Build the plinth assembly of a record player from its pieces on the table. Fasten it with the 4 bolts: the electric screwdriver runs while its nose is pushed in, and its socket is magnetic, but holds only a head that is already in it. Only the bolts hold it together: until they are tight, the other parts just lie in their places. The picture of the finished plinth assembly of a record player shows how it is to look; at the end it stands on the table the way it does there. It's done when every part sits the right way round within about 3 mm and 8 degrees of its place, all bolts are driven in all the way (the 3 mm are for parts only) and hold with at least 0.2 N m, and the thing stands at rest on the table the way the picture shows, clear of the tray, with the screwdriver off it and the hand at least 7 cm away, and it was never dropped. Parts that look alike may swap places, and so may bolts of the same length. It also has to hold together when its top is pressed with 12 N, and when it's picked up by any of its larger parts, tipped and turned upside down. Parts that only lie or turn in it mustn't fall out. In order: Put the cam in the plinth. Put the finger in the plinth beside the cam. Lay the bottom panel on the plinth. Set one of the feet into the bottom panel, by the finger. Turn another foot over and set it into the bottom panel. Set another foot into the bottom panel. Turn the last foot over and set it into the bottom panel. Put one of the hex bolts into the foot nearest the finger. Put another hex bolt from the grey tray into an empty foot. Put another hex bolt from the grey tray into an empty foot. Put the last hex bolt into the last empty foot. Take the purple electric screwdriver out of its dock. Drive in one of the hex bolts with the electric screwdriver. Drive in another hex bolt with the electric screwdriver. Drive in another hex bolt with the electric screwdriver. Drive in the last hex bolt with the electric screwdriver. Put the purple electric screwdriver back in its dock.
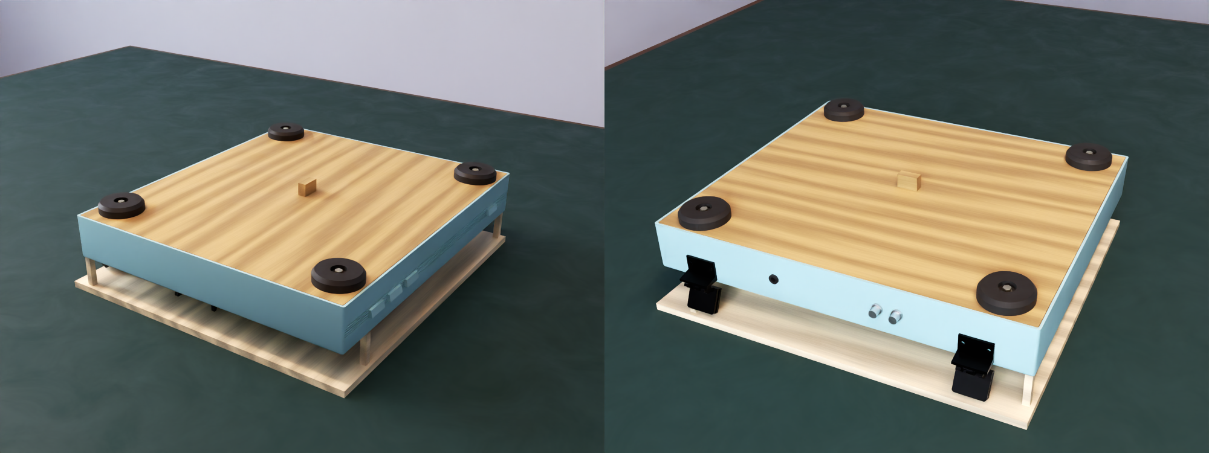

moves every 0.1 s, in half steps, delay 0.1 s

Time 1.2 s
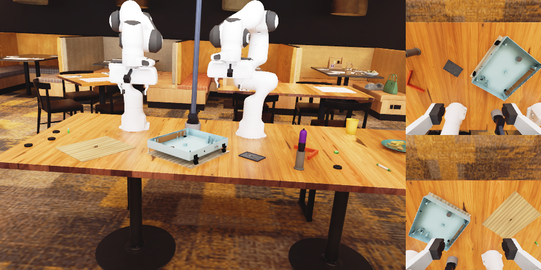C517 R429568615500600500400500508080e405493730 L532561636500600500400500508080e575486746

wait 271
L502502501
L512506504500502500500
L527510508500504500494
L550518513500506500500
L571524519500510500489
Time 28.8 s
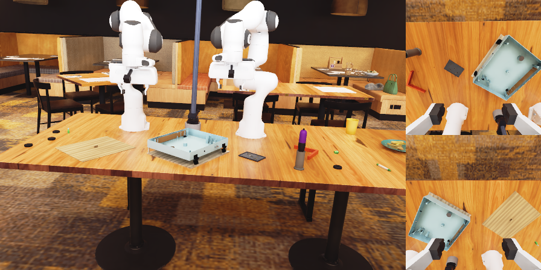C517 R430568615500600500400500508080e405493730 L536563637500600500400500510074e576485749

L590530524500512500500
L599530525500514500494
L602532525500514500500
L603534520500514500494
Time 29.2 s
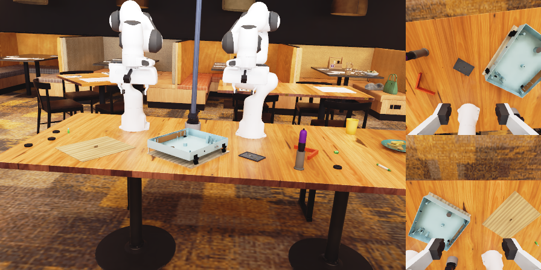C517 R429568615500600500400500508080e405493730 L553568641500600500402500518061e579485754

L603536513500514500500
L605536507501514498494
L605534505500514497500
L605534505498514499495
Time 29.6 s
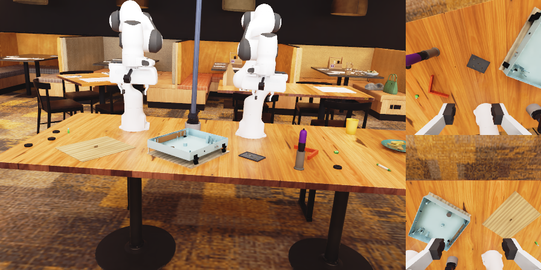C517 R429568615500600500400500508080e405493730 L575576645500600500404500529049e582486758

L601536509500512500500
L599538512500512500497
L599538518500512497500
L603538523500512497497
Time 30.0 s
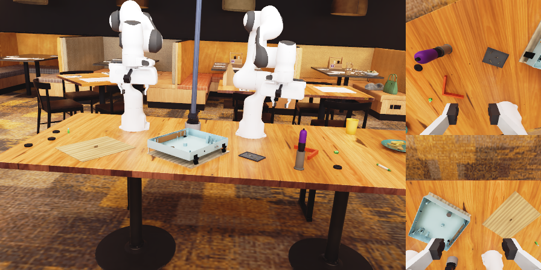C517 R429568615500600500400500508080e405493730 L600585647499600500409499541041e585486755

L603540530500512500500
L600542534500512500500
L596542536498512499500
L592546540500512497500
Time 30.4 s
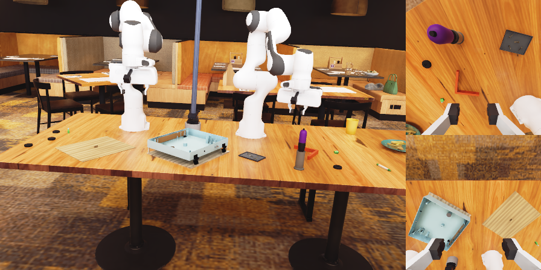C517 R429568615500600500400500508080e405493730 L621593653500600500413499549038e587486751

L589548545501512498500
L585550550500514500503
L583552553498514499500
L583552553498512499500
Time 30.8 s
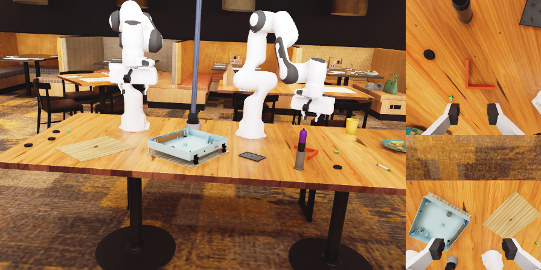C517 R430568615500600500400500508080e405493730 L640604663499600500419500559041e590486746

L582552550501512498495
L586550546501512498500
L590552536500512500500
L594554532500512500500
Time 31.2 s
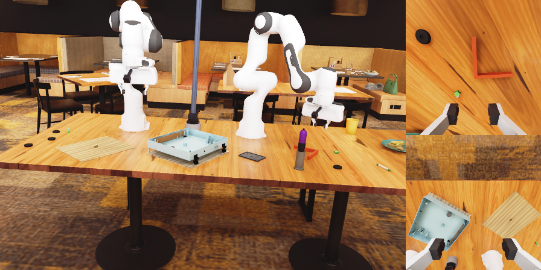C517 R429568615500600500400500508080e405493730 L656613673500600500424500566036e593488737

L595556530500512497500
L591558529500512497500
L580558523501510498500
L565556514500508500500
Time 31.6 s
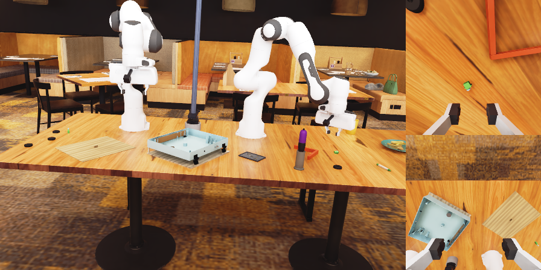C517 R429568615500600500400500508080e405493730 L678627680500600500432500573036e603498715

L542550507498506499500
L522542504
L508530499
L501518498
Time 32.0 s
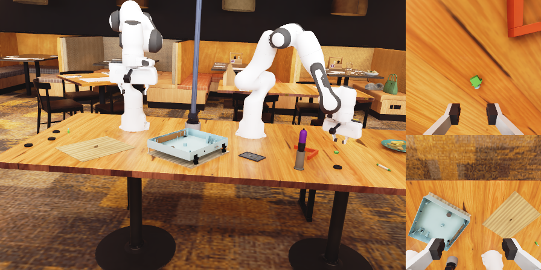C517 R429568615500600500400500508080e405493730 L686636682500600500435500576036e609503710

L498508499
L498502499
hold
hold
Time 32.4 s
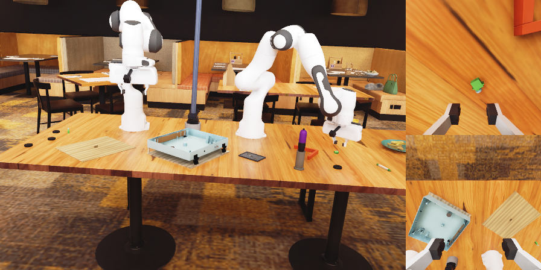C517 R429568615500600500400500508080e405493730 L686638682500600500435500576036e611505709

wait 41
L500500500500498500500
L499500502499490502500
L499500504496478502500
L497502510492460504500
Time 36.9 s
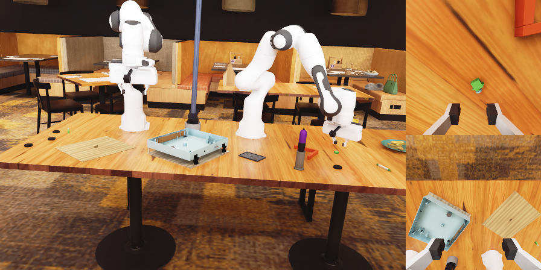C517 R429568615500600500400500508080e405493730 L686638682499600499431500572036e611505709

L494504511491450506504
L494504511490446507500
L494502508490452507500
L497502508492464507497
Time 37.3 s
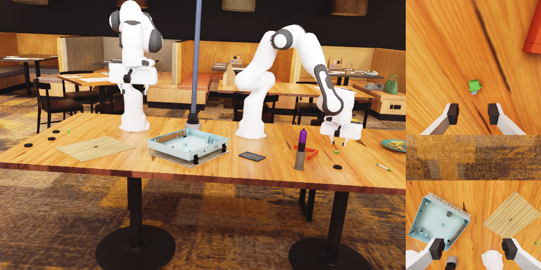C517 R429568615500600500400500508080e405493730 L685639684497600491409501542040e612504711

L498500503496480505500
L500500503499492502500
hold
hold
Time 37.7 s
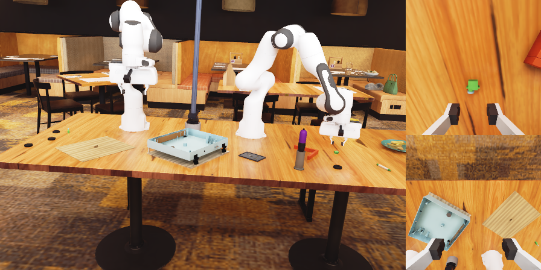C517 R430568615500600500400500508080e405493730 L685639685496599488404500530037e612504711

hold
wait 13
L498504499
L500510497
L500520497500498500500
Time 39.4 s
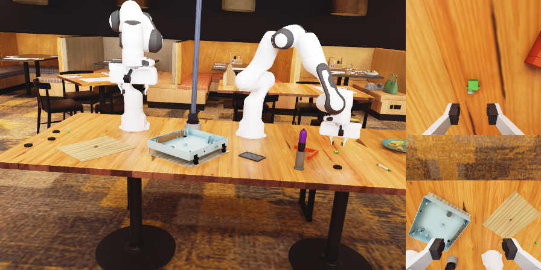C517 R429568615500600500400500508080e405493730 L685639685496599488405500530037e612504711

L500530497
L498536496500498500500
L501532496e510522477
L501524496
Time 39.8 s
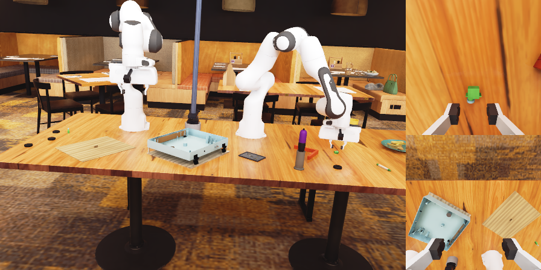C517 R429568615500600500400500508080e405493730 L685646684496599488404500528037e615509707

L500516497
L500510500
L497506500
hold
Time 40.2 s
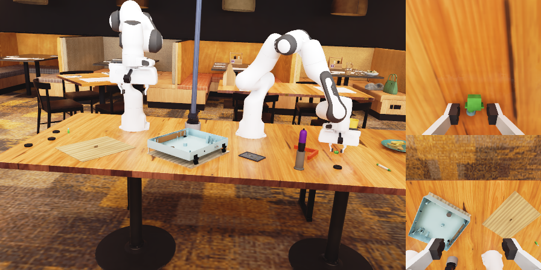C517 R429568615500600500400500508080e405493730 L685649684496599488404500529037e616510706

hold
hold
L500500500500500500463
hold
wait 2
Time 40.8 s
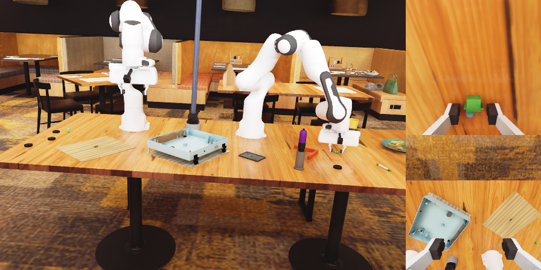C517 R429568615500600500400500508080e405493730 L684649684496599488404500529025e616510706

hold
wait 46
L500490500
L498478499
L494458495
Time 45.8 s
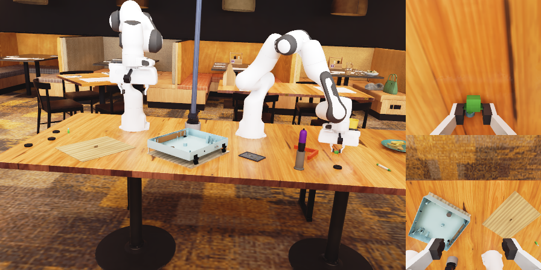C517 R429568615500600500400500508080e405493730 L684648684496599488404500528024e615509707

L483442492502504501500
L469428484502508504500
L449426478502512507500
L431430472501516508500
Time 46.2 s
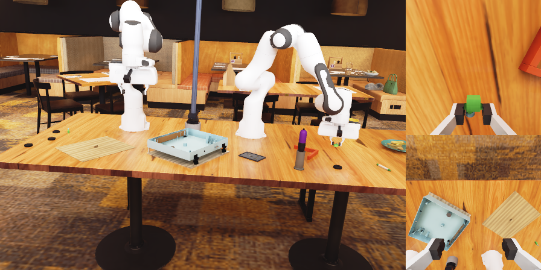C517 R429568615500600500400500508080e405493730 L679635681494599489405498532024e606499714

L416436468501518508500
L410444464502520511500
L409446461502522511500
L408446460500522513500
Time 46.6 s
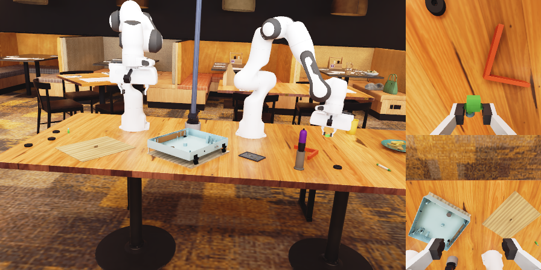C517 R430568615500600500400500508080e405493730 L662622674487599491411492545024e596491728

L409446458499520512500
L408452455499520512500
L406458451499520512500
L406462448497520513500
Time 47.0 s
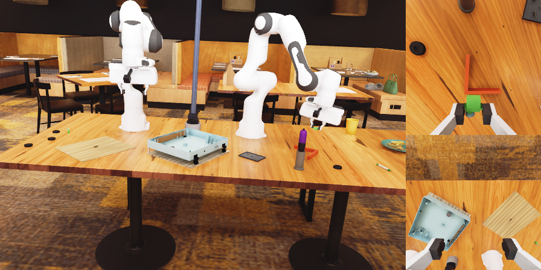C517 R429568615500600500400500508080e405493730 L642611666478597493419486557024e591487738

L406466448497520513500
L406468448497520513500
L405468450496518512500
L401470455496518512500
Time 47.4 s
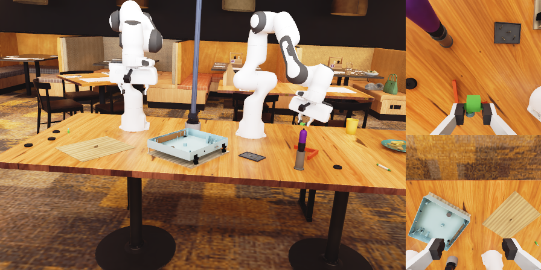C517 R429568615500600500400500508080e405493730 L625605656470595495428481567024e589487741

L399474461495520514500
L396482471495520514500
L395486480493518512500
L391488485493518512500
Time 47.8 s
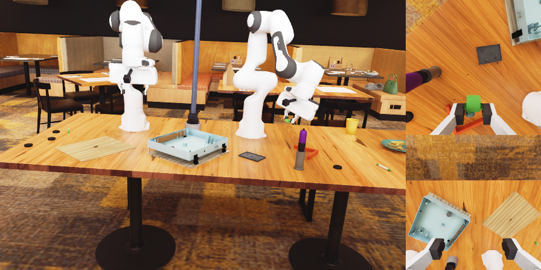C517 R429568615500600500400500508080e405493730 L601599648461592497442478578024e586486743

L390488486495518514500
L390490489495518514500
R500500500500500500493 L389490491493518512500
R508502503499500494500 L389494491492518514500
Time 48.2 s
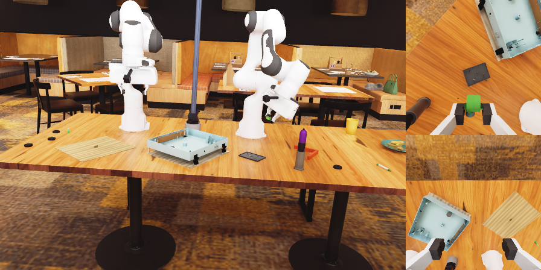C517 R429568615500600500400500508080e405493730 L577597645453588499455477586024e583486743

R520504510498500489473 L388500492491518516500
R541510516497500478500 L390504496491520516500
R560516523497500468472 L391502497491520516500
R576524533498500456500 L389502493489518514500
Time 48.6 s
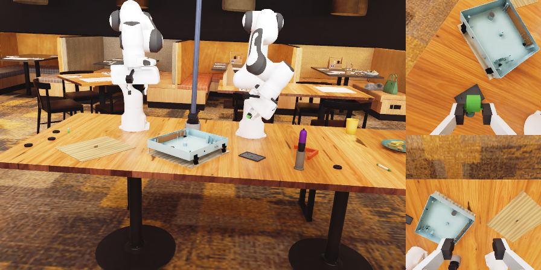C517 R436570617512599499401512508047e405492733 L553597644444583501470478593024e580486740

R586528538497500448483 L388502492488518516500
R591532539494500445500 L386504488488518516500
R591538539496500446500 L388504485488518516500
R589542538496500449500 L389506481488516516500
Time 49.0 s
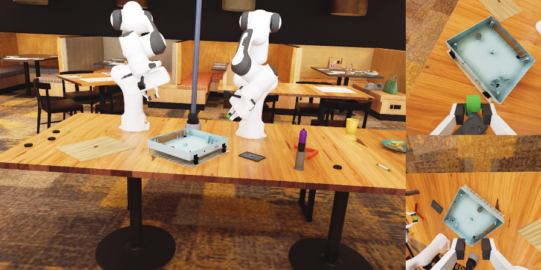C517 R454576625547588496412548506022e406491737 L529597642436577503486484598024e574487733

R585550537496502452500 L391508475488516516500
R578550529496502459500 L389508473488516516500
R570548521497500468503 L390508469488514516500
R557540514500500480500 L401506472486512515500
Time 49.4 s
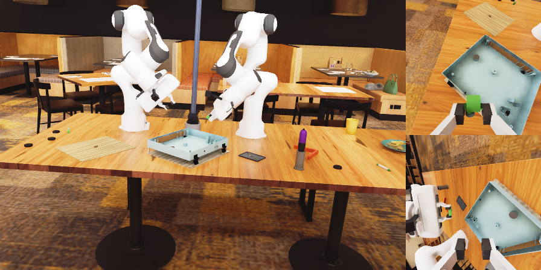C517 R472586632573568494432573505022e408493732 L506598637428569506500492600024e566491723

R542532507500500490500 L414506477487510513500
R529520502498500496495 L439502481492506511500
R516516499 L461502488495504506500
R508506499 L482500491496502505500
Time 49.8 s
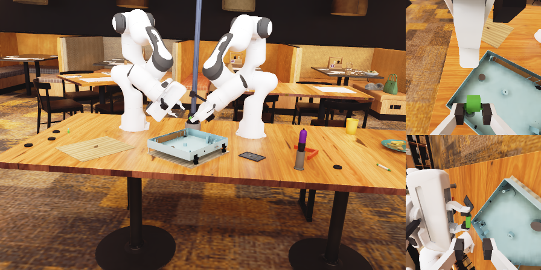C517 R480592633578563494438578504020e410495728 L490599633423564506507499600024e561495717

hold
hold
hold
hold
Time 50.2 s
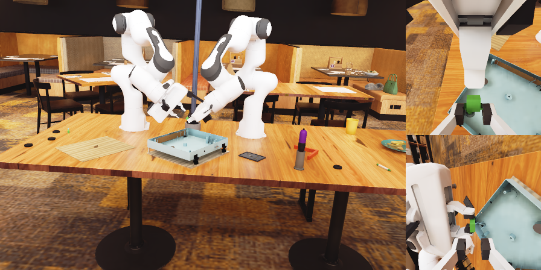C517 R480593633578563494437578504020e410495728 L488599632422563506508500600024e561495716

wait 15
R503502500
R507506498
R513508500
R517512498
R520514497497498500500
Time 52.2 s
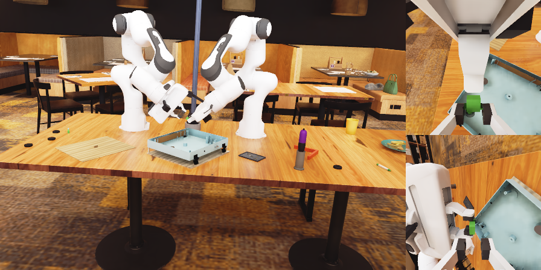C517 R482594633578563494438578504020e410496726 L488599632423563506508500600024e561495716

R518514496
R515508497
R510508500
R506506502
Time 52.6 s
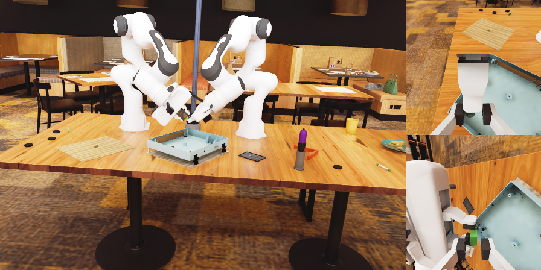C517 R486597632578563494437578503020e412498724 L488599632423563506508500600024e561495716

R503502500
hold
hold
R500500500500500500480
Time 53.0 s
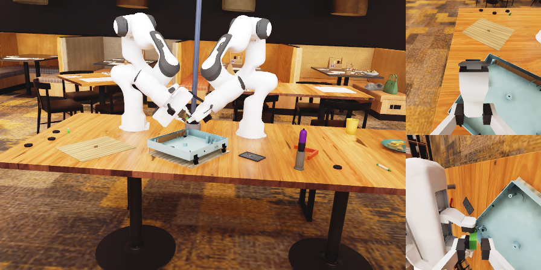C517 R486597632578563494437578503020e412498723 L488599632422563506508500600024e561495716

hold
hold
hold
hold
hold
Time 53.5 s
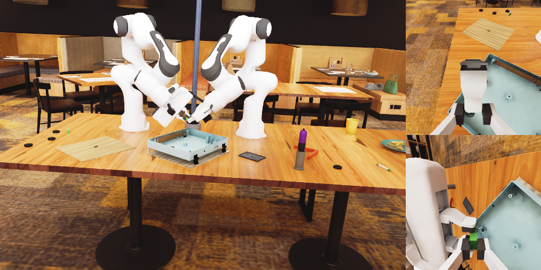C517 R486597632578563494437578503009e412498723 L488599632423563506508500600024e561495716

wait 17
L500500500500500500515
hold
hold
hold
hold
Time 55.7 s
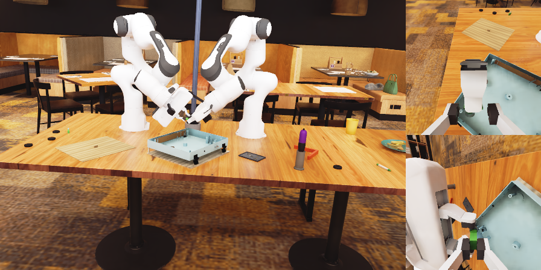C517 R486597632578563494437578503009e412498723 L488599632423563506508500600039e561495716

L506494499
L517488498
R496496502 L539478495500500497500
R491492506503502502500 L560470493500500493497
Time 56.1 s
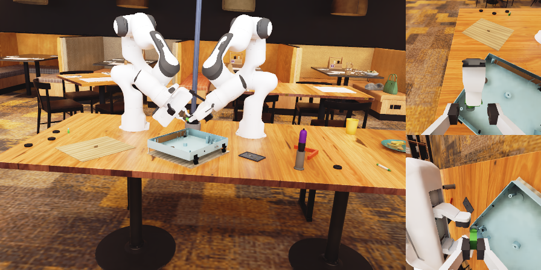C517 R486597632578563494437578503009e412498724 L492597632423564506508500600039e563494718

R494488518506506509500 L583468490500500487507
R502492537511508518500 L597474491499500482505
R522500557517514528500 L606480490498500476500
R538510572519518537500 L607486489499500472506
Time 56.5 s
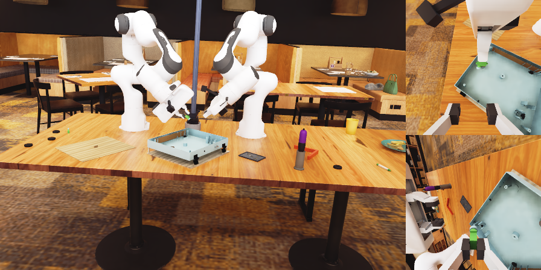C517 R487595639569572494429569514009e413494730 L512591630431572505507500600035e570490725

R551518582520522540500 L605492487497500470500
R552524580518524542500e536494535 L602496485499502472500
R551532579517524541500 L602500485499502472500
R552536580514524541500e542502524 L604506486499500472500
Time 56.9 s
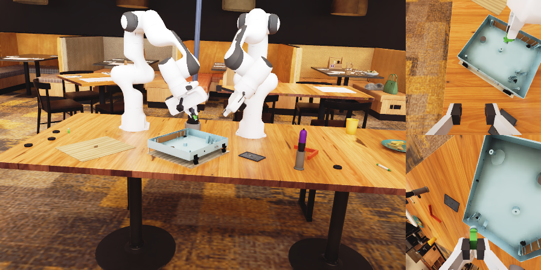C517 R497600656543590497417541536009e420493738 L534590627447585504508500600032e574489728

R551542582512524540500 L605508487496500472500
R552548583510526540500e552512514 L611512487497500470503
R550554576508526539500 L613516488499500469500
R543560566505522534500 L614520486499500469500
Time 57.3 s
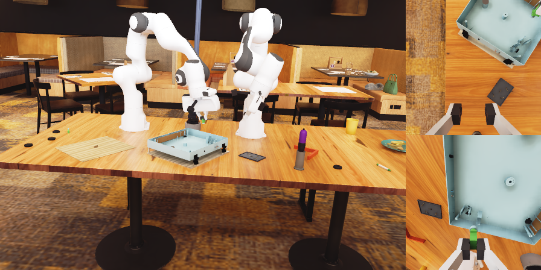C517 R507609671518598499417516553009e427494740 L554592625463593503508500600033e576488729

R532560547503516525500 L612524485497500468495
R520556530502510514500 L614526486496500469500
R511548516501504508500 L608526487497500470500
R504532505500502503500 L600524488498500473500
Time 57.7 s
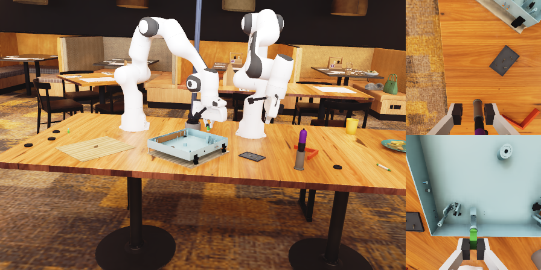C517 R513622680500600500422500562009e439501739 L581597621487599501508500600030e579489725

R502520504 L581520489498500476500
L557514491499498482500
L535510494498500489500
L515504497
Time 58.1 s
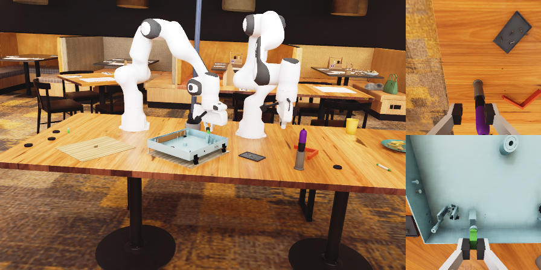C517 R513625681500600500422500562009e441502738 L594600620499600500508500600030e580491722

hold
hold
hold
hold
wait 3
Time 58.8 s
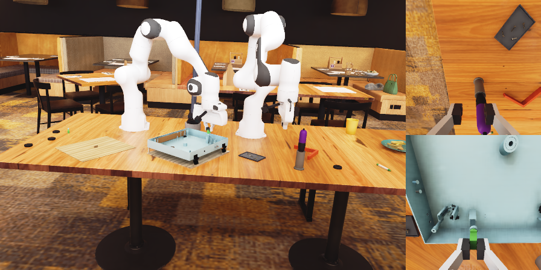C517 R513625681500600500422500562009e441502738 L595600619500600500508500600030e580491722

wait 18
R500502500
R500506497
R500508497
R500510497500498500500
R500510497
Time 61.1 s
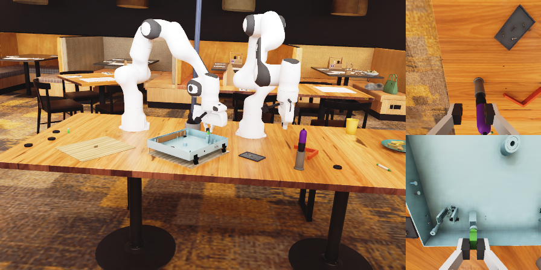C517 R513626680500600500422500562009e442502738 L595600619500600500508500600030e580491722

R500510497
R501508498498500499500
R500510500
R497510500
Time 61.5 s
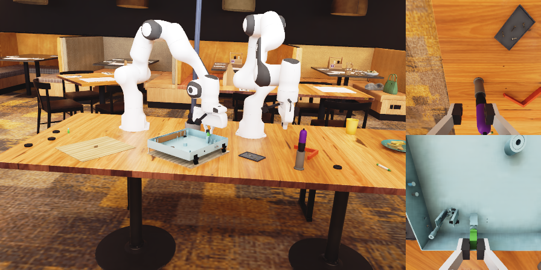C517 R513628680501600499421501562009e442503737 L595600619500600500508500600030e580491722

R498510499
R500506500
R502504501
hold
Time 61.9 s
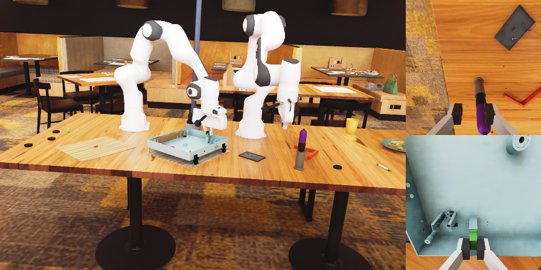C517 R513630680501600499421501562009e443504737 L595600619500600500508500600030e580491722

R499502502
R497502500
R498500499
R500500497
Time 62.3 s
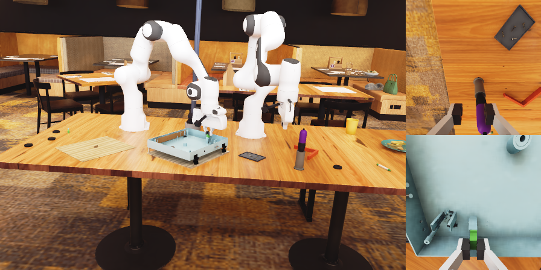C517 R513630680501600499421501562009e443504737 L595600619500600500508500600030e580491722

R500500497
hold
R501500498
R503500500
R502502501
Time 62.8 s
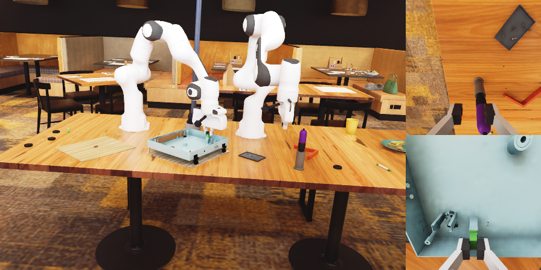C517 R513630680501600500421501562009e443504736 L595600619500600500508500600030e580491722

R500502503
hold
R499500502
hold
hold
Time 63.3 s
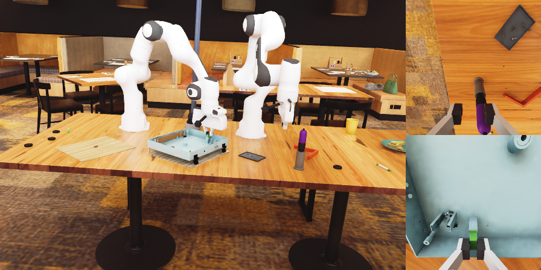C517 R513631680501600499421501562009e443504737 L595600619500600500508500600030e580491722

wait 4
R501502498
R500504497
R500506497
R501506498
R500504500
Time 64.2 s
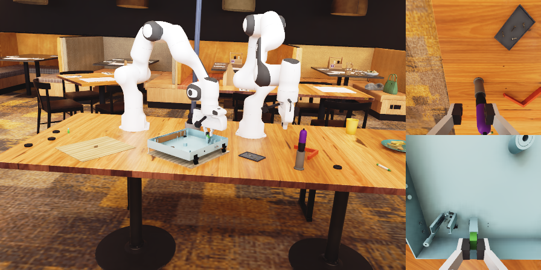C517 R513631680501600500421501562009e444505736 L595600619500600500508500600030e580491722

hold
R500502500
hold
hold
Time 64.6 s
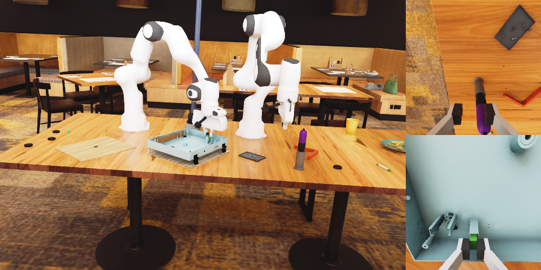C517 R513632680501600499421501562009e444505736 L595600619500600500508500600030e580491722

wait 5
R500500500500500500515
R500500500500500500508
hold
hold
hold
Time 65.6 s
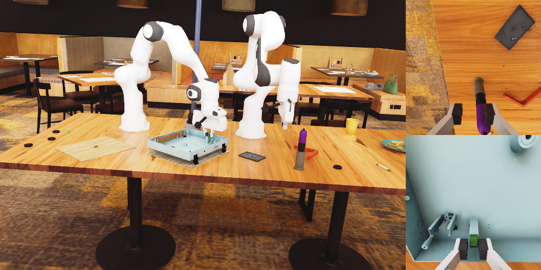C517 R513632680501600499421501562017e444505736 L595600619500600500508500600030e580491722

hold
R500496500
R500490500
R500478500
R500468500
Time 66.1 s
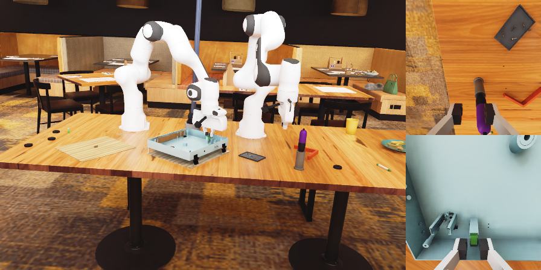C517 R513631680501600499421501562017e443504737 L595600619500600500508500600030e580491722

R501466498
R501474498
R500484500
hold
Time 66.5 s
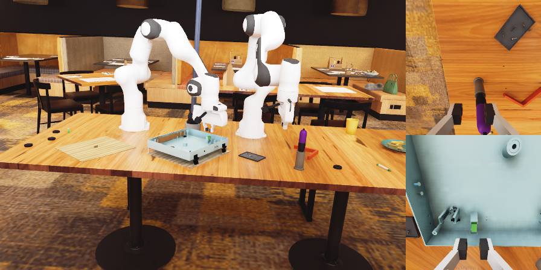C517 R513625680501600499421501562017e441502738 L595600619500600500508500600030e580491722

R500498500
hold
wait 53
R494494501500498500500
R483486502500496500505
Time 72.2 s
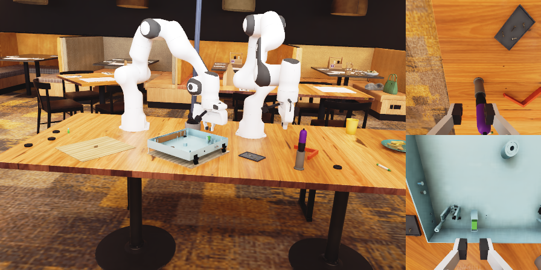C517 R513624680501600499421501562017e440502738 L595600619500600500508500600030e580491722

R461480508500494500500
R439480514502492501504
R414486517502486501500
R398492518500484500500
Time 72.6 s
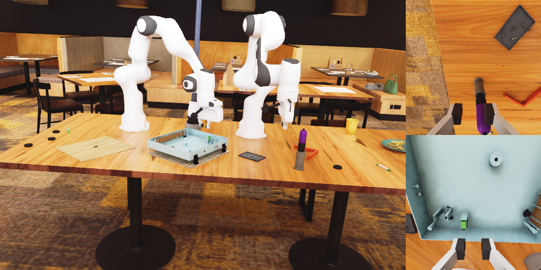C517 R503620682501600500418501557021e431495742 L595600619500600500508500600030e580491722

R393496519499484502500
R395494515500482503505
R396498501502482501500
R397500484502482501508 L500500500
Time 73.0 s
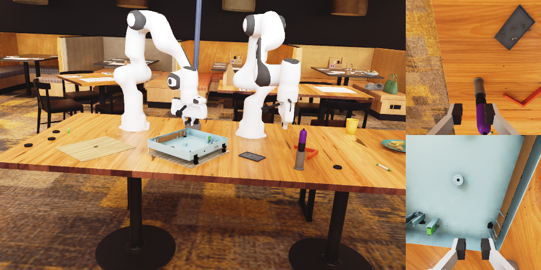C517 R481619685501600499411501545021e418489747 L595600619500600500508500600030e580491722

R398502462502480501500
R403498449500480503500
R404498442500482503500
R407498444499482502504
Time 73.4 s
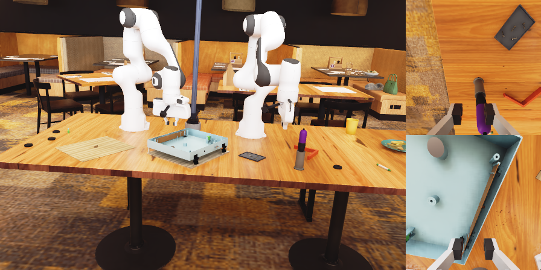C517 R459619677500600500405501531029e411488747 L595600619500600500508500600030e580491722

R404500452500484500500
R401502462500486500500
R395502473499488502500
R390502479499490502500
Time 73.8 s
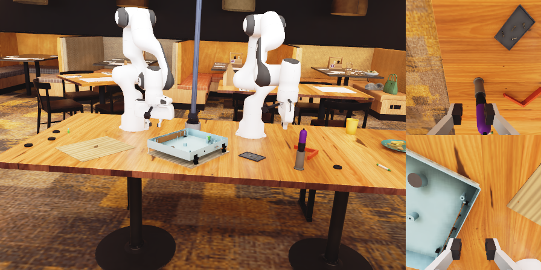C517 R438619668501600500402501519033e406488746 L595600619500600500508500600030e580491722

R388502482500490503500
R388502482500490503505
R391502482499490502500
R389502481500492500503
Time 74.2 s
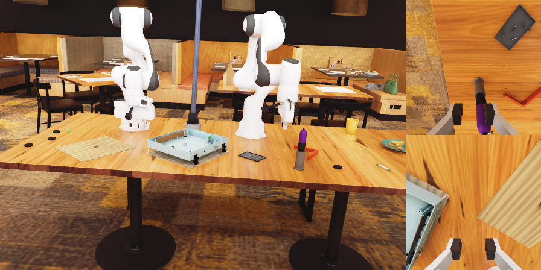C517 R414619664500600500401500511033e401488746 L595600619500600500508500600030e580491722

R388502482500492500500
R388502485499490502500
R390504496499490502500
R394506510500492503500
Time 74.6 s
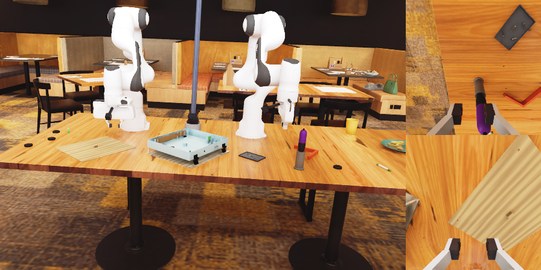C517 R394619661501600500400501504036e399488744 L595600619500600500508500600030e580491722

R398506525500492503500
R402508539499492502500
R404508547500492500500
R406508551500492500500
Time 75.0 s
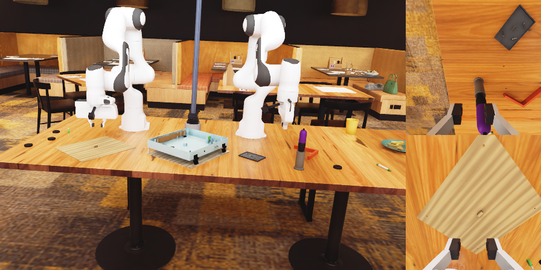C517 R369621667501600500400500496036e393488745 L595600619500600500508500600030e580491722

R403506552499492502500
R400508552500490503500
R398506551502490501500
R400506549502492501500
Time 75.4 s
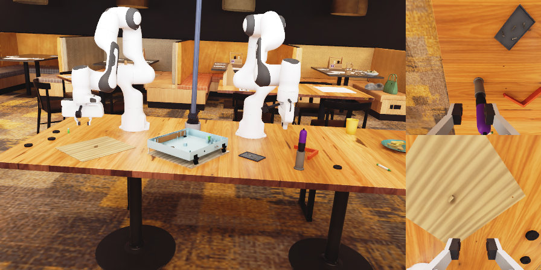C517 R348622678500600500401500488036e389488746 L595600619500600500508500600030e580491722

R401506550500492500500e491506478
R406510554500492500500
R417510562500490503500
R430514575500488503500
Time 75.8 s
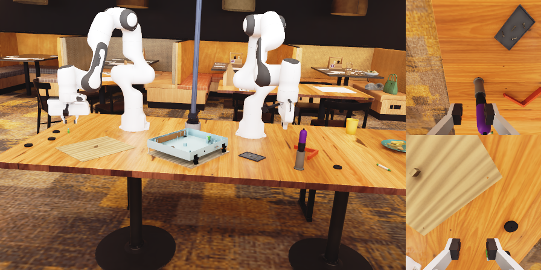C517 R327624690501600499402501481036e386490742 L595600619500600500508500600030e580491722

R448514588500486503500
R462518599502486501500
R471518604502486501500
R475520605502484501500
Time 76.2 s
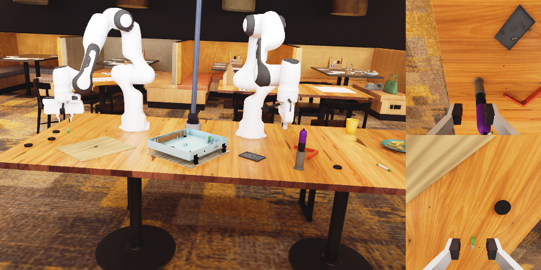C517 R318626706500600499404500472036e383490744 L595600619500600500508500600030e580491722

R477524593500486500500
R479530574500490500500
R485534549502494501500
R491534528502496501500
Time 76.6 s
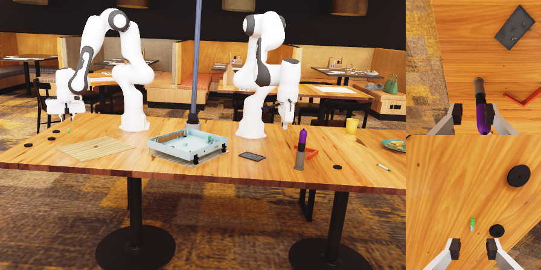C517 R312632728500600499408500461036e377492742 L595600619500600500508500600030e580491722

R496530512
R499520502
R500510497
hold
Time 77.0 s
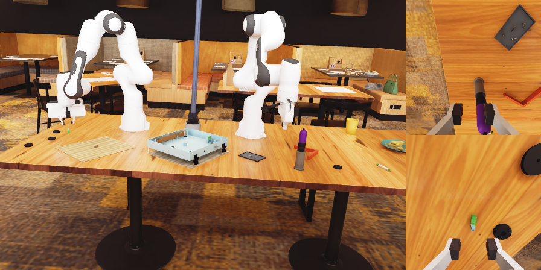C517 R312638730500600500409500460036e374494738 L595600619500600500508500600030e580491722

R500500500
hold
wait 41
R500500500500498500500
R500500500500488500500
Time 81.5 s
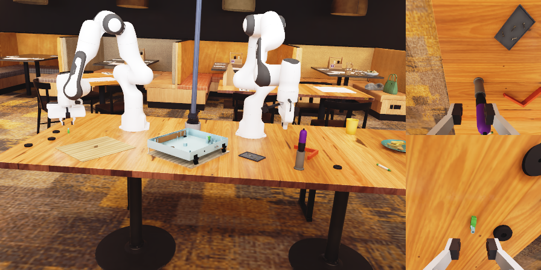C517 R311638730500600500408500460036e374494738 L595600619500600500508500600030e580491722

R498500499500474500500
R498500499500454500500
R500500500500434500500
R500500500500418500500
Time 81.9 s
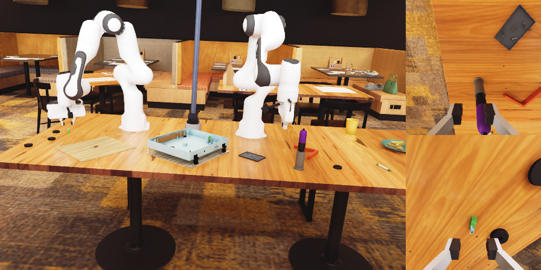C517 R311638730500600500422500437036e373494739 L595600619500600500508500600030e580491722

R500500500500412500504
R500500500500408500500
R500500500500410500500e497498508
R500500500500420500497
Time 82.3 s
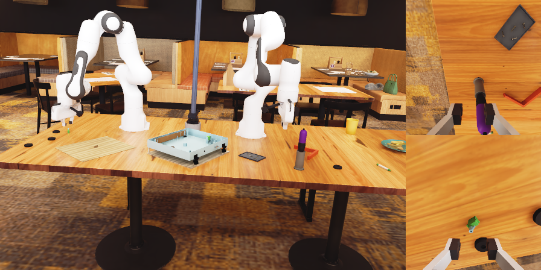C517 R311638730500600500470500405040e371494742 L595600619500600500508500600030e580491722

R500500500500434500500
R500500500500454500500
R500500500500474500500
R500500500500490500500
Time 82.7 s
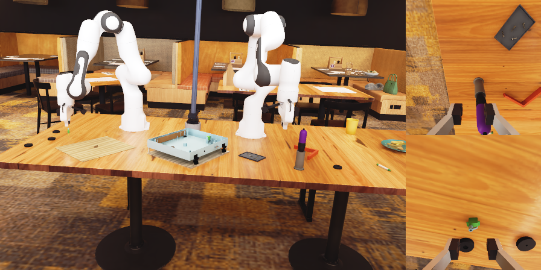C517 R311638730500600500523500403037e371494744 L595600619500600500508500600030e580491722

hold
hold
hold
hold
hold
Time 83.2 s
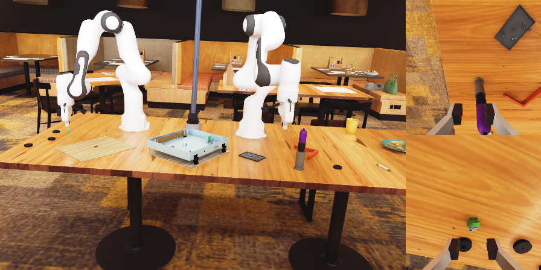C517 R311638730500600500525500403037e371494744 L595600619500600500508500600030e580491722

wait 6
R502506501
R502512501501500498500
R502524501
R501532498
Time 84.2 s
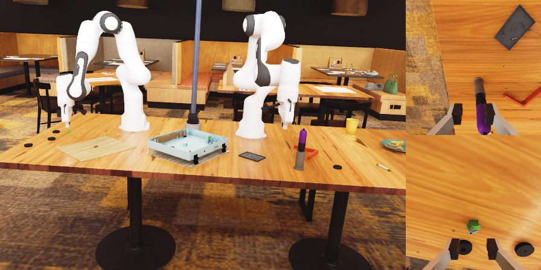C517 R311640730500600501525500403037e370494743 L595600619500600500508500600030e580491722

R502536501
R500530500
R500522500
R500514500e483508502
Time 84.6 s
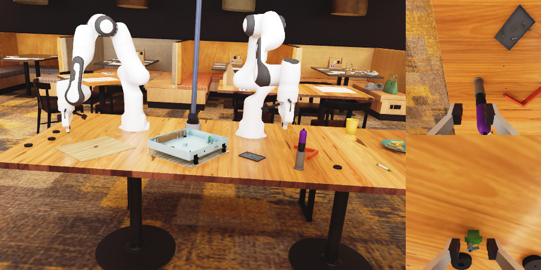C517 R312647730500600501525501403037e362499739 L595600619500600500508500600030e580491722

R500508500
hold
Re497500508
R500500500500502500463
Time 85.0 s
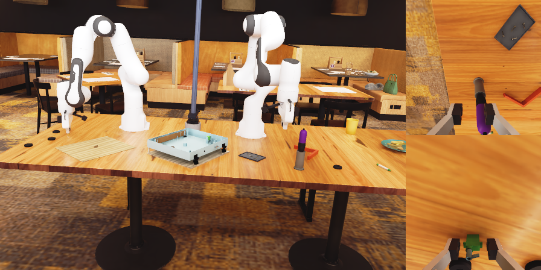C517 R312648730500600501525501403037e361500740 L595600619500600500508500600030e580491722

R500500500
hold
hold
hold
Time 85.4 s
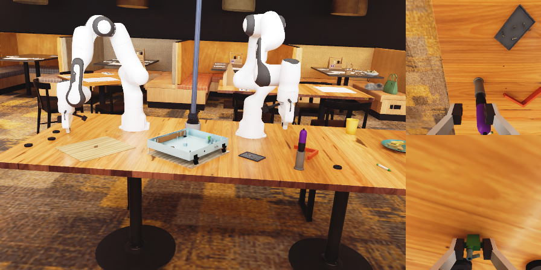C517 R312648730500600501524501403024e361500740 L595600619500600500508500600030e580491722

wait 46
R500498500
R500488500
R500476500
R504458491500502497500
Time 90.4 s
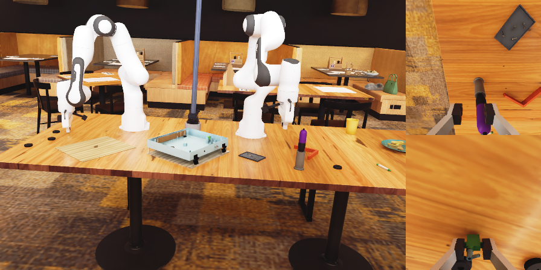C517 R312646730500600501524501403024e361499740 L595600619500600500508500600030e580491722

R508446476499508494500
R512440454500516490500
R520446437501524486500
R527454415502530481500
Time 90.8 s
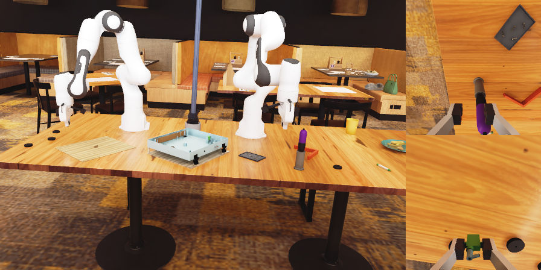C517 R315634721507600500512499401024e374492746 L595600619500600500508500600030e580491722

R534464400503534477500
R537470395504536475500
R536472397505538476500
R542474402505536476500
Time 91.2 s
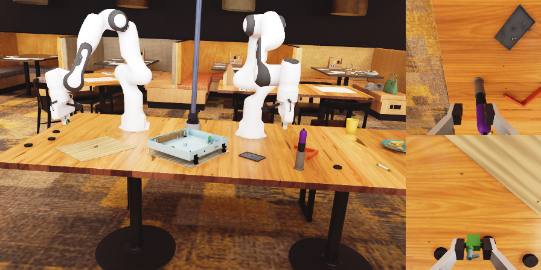C517 R322627700523597500485503401024e377491743 L595600619500600500508500600030e580491722

R555476408505534476500
R569478419507532478500
R582480429509530479500
R590482438509528479500
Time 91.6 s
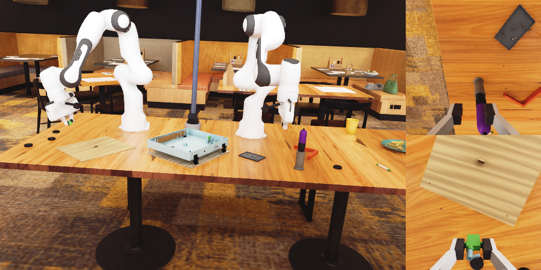C517 R336622683537593499463514408024e380492740 L595600619500600500508500600030e580491722

R592480442510528480500
R595480442510528480500
R598482441511528478500
R600482445513526480500
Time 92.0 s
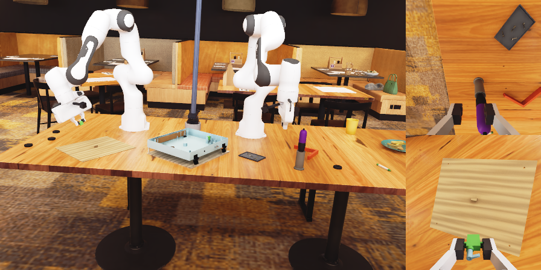C517 R356618670550587497447528420024e384491739 L595600619500600500508500600030e580491722

R599480450514526478500
R602478459515528477500 L489498502501496506500
R605480472518528476500 L473496502502494511503
R609480483520528477500 L448490506503488522500
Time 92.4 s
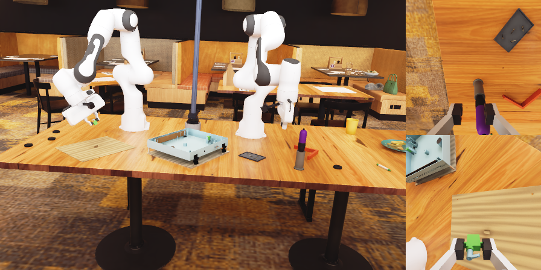C517 R377614662562578496438546437024e388491739 L592600620496600500505500600030e580491722

R613480491521528476500 L424486510506482535495
R614478492522528474500 L402482513508478546500
R616480490525528474500 L388480515511476551494
R614482489526526472500 L382480516514476554500
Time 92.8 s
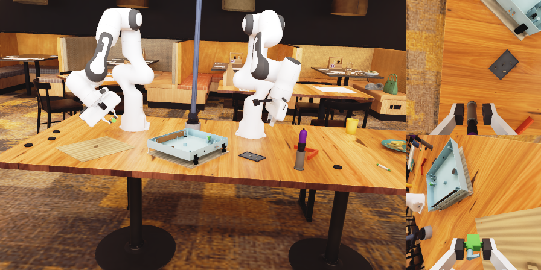C517 R402609660574567495437567460024e393489741 L573597622466594503491494599023e579490724

R614480489529526472500 L382482516516476555500
R614480486533526470500 L382486513519478557500
R612480482536526470500 L382490513522480557497
R611480479538526466500 L383496511525482557507
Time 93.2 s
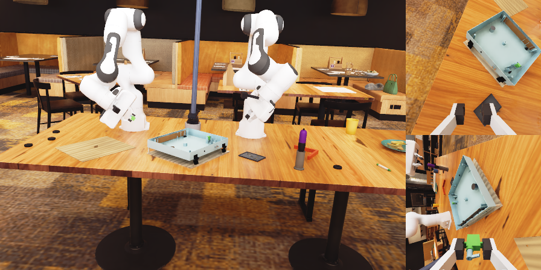C517 R426605657585552495448585491024e396490738 L547594625432573506481474595020e577490722

R609480475541524466500 L386498511525482557500
R607482471542522464500 L386504514528484556500
R605482467541520466500 L388508515528486556500e475524453
R602484459541516469500 L388512515529490555500
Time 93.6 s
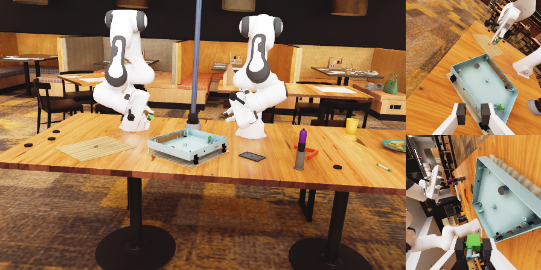C517 R449601651595531493471592526024e399493731 L523594628408539508485449585020e573494714

R602486452541514469500 L390514512528492552500
R598488447541512469500 L399514511525494547500
R596488447540510470500 L407512512521496539500
R584488449535506474500 L424506507513498525500
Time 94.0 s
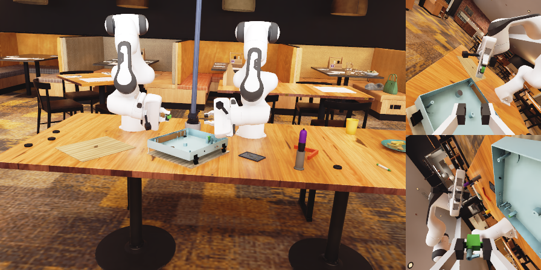C517 R470598640599512493494583556024e402500719 L501597631401506508502432573020e568502703

R574490456531504476500 L439502504507500513500
R552494464523504483500 L460500502
R534498475514504488500 L476502502
R515500487506504495500 L490500500
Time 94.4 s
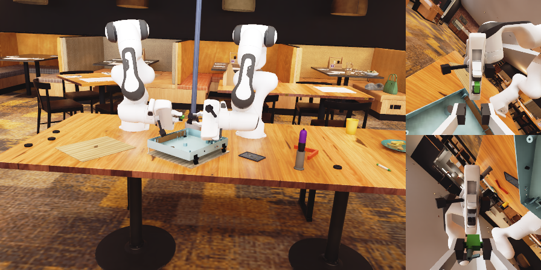C517 R482596633600501493505572570024e404506711 L492597632400500509506430571020e565505700

hold
L500500500
hold
hold
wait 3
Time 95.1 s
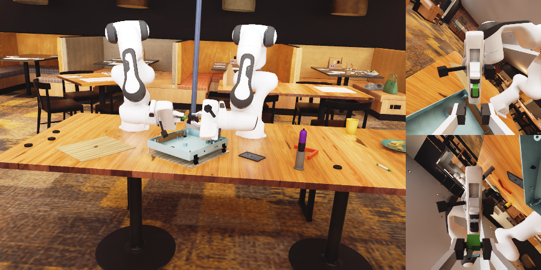C517 R482597632600500492506571570024e404506711 L491597632400500508506430571020e565505700

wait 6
L494498501
L489498502500498500500
L482496504499498502500
L478496503
L476496502
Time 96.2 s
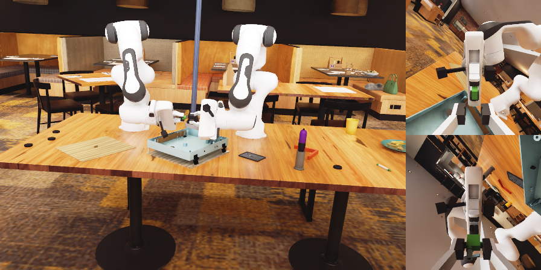C517 R482597632600500492506571570024e404506711 L488597632400500508506430571020e564504701

L479496501498498499500
L484498501
L487498500
hold
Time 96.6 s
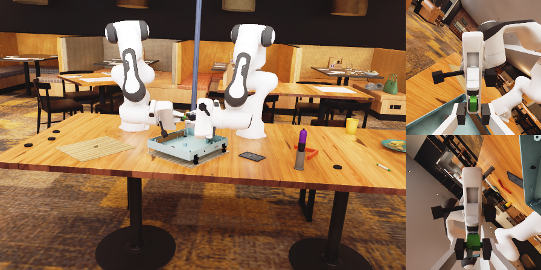C517 R482597632600500492506571570024e404506711 L484596632400500507505430572020e563504701

L497500500
L500500500500500500480
hold
hold
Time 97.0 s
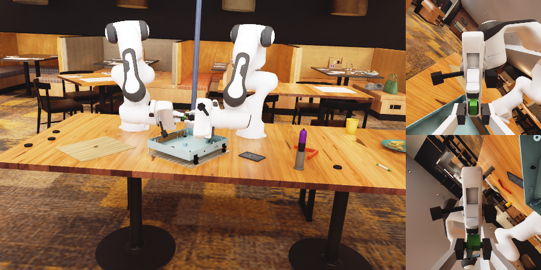C517 R482597632600500492506571570024e404506711 L484596632400500507505430572014e563504701

hold
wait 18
R500500500500500500514
hold
hold
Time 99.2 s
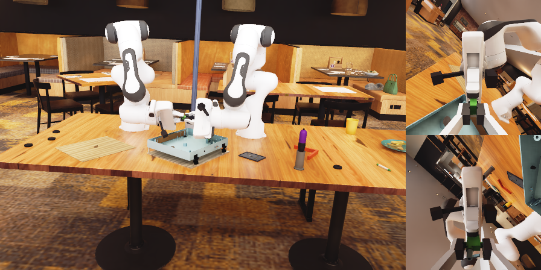C517 R482596632600500492506571570029e404506711 L484596632400500507505430572008e563504701

hold
R496500499
R486500502
R469502504 L504500501
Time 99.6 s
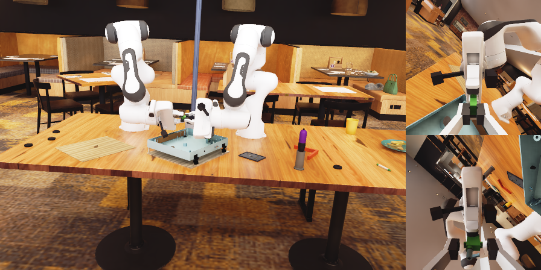C517 R482597632600500492506571570038e404506711 L484596632400500507505430572008e563504701

R447502510501500506500 L512500501498500499500
R425504513499500514503 L524500505492500494500
R408504518499498524500 L535502517482502481500
R401512525501498531496 L544506528468504466500
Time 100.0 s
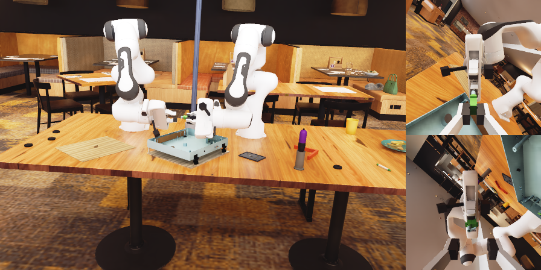C517 R472597634599505491503571570038e401503714 L486596633400502507503432573008e564503702

R397516530501498538500 L544510541455510453500
R398522535499498544491 L544516551447516442500
R399520534499498547500 L545522557443524436500
R399522534500498546500 L545526560444530432500
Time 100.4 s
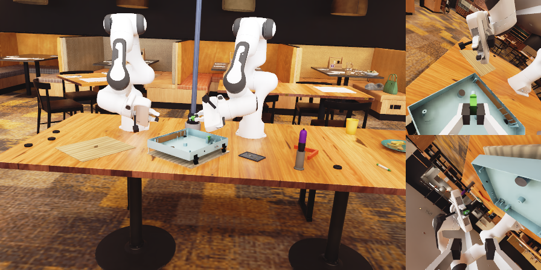C517 R447601641593535492480568570032e398494728 L497599642409540507491464593008e567492721

R400524535500498546500 L545530562448536430500
R401528538502498547497 L545532562452542431500
R402530536502496547507 L547536561458548430500
R403532532500496546500 L545538557465550433500
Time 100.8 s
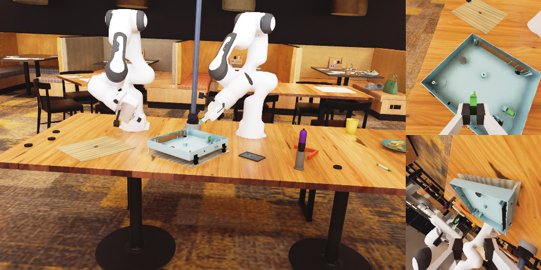C517 R429605648580560493461560570029e398491736 L506604654436576505506499600008e569488733

R408532525500496543500 L538536552472550438500
R413532522501498541500 L536536548480548444500
R408536518501498541500 L532540544485542451500
R401538518502496544500 L529548537490534460500
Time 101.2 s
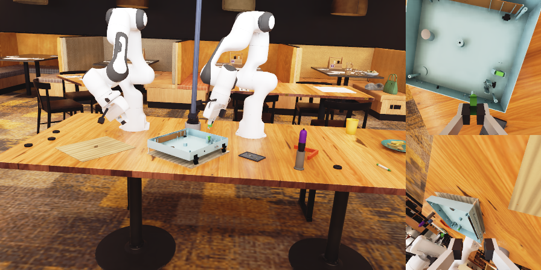C517 R407613655555583496442542570029e397489741 L516613666482598502548507587008e569487739

R396542524503496545500 L519548525495524474500
R399542531502498544500 L510544513498512486500
R404544537501498541500 L505532504499504494500
R412544543501496541500 L502522501
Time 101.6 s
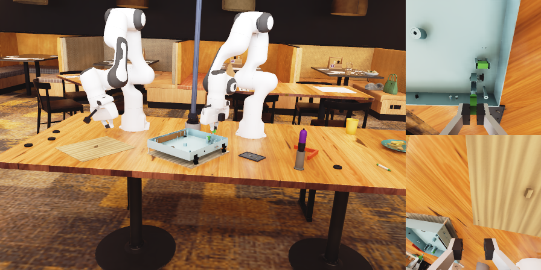C517 R385622660527596498430521569029e395490739 L519623671499600500561500579008e566488734

R426548541502498537500 L501510498
R442550533503498530500 L500504500
R461546521500498520500
R477540510499498512500
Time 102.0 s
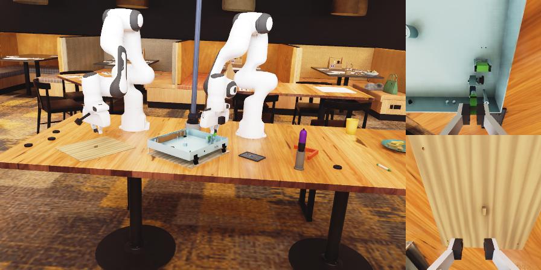C517 R372630667506600500426504568029e393491736 L519625671499600500561501579008e566489732

R489530504
R496522502500500503500
hold
hold
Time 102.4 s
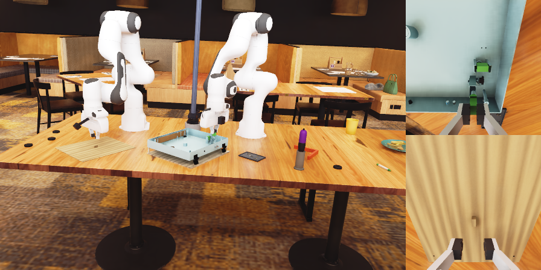C517 R368637669501600500426500567029e391494729 L519625671499600500561500579008e566489732

hold
hold
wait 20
L500502500501500498500
L498504499
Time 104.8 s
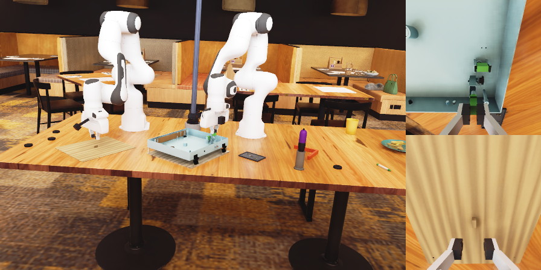C517 R368637669500600500426500567029e391494729 L519625671499600500561500579008e566489732

L500508497
L500508497500502500500
L500510500
L500510500
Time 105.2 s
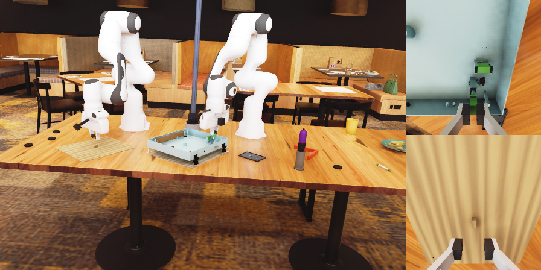C517 R368637669500600500426500567029e391494729 L519627670500600501562499579008e565489730

L500510500
L498510499
L498510499
L500508500
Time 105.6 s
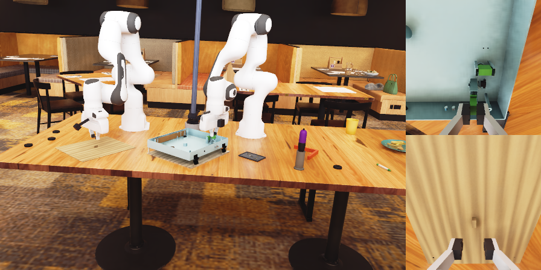C517 R368637669500600500426500567029e391494729 L519629670500600501562499579008e564490728

L500506500
hold
L502502501
hold
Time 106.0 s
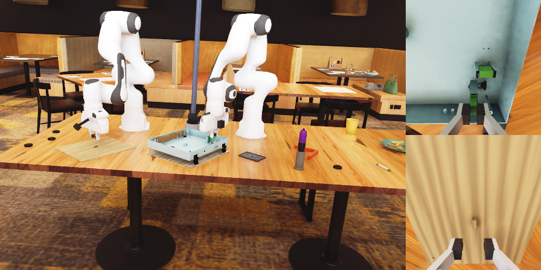C517 R368637669500600500426500567029e391494729 L519630670500600501562499579008e563490727

L502500501
L499500502
hold
L497502500
hold
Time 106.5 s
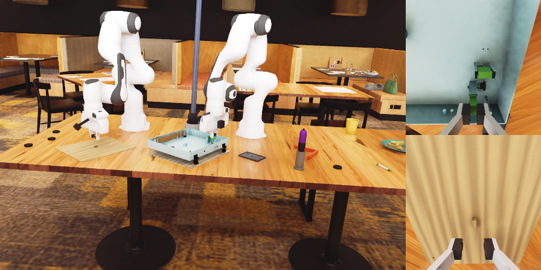C517 R368637669500600500426500567029e391494729 L519630670500600500562500579008e563491727

L500500497
hold
L504502498
hold
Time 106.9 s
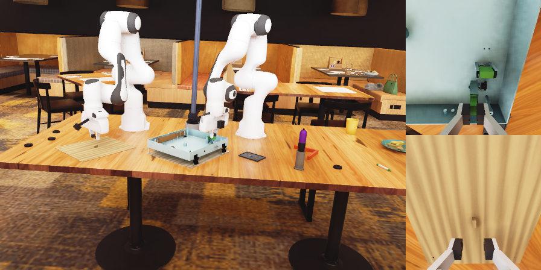C517 R368637669500600500426500567029e391494729 L519630670500600500562500579008e563491727

L502502501
hold
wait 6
L499504502503500500500
hold
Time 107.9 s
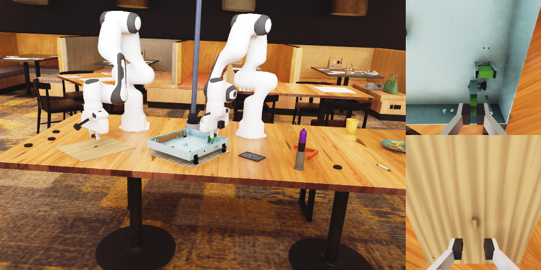C517 R368637669500600500426500567029e391494729 L519630670500600501562499579008e563491727

L499508502
L498506499
L498504499
hold
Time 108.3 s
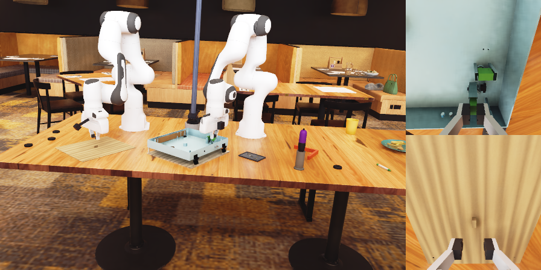C517 R368637669500600500426500567029e391494729 L519631670500600502562498579008e562491725

L500502500
hold
hold
hold
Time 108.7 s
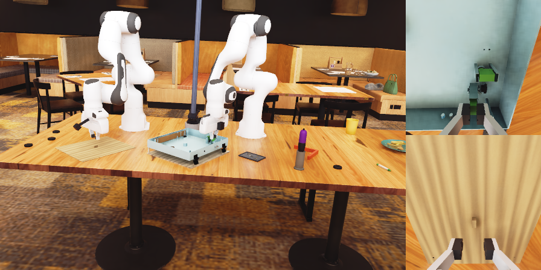C517 R368637669500600500426500567029e391494729 L519632670500600502562499579008e562491725

hold
hold
hold
L501500498500500500515
L501500498500500500508
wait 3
L499494502
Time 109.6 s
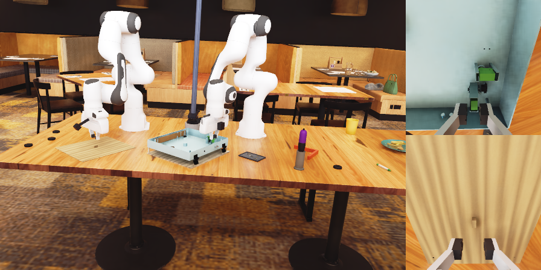C517 R368637669500600500426500567029e391494729 L519632670500600502562499579016e562491725

L499488502
L498476499
L498466499
L497468500
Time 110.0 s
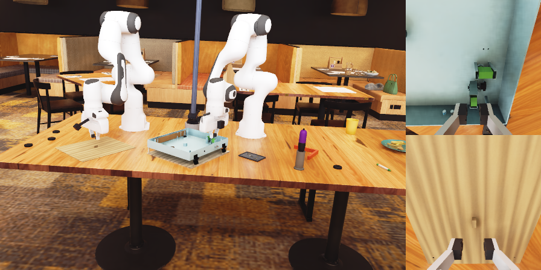C517 R368637669500600500426500567029e391494729 L519628670500600501562499579016e564490729

L500476500
L500488500
hold
hold
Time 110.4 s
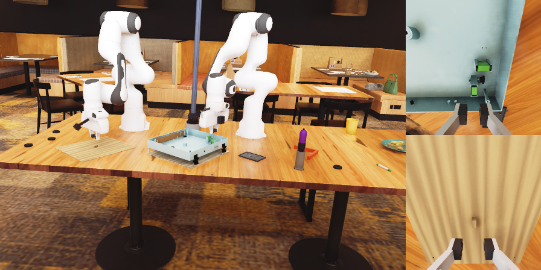C517 R368637669500600500426500567029e391494729 L519624670500600502562499579016e566489732

hold
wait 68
R500502500500500500503
R500508500
R500516500500500500492
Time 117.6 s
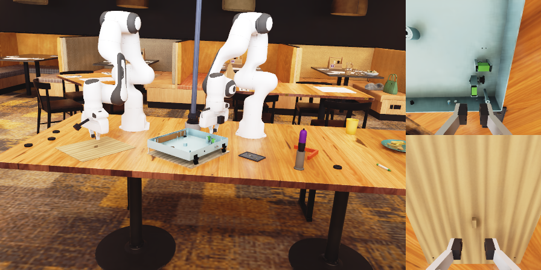C517 R368638669500600500426500567032e391494729 L519624670500600502562499579016e566489732

R500530503
R502542504500500500489
R502542504
R499536502
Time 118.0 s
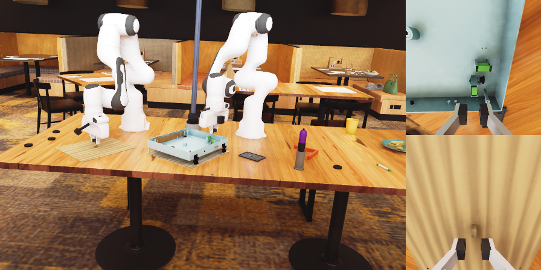C517 R369644669501600500426500567021e390497723 L519624670500600502562499579016e566489732

R500524500
R500516500
R500508500
hold
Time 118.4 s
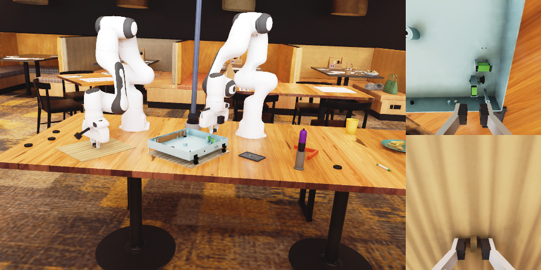C517 R369649670501600500426500567021e388501718 L519624670500600502562499579016e566489732

hold
R501500498500500500479
hold
hold
hold
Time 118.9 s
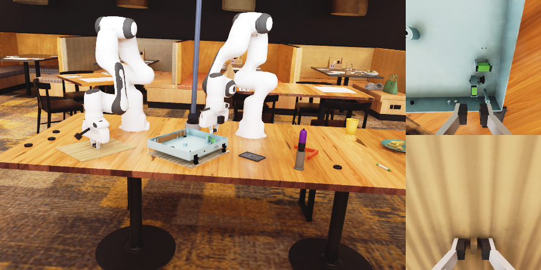C517 R369649669501600500426500567012e388501718 L519624670500600502562499579016e566489732

hold
hold
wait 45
R500498500 L500498500
R499488502 L504490498
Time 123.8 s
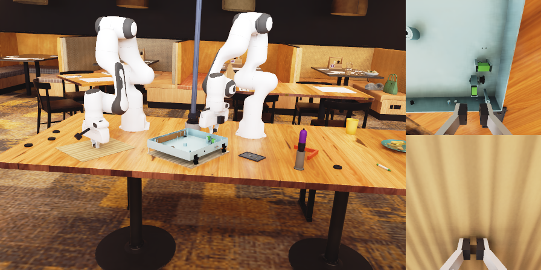C517 R369649669501600500426500567007e388501718 L519624670500600502562499579016e566489732

R499476502 L509478494499498502503
R503454500 L519460485499494502500
R506436499500500500500 L534446475500492500508
R517428491 L549436459500490500500
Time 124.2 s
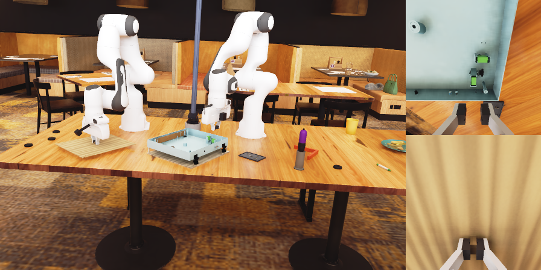C517 R369643670500600500426500567007e390498722 L522618668500600501560500580024e568487736

R533434483502498501500 L558432451501488498505
R556448472 L561430446501486498500
R572460462502498501500 L564430446500486500505
R583470460502498501500 L573438447500486500500
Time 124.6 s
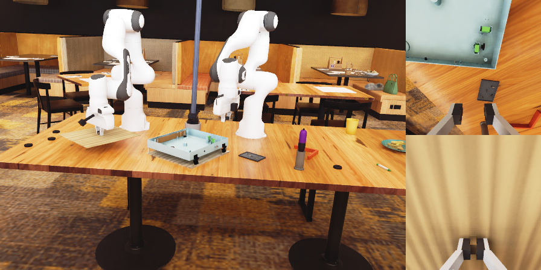C517 R378630665499600500426499567007e395491735 L534603658500600501552499585034e574486745

R585474464502498501500 L579446452498484499505
R588476477502498501500 L589458460498482499500
R594474486502496501500 L596468470500484497506
R596476496 L604476479501484498500
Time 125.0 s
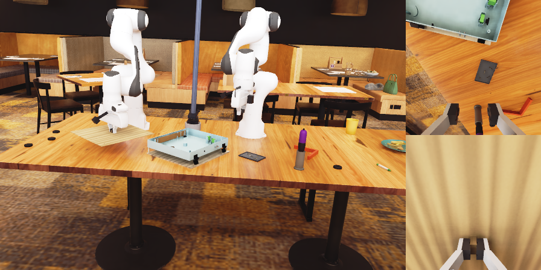C517 R396625659497600502425497566007e399490737 L552592648500600501542500591045e578485749

R597478501 L609482483500482500505
R597480508502498501500 L611486487498480499500
R597480514502496501500 L612490492498482499504
R597482518502496501500 L612492498498482499500
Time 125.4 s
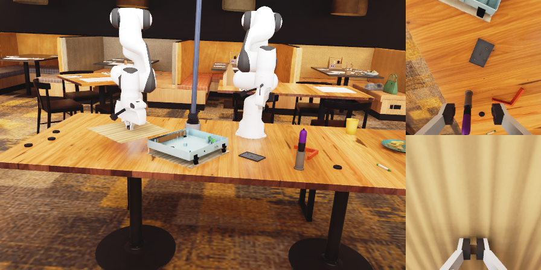C517 R420619660496600503424495565007e404489742 L578588645499600500528500596054e582485752

R596484523502498501500 L612496502501480498500
R596486523504498501500 L610500504501480498500
R597488518 L610506501498480499504
R597490514502496501500 L607512491498480499500
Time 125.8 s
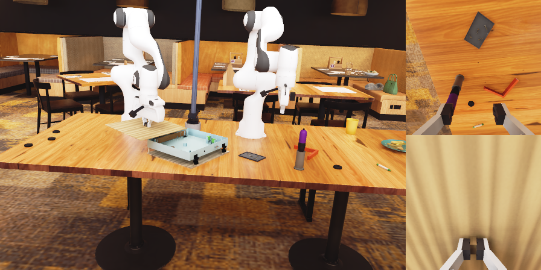C517 R438617664495600504423493564007e407489744 L599588645499600501515499599058e584485752

R600490511502496501500 L605516482500480497500
R602492505503498502500 L607520476501480498500
R601496499502498501500 L606524473498480499500
R602500498502496501500 L599534472498482499500
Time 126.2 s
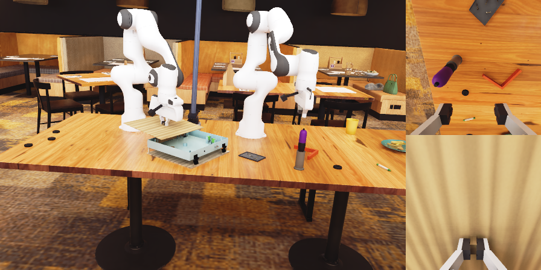C517 R462615666492600506422490562007e414491739 L625592641500600500499500600058e587486739

R600502498 L591544474498482499500
R593506500502498501500 L580558478500484500500
R578510499502498501500 L570572481498486499500
R560516501 L563584480500488497500
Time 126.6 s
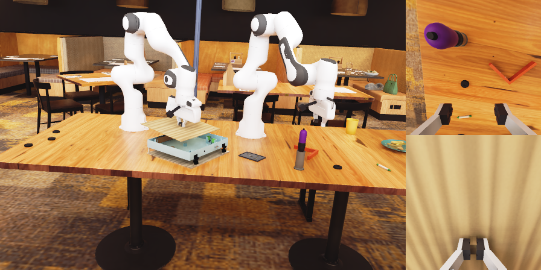C517 R482616665490599507422488561007e422496732 L643604636499600500487500599058e590491722

R541518499 L565590481500488497500
R520518500 L566592480498488499500
R506514499 L563594480498488499500
L552590482498490499500
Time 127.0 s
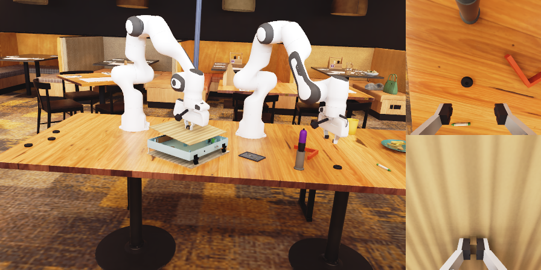C517 R488620665491599507421488561007e425498729 L657623632500600500478500598058e596502704

R498502499 L543584487498492499500
L528568489498494499500
L516554495
L507534498
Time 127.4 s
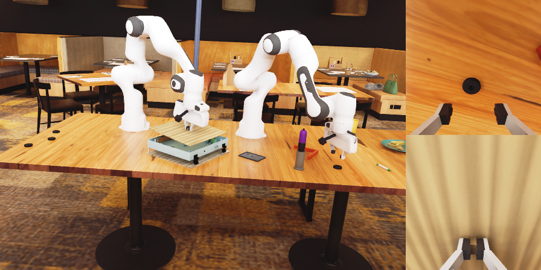C517 R487620665491599507421489561007e425498729 L664638630500600500474500596058e602512695

L502520501
hold
L498502499
hold
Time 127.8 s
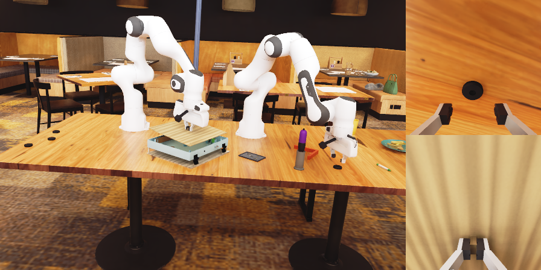C517 R487620665491599507421489561007e425498729 L664640630500600499474501596058e603514694

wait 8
R500500500
R502506501
R502514501503500500500
R500524500
R498528499
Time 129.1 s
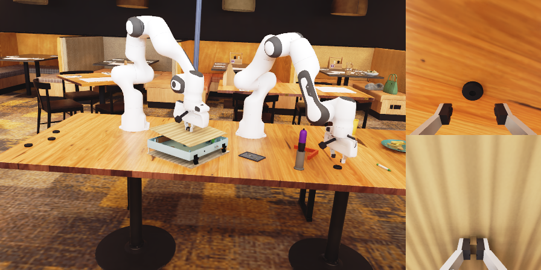C517 R488623666491599508421488560007e426500727 L664640630500600499474501596058e603514694

R500524500
R502516501500500500500
R500510500
R498508499
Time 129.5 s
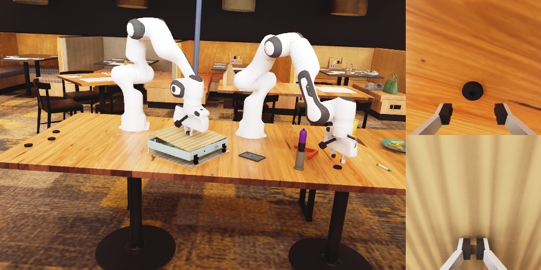C517 R488627666491599508421488561007e427501725 L664640630500600499474501596058e603514694

R497506498
R495504496
R495502494
R496502495
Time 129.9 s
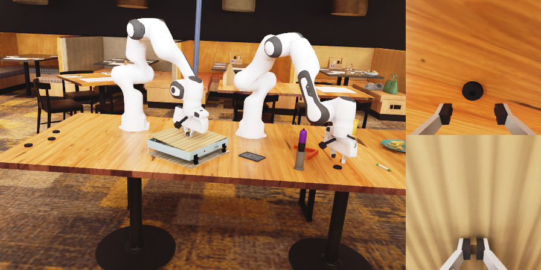C517 R487628665491599508421488560007e427502725 L664640630500600499474501596058e603514694

R501500496
R505500496
R506500495502500501500
R508502496
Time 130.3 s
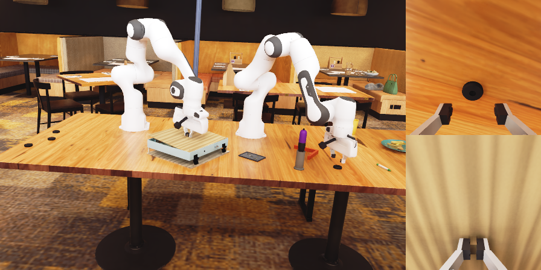C517 R487628664491599508421488561007e428502724 L664640630500600499474501596058e603514694

R506504495498500496500
R505506494495500494500
R502510497494500491500
R501512498491500488500
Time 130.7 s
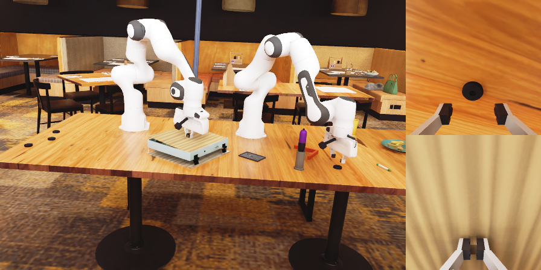C517 R488630663494600506421491561008e428502724 L664640630500600499474501596058e603514694

R501510498493500490500
R501506498495500494500
hold
hold
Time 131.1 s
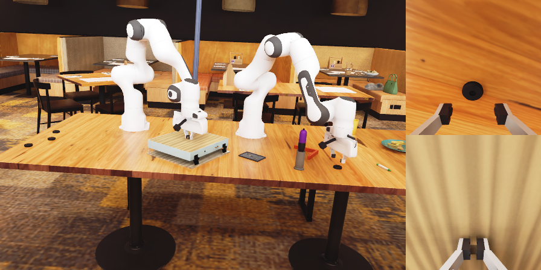C517 R488631663500600501421499561007e427502724 L664640630500600499474501596058e603514694

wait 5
R500502500500500500515
hold
hold
hold
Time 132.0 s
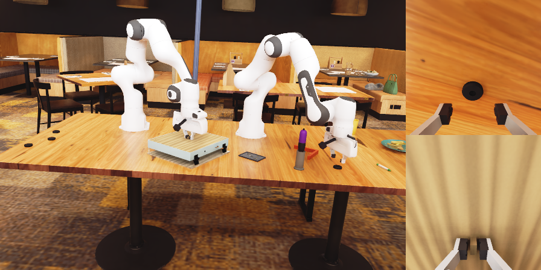C517 R488632663500600501421499561021e427502724 L664640630500600499474501596058e603514694

R502500501500500500503
R502494501
R502482501500500500508
R500460500
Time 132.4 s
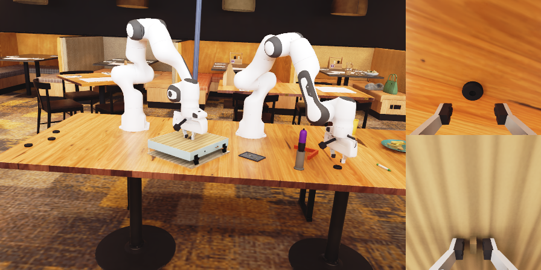C517 R488630663500600501421500561033e427502725 L664640630500600499474501596058e603514694

R500442500500500500511
R500424497
R500410497502500501509
R498410499
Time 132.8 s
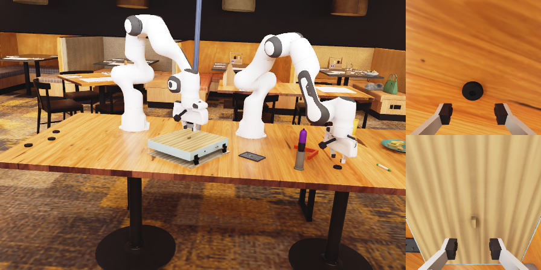C517 R488617663500600501421500561051e423497730 L664640630500600499474501596058e603514694

R500420503
R500442503500500500503
R500460503
R499482502
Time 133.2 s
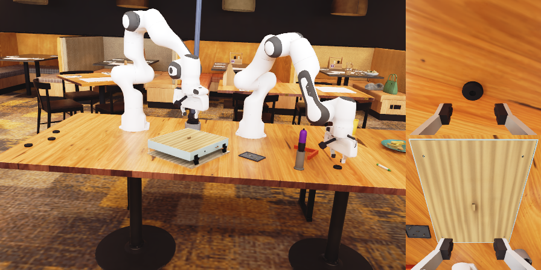C517 R488601664500600501421500561057e418492740 L664640630500600499474501596058e603514694

R500492500
hold
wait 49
L500502500500500500503
L503510500
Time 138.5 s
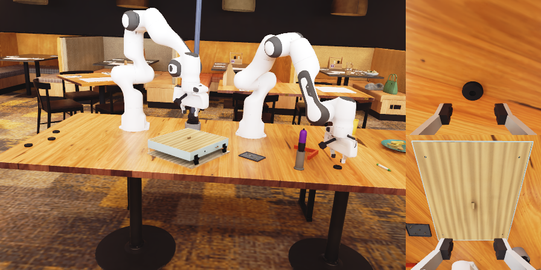C517 R488600664500600501421500561057e418491740 L664640630500600499474501596058e603514694

L506520499500500500495
L506534499
L504538498500500500493
L503534500
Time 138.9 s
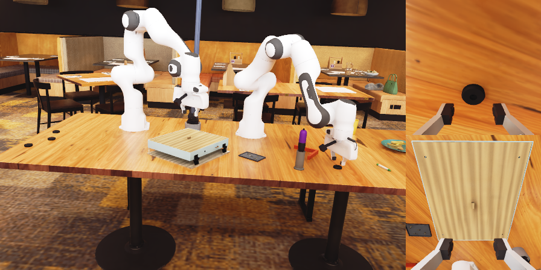C517 R488600664500600501421500561057e418491740 L665644629500600499474501596053e604516692

L503520500
L499510502
L499504502
hold
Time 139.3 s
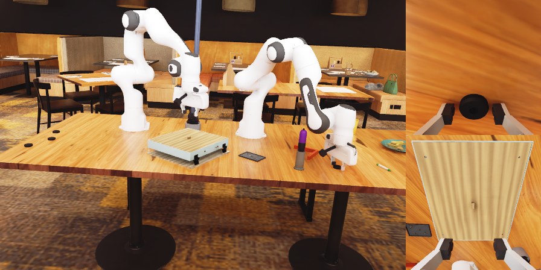C517 R488600664500600501421500561057e418491740 L666650630500600500474500596052e606520690

L500500500500500500460
L500500500500500500460
L500500500500500500460
L500500500500500500460
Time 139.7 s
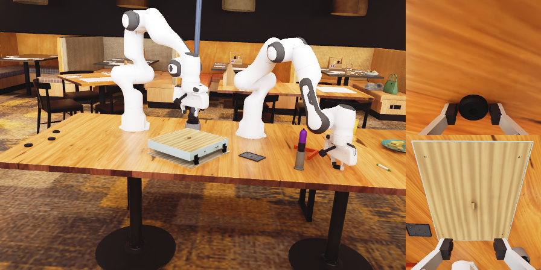C517 R488600664500600501421500561057e418491740 L666650630500600500474500596039e606520690

L500500500500500500490
L500500500500500500490
L500500500500500500490
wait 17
R496494499 L500490500
R490486500 L500476500
R473480499500502500500 L494454501
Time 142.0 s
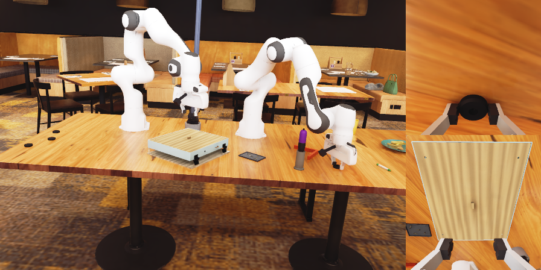C517 R487600664500600501421500561057e418491740 L666648630500600500474500596039e606519691

R453482499500504500500 L484438505
R426490499500506500500 L468422509500504500500
R405500503500506500500 L456414514502506501500
R392506503500506500500 L444412518502508501500
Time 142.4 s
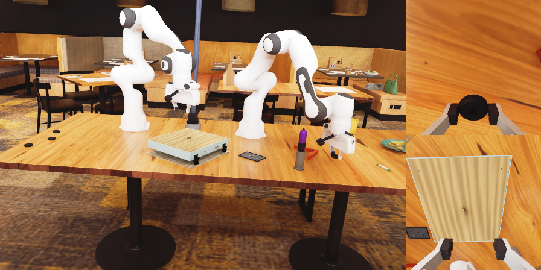C517 R472597664500600500423500564057e412488748 L659632632500600499476501597039e600507700

R389510501500508500500 L437414520502508501500
R388512498502508501500 L433416522502508501500
R388512498502508501500 L431416521502508501500
R389512493500508500500 L427426523502510501500
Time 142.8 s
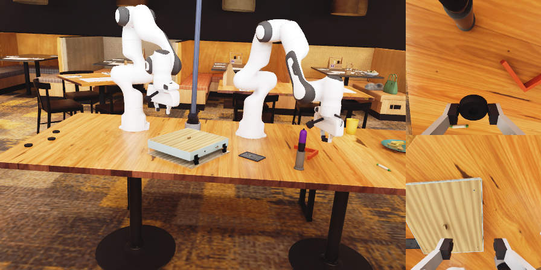C517 R448599664501600501427500568057e406486755 L646614636500600499482501598039e592494716

R393512489499508502504 L419440527502510501500
R391514485500508503500 L410456529502510501500
R389512481502508501500 L401468530500512500500
R388512482500508500497 L397480527500514500500
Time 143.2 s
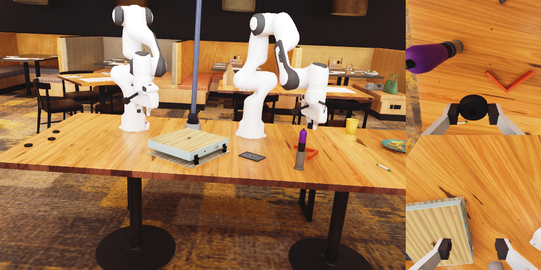C517 R425602661501600501431500572061e402486756 L627603642500600499489501599039e587488733

R389510483499506502500 L396488524502514501500
R389512491500506503500 L395492515502514501500
R388514498500508503500 L394494507502514501500
R390516506499508502500 L391496497502514501500
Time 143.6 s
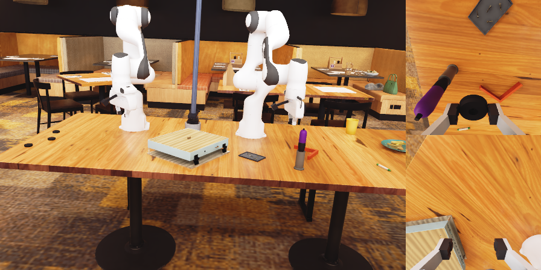C517 R401605659501600501434500575057e398486755 L604601645501600499500501600039e584486743

R390518512499508502500 L390500492500514503500
R391520515500508500500 L390504492499512502500
R392520513500508500500 L391506497500512500500
R392520510499508502500 L392508503500514500500
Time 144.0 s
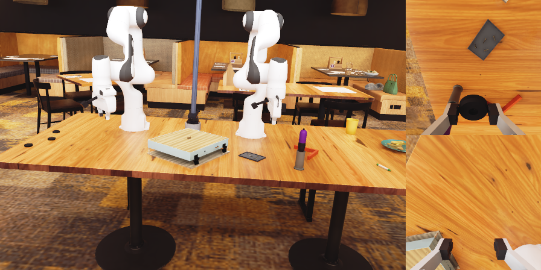C517 R378609662501600501438500579057e395486753 L581602644501600499509500600039e581486743

R392522510500508503500 L393508509500514503500
R392526510500508503500 L397512517500512503500
R391528507499508502500 L402514523500510500500
R391528507499508502500 L410520532500510500500
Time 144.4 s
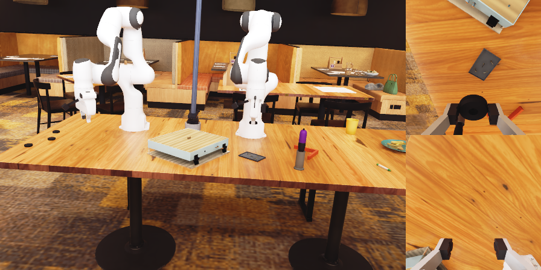C517 R354614664501600500443500582057e391488745 L559604648500600500517500598039e578486743

R390528506500508500500 L417528542500512503500
R391526505500508500500 L425536556500512503500
R392524506500508503500 L430540565500510500500
R394524504500508503500 L433542567500510500500
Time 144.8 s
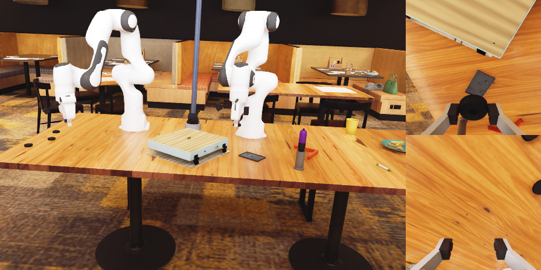C517 R331619665501600501447500585057e385492735 L542611659500600499525501597039e575486743

R394526504499508502500e471532445 L439544564502510501500
R394528504499508502500 L450542552502508501500
R395528503499506502500 L465536539
R393530501499506502500 L480526523
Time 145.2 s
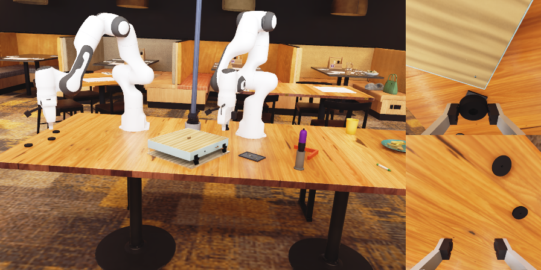C517 R311624666501600500451500587057e380498726 L532619670500600499530501595039e572486741

R394534497499508502500 L493520510502502501500
R407536497500508500500 L496510502
R426538499500506500500
R450538497
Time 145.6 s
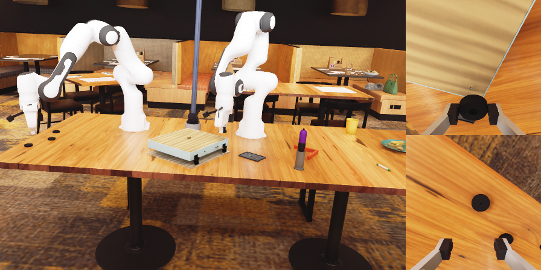C517 R288633666501600501456500590057e367511716 L530623672500600500531500595039e570487738

R471540498
R487532497
R497522498
R502510497
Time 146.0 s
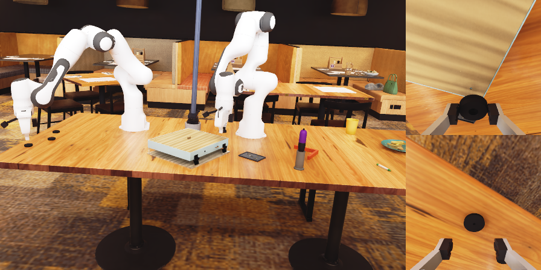C517 R284640666501600500456500590057e363516713 L530623672500600500531500595039e570487738

R503504500
hold
hold
hold
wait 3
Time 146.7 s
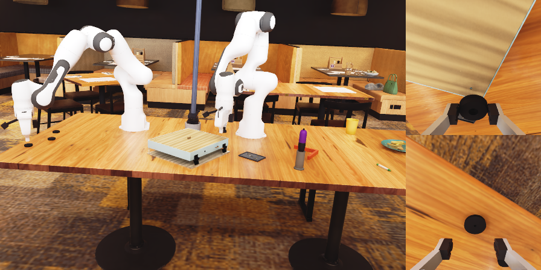C517 R284640666501600500456500590057e363516713 L530622672500600500531500595039e570487738

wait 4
L500504500
L498512499
L498522496
L498530496
L498532496
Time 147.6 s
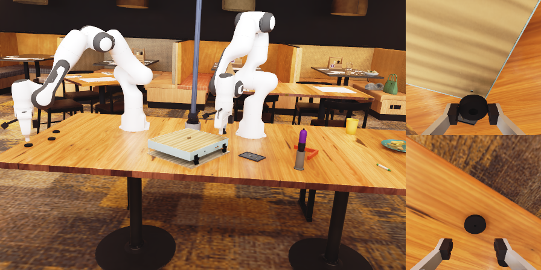C517 R284640666501600500456500590057e363516713 L530625671500600500531500595039e569487735

L498526499
L498516499
L498508499
L500504500
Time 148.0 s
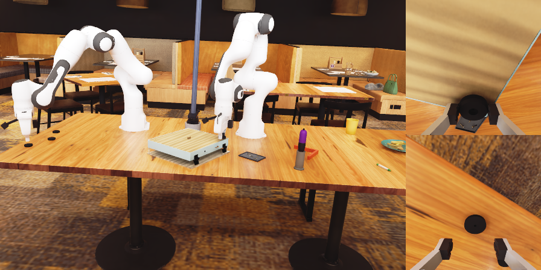C517 R284640666501600500456500590057e363516713 L529631671500600500531500595039e566490728

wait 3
L500500500
hold
L500500500500500500515
L500500500500500500513
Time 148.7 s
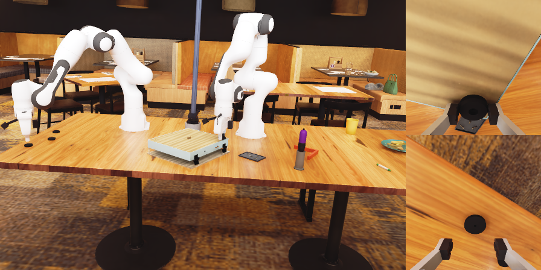C517 R284640666501600500456500590057e363516713 L529631671500600500531500595039e566490728

hold
hold
hold
L500492500
L500482500
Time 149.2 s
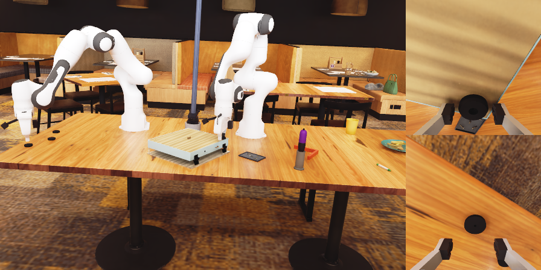C517 R284640666501600500456500590057e363516713 L530631671500600500531500595052e566489729

L502470501
L502466504
L502470504
L502480504
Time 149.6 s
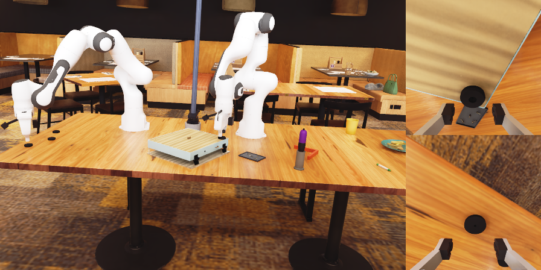C517 R284640666501600500456500590057e363516713 L530625671500600500531500595052e569487736

L503490502
L502496501
hold
hold
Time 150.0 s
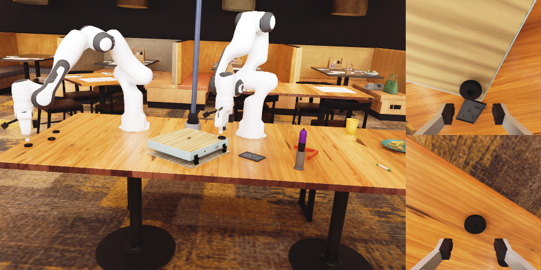C517 R284640666501600500456500590057e363516713 L530623672500600500531500595052e570487738

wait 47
R500500500500502500503
R500506500
R499518502500500500493
R498530503
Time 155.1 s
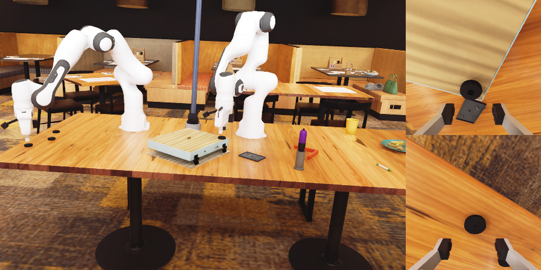C517 R284641666501600500457500590060e362517712 L530623672500600500531500595052e570487738

R496538505500500500492
R498536503
R499526502
R500514500
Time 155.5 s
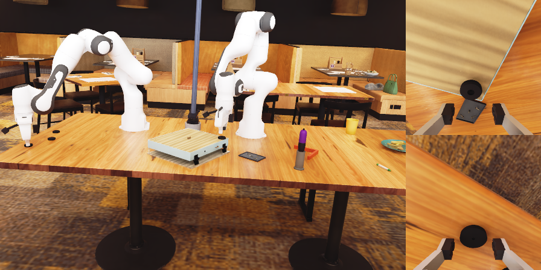C517 R283648667501600500457500590052e360521710 L530623672500600500531500595052e570487738

R499506502
hold
R500500500
R500500500500500500460
R500500500500500500460
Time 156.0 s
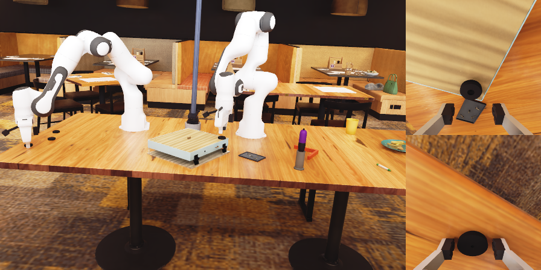C517 R283649667501600500457500590052e359522710 L530623672500600500531500595052e570487738

R500500500500500500460
R500500500500500500460
R500500500500500500490
R500500500500500500490
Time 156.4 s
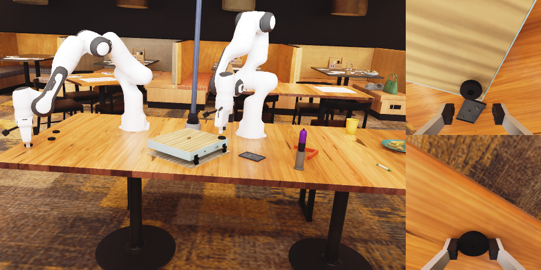C517 R283650667501600500457500590039e359522710 L530623672500600500531500595052e570487738

R500500500500500500490
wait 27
R500494500
R501484498
R507470498
R518456496500498497500
R536446492500498493500
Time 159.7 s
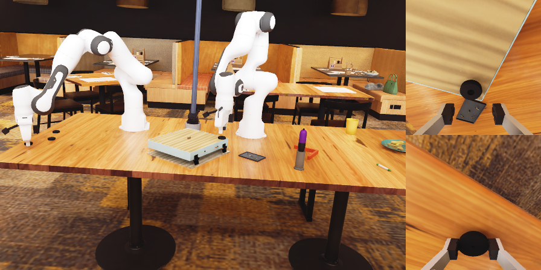C517 R284645667501600500457501590039e362518712 L530623672500600500531500595052e570487738

R558444489500498487500
R578448487499498482500
R591456486499496479500
R601464484498496476500
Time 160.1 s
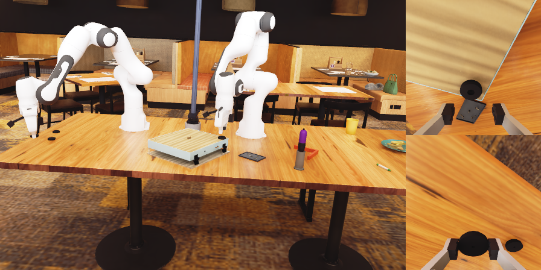C517 R298634665510599499456506589039e369508718 L530623672500600500531500595052e570487738

R603468480498496476500
R603466480499496474500
R609464480499496474500
R609462480498496476500
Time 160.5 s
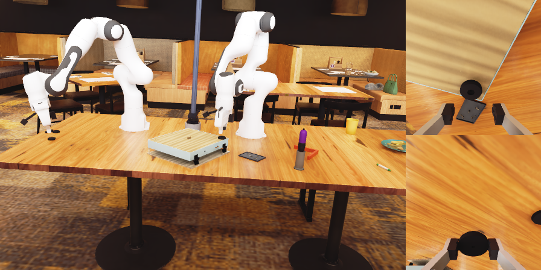C517 R319627661527596498455515588039e375501724 L530623672500600500531500595052e570487738

R606464480497496475500
R603466483497496475500
R605468485497496475500
R606468483497496475500
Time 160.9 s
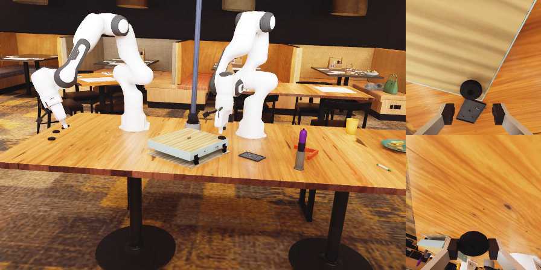C517 R342619657543590496456524586039e380496730 L530623672500600500531500595052e570487738

R606470483497496475500
R607470481497496475500
R607472481497498475500
R609472480497498475500
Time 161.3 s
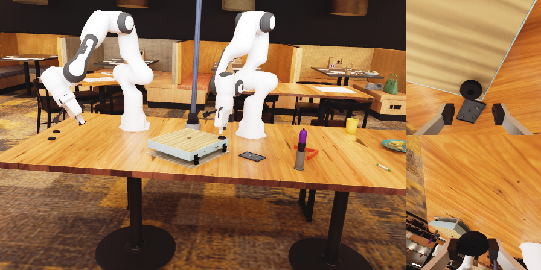C517 R362613654556583496458533585039e384494732 L530623672500600500531500595052e570487738

R608474477495496476500
R608472477495496476500 L498496499499500502500
R609472480494496475500 L498486496499498504500
R607472481494498475500 L491474488501494508500
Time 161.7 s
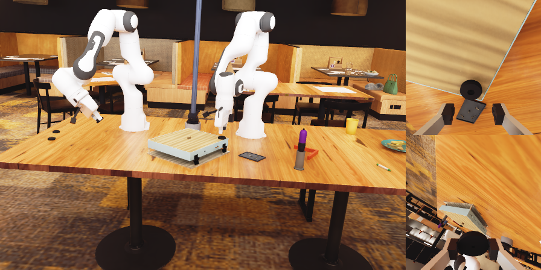C517 R387607649571570495463543582039e389492734 L530622671499600500531501595052e570487739

R607472481497498475500 L483464477502488517500
R607472481497498475500 L472456464504480531500
R604472479494498475500 L466448452509470544500
R606474480494498475500 L461444445516464555504
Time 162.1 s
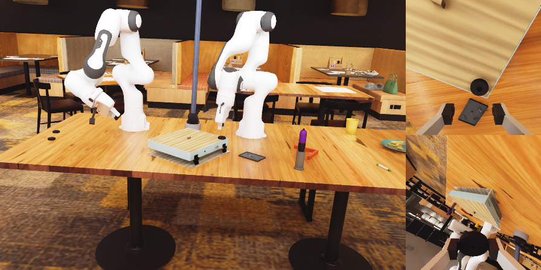C517 R410601645582557494470552580039e392492734 L526614666482598501519503598052e572486742

R607478481494498475500 L458440443523462563500
R606478483494498475500 L457442444528460569500
R605478482494500475500 L455444443534462571500
R605480482495500476500 L457448442538466572500
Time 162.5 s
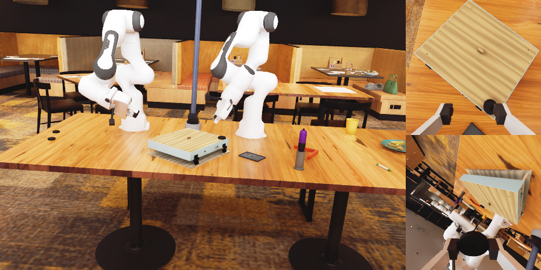C517 R432596641591541493479560577039e396493731 L517602654439579505492487599056e573487736

R609482483495500476500 L455452438544470571500
R610482481494500475500 L455456433547476571500
R611484479494500475500 L455462433548482569503
R609484480494500475500 L456470439544486564500
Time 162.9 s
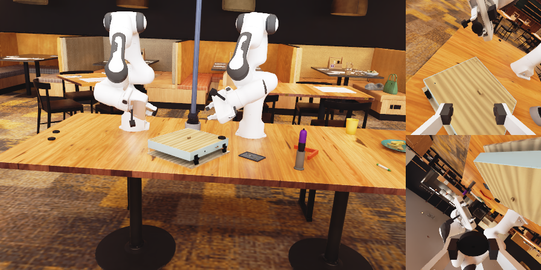C517 R456592637597525492489566575039e399496725 L506591640407536508489451587056e569492720

R607484481494500475500 L454480455537492551500
R601484484494500478500 L456486472526496535495
R589486485496502479500 L458492486516498522500
R570488488498502483500 L465498496507500510500
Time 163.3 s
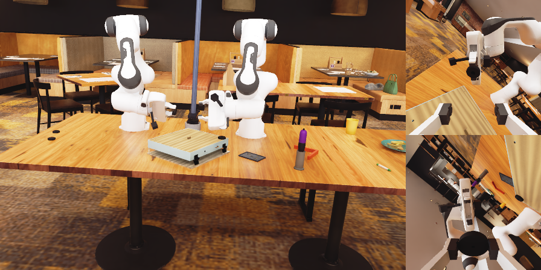C517 R478589633599508493500570572039e403501718 L497587631400503508503431572054e566499708

R547492491498502489500 L476502502
R529494495498500493500 L487502500
hold
hold
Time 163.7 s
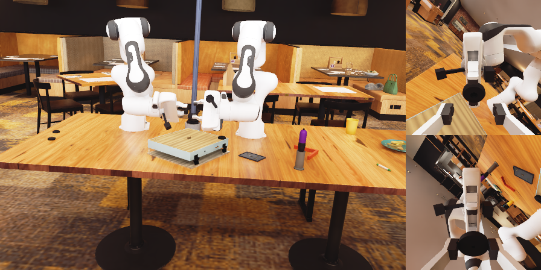C517 R487587632600500492505571571039e404503715 L492587631400500508506430571054e565500707

hold
hold
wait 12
L497500500502500501503
L490500500500500503500
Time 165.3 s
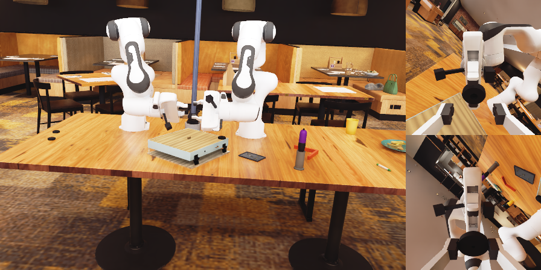C517 R487587631600500492505571571039e404503715 L492587631400500508506430571054e565500707

L482500501500500503500
L476502502500500503495
L476502502
L483502502
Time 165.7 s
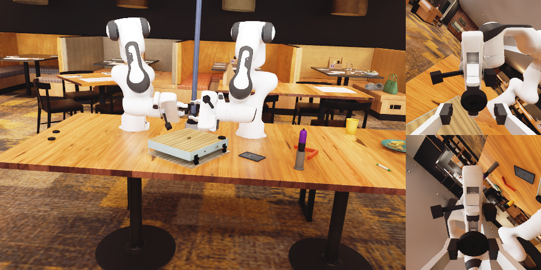C517 R487587631600500492505571571039e404503715 L488587632400498508507430571052e563501706

L492498501
L497500500
hold
L500500500500500500460
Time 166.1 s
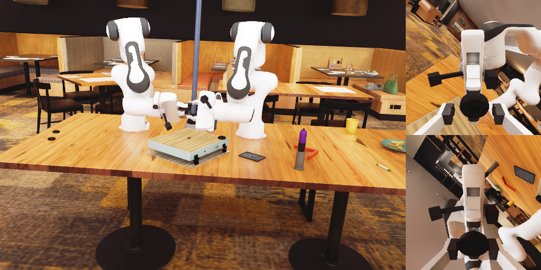C517 R487587631600500492505571571039e404503715 L486587632400498508507430571052e563501706

L500500500500500500460
L501500498500500500460
hold
hold
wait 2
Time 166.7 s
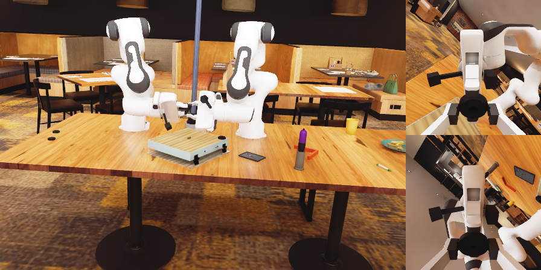C517 R487587631600500492505571571039e404503715 L486587632400498509507430571039e563501706

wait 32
R502500501500500500515
hold
hold
hold
L499500502
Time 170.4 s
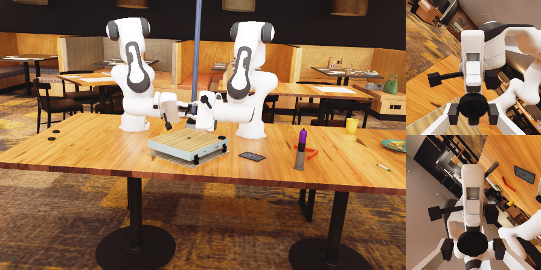C517 R487587632600500492505571571054e405503715 L487587632400498508507430571039e563501706

hold
R493500500
R480500500
R459502504 L506500499501500498500
R437504513502500504500 L514502498
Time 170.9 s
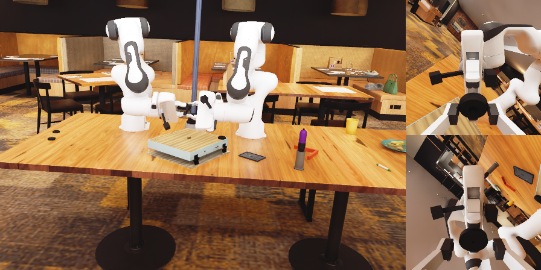C517 R483587632600500492506571571054e403502716 L487587632400498509507429570039e563501706

R421508525506500509500 L522508497498500489500
R409508536506500515500 L528518493497500475500
R404512547508500519500 L523528490497500455500
R398512551511500521500 L514544488496500436500
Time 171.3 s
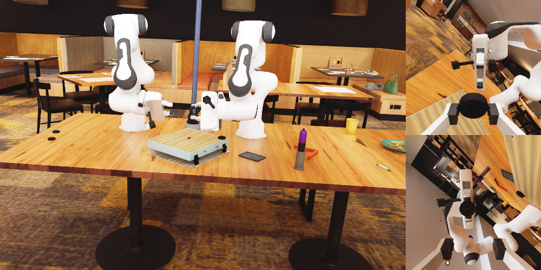C517 R464589639599511491500568574054e399496725 L492591630402516508494430571039e564499709

R398514551512500524504 L504554488495500421500
R400516549513500525500 L501560483494500412500
R400520545513502525500 L497562480492500408500
R402520539513502525500 L495562481492500408500e443514509
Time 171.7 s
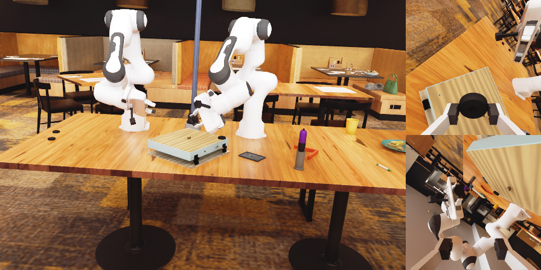C517 R442593650595528491490559580058e397490736 L493603627429570508457448573039e558497713

R401520530512502527500 L492560484490498412500
R393522521512502527500 L492562484489500416500e419534504
R385524515512502527500 L495562484490500424500
R383524514512504527503 L496556489493500440500
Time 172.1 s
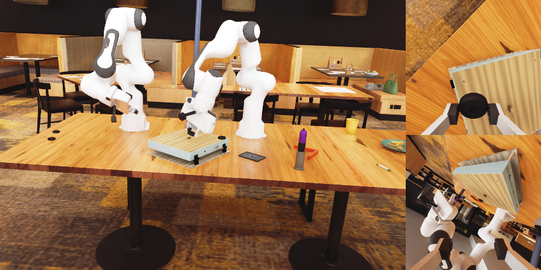C517 R423596655589544492483550585058e396489742 L492615624475597503437481575039e547502714

R386524514512504527500 L498542493495500461500
R387522517511506526500 L498528496497500480500
R388520518509506524496 L498516499499500492500
R389518521509506524500
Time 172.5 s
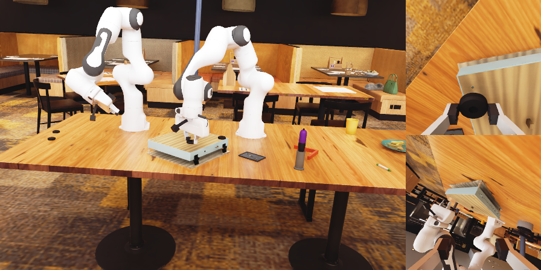C517 R399601658579560493478539589061e392489743 L492622622500600500434500575039e536509713

R389520523510504523500 L497502500
R389520523509506522500
R389522523507506520500
R391524527507506520500
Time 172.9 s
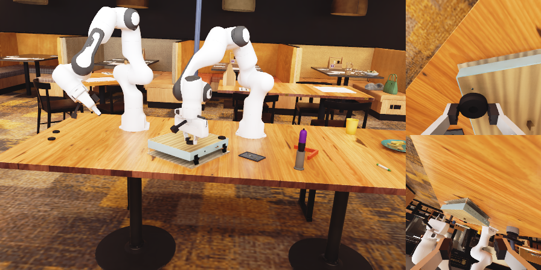C517 R372606664567574494476529593058e387489743 L491623622500600500434500575039e535510713

R393526531509506522500
R397526540507506523500
R402526549506506522500
R405526558506508522500
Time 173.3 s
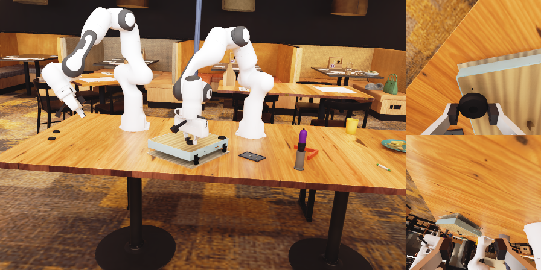C517 R350611673555583495477521595058e383490743 L491623622500600500434500575039e535510713

R409524564507508520500
R413524567507508520500
R412524569506506522500
R409524569504506521500
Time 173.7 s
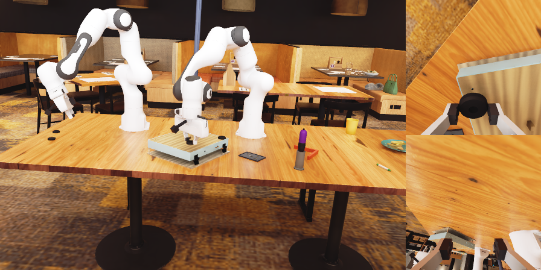C517 R332616687543590496480514597058e380490745 L491623622500600500434500575039e535510713

R413526572504508521500
R416530577506510522500
R422532582506510525500
R428534584505510526500
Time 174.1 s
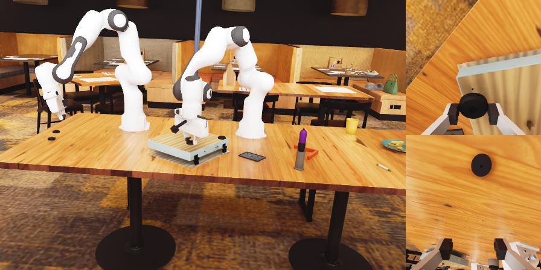C517 R314622703528596497485508599058e376491745 L491623622500600500434500575039e535510713

R432534586505508526500
R430536588505510526500
R434536583504510528500
R447542573503508525500
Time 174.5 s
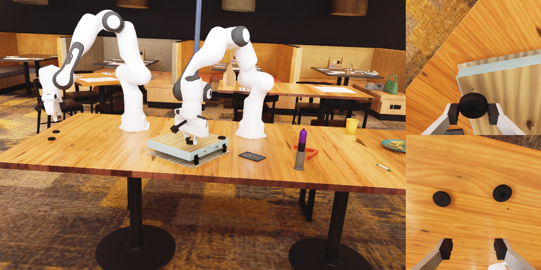C517 R300629721510599498491503600058e371493745 L491623622500600500434500575039e535510713

R459544557503506520500
R474544538502504511500
R487538520502504507500
R494530508502502504500
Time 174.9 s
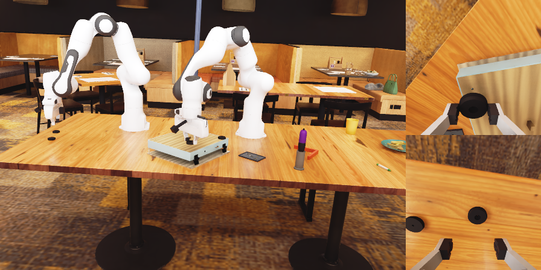C517 R294638730501600499495501600058e363498741 L491623622500600500434500575039e535510713

R499518502
hold
hold
hold
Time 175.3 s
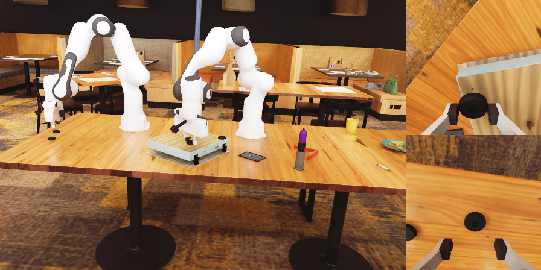C517 R294640730500600500495500600058e362499740 L491623622500600500434500575039e535510713

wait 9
L500508500
L500518500
L501528498
L502530497
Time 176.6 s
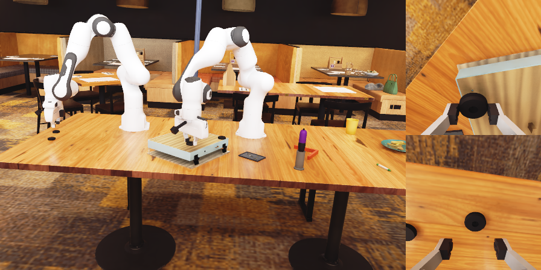C517 R294640730500600500494500600058e362499740 L491625622500600500434500575039e534511712

L501526498
L500518500
L500508500
hold
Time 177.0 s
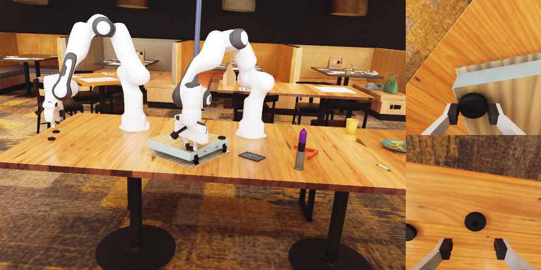C517 R294640730500600500494500600058e362499740 L491630622500600500434500575039e533513711

L500502500
hold
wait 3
L500500500500500500515
L500500500500500500513
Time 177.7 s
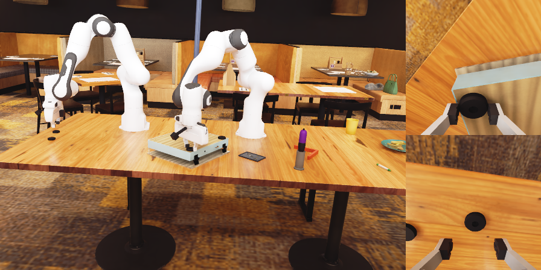C517 R294640730500600500495500600058e362499740 L492631622500600500434500575039e533513711

hold
hold
hold
L500496500
L500488500
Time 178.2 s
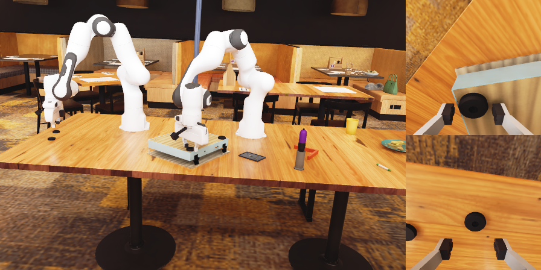C517 R294640730500600500494500600058e362499740 L492631622500600500434500575052e533513711

L498476499
L497468500
L499468502
L502478501
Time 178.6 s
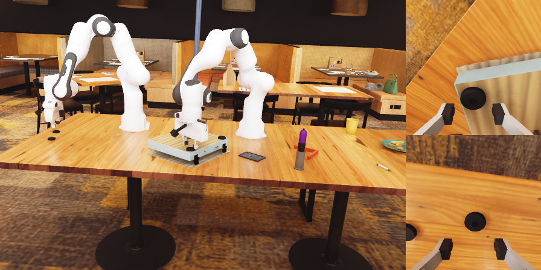C517 R294640730500600500494500600058e362499740 L491626622500600500434500575052e534511712

L502488501
hold
hold
hold
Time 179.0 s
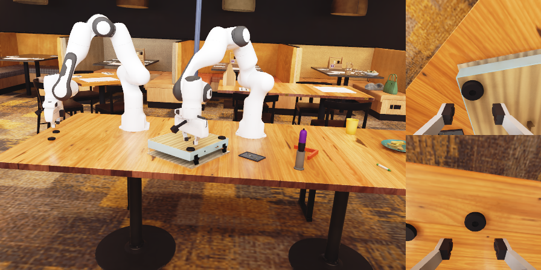C517 R294640730500600500494500600058e362499740 L491623622500600500434500575052e535509713

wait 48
R497504500
R496510502
R498520503500500500497
R495530504500500500507
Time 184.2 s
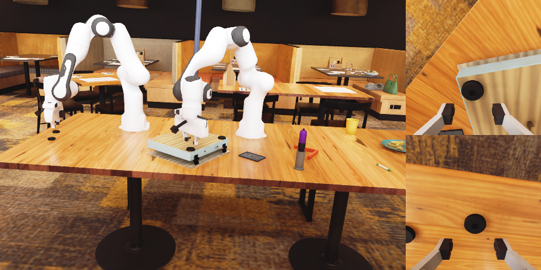C517 R293642730500600500494500600058e360501739 L491623622500600500434500575052e535510713

R496534502500500500505
R499532502
R497524500
R499518502
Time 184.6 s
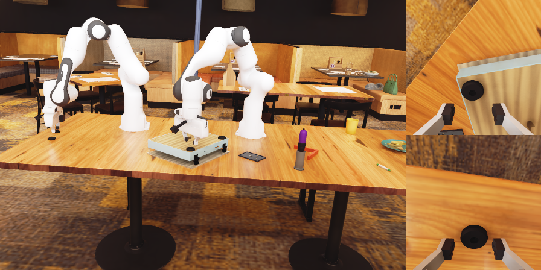C517 R292649731501600500494500600053e355505737 L491623622500600500434500575052e535510713

R500510500
hold
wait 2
R500500500500500500460
R500500500500500500460
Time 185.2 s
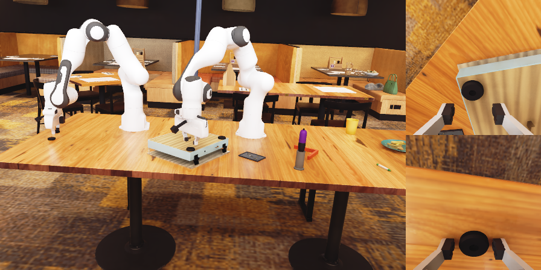C517 R292650731500600500494500600053e354506736 L491623622500600500434500575052e535510713

R500500500500500500460
R500500500500500500460
R500500500500500500490
R500500500500500500490
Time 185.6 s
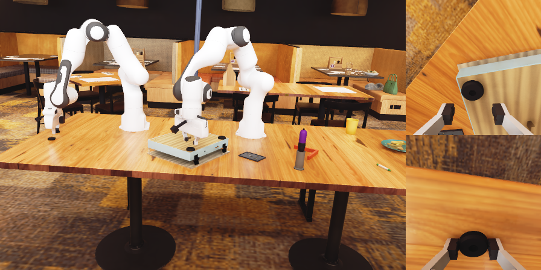C517 R292650731500600500494500600039e354506736 L491623622500600500434500575052e535510713

R500500500500500500490
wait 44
R500498500 L501498498
R500488500 L506490499
R501476498 L513480500500500500497
R506460492500494500500 L531468499
R516450479500486500500 L553460500500500500493
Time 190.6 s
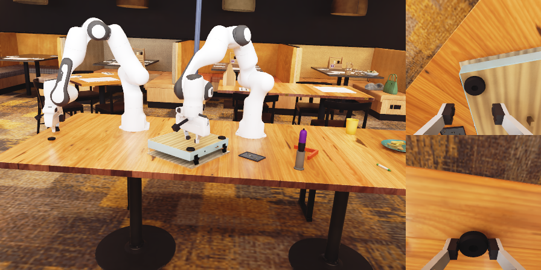C517 R293646731500600500494500600039e356504737 L493620622500600500434500575049e536508714

R527442458500474500500 L581456496
R542448442500464500500 L598458497500500500495e548462519
R553460427500456500500 L608462497
R559472422500452500500 L607468499501500498495
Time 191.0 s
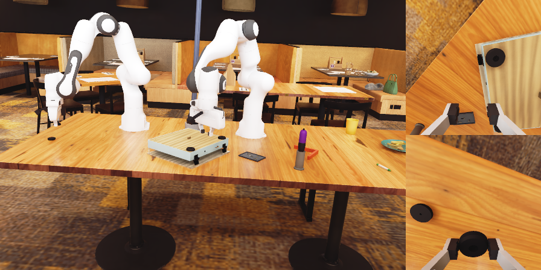C517 R301634719500600499468501595039e369495741 L514610622500600499434500575039e548499718

R566476417500456500500 L608472497
R570478418500462500500 L608474497501500498497
R570482418500466500500 L610474498
R572486419498470499500 L611476497
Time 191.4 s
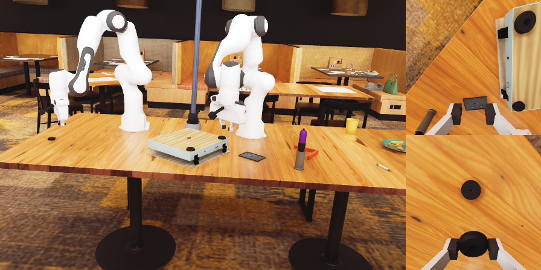C517 R316630701499600500441500581039e377492742 L538605621500600500434501575031e560493721

R573486420498472499500 L611482497
R574484423498472499500 L614488496
R574484426501472498500 L612492498
R577482428500474500500 L612496498500498500503
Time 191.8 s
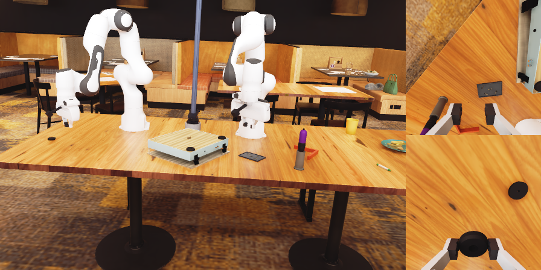C517 R332627684500600500426500567039e383491741 L562601620500600500434501575031e569491723

R586486437498476499500 L614498496
R592488449498476499500 L614498496
R596492463498480499500 L602498498500500500496
R600492471500482500500 L588500497e503504490
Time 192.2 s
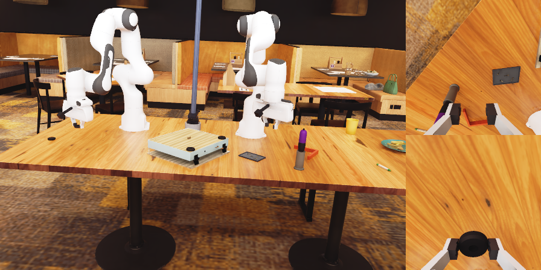C517 R351624673500600500416500554039e388489742 L585601620500600500434500575034e574491722

R603494478501482498500 L562500497
R603494478500482497500 L540498498501498498506
R606496480500482497500 L518498499
R607496481500482500500 L506500499
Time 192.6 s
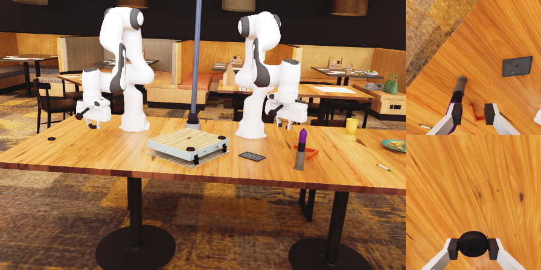C517 R373623668500600500409500542039e394488744 L595601619500600500434500575030e574491721

R606498480500482500500
R604498479501484498500
R605496477501484498500
R608496477498482499500
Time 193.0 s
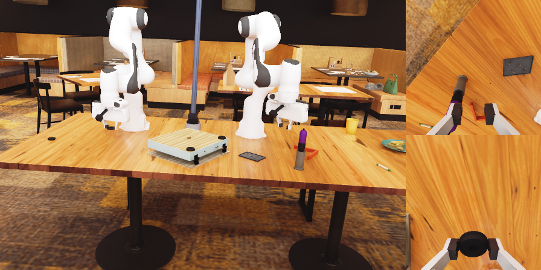C517 R396622664500600500405500531039e399488743 L595601619500600500434500575030e573491721

R606496483498480499500
R604494492500480500500
R603492503500480500500
R599494518501480498500
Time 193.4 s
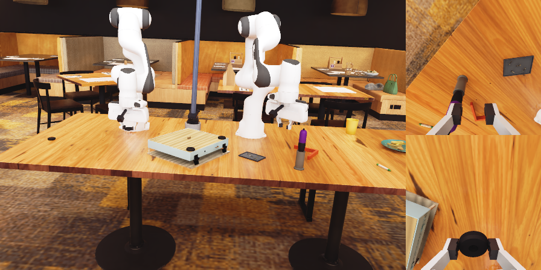C517 R419621662499600500401499516039e403489742 L595601619500600500434500575030e573491721

R597496531500478497500
R598496540500476497500
R599498545500476500500
R598498547500476500500
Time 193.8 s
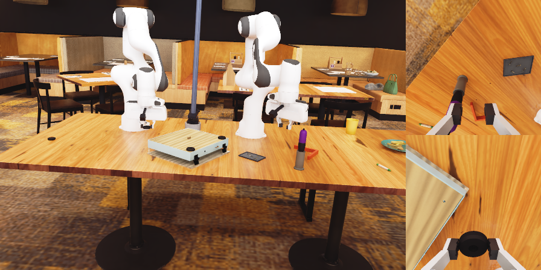C517 R440620670500600500400500500039e408488745 L595601619500600500434500575030e573491721

R596498546501476498500
R596496543501474498500
R595498547501472498500
R593500556500470500500
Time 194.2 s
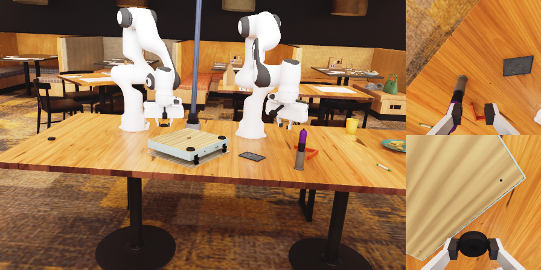C517 R461620680500600500402500480039e412488747 L595601619500600500434500575030e573491721

R585500567500466500500
R577500574501460498500
R567500574501456498500
R558504572501456498500
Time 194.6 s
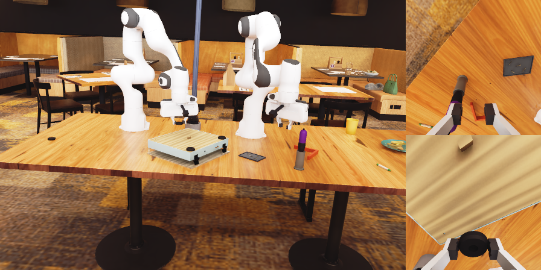C517 R477620695500600500412500453039e415488750 L595601619500600500434500575030e573491721

R547510561501464498500
R533514545500474500500
R519514525500486500500
R507512510501494498500
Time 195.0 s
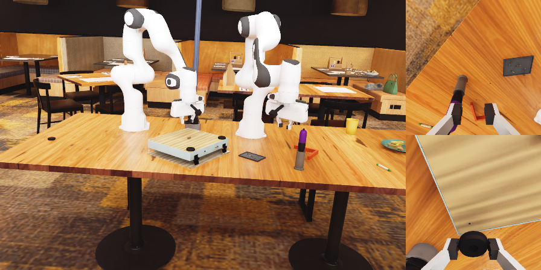C517 R485622705500600500423500436039e418489750 L595601619500600500434500575030e573491721

R500508503501498498500
hold
hold
R500500500
hold
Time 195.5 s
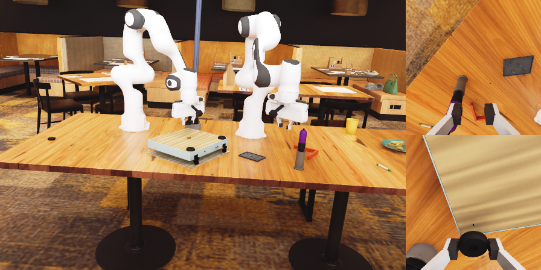C517 R485623705500600500424501435039e418489749 L595601619500600500434500575030e573491721

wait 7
R500504500
R501512498
R501524498
R502532501
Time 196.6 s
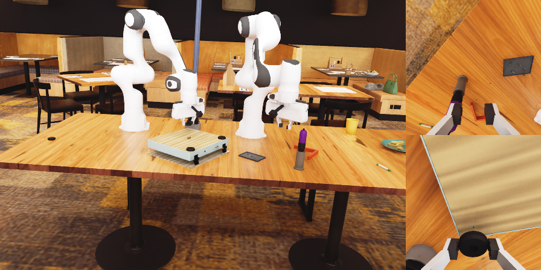C517 R485625705500600500424500435039e419490747 L595601619500600500434500575030e573491721

R502532501
R503524500
R501514498
hold
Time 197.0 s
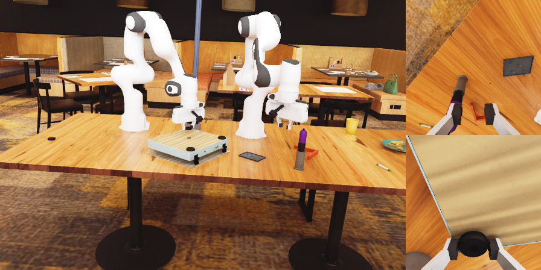C517 R486631705500600500424500435039e421492741 L595601619500600500434500575030e573491721

R500502500
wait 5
R500502500500500500514
R500502500500500500513
hold
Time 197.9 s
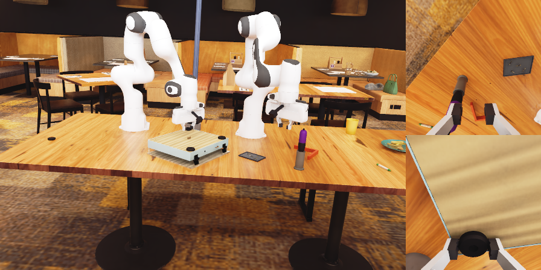C517 R486631705500600500424500435039e422493740 L595601619500600500434500575030e573491721

hold
hold
hold
R500496500
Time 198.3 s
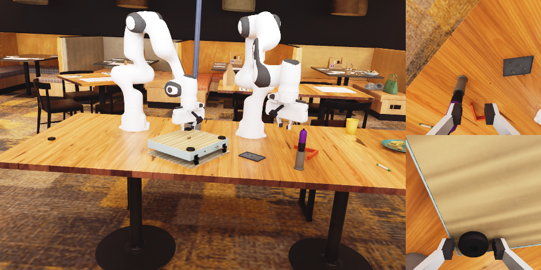C517 R486632705500600500424501435052e422493739 L595601619500600500434500575030e573491721

R500490500
R498482499
R497470500
R499466502
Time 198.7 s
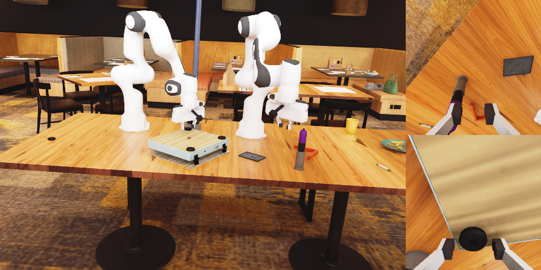C517 R485629705500600500424501435052e421492742 L595601619500600500434500575030e573491721

R500472503
R498482503
hold
hold
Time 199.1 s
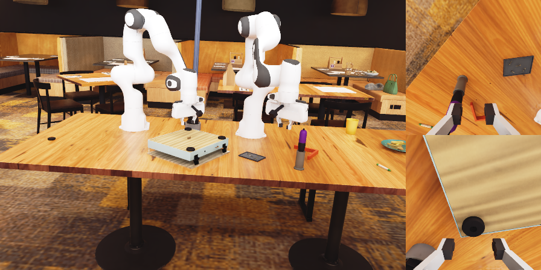C517 R485623706501600500424501435052e418489749 L595601619500600500434500575030e573491721

hold
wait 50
R498498499
R495492494500502500500
R489486484500504500500
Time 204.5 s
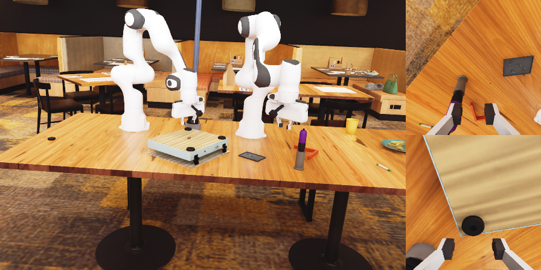C517 R485623705500600500424500436052e418489749 L595601619500600500434500575030e573491721

R479484469500506500500
R464484452500510500505
R448486433500516500500
R437490421500518500500
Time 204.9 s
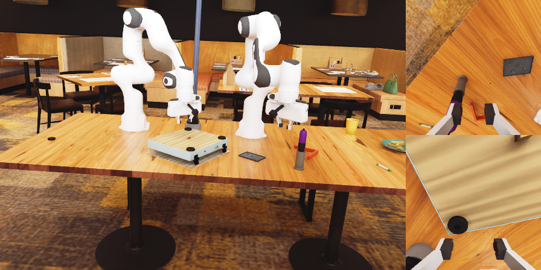C517 R477619695501600500419501441057e415488751 L595601619500600500434500575030e573491721

R426494419500518500497
R421496422500518500500
R417498431499516502500
R412500440500514503500
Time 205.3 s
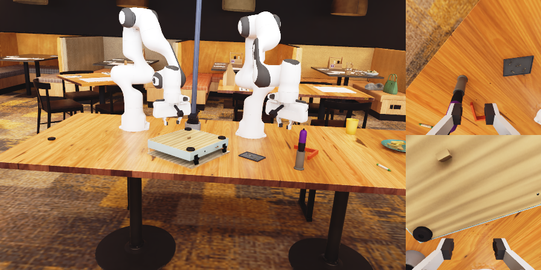C517 R461619679501600500412501452054e412488748 L595601619500600500434500575030e573491721

R403500449499514502500
R398502452500514500500
R398502455500512500500
R401504455499512502506 L500500500
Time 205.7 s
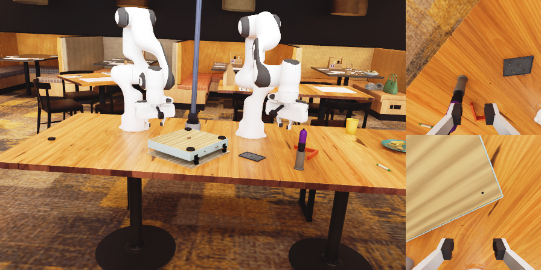C517 R442619669501600501408501460054e408488746 L595601619500600500434500575030e573491721

R402502458499512502500
R400502464499512502500
R395502475500512500500
R392504490500512500497
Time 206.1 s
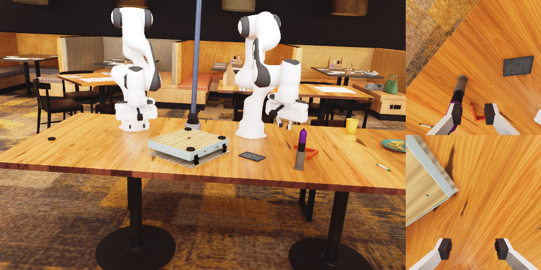C517 R418619661501600501405501469060e403488743 L595601619500600500434500575030e573491721

R390504502499512502500
R391504507499512502500
R389506511500510503500
R387506512502510501500
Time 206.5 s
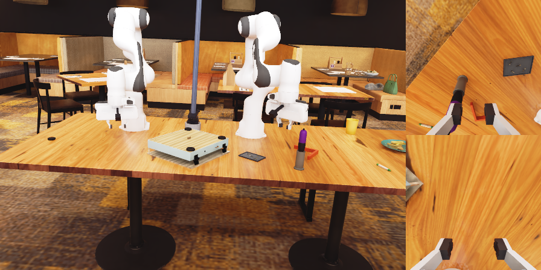C517 R394620662501600500403501477057e398488744 L595601619500600500434500575030e573491721

R387504512500512500500
R385502513499512502500
R385504515499512502500
R389506521502512501500
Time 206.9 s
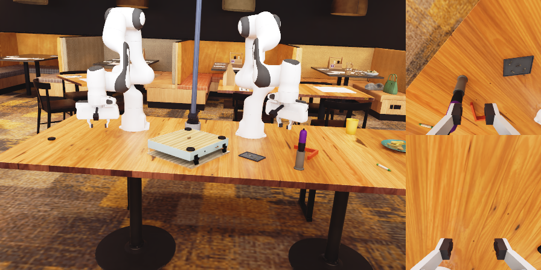C517 R373621664501600500401501483057e394488743 L595601619500600500434500575030e573491721

R394508530502512501500
R398512538499514502500
R402514549499516502500
R405514556502516501500
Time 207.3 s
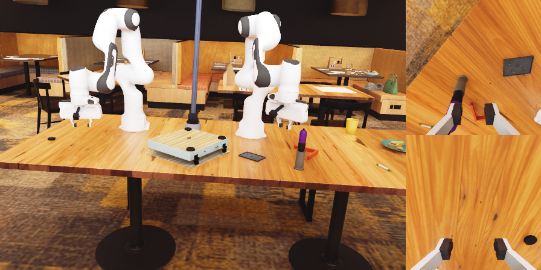C517 R348624673501600500400501495057e387490742 L595601619500600500434500575030e573491721

R409514556502516501500
R410518555499516502500
R407520552499518502500
R404522550502518501500
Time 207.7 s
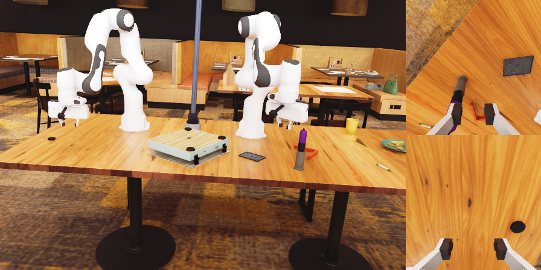C517 R328627685501600500400501507057e381491740 L595601619500600500434500575030e573491721

R400522545502520501500
R404524543499520502500
R418528535499518502500e452524481
R434532527502516501500
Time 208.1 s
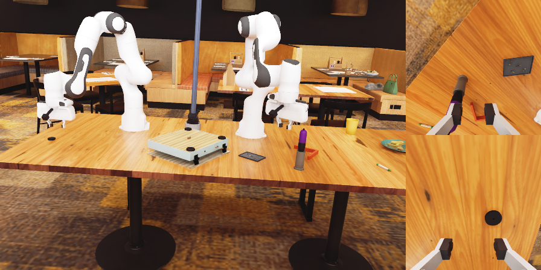C517 R308632694501600500402501520057e372496736 L595601619500600500434500575030e573491721

R455534516502510501500
R475534506499506502500
R492528501
R497518500
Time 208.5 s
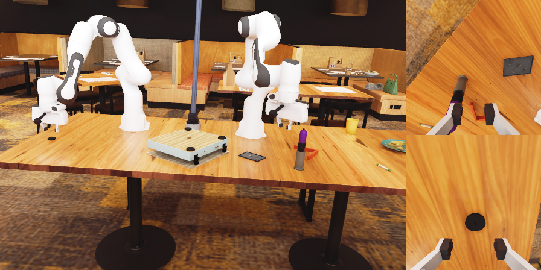C517 R301639696501600500403501526057e365501731 L595601619500600500434500575030e573491721

L500500500
R501502498
hold
hold
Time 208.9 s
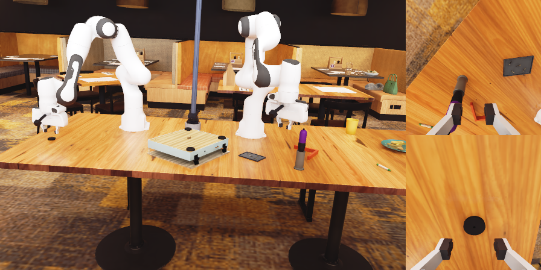C517 R301640696500600500403500526057e364502731 L595601619500600500434500575030e573491721

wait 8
R499506502
R499514502
R498526503500500500496
R498536503
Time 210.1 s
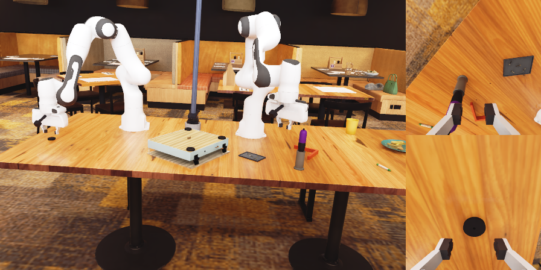C517 R301642696500600500403500526057e364502730 L595601619500600500434500575030e573491721

R498538503500500500495
R500530500
R500516500
R500508500
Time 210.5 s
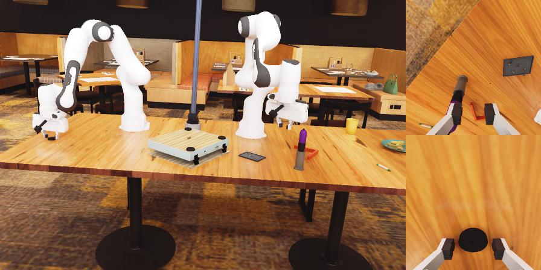C517 R301649696500600500403500526052e359507727 L595601619500600500434500575030e573491721

hold
R500500500
R499500502500500500460
R500500500500500500460
R500500500500500500460
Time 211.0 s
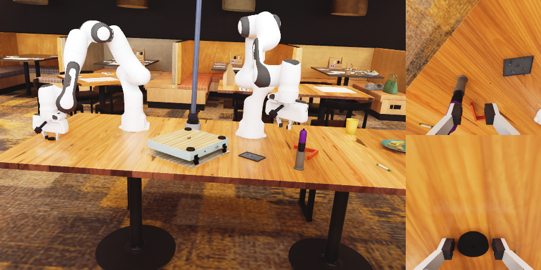C517 R301650697500600500403500526052e359507727 L595601619500600500434500575030e573491721

R500500500500500500460
R500500500500500500490
R500500500500500500490
R500500500500500500490
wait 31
R500492500
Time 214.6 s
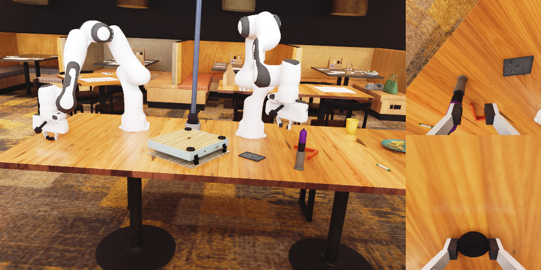C517 R301650697500600500403500526039e359507727 L595601619500600500434500575030e573491721

R500480500
R509462494501500498500
R523448490501502496500
R541440479500504490500
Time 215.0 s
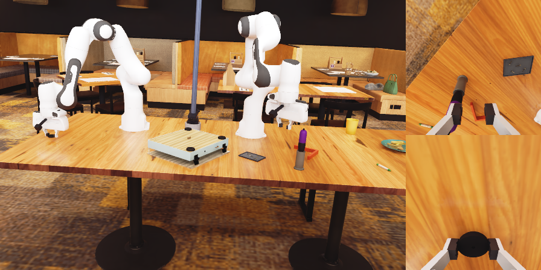C517 R302644696501600500403501526039e361505729 L595601619500600500434500575030e573491721

R561444473501506483500
R577450465500506477500
R589456460499508474500
R594460453499510474500
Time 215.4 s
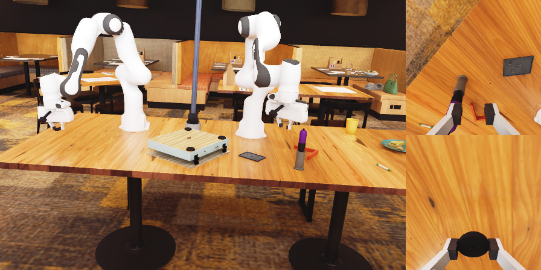C517 R318632689515599499406515532039e373495736 L595601619500600500434500575030e573491721

R599462450501508473500
R599464450501508473500
R596464450501508473500
R596466450502508474500
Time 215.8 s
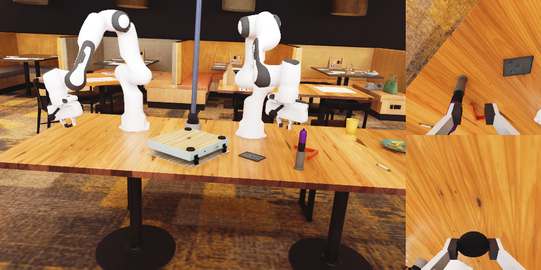C517 R338624678533594498413531538039e380492740 L595601619500600500434500575030e573491720

R596466450501508476500
R600468451501506476500
R599468452502506474500
R602470455502508474500
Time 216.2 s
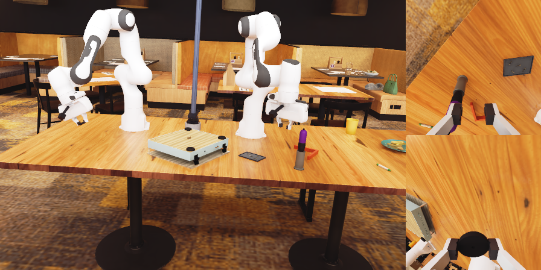C517 R356618669547588497421543543039e384491741 L595601619500600500434500575030e573491720

R603470460502508474500 L500500500500500500504
R605470467502508474500 L492498501499500504500
R608470474502508474500 L479492501500500510504
R610470481503506472500 L456484504501502521500
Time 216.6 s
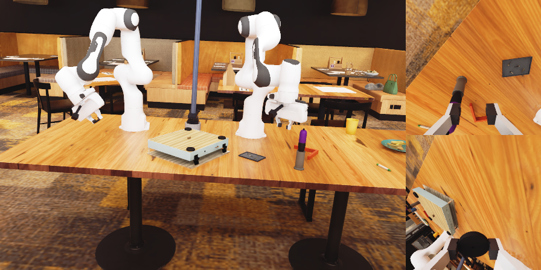C517 R381611661563577495434557549039e389489742 L593600620497600500434498575036e574491721

R611470487503506472500 L433478509503500532506
R610472488503506472500 L410472512503500542500
R610474488505506474500 L393466511502500550505
R609474483505506474500 L386464511504500554500
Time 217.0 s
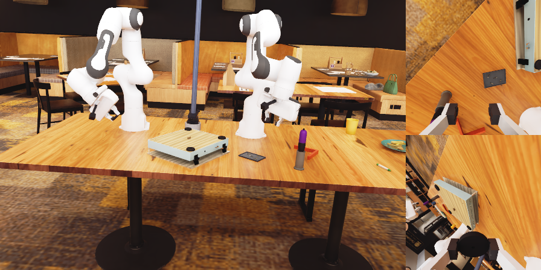C517 R402605658575566494446566553039e392489743 L578596622473596502437481575047e576490724

R608474477505506474500 L385466513505502556504
R606474473506506472500 L386472514505502556500
R607472469506506472500 L387478517505500556500
R605474465506504472500 L385482515503500558500
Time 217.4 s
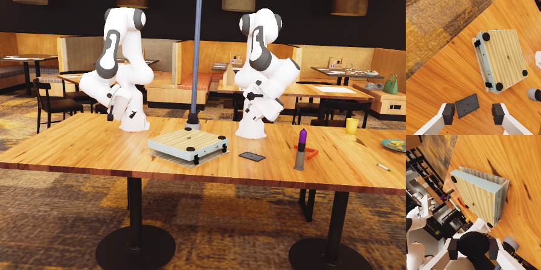C517 R427599653587549493464572559039e396489740 L550589625434575506452453574051e575490725

R607478466506504472500 L383484514503500558500
R608480464506504472500 L383486514503500558500
R609478460506506472500 L386490514503498558506
R606478460506504472500 L387498512503498558500e459522458
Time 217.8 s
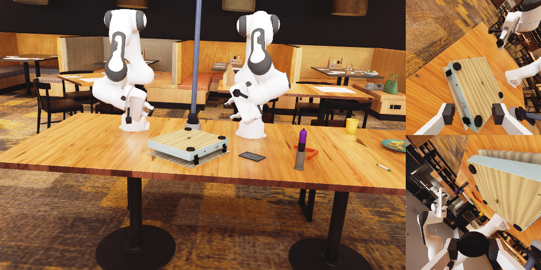C517 R447595646594533494478574563039e397491734 L529586627412547507473437573051e572491722

R603480460508504473500 L387502512505500556500
R605482462508504473500 L393504514502500550497
R608482464506504472500 L406504514504498541500
R598482467507502475500 L422506511504498528500
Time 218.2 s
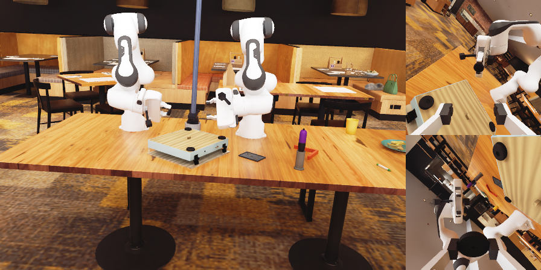C517 R472590637599513493495573568039e400498721 L503586631401508508500430571054e562498712

R586484470506502479500 L438504505502500517500
R564486476505502484500 L459502501
R542492484504502488500 L474502501500498503500
R520496490 L487502500
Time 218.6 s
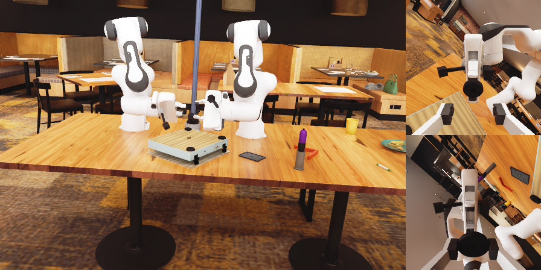C517 R486587632600501493504571571039e402503715 L493587631400500508505429571054e558500709

R510500497500502497500
hold
R500500500 L500500500
hold
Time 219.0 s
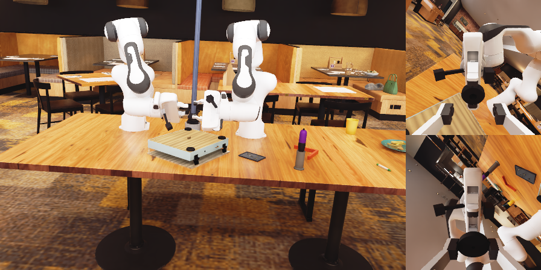C517 R487587631600500492506571570039e402503714 L493587631400500507505429570054e558500709

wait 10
L497500500500500500503
L490502500
L483502499
L476500502500502500495
L474498501
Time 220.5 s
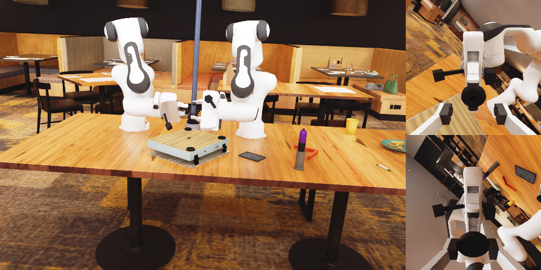C517 R487587631600500492506571570039e402503714 L490587631400500508505429570057e557500709

L479500501
L490500500
L497500500
hold
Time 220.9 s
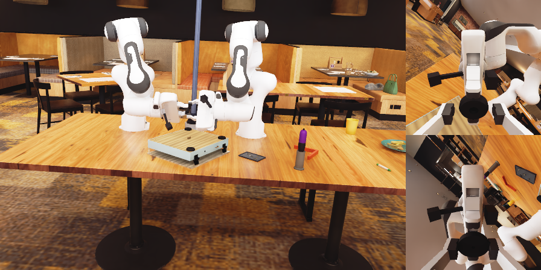C517 R487587631600500492506571570039e402503714 L486587632400500508506429570052e556501709

L500500500500500500460
L500500500500500500460
L500500500500500500460
hold
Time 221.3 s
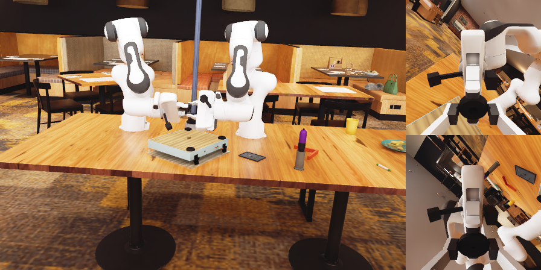C517 R487587631600500492506571570039e402503714 L486587632400500508506429570039e556501709

hold
R500500500
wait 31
R500500500500500500515
hold
hold
hold
hold
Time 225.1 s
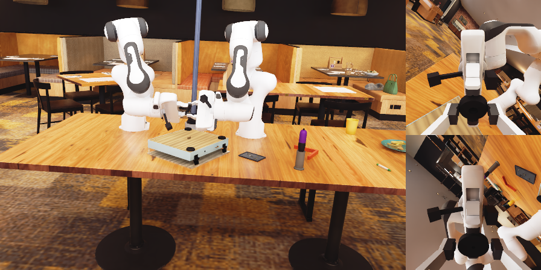C517 R487587631600500492506571570054e402503714 L486587632400500508506429570039e556501709

hold
R494500501
R484500501
R464500500500500503503 L504500501498500499500
R443502502498500509500 L513500500
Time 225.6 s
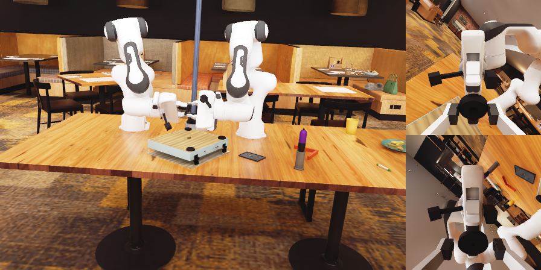C517 R486587632600500492506571570054e402503714 L486587632400500509506429570039e556501709

R424502505495500516495 L513504503499500492500
R410504506493498525500 L503512510497500478500
R400506506492496537486 L481520521493500460500
R394510504490496546500 L459530531490502444500
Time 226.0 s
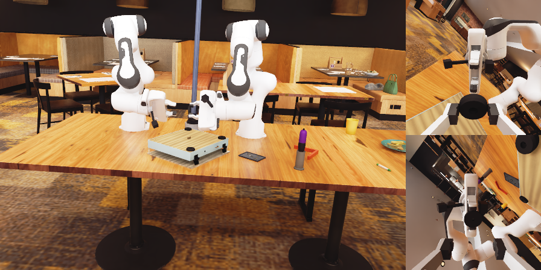C517 R471588633599511492498573568049e399499720 L488588633401508508501430571039e557499711

R392510506488494549495 L438538538488502433500
R390512506490494550500 L423544545487504425500
R390514506491492551496 L419548547486504419500
R391518507491492551500 L419552544485504421500e436512534
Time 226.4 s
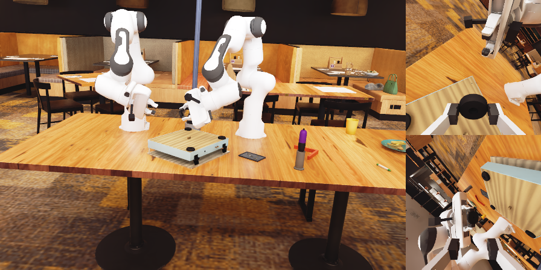C517 R444590634588547493467571562034e398492733 L475597641419558508469445577039e552495723

R394522507491490551497 L418556541485506423500
R394524504491490551500 L417560542487506427500
R396526501492488550500 L421562541488506433500
R395528503494488551500 L430566539490508437500e403560529
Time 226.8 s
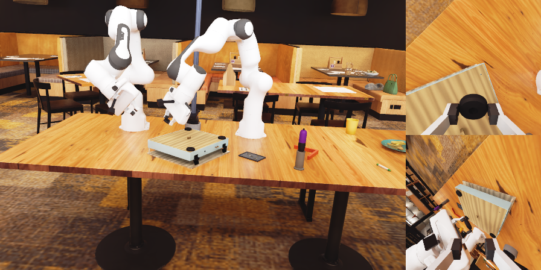C517 R421595635566575495439558554031e397490737 L458609650462592504449475582039e534502728

R394532504497486550500 L444562530491506446500
R394534504497486550500 L459554524493504460500
R396540504498486549503 L476538515497502475500
R399540501499486547500 L488524509500502487500
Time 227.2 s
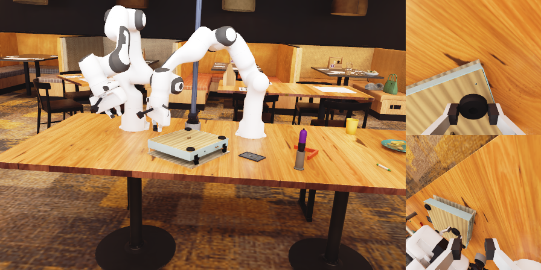C517 R402600636540591498419537547031e396490737 L448620655494600500447497585039e521512732

R406538501499488544500 L496512502
R416532501500488540496
R434524500500490530500
R458518498500494520500
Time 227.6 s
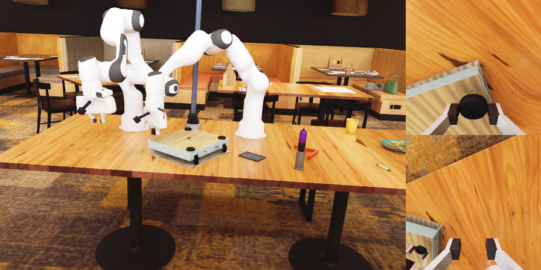C517 R380609637508600500407507537034e393492733 L447624657500600500448500585039e518515732

R478510499500496513500
hold
hold
hold
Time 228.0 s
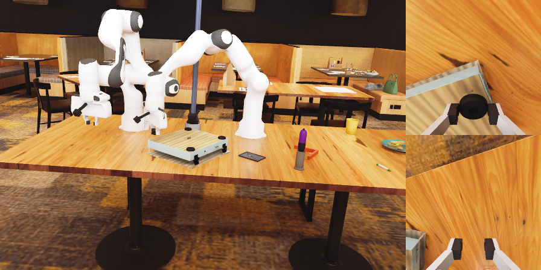C517 R376610637500600501406500535030e393492732 L447623657500600500448500585039e518515732

hold
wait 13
L500504500
L500512500
L500522500
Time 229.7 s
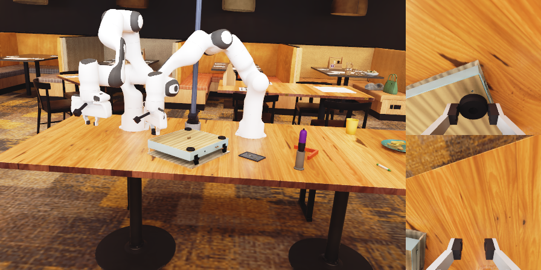C517 R376610637500600500406500535030e393492732 L447624657500600500448500585039e518516732

L501530498
L501530498
L501522498
L500510500
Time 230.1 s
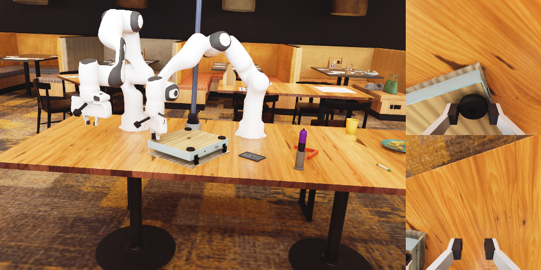C517 R376610637500600500406500535030e393492732 L447630656500600500448500585039e516519731

hold
L500502500
hold
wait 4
L500500500500500500514
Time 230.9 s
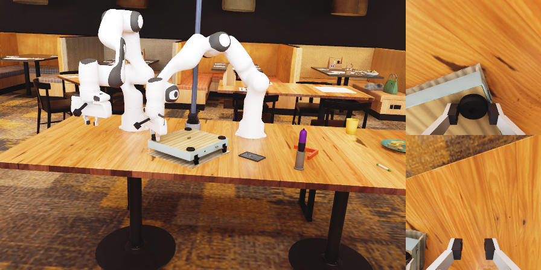C517 R376610637500600500406500535030e393492732 L447631656500600500448500585039e516519731

L500500500500500500513
hold
hold
L500498500
L500492500
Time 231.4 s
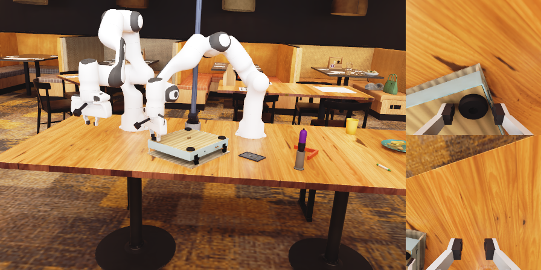C517 R376610637500600500406500535030e393492732 L447631656500600500448500585052e516519731

L500482500
L500472500
L500468500
L500472500
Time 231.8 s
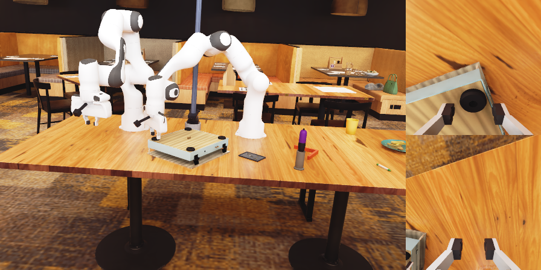C517 R376610637500600500406500535030e393492732 L447626656500600500448500585052e518516731

L499484502
L499492502
hold
hold
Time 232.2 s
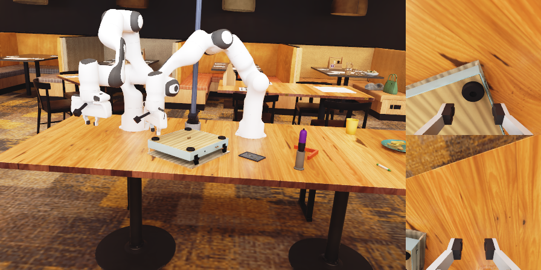C517 R376610637500600500406500535030e393492732 L447623656500600500448500585052e519515732

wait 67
L503496500
L510488500500500500496
L526478499e514480511
L546474500500502500495
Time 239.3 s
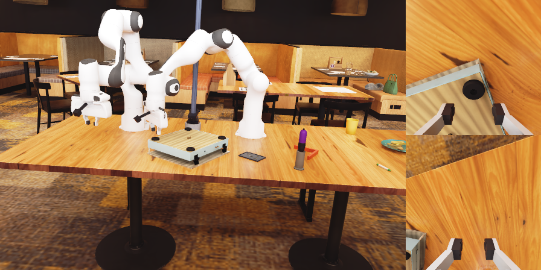C517 R376610637500600500406500535030e393492732 L448622656500600500448500585048e520514732

L568470497
L586470496500502500494
L598472497500504500500
L605474497501504498495
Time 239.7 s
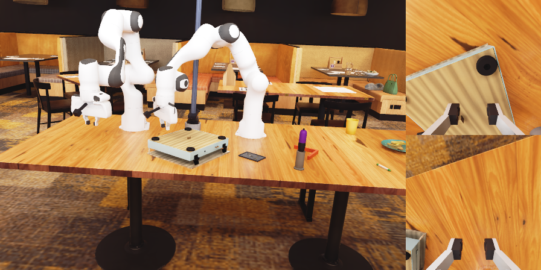C517 R376610637500600501406500535030e393492732 L464615656499600500450500586037e532503734

L608478497501502498500
L606482500501502498496e568460507
L604490502
L606496500500502497497
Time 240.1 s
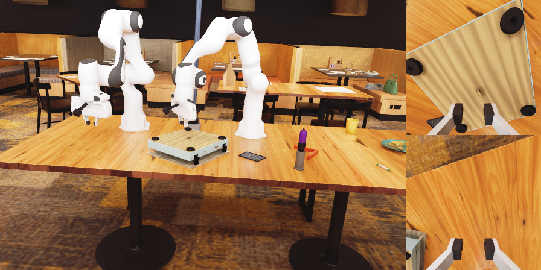C517 R376610637500600501406500535030e393492732 L486611656499600500452500588028e547494735

L608502497500504497500
L606508496
L606516496501502498500
L603522493500502500500
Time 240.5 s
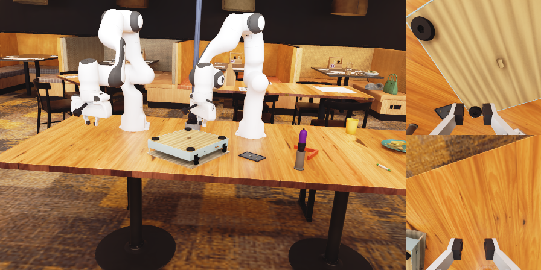C517 R376610637500600501406500535030e393492732 L509612655500600499454501589025e561489733

L602526492500504500500
L600530488501502498503
L598536490501502498500
L599542495
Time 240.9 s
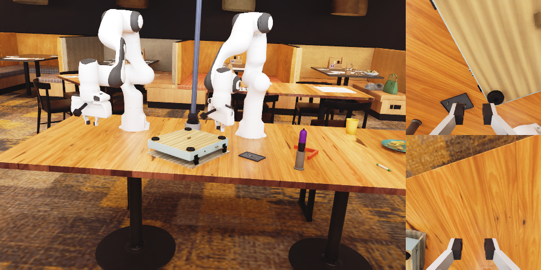C517 R376610637500600500406500535030e393492732 L528617653500600500456500590025e566489732

L598548500500502500496e478508483
L595554504
L582556505498502499500
L567554501
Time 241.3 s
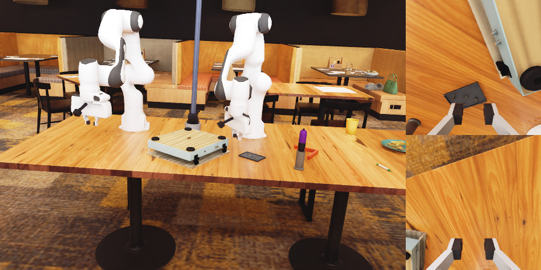C517 R376610637500600500406500535030e393492732 L552628653500600500457500591024e560491726

L544548498
L526544499
L512534501
L503522502
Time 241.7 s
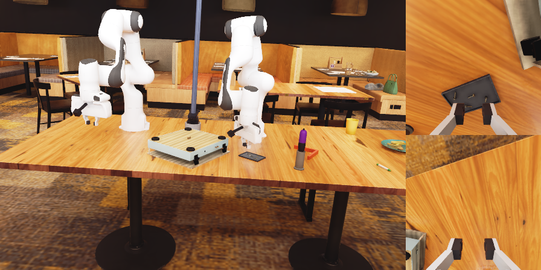C517 R376610637500600500406500535030e393492732 L560638653500600500458500591024e554496718

L500510500
hold
hold
L500500500
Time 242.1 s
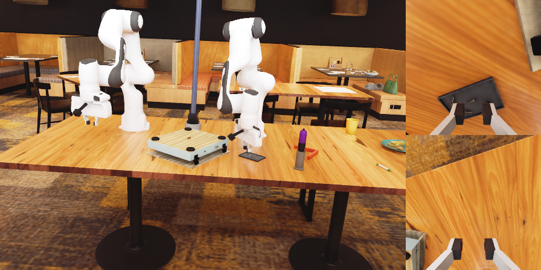C517 R376610637500600500406500535030e393492732 L560641653500600499458501591024e553497717

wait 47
L501500498500504500497
L502500497500512500500
L506500495500524500490
L510502493500538500500
L516504495500554500495e510502490
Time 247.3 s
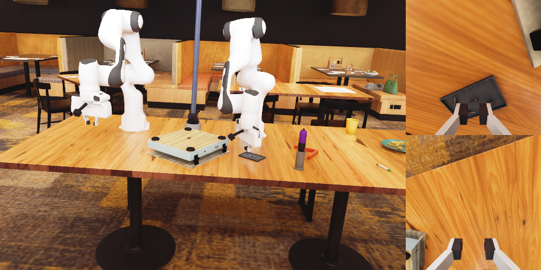C517 R376610637500600500406500535030e393492732 L561641653500600500470501595014e555497716

L523506500501566498500
L524506505501568498500
L522506511502562501500
L516504512502548501500
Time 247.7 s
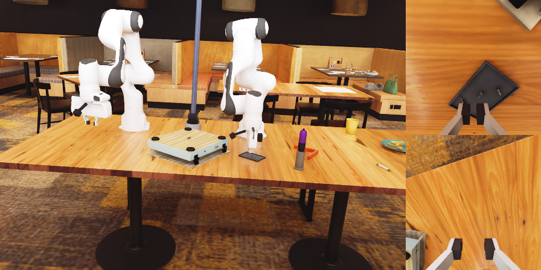C517 R376610637500600500406500535030e393492732 L566642653501600500518500598008e559497714

L513504513500532500500
L507504508500518500500
L503502502
hold
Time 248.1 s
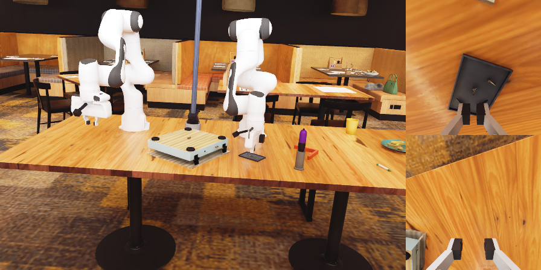C517 R376610637500600500406500535030e393492732 L568643655500600500539500592008e561497713

hold
hold
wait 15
L501502498500502500500
L503506500500506500500
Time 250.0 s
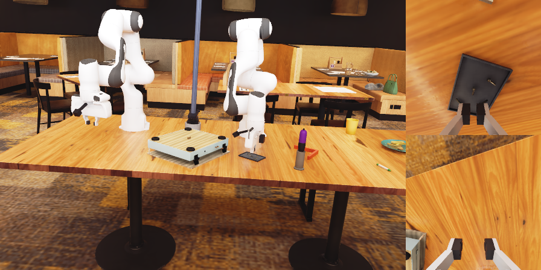C517 R376610637500600500406500535030e393492732 L568643655500600500539499592008e561497713

L504510498499508502500
L504510498499510502500
L504510498500510500500
L502510497500510500500
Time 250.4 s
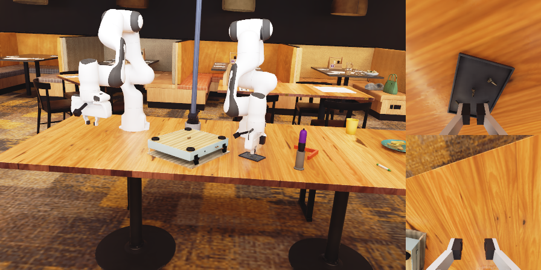C517 R376610637500600500406500535030e393492732 L569644655500600500544500590008e561498711

L501512498500508500500
L501512498500506500500
L503510500500504500500
L503508500
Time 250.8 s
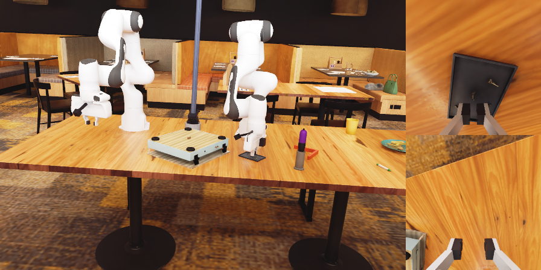C517 R376610637500600500406500535030e393492732 L569647654500600500550500587008e562500708

L500508500
L497506500
L498504499
L501504498
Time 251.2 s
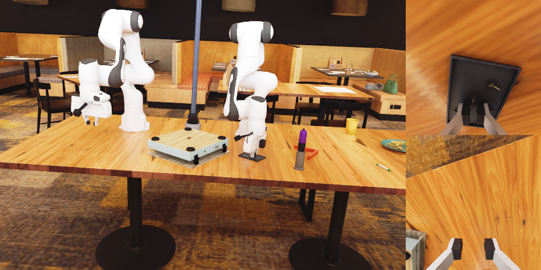C517 R376610637500600500406500535030e393492732 L569648654500600500550500587008e562501706

L500504500
L500504500
L500504500
L500504500
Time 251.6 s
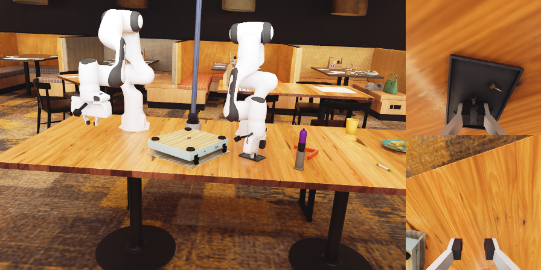C517 R376610637500600500406500535030e393492732 L569649654500600500550500587008e562502705

L500504500
hold
L500500500
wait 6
L500500500500500500492
hold
hold
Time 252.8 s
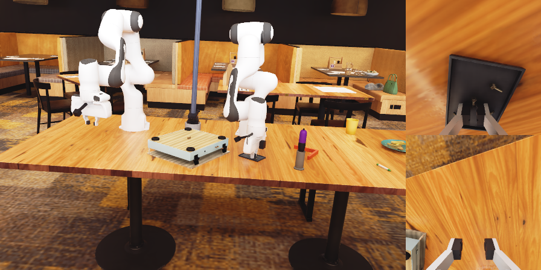C517 R376610637500600500406500535030e393492732 L569649654500600500550500587008e562502705

hold
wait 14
R500500500500500500503
R510496500500500497500 L500490500
R524490498499498494496 L498478499
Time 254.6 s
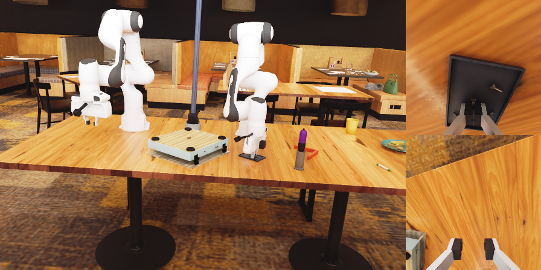C517 R376610637500600500406500535030e393492732 L569649654500600500550500587002e562501706

R547478498499496492500 L491458496499500502500
R567468498500494487489 L482444494499498504500
R587462498498492483500 L461434485500494510500
R598462497497492480497 L444432478502492514500
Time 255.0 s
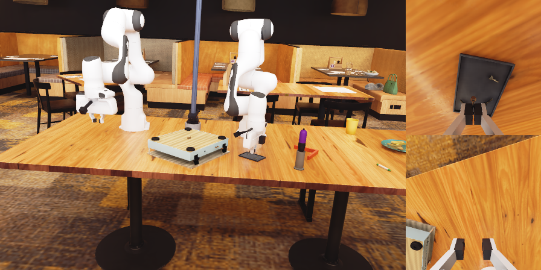C517 R385606636507600500406506532022e395491735 L567641653498600499549501587002e563496713

R606462496499492479500 L429434471504490518500
R605462495497492478497 L419438471504488521500
R603464493497492478500 L411442475505486524500
R606464493497492478500 L409440478505486524500
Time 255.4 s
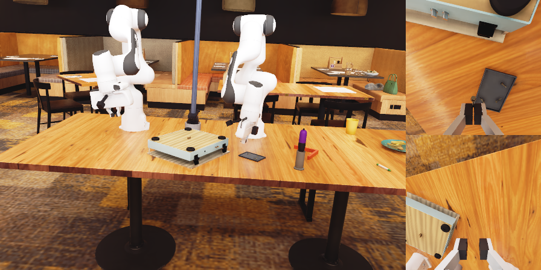C517 R406598636521598499406521527016e399489740 L553628648487599501542505591002e567491723

R608468494495492476500 L407442477505486524500
R610472494495492476497 L403442476506488525500
R612476495495492476507 L400450476508488526500
R612478498494492478500 L400454476508486526500
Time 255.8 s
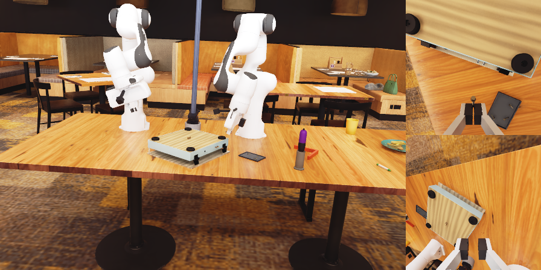C517 R433590634539592497410539520013e403489741 L530614642468595503530507595002e567490727

R611480497494492478500 L398462475508486526500
R610482494493492477500 L398464472508486526500
R610488494493492477500 L398466472509486527500
R610494498493492477500 L401466472509486527500
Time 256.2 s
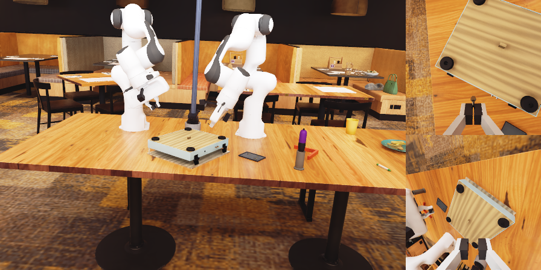C517 R453587633552585496416552513013e405490739 L512606638453588504519506598002e564491725

R596502496495496481500 L411474475509488524500
R583510493497496485500 L423482479507490520500e471514483
R563520493497498490500 L447488484505492516500
R544524496496500495500 L466492492504496511500
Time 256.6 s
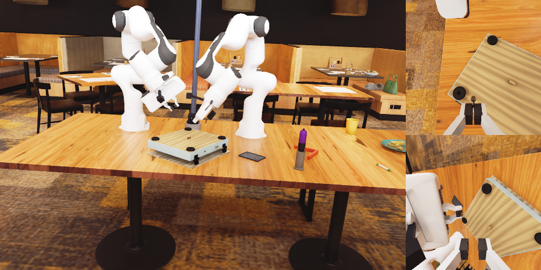C517 R475587632564577496423564507013e408492733 L493600633438579505510501600002e558494721

R527522498 L485496493
R514516498
L501502498
hold
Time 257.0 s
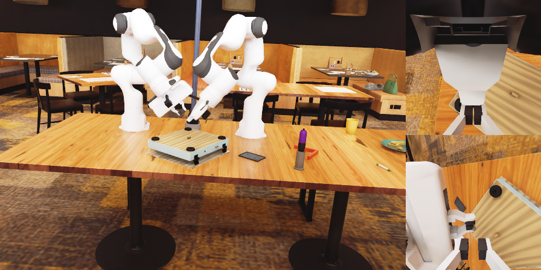C517 R481591632565576495425565506013e410495728 L488599632435576505508500600002e557495719

hold
hold
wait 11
R500500500497496500500
R500502500487484500500
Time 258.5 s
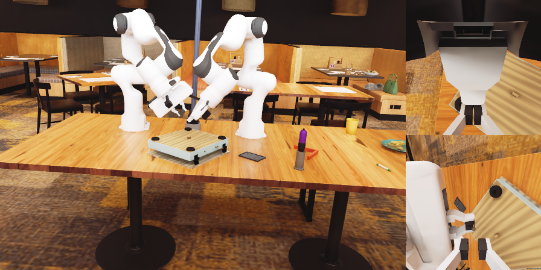C517 R481591632565576495425565506013e410495729 L488599631435576505508500600002e557495719

R501502498474470501500
R503504500460452502500
R503504500449440504500
R503506500444436505500
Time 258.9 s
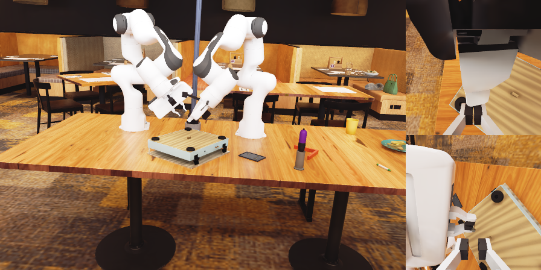C517 R482592632566575496427562470013e409495727 L488599631435576505508500600002e557495719

R503506500444436505500
R504506501444436505500
R503508500448440503500
R507510500458450503500
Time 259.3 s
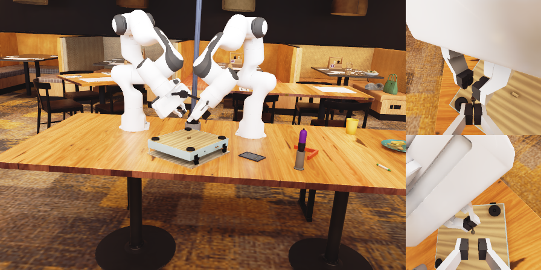C517 R482593632565576495449539423013e409496727 L488599631435576505508500600002e557495719

R510512500470466503500
R512510501484482501500
R509510502
R506508499
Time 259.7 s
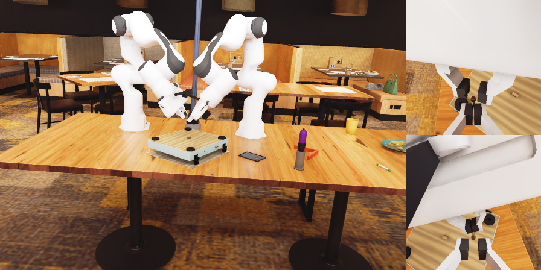C517 R485595632565575495473517405013e409497724 L488599631435576505508500600002e557495719

R504506498
hold
R500500500500500500487
hold
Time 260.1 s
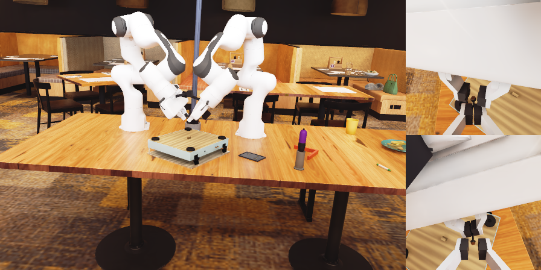C517 R485596632565575495473518405013e409497723 L488599631435576505508500600002e557495719

hold
hold
hold
hold
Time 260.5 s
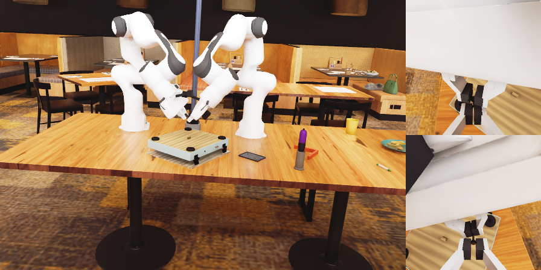C517 R485596632565575496473518405006e409497723 L488599631435576505508500600002e557495719

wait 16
L500500500500500500515
L500500500500500500508
hold
hold
L503496500
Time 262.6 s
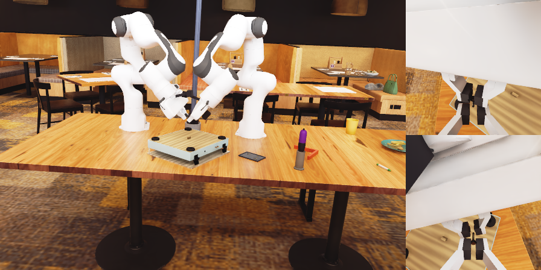C517 R485596632565575496473518405006e409497723 L488599631435576505508500600010e557495719

L511488498
R499498502 L528476496
R495492504500500503500 L551464496498500496500
R497486510500500507500 L572460495499500492505
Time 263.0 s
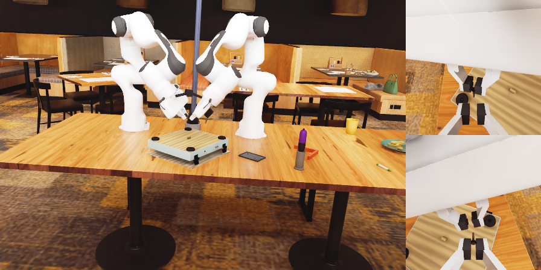C517 R485596632565576496473518405006e409497724 L494595631436576505508501600010e560493722

R507486523499498512500 L590466491501500486500
R528496539498496519500 L607480489500500480510
R550506553498494526500 L613488491497500478500
R569518565497492533500 L616496490498500476505
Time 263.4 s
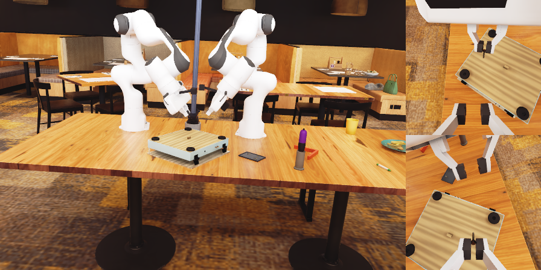C517 R490594640555584496473513405006e412495729 L515590629446584504508501600020e569489728

R580526566498492536500 L618498487498500476500
R584536564498492536500 L619504485499500474503
R583544563499490534500 L617506486499500474500
R578548562499490532500 L614512486499500474500
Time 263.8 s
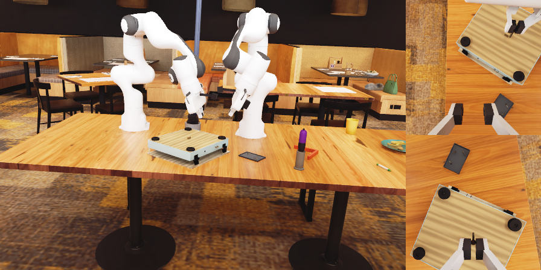C517 R507602654531595498477506403006e422497729 L540590626461592503508500600028e574488730

R577552561499492532500 L615516485498500476500
R572556557500492530500 L614522486498500476500
R566560555501492528500 L615524487498500473500
R555558547500492523500 L613526488498500473505
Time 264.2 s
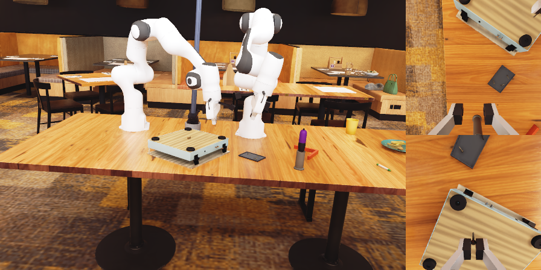C517 R523614666509600500482501402006e435505726 L565594623478597501508500600028e577489728

R540552536499494517500 L615528485498500476500
R525542519500498510500 L611528484498500476500
R513528510 L600526488499500479497
R505516504500500500500 L576520490498500483500
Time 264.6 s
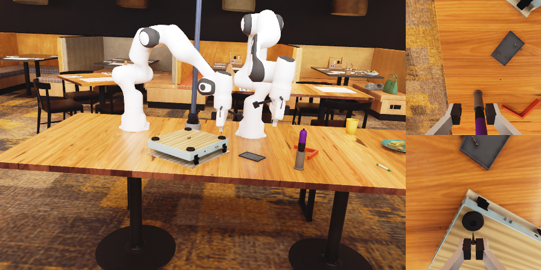C517 R529622671500600500484500401006e441510724 L585599621492600500508500600033e578490725

L553514493500498487500
L529508495499500492500
hold
hold
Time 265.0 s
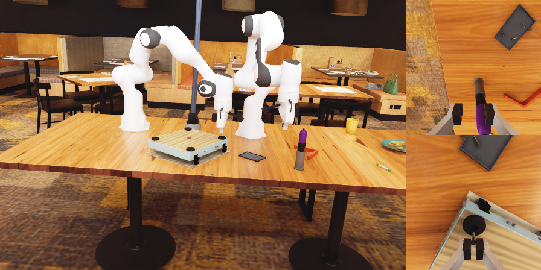C517 R529624671500600500484500401006e442511724 L596601619500600500508501600030e578491721

hold
L500500500
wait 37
R501504498
R503508500
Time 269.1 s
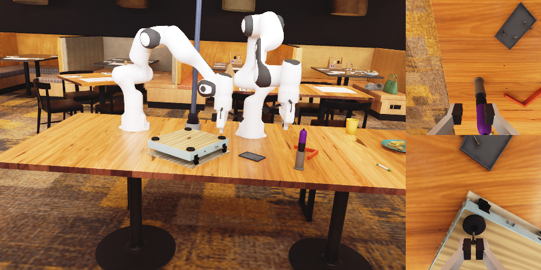C517 R529624671500600500484500401006e442511724 L595601619500600499508501600030e578491721

R501510498
R501510498
R501510498
R503508500
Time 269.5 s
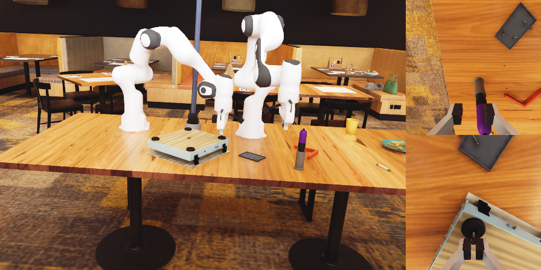C517 R530626671500600500484500401006e443512723 L595601619500600499508501600030e578491721

R502506501
hold
R500502500
hold
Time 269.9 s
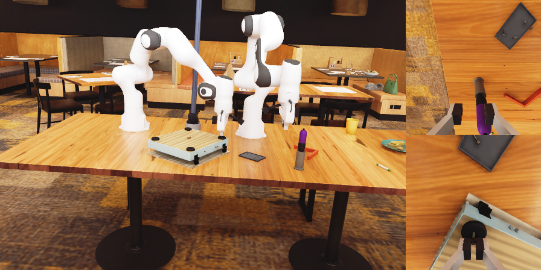C517 R530627671500600500484500401006e444513723 L595601619500600499508501600030e578491721

hold
R498502499
R501502498
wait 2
R502502501
R500502503
hold
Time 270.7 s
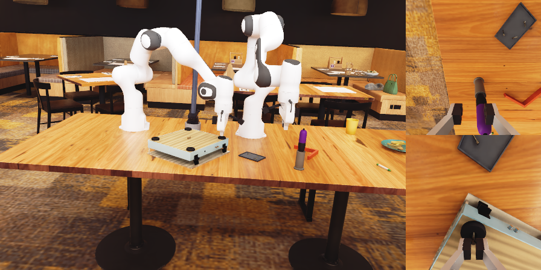C517 R530627671500600500484500401006e444513723 L595601619500600499508501600030e578491721

R498502503502498501500
hold
R498502499
hold
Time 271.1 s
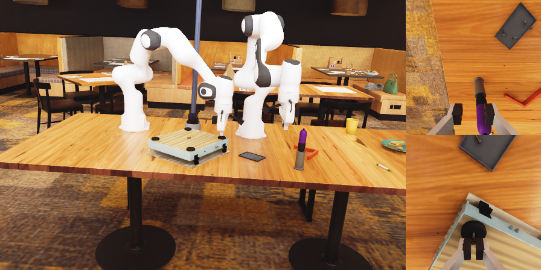C517 R530627671499600500485500401006e444513723 L595601619500600499508501600030e578491721

R500502497
hold
R501500498
R503502500
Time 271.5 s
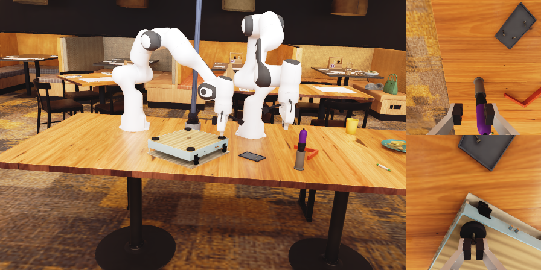C517 R530627671499600500485500401006e444513722 L595601619500600499508501600030e578491721

hold
hold
hold
hold
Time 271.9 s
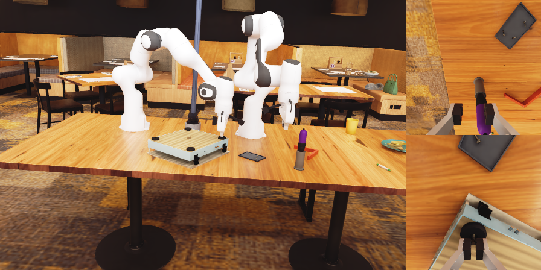C517 R530628671499600500485500401006e444514722 L595601619500600499508501600030e578491721

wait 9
R499500502
R499500502498502499500
hold
R499502502
hold
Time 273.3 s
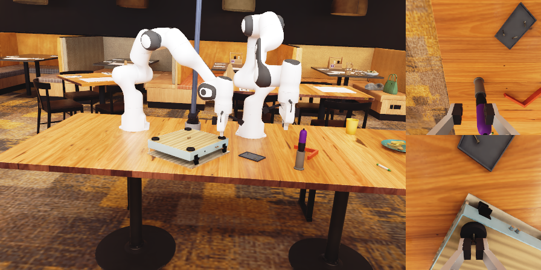C517 R530628671500600500484500401006e444513723 L595601619500600499508501600030e578491721

hold
R498502499
hold
hold
hold
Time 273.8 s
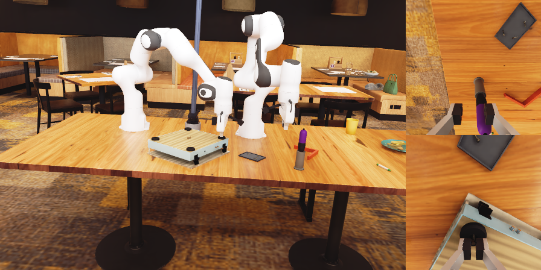C517 R529628671500600500484500401006e444513722 L595601619500600499508501600030e578491721

R502502501
hold
R500502503
R499500502
R499502502
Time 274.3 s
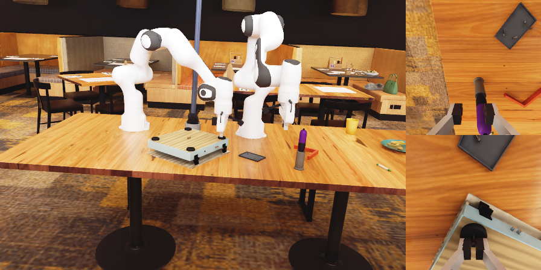C517 R529628671500600500484500401006e444513723 L595601619500600499508501600030e578491721

hold
R500504500
hold
hold
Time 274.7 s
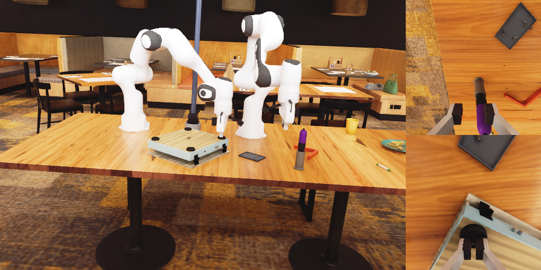C517 R529629671500600500484500401006e444514722 L595601619500600499508501600030e578491721

R500502500
hold
hold
hold
R500502500500500500515
R500502500500500500505
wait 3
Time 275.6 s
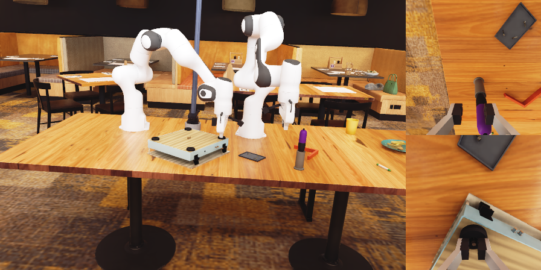C517 R529629671500600500484500401011e444514722 L595601619500600499508501600030e578491721

R500494500
R498488499
R498478499
R500470500
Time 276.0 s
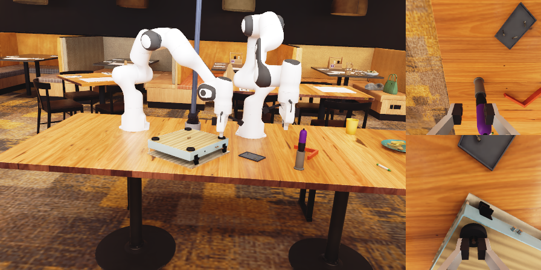C517 R529628671500600500484500401011e443513723 L595601619500600499508501600030e578491721

R503468500
R503476500
R500486500
hold
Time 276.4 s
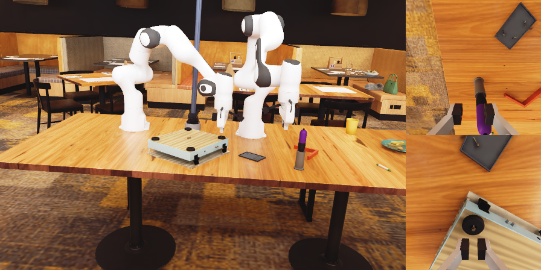C517 R530622671500600500484500401011e442510724 L595601619500600499508501600030e578491721

hold
hold
hold
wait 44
R498496499 L496502505500498500503
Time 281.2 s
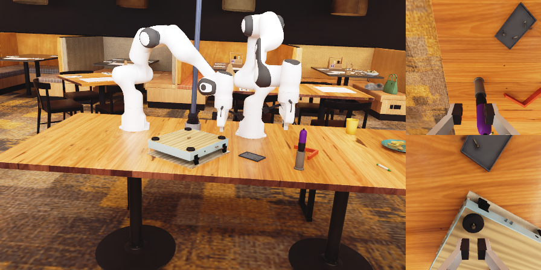C517 R530622671500600500484500401011e442510724 L595601619500600499508501600030e578491721

R494488498 L490506513500494500500
R482478494500500500505 L479514527500486500490
R462472491 L466526545500480500500
R438470485500500500504 L455538562500474500482
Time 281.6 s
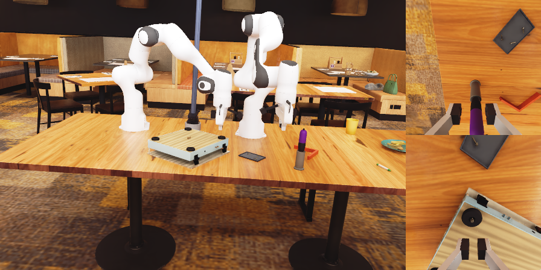C517 R525618670500600499484499401012e439507726 L591604625500600500499500600031e578490724

R418474482 L448546571500468500500
R404478477 L445554572500464500495
R395482475502502501503 L443564562502464501500
R391486477502502501506 L444568553502466501500
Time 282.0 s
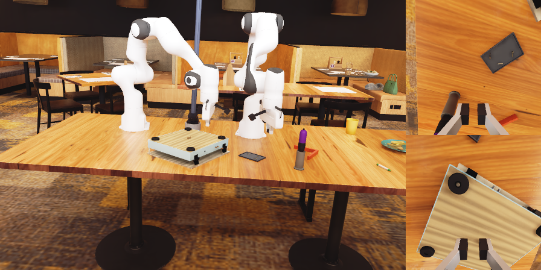C517 R506613666500600499484499401016e428499730 L580616639500600499473501596011e578489728

R391486477 L443568552502468501500
R393486476502500501503 L450564555500470500500
R392488473 L460560565500474500500e468508483
R392490473 L469558570500480500503
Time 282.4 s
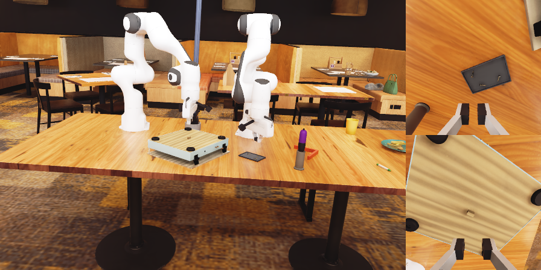C517 R483610661500600500484500401024e419493736 L569630652500600500451500587011e572490723

R395490475 L476554565500486500500
R397492477500500500504 L484548551502492501500
R394494474 L494538531502496501500
R393496476 L498528516500498500496
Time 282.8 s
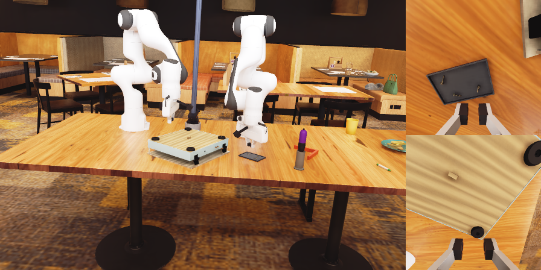C517 R460608656500600500485500401028e412490740 L566640663500600500445500583014e566493718

R393498476 L499520504
R393500476 L498512499
R393500476 L498504499
R395498475502502501505
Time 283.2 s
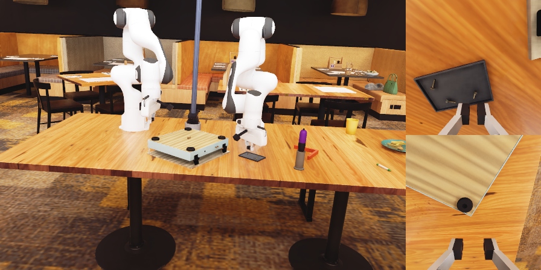C517 R437608651500600500485500401028e407489742 L565643663500600500444500583010e565495715

R395500475
R393502476
R393502479499500502497
R393504479
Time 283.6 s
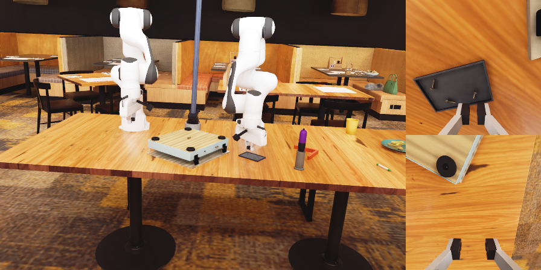C517 R417608646500600501484501401033e403489741 L565643663500600500444500583010e565495715

R394508477
R395510475
R398506475
R404506477
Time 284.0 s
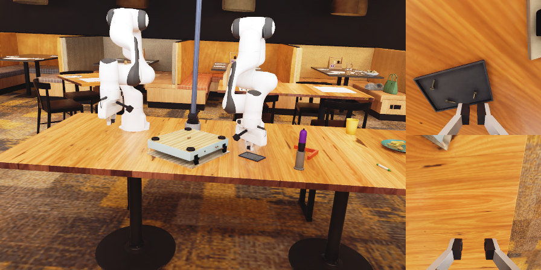C517 R392610641500600500485500401030e398491736 L565643663500600500444500583010e565495715

R413504479
R432504483
R454502490
R476502495
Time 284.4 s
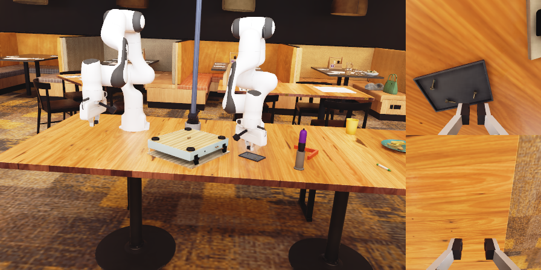C517 R377610637500600500485500401030e395492732 L565643663500600500444500583010e565495715

R491502498
hold
hold
hold
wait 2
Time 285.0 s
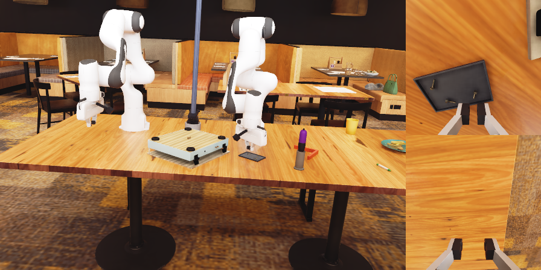C517 R376611637500600500484500401030e395493732 L565643663500600500444500583010e565495715

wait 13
L500502500500504500500
L500506500500508500500
L497510500500510500500
L496510502500510500500
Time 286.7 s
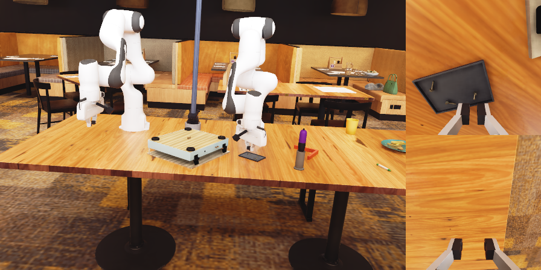C517 R376611637500600500484500401030e395493732 L565644663500600500447500585010e565495715

L497510500501512498500
L498512499501512498500
L500512500500510500500
L499510502
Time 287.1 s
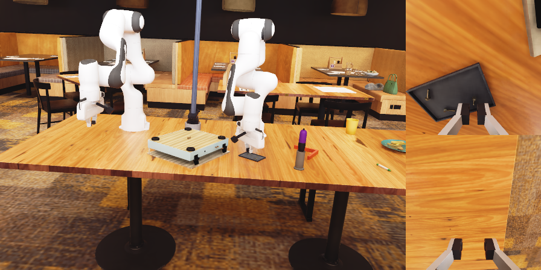C517 R376611637500600500484500401030e395493732 L565646663501600500455500589010e564497712

L497508500500502500500
L500508500
L500506500
L500506500
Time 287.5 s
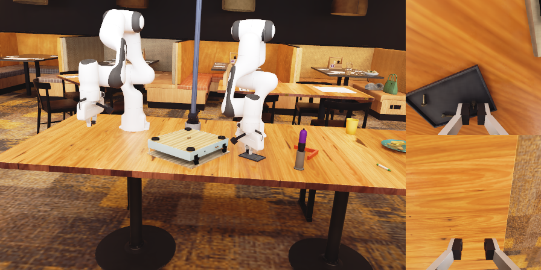C517 R376611637500600500484500401030e395493732 L565648663501600500457500590010e564498709

L500506500
hold
L500504500
hold
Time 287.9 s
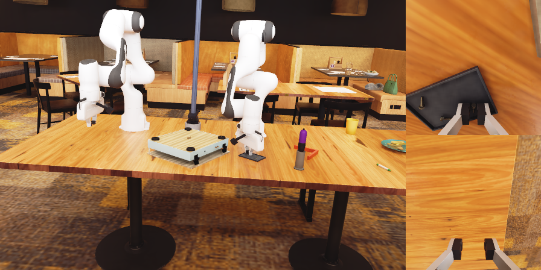C517 R376611637500600500484500401030e395493732 L565649663501600500457500590010e564499708

L500504500
L500502500
L502504501
hold
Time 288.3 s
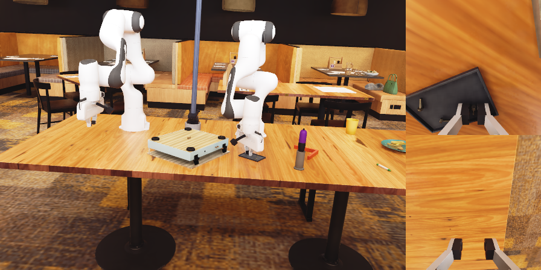C517 R376611637500600500484500401030e395493732 L565649663501600500457500590010e564499708

L500500500
hold
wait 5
L500500500500500500490
hold
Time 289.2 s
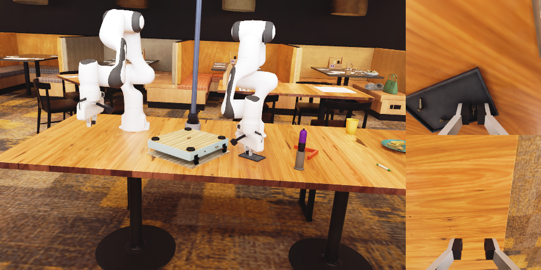C517 R376611637500600500484500401030e395493732 L565649663501600500457500590010e564499708

hold
hold
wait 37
L498494499
L495488496
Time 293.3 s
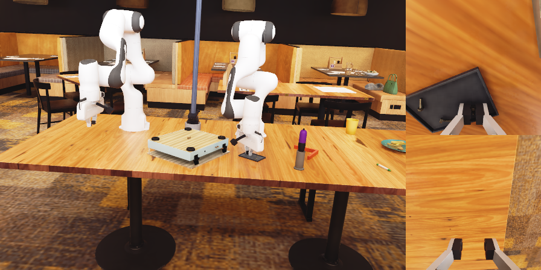C517 R376611637500600500484500401030e395493732 L565649663501600500456500590006e564499708

L493490492499500502500
L493500490
L496506492
L498508496
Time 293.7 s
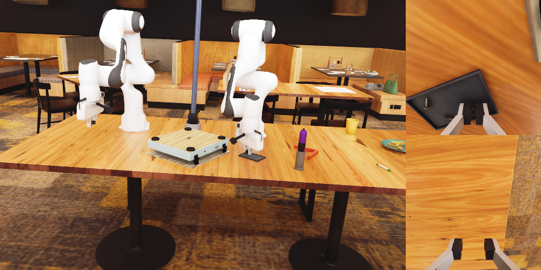C517 R376611637500600500484500401030e395493732 L563648662500600500456500590006e564499708

L500506497
hold
hold
L500500500500500500514
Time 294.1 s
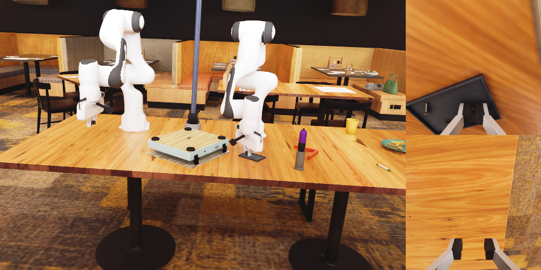C517 R376611637500600500484500401030e395493732 L563649661500600500457500590006e564500707

L500500500500500500504
hold
L500494500
L499488502
L500484500
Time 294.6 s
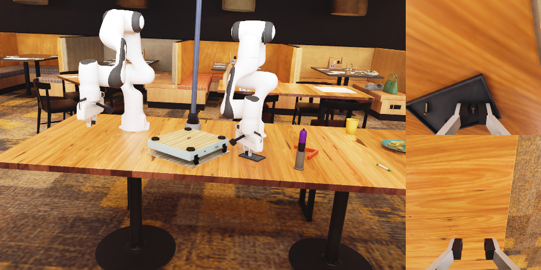C517 R376611637500600500484500401030e395493732 L563649661500600500457500590010e564499708

L500486500
L500490500
hold
L500500500
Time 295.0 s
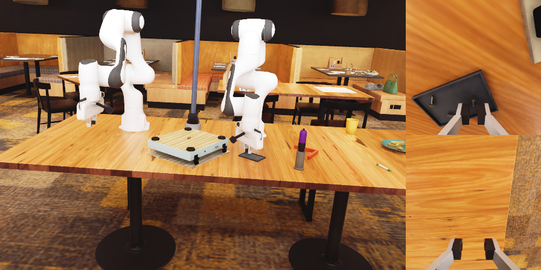C517 R376611637500600500484500401030e395493732 L563646661500600500457500590010e564497711

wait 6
L500498500
L502494501
L505490504500500500503
L506486505
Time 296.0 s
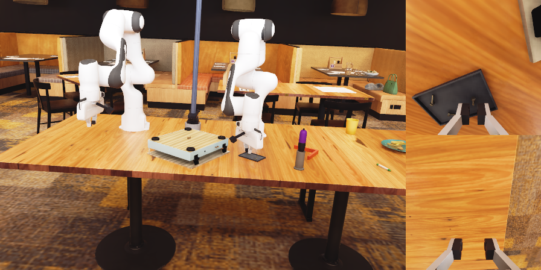C517 R376611637500600500484500401030e395493732 L563645661500600500456500590010e564497712

L508488503
L509490504500500500495
L508494503
hold
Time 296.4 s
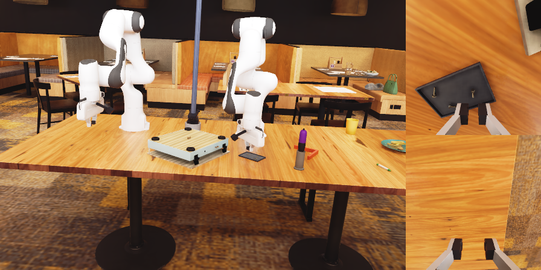C517 R376611637500600500484500401030e395493732 L565643662500600500456500590007e566495715

L502500501
hold
hold
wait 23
L502504501500498500500
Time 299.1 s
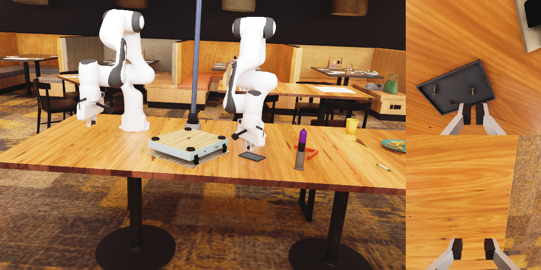C517 R376611637500600500484500401030e395493732 L565643663500600500457500590006e566495715

L502508501500496500500
L502510501502494501500
L503512500500494500500
L504512501500494500500
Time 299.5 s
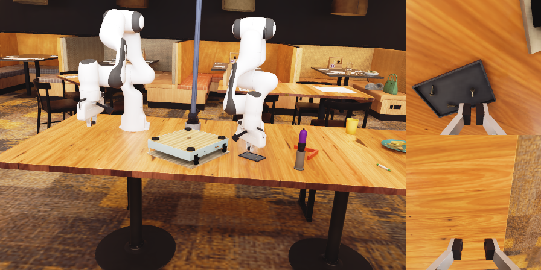C517 R376611637500600500484500401030e395493732 L566645663500600500453500588006e566496713

L502512501500494500500
L500512500
L500510500500498500500
L502508501
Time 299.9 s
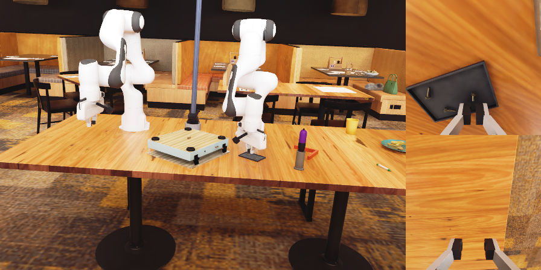C517 R376611637500600500484500401030e395493732 L566647663500600500451500587006e565498710

L502506501
L500506500
L498506499
L500506500
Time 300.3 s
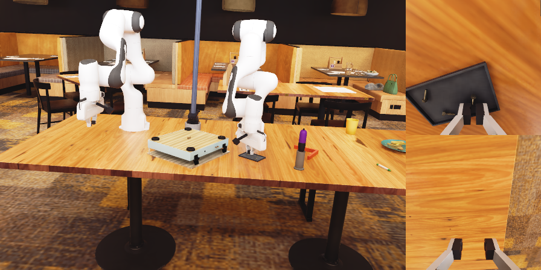C517 R376611637500600500484500401030e395493732 L566648663500600500450500587006e565499708

L500504500
L500504500
L500504500
hold
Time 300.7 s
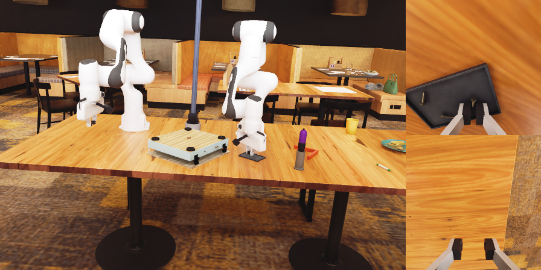C517 R376611637500600500484500401030e395493732 L566649663500600500450500587006e566499707

L500502500
L500504500
L500500500
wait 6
L500500500500500500494
hold
hold
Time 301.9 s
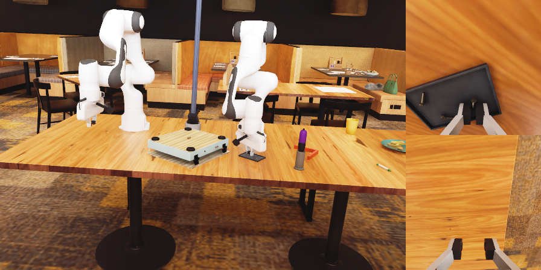C517 R376611637500600500484500401030e395493732 L566649663500600500450500587006e566499707

hold
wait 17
R500500500500500500503
R507496500501502498500 L500492500
R517492501500508497496 L498480499
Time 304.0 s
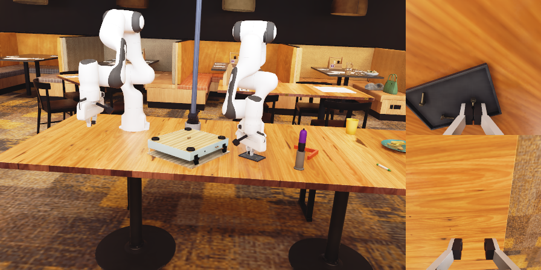C517 R376611637500600500484500401030e395493732 L566649663500600500450499587002e566499707

R538484499499516492500 L492464494
R560476498500524487489 L486450489500502503500
R579466495501534483500 L470442477500506507500
R594462492503540480497 L454440465502510511500
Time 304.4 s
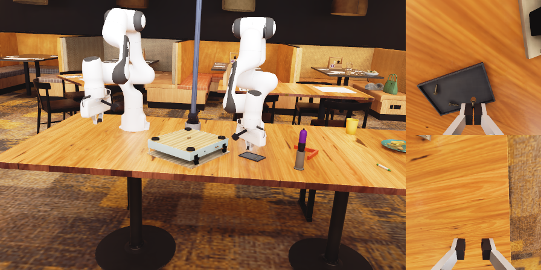C517 R388606636509600499466502406022e397491735 L563639660497600500452499588002e567493718

R603458493506542479500 L438442455502512514500
R606458496507542478497 L428444453499514517500
R605458497507544478500 L422444458500516520500
R605464497510544477500 L417440470499518524500
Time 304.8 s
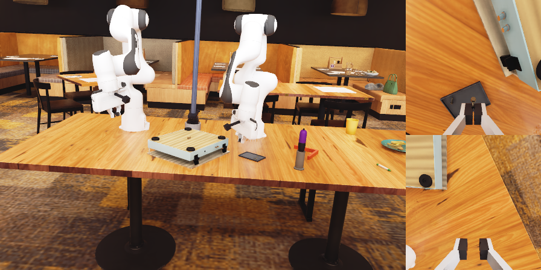C517 R410597635524597498439514422016e400489740 L548627651486599502462493592002e569491724

R608466497511542476500 L413440482498520526500
R609470495512542474497 L409442488495520526500
R610474494514542475500 L407446484495520526500
R610478494517540475500 L407448474495520526500
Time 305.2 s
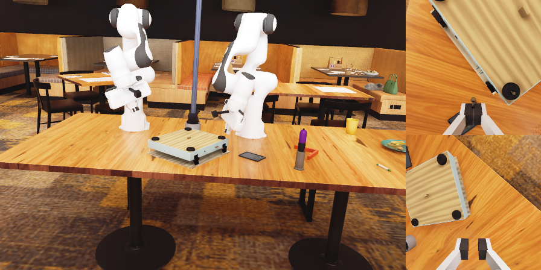C517 R434590634540592497421532448013e403489741 L529615647468595502478490597002e569489729

R608482494519540475500 L404454467494520528500
R608484494522540474500 L404460464494520528500
R609486495522540474500 L404466462492518527500
R609490495522538474500 L400470459491518528500
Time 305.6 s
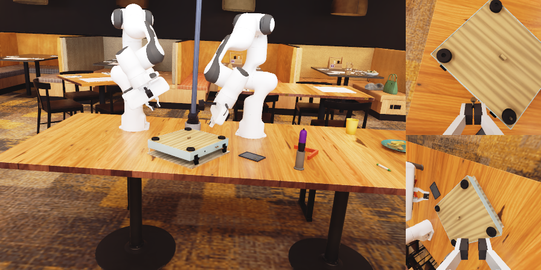C517 R457586633555584496418553480013e407490738 L508606640451587504494492600002e565491725

R601498496520532477500 L406474461489516527500
R589508495518526483500 L420478464491514526500
R571518496511516488500 L439482471493510520500
R551524496506508492500 L460490480496506512500
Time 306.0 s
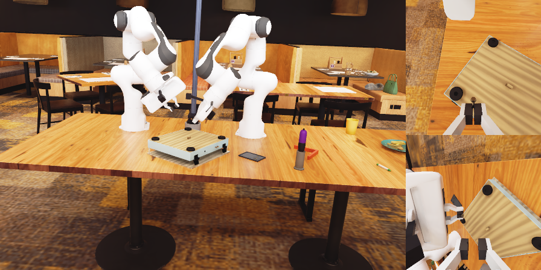C517 R476588632564577495424564504013e411493733 L491600633437577506507498600002e561494718

R531522496 L480496490497502508500
R520516497 L494500495
R508510499
hold
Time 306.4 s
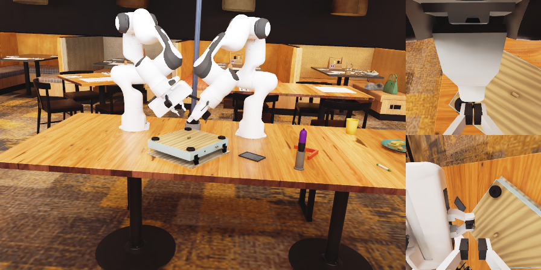C517 R481591632565575495425566506013e413495729 L488600631434575505508500600002e560495717

R500500500500502500500
hold
hold
hold
hold
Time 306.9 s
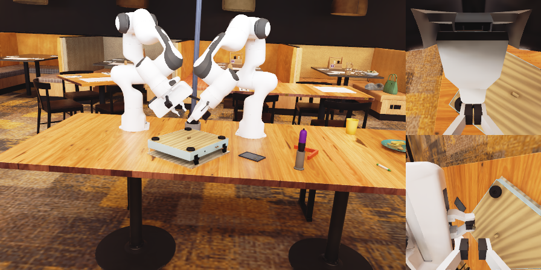C517 R481591632565575495425566506013e413495730 L488600631435575505508500600002e560495717

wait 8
R500500500497498500500
R500502500489486502500
R502504501479472501500
R503506500463456502500
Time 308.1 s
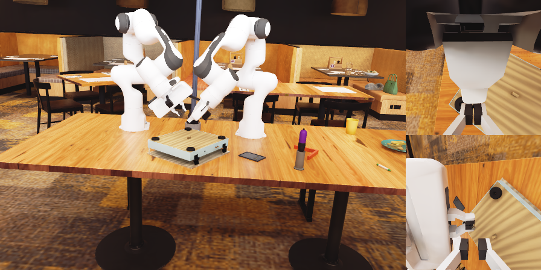C517 R481592632565576495424565493013e413495729 L488600631435575505508500600002e560495717

R504506501450442502500
R506506499445436503500
R504506498446440504500
R503504500468464503500
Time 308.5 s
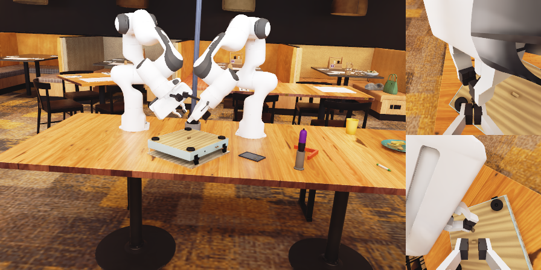C517 R482593632566575496436553444013e412495728 L488600631435575505508500600002e560495717

R502502501489488502500e489502494
hold
Re482502491
R502500501496494499503
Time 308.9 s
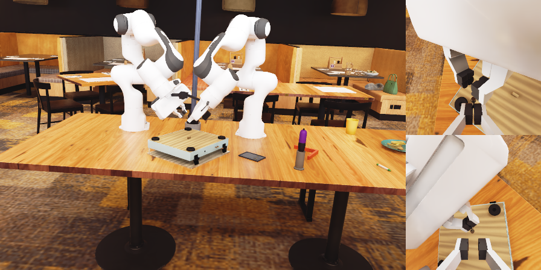C517 R483593632565576495442545432013e410496727 L488600631435575505507500600002e560495717

R502504501476470502500
R507504500458450503500
R508508499458450503496
R510512500466462502500e491508486
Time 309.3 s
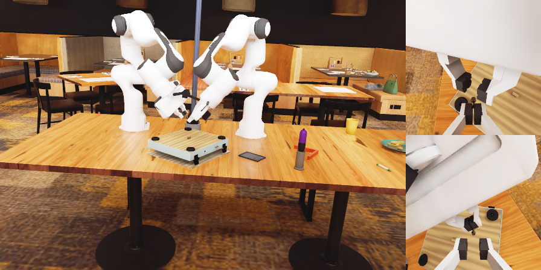C517 R484594632565576496465525410016e409496725 L488600631435575505508500600002e560495717

R510512500482480501500
R510512500
R508506499
R504506501
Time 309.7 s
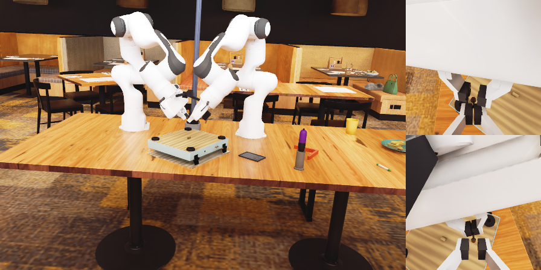C517 R485596632565576495473517405012e408498723 L488600631435575505508500600002e560495717

hold
R502500501500500500488
hold
R500500500
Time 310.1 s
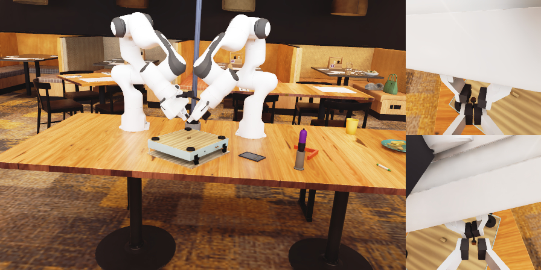C517 R486597632565576495473517405012e408498722 L488600631435575505508500600002e560495717

hold
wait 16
L501500498500500500514
L501500498500500500508
hold
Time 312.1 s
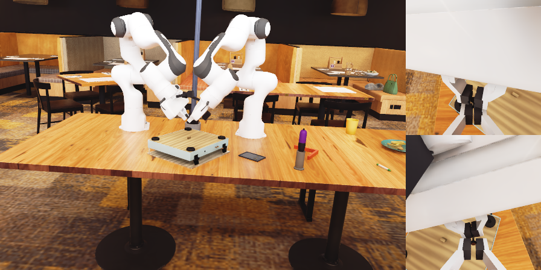C517 R486597632565576495473517405006e408498722 L488600632435575505508500600002e560495717

hold
hold
L504492501
L514484501
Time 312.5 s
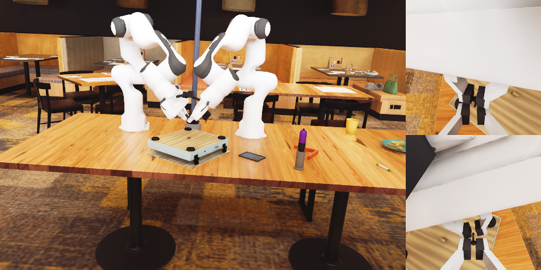C517 R486597632565576495473517405006e408498722 L489599631435575505508500600010e560495717

R496496499502500501500 L531474499505494496500
R491492498502500504500 L544474501512484494500
R492500494501500516500 L555478504524470491500
R498516489501500528500 L561492509535456487500
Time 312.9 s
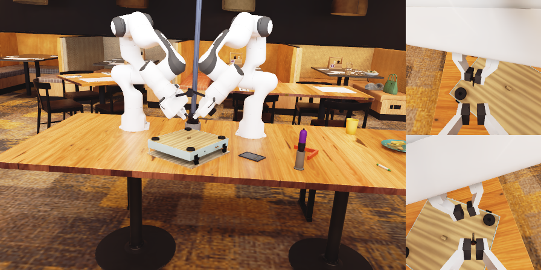C517 R485596631561579496472517405006e409497723 L497594632437577505495490599010e564492722

R510542480503500545500 L567508511543442483500
R518560473505500556500 L565518517546434480500
R516552482502500544500 L546516512534452485500
R506522492497500520500 L516506505513482493500
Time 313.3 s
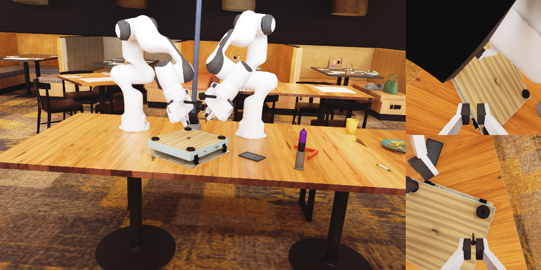C517 R487606627532595499468510406006e417503717 L510597634445583504454465582010e568490726

R500502497e492504494
R508520493500500513500 L513506503509484494500
R519556482503500535500 L537518508528454486500
R526576479506498545500 L556526512540430480500
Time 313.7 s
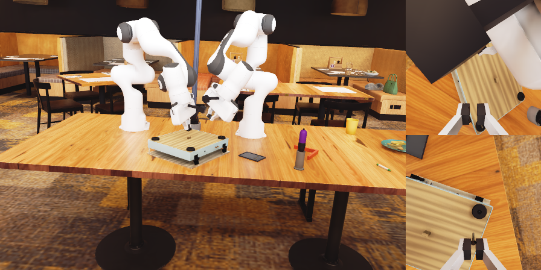C517 R489611625519598499467506406006e421508713 L514598635449586504439461568010e569490727

R517570481502500537500 L560528513540428480500
R508546486500500523500 L540516508524454488500
R504522495 L515508504508482496500
R500504500498500503500 L500500500501498498500
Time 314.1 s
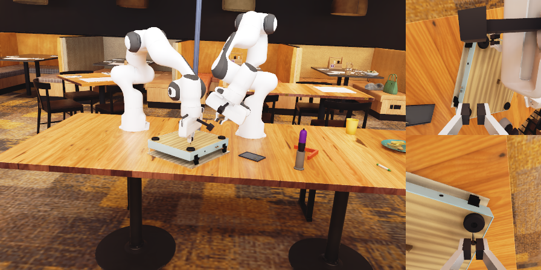C517 R491622622501600501467502406006e428516708 L522602637455589503416457534010e570489728

R500500500
L500500500
hold
R500500500
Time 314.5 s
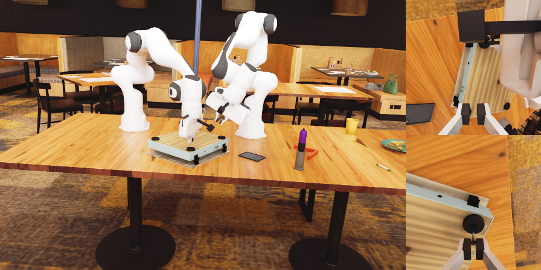C517 R491622622500600500466500406006e429516708 L522602637456590504416457534010e570489728

hold
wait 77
L507498500
L519498502500498500500
L534500505504488498500
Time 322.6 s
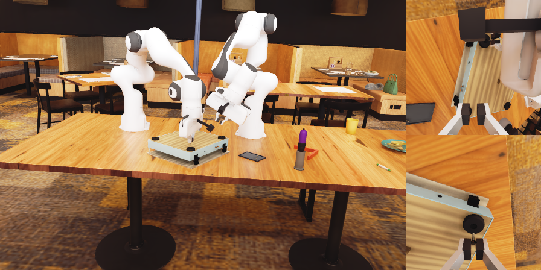C517 R492622622501600500466500406006e429516708 L524602637456590503416457534010e570489729

L546504510510478493500
L554512511518460489500
L559520512525442487500
L559530512528430483500
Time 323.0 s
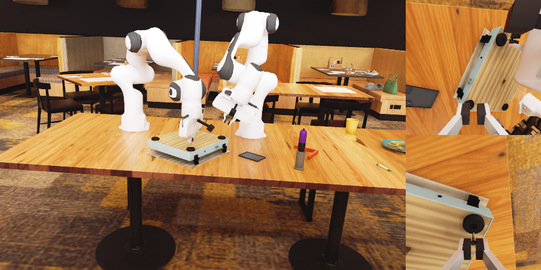C517 R492622622501600500466500406006e429516708 L535605640461592503408461503010e573488731

L556534510527422481500
L554540511527418481500
L554542511525416481500
L554546511522414481500
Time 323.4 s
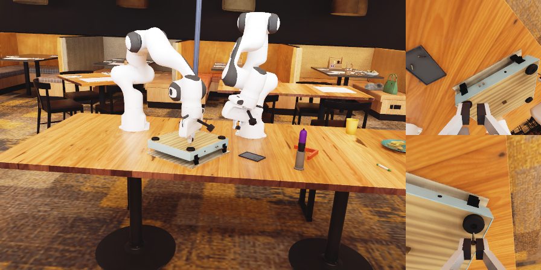C517 R492622622501600500466500406006e429516708 L547613642473596502421479442010e573488729

L554550511517414481500
L556552510515414481500
L553554510513414483500
L553554513511414483500e483514467
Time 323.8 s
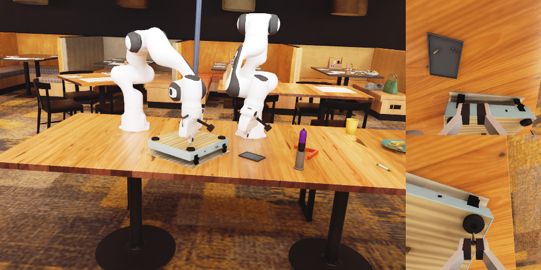C517 R492622622501600500466500406006e429516708 L559624644486599501472497404010e572490723

L553556516507416480500
L549554515503424482500
L539554512503438487500
L526548509500456490500
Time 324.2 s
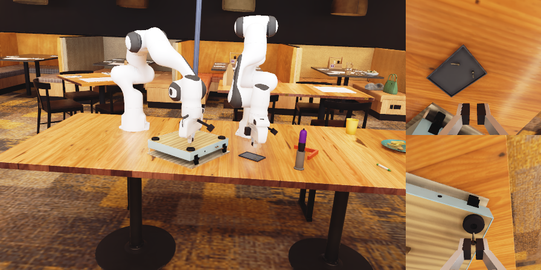C517 R492622622501600500466500406006e429516708 L569635647497600500528501404010e567494716

L515542507499476494500
L506530505500490497500
L503520502
L500510500
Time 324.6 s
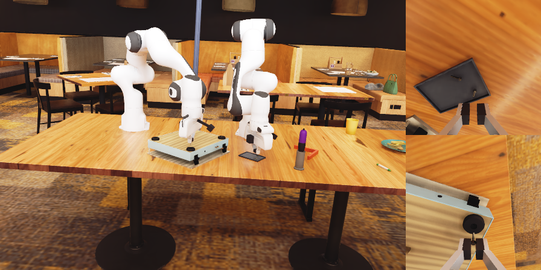C517 R492622622501600500466500406006e429516708 L571642648500600500540500408010e564498710

hold
hold
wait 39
R500502500
R500508500
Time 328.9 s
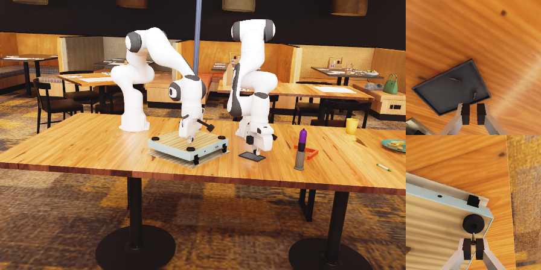C517 R492622622501600500466500406006e429516708 L571643648500600500539500408010e564498709

R500510500
hold
hold
R500500500
hold
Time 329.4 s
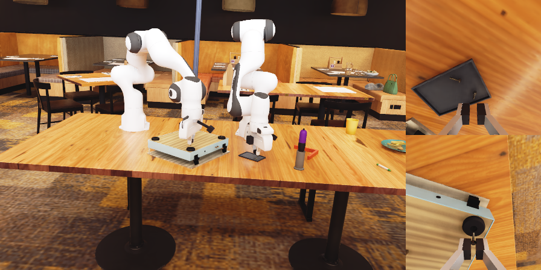C517 R492623622500600500466500406006e429517708 L571643648500600500539500408010e564498709

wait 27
R500502500
R500506500
R501508498
R501510498
R500510500
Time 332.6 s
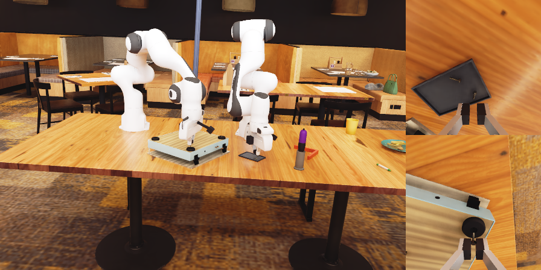C517 R492625622501600500466500406006e430518707 L571643648500600500539500408010e564498709

R500510500
hold
R500502500
R499502502
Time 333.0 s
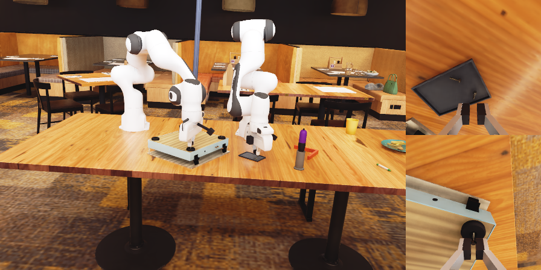C517 R492626622501600500466500406006e430519707 L571643648500600500539500408010e564498709

hold
hold
hold
R501500498
hold
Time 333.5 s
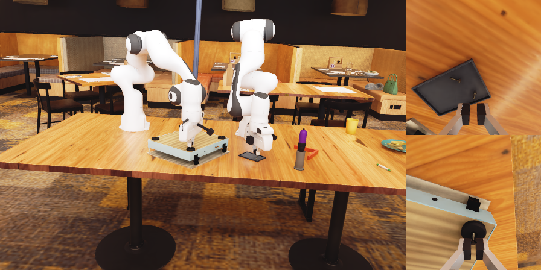C517 R492627622501600500466500406006e430519707 L571643648500600500539500408010e564498709

R502502501
hold
R500500503
R500500503
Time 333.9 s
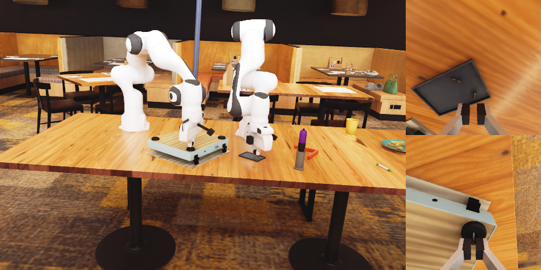C517 R492627622500600500466500406006e430519707 L571643648500600500539500408010e564498709

R499500502
R497502500
hold
R497502498
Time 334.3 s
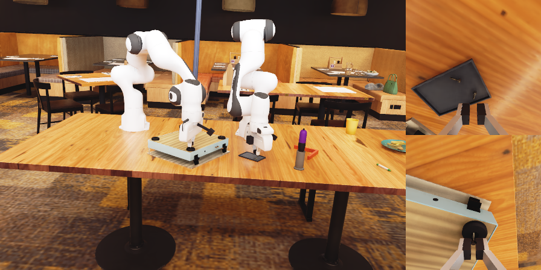C517 R492627623501600500466500406006e430518707 L571643648500600500539500408010e564498709

hold
R500502497
hold
R502502501
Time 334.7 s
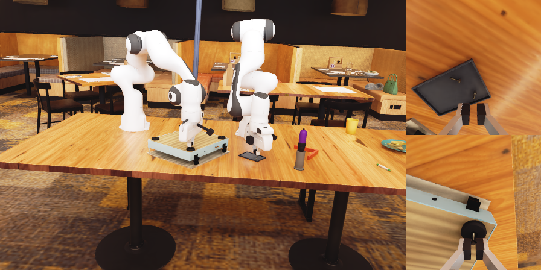C517 R491627622501600500466500406006e430519707 L571643648500600500539500408010e564498709

hold
hold
hold
hold
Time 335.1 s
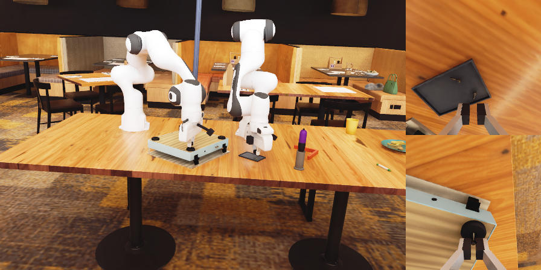C517 R492627622500600500466500406006e430519707 L571643648500600500539500408010e564498709

hold
hold
hold
hold
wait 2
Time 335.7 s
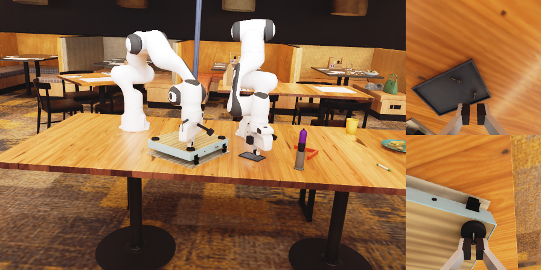C517 R492627622500600500466500406006e430519707 L571643648500600500539500408010e564498709

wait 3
R499498502503500500500
hold
R500496500
R503498500
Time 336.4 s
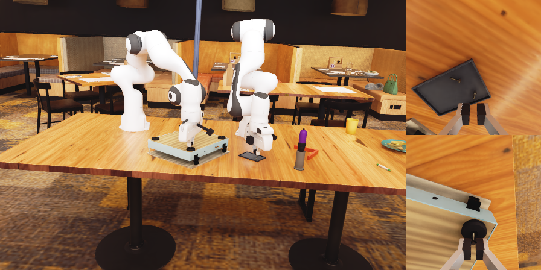C517 R491627623501600501466502406006e430519707 L571643648500600500539500408010e564498709

hold
R501502498
hold
R498502499
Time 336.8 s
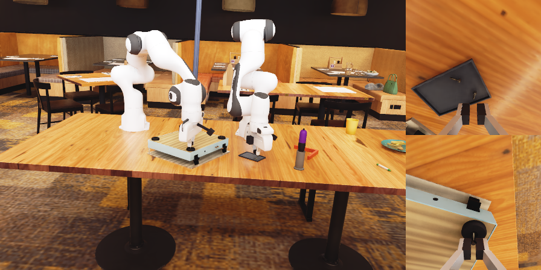C517 R492627622501600501466501406006e430519707 L571643648500600500539500408010e564498709

hold
hold
R503500500
hold
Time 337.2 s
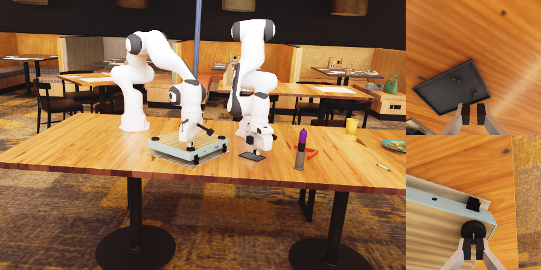C517 R491627622501600501466501406006e430519707 L571643648500600500539500408010e564498709

hold
R500500503
hold
R499500502
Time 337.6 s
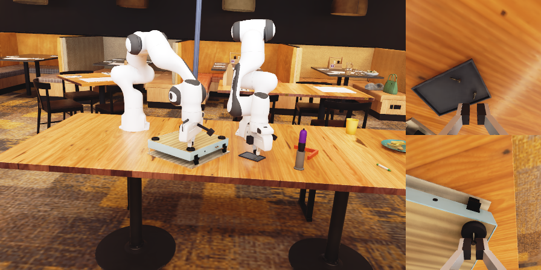C517 R492627623501600501466501406006e430519707 L571643648500600500539500408010e564498709

R497500500
R496500499
hold
R500500497
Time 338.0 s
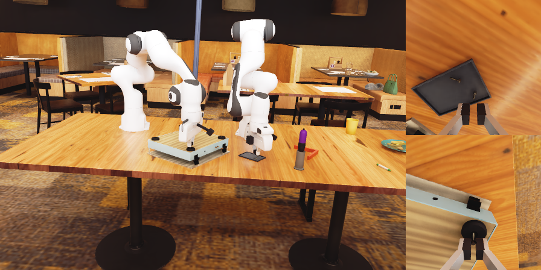C517 R491627623501600501466501406006e430519707 L571643648500600500539500408010e564498709

hold
R502502497
R504502498
R504502501
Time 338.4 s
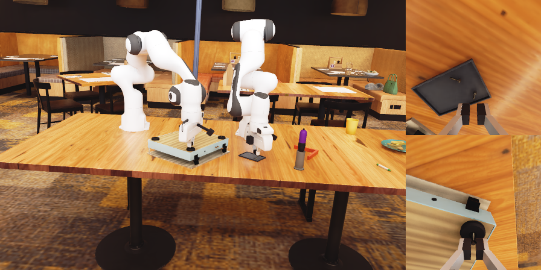C517 R492627622501600501466501406006e430519706 L571643648500600500539500408010e564498709

R503502502
R502502504
R499502504
hold
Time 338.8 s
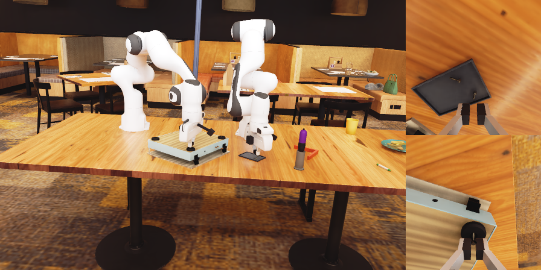C517 R492627622501600501466501406006e430519706 L571643648500600500539500408010e564498709

R496502502
hold
R498502499
hold
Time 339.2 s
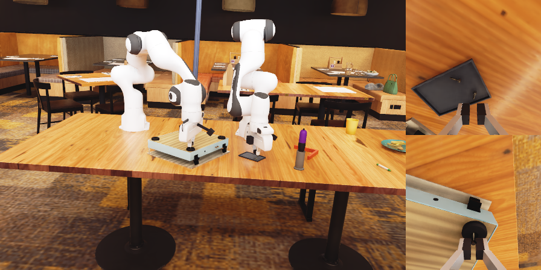C517 R492627623501600501466501406006e430519707 L571643648500600500539500408010e564498709

R501504498
hold
hold
hold
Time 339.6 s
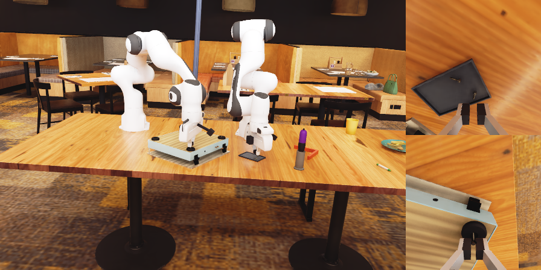C517 R492627622501600501466501406006e430519707 L571643648500600500539500408010e564498709

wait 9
R500502500
R500498500497498500500
hold
R498498499
hold
R497500500
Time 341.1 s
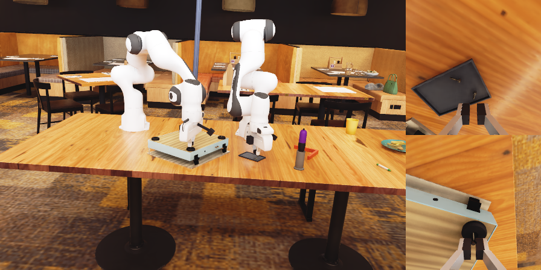C517 R492627622500600500467500406006e430518707 L571643648500600500539500408010e564498709

hold
hold
R501500498
hold
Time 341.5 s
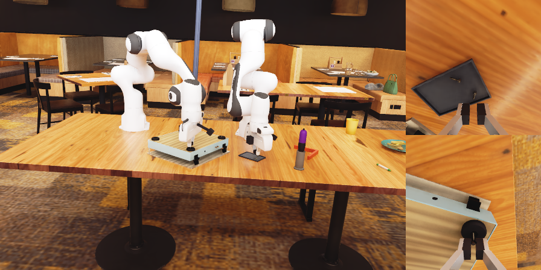C517 R491627623500600500467500406006e430518707 L571643648500600500539500408010e564498709

hold
R502500501
hold
R502500501
R499500502
hold
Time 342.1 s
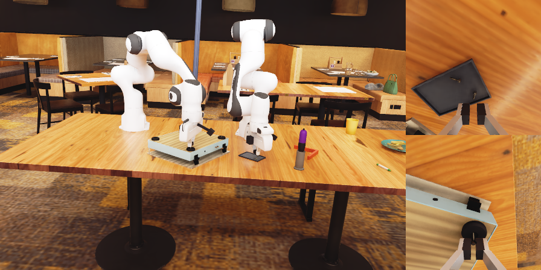C517 R492627623500600500467500406006e430518707 L571643648500600500539500408010e564498709

R497500500
R496500499
hold
R500500497
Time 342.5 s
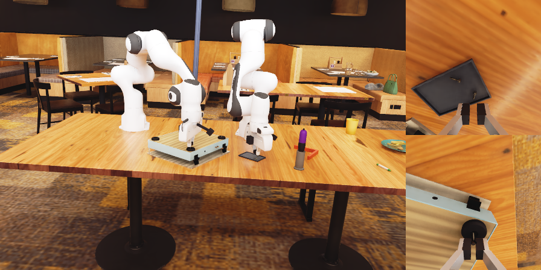C517 R491627623500600500467500406006e430518707 L571643648500600500539500408010e564498709

hold
R502500497
R504500498
hold
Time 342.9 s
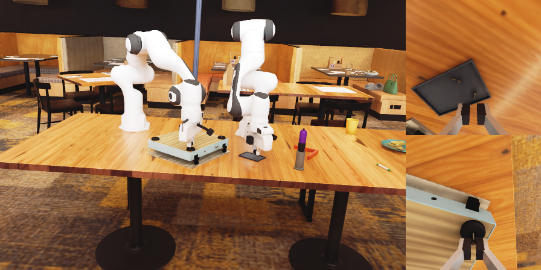C517 R492627622500600500467500406006e430519707 L571643648500600500539500408010e564498709

R502500504
R501500506
R499500504
R496502502
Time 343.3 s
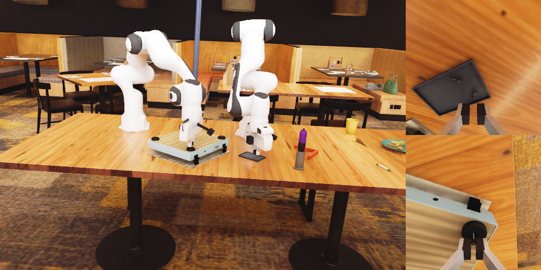C517 R492627623500600500467500406006e430518707 L571643648500600500539500408010e564498709

hold
R498502499
hold
R501502498
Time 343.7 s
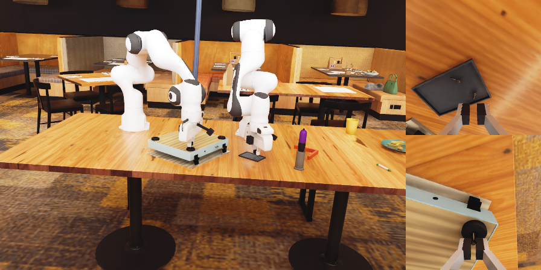C517 R491627623500600500467500406006e430518707 L571643648500600500539500408010e564498709

hold
hold
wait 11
R500500500
R500498500500502500500
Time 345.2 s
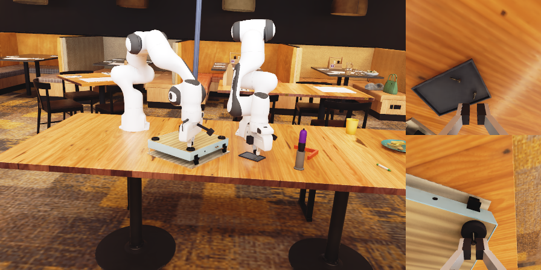C517 R491627623500600500467500406006e430518707 L571643648500600500539500408010e564498709

R502496501
hold
R503500500
R502502497
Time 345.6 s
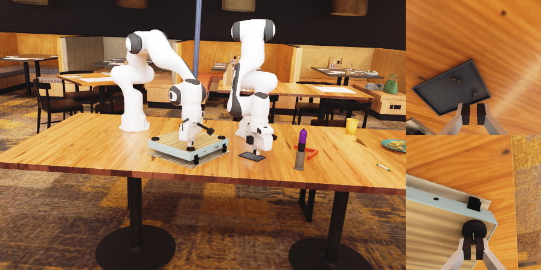C517 R492626623500600500466500406006e430518707 L571643648500600500539500408010e564498709

hold
R500500497
hold
R498502499
hold
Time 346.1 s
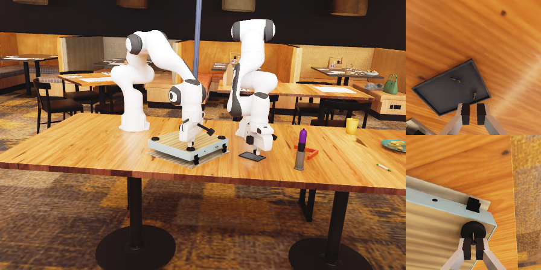C517 R492627622500600500466500406006e430519707 L571643648500600500539500408010e564498709

hold
R501500498
R503500500
hold
hold
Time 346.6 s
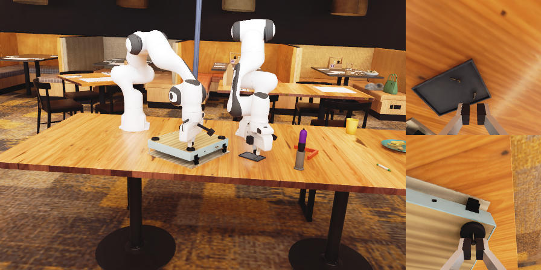C517 R492627622500600500466500406006e430519707 L571643648500600500539500408010e564498709

R500500503
hold
hold
R499500502
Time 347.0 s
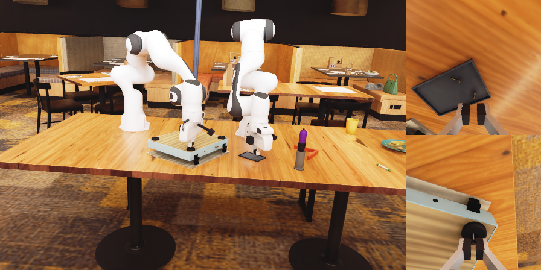C517 R492627623500600500466500406006e430519707 L571643648500600500539500408010e564498709

R497500500
R496502499
R497500498
R500500497
R502500497
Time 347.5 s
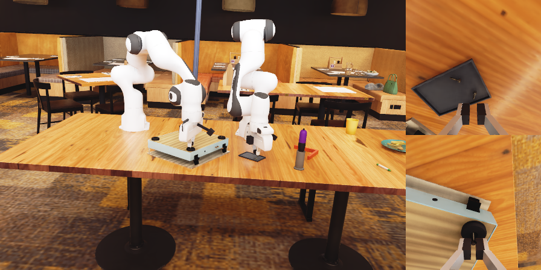C517 R492627622500600500466500406006e430519707 L571643648500600500539500408010e564498709

R504502498
R504500501
R505502504
R502502504
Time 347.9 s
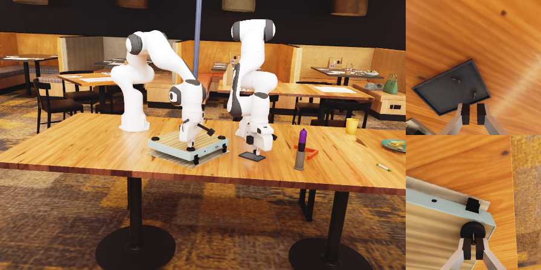C517 R492627622500600500466500406006e430519707 L571643648500600500539500408010e564498709

R499502504
R498502503
R496502502
R496502499
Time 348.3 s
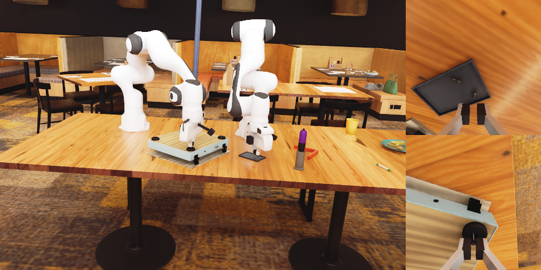C517 R492627623500600500466500406006e430519707 L571643648500600500539500408010e564498709

R497502498
R500504497
hold
hold
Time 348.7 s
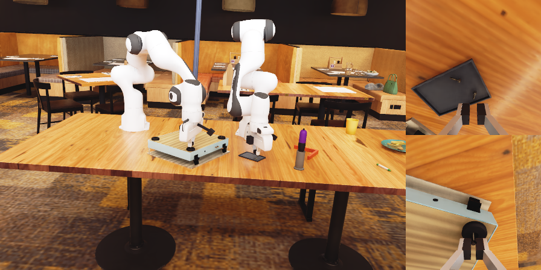C517 R492627623500600500466500406006e430519707 L571643648500600500539500408010e564498709

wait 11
R500502500
R500498500
hold
R500496500
R498496499
R500498497
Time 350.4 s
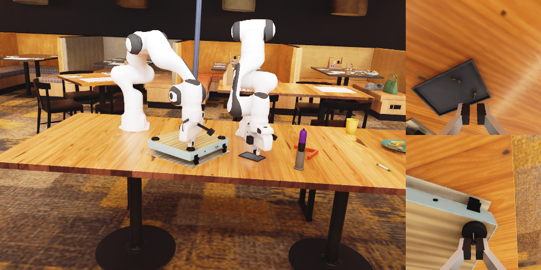C517 R492627623500600500466500406006e430519707 L571643648500600500539500408010e564498709

hold
R498502499
hold
hold
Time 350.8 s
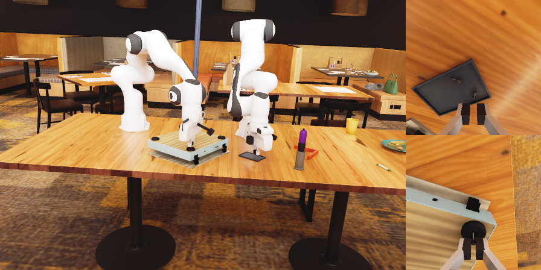C517 R492627622500600500466500406006e430519707 L571643648500600500539500408010e564498709

R501500498
hold
hold
R503502500
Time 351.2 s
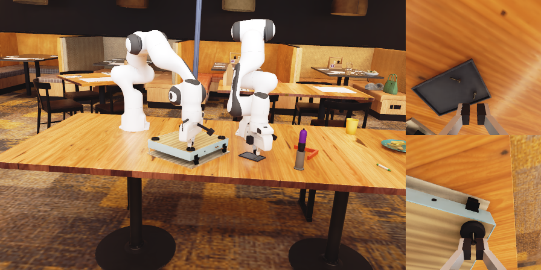C517 R492627622500600500466500406006e430519707 L571643648500600500539500408010e564498709

R502502501
R500500503
R498500503
R498500503
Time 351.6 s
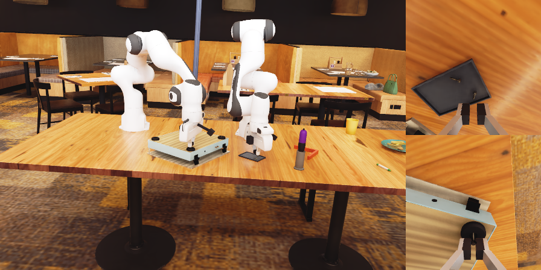C517 R492627622500600500466500406006e430519707 L571643648500600500539500408010e564498709

R497500500
hold
R497500498
R500500497
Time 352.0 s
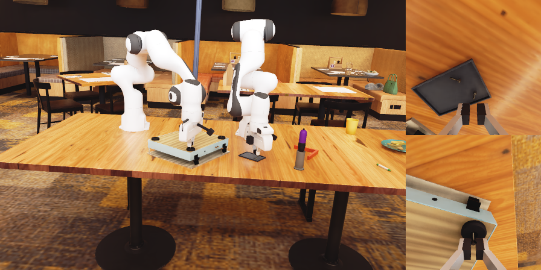C517 R491627622500600500466500406006e430518707 L571643648500600500539500408010e564498709

hold
R504502498
R506500499
R504500501
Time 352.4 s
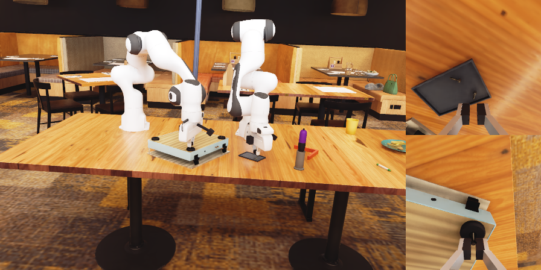C517 R492627622500600500466500406006e430519707 L571643648500600500539500408010e564498709

R502500504
hold
R498500503
R496500502
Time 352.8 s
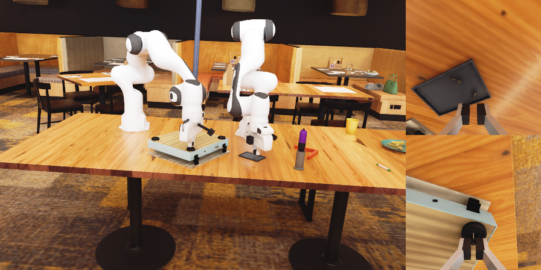C517 R492627622500600500466500406006e430519707 L571643648500600500539500408010e564498709

hold
R497502498
R500502497
hold
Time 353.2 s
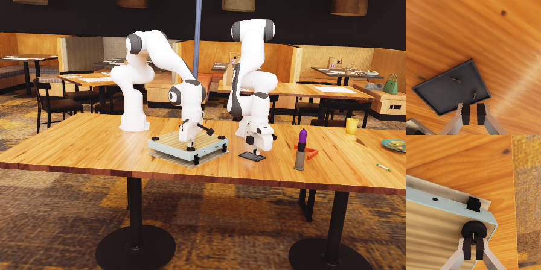C517 R492627622500600500466500406006e430519707 L571643648500600500539500408010e564498709

hold
hold
hold
hold
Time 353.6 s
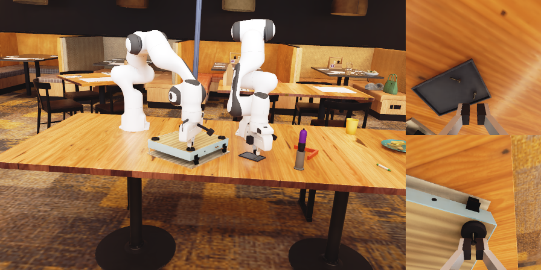C517 R492627622500600500466500406006e430519707 L571643648500600500539500408010e564498709

hold
hold
hold
hold
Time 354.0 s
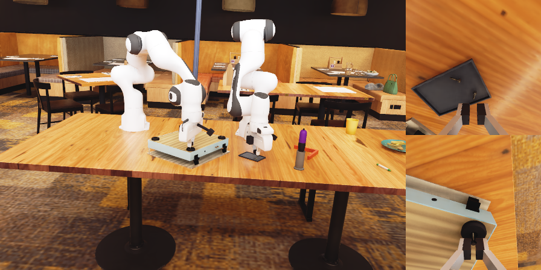C517 R492627622500600500466500406006e430519707 L571643648500600500539500408010e564498709

hold
hold
hold
hold
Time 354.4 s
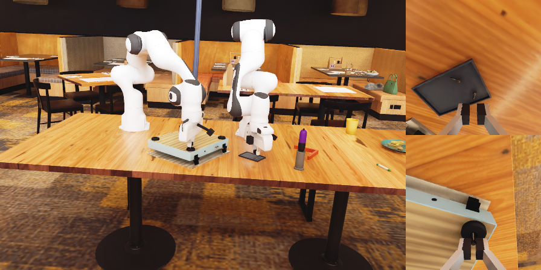C517 R492627622500600500466500406006e430519707 L571643648500600500539500408010e564498709

R500500500
R500498500501500498500
hold
R503496500
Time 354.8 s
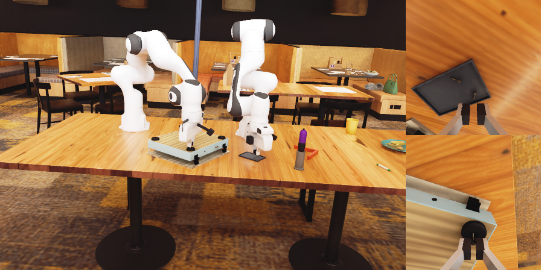C517 R492627622501600501466501406006e430519707 L571643648500600500539500408010e564498709

hold
R504500501
hold
R500502500
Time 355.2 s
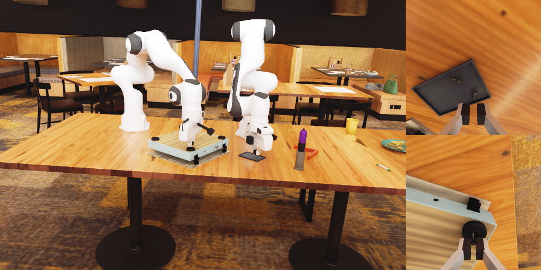C517 R492626622501600501466501406006e430519707 L571643648500600500539500408010e564498709

R498502499
hold
hold
R501500498
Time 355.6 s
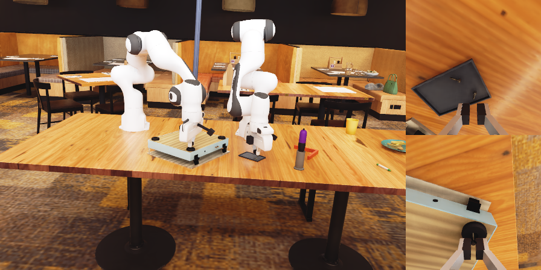C517 R492627622501600501466501406006e430519707 L571643648500600500539500408010e564498709

hold
R502500501
hold
R500500503
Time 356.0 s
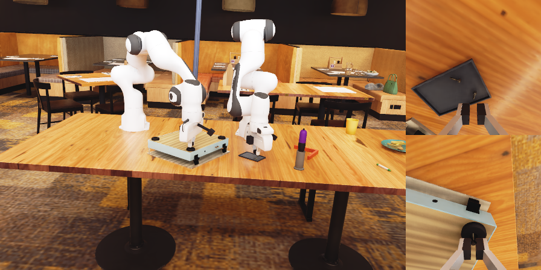C517 R492627622501600501466501406006e430519707 L571643648500600500539500408010e564498709

R498500503
hold
R497500500
R497500498
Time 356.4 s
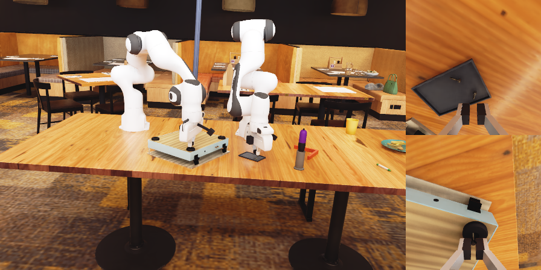C517 R492627623501600501466501406006e430519707 L571643648500600500539500408010e564498709

hold
R500500497
hold
R504502498
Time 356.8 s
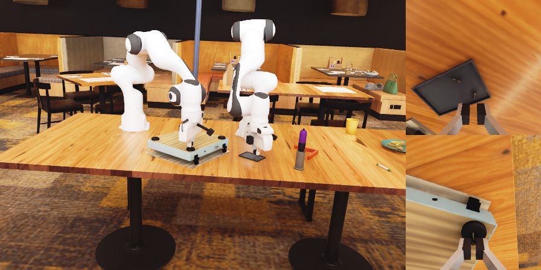C517 R492627622501600501466501406006e430519707 L571643648500600500539500408010e564498709

hold
R504502501
R503502502
R502502504
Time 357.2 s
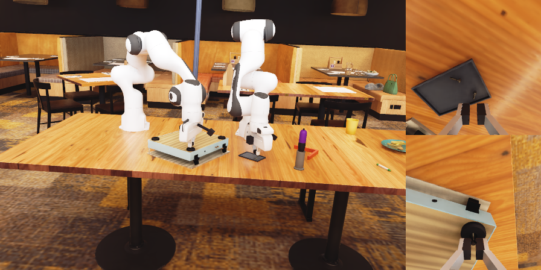C517 R492627622501600501466501406006e430519706 L571643648500600500539500408010e564498709

R498502506
R496502505
R496502502500500500500
hold
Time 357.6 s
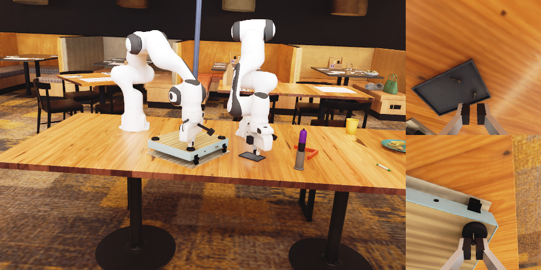C517 R492627623501600500466501406006e430519707 L571643648500600500539500408010e564498709

R498502499
R500502497
hold
hold
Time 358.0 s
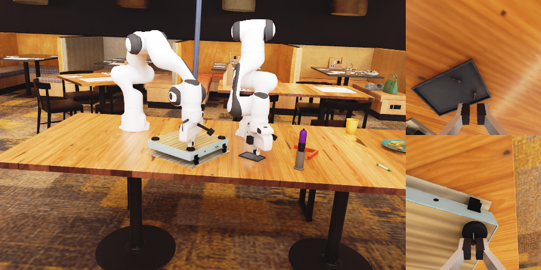C517 R492627623501600500466501406006e430519707 L571643648500600500539500408010e564498709

hold
hold
hold
hold
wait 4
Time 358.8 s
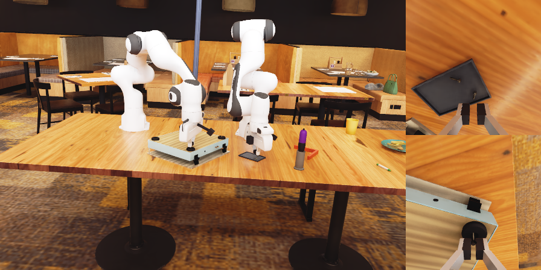C517 R492627623501600500466501406006e430519707 L571643648500600500539500408010e564498709

hold
hold
hold
R500500500
R499498502
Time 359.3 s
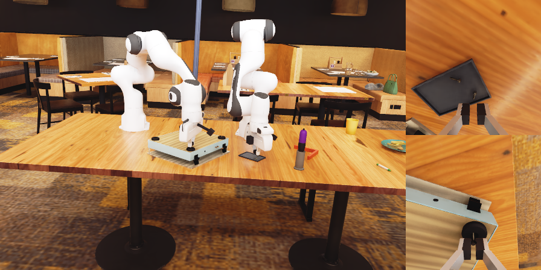C517 R492627623501600500466501406006e430519707 L571643648500600500539500408010e564498709

hold
R501498498
hold
R500500497
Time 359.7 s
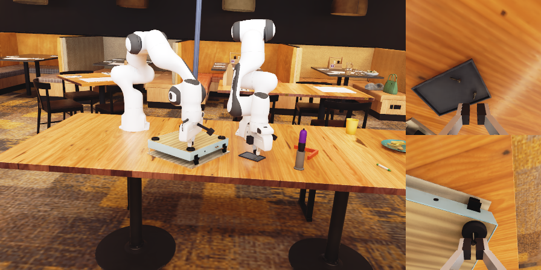C517 R492627623501600500466501406006e430518707 L571643648500600500539500408010e564498709

R498500499
hold
R500500500
R501500498
hold
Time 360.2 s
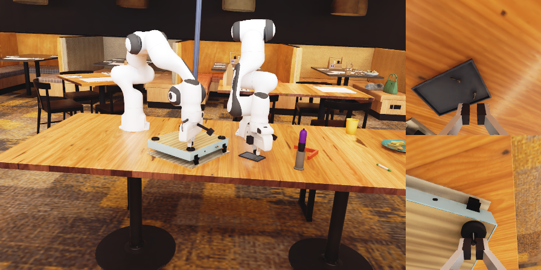C517 R492627622501600500466501406006e430519707 L571643648500600500539500408010e564498709

R503500500
hold
R503500502
R500500503
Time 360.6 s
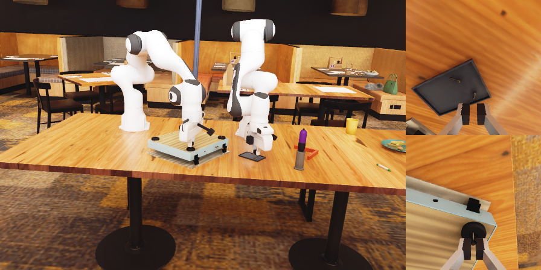C517 R492627622501600500466501406006e430519707 L571643648500600500539500408010e564498709

hold
R497500500
hold
R497500500
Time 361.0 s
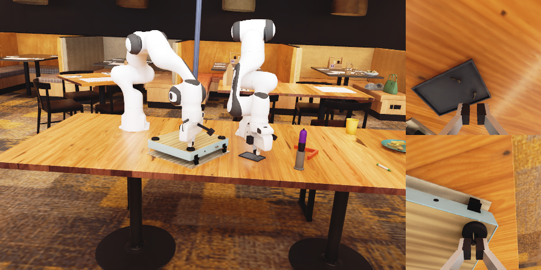C517 R492627623501600500466501406006e430518707 L571643648500600500539500408010e564498709

R498500499
R500500497
hold
R501500498
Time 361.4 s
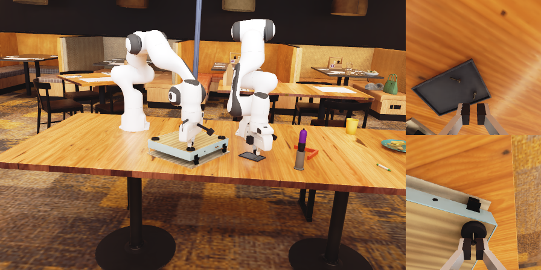C517 R492627622501600500466501406006e430519707 L571643648500600500539500408010e564498709

hold
R503500500
R503500502
R502500504
R499500504
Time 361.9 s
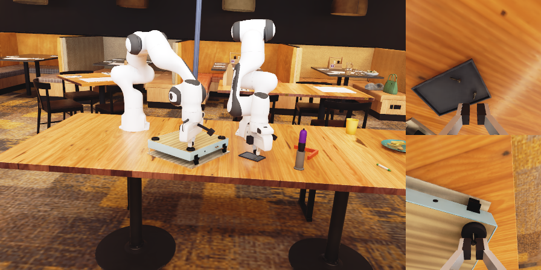C517 R492627623501600500466501406006e430519707 L571643648500600500539500408010e564498709

R496500502
hold
R497502498
R500502497
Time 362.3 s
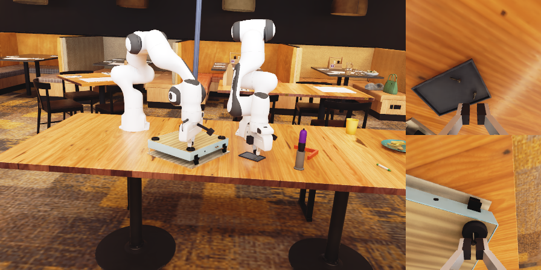C517 R492627623501600500466501406006e430518707 L571643648500600500539500408010e564498709

hold
R501502498
hold
hold
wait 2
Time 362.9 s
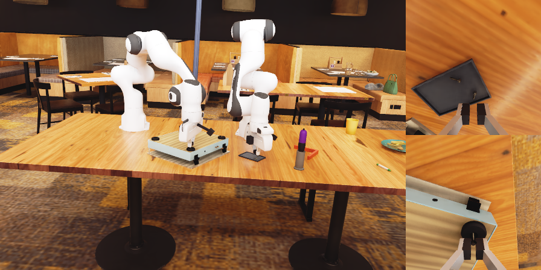C517 R492627622501600500466501406006e430519707 L571643648500600500539500408010e564498709

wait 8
R500500500499500502500
R500498500
R500496500
hold
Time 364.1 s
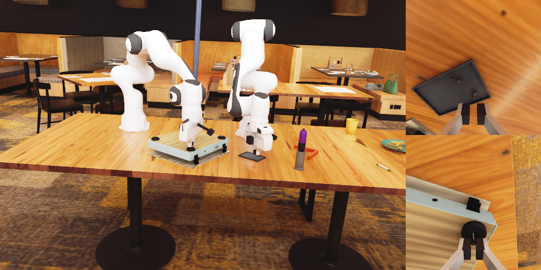C517 R492627622500600500466500406006e430519707 L571643648500600500539500408010e564498709

hold
R499502502
R497502500
R498500499
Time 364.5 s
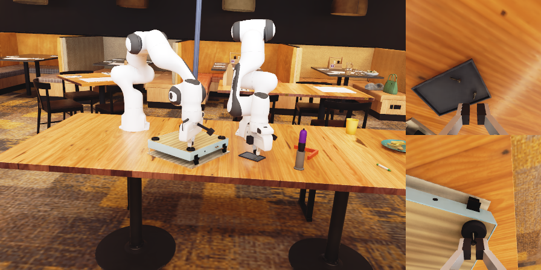C517 R492627623500600500466500406006e430518707 L571643648500600500539500408010e564498709

hold
R503500500
hold
hold
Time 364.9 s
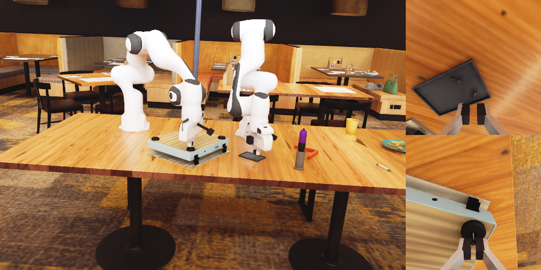C517 R492627622500600500466500406006e430518707 L571643648500600500539500408010e564498709

R502500501
R502502501
R500502503
R498500503
R496500502
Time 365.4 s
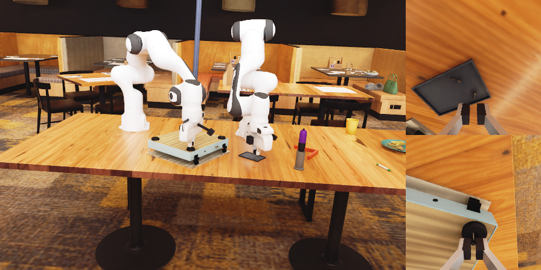C517 R492627623500600500466500406006e430518707 L571643648500600500539500408010e564498709

R497500498
hold
R500500497
R501500498
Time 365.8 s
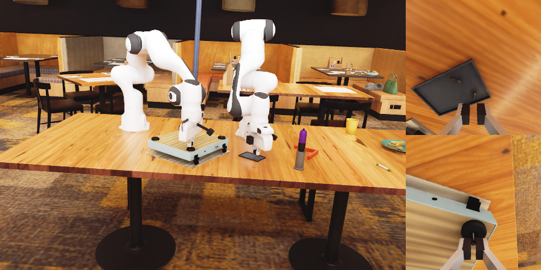C517 R491627623500600500466500406006e430518707 L571643648500600500539500408010e564498709

R504500498
hold
R503500502
hold
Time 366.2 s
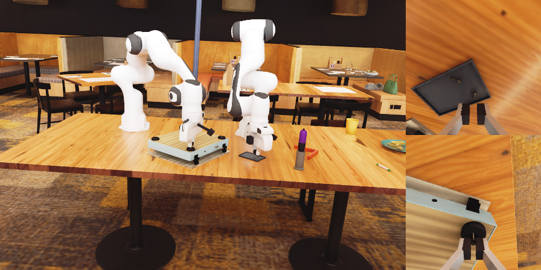C517 R492627622500600500466500406006e430519707 L571643648500600500539500408010e564498709

R500500503
R498500503
R498500503
R497502500
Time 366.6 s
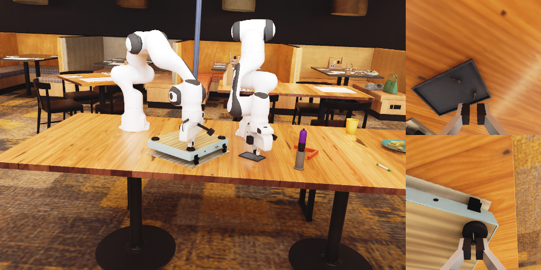C517 R492627623500600500466500406006e430518707 L571643648500600500539500408010e564498709

R497502498
hold
hold
R500502500
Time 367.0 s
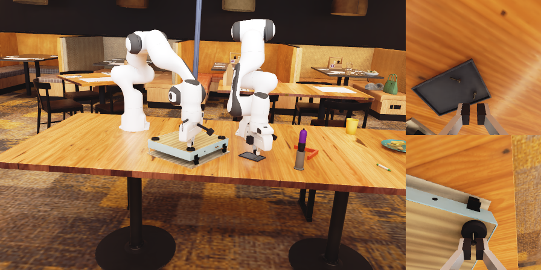C517 R491627623500600500466500406006e430518707 L571643648500600500539500408010e564498709

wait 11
R500500500
hold
R502498501502498501500
R502496501
R501496498500500500500
R502498497
R502500497
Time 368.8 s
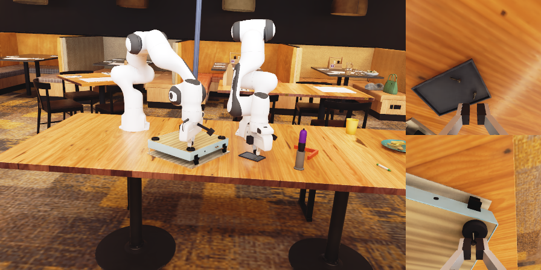C517 R492626623500600500467500406006e430518707 L571643648500600500539500408010e564498709

R502500497
R501500498
hold
R500502500
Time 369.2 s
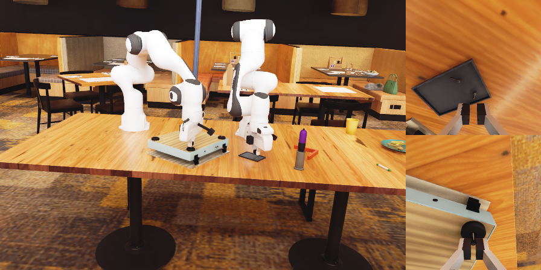C517 R492626622500600500467500406006e430519707 L571643648500600500539500408010e564498709

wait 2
R501500498
hold
R502500501
hold
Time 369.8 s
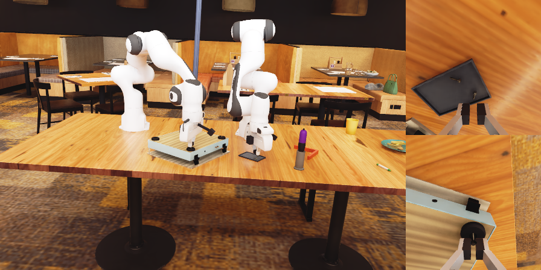C517 R492627622500600500467500406006e430519707 L571643648500600500539500408010e564498709

R500500503
hold
R499500502
R497500500
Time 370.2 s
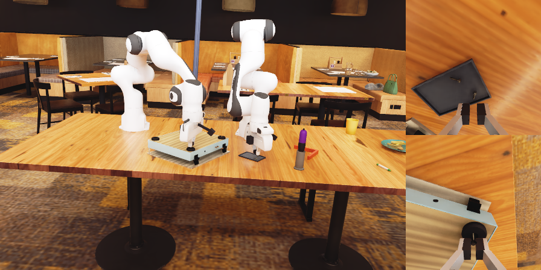C517 R492627622500600500467500406006e430519707 L571643648500600500539500408010e564498709

R496500499
hold
R500500497
R502500497
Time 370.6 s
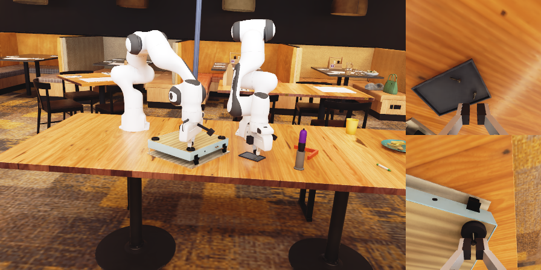C517 R492627622500600500467500406006e430519707 L571643648500600500539500408010e564498709

R502502497
R503502500
R503500502
hold
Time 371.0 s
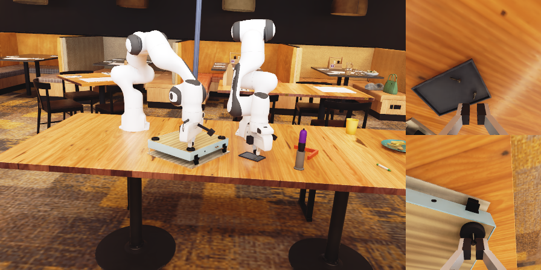C517 R492627622500600500467500406006e430519706 L571643648500600500539500408010e564498709

R502500504
R498500503
R496500502
hold
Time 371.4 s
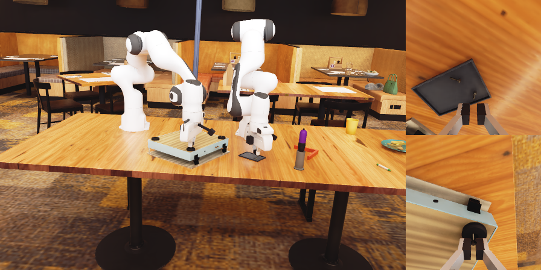C517 R492627623500600500467500406006e430519707 L571643648500600500539500408010e564498709

R498502499
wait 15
R500500500
R500498500
R500496500
hold
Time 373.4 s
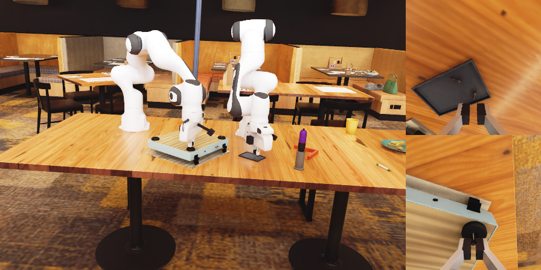C517 R492627623500600500467500406006e430519707 L571643648500600500539500408010e564498709

R500498497
R498502499
hold
R497502500
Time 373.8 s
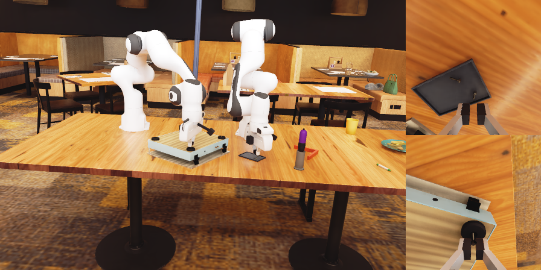C517 R492627622500600500467500406006e430519707 L571643648500600500539500408010e564498709

R498500499
R500500497
hold
R503500500
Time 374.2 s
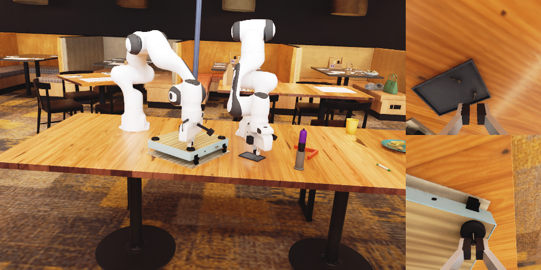C517 R492627622500600500467500406006e430519707 L571643648500600500539500408010e564498709

hold
R502500501
R500500503
R500500503
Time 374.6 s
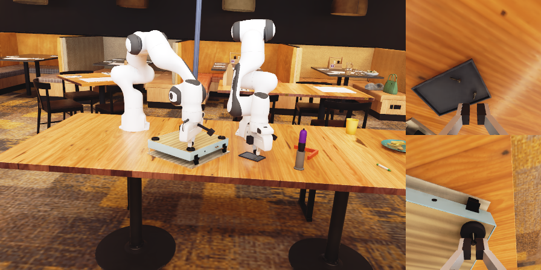C517 R492627622500600500467500406006e430519707 L571643648500600500539500408010e564498709

R499500502
hold
R497500498
R497500498
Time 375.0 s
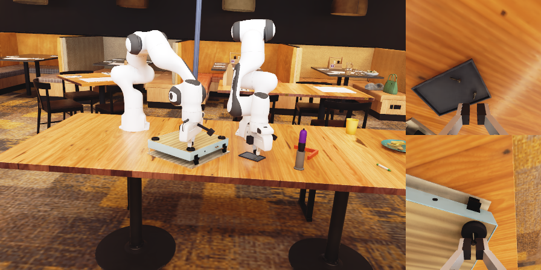C517 R492627623500600500467500406006e430519707 L571643648500600500539500408010e564498709

R498500496
hold
R503502500
R504502501
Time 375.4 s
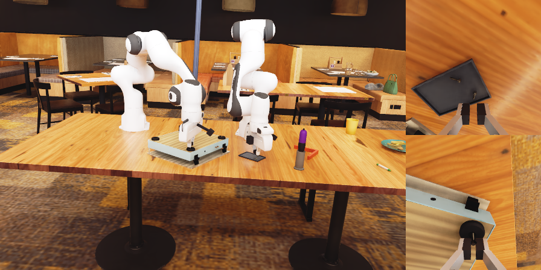C517 R491627622500600500467500406006e430519706 L571643648500600500539500408010e564498709

R504502501
R503500502
R502500504
R499500504
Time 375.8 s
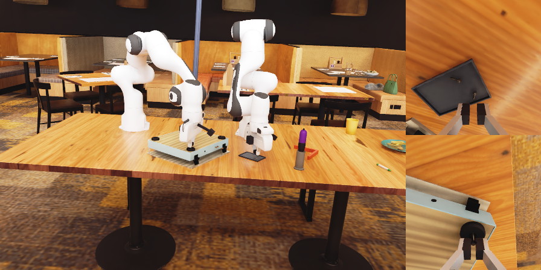C517 R492627622500600500467500406006e430519707 L571643648500600500539500408010e564498709

R495500504
hold
R498500499
R500502497
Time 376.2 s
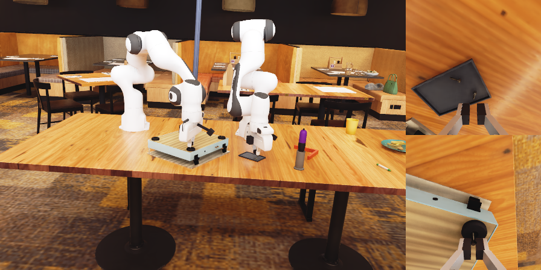C517 R492627623500600500467500406006e430519707 L571643648500600500539500408010e564498709

R500502497
R501502498
hold
hold
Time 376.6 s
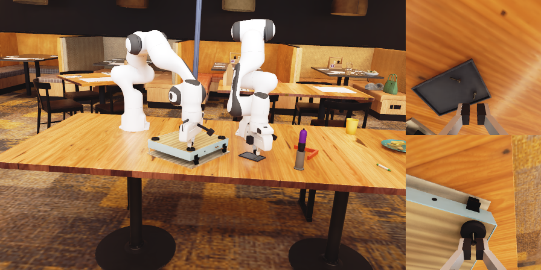C517 R492627622500600500467500406006e430519707 L571643648500600500539500408010e564498709

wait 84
R500500500
hold
R500494500
R500486500
R500482500
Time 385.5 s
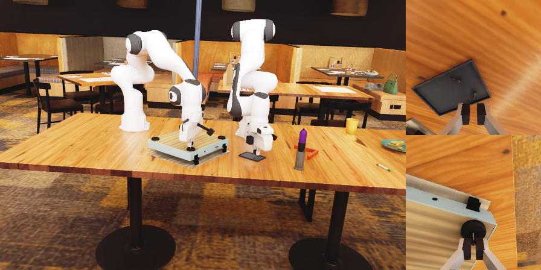C517 R492626622500600500467500406006e430518707 L571643648500600500539500408010e564498709

R500486500
R500492500
hold
hold
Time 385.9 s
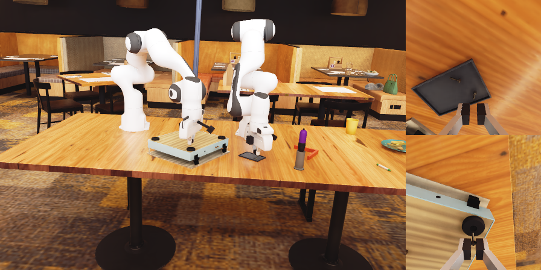C517 R492623622500600500467500406006e429517708 L571643648500600500539500408010e564498709

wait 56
R500504500
R501508498
R503512500
R503510500
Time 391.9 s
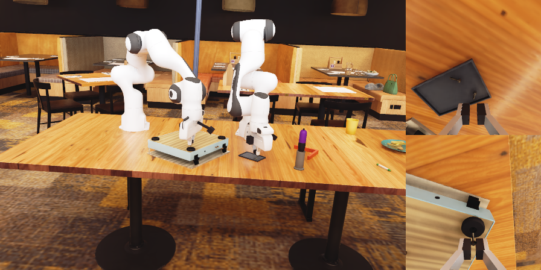C517 R492625622500600500467500406006e430518707 L571643648500600500539500408010e564498709

R502508501
R500506500
R500504500
hold
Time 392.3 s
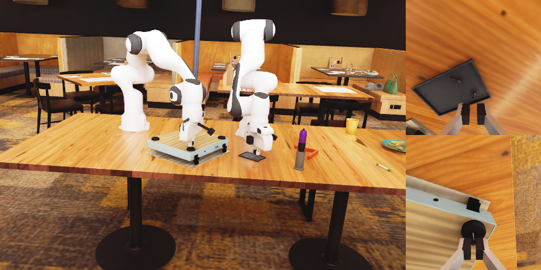C517 R492626622500600500467500406006e430519707 L571643648500600500539500408010e564498709

R500500500
hold
hold
hold
hold
hold
hold
hold
hold
hold
hold
hold
hold
hold
hold
hold
hold
hold
hold
hold
hold
hold
hold
hold
hold
hold
hold
hold
hold
hold
hold
hold
hold
hold
hold
hold
hold
hold
hold
hold
hold
hold
hold
hold
hold
hold
hold
hold
hold
hold
R498500499
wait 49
R501502498
hold
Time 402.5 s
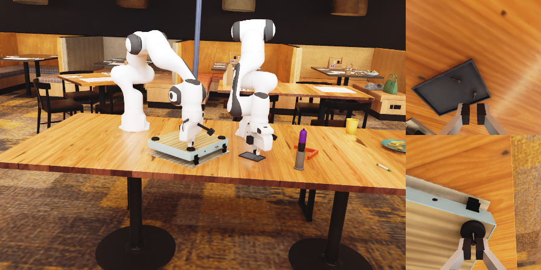C517 R492626622500600500467500406006e430519707 L571643648500600500539500408010e564498709

R502502501
R502502501
R500502500
hold
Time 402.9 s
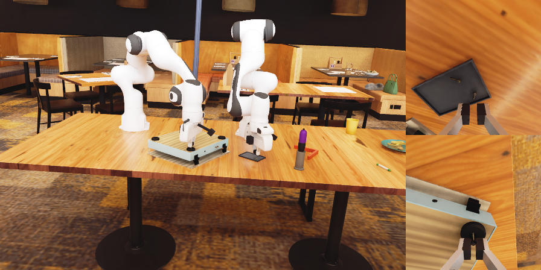C517 R492627622500600500467500406006e430519706 L571643648500600500539500408010e564498709

hold
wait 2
R499502502
hold
hold
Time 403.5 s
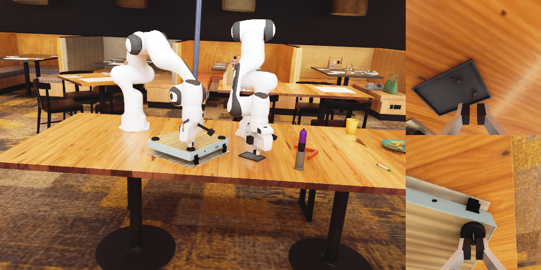C517 R492627622500600500467500406006e430519706 L571643648500600500539500408010e564498709

hold
R500500500
hold
R500502500
hold
R501502498
hold
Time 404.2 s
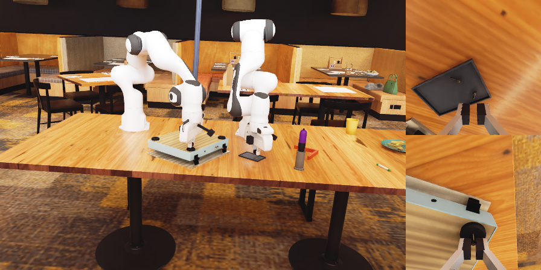C517 R492627622500600500467500406006e430519706 L571643648500600500539500408010e564498709

R499502502
hold
hold
hold
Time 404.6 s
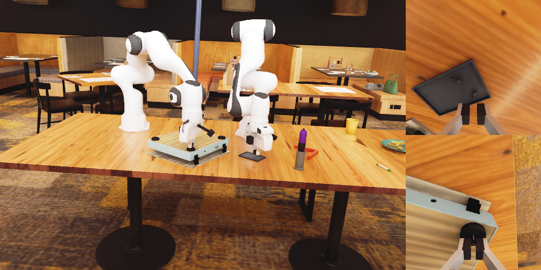C517 R492628622500600500467500406006e430519706 L571643648500600500539500408010e564498709

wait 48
R498502499
R497502498
hold
R498500499
hold
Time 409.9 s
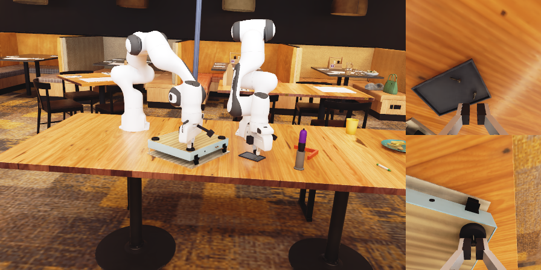C517 R491628622500600500467500406006e430519706 L571643648500600500539500408010e564498709

R499502502
R500502500
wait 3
R500500503
hold
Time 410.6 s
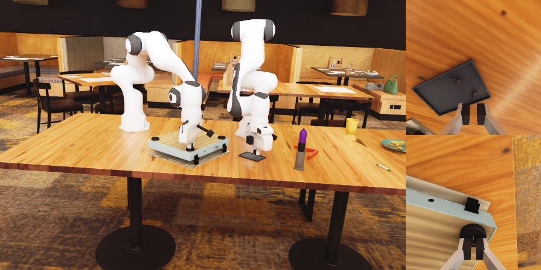C517 R491628622500600500467500406006e430520706 L571643648500600500539500408010e564498709

R500502503
R499502502
hold
R500504500
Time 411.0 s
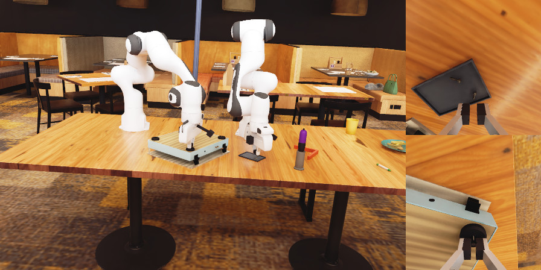C517 R491628622500600500467500406006e430519706 L571643648500600500539500408010e564498709

R500506500
hold
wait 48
R500500500500500500514
R500500500500500500505
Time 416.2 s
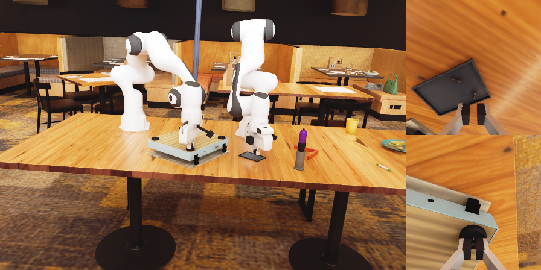C517 R491629622500600500467500406006e430520706 L571643648500600500539500408010e564498709

hold
hold
hold
hold
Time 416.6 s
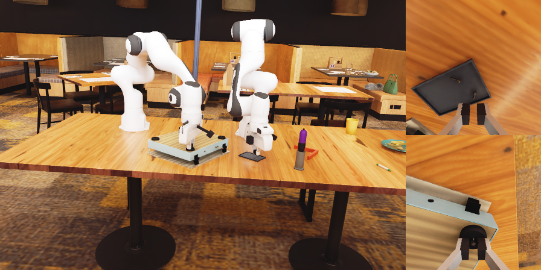C517 R491629622500600500467500406011e430520706 L571643648500600500539500408010e564498709

R500498500
R500490500
R500482500
R500470500
R500466500
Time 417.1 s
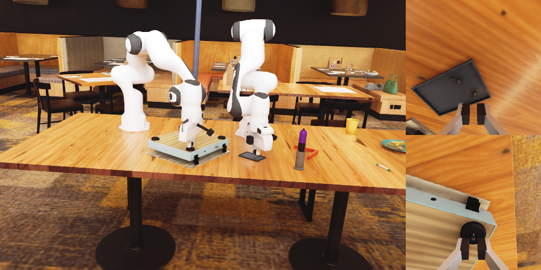C517 R491626622500600500467500406011e429518707 L571643648500600500539500408010e564498709

R501470498
R500484500
hold
hold
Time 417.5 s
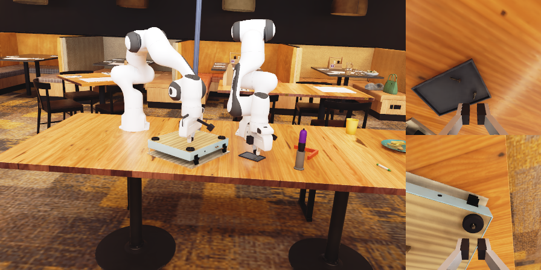C517 R491621622500600500467500406011e429516708 L571643648500600500539500408010e564498709

hold
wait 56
L500504500500504500500
L500506500500506500500
L500510500500508500500
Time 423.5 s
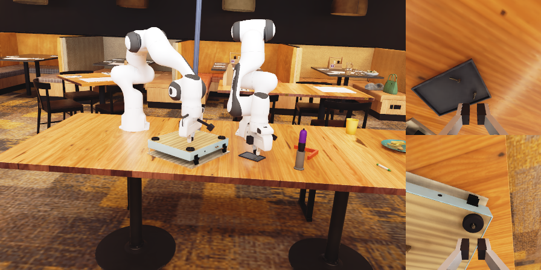C517 R491621622500600500467500406011e429516708 L571643648500600500538500408010e564498709

L501512498499510502500
L503512500500510500500
L503510500500510500500
L503510500500508500500
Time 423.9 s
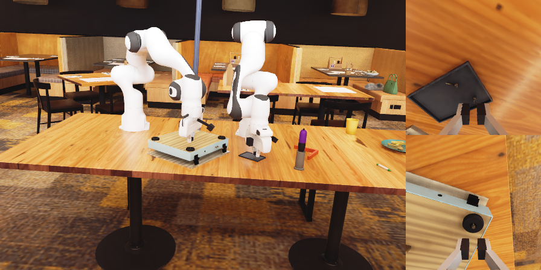C517 R491621622500600500467500406011e429516708 L571645648500600500531500405010e565500706

L502512501500506500500
L500510500
L501508498
L500506497
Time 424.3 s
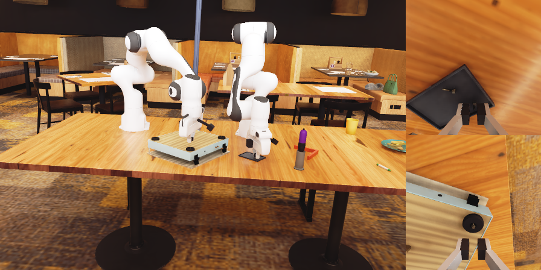C517 R491621622500600500467500406011e429516708 L572648648500600500527500404010e565502704

L497506500
L499506502
hold
L502504501
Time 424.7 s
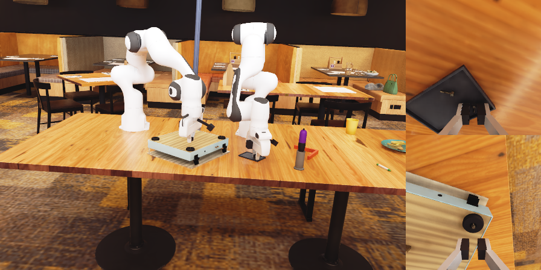C517 R491621622500600500467500406011e429516708 L571649648500600500527500404010e565502703

hold
L500504500
hold
L500504500
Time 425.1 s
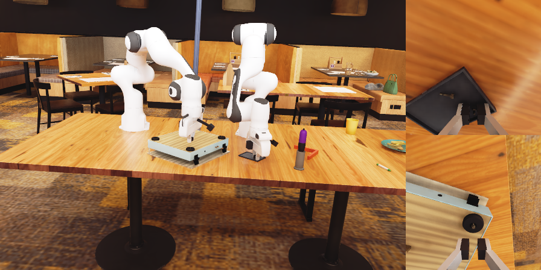C517 R491621622500600500467500406011e429516708 L571649648500600500527500404010e565503703

L500506500
L500500500
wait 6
L500500500500500500490
hold
hold
hold
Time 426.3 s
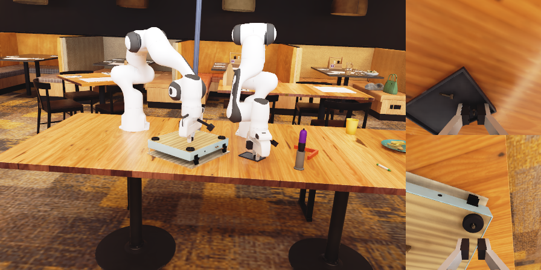C517 R491621622500600500467500406011e429516708 L571649648500600500527500404007e565503703

hold
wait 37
L500496500
L499490502
L500486507
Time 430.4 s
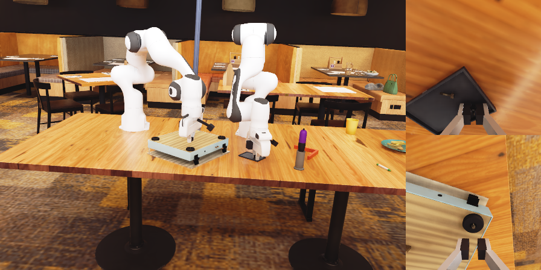C517 R491621622500600500467500406011e429516708 L571648648500600500527500404006e565502704

L498486516
L497492523
L495498526
L495506526
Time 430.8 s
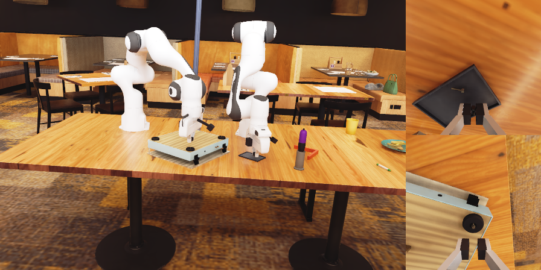C517 R491621622500600500467500406011e429516708 L571647652500600500527500404006e565500707

L495510516
L498512509
L498510503
L498506499
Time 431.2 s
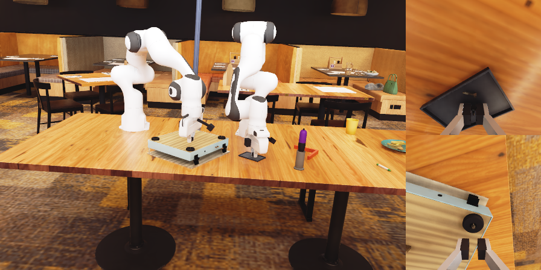C517 R491621622500600500467500406011e429516708 L570649655500600500527500404006e565501706

hold
hold
L500500500500500500515
L500500500500500500504
hold
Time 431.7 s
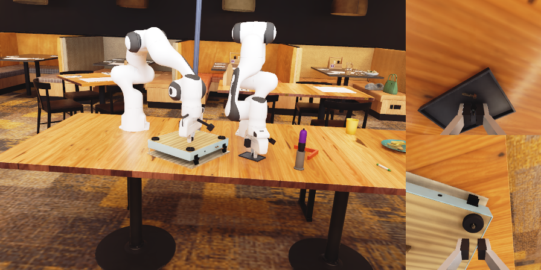C517 R491621622500600500467500406011e429516708 L570649655500600500527500404007e565501705

L500496500
L500490500
L500486500
L500486500
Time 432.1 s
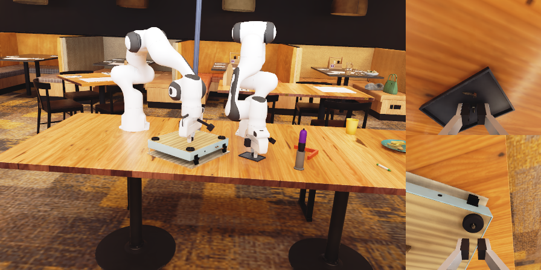C517 R491621622500600500467500406011e429516708 L570648655500600500527500404010e565500707

L499488502
hold
hold
hold
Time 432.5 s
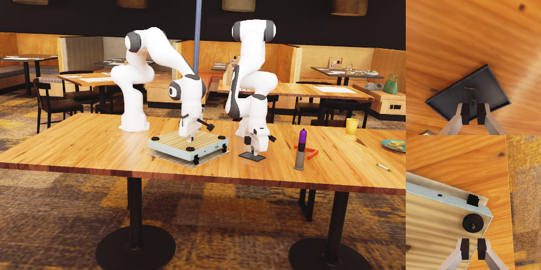C517 R491621622500600500467500406011e429516708 L570646655500600500527500404010e565499709

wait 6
L498496499
L494490498500500500503
L492488497
L492488497
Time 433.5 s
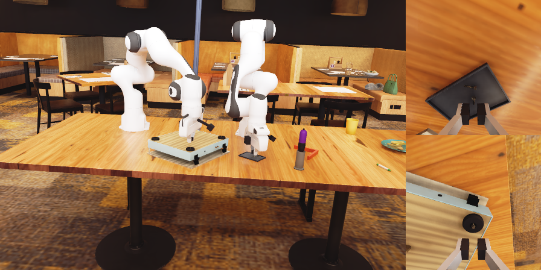C517 R491621622500600500467500406011e429516708 L569645655500600500527500404011e565498710

L492488497500500500495
L492490497
L494496498
L496498499
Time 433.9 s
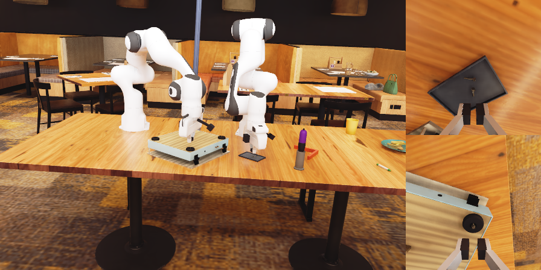C517 R491621622500600500467500406011e429516708 L568643654500600500527500404006e564497712

hold
hold
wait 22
L500504500
L498508499500498500500
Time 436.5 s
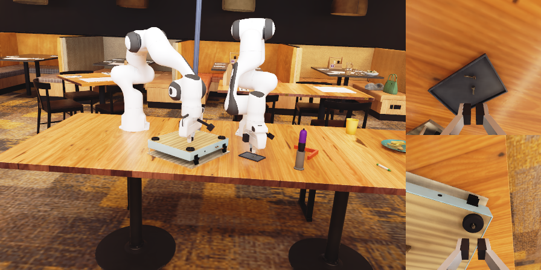C517 R491621622500600500467500406011e429516708 L567642654500600500527500404006e564497712

L498510499
L497510498500498500500
L497510498
L497510498499498502500
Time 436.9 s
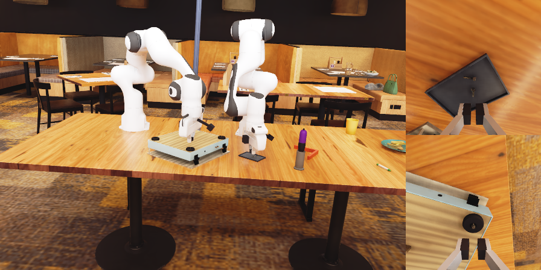C517 R491621622500600500467500406011e429516708 L567645653500600500529500404006e563498710

L497510500
L499512502500498500500
L498510499
L501508498
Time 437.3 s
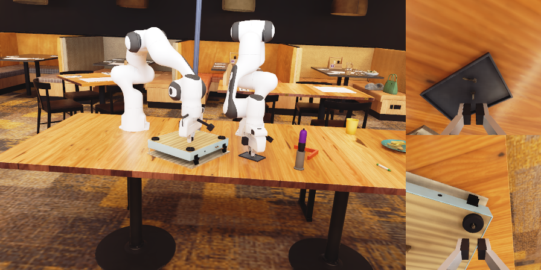C517 R491621622500600500467500406011e429516708 L566647653499600500530500405006e563500707

L500506500
L499506502
L497506500
hold
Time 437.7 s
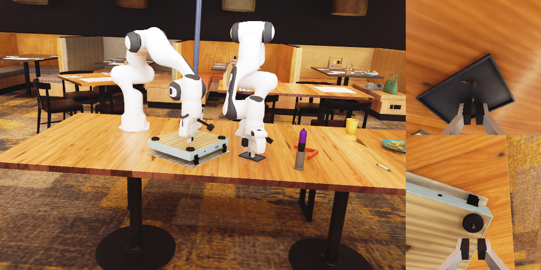C517 R491621622500600500467500406011e429516708 L566648653499600500530500405006e563501706

L500504500
hold
L500504500
hold
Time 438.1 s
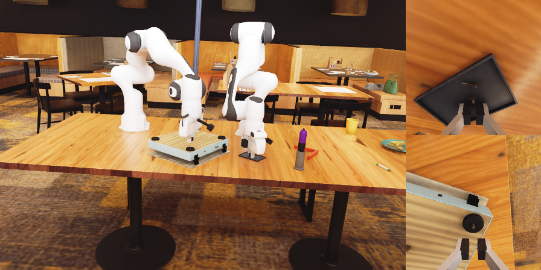C517 R491621622500600500467500406011e429516708 L566649653499600500530500405006e563501705

L500504500
L500504500
L502506501
hold
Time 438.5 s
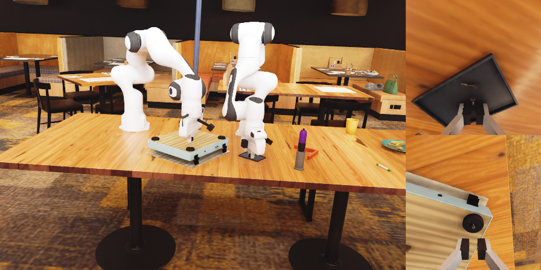C517 R491621622500600500467500406011e429516708 L566649653499600500530500405006e563502705

L500500500
L502500501
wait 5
L500500500500500500494
hold
hold
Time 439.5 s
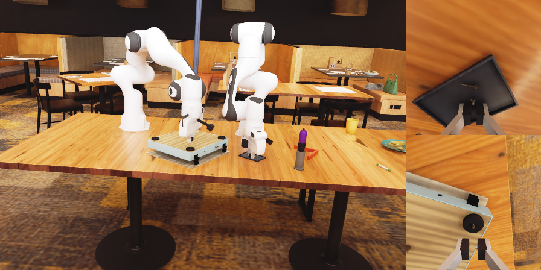C517 R491621622500600500467500406011e429516708 L566649653499600500530500405002e563501705

hold
hold
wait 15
L500498500
L499488502
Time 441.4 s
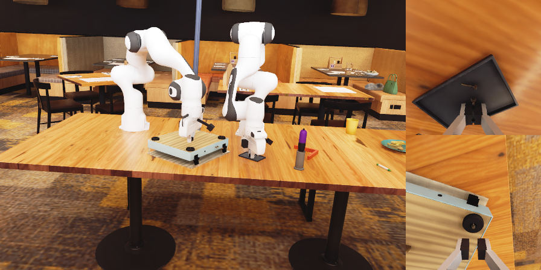C517 R491621622500600500467500406011e429516708 L566649653499600500530500405002e563501705

L497472500500502500500
L491454496499512502500
L480440493499524504500
L464434488500546510500
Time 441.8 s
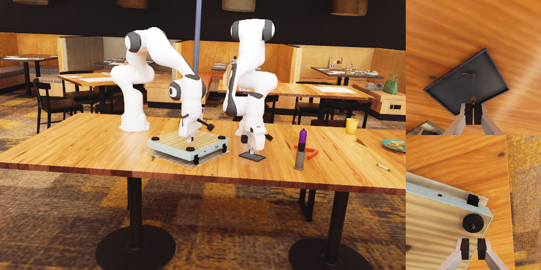C517 R491621622500600500467500406011e429516708 L564640653498600499521499402002e565496714

L449436481500564513500
L437442477495580516500
R500498500 L428446475491588518500
R499488502500504497500 L427450480488590519500
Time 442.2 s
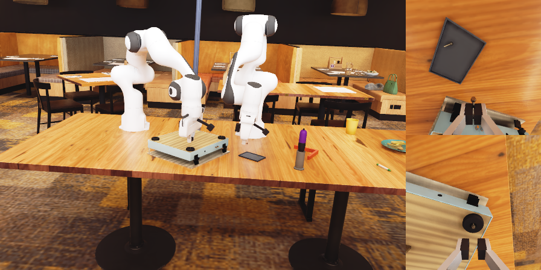C517 R491621622500600500467500406011e429516708 L551628648487599500465495407002e569491722

R496476502499510494500 L426452481487590520500
R489456504500522487500 L428456483481590521500
R482442511503538480504 L428458483480588520500
R473428515506558469500 L428460483477586520500
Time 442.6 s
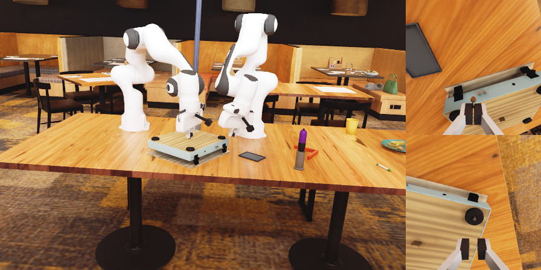C517 R490615623507600500456503410011e426513710 L538619645474597501420479444002e570490725

R470426520510570460500 L429462481474586521500
R465424519517576455500 L432464481469586521500
R464428520524578453505 L431466482466586522500
R466434522531574453505 L429470481463584522500
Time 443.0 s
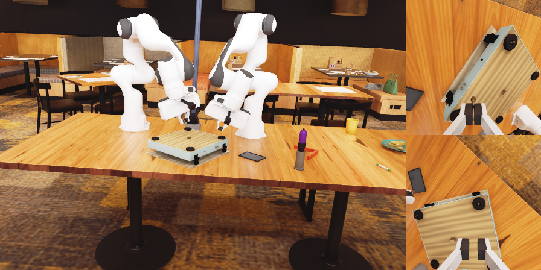C517 R483599627535594497421528445012e417501720 L523611641461592502408461509002e568490726

R470442523535568454497 L429472478461582521500
R481458518535556461500 L430472479459580521500
R493478515529542469500 L430474479455578523500
R507500510520524480500 L429476481452576524500
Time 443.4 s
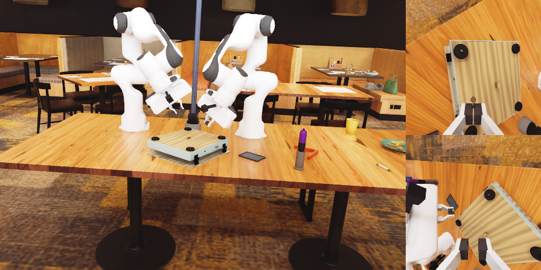C517 R478588631561579495420560495013e410494730 L507605637449586504441461571002e566491723

R515514504510512490500 L431478482450574522500
R516518499 L438480483454566520500
R511514498 L447486484458556518500
R507506498 L461490488469538514500
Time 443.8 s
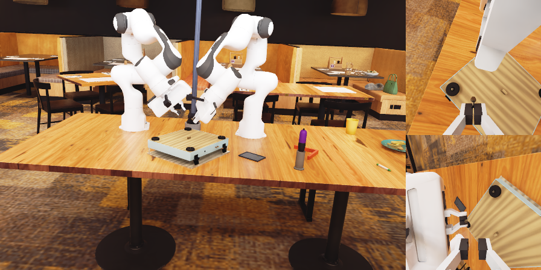C517 R481591632565575495425566506013e410494729 L491600633437578505497490599002e564494717

L476496492481522508500
L489498494491510506500
hold
L502500501500500500500
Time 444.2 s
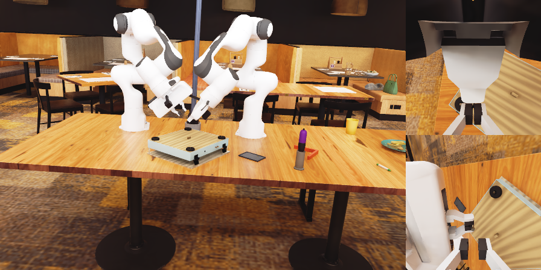C517 R481591632565575495425566506013e410495729 L488599631434575505508500600002e563495716

hold
L500500500
hold
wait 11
R502502501494492501500
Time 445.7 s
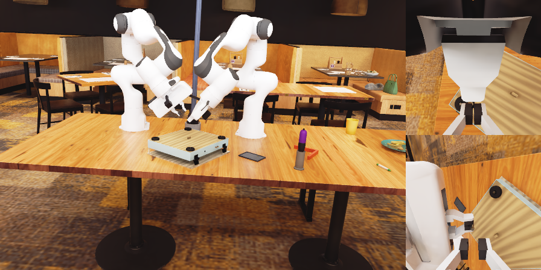C517 R481591632565575495425566506013e410495729 L488599631434575505508499600002e563495716

R502502501484480501500
R503504500469462501500
R503504500455446503500
R506506502446438504500
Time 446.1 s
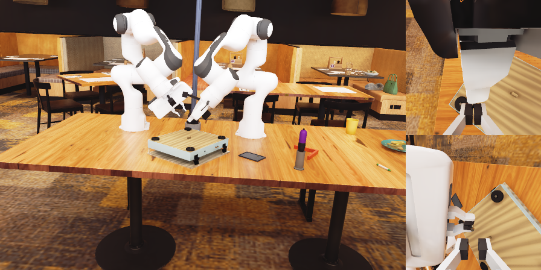C517 R482592632566575496427562472013e410495728 L488599631434575505508499600002e563495716

R506506499444436505500
R506506499444436505500
R504506498446436504503
R507508500452442504500
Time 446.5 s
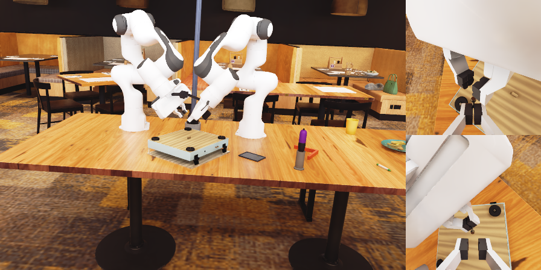C517 R483593632565576496453536420013e410496726 L488599631434575505508499600002e563495716

R510510500462454504500
R510510500476472502496
R510510500
R508510499
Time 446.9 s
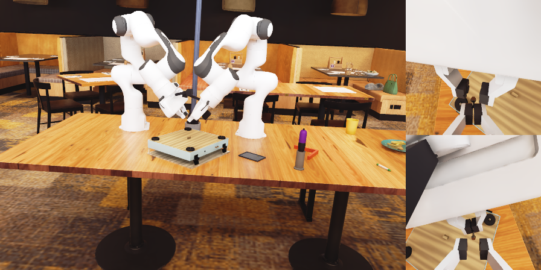C517 R485595632565576496473518405013e410497724 L488599631434575505508499600002e563495716

R507506500
hold
R500500500500500500488
hold
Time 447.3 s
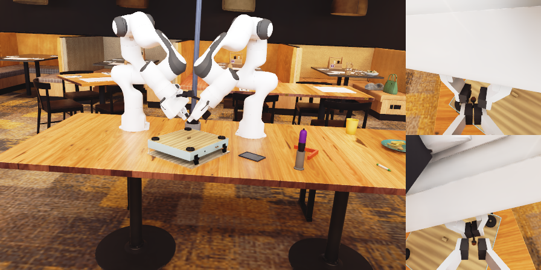C517 R486596632565576496473519406007e410497724 L488599632434575506508499600002e563495716

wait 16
L500500500500500500515
L500500500500500500508
hold
hold
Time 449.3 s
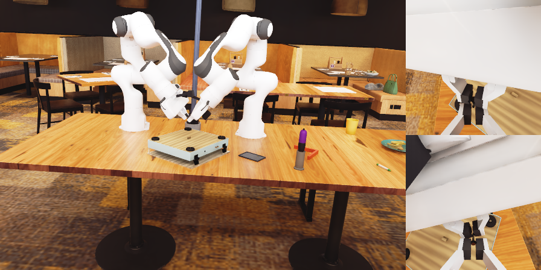C517 R486596632565576496473519406006e410497724 L488599631434575505508499600016e563495716

hold
hold
L504496501
L510488500
R499496502 L526480499501498498500
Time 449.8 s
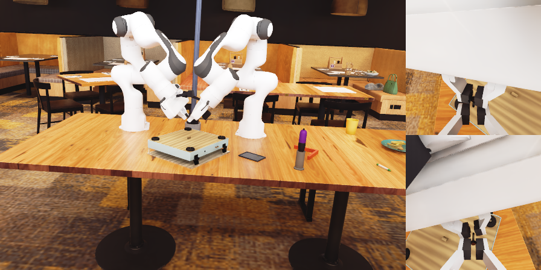C517 R486596632565576496473519406006e410497724 L489599632434575505508499600010e564494717

R492490504 L545474504506492495500
R488486516499500504500 L563476510513484490500
R485486536498498509500 L579492518521474483500
R489492560498496516500 L593512523525464477500
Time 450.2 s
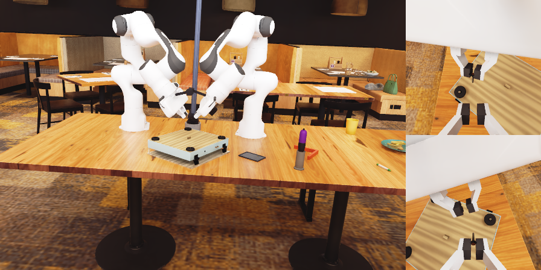C517 R484594633564577496472518406006e410496726 L497594633437577505501495600010e566492722

R495502582497494523500 L601528526528456473500
R502514597498492529500 L603540530527452471500
R504522606499492532500 L601550532526450469500
R503526611499492532500 L597554531523448470500
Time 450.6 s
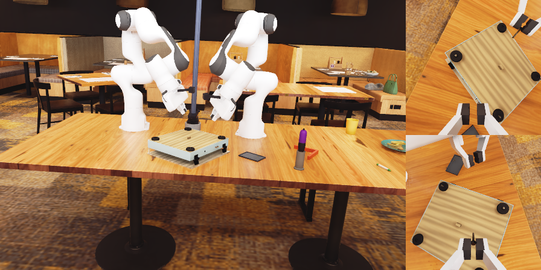C517 R483595652550587497474511404006e412489743 L521601639453588503463477590010e571488731

R506528610499492532500 L595556527522448471500
R506534608500492530500 L595558524519448472500
R505542605501492528500 L595562520516446472500
R504546604501490528500 L592564518512448474500
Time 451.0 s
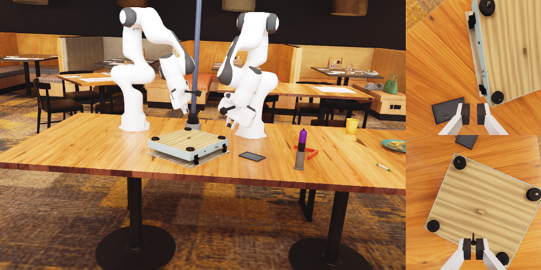C517 R484602675530596498477505403006e413487754 L541612645471596502427476564010e573488730

R502548600501490528500 L591566516509448474500
R503552595501492526500 L590566521507450475500
R503556585502494524500 L588566530504452475500
R504554571503494520500 L579564535501458478500
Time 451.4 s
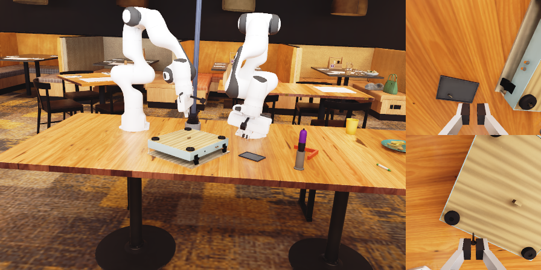C517 R485611694512599499482501402006e414487757 L558624648486599501407486534010e574490725

R503550552502494514500 L565562534501466483500
R502540534501496508500 L548556526500474487500
R502528517 L529548517500484493500
R503516502502500501500 L514536508501494496500
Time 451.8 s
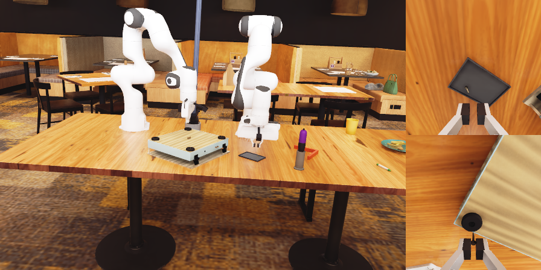C517 R485622706500600500485500401006e417489749 L573638655499600500400499506010e574494715

L506524502500498497500
L501514498
L500506500
hold
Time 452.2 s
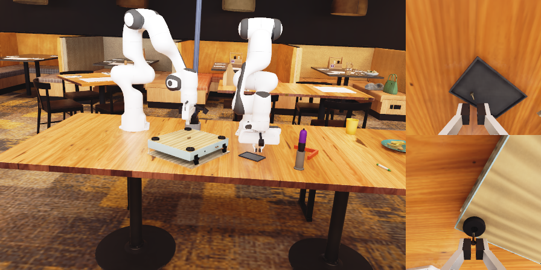C517 R486623706500600500485500401006e418489748 L574643656500600500400500504010e574496711

hold
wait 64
R500502500
R500506500
R500510500
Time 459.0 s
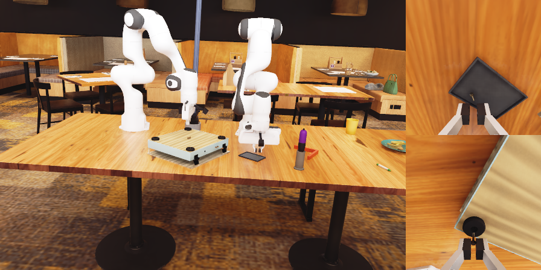C517 R485624706500600500485500401006e418489747 L574643656500600500400500504010e573496711

R499510502
R498510499
R498510499
R498508499
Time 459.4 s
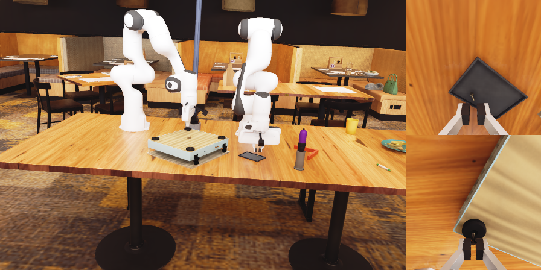C517 R485626706500600500485500401006e418490744 L574643656500600500400500504010e573496711

R500506500
hold
R500502500
hold
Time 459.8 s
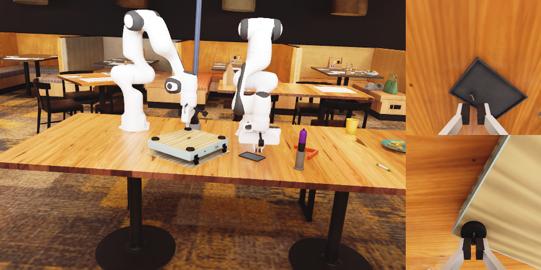C517 R485627706500600500485500401006e418491743 L574643656500600500400500504010e573496711

hold
hold
R500502500
hold
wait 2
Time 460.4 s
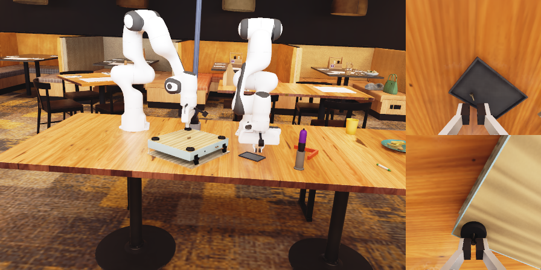C517 R485627706500600500485500401006e419491743 L574643656500600500400500504010e573496711

R499500502
hold
R497502500
R498502499
hold
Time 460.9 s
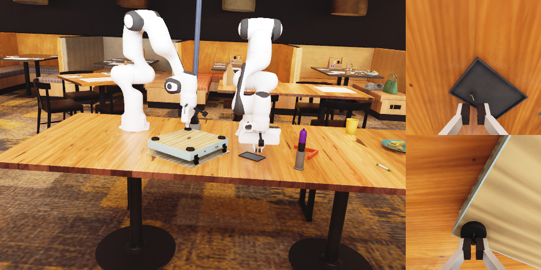C517 R485627706500600500485500401006e418491743 L574643656500600500400500504010e573496711

hold
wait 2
R502502501
hold
hold
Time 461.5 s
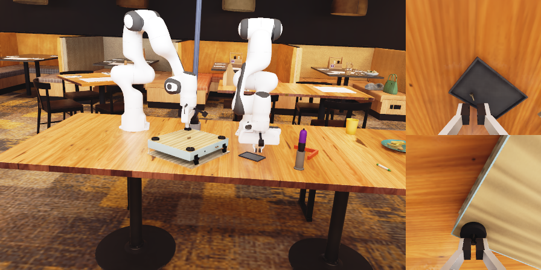C517 R485628706500600500485500401006e419491742 L574643656500600500400500504010e573496711

hold
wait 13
R498502499
hold
R498502499
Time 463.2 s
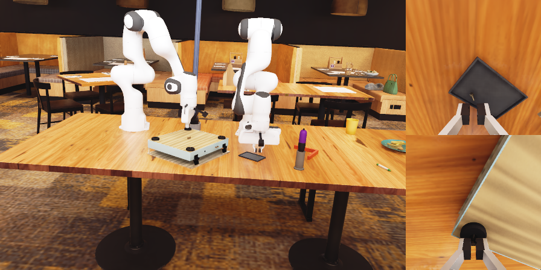C517 R485628706500600500485500401006e419491742 L574643656500600500400500504010e573496711

R501502498
R501502498
R501502498
hold
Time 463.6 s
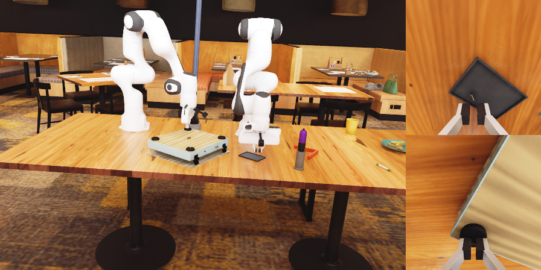C517 R485628706500600500485500401006e419491741 L574643656500600500400500504010e573496711

R502500501
hold
R500500503
R499502502
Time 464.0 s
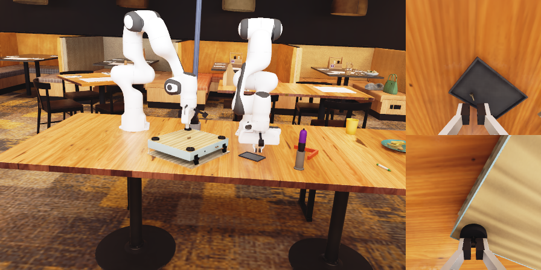C517 R485629706500600500485500401006e419491741 L574643656500600500400500504010e573496711

hold
R498502499
R498502499
R500502500
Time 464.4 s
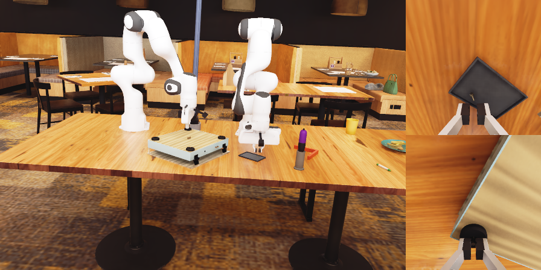C517 R485629706500600500485500401006e419491741 L574643656500600500400500504010e573496711

hold
hold
hold
hold
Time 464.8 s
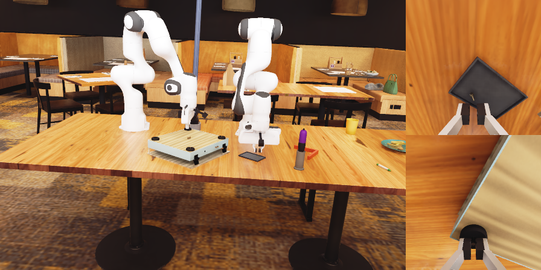C517 R485629706500600500485500401006e419491741 L574643656500600500400500504010e573496711

hold
R500502500500500500514
R500502500500500500505
hold
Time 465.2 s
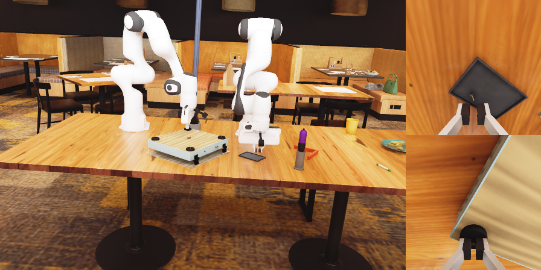C517 R485629706500600500485500401007e419491741 L574643656500600500400500504010e573496711

hold
hold
hold
R500498500
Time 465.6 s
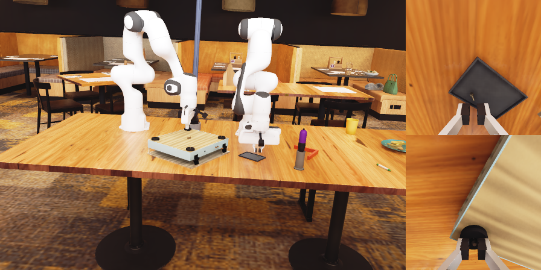C517 R485629706500600500485500401011e419492741 L574643656500600500400500504010e573496711

R500492500
R498484499
R500476500
R500472500
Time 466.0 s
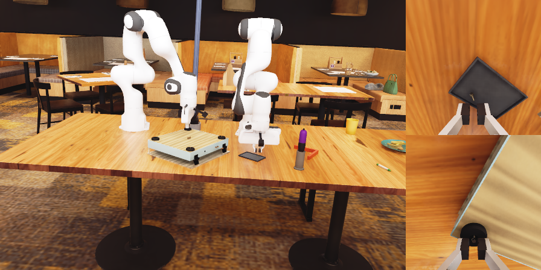C517 R485628706500600500485500401011e418491743 L574643656500600500400500504010e573496711

R502474501
R500480500
R499490502
hold
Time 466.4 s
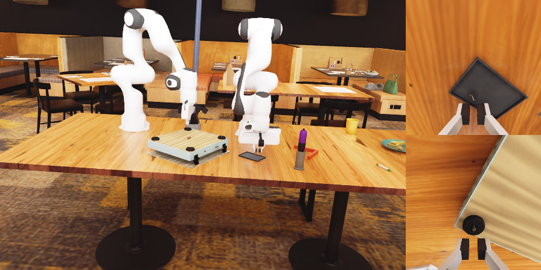C517 R485622706500600500485500401011e417489750 L574643656500600500400500504010e573496711

hold
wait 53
L500500500500500500504
L500502500
L501506498500502500503
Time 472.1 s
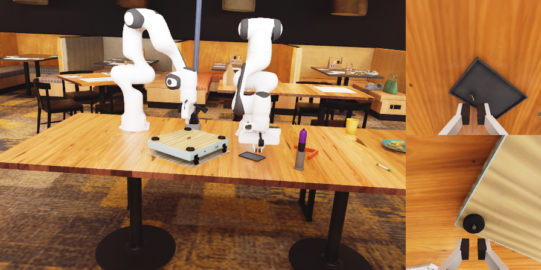C517 R485622706500600500485500401011e417489750 L574643656500600500400500504013e573496711

L503510500500504500500
L503510500500504500500
L500510500500504500500
L500510500499504502500
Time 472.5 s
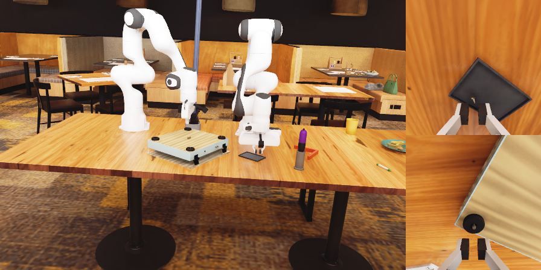C517 R485622706500600500485500401011e417489750 L575645655500600500400500506013e574497709

L500512500499504502500
L501512498500502500500
L500510500500502500504
L503506500
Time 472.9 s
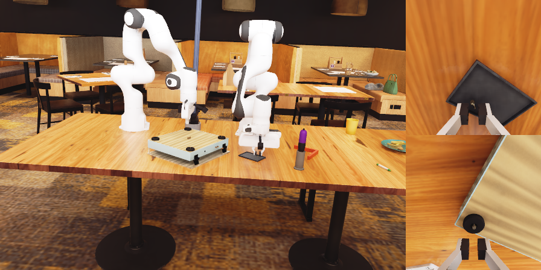C517 R485622706500600500485500401011e417489750 L575647655500600500400500509013e574499706

L502506501
L500506500
hold
L498504499
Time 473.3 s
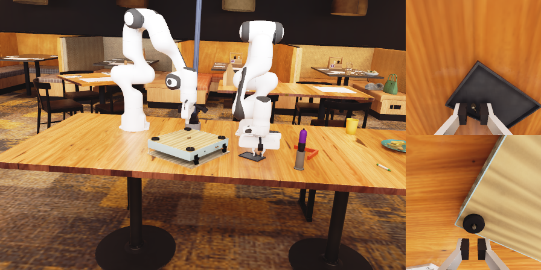C517 R485622706500600500485500401011e417489750 L575649656500600500400500509017e574500705

L500504500
L502504501500500500503
L500502500
L500504500502500501495
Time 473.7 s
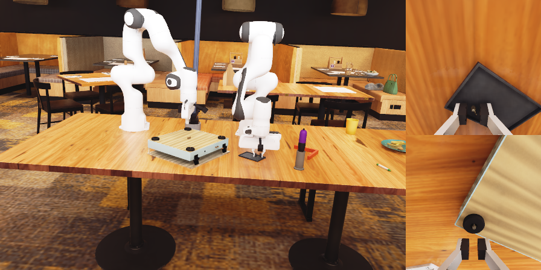C517 R485622706500600500485500401011e417489750 L575649655500600499400500509019e575500704

L500504500
L500500500500500500500
hold
hold
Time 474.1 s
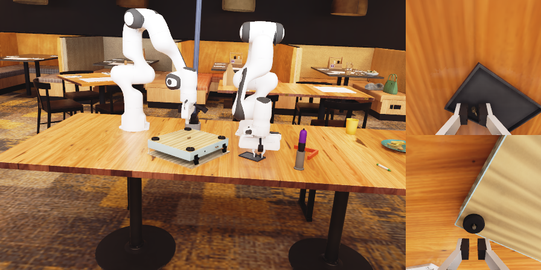C517 R485622706500600500485500401011e417489750 L575649655500600500400500509014e575500704

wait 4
L500500500500500500486
hold
hold
hold
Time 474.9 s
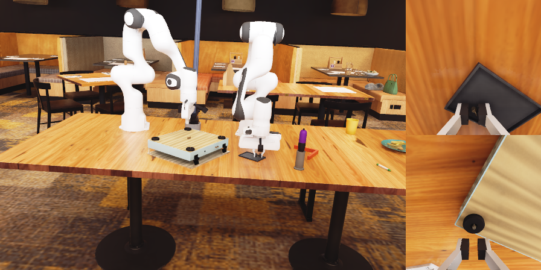C517 R485622706500600500485500401011e417489750 L575649655499600500400500509006e575500704

hold
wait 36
L498496499
L498490499
L495486494
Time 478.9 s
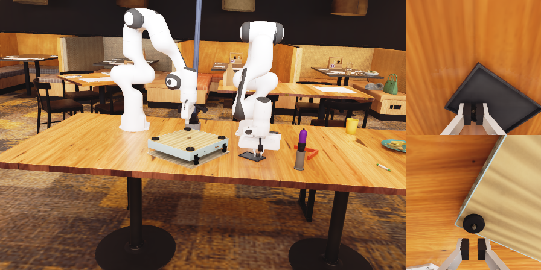C517 R485622706500600500485500401011e417489750 L575649655499600500400500509006e575500705

L487488487501500498500
L487498485
L490508490
L495512494
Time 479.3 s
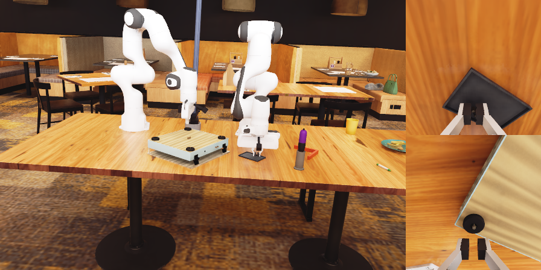C517 R485622706500600500485500401011e417489750 L573648653500600501400500509006e573500705

L498508496
L500506500
hold
L502502501
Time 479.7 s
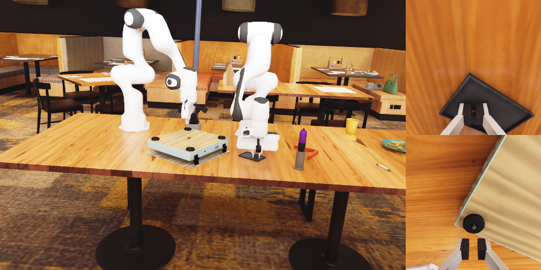C517 R485622706500600500485500401011e417489750 L572649652500600500400500509006e572501703

L502500501500500500514
L500500500500500500504
hold
L500496500
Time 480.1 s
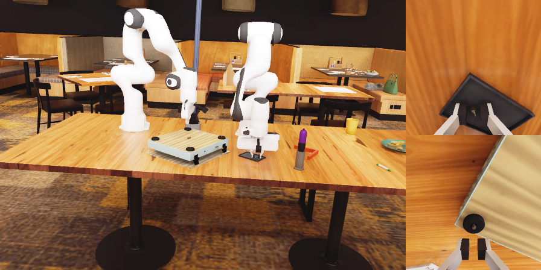C517 R485622706500600500485500401011e417489750 L572649652500600500400500509010e573501703

L500488500
L500484500
L500484500
L500488500
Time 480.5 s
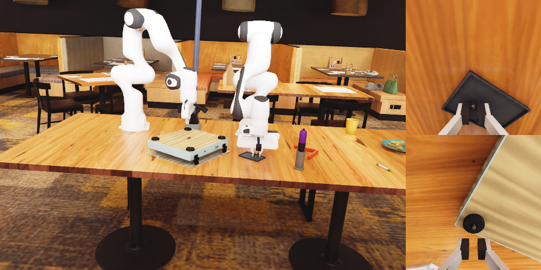C517 R485622706500600500485500401011e417489750 L573647653500600500400500509010e573500705

hold
hold
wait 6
L500494500500496500500
L500490503500492500503
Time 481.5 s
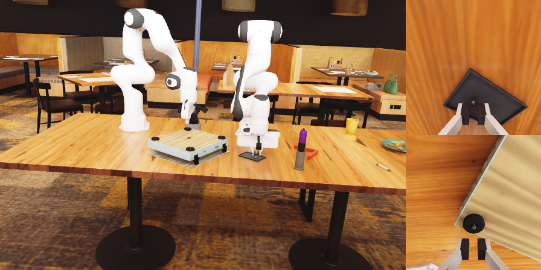C517 R485622706500600500485500401011e417489750 L572646653500600500400500509010e573499707

L500486507500486500500
L500486513500480500500
L499488514500478500495
L497494513500482500500
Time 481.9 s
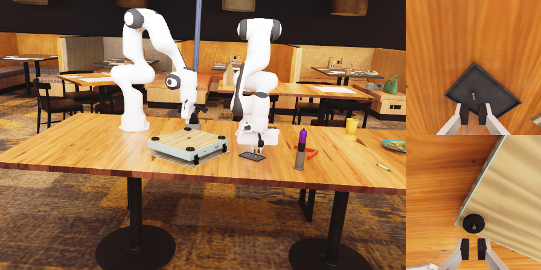C517 R485622706500600500485500401011e417489750 L572643654500600500400500497013e572497710

L498498509500488500500
hold
hold
hold
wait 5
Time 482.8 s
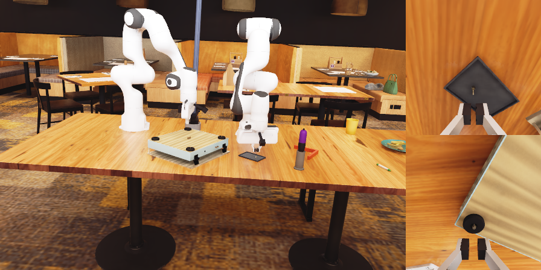C517 R485622706500600500485500401011e417489750 L572642656500600500401500490006e572496712

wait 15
L500504500
L500506500
L500510503
L500512503
L499512504
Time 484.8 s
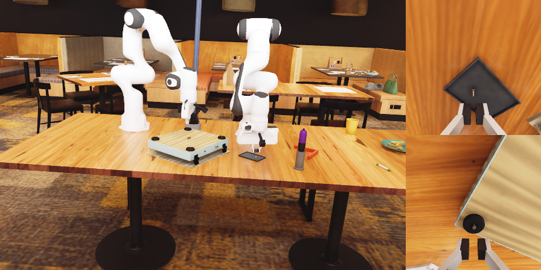C517 R485622706500600500485500401011e417489750 L572644656500600500401500490006e572496711

L500510503
L500510503
L500512503
L500510500
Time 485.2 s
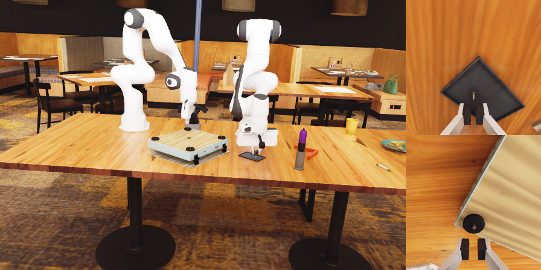C517 R485622706500600500485500401011e417489750 L572646657500600500401500490006e572498708

L500508500
L500506500
L500506500
L500506500
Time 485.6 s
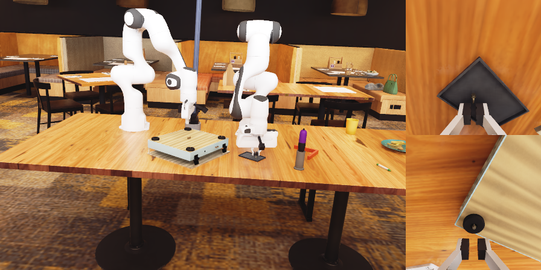C517 R485622706500600500485500401011e417489750 L572648657500600500401500490006e572499706

L500506500
hold
L500502500
L500502500
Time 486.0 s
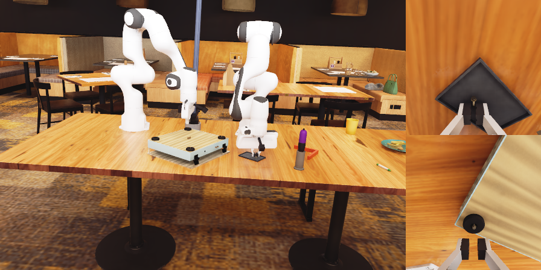C517 R485622706500600500485500401011e417489750 L572649657500600500401500490006e572500705

L500504500
hold
L500504500
L500506500
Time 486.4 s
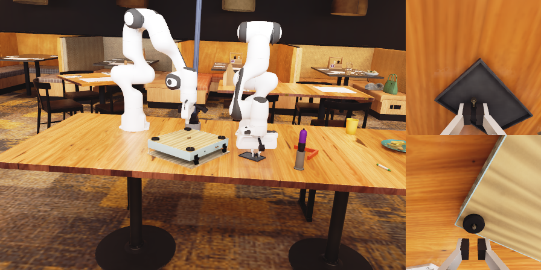C517 R485622706500600500485500401011e417489750 L572649657500600500401500490006e572500705

L500502500
L500500500
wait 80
L500500500500500500494
hold
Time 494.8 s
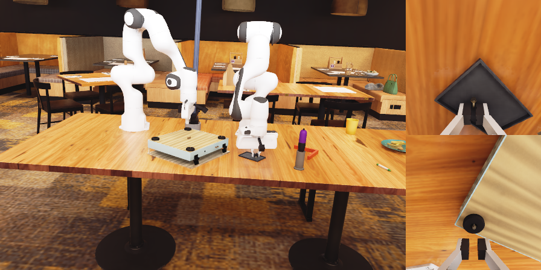C517 R485622706500600500485500401011e417489750 L572649657500600500401500490006e572500705

hold
hold
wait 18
R500498500 L500498500
R500490497500502500500 L500488500
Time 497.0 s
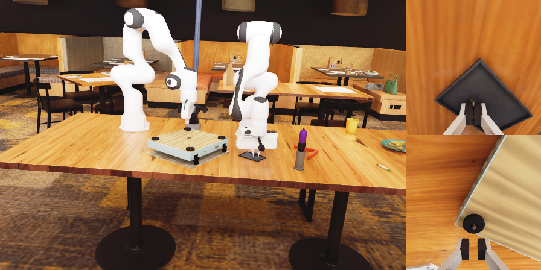C517 R485622706500600500485500401011e417489750 L572649657500600500401500490002e572500705

R499480492500506497500 L498474499
R498464476500514493500 L489454494500506503500
R496454459500522490500 L477442487501514506500
R495442438501534483500 L458434476500524510500
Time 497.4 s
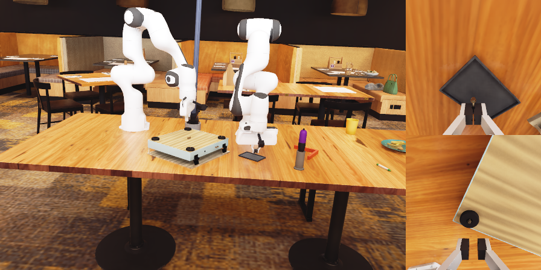C517 R484615701505600500476501403011e415487756 L570641655498600500400498494002e573495713

R490438424503544480504 L440432467500532513500
R490438414505550476500 L425432463499542517500
R491444410507552475500 L415438466497548520500
R490450407511554473500 L411442475495552524500
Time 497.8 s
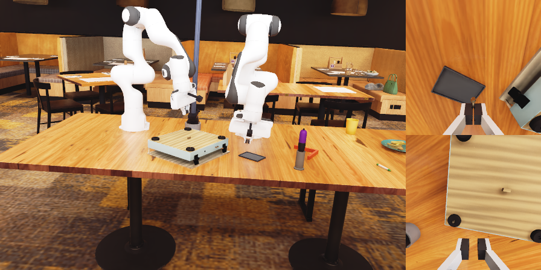C517 R482602683522598499444512418011e412486759 L555627648486599501404487524002e573491723

R490452404513554473505 L409446484491556526500
R487456402516552472500 L407446487488558526500
R487460402516552472497 L403450486486556525500
R485466401520552470500 L400452479482556527500
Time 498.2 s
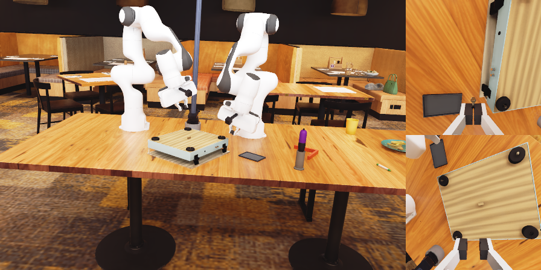C517 R480594665539592498423531444016e411487755 L538617646471596502423476559002e572489727

R485470401523552470500 L398458472481556528500
R485474401527550471500 L396462468478554529500
R489480406527546471500 L394464467474552528500
R495494421524538475500 L394466467471552528500
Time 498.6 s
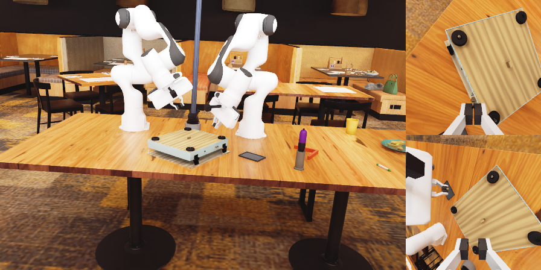C517 R477587641558581496419558488013e409490740 L513607639452588504464477590002e568491724

R508506440519528482500 L396470468471550528500
R518516463511516488500 L406476471472544527500
R520522480505508494500 L420480477473538522500
R519520495 L446486482479526517500
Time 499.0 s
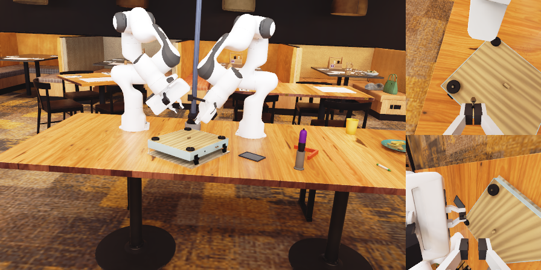C517 R479589633565576495424565505013e409493732 L494601634440580505497491600002e566493718

R511514498 L467492487487514510500
R506506499 L486498492494506505500
R503504500500500500500 L494500498498502503500
hold
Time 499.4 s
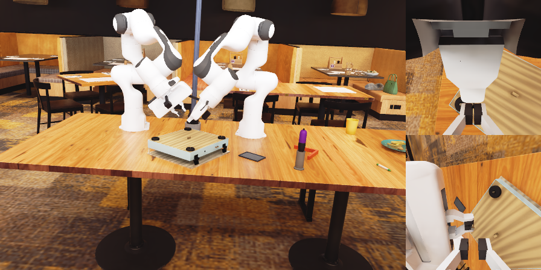C517 R481592632566575495425566506013e410495728 L488600632435576505508500600002e565495714

hold
hold
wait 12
R500500500493492500500
R501502498482480501500
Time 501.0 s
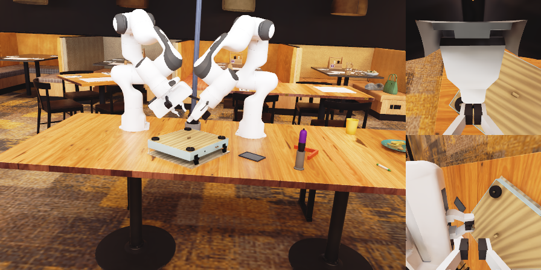C517 R481592632566575495425566505013e410495728 L488600632434575505508500600002e565495714

R503504500468464503500
R504504501455446503500
R506504499446438504500
R506506499444436505503
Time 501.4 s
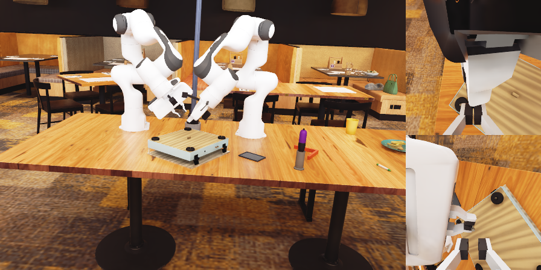C517 R482592632566575495427562471013e410495728 L488600632434575505508500600002e565495714

R506506502444436505500
R504508501444436505500
R506510499451444505496
R510510500462456504500
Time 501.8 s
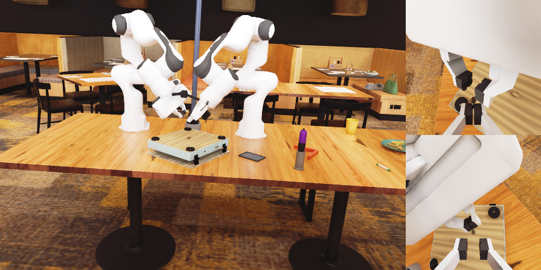C517 R483594632565576495457531415016e409496726 L488600632435575505508500600002e565495714

R511510498476472502500
R511512498
R508510499
R504506501500500500500
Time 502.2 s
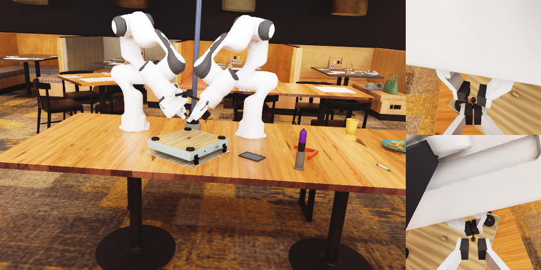C517 R485596632565576495473517405012e409497723 L488600632435575505508500600002e565495714

hold
R502502501500500500488
hold
hold
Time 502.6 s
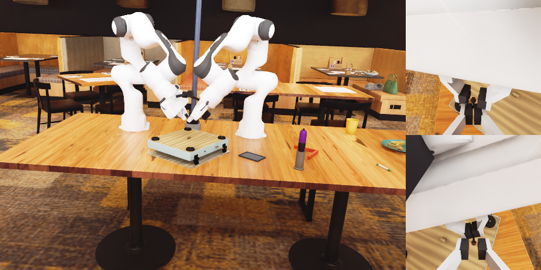C517 R486597632565576495473517405010e409498723 L488600632434575505508500600002e565495714

R500500500
hold
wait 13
L500500500500500500515
L500500500500500500508
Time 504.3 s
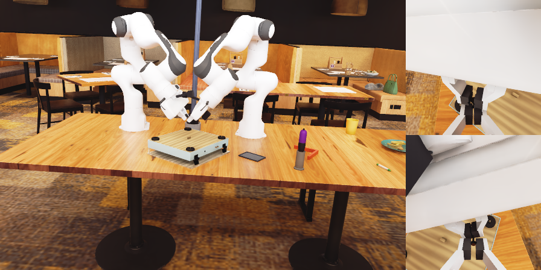C517 R486597632565576495473517405006e409498723 L488600632434575505508500600002e565495714

hold
hold
hold
hold
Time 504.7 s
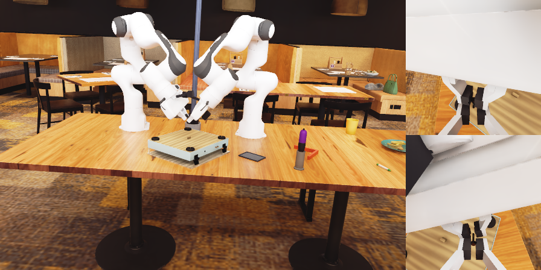C517 R486597632565576495473517405006e409498723 L488600632434575505508500600010e565495714

L501498498
L508492499
L517482498
R493494502 L538470496501498498505
R484490505500502503500 L559462495502498494509
R469490511503502510500 L584460492503496490500
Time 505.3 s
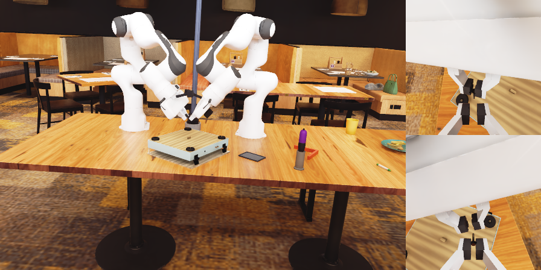C517 R485596632565576495473517405006e409497724 L492596631435576505508500600010e566494717

R456498522504500518500 L600466494505494486512
R442510533504502528500 L612474492506490482500
R430524545505502536500 L613480493506490479509
R426538551506504542500 L616486493506490479500
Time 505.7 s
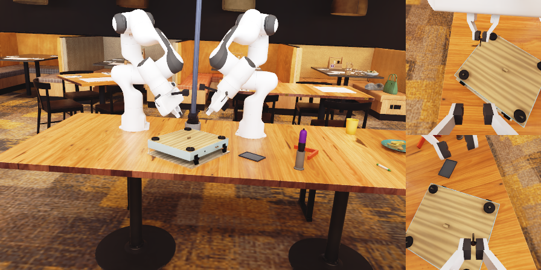C517 R476596637555583496469516406006e409494730 L512589630442581504503497600027e571489727

R424550553506504545500 L619488493506490479507
R427558553504504544500 L617490491506490479500
R430560549506504542500 L616490493506488479505
R439562544504504538500 L616494493506488479500
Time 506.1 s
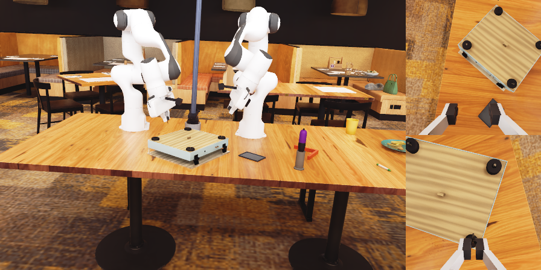C517 R458607649524597498462508408006e409491738 L540586628456590503493493599048e576487733

R450562540505502534500 L617496491503488480503
R463558532503500525500 L619498493503488480500
R474546521502500517500 L618500494503488480500
R486532509501502508500 L616502493503488480500
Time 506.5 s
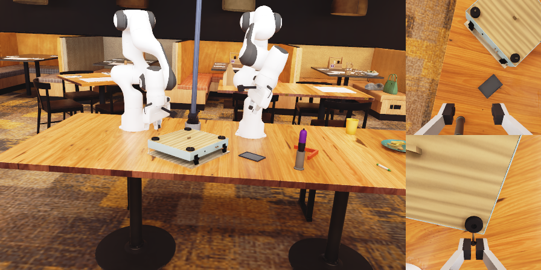C517 R449620656503600500460501409006e409492734 L565585626469595502483492598051e579487735

R495520504 L616506493501488478500
R499510502 L616510493501488478500
L616512493501488478504
L617514491501488478500
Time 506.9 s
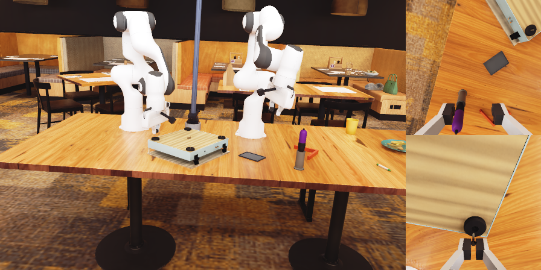C517 R447624657500600500459500409006e410493732 L586586625481598501474494596051e581487733

L614514492500488480500
L603520493499488482497
L585526494499490484500
L558534497500494487500
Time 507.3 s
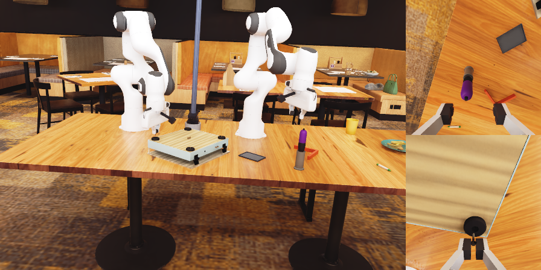C517 R447623657500600500459500409006e410493732 L612589624496600500464498593055e585489728

L535536497499496492507
L514530498
L503522500
L498512499
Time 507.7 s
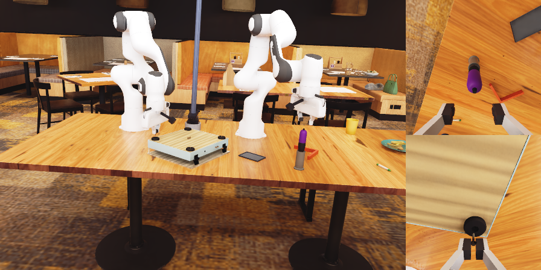C517 R447623657500600500459500409006e410493732 L619596623500600500462500592052e587490724

hold
hold
hold
hold
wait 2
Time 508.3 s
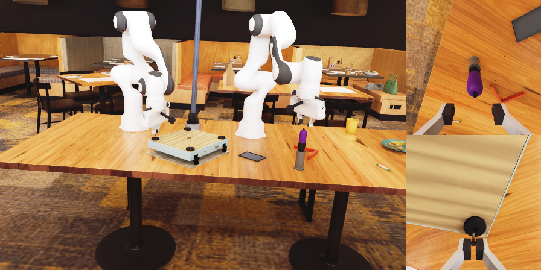C517 R447623657500600500459500409006e410493732 L619597623501600500462500592052e587490724

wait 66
R500502500
R498506499
R498508499
R500510497
R500510497
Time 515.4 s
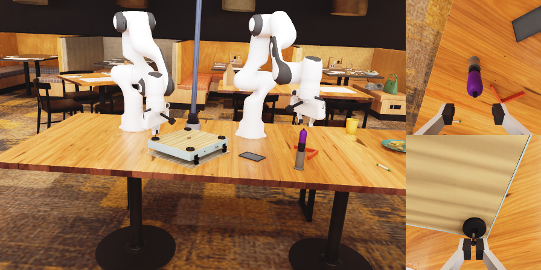C517 R447625657500600500459500409006e410493731 L619597623501600500462500592052e587490724

R498510499
R498506499
R500504500
R500504500
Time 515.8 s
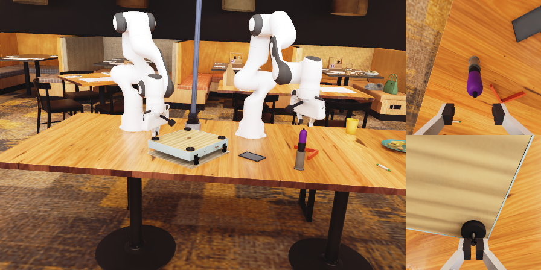C517 R447626657500600500459501409006e410494730 L619597623501600500462500592052e587490724

hold
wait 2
R500502500
hold
hold
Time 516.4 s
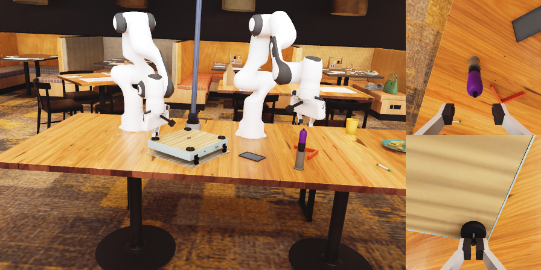C517 R447627657500600500459500409006e410494729 L619597623501600500462500592052e587490724

R502500501
hold
hold
R499502502
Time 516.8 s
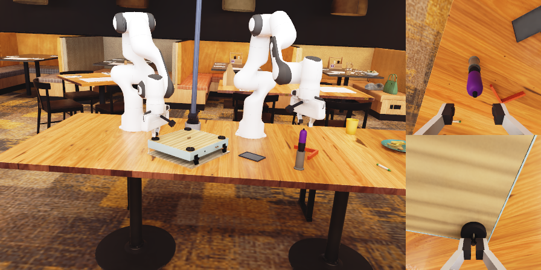C517 R447627657500600500459500409006e410494729 L619597623501600500462500592052e587490724

R497502500
hold
hold
R501500498
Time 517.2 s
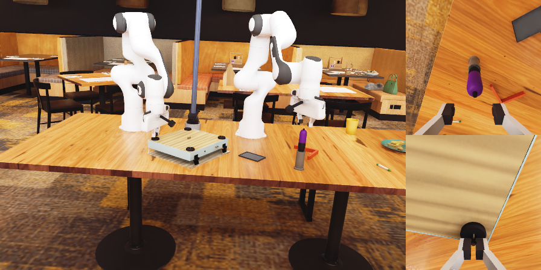C517 R447627657500600500459501409006e410494729 L619597623501600500462500592052e587490724

hold
R501502498
R500502500
hold
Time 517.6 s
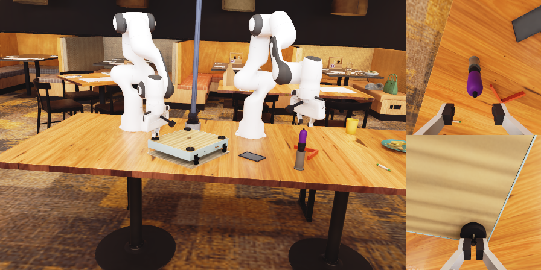C517 R447628656500600500459501409006e410495729 L619597623501600500462500592052e587490724

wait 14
R500502500
hold
R500502500
R500502500
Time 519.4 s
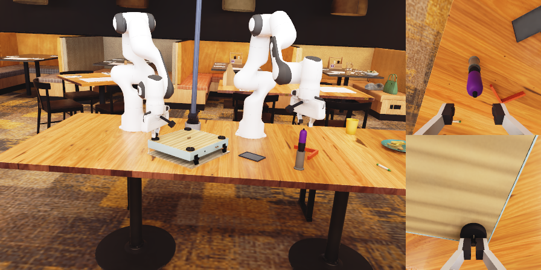C517 R447628657500600500459500409006e410495728 L619597623501600500462500592052e587490724

hold
hold
hold
R500502500
hold
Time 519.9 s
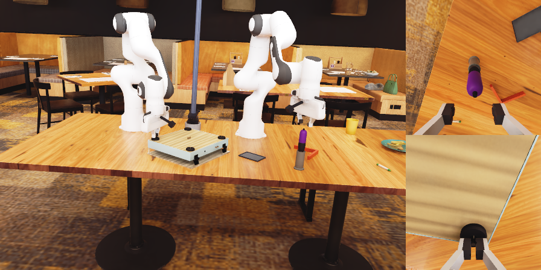C517 R447628657500600500459500409006e410495728 L619597623501600500462500592052e587490724

R500502503
hold
hold
hold
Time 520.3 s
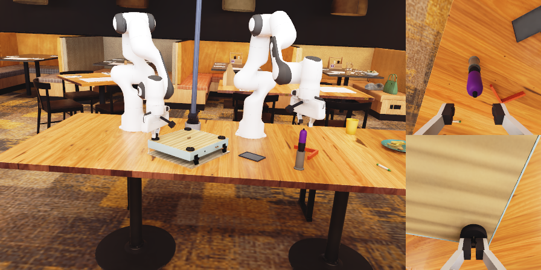C517 R447629657500600500459500409006e410495728 L619597623501600500462500592052e587490724

R498502499
R498504499
hold
hold
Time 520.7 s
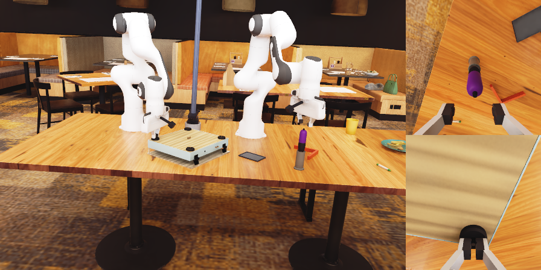C517 R447629657500600500459501409006e410495728 L619597623501600500462500592052e587490724

hold
hold
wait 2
R500500500500498500514
R500500500500498500505
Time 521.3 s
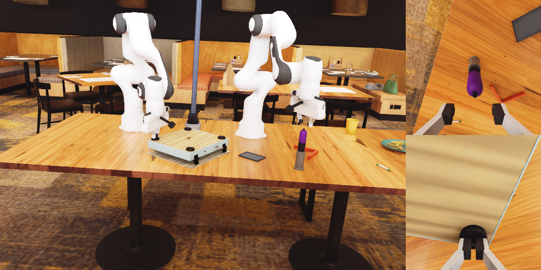C517 R447629657500600500459500409006e410495728 L619597623501600500462500592052e587490724

hold
hold
R500500500
R500496500
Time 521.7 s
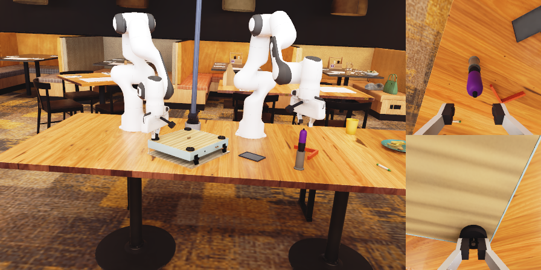C517 R447629657500600500460501409011e410495728 L619597623501600500462500592052e587490724

R500488500
R500476500
R500468500
R500470500
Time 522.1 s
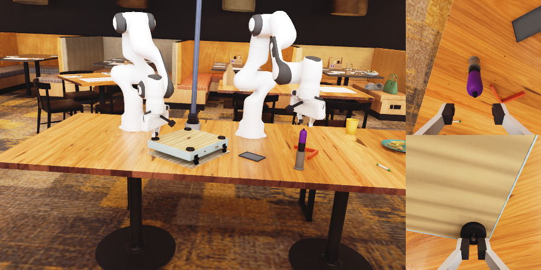C517 R447626657500600500460500409011e410493731 L619597623501600500462500592052e587490724

R500478500
R502488501
hold
hold
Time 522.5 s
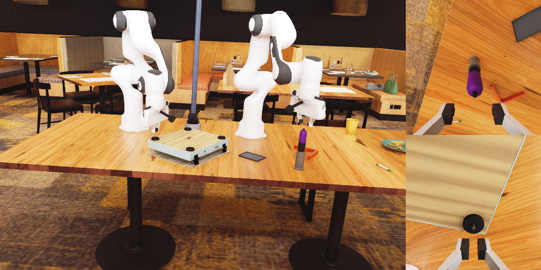C517 R447622657500600500459500409011e409492734 L619597623501600500462500592052e587490724

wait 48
L499502502
L500510503
L499520502500500500497
L498536503500500500507
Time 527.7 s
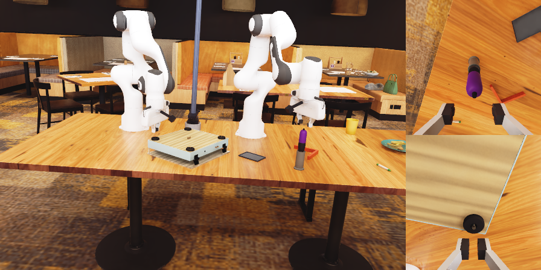C517 R447622657500600500460500409011e409492734 L619598623501600500462500592052e587491723

L496546502500500500505
L498550503
L500546503
L502536501
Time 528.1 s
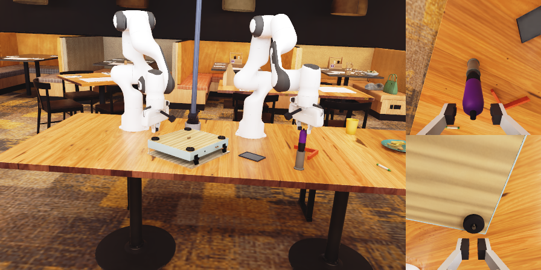C517 R447622657500600500460500409011e409492734 L618608624500600500462500592047e588493718

L501524498
L501510498
hold
hold
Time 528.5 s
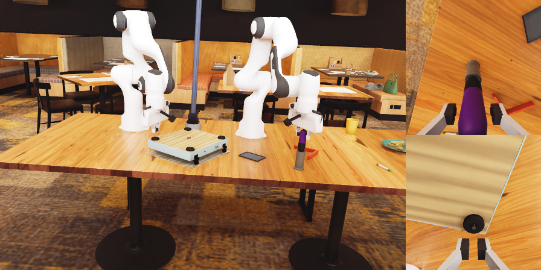C517 R447622657500600500460500409011e409492734 L618612624500600500462500592047e589494716

L500500500500500500460
L500500500500500500460
L500500500500500500460
L500500500500500500460
L500500500500500500490
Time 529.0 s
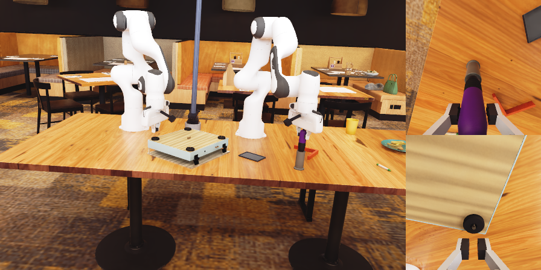C517 R447622657500600500460500409011e409492734 L618612624500600500462500592032e589494716

L500500500500500500490
L500500500500500500490
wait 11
L500496500
L500490500
L500474500
L501456498
L501434498
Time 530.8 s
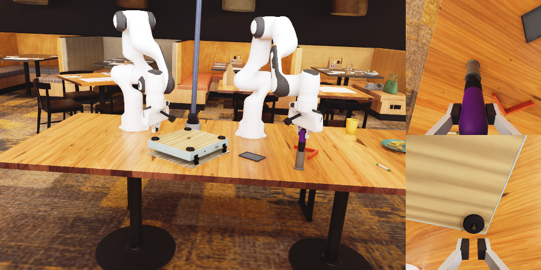C517 R447622657500600500460501409011e409492734 L618609624500600500462500592032e588493719

L500418500
L500414500
L500418500
L500436500
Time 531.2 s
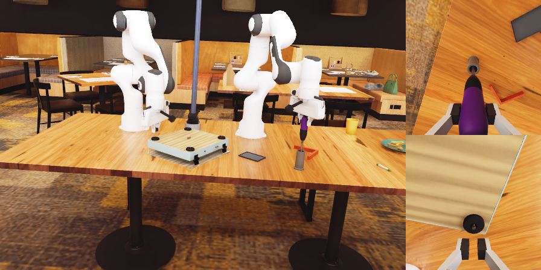C517 R447622657500600500460501409011e409492734 L618593624501600500462500592032e586489727

L498456499
L498478499
hold
hold
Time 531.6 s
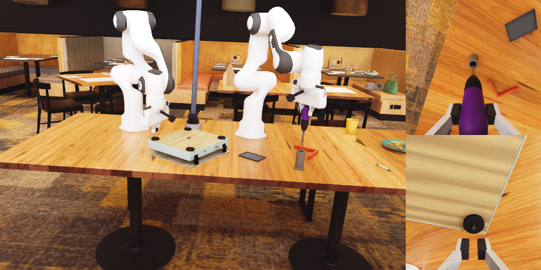C517 R447622657500600500460501409011e409492734 L618585624501600500462500592032e585488730

hold
hold
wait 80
R497494498 L493498500
R494486498500500500503 L480496500500502500500
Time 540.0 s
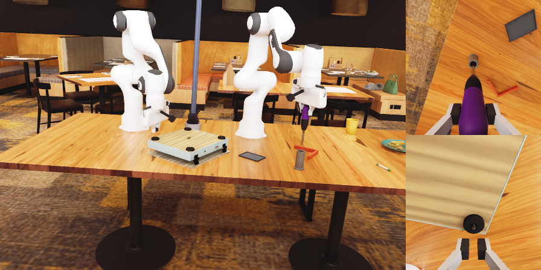C517 R447622657500600500460501409011e409492734 L618585624501600500462500592032e585488730

R481476495 L458492498500506500500
R462470494500500500507 L434488497500508500500
R438470488 L411484498500508500500
R418472485500502500504 L397480497500510500500
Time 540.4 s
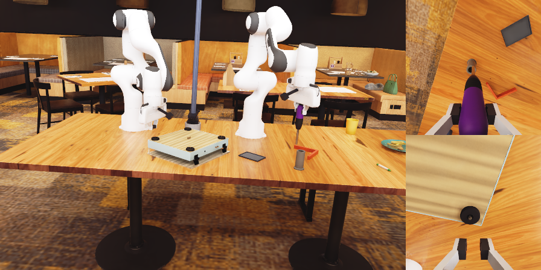C517 R441616656500600500460500408018e407490739 L607583623500600500465500594032e583487733

R403474482 L388480498500512500500
R397476480500500503504 L386482498500512500500
R396478478 L386482498502512501500
R396482478 L386482498502512501500
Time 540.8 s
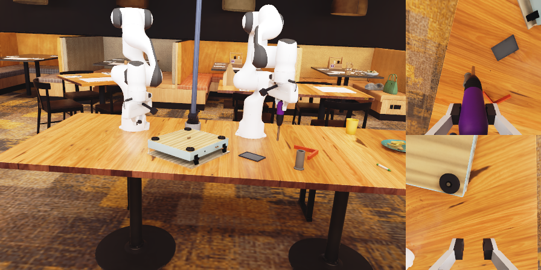C517 R421611652500600500460500408026e403488743 L584580623501600500473500596032e579487735

R393484479 L386484498500512500500
R393488479500502500504 L384490500500512500500
R393492476 L384496500500512500500
R395496480 L386498498500512500500
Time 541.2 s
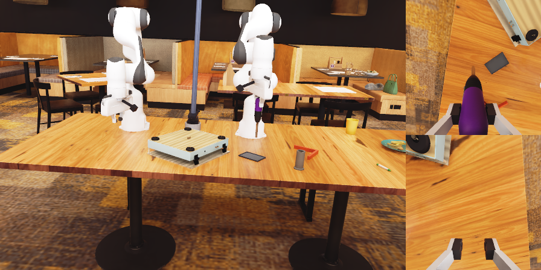C517 R398608647500600500459500409030e398489742 L559577623501600500482500598032e575487735

R395500480 L387502497502512501500
R393502481 L388502498500512503500
R393508481 L389504501499512502500
R395508480 L386504504500512500500
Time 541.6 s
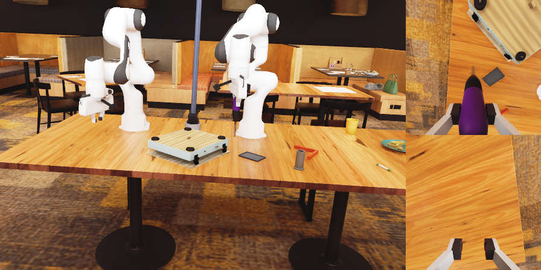C517 R375608643500600500459501409030e393491737 L535578622501600501490499600032e571489729

R403510482 L385508503500512500500
R415510483 L386510498500512500500
R434508487 L388512498499512502500
R455506493 L392514500500510503500
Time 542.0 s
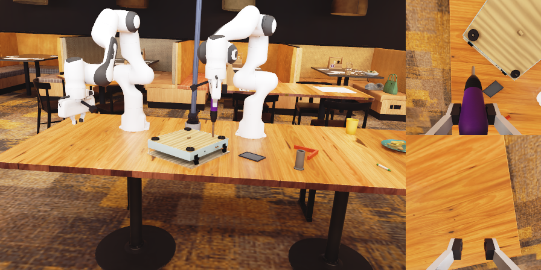C517 R355610639500600501459501409030e388494731 L510580622501600501499499600032e566492720

R478502496 L408518502499510502500
R491502498 L429522501500508500500
L456520499
L480516497
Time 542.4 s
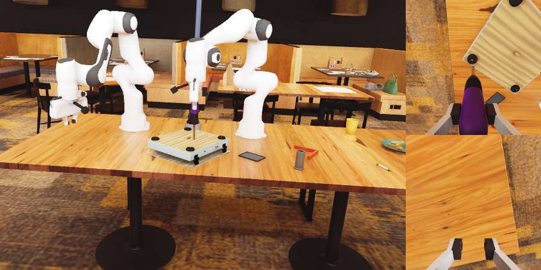C517 R351611638500600500459500409030e387494730 L493583623501600500505499600032e562496714

L494508498
hold
hold
hold
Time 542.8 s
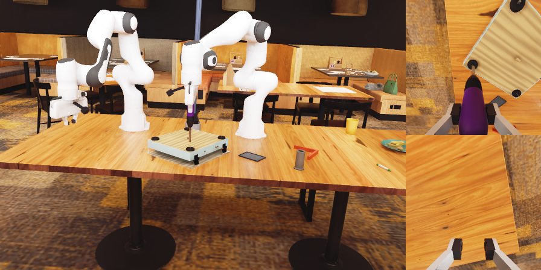C517 R351611638500600500459500409030e387494730 L490586623501600501505499600032e561498712

hold
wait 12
L500502500
L503508500
L504516498499502502500
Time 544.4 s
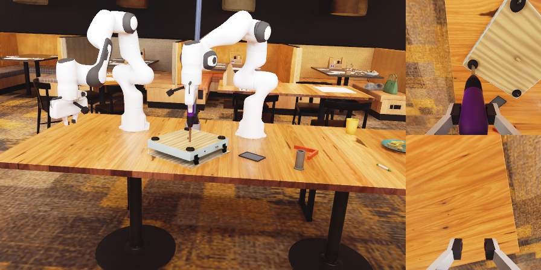C517 R351611638500600500459500409030e387494730 L490586623501600500505499600032e561498712

L505520496
L504518498
L503514500
hold
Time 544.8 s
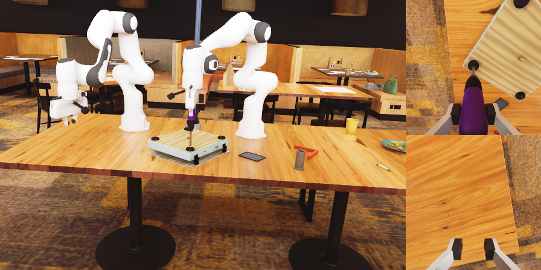C517 R351611638500600500459500409030e387494730 L491591622500600500506500600032e561498711

L500502500
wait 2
L500498500
hold
L500500500
L500504500
L500508500
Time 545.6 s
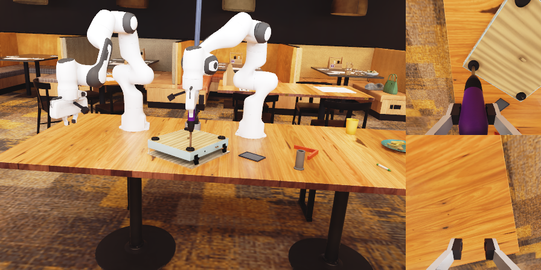C517 R351611638500600500459500409030e387494730 L491591622500600500506500600032e561498711

L500508500
L500510500
L502510501
L502510501
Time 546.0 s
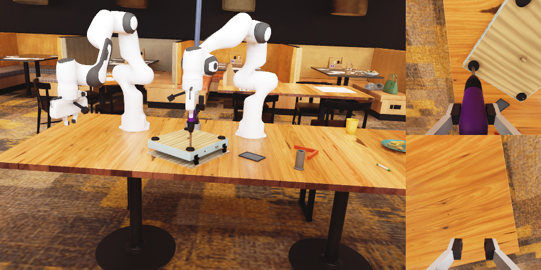C517 R351611638500600500459500409030e387494730 L491592622500600500506500600032e560499710

hold
L500510503
L500512503
hold
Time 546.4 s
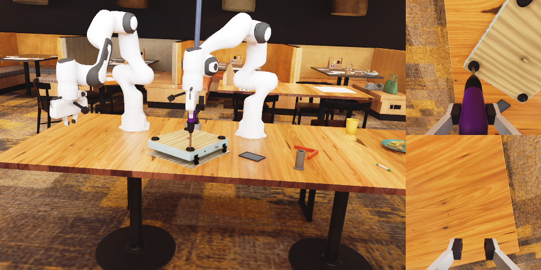C517 R351611638500600500459500409030e387494730 L491592622500600499506501600032e561499710

hold
L503512502
hold
L502514504
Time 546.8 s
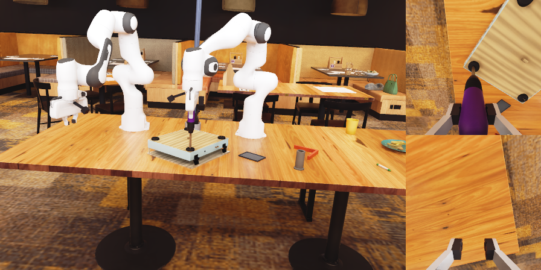C517 R351611638500600500459500409030e387494730 L491593622500600499506501600032e560499710

hold
L500514503
hold
hold
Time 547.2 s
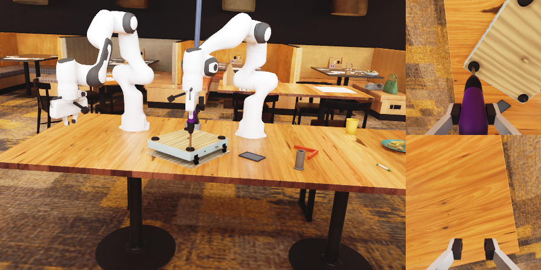C517 R351611638500600500459500409030e387494730 L491593622500600499506501600032e560499710

hold
hold
hold
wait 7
L499514504501500498500
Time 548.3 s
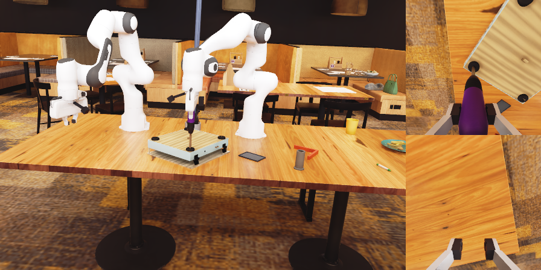C517 R351611638500600500459500409030e387494730 L491593622500600499506501600032e560499710

L496514502501500496500
L496514499505500494500
L498514496508500496500
L504514495507500500500
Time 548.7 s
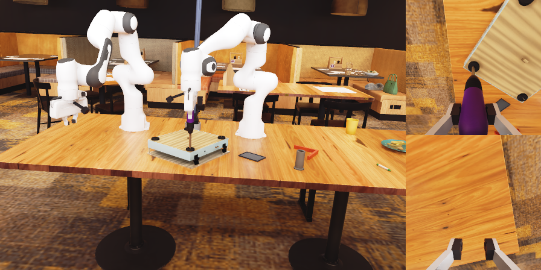C517 R351611638500600500459500409030e387494730 L490593621503600500506500600032e559500709

L506512495504500505500
L508512499502500507500
L510512500501500508500
L509512504498500509500
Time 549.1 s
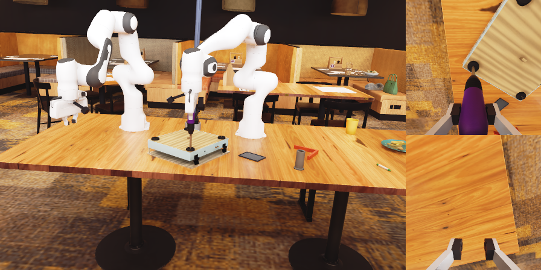C517 R351611638500600500459500409030e387494730 L492593620500600504506496600032e560500708

R500500500 L508512509494500508500
L504512511492500504500
L502512511493500502500
L498512509493500500500
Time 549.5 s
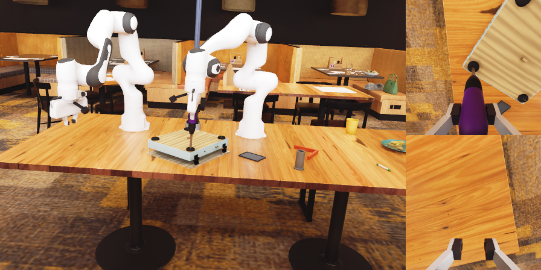C517 R351611638500600500459500409030e387494730 L493594622497600501506499600032e561499710

L496514509493500500500
L494514508495500496500
L492512504496500495500
L492512501499500494500
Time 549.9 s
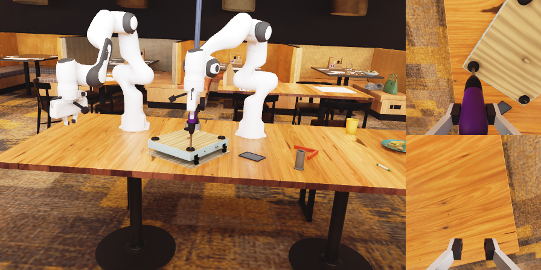C517 R351611638500600500459500409030e387494730 L492594623499600496506504600032e561498712

L491512498502500494500
L494512495504500495500
L495512494505500496500
L502512494506500502500
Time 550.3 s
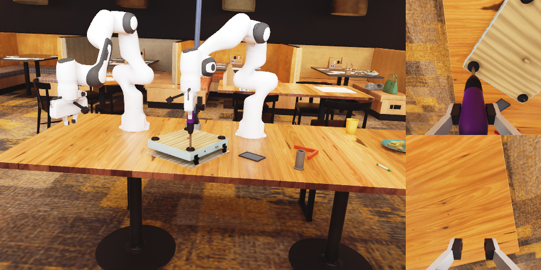C517 R351611638500600500459500409030e387494730 L490594623504600498506502600032e559499710

L506514495505500506500
L508512499502500507500
L505512504498500506500
L504512505
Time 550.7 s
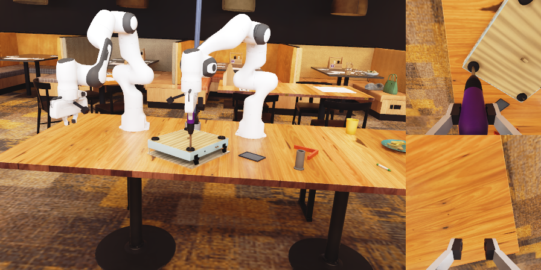C517 R351611638500600500459500409030e387494730 L491594621502600501506499600032e560500709

hold
hold
hold
hold
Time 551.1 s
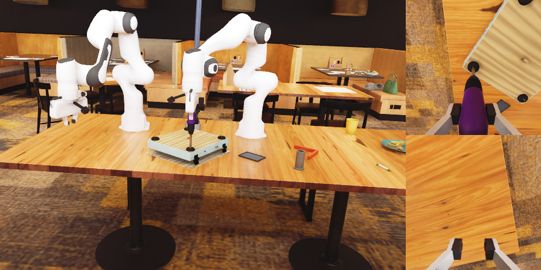C517 R351611638500600500459500409030e387494730 L491594622500600500506500600032e560499709

hold
hold
hold
L502512501
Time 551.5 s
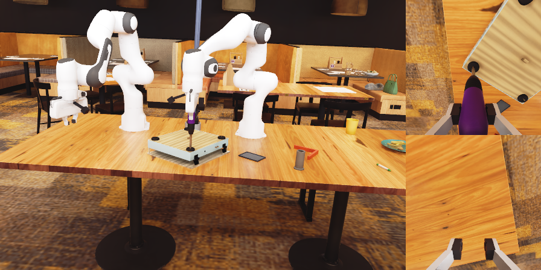C517 R351611638500600500459500409030e387494730 L491594622500600500506500600032e560499709

hold
hold
L499512502
hold
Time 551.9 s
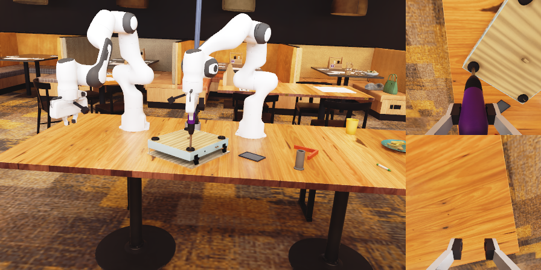C517 R351611638500600500459500409030e387494730 L492594622500600500506500600032e560499709

hold
hold
hold
L502512501
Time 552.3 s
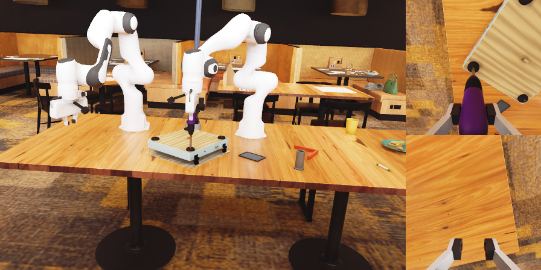C517 R351611638500600500459500409030e387494730 L491594622500600500506500600032e560499709

hold
hold
L499512502
L499514502
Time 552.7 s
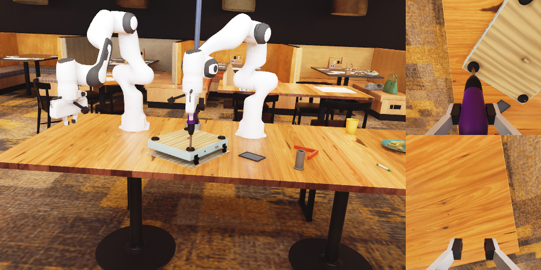C517 R351611638500600500459500409030e387494730 L492595622500600500506500600032e560499709

hold
hold
L502512501
hold
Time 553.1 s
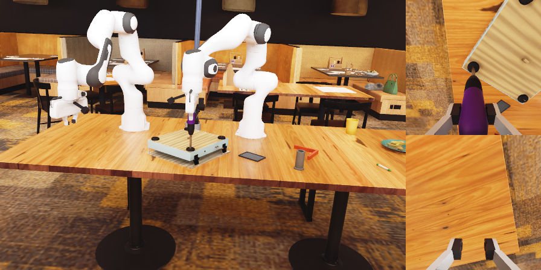C517 R351611638500600500459500409030e387494730 L491595622501600500506500600032e560499709

hold
hold
hold
hold
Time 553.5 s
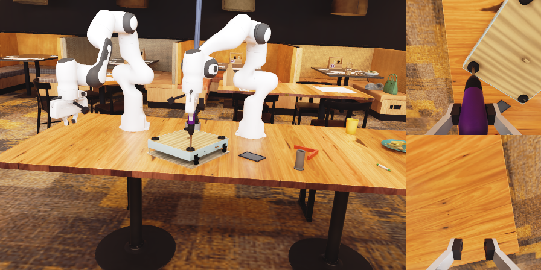C517 R351611638500600500459500409030e387494730 L491595622500600500506500600032e560499709

L500512503
hold
hold
hold
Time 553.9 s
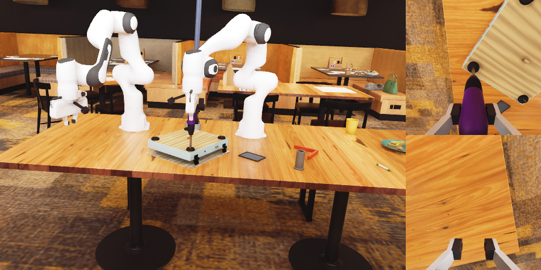C517 R351611638500600500459500409030e387494730 L491595622500600500505500600032e560499709

hold
L499514502
hold
hold
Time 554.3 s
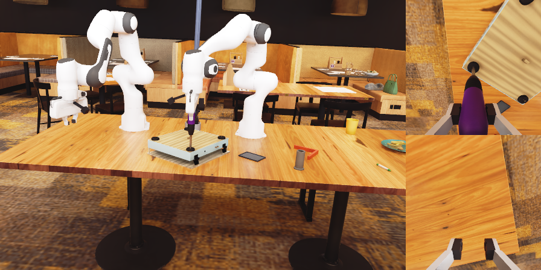C517 R351611638500600500459500409030e387494730 L491595622500600500506500600032e560500709

L502512501
hold
hold
hold
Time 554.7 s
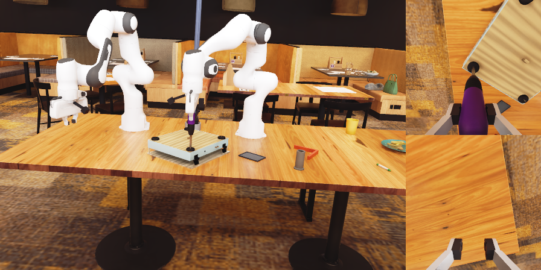C517 R351611638500600500459500409030e387494730 L491595622500600500506500600032e560499709

hold
hold
hold
hold
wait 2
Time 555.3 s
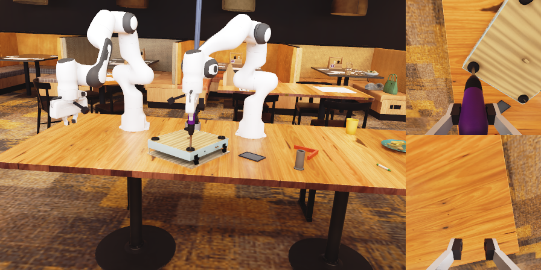C517 R351611638500600500459500409030e387494730 L491595622500600500506500600032e560499709

hold
hold
hold
hold
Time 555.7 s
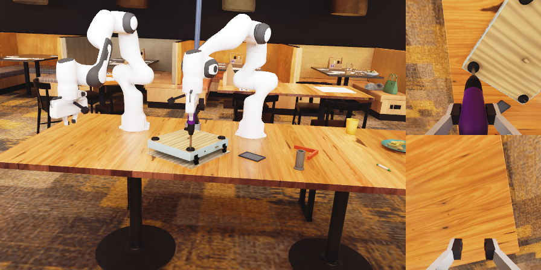C517 R351611638500600500459500409030e387494730 L491595622500600500506500600032e560499709

hold
hold
hold
hold
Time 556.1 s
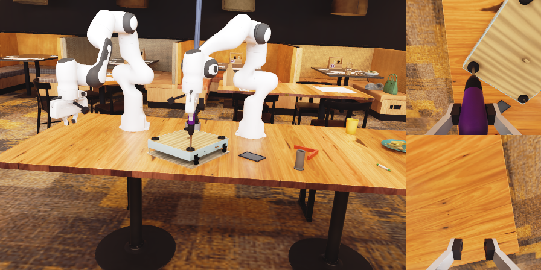C517 R351611638500600500459500409030e387494730 L491595622500600500506500600032e560499709

hold
hold
hold
hold
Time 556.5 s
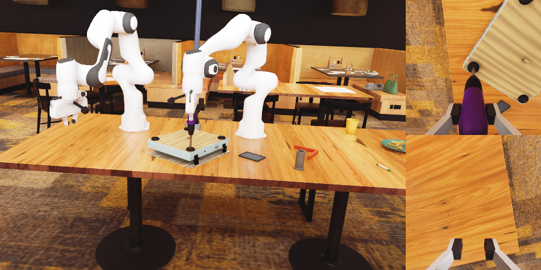C517 R351611638500600500459500409030e387494730 L491595622500600500506500600032e560499709

hold
hold
hold
hold
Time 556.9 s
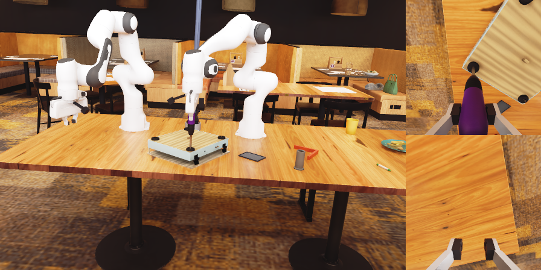C517 R351611638500600500459500409030e387494730 L491595622500600500506500600032e560499709

hold
hold
hold
hold
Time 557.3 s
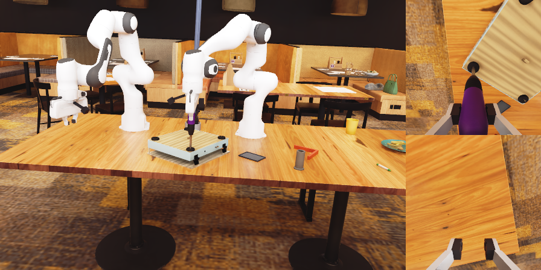C517 R351611638500600500459500409030e387494730 L491595622500600500506500600032e560499709

hold
hold
hold
hold
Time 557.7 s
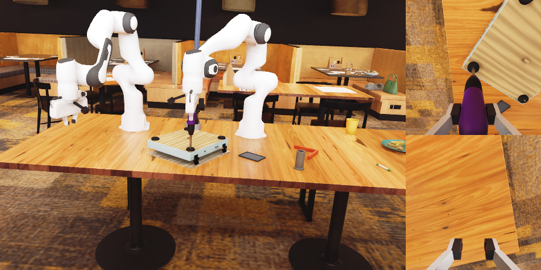C517 R351611638500600500459500409030e387494730 L491595622500600500506500600032e560499709

hold
hold
hold
hold
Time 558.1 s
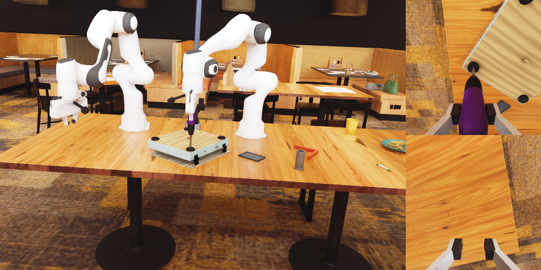C517 R351611638500600500459500409030e387494730 L491595622500600500506500600032e560499709

hold
hold
hold
hold
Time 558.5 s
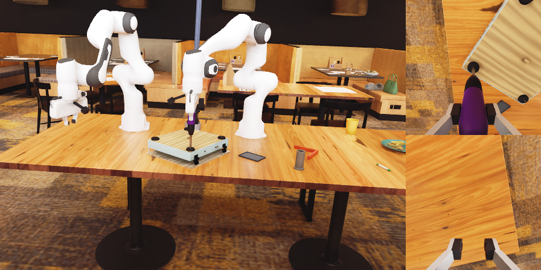C517 R351611638500600500459500409030e387494730 L491595622500600500506500600032e560499709

hold
hold
hold
hold
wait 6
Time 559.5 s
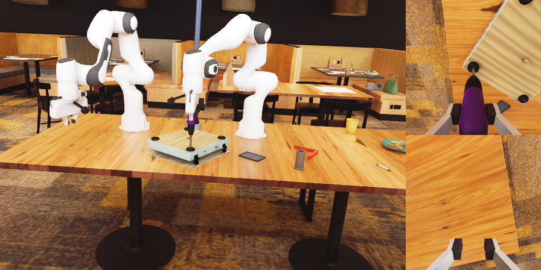C517 R351611638500600500459500409030e387494730 L491595622500600500506500600032e560499709

hold
hold
hold
hold
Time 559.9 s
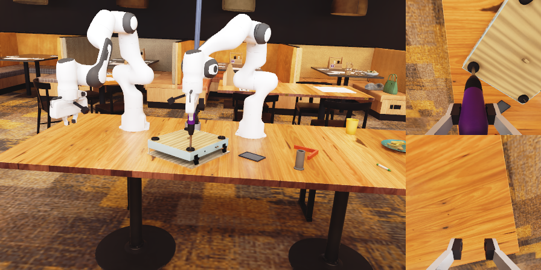C517 R351611638500600500459500409030e387494730 L491595622500600500506500600032e560499709

hold
hold
hold
hold
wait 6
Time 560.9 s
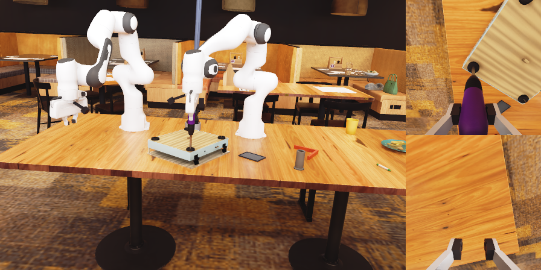C517 R351611638500600500459500409030e387494730 L491595622500600500506500600032e560499709

hold
hold
hold
hold
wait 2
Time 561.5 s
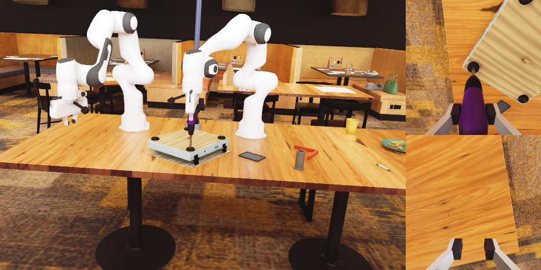C517 R351611638500600500459500409030e387494730 L491595622500600500506500600032e560499709

hold
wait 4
L500510503
L500504503
L499498502
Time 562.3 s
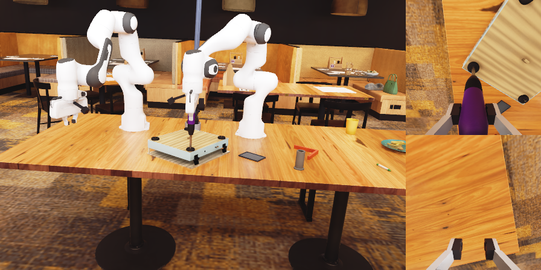C517 R351611638500600500459500409030e387494730 L491595622500600500506500600032e560499709

L499494502
L499488502
L496478505
L490468510500502500500
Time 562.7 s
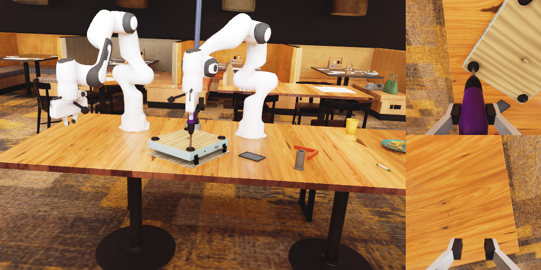C517 R351611638500600500459500409030e387494730 L491593622500600500506500600032e560499710

L477466520500504500500
L459466531500504500500
L442466543500506500500
L429470554500510500500
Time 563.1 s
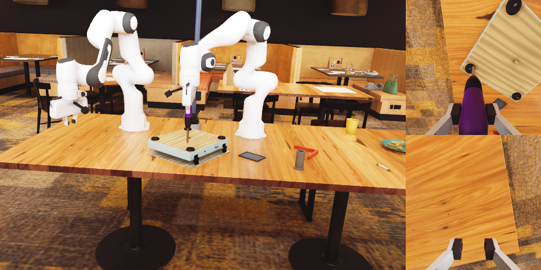C517 R351611638500600500459500409030e387494730 L485586627500600500508500600032e559497714

L420478562500510500500
L415486566500510500500
L412496569500510500500
L411506570500510500500
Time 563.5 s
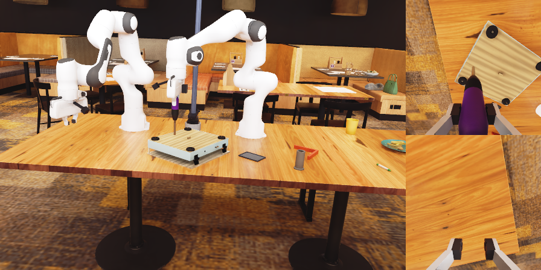C517 R351611638500600500459500409030e387494730 L467582641500600500516500599032e554497716

L415510566500510500500
L425512559500508500500
L444512548502506501500
L462510534500506503500
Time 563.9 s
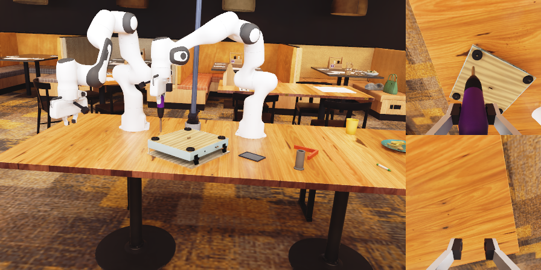C517 R351611638500600500459500409030e387494730 L451585654500600500522500598032e548501715

L478504516
L491500506
hold
hold
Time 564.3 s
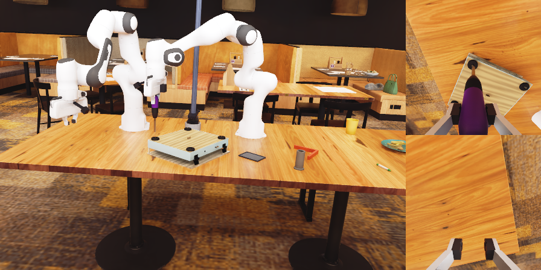C517 R351611638500600500459500409030e387494730 L446586657499600500524500597032e547501715

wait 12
L500500500
L501506498
L500512497
L501518496
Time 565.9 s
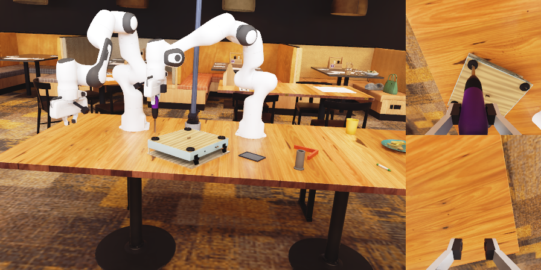C517 R351611638500600500459500409030e387494730 L447587657499600500524500597032e547502714

L504520495
L504518495
L502510497
L500504500
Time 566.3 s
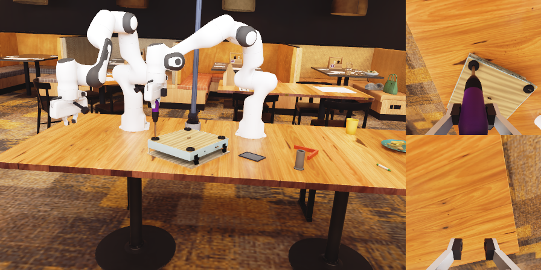C517 R351611638500600500459500409030e387494730 L447591656499600500524500597032e546502713

L500500500498500499500
hold
hold
hold
hold
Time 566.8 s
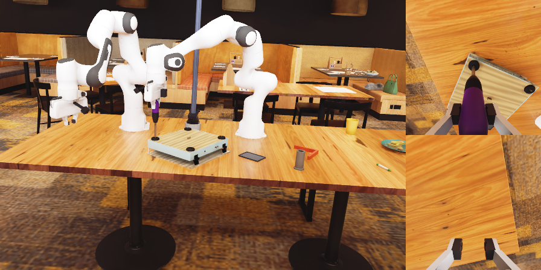C517 R351611638500600500459500409030e387494730 L447591656500600499524501597032e546503713

L500504500
L500510500
L500512500
L500514500
L502514501
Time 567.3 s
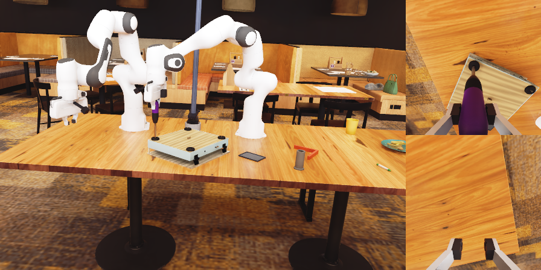C517 R351611638500600500459500409030e387494730 L447592656500600499524501597032e546503713

hold
hold
L504512498
hold
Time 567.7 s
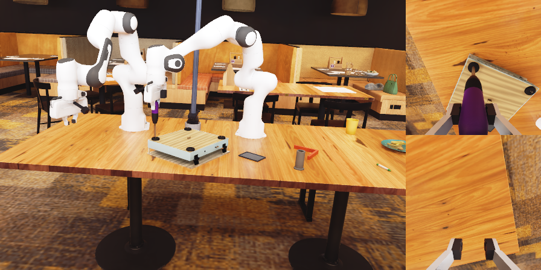C517 R351611638500600500459500409030e387494730 L447592656499600500524500597032e546503713

L503512500
hold
L503514500
hold
hold
hold
hold
hold
L503512500
hold
hold
hold
hold
L503514500
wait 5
L502512501500500497500
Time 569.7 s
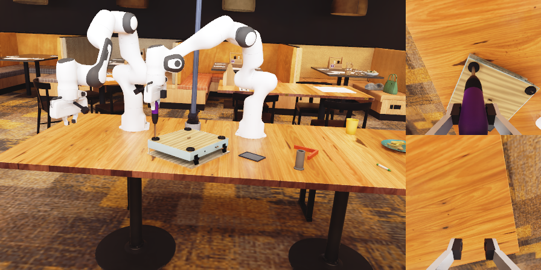C517 R351611638500600500459500409030e387494730 L447593656499600500524501597032e546503713

L497512500499500494500
L497512498502500494500
L498514493506498495500
L502514491506498499500
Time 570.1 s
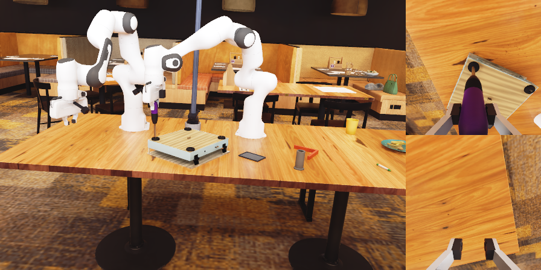C517 R351611638500600500459500409030e387494730 L446593656503600502523498597032e544505711

L505514494505500504500
L510514497502500507500
L511514498500500507500
L512514501497500508500
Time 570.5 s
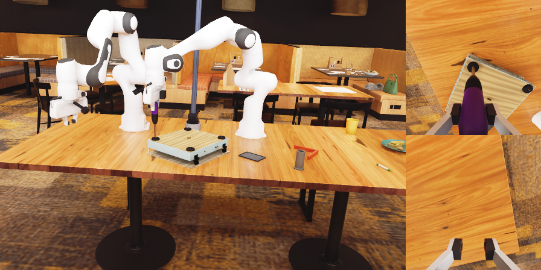C517 R351611638500600500459500409030e387494730 L447593655499600504524496597032e546504711

L512514504495500506500
L508514506492500504500
L504512508490500503500
L502514511492500501500
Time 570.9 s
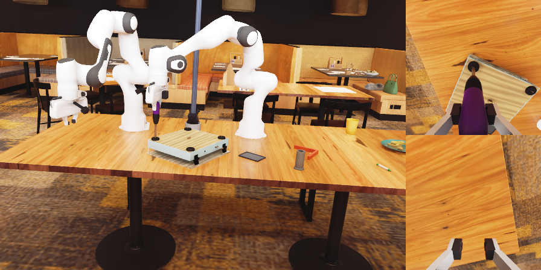C517 R351611638500600500459500409030e387494730 L448593656496600499524502597032e548502713

L500510510494500498500
L494512508495500494500
L494512505497500490500
L493514502499498492500
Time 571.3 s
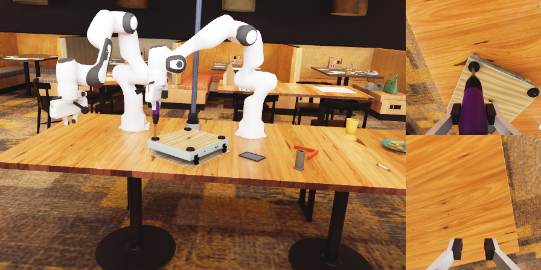C517 R351611638500600500459500409030e387494730 L447593658499600495524505597032e546502714

L494512498503498492500
L495512496505500494500
L498514493506500495500
L502514491505500496500
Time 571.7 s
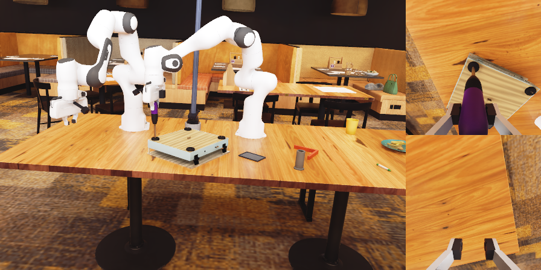C517 R351611638500600500459500409030e387494730 L446593657504600499523501597032e544504712

L504514491505500504500
L509512494502500507500
L510512500498500506500
L505512504495500504500
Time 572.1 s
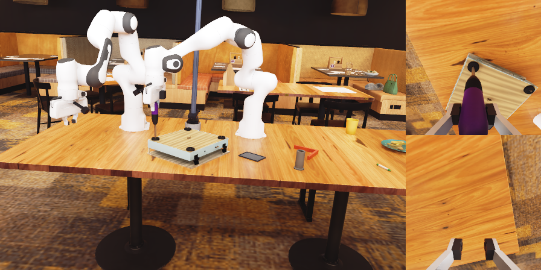C517 R351611638500600500459500409030e387494730 L447594656501600501524499597032e545504712

hold
hold
hold
hold
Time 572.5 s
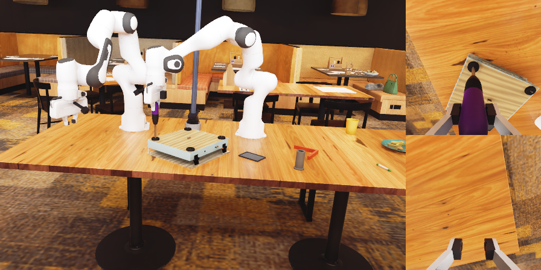C517 R351611638500600500459500409030e387494730 L447594656500600500524500597032e545504712

hold
hold
L503512500
hold
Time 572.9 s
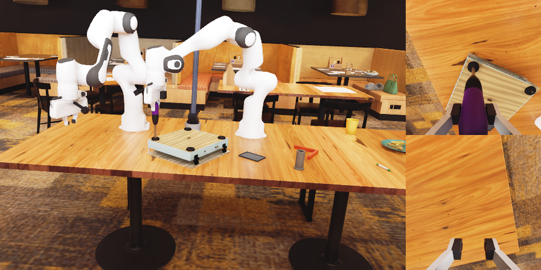C517 R351611638500600500459500409030e387494730 L447594656500600500524500597032e545504712

L501512498
L501512498
hold
hold
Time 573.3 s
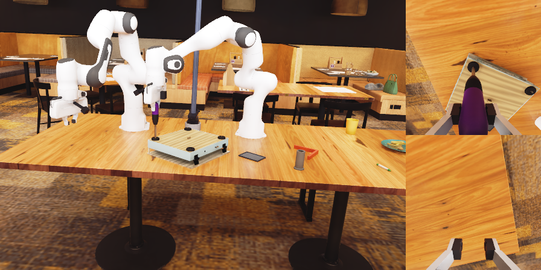C517 R351611638500600500459500409030e387494730 L447594656500600500524500597032e545504712

hold
L501512498
hold
hold
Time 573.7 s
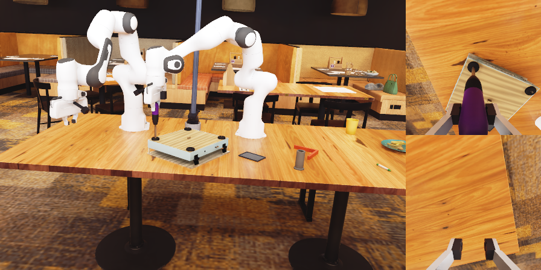C517 R351611638500600500459500409030e387494730 L447594656500600500524500597032e545504712

hold
L503512500
hold
L501512498
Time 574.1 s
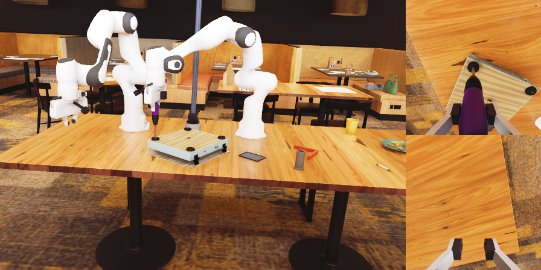C517 R351611638500600500459500409030e387494730 L447594656500600500524500597032e545503712

L501512498
hold
hold
hold
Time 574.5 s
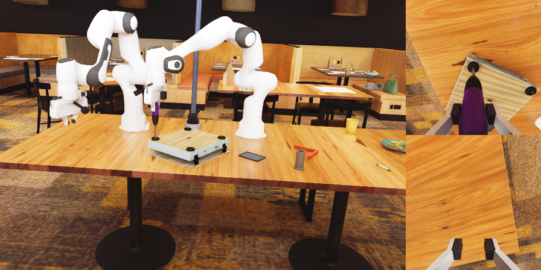C517 R351611638500600500459500409030e387494730 L447594656500600500524500597032e545504712

L501512498
hold
hold
hold
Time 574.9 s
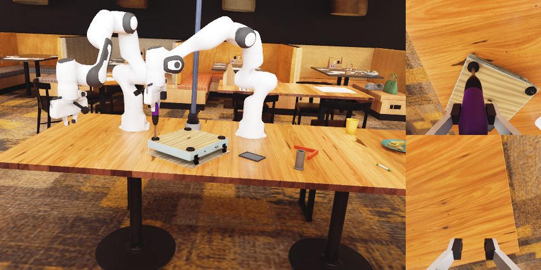C517 R351611638500600500459500409030e387494730 L447594656500600500524500597032e545504712

hold
L503512500
hold
L501512498
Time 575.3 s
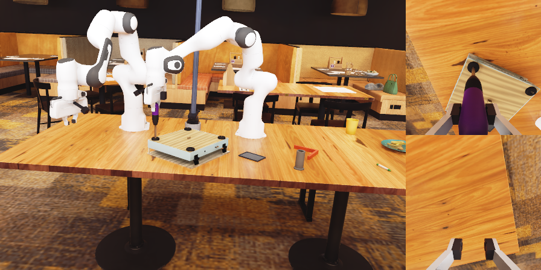C517 R351611638500600500459500409030e387494730 L447595656500600500524500597032e545504712

L501512498
hold
hold
hold
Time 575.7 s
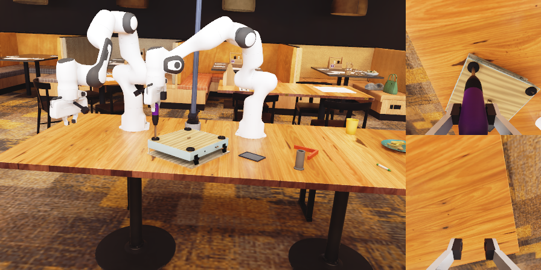C517 R351611638500600500459500409030e387494730 L447595656500600500524500597032e545504712

L501512498
hold
hold
hold
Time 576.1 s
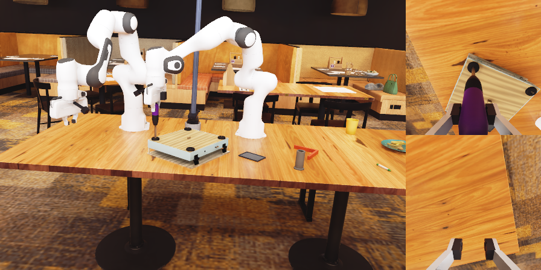C517 R351611638500600500459500409030e387494730 L447595656500600500524500597032e545504712

L503512500
hold
L501512498
L501512498
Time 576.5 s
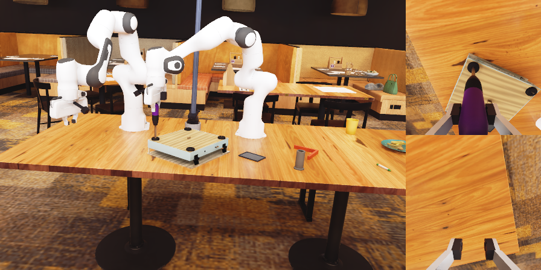C517 R351611638500600500459500409030e387494730 L447595656500600500524500597032e545504712

hold
hold
hold
L501512498
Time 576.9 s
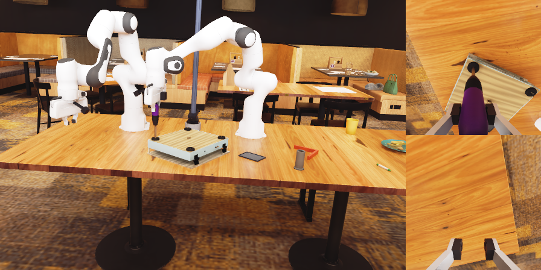C517 R351611638500600500459500409030e387494730 L447595656500600500522500597032e545504712

hold
L501514498
hold
L503512500
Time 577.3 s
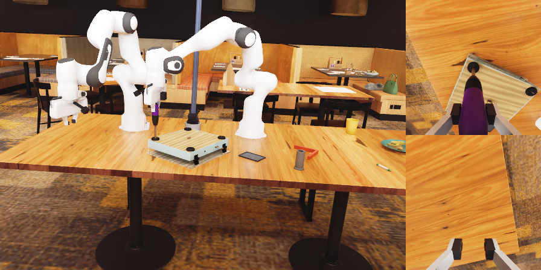C517 R351611638500600500459500409030e387494730 L447595656500600500523500597032e545504712

hold
hold
L501512498
hold
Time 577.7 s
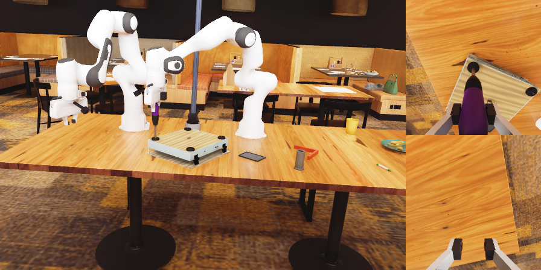C517 R351611638500600500459500409030e387494730 L447595656500600500524500597032e545504712

hold
hold
hold
hold
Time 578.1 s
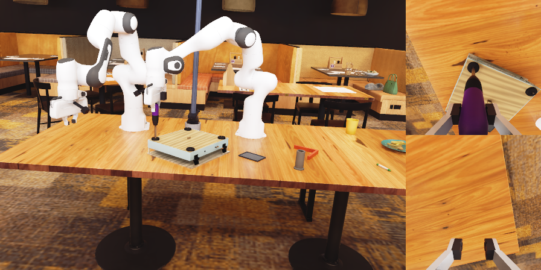C517 R351611638500600500459500409030e387494730 L447595656500600500524500597032e545504712

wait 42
L501510498
L501506498
L501502498
L503496500
L503492500
L503486500
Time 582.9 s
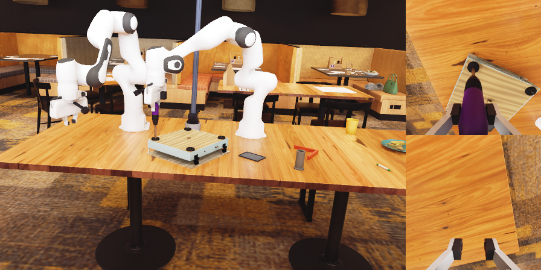C517 R351611638500600500459500409030e387494730 L447594656500600500524500597032e546503712

L503474502
L508466509
L516466525500502500500
L530466540
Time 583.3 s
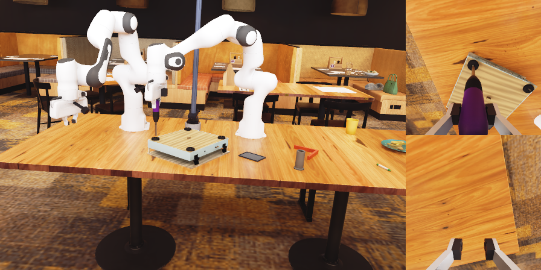C517 R351611638500600500459500409030e387494730 L448590657500600499523501597032e547501714

L543468558500502500500
L555474570500504500500
L559482578
L564486581501504498500
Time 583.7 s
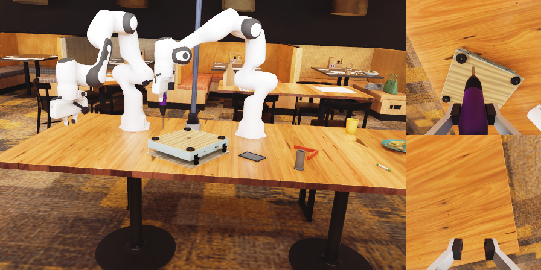C517 R351611638500600500459500409030e387494730 L458583671499600499526501597032e557491731

L565492583501504498500
L565498583501504498500
L561506585501504498500
L558510585501504498500
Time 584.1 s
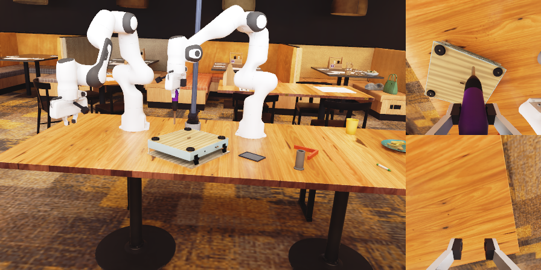C517 R351611638500600500459500409030e387494730 L472583688499600499529501596032e567486751

L556512575501504498500
L548512562
L536508542501502498500
L521504526
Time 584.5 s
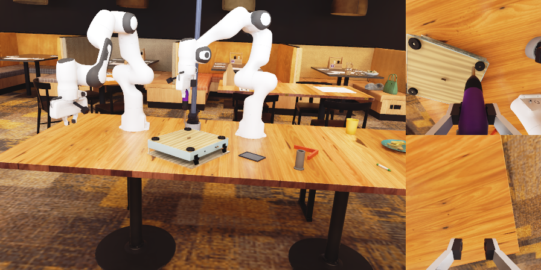C517 R351611638500600500459500409030e387494730 L483586703499600499531501595032e575487766

L507502513
L502500504
hold
hold
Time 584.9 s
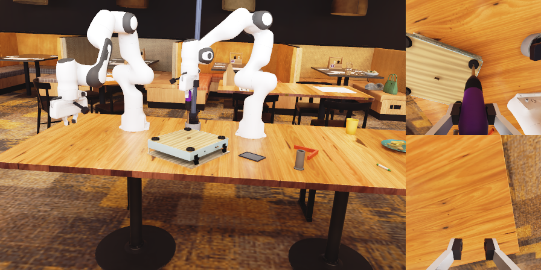C517 R351611638500600500459500409030e387494730 L485586706500600499531501595032e576487767

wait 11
L500500500
L500504500
L500510500
L500516500502502501500
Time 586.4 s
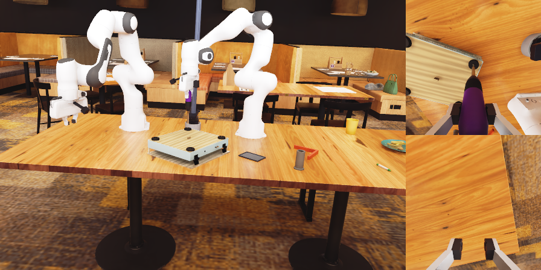C517 R351611638500600500459500409030e387494730 L485587705500600499531501595032e575487766

L501520498
L501516498
L500510500
L500504500
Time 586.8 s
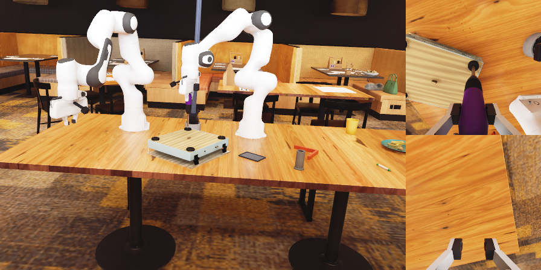C517 R351611638500600500459500409030e387494730 L485591705499600500532500595032e574486764

hold
hold
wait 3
L500504500
L500506500
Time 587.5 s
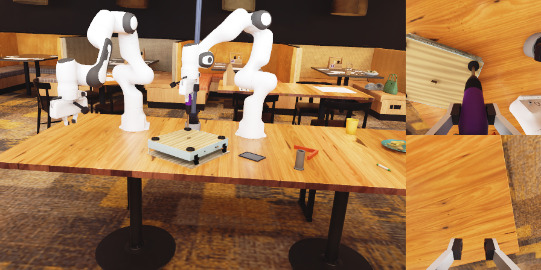C517 R351611638500600500459500409030e387494730 L485592705499600500532500595032e574486764

L500508500
L500506500
L502508501
L502508501
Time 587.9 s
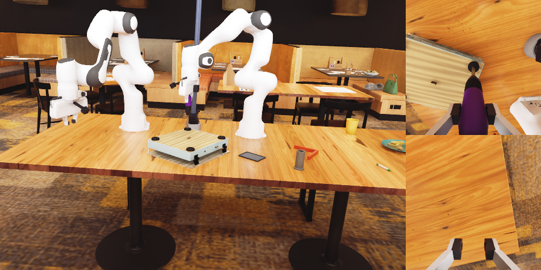C517 R351611638500600500459500409030e387494730 L485592705499600500532500595032e573486763

L502508501
L502508501
L502510501
hold
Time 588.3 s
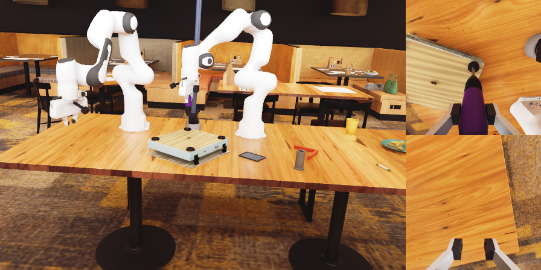C517 R351611638500600500459500409030e387494730 L485593705499600500532500595032e573486763

L502510501
hold
L503510500
hold
L502510501
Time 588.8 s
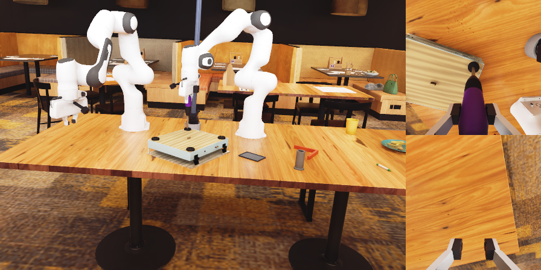C517 R351611638500600500459500409030e387494730 L485593705499600500532500595032e573486763

hold
hold
hold
hold
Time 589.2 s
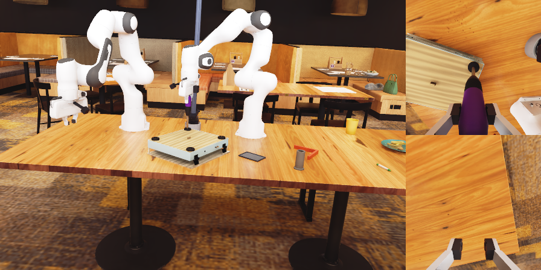C517 R351611638500600500459500409030e387494730 L485593705499600500532500595032e573486763

hold
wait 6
Le504496478
hold
L500512500
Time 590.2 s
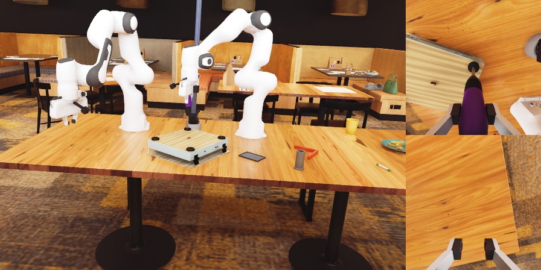C517 R351611638500600500459500409030e387494730 L485593705499600500532500595032e574486761

L496510502498500496500
L496510499501500496500
L496510495504500495500
L500510493506500499500
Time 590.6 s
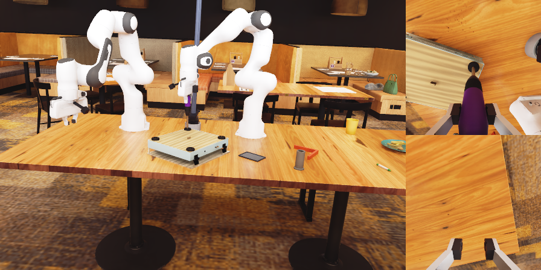C517 R351611638500600500459500409030e387494730 L484593705502600500532499595032e573486759

L506510495505500504500
L510510497502500507500
L510510500500500510500
L509510504498500509500
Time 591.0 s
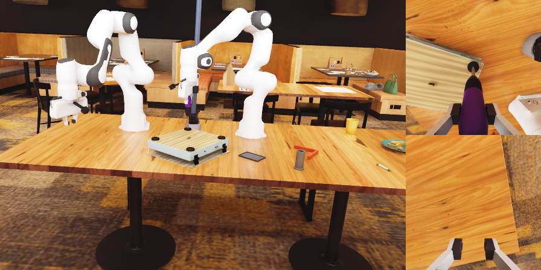C517 R351611638500600500459500409030e387494730 L485593704500600504532496595032e573486759

L508510506497500508500
L506508509492500507500
L503510510491500506500
L499510512492500501500
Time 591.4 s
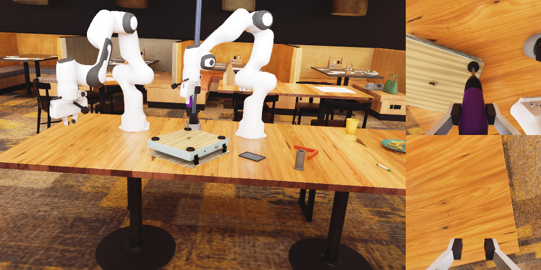C517 R351611638500600500459500409030e387494730 L486594705496600502532499595032e575486761

L496510509493500500500
L494508508494500498500
L492508504495500496500
L492510501498500496500
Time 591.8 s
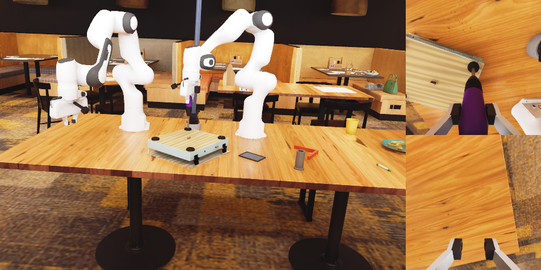C517 R351611638500600500459500409030e387494730 L485594707498600497532504595032e575486763

L491510498501500496500
L491510496504500495500
L493510492505500496500
L499510492506500502500
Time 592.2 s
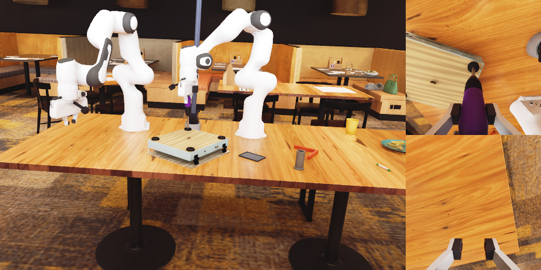C517 R351611638500600500459500409030e387494730 L483594706504600498532500595032e572486759

L505510494505500506500
L508510499501500508500
L508510503497500508500
hold
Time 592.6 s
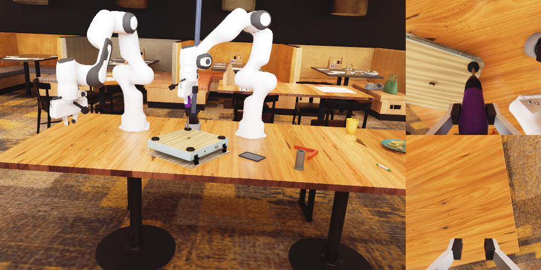C517 R351611638500600500459500409030e387494730 L484594705501600501532499595032e573486760

L502508501498500503500
hold
hold
hold
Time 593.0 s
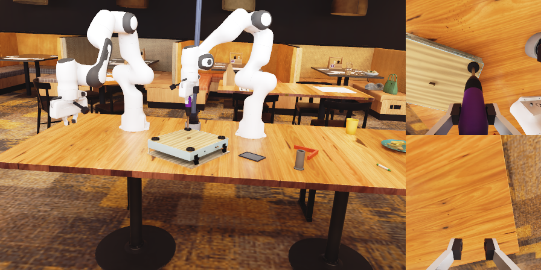C517 R351611638500600500459500409030e387494730 L485594705500600501532500595032e573486760

Le503498487
hold
L500510500
hold
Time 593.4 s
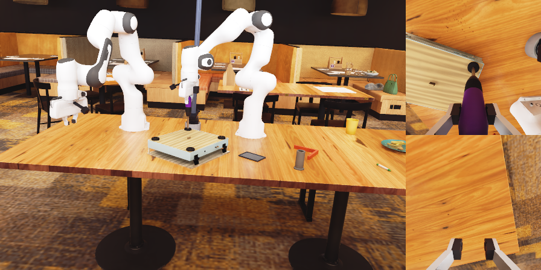C517 R351611638500600500459500409030e387494730 L485594705500600501532500595032e574486759

hold
hold
hold
hold
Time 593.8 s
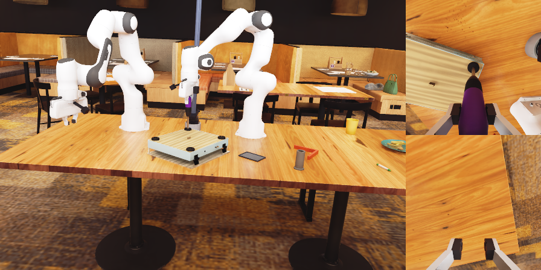C517 R351611638500600500459500409030e387494730 L485594705500600501532499595032e574486759

hold
hold
hold
hold
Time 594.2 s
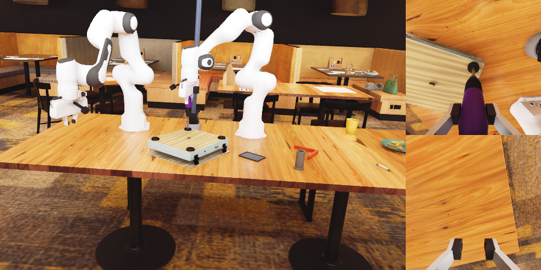C517 R351611638500600500459500409030e387494730 L485594705500600501532500595032e574486759

L500510500
hold
L500508500
hold
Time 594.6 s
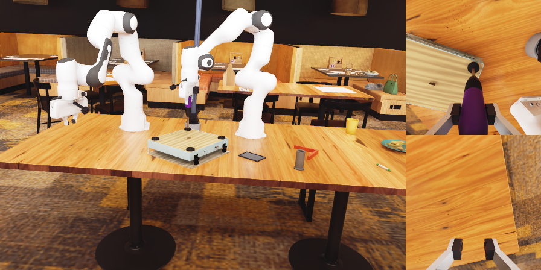C517 R351611638500600500459500409030e387494730 L485595705500600501532499595032e574486758

hold
hold
hold
L502508501
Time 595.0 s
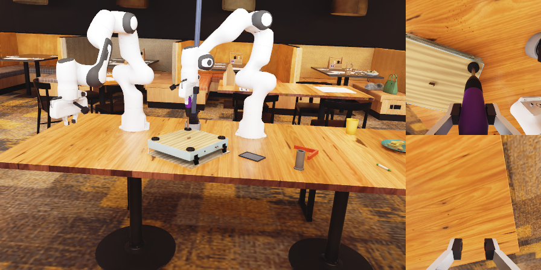C517 R351611638500600500459500409030e387494730 L485595705500600501532499595032e574486758

L502510501
hold
L500508500
hold
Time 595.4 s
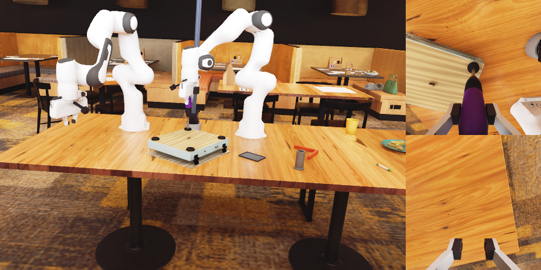C517 R351611638500600500459500409030e387494730 L485595705499600500532500595032e574486758

hold
L500510500
hold
hold
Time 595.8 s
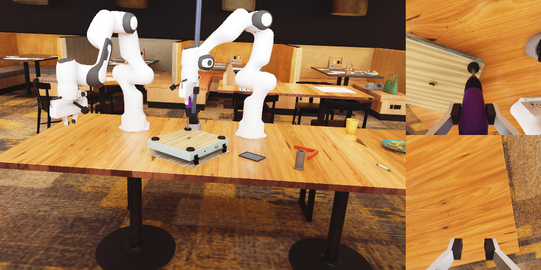C517 R351611638500600500459500409030e387494730 L485595705500600501532500595032e574486758

hold
hold
hold
hold
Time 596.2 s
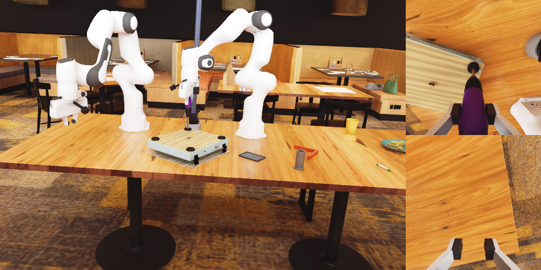C517 R351611638500600500459500409030e387494730 L485595705500600501532500595032e574486758

hold
L500510500
hold
hold
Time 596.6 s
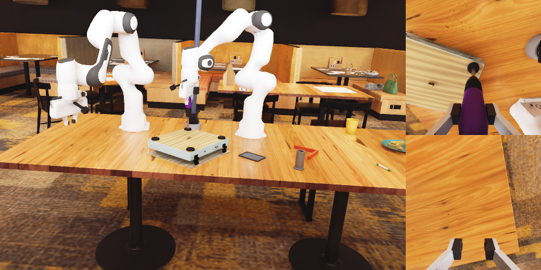C517 R351611638500600500459500409030e387494730 L485595705499600501531500595032e574486758

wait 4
L500512500
hold
hold
hold
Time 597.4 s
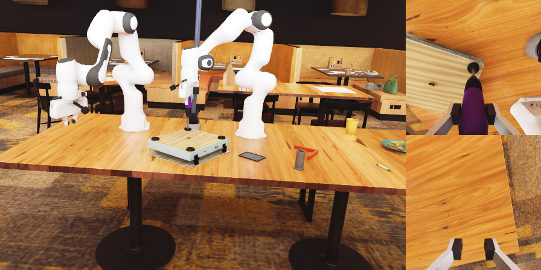C517 R351611638500600500459500409030e387494730 L485595705500600501532499595032e574486758

hold
hold
Le500500490
hold
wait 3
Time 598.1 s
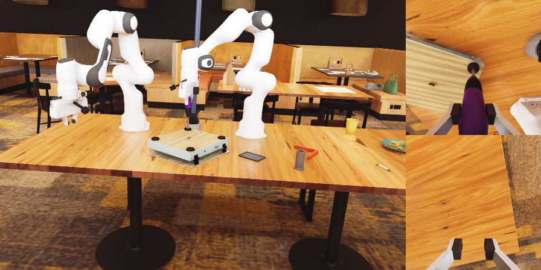C517 R351611638500600500459500409030e387494730 L485595705500600501532499595032e574486757

hold
hold
hold
hold
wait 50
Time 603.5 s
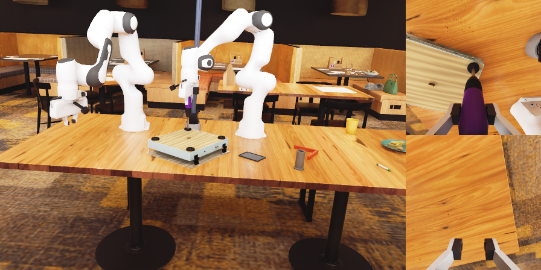C517 R351611638500600500459500409030e387494730 L485595705500600501532499595032e574486757

hold
hold
hold
hold
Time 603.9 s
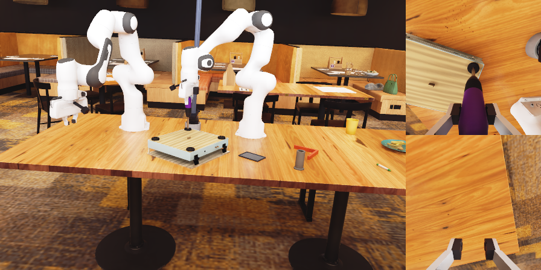C517 R351611638500600500459500409030e387494730 L485595705500600501532499595032e574486757

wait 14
L502510501
L502506501
L500502500
L500496500
L501490498
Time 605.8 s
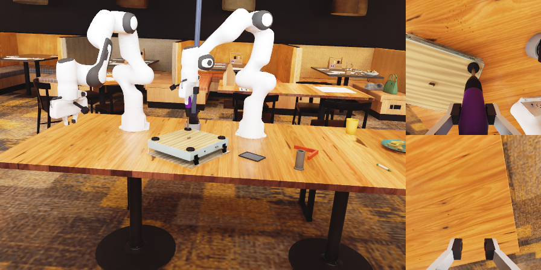C517 R351611638500600500459500409030e387494730 L485594705500600500532500595032e575486758

L501486498
L500474493
L503468487498498499500
L509466469500494500500
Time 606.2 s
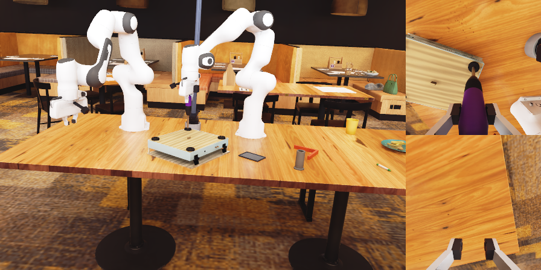C517 R351611638500600500459500409030e387494730 L485591704499600500532501595032e577486760

L518464451500492500500
L532468431500488500500
L544476423500486500500
L556484417500486500500
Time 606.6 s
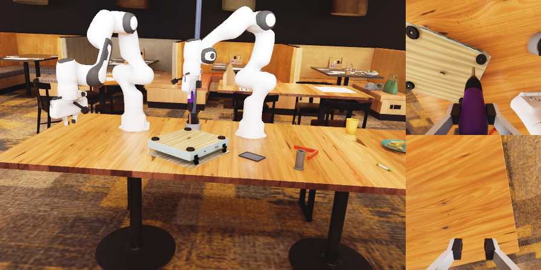C517 R351611638500600500459500409030e387494730 L490584693499600500525501597032e578486759

L563488417500486500500
L572494422500486500500
L578500431498486499500
L584506449498486499500
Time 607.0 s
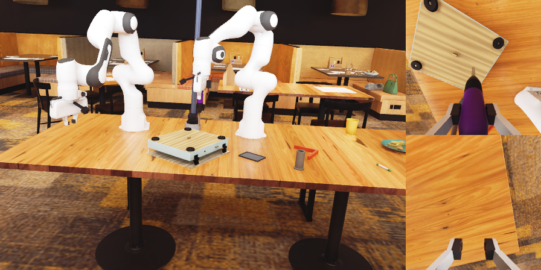C517 R351611638500600500459500409030e387494730 L504583676499600500515500599032e579486758

L589510470498488499500
L583512490497490500500
L572510505500492500500
L554508508500494500500
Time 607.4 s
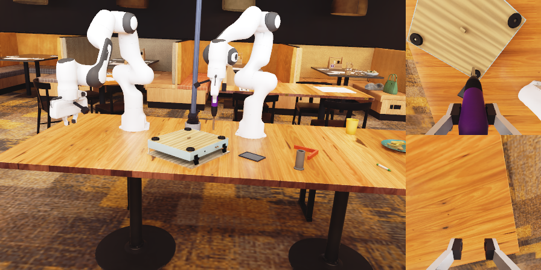C517 R351611638500600500459500409030e387494730 L520584670498600499508501600032e582486762

L534504505
L516502502500498497500
hold
hold
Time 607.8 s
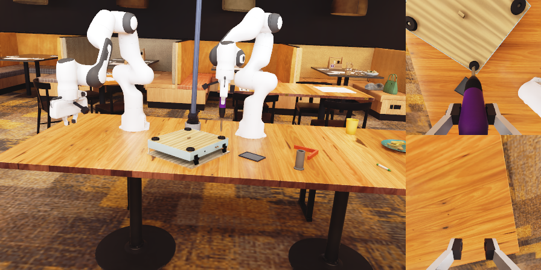C517 R351611638500600500459500409030e387494730 L529586671499600499504501600032e585487766

L499498502
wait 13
L500500500
L503504500
L503510500502500501500
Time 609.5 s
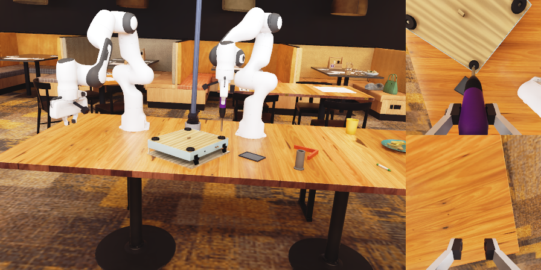C517 R351611638500600500459500409030e387494730 L529586671499600499505501600032e585487766

L504518501
L504522501
L504518501500500503500
L503510500
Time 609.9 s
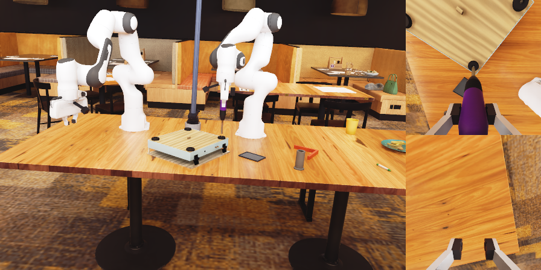C517 R351611638500600500459500409030e387494730 L530590671498600500505500600032e584486764

hold
L500500500
hold
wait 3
L500504500
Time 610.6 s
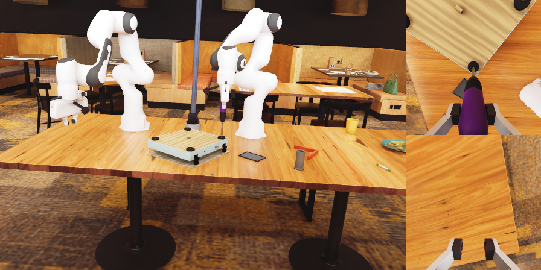C517 R351611638500600500459500409030e387494730 L530591671497600500505500600032e584486763

L500508500
L500512500
L500512500
hold
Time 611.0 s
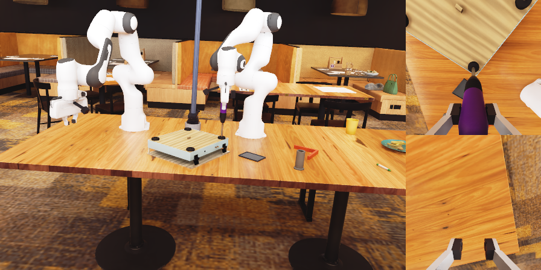C517 R351611638500600500459500409030e387494730 L530593671498600500505500600032e583486762

hold
hold
hold
L500510503
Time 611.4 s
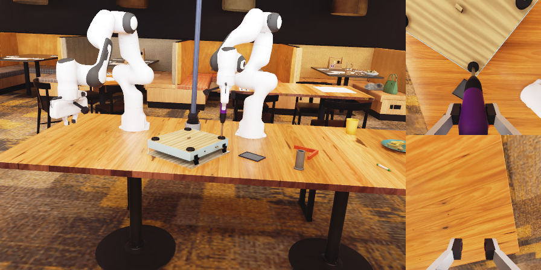C517 R351611638500600500459500409030e387494730 L530593671498600500505500600032e583486762

hold
L500508500
L500508500
hold
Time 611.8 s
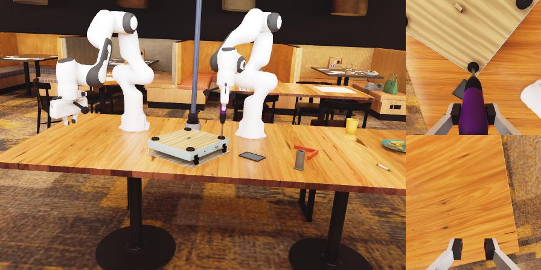C517 R351611638500600500459500409030e387494730 L530593671498600500505500600032e583486762

L500508503
L500510503
hold
hold
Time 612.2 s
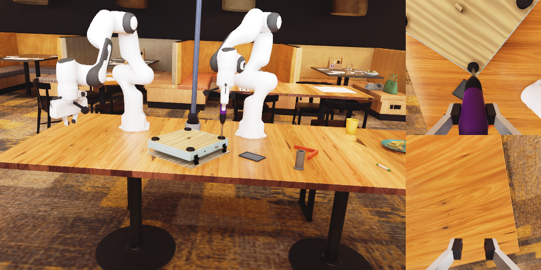C517 R351611638500600500459500409030e387494730 L530594671498600500505500600032e583486762

hold
L502510501
hold
hold
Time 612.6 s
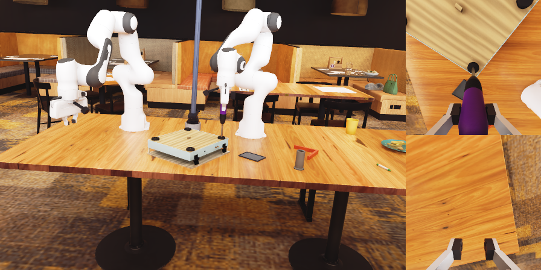C517 R351611638500600500459500409030e387494730 L530594671497600500505500600032e583486762

hold
hold
hold
hold
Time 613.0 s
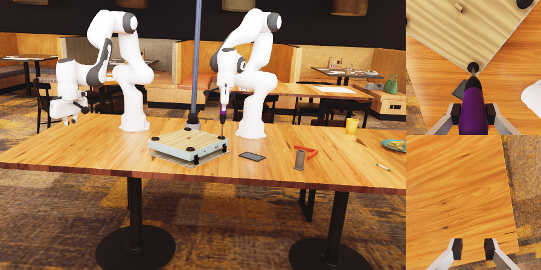C517 R351611638500600500459500409030e387494730 L530594671497600500505500600032e583486762

hold
hold
hold
L499510502
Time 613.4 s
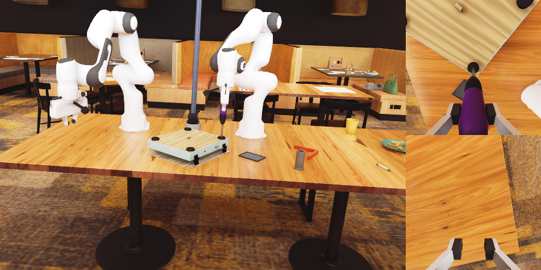C517 R351611638500600500459500409030e387494730 L530594671497600500505500600032e583486762

hold
hold
hold
L502510501
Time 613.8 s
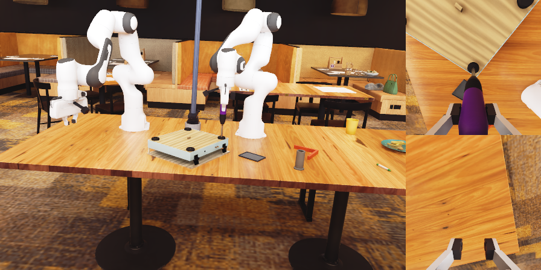C517 R351611638500600500459500409030e387494730 L530594671498600500505500600032e583486761

hold
hold
L500510503
hold
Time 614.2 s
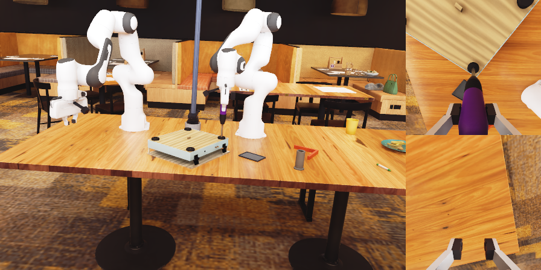C517 R351611638500600500459500409030e387494730 L530594671498600500505500600032e583486761

hold
hold
L502512501
hold
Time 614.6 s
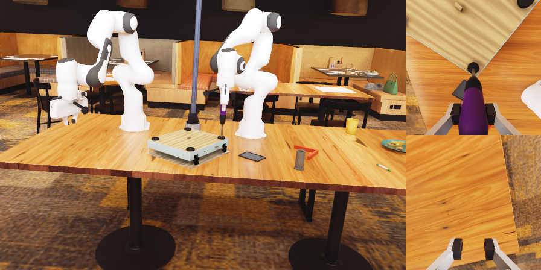C517 R351611638500600500459500409030e387494730 L530594671498600500505500600032e583486761

L500510503
hold
hold
hold
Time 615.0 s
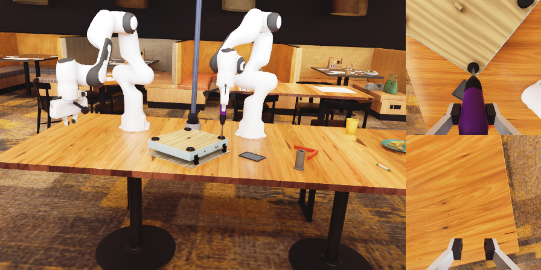C517 R351611638500600500459500409030e387494730 L530595671498600500505501600032e583486761

hold
hold
L500510500
hold
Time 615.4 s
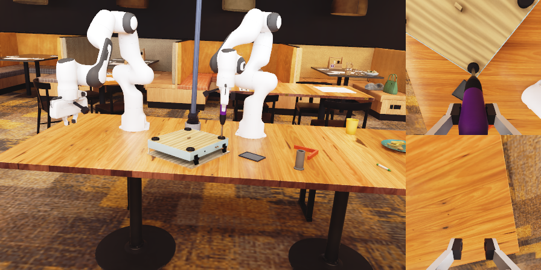C517 R351611638500600500459500409030e387494730 L530595671498600500505501600032e583486761

hold
hold
hold
L500508503
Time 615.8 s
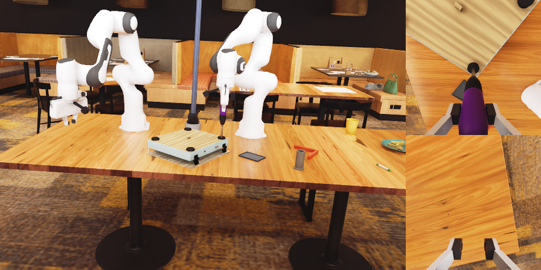C517 R351611638500600500459500409030e387494730 L530595671498600500505500600032e583486761

hold
hold
L502510501
hold
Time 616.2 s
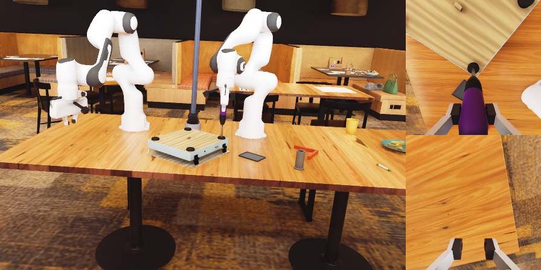C517 R351611638500600500459500409030e387494730 L530595671498600500505500600032e583486761

hold
hold
hold
hold
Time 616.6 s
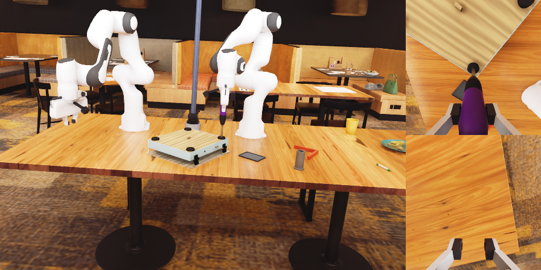C517 R351611638500600500459500409030e387494730 L530595671498600500505500600032e583486761

hold
hold
L500510503
hold
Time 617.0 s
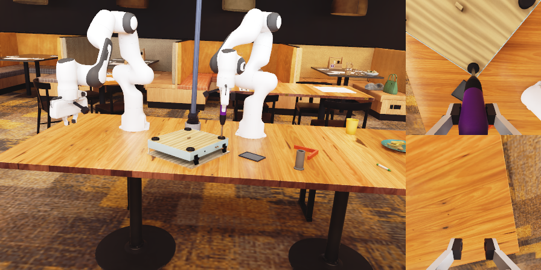C517 R351611638500600500459500409030e387494730 L530595671497600500504500600032e583486761

hold
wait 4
L502508501
hold
hold
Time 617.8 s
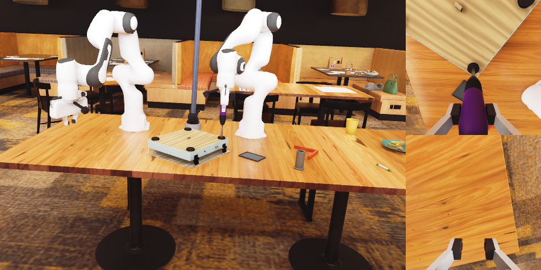C517 R351611638500600500459500409030e387494730 L530595671497600500505500600032e583486761

hold
hold
hold
hold
Le506500489
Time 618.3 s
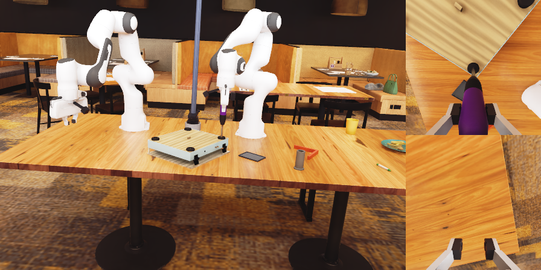C517 R351611638500600500459500409030e387494730 L530595671497600500505500600032e583486761

hold
hold
hold
hold
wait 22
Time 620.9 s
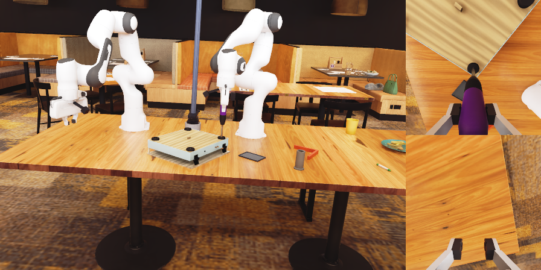C517 R351611638500600500459500409030e387494730 L530595671497600500505500600032e584486760

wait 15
L500506503
L500502503
L500496503
L502492501
L502488501
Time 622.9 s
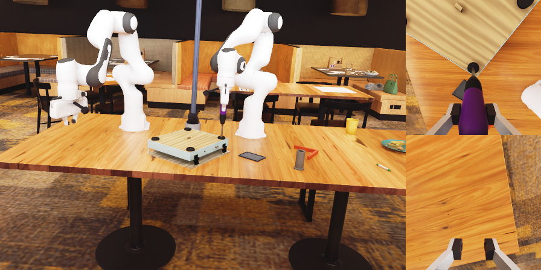C517 R351611638500600500459500409030e387494730 L530594671497600499505501600032e584486761

L501480498
L505472494
L511470483501498498500
L523468467500496500500
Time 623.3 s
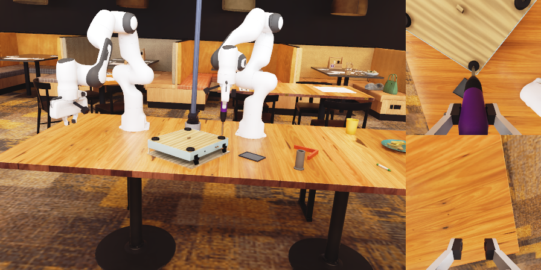C517 R351611638500600500459500409030e387494730 L531589670498600500504500600032e585486763

L534470448500494500500
L545476431500490500500
L554482426500488500500
L568482431500488500500
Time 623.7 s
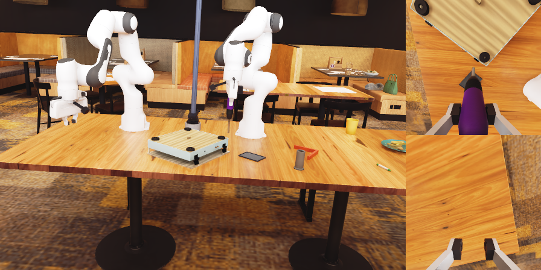C517 R351611638500600500459500409030e387494730 L540584656497600500498500600032e584486758

L579482442498488499500
L590484455498488499500
L597488466498488499500
L602490475498488499500
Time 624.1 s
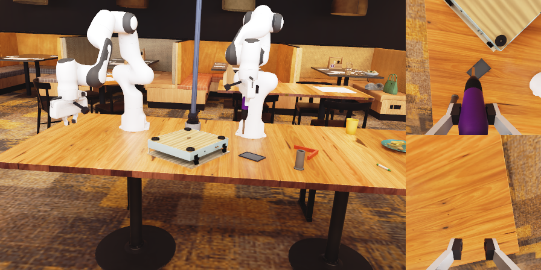C517 R351611638500600500459500409030e387494730 L559581646498600500489500599032e584485755

L603492480501486498500
L606496480501486498500
L604500476498486499500
L601504469498486499500
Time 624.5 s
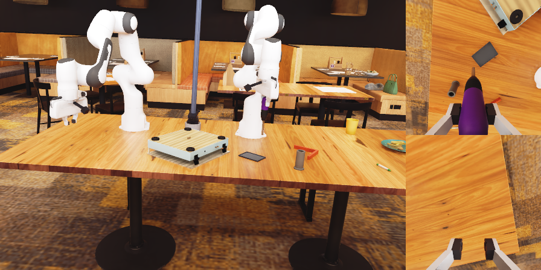C517 R351611638500600500459500409030e387494730 L581580641498600499479500598032e585486753

L598508464500486500500
L596510457501486498500
L591510454498486499500
L588514451498486499500
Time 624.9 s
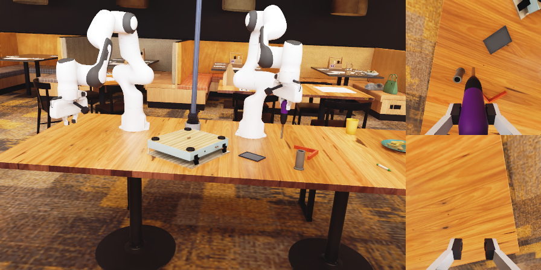C517 R351611638500600500459500409030e387494730 L602583633498600500470500595032e585486742

L581516453498488499500
L565516464500490497500
L549514475498494499500
L527512485498496499500
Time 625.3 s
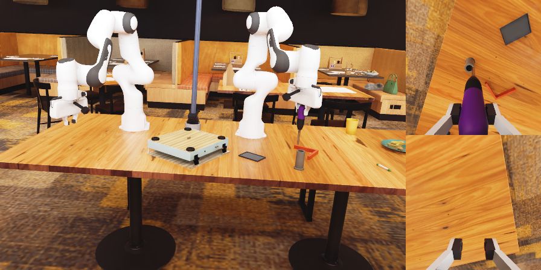C517 R351611638500600500459500409030e387494730 L616586625499600499463500593032e585488730

L513508493
L504502495
hold
L499498502
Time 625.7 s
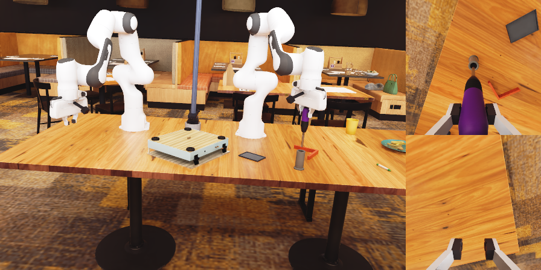C517 R351611638500600500459500409030e387494730 L618588624499600499462501592032e585489728

L499498502
hold
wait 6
L500502500
L500510500
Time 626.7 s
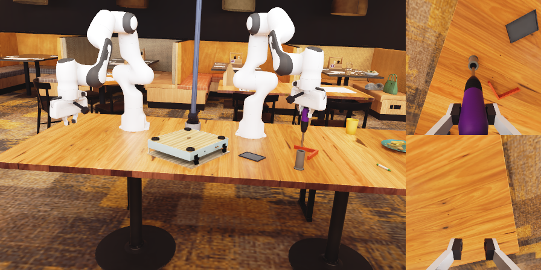C517 R351611638500600500459500409030e387494730 L618588624499600499462501592032e585489729

L500522500
L502534501502500501500
L501546498
L501554498
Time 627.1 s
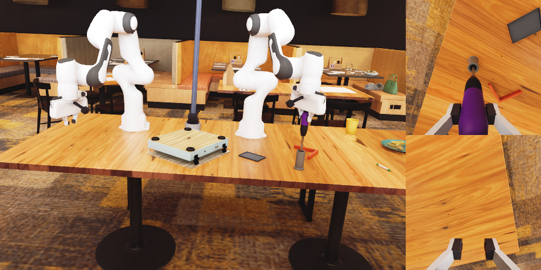C517 R351611638500600500459500409030e387494730 L618593624499600500462500592032e584489726

L498558499
L499556502
L499544502
L500528500
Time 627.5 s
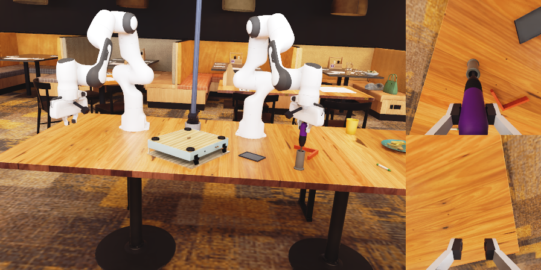C517 R351611638500600500459500409030e387494730 L618607624498600500462500592032e583493718

L500514500
hold
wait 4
L500500500
L500502500
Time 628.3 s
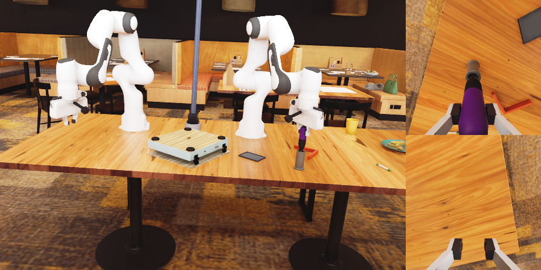C517 R351611638500600500459500409030e387494730 L618609624498600500462500592032e583493716

L502506501
L502506501
L502508501
L500508500
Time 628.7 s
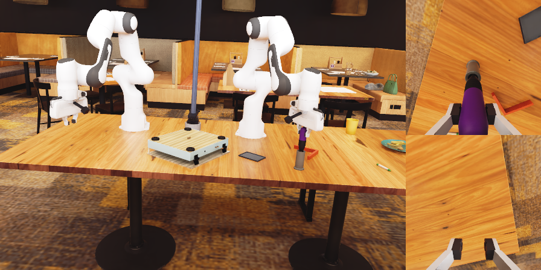C517 R351611638500600500459500409030e387494730 L618610624498600500462500592032e583494715

L500508500
L500506500
L500504500
hold
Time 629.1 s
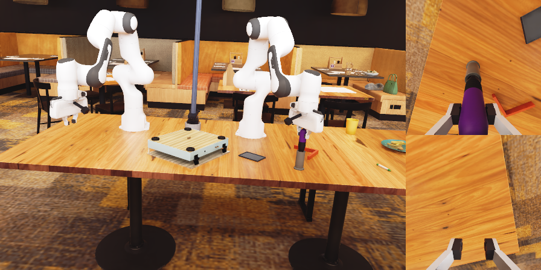C517 R351611638500600500459500409030e387494730 L618612624498600499462500592032e583494714

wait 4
L500500500500500500520
hold
hold
hold
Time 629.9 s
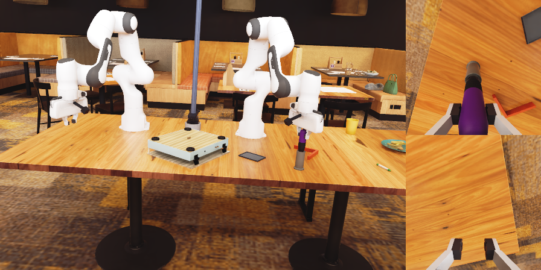C517 R351611638500600500459500409030e387494730 L618612624498600499462500592046e583494714

hold
hold
hold
L500494500
L500484500
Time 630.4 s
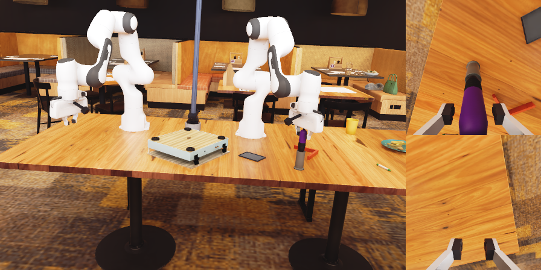C517 R351611638500600500459500409030e387494730 L618612624498600499462500592052e583494715

L500470500
L503460500
L502450501
L500442500
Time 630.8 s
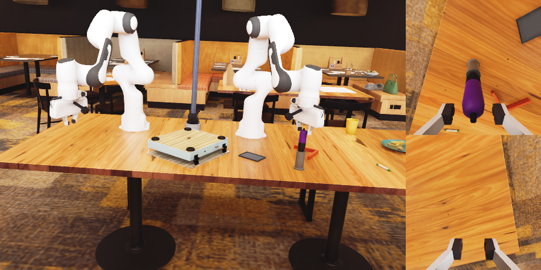C517 R351611638500600500459500409030e387494730 L619604624499600499462500592052e584492720

L497446500
L499456502
L502470501
L500482500
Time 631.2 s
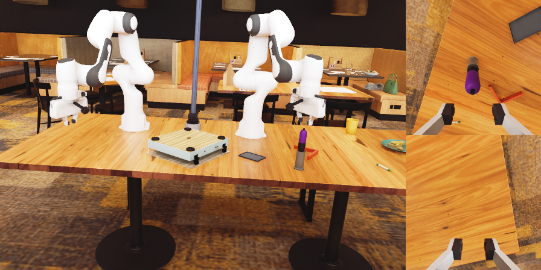C517 R351611638500600500459500409030e387494730 L618594624499600499462500592052e584490725

L500494500
hold
hold
hold
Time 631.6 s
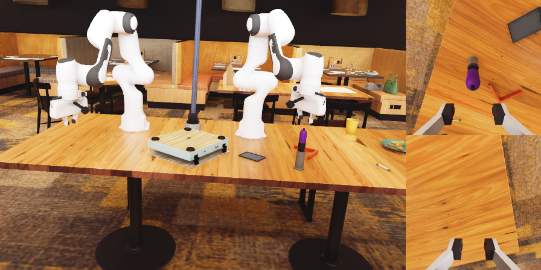C517 R351611638500600500459500409030e387494730 L619593624499600499462500592052e584489726

hold
hold
hold
hold
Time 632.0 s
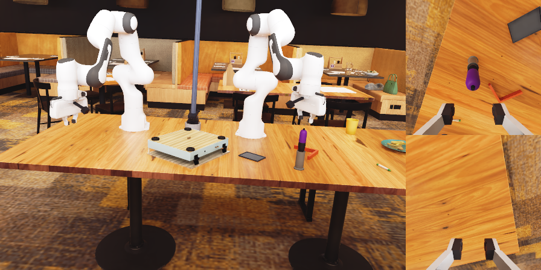C517 R351611638500600500459500409030e387494730 L619593624498600499462500592052e585489726

hold
hold
hold
hold
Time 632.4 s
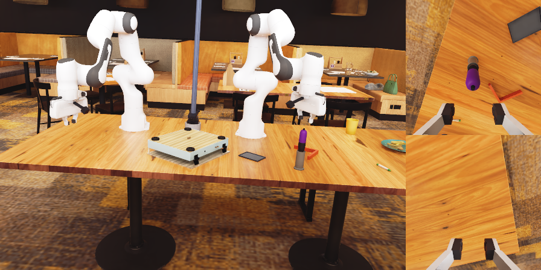C517 R351611638500600500459500409030e387494730 L619593624498600499462500592052e585489726

done
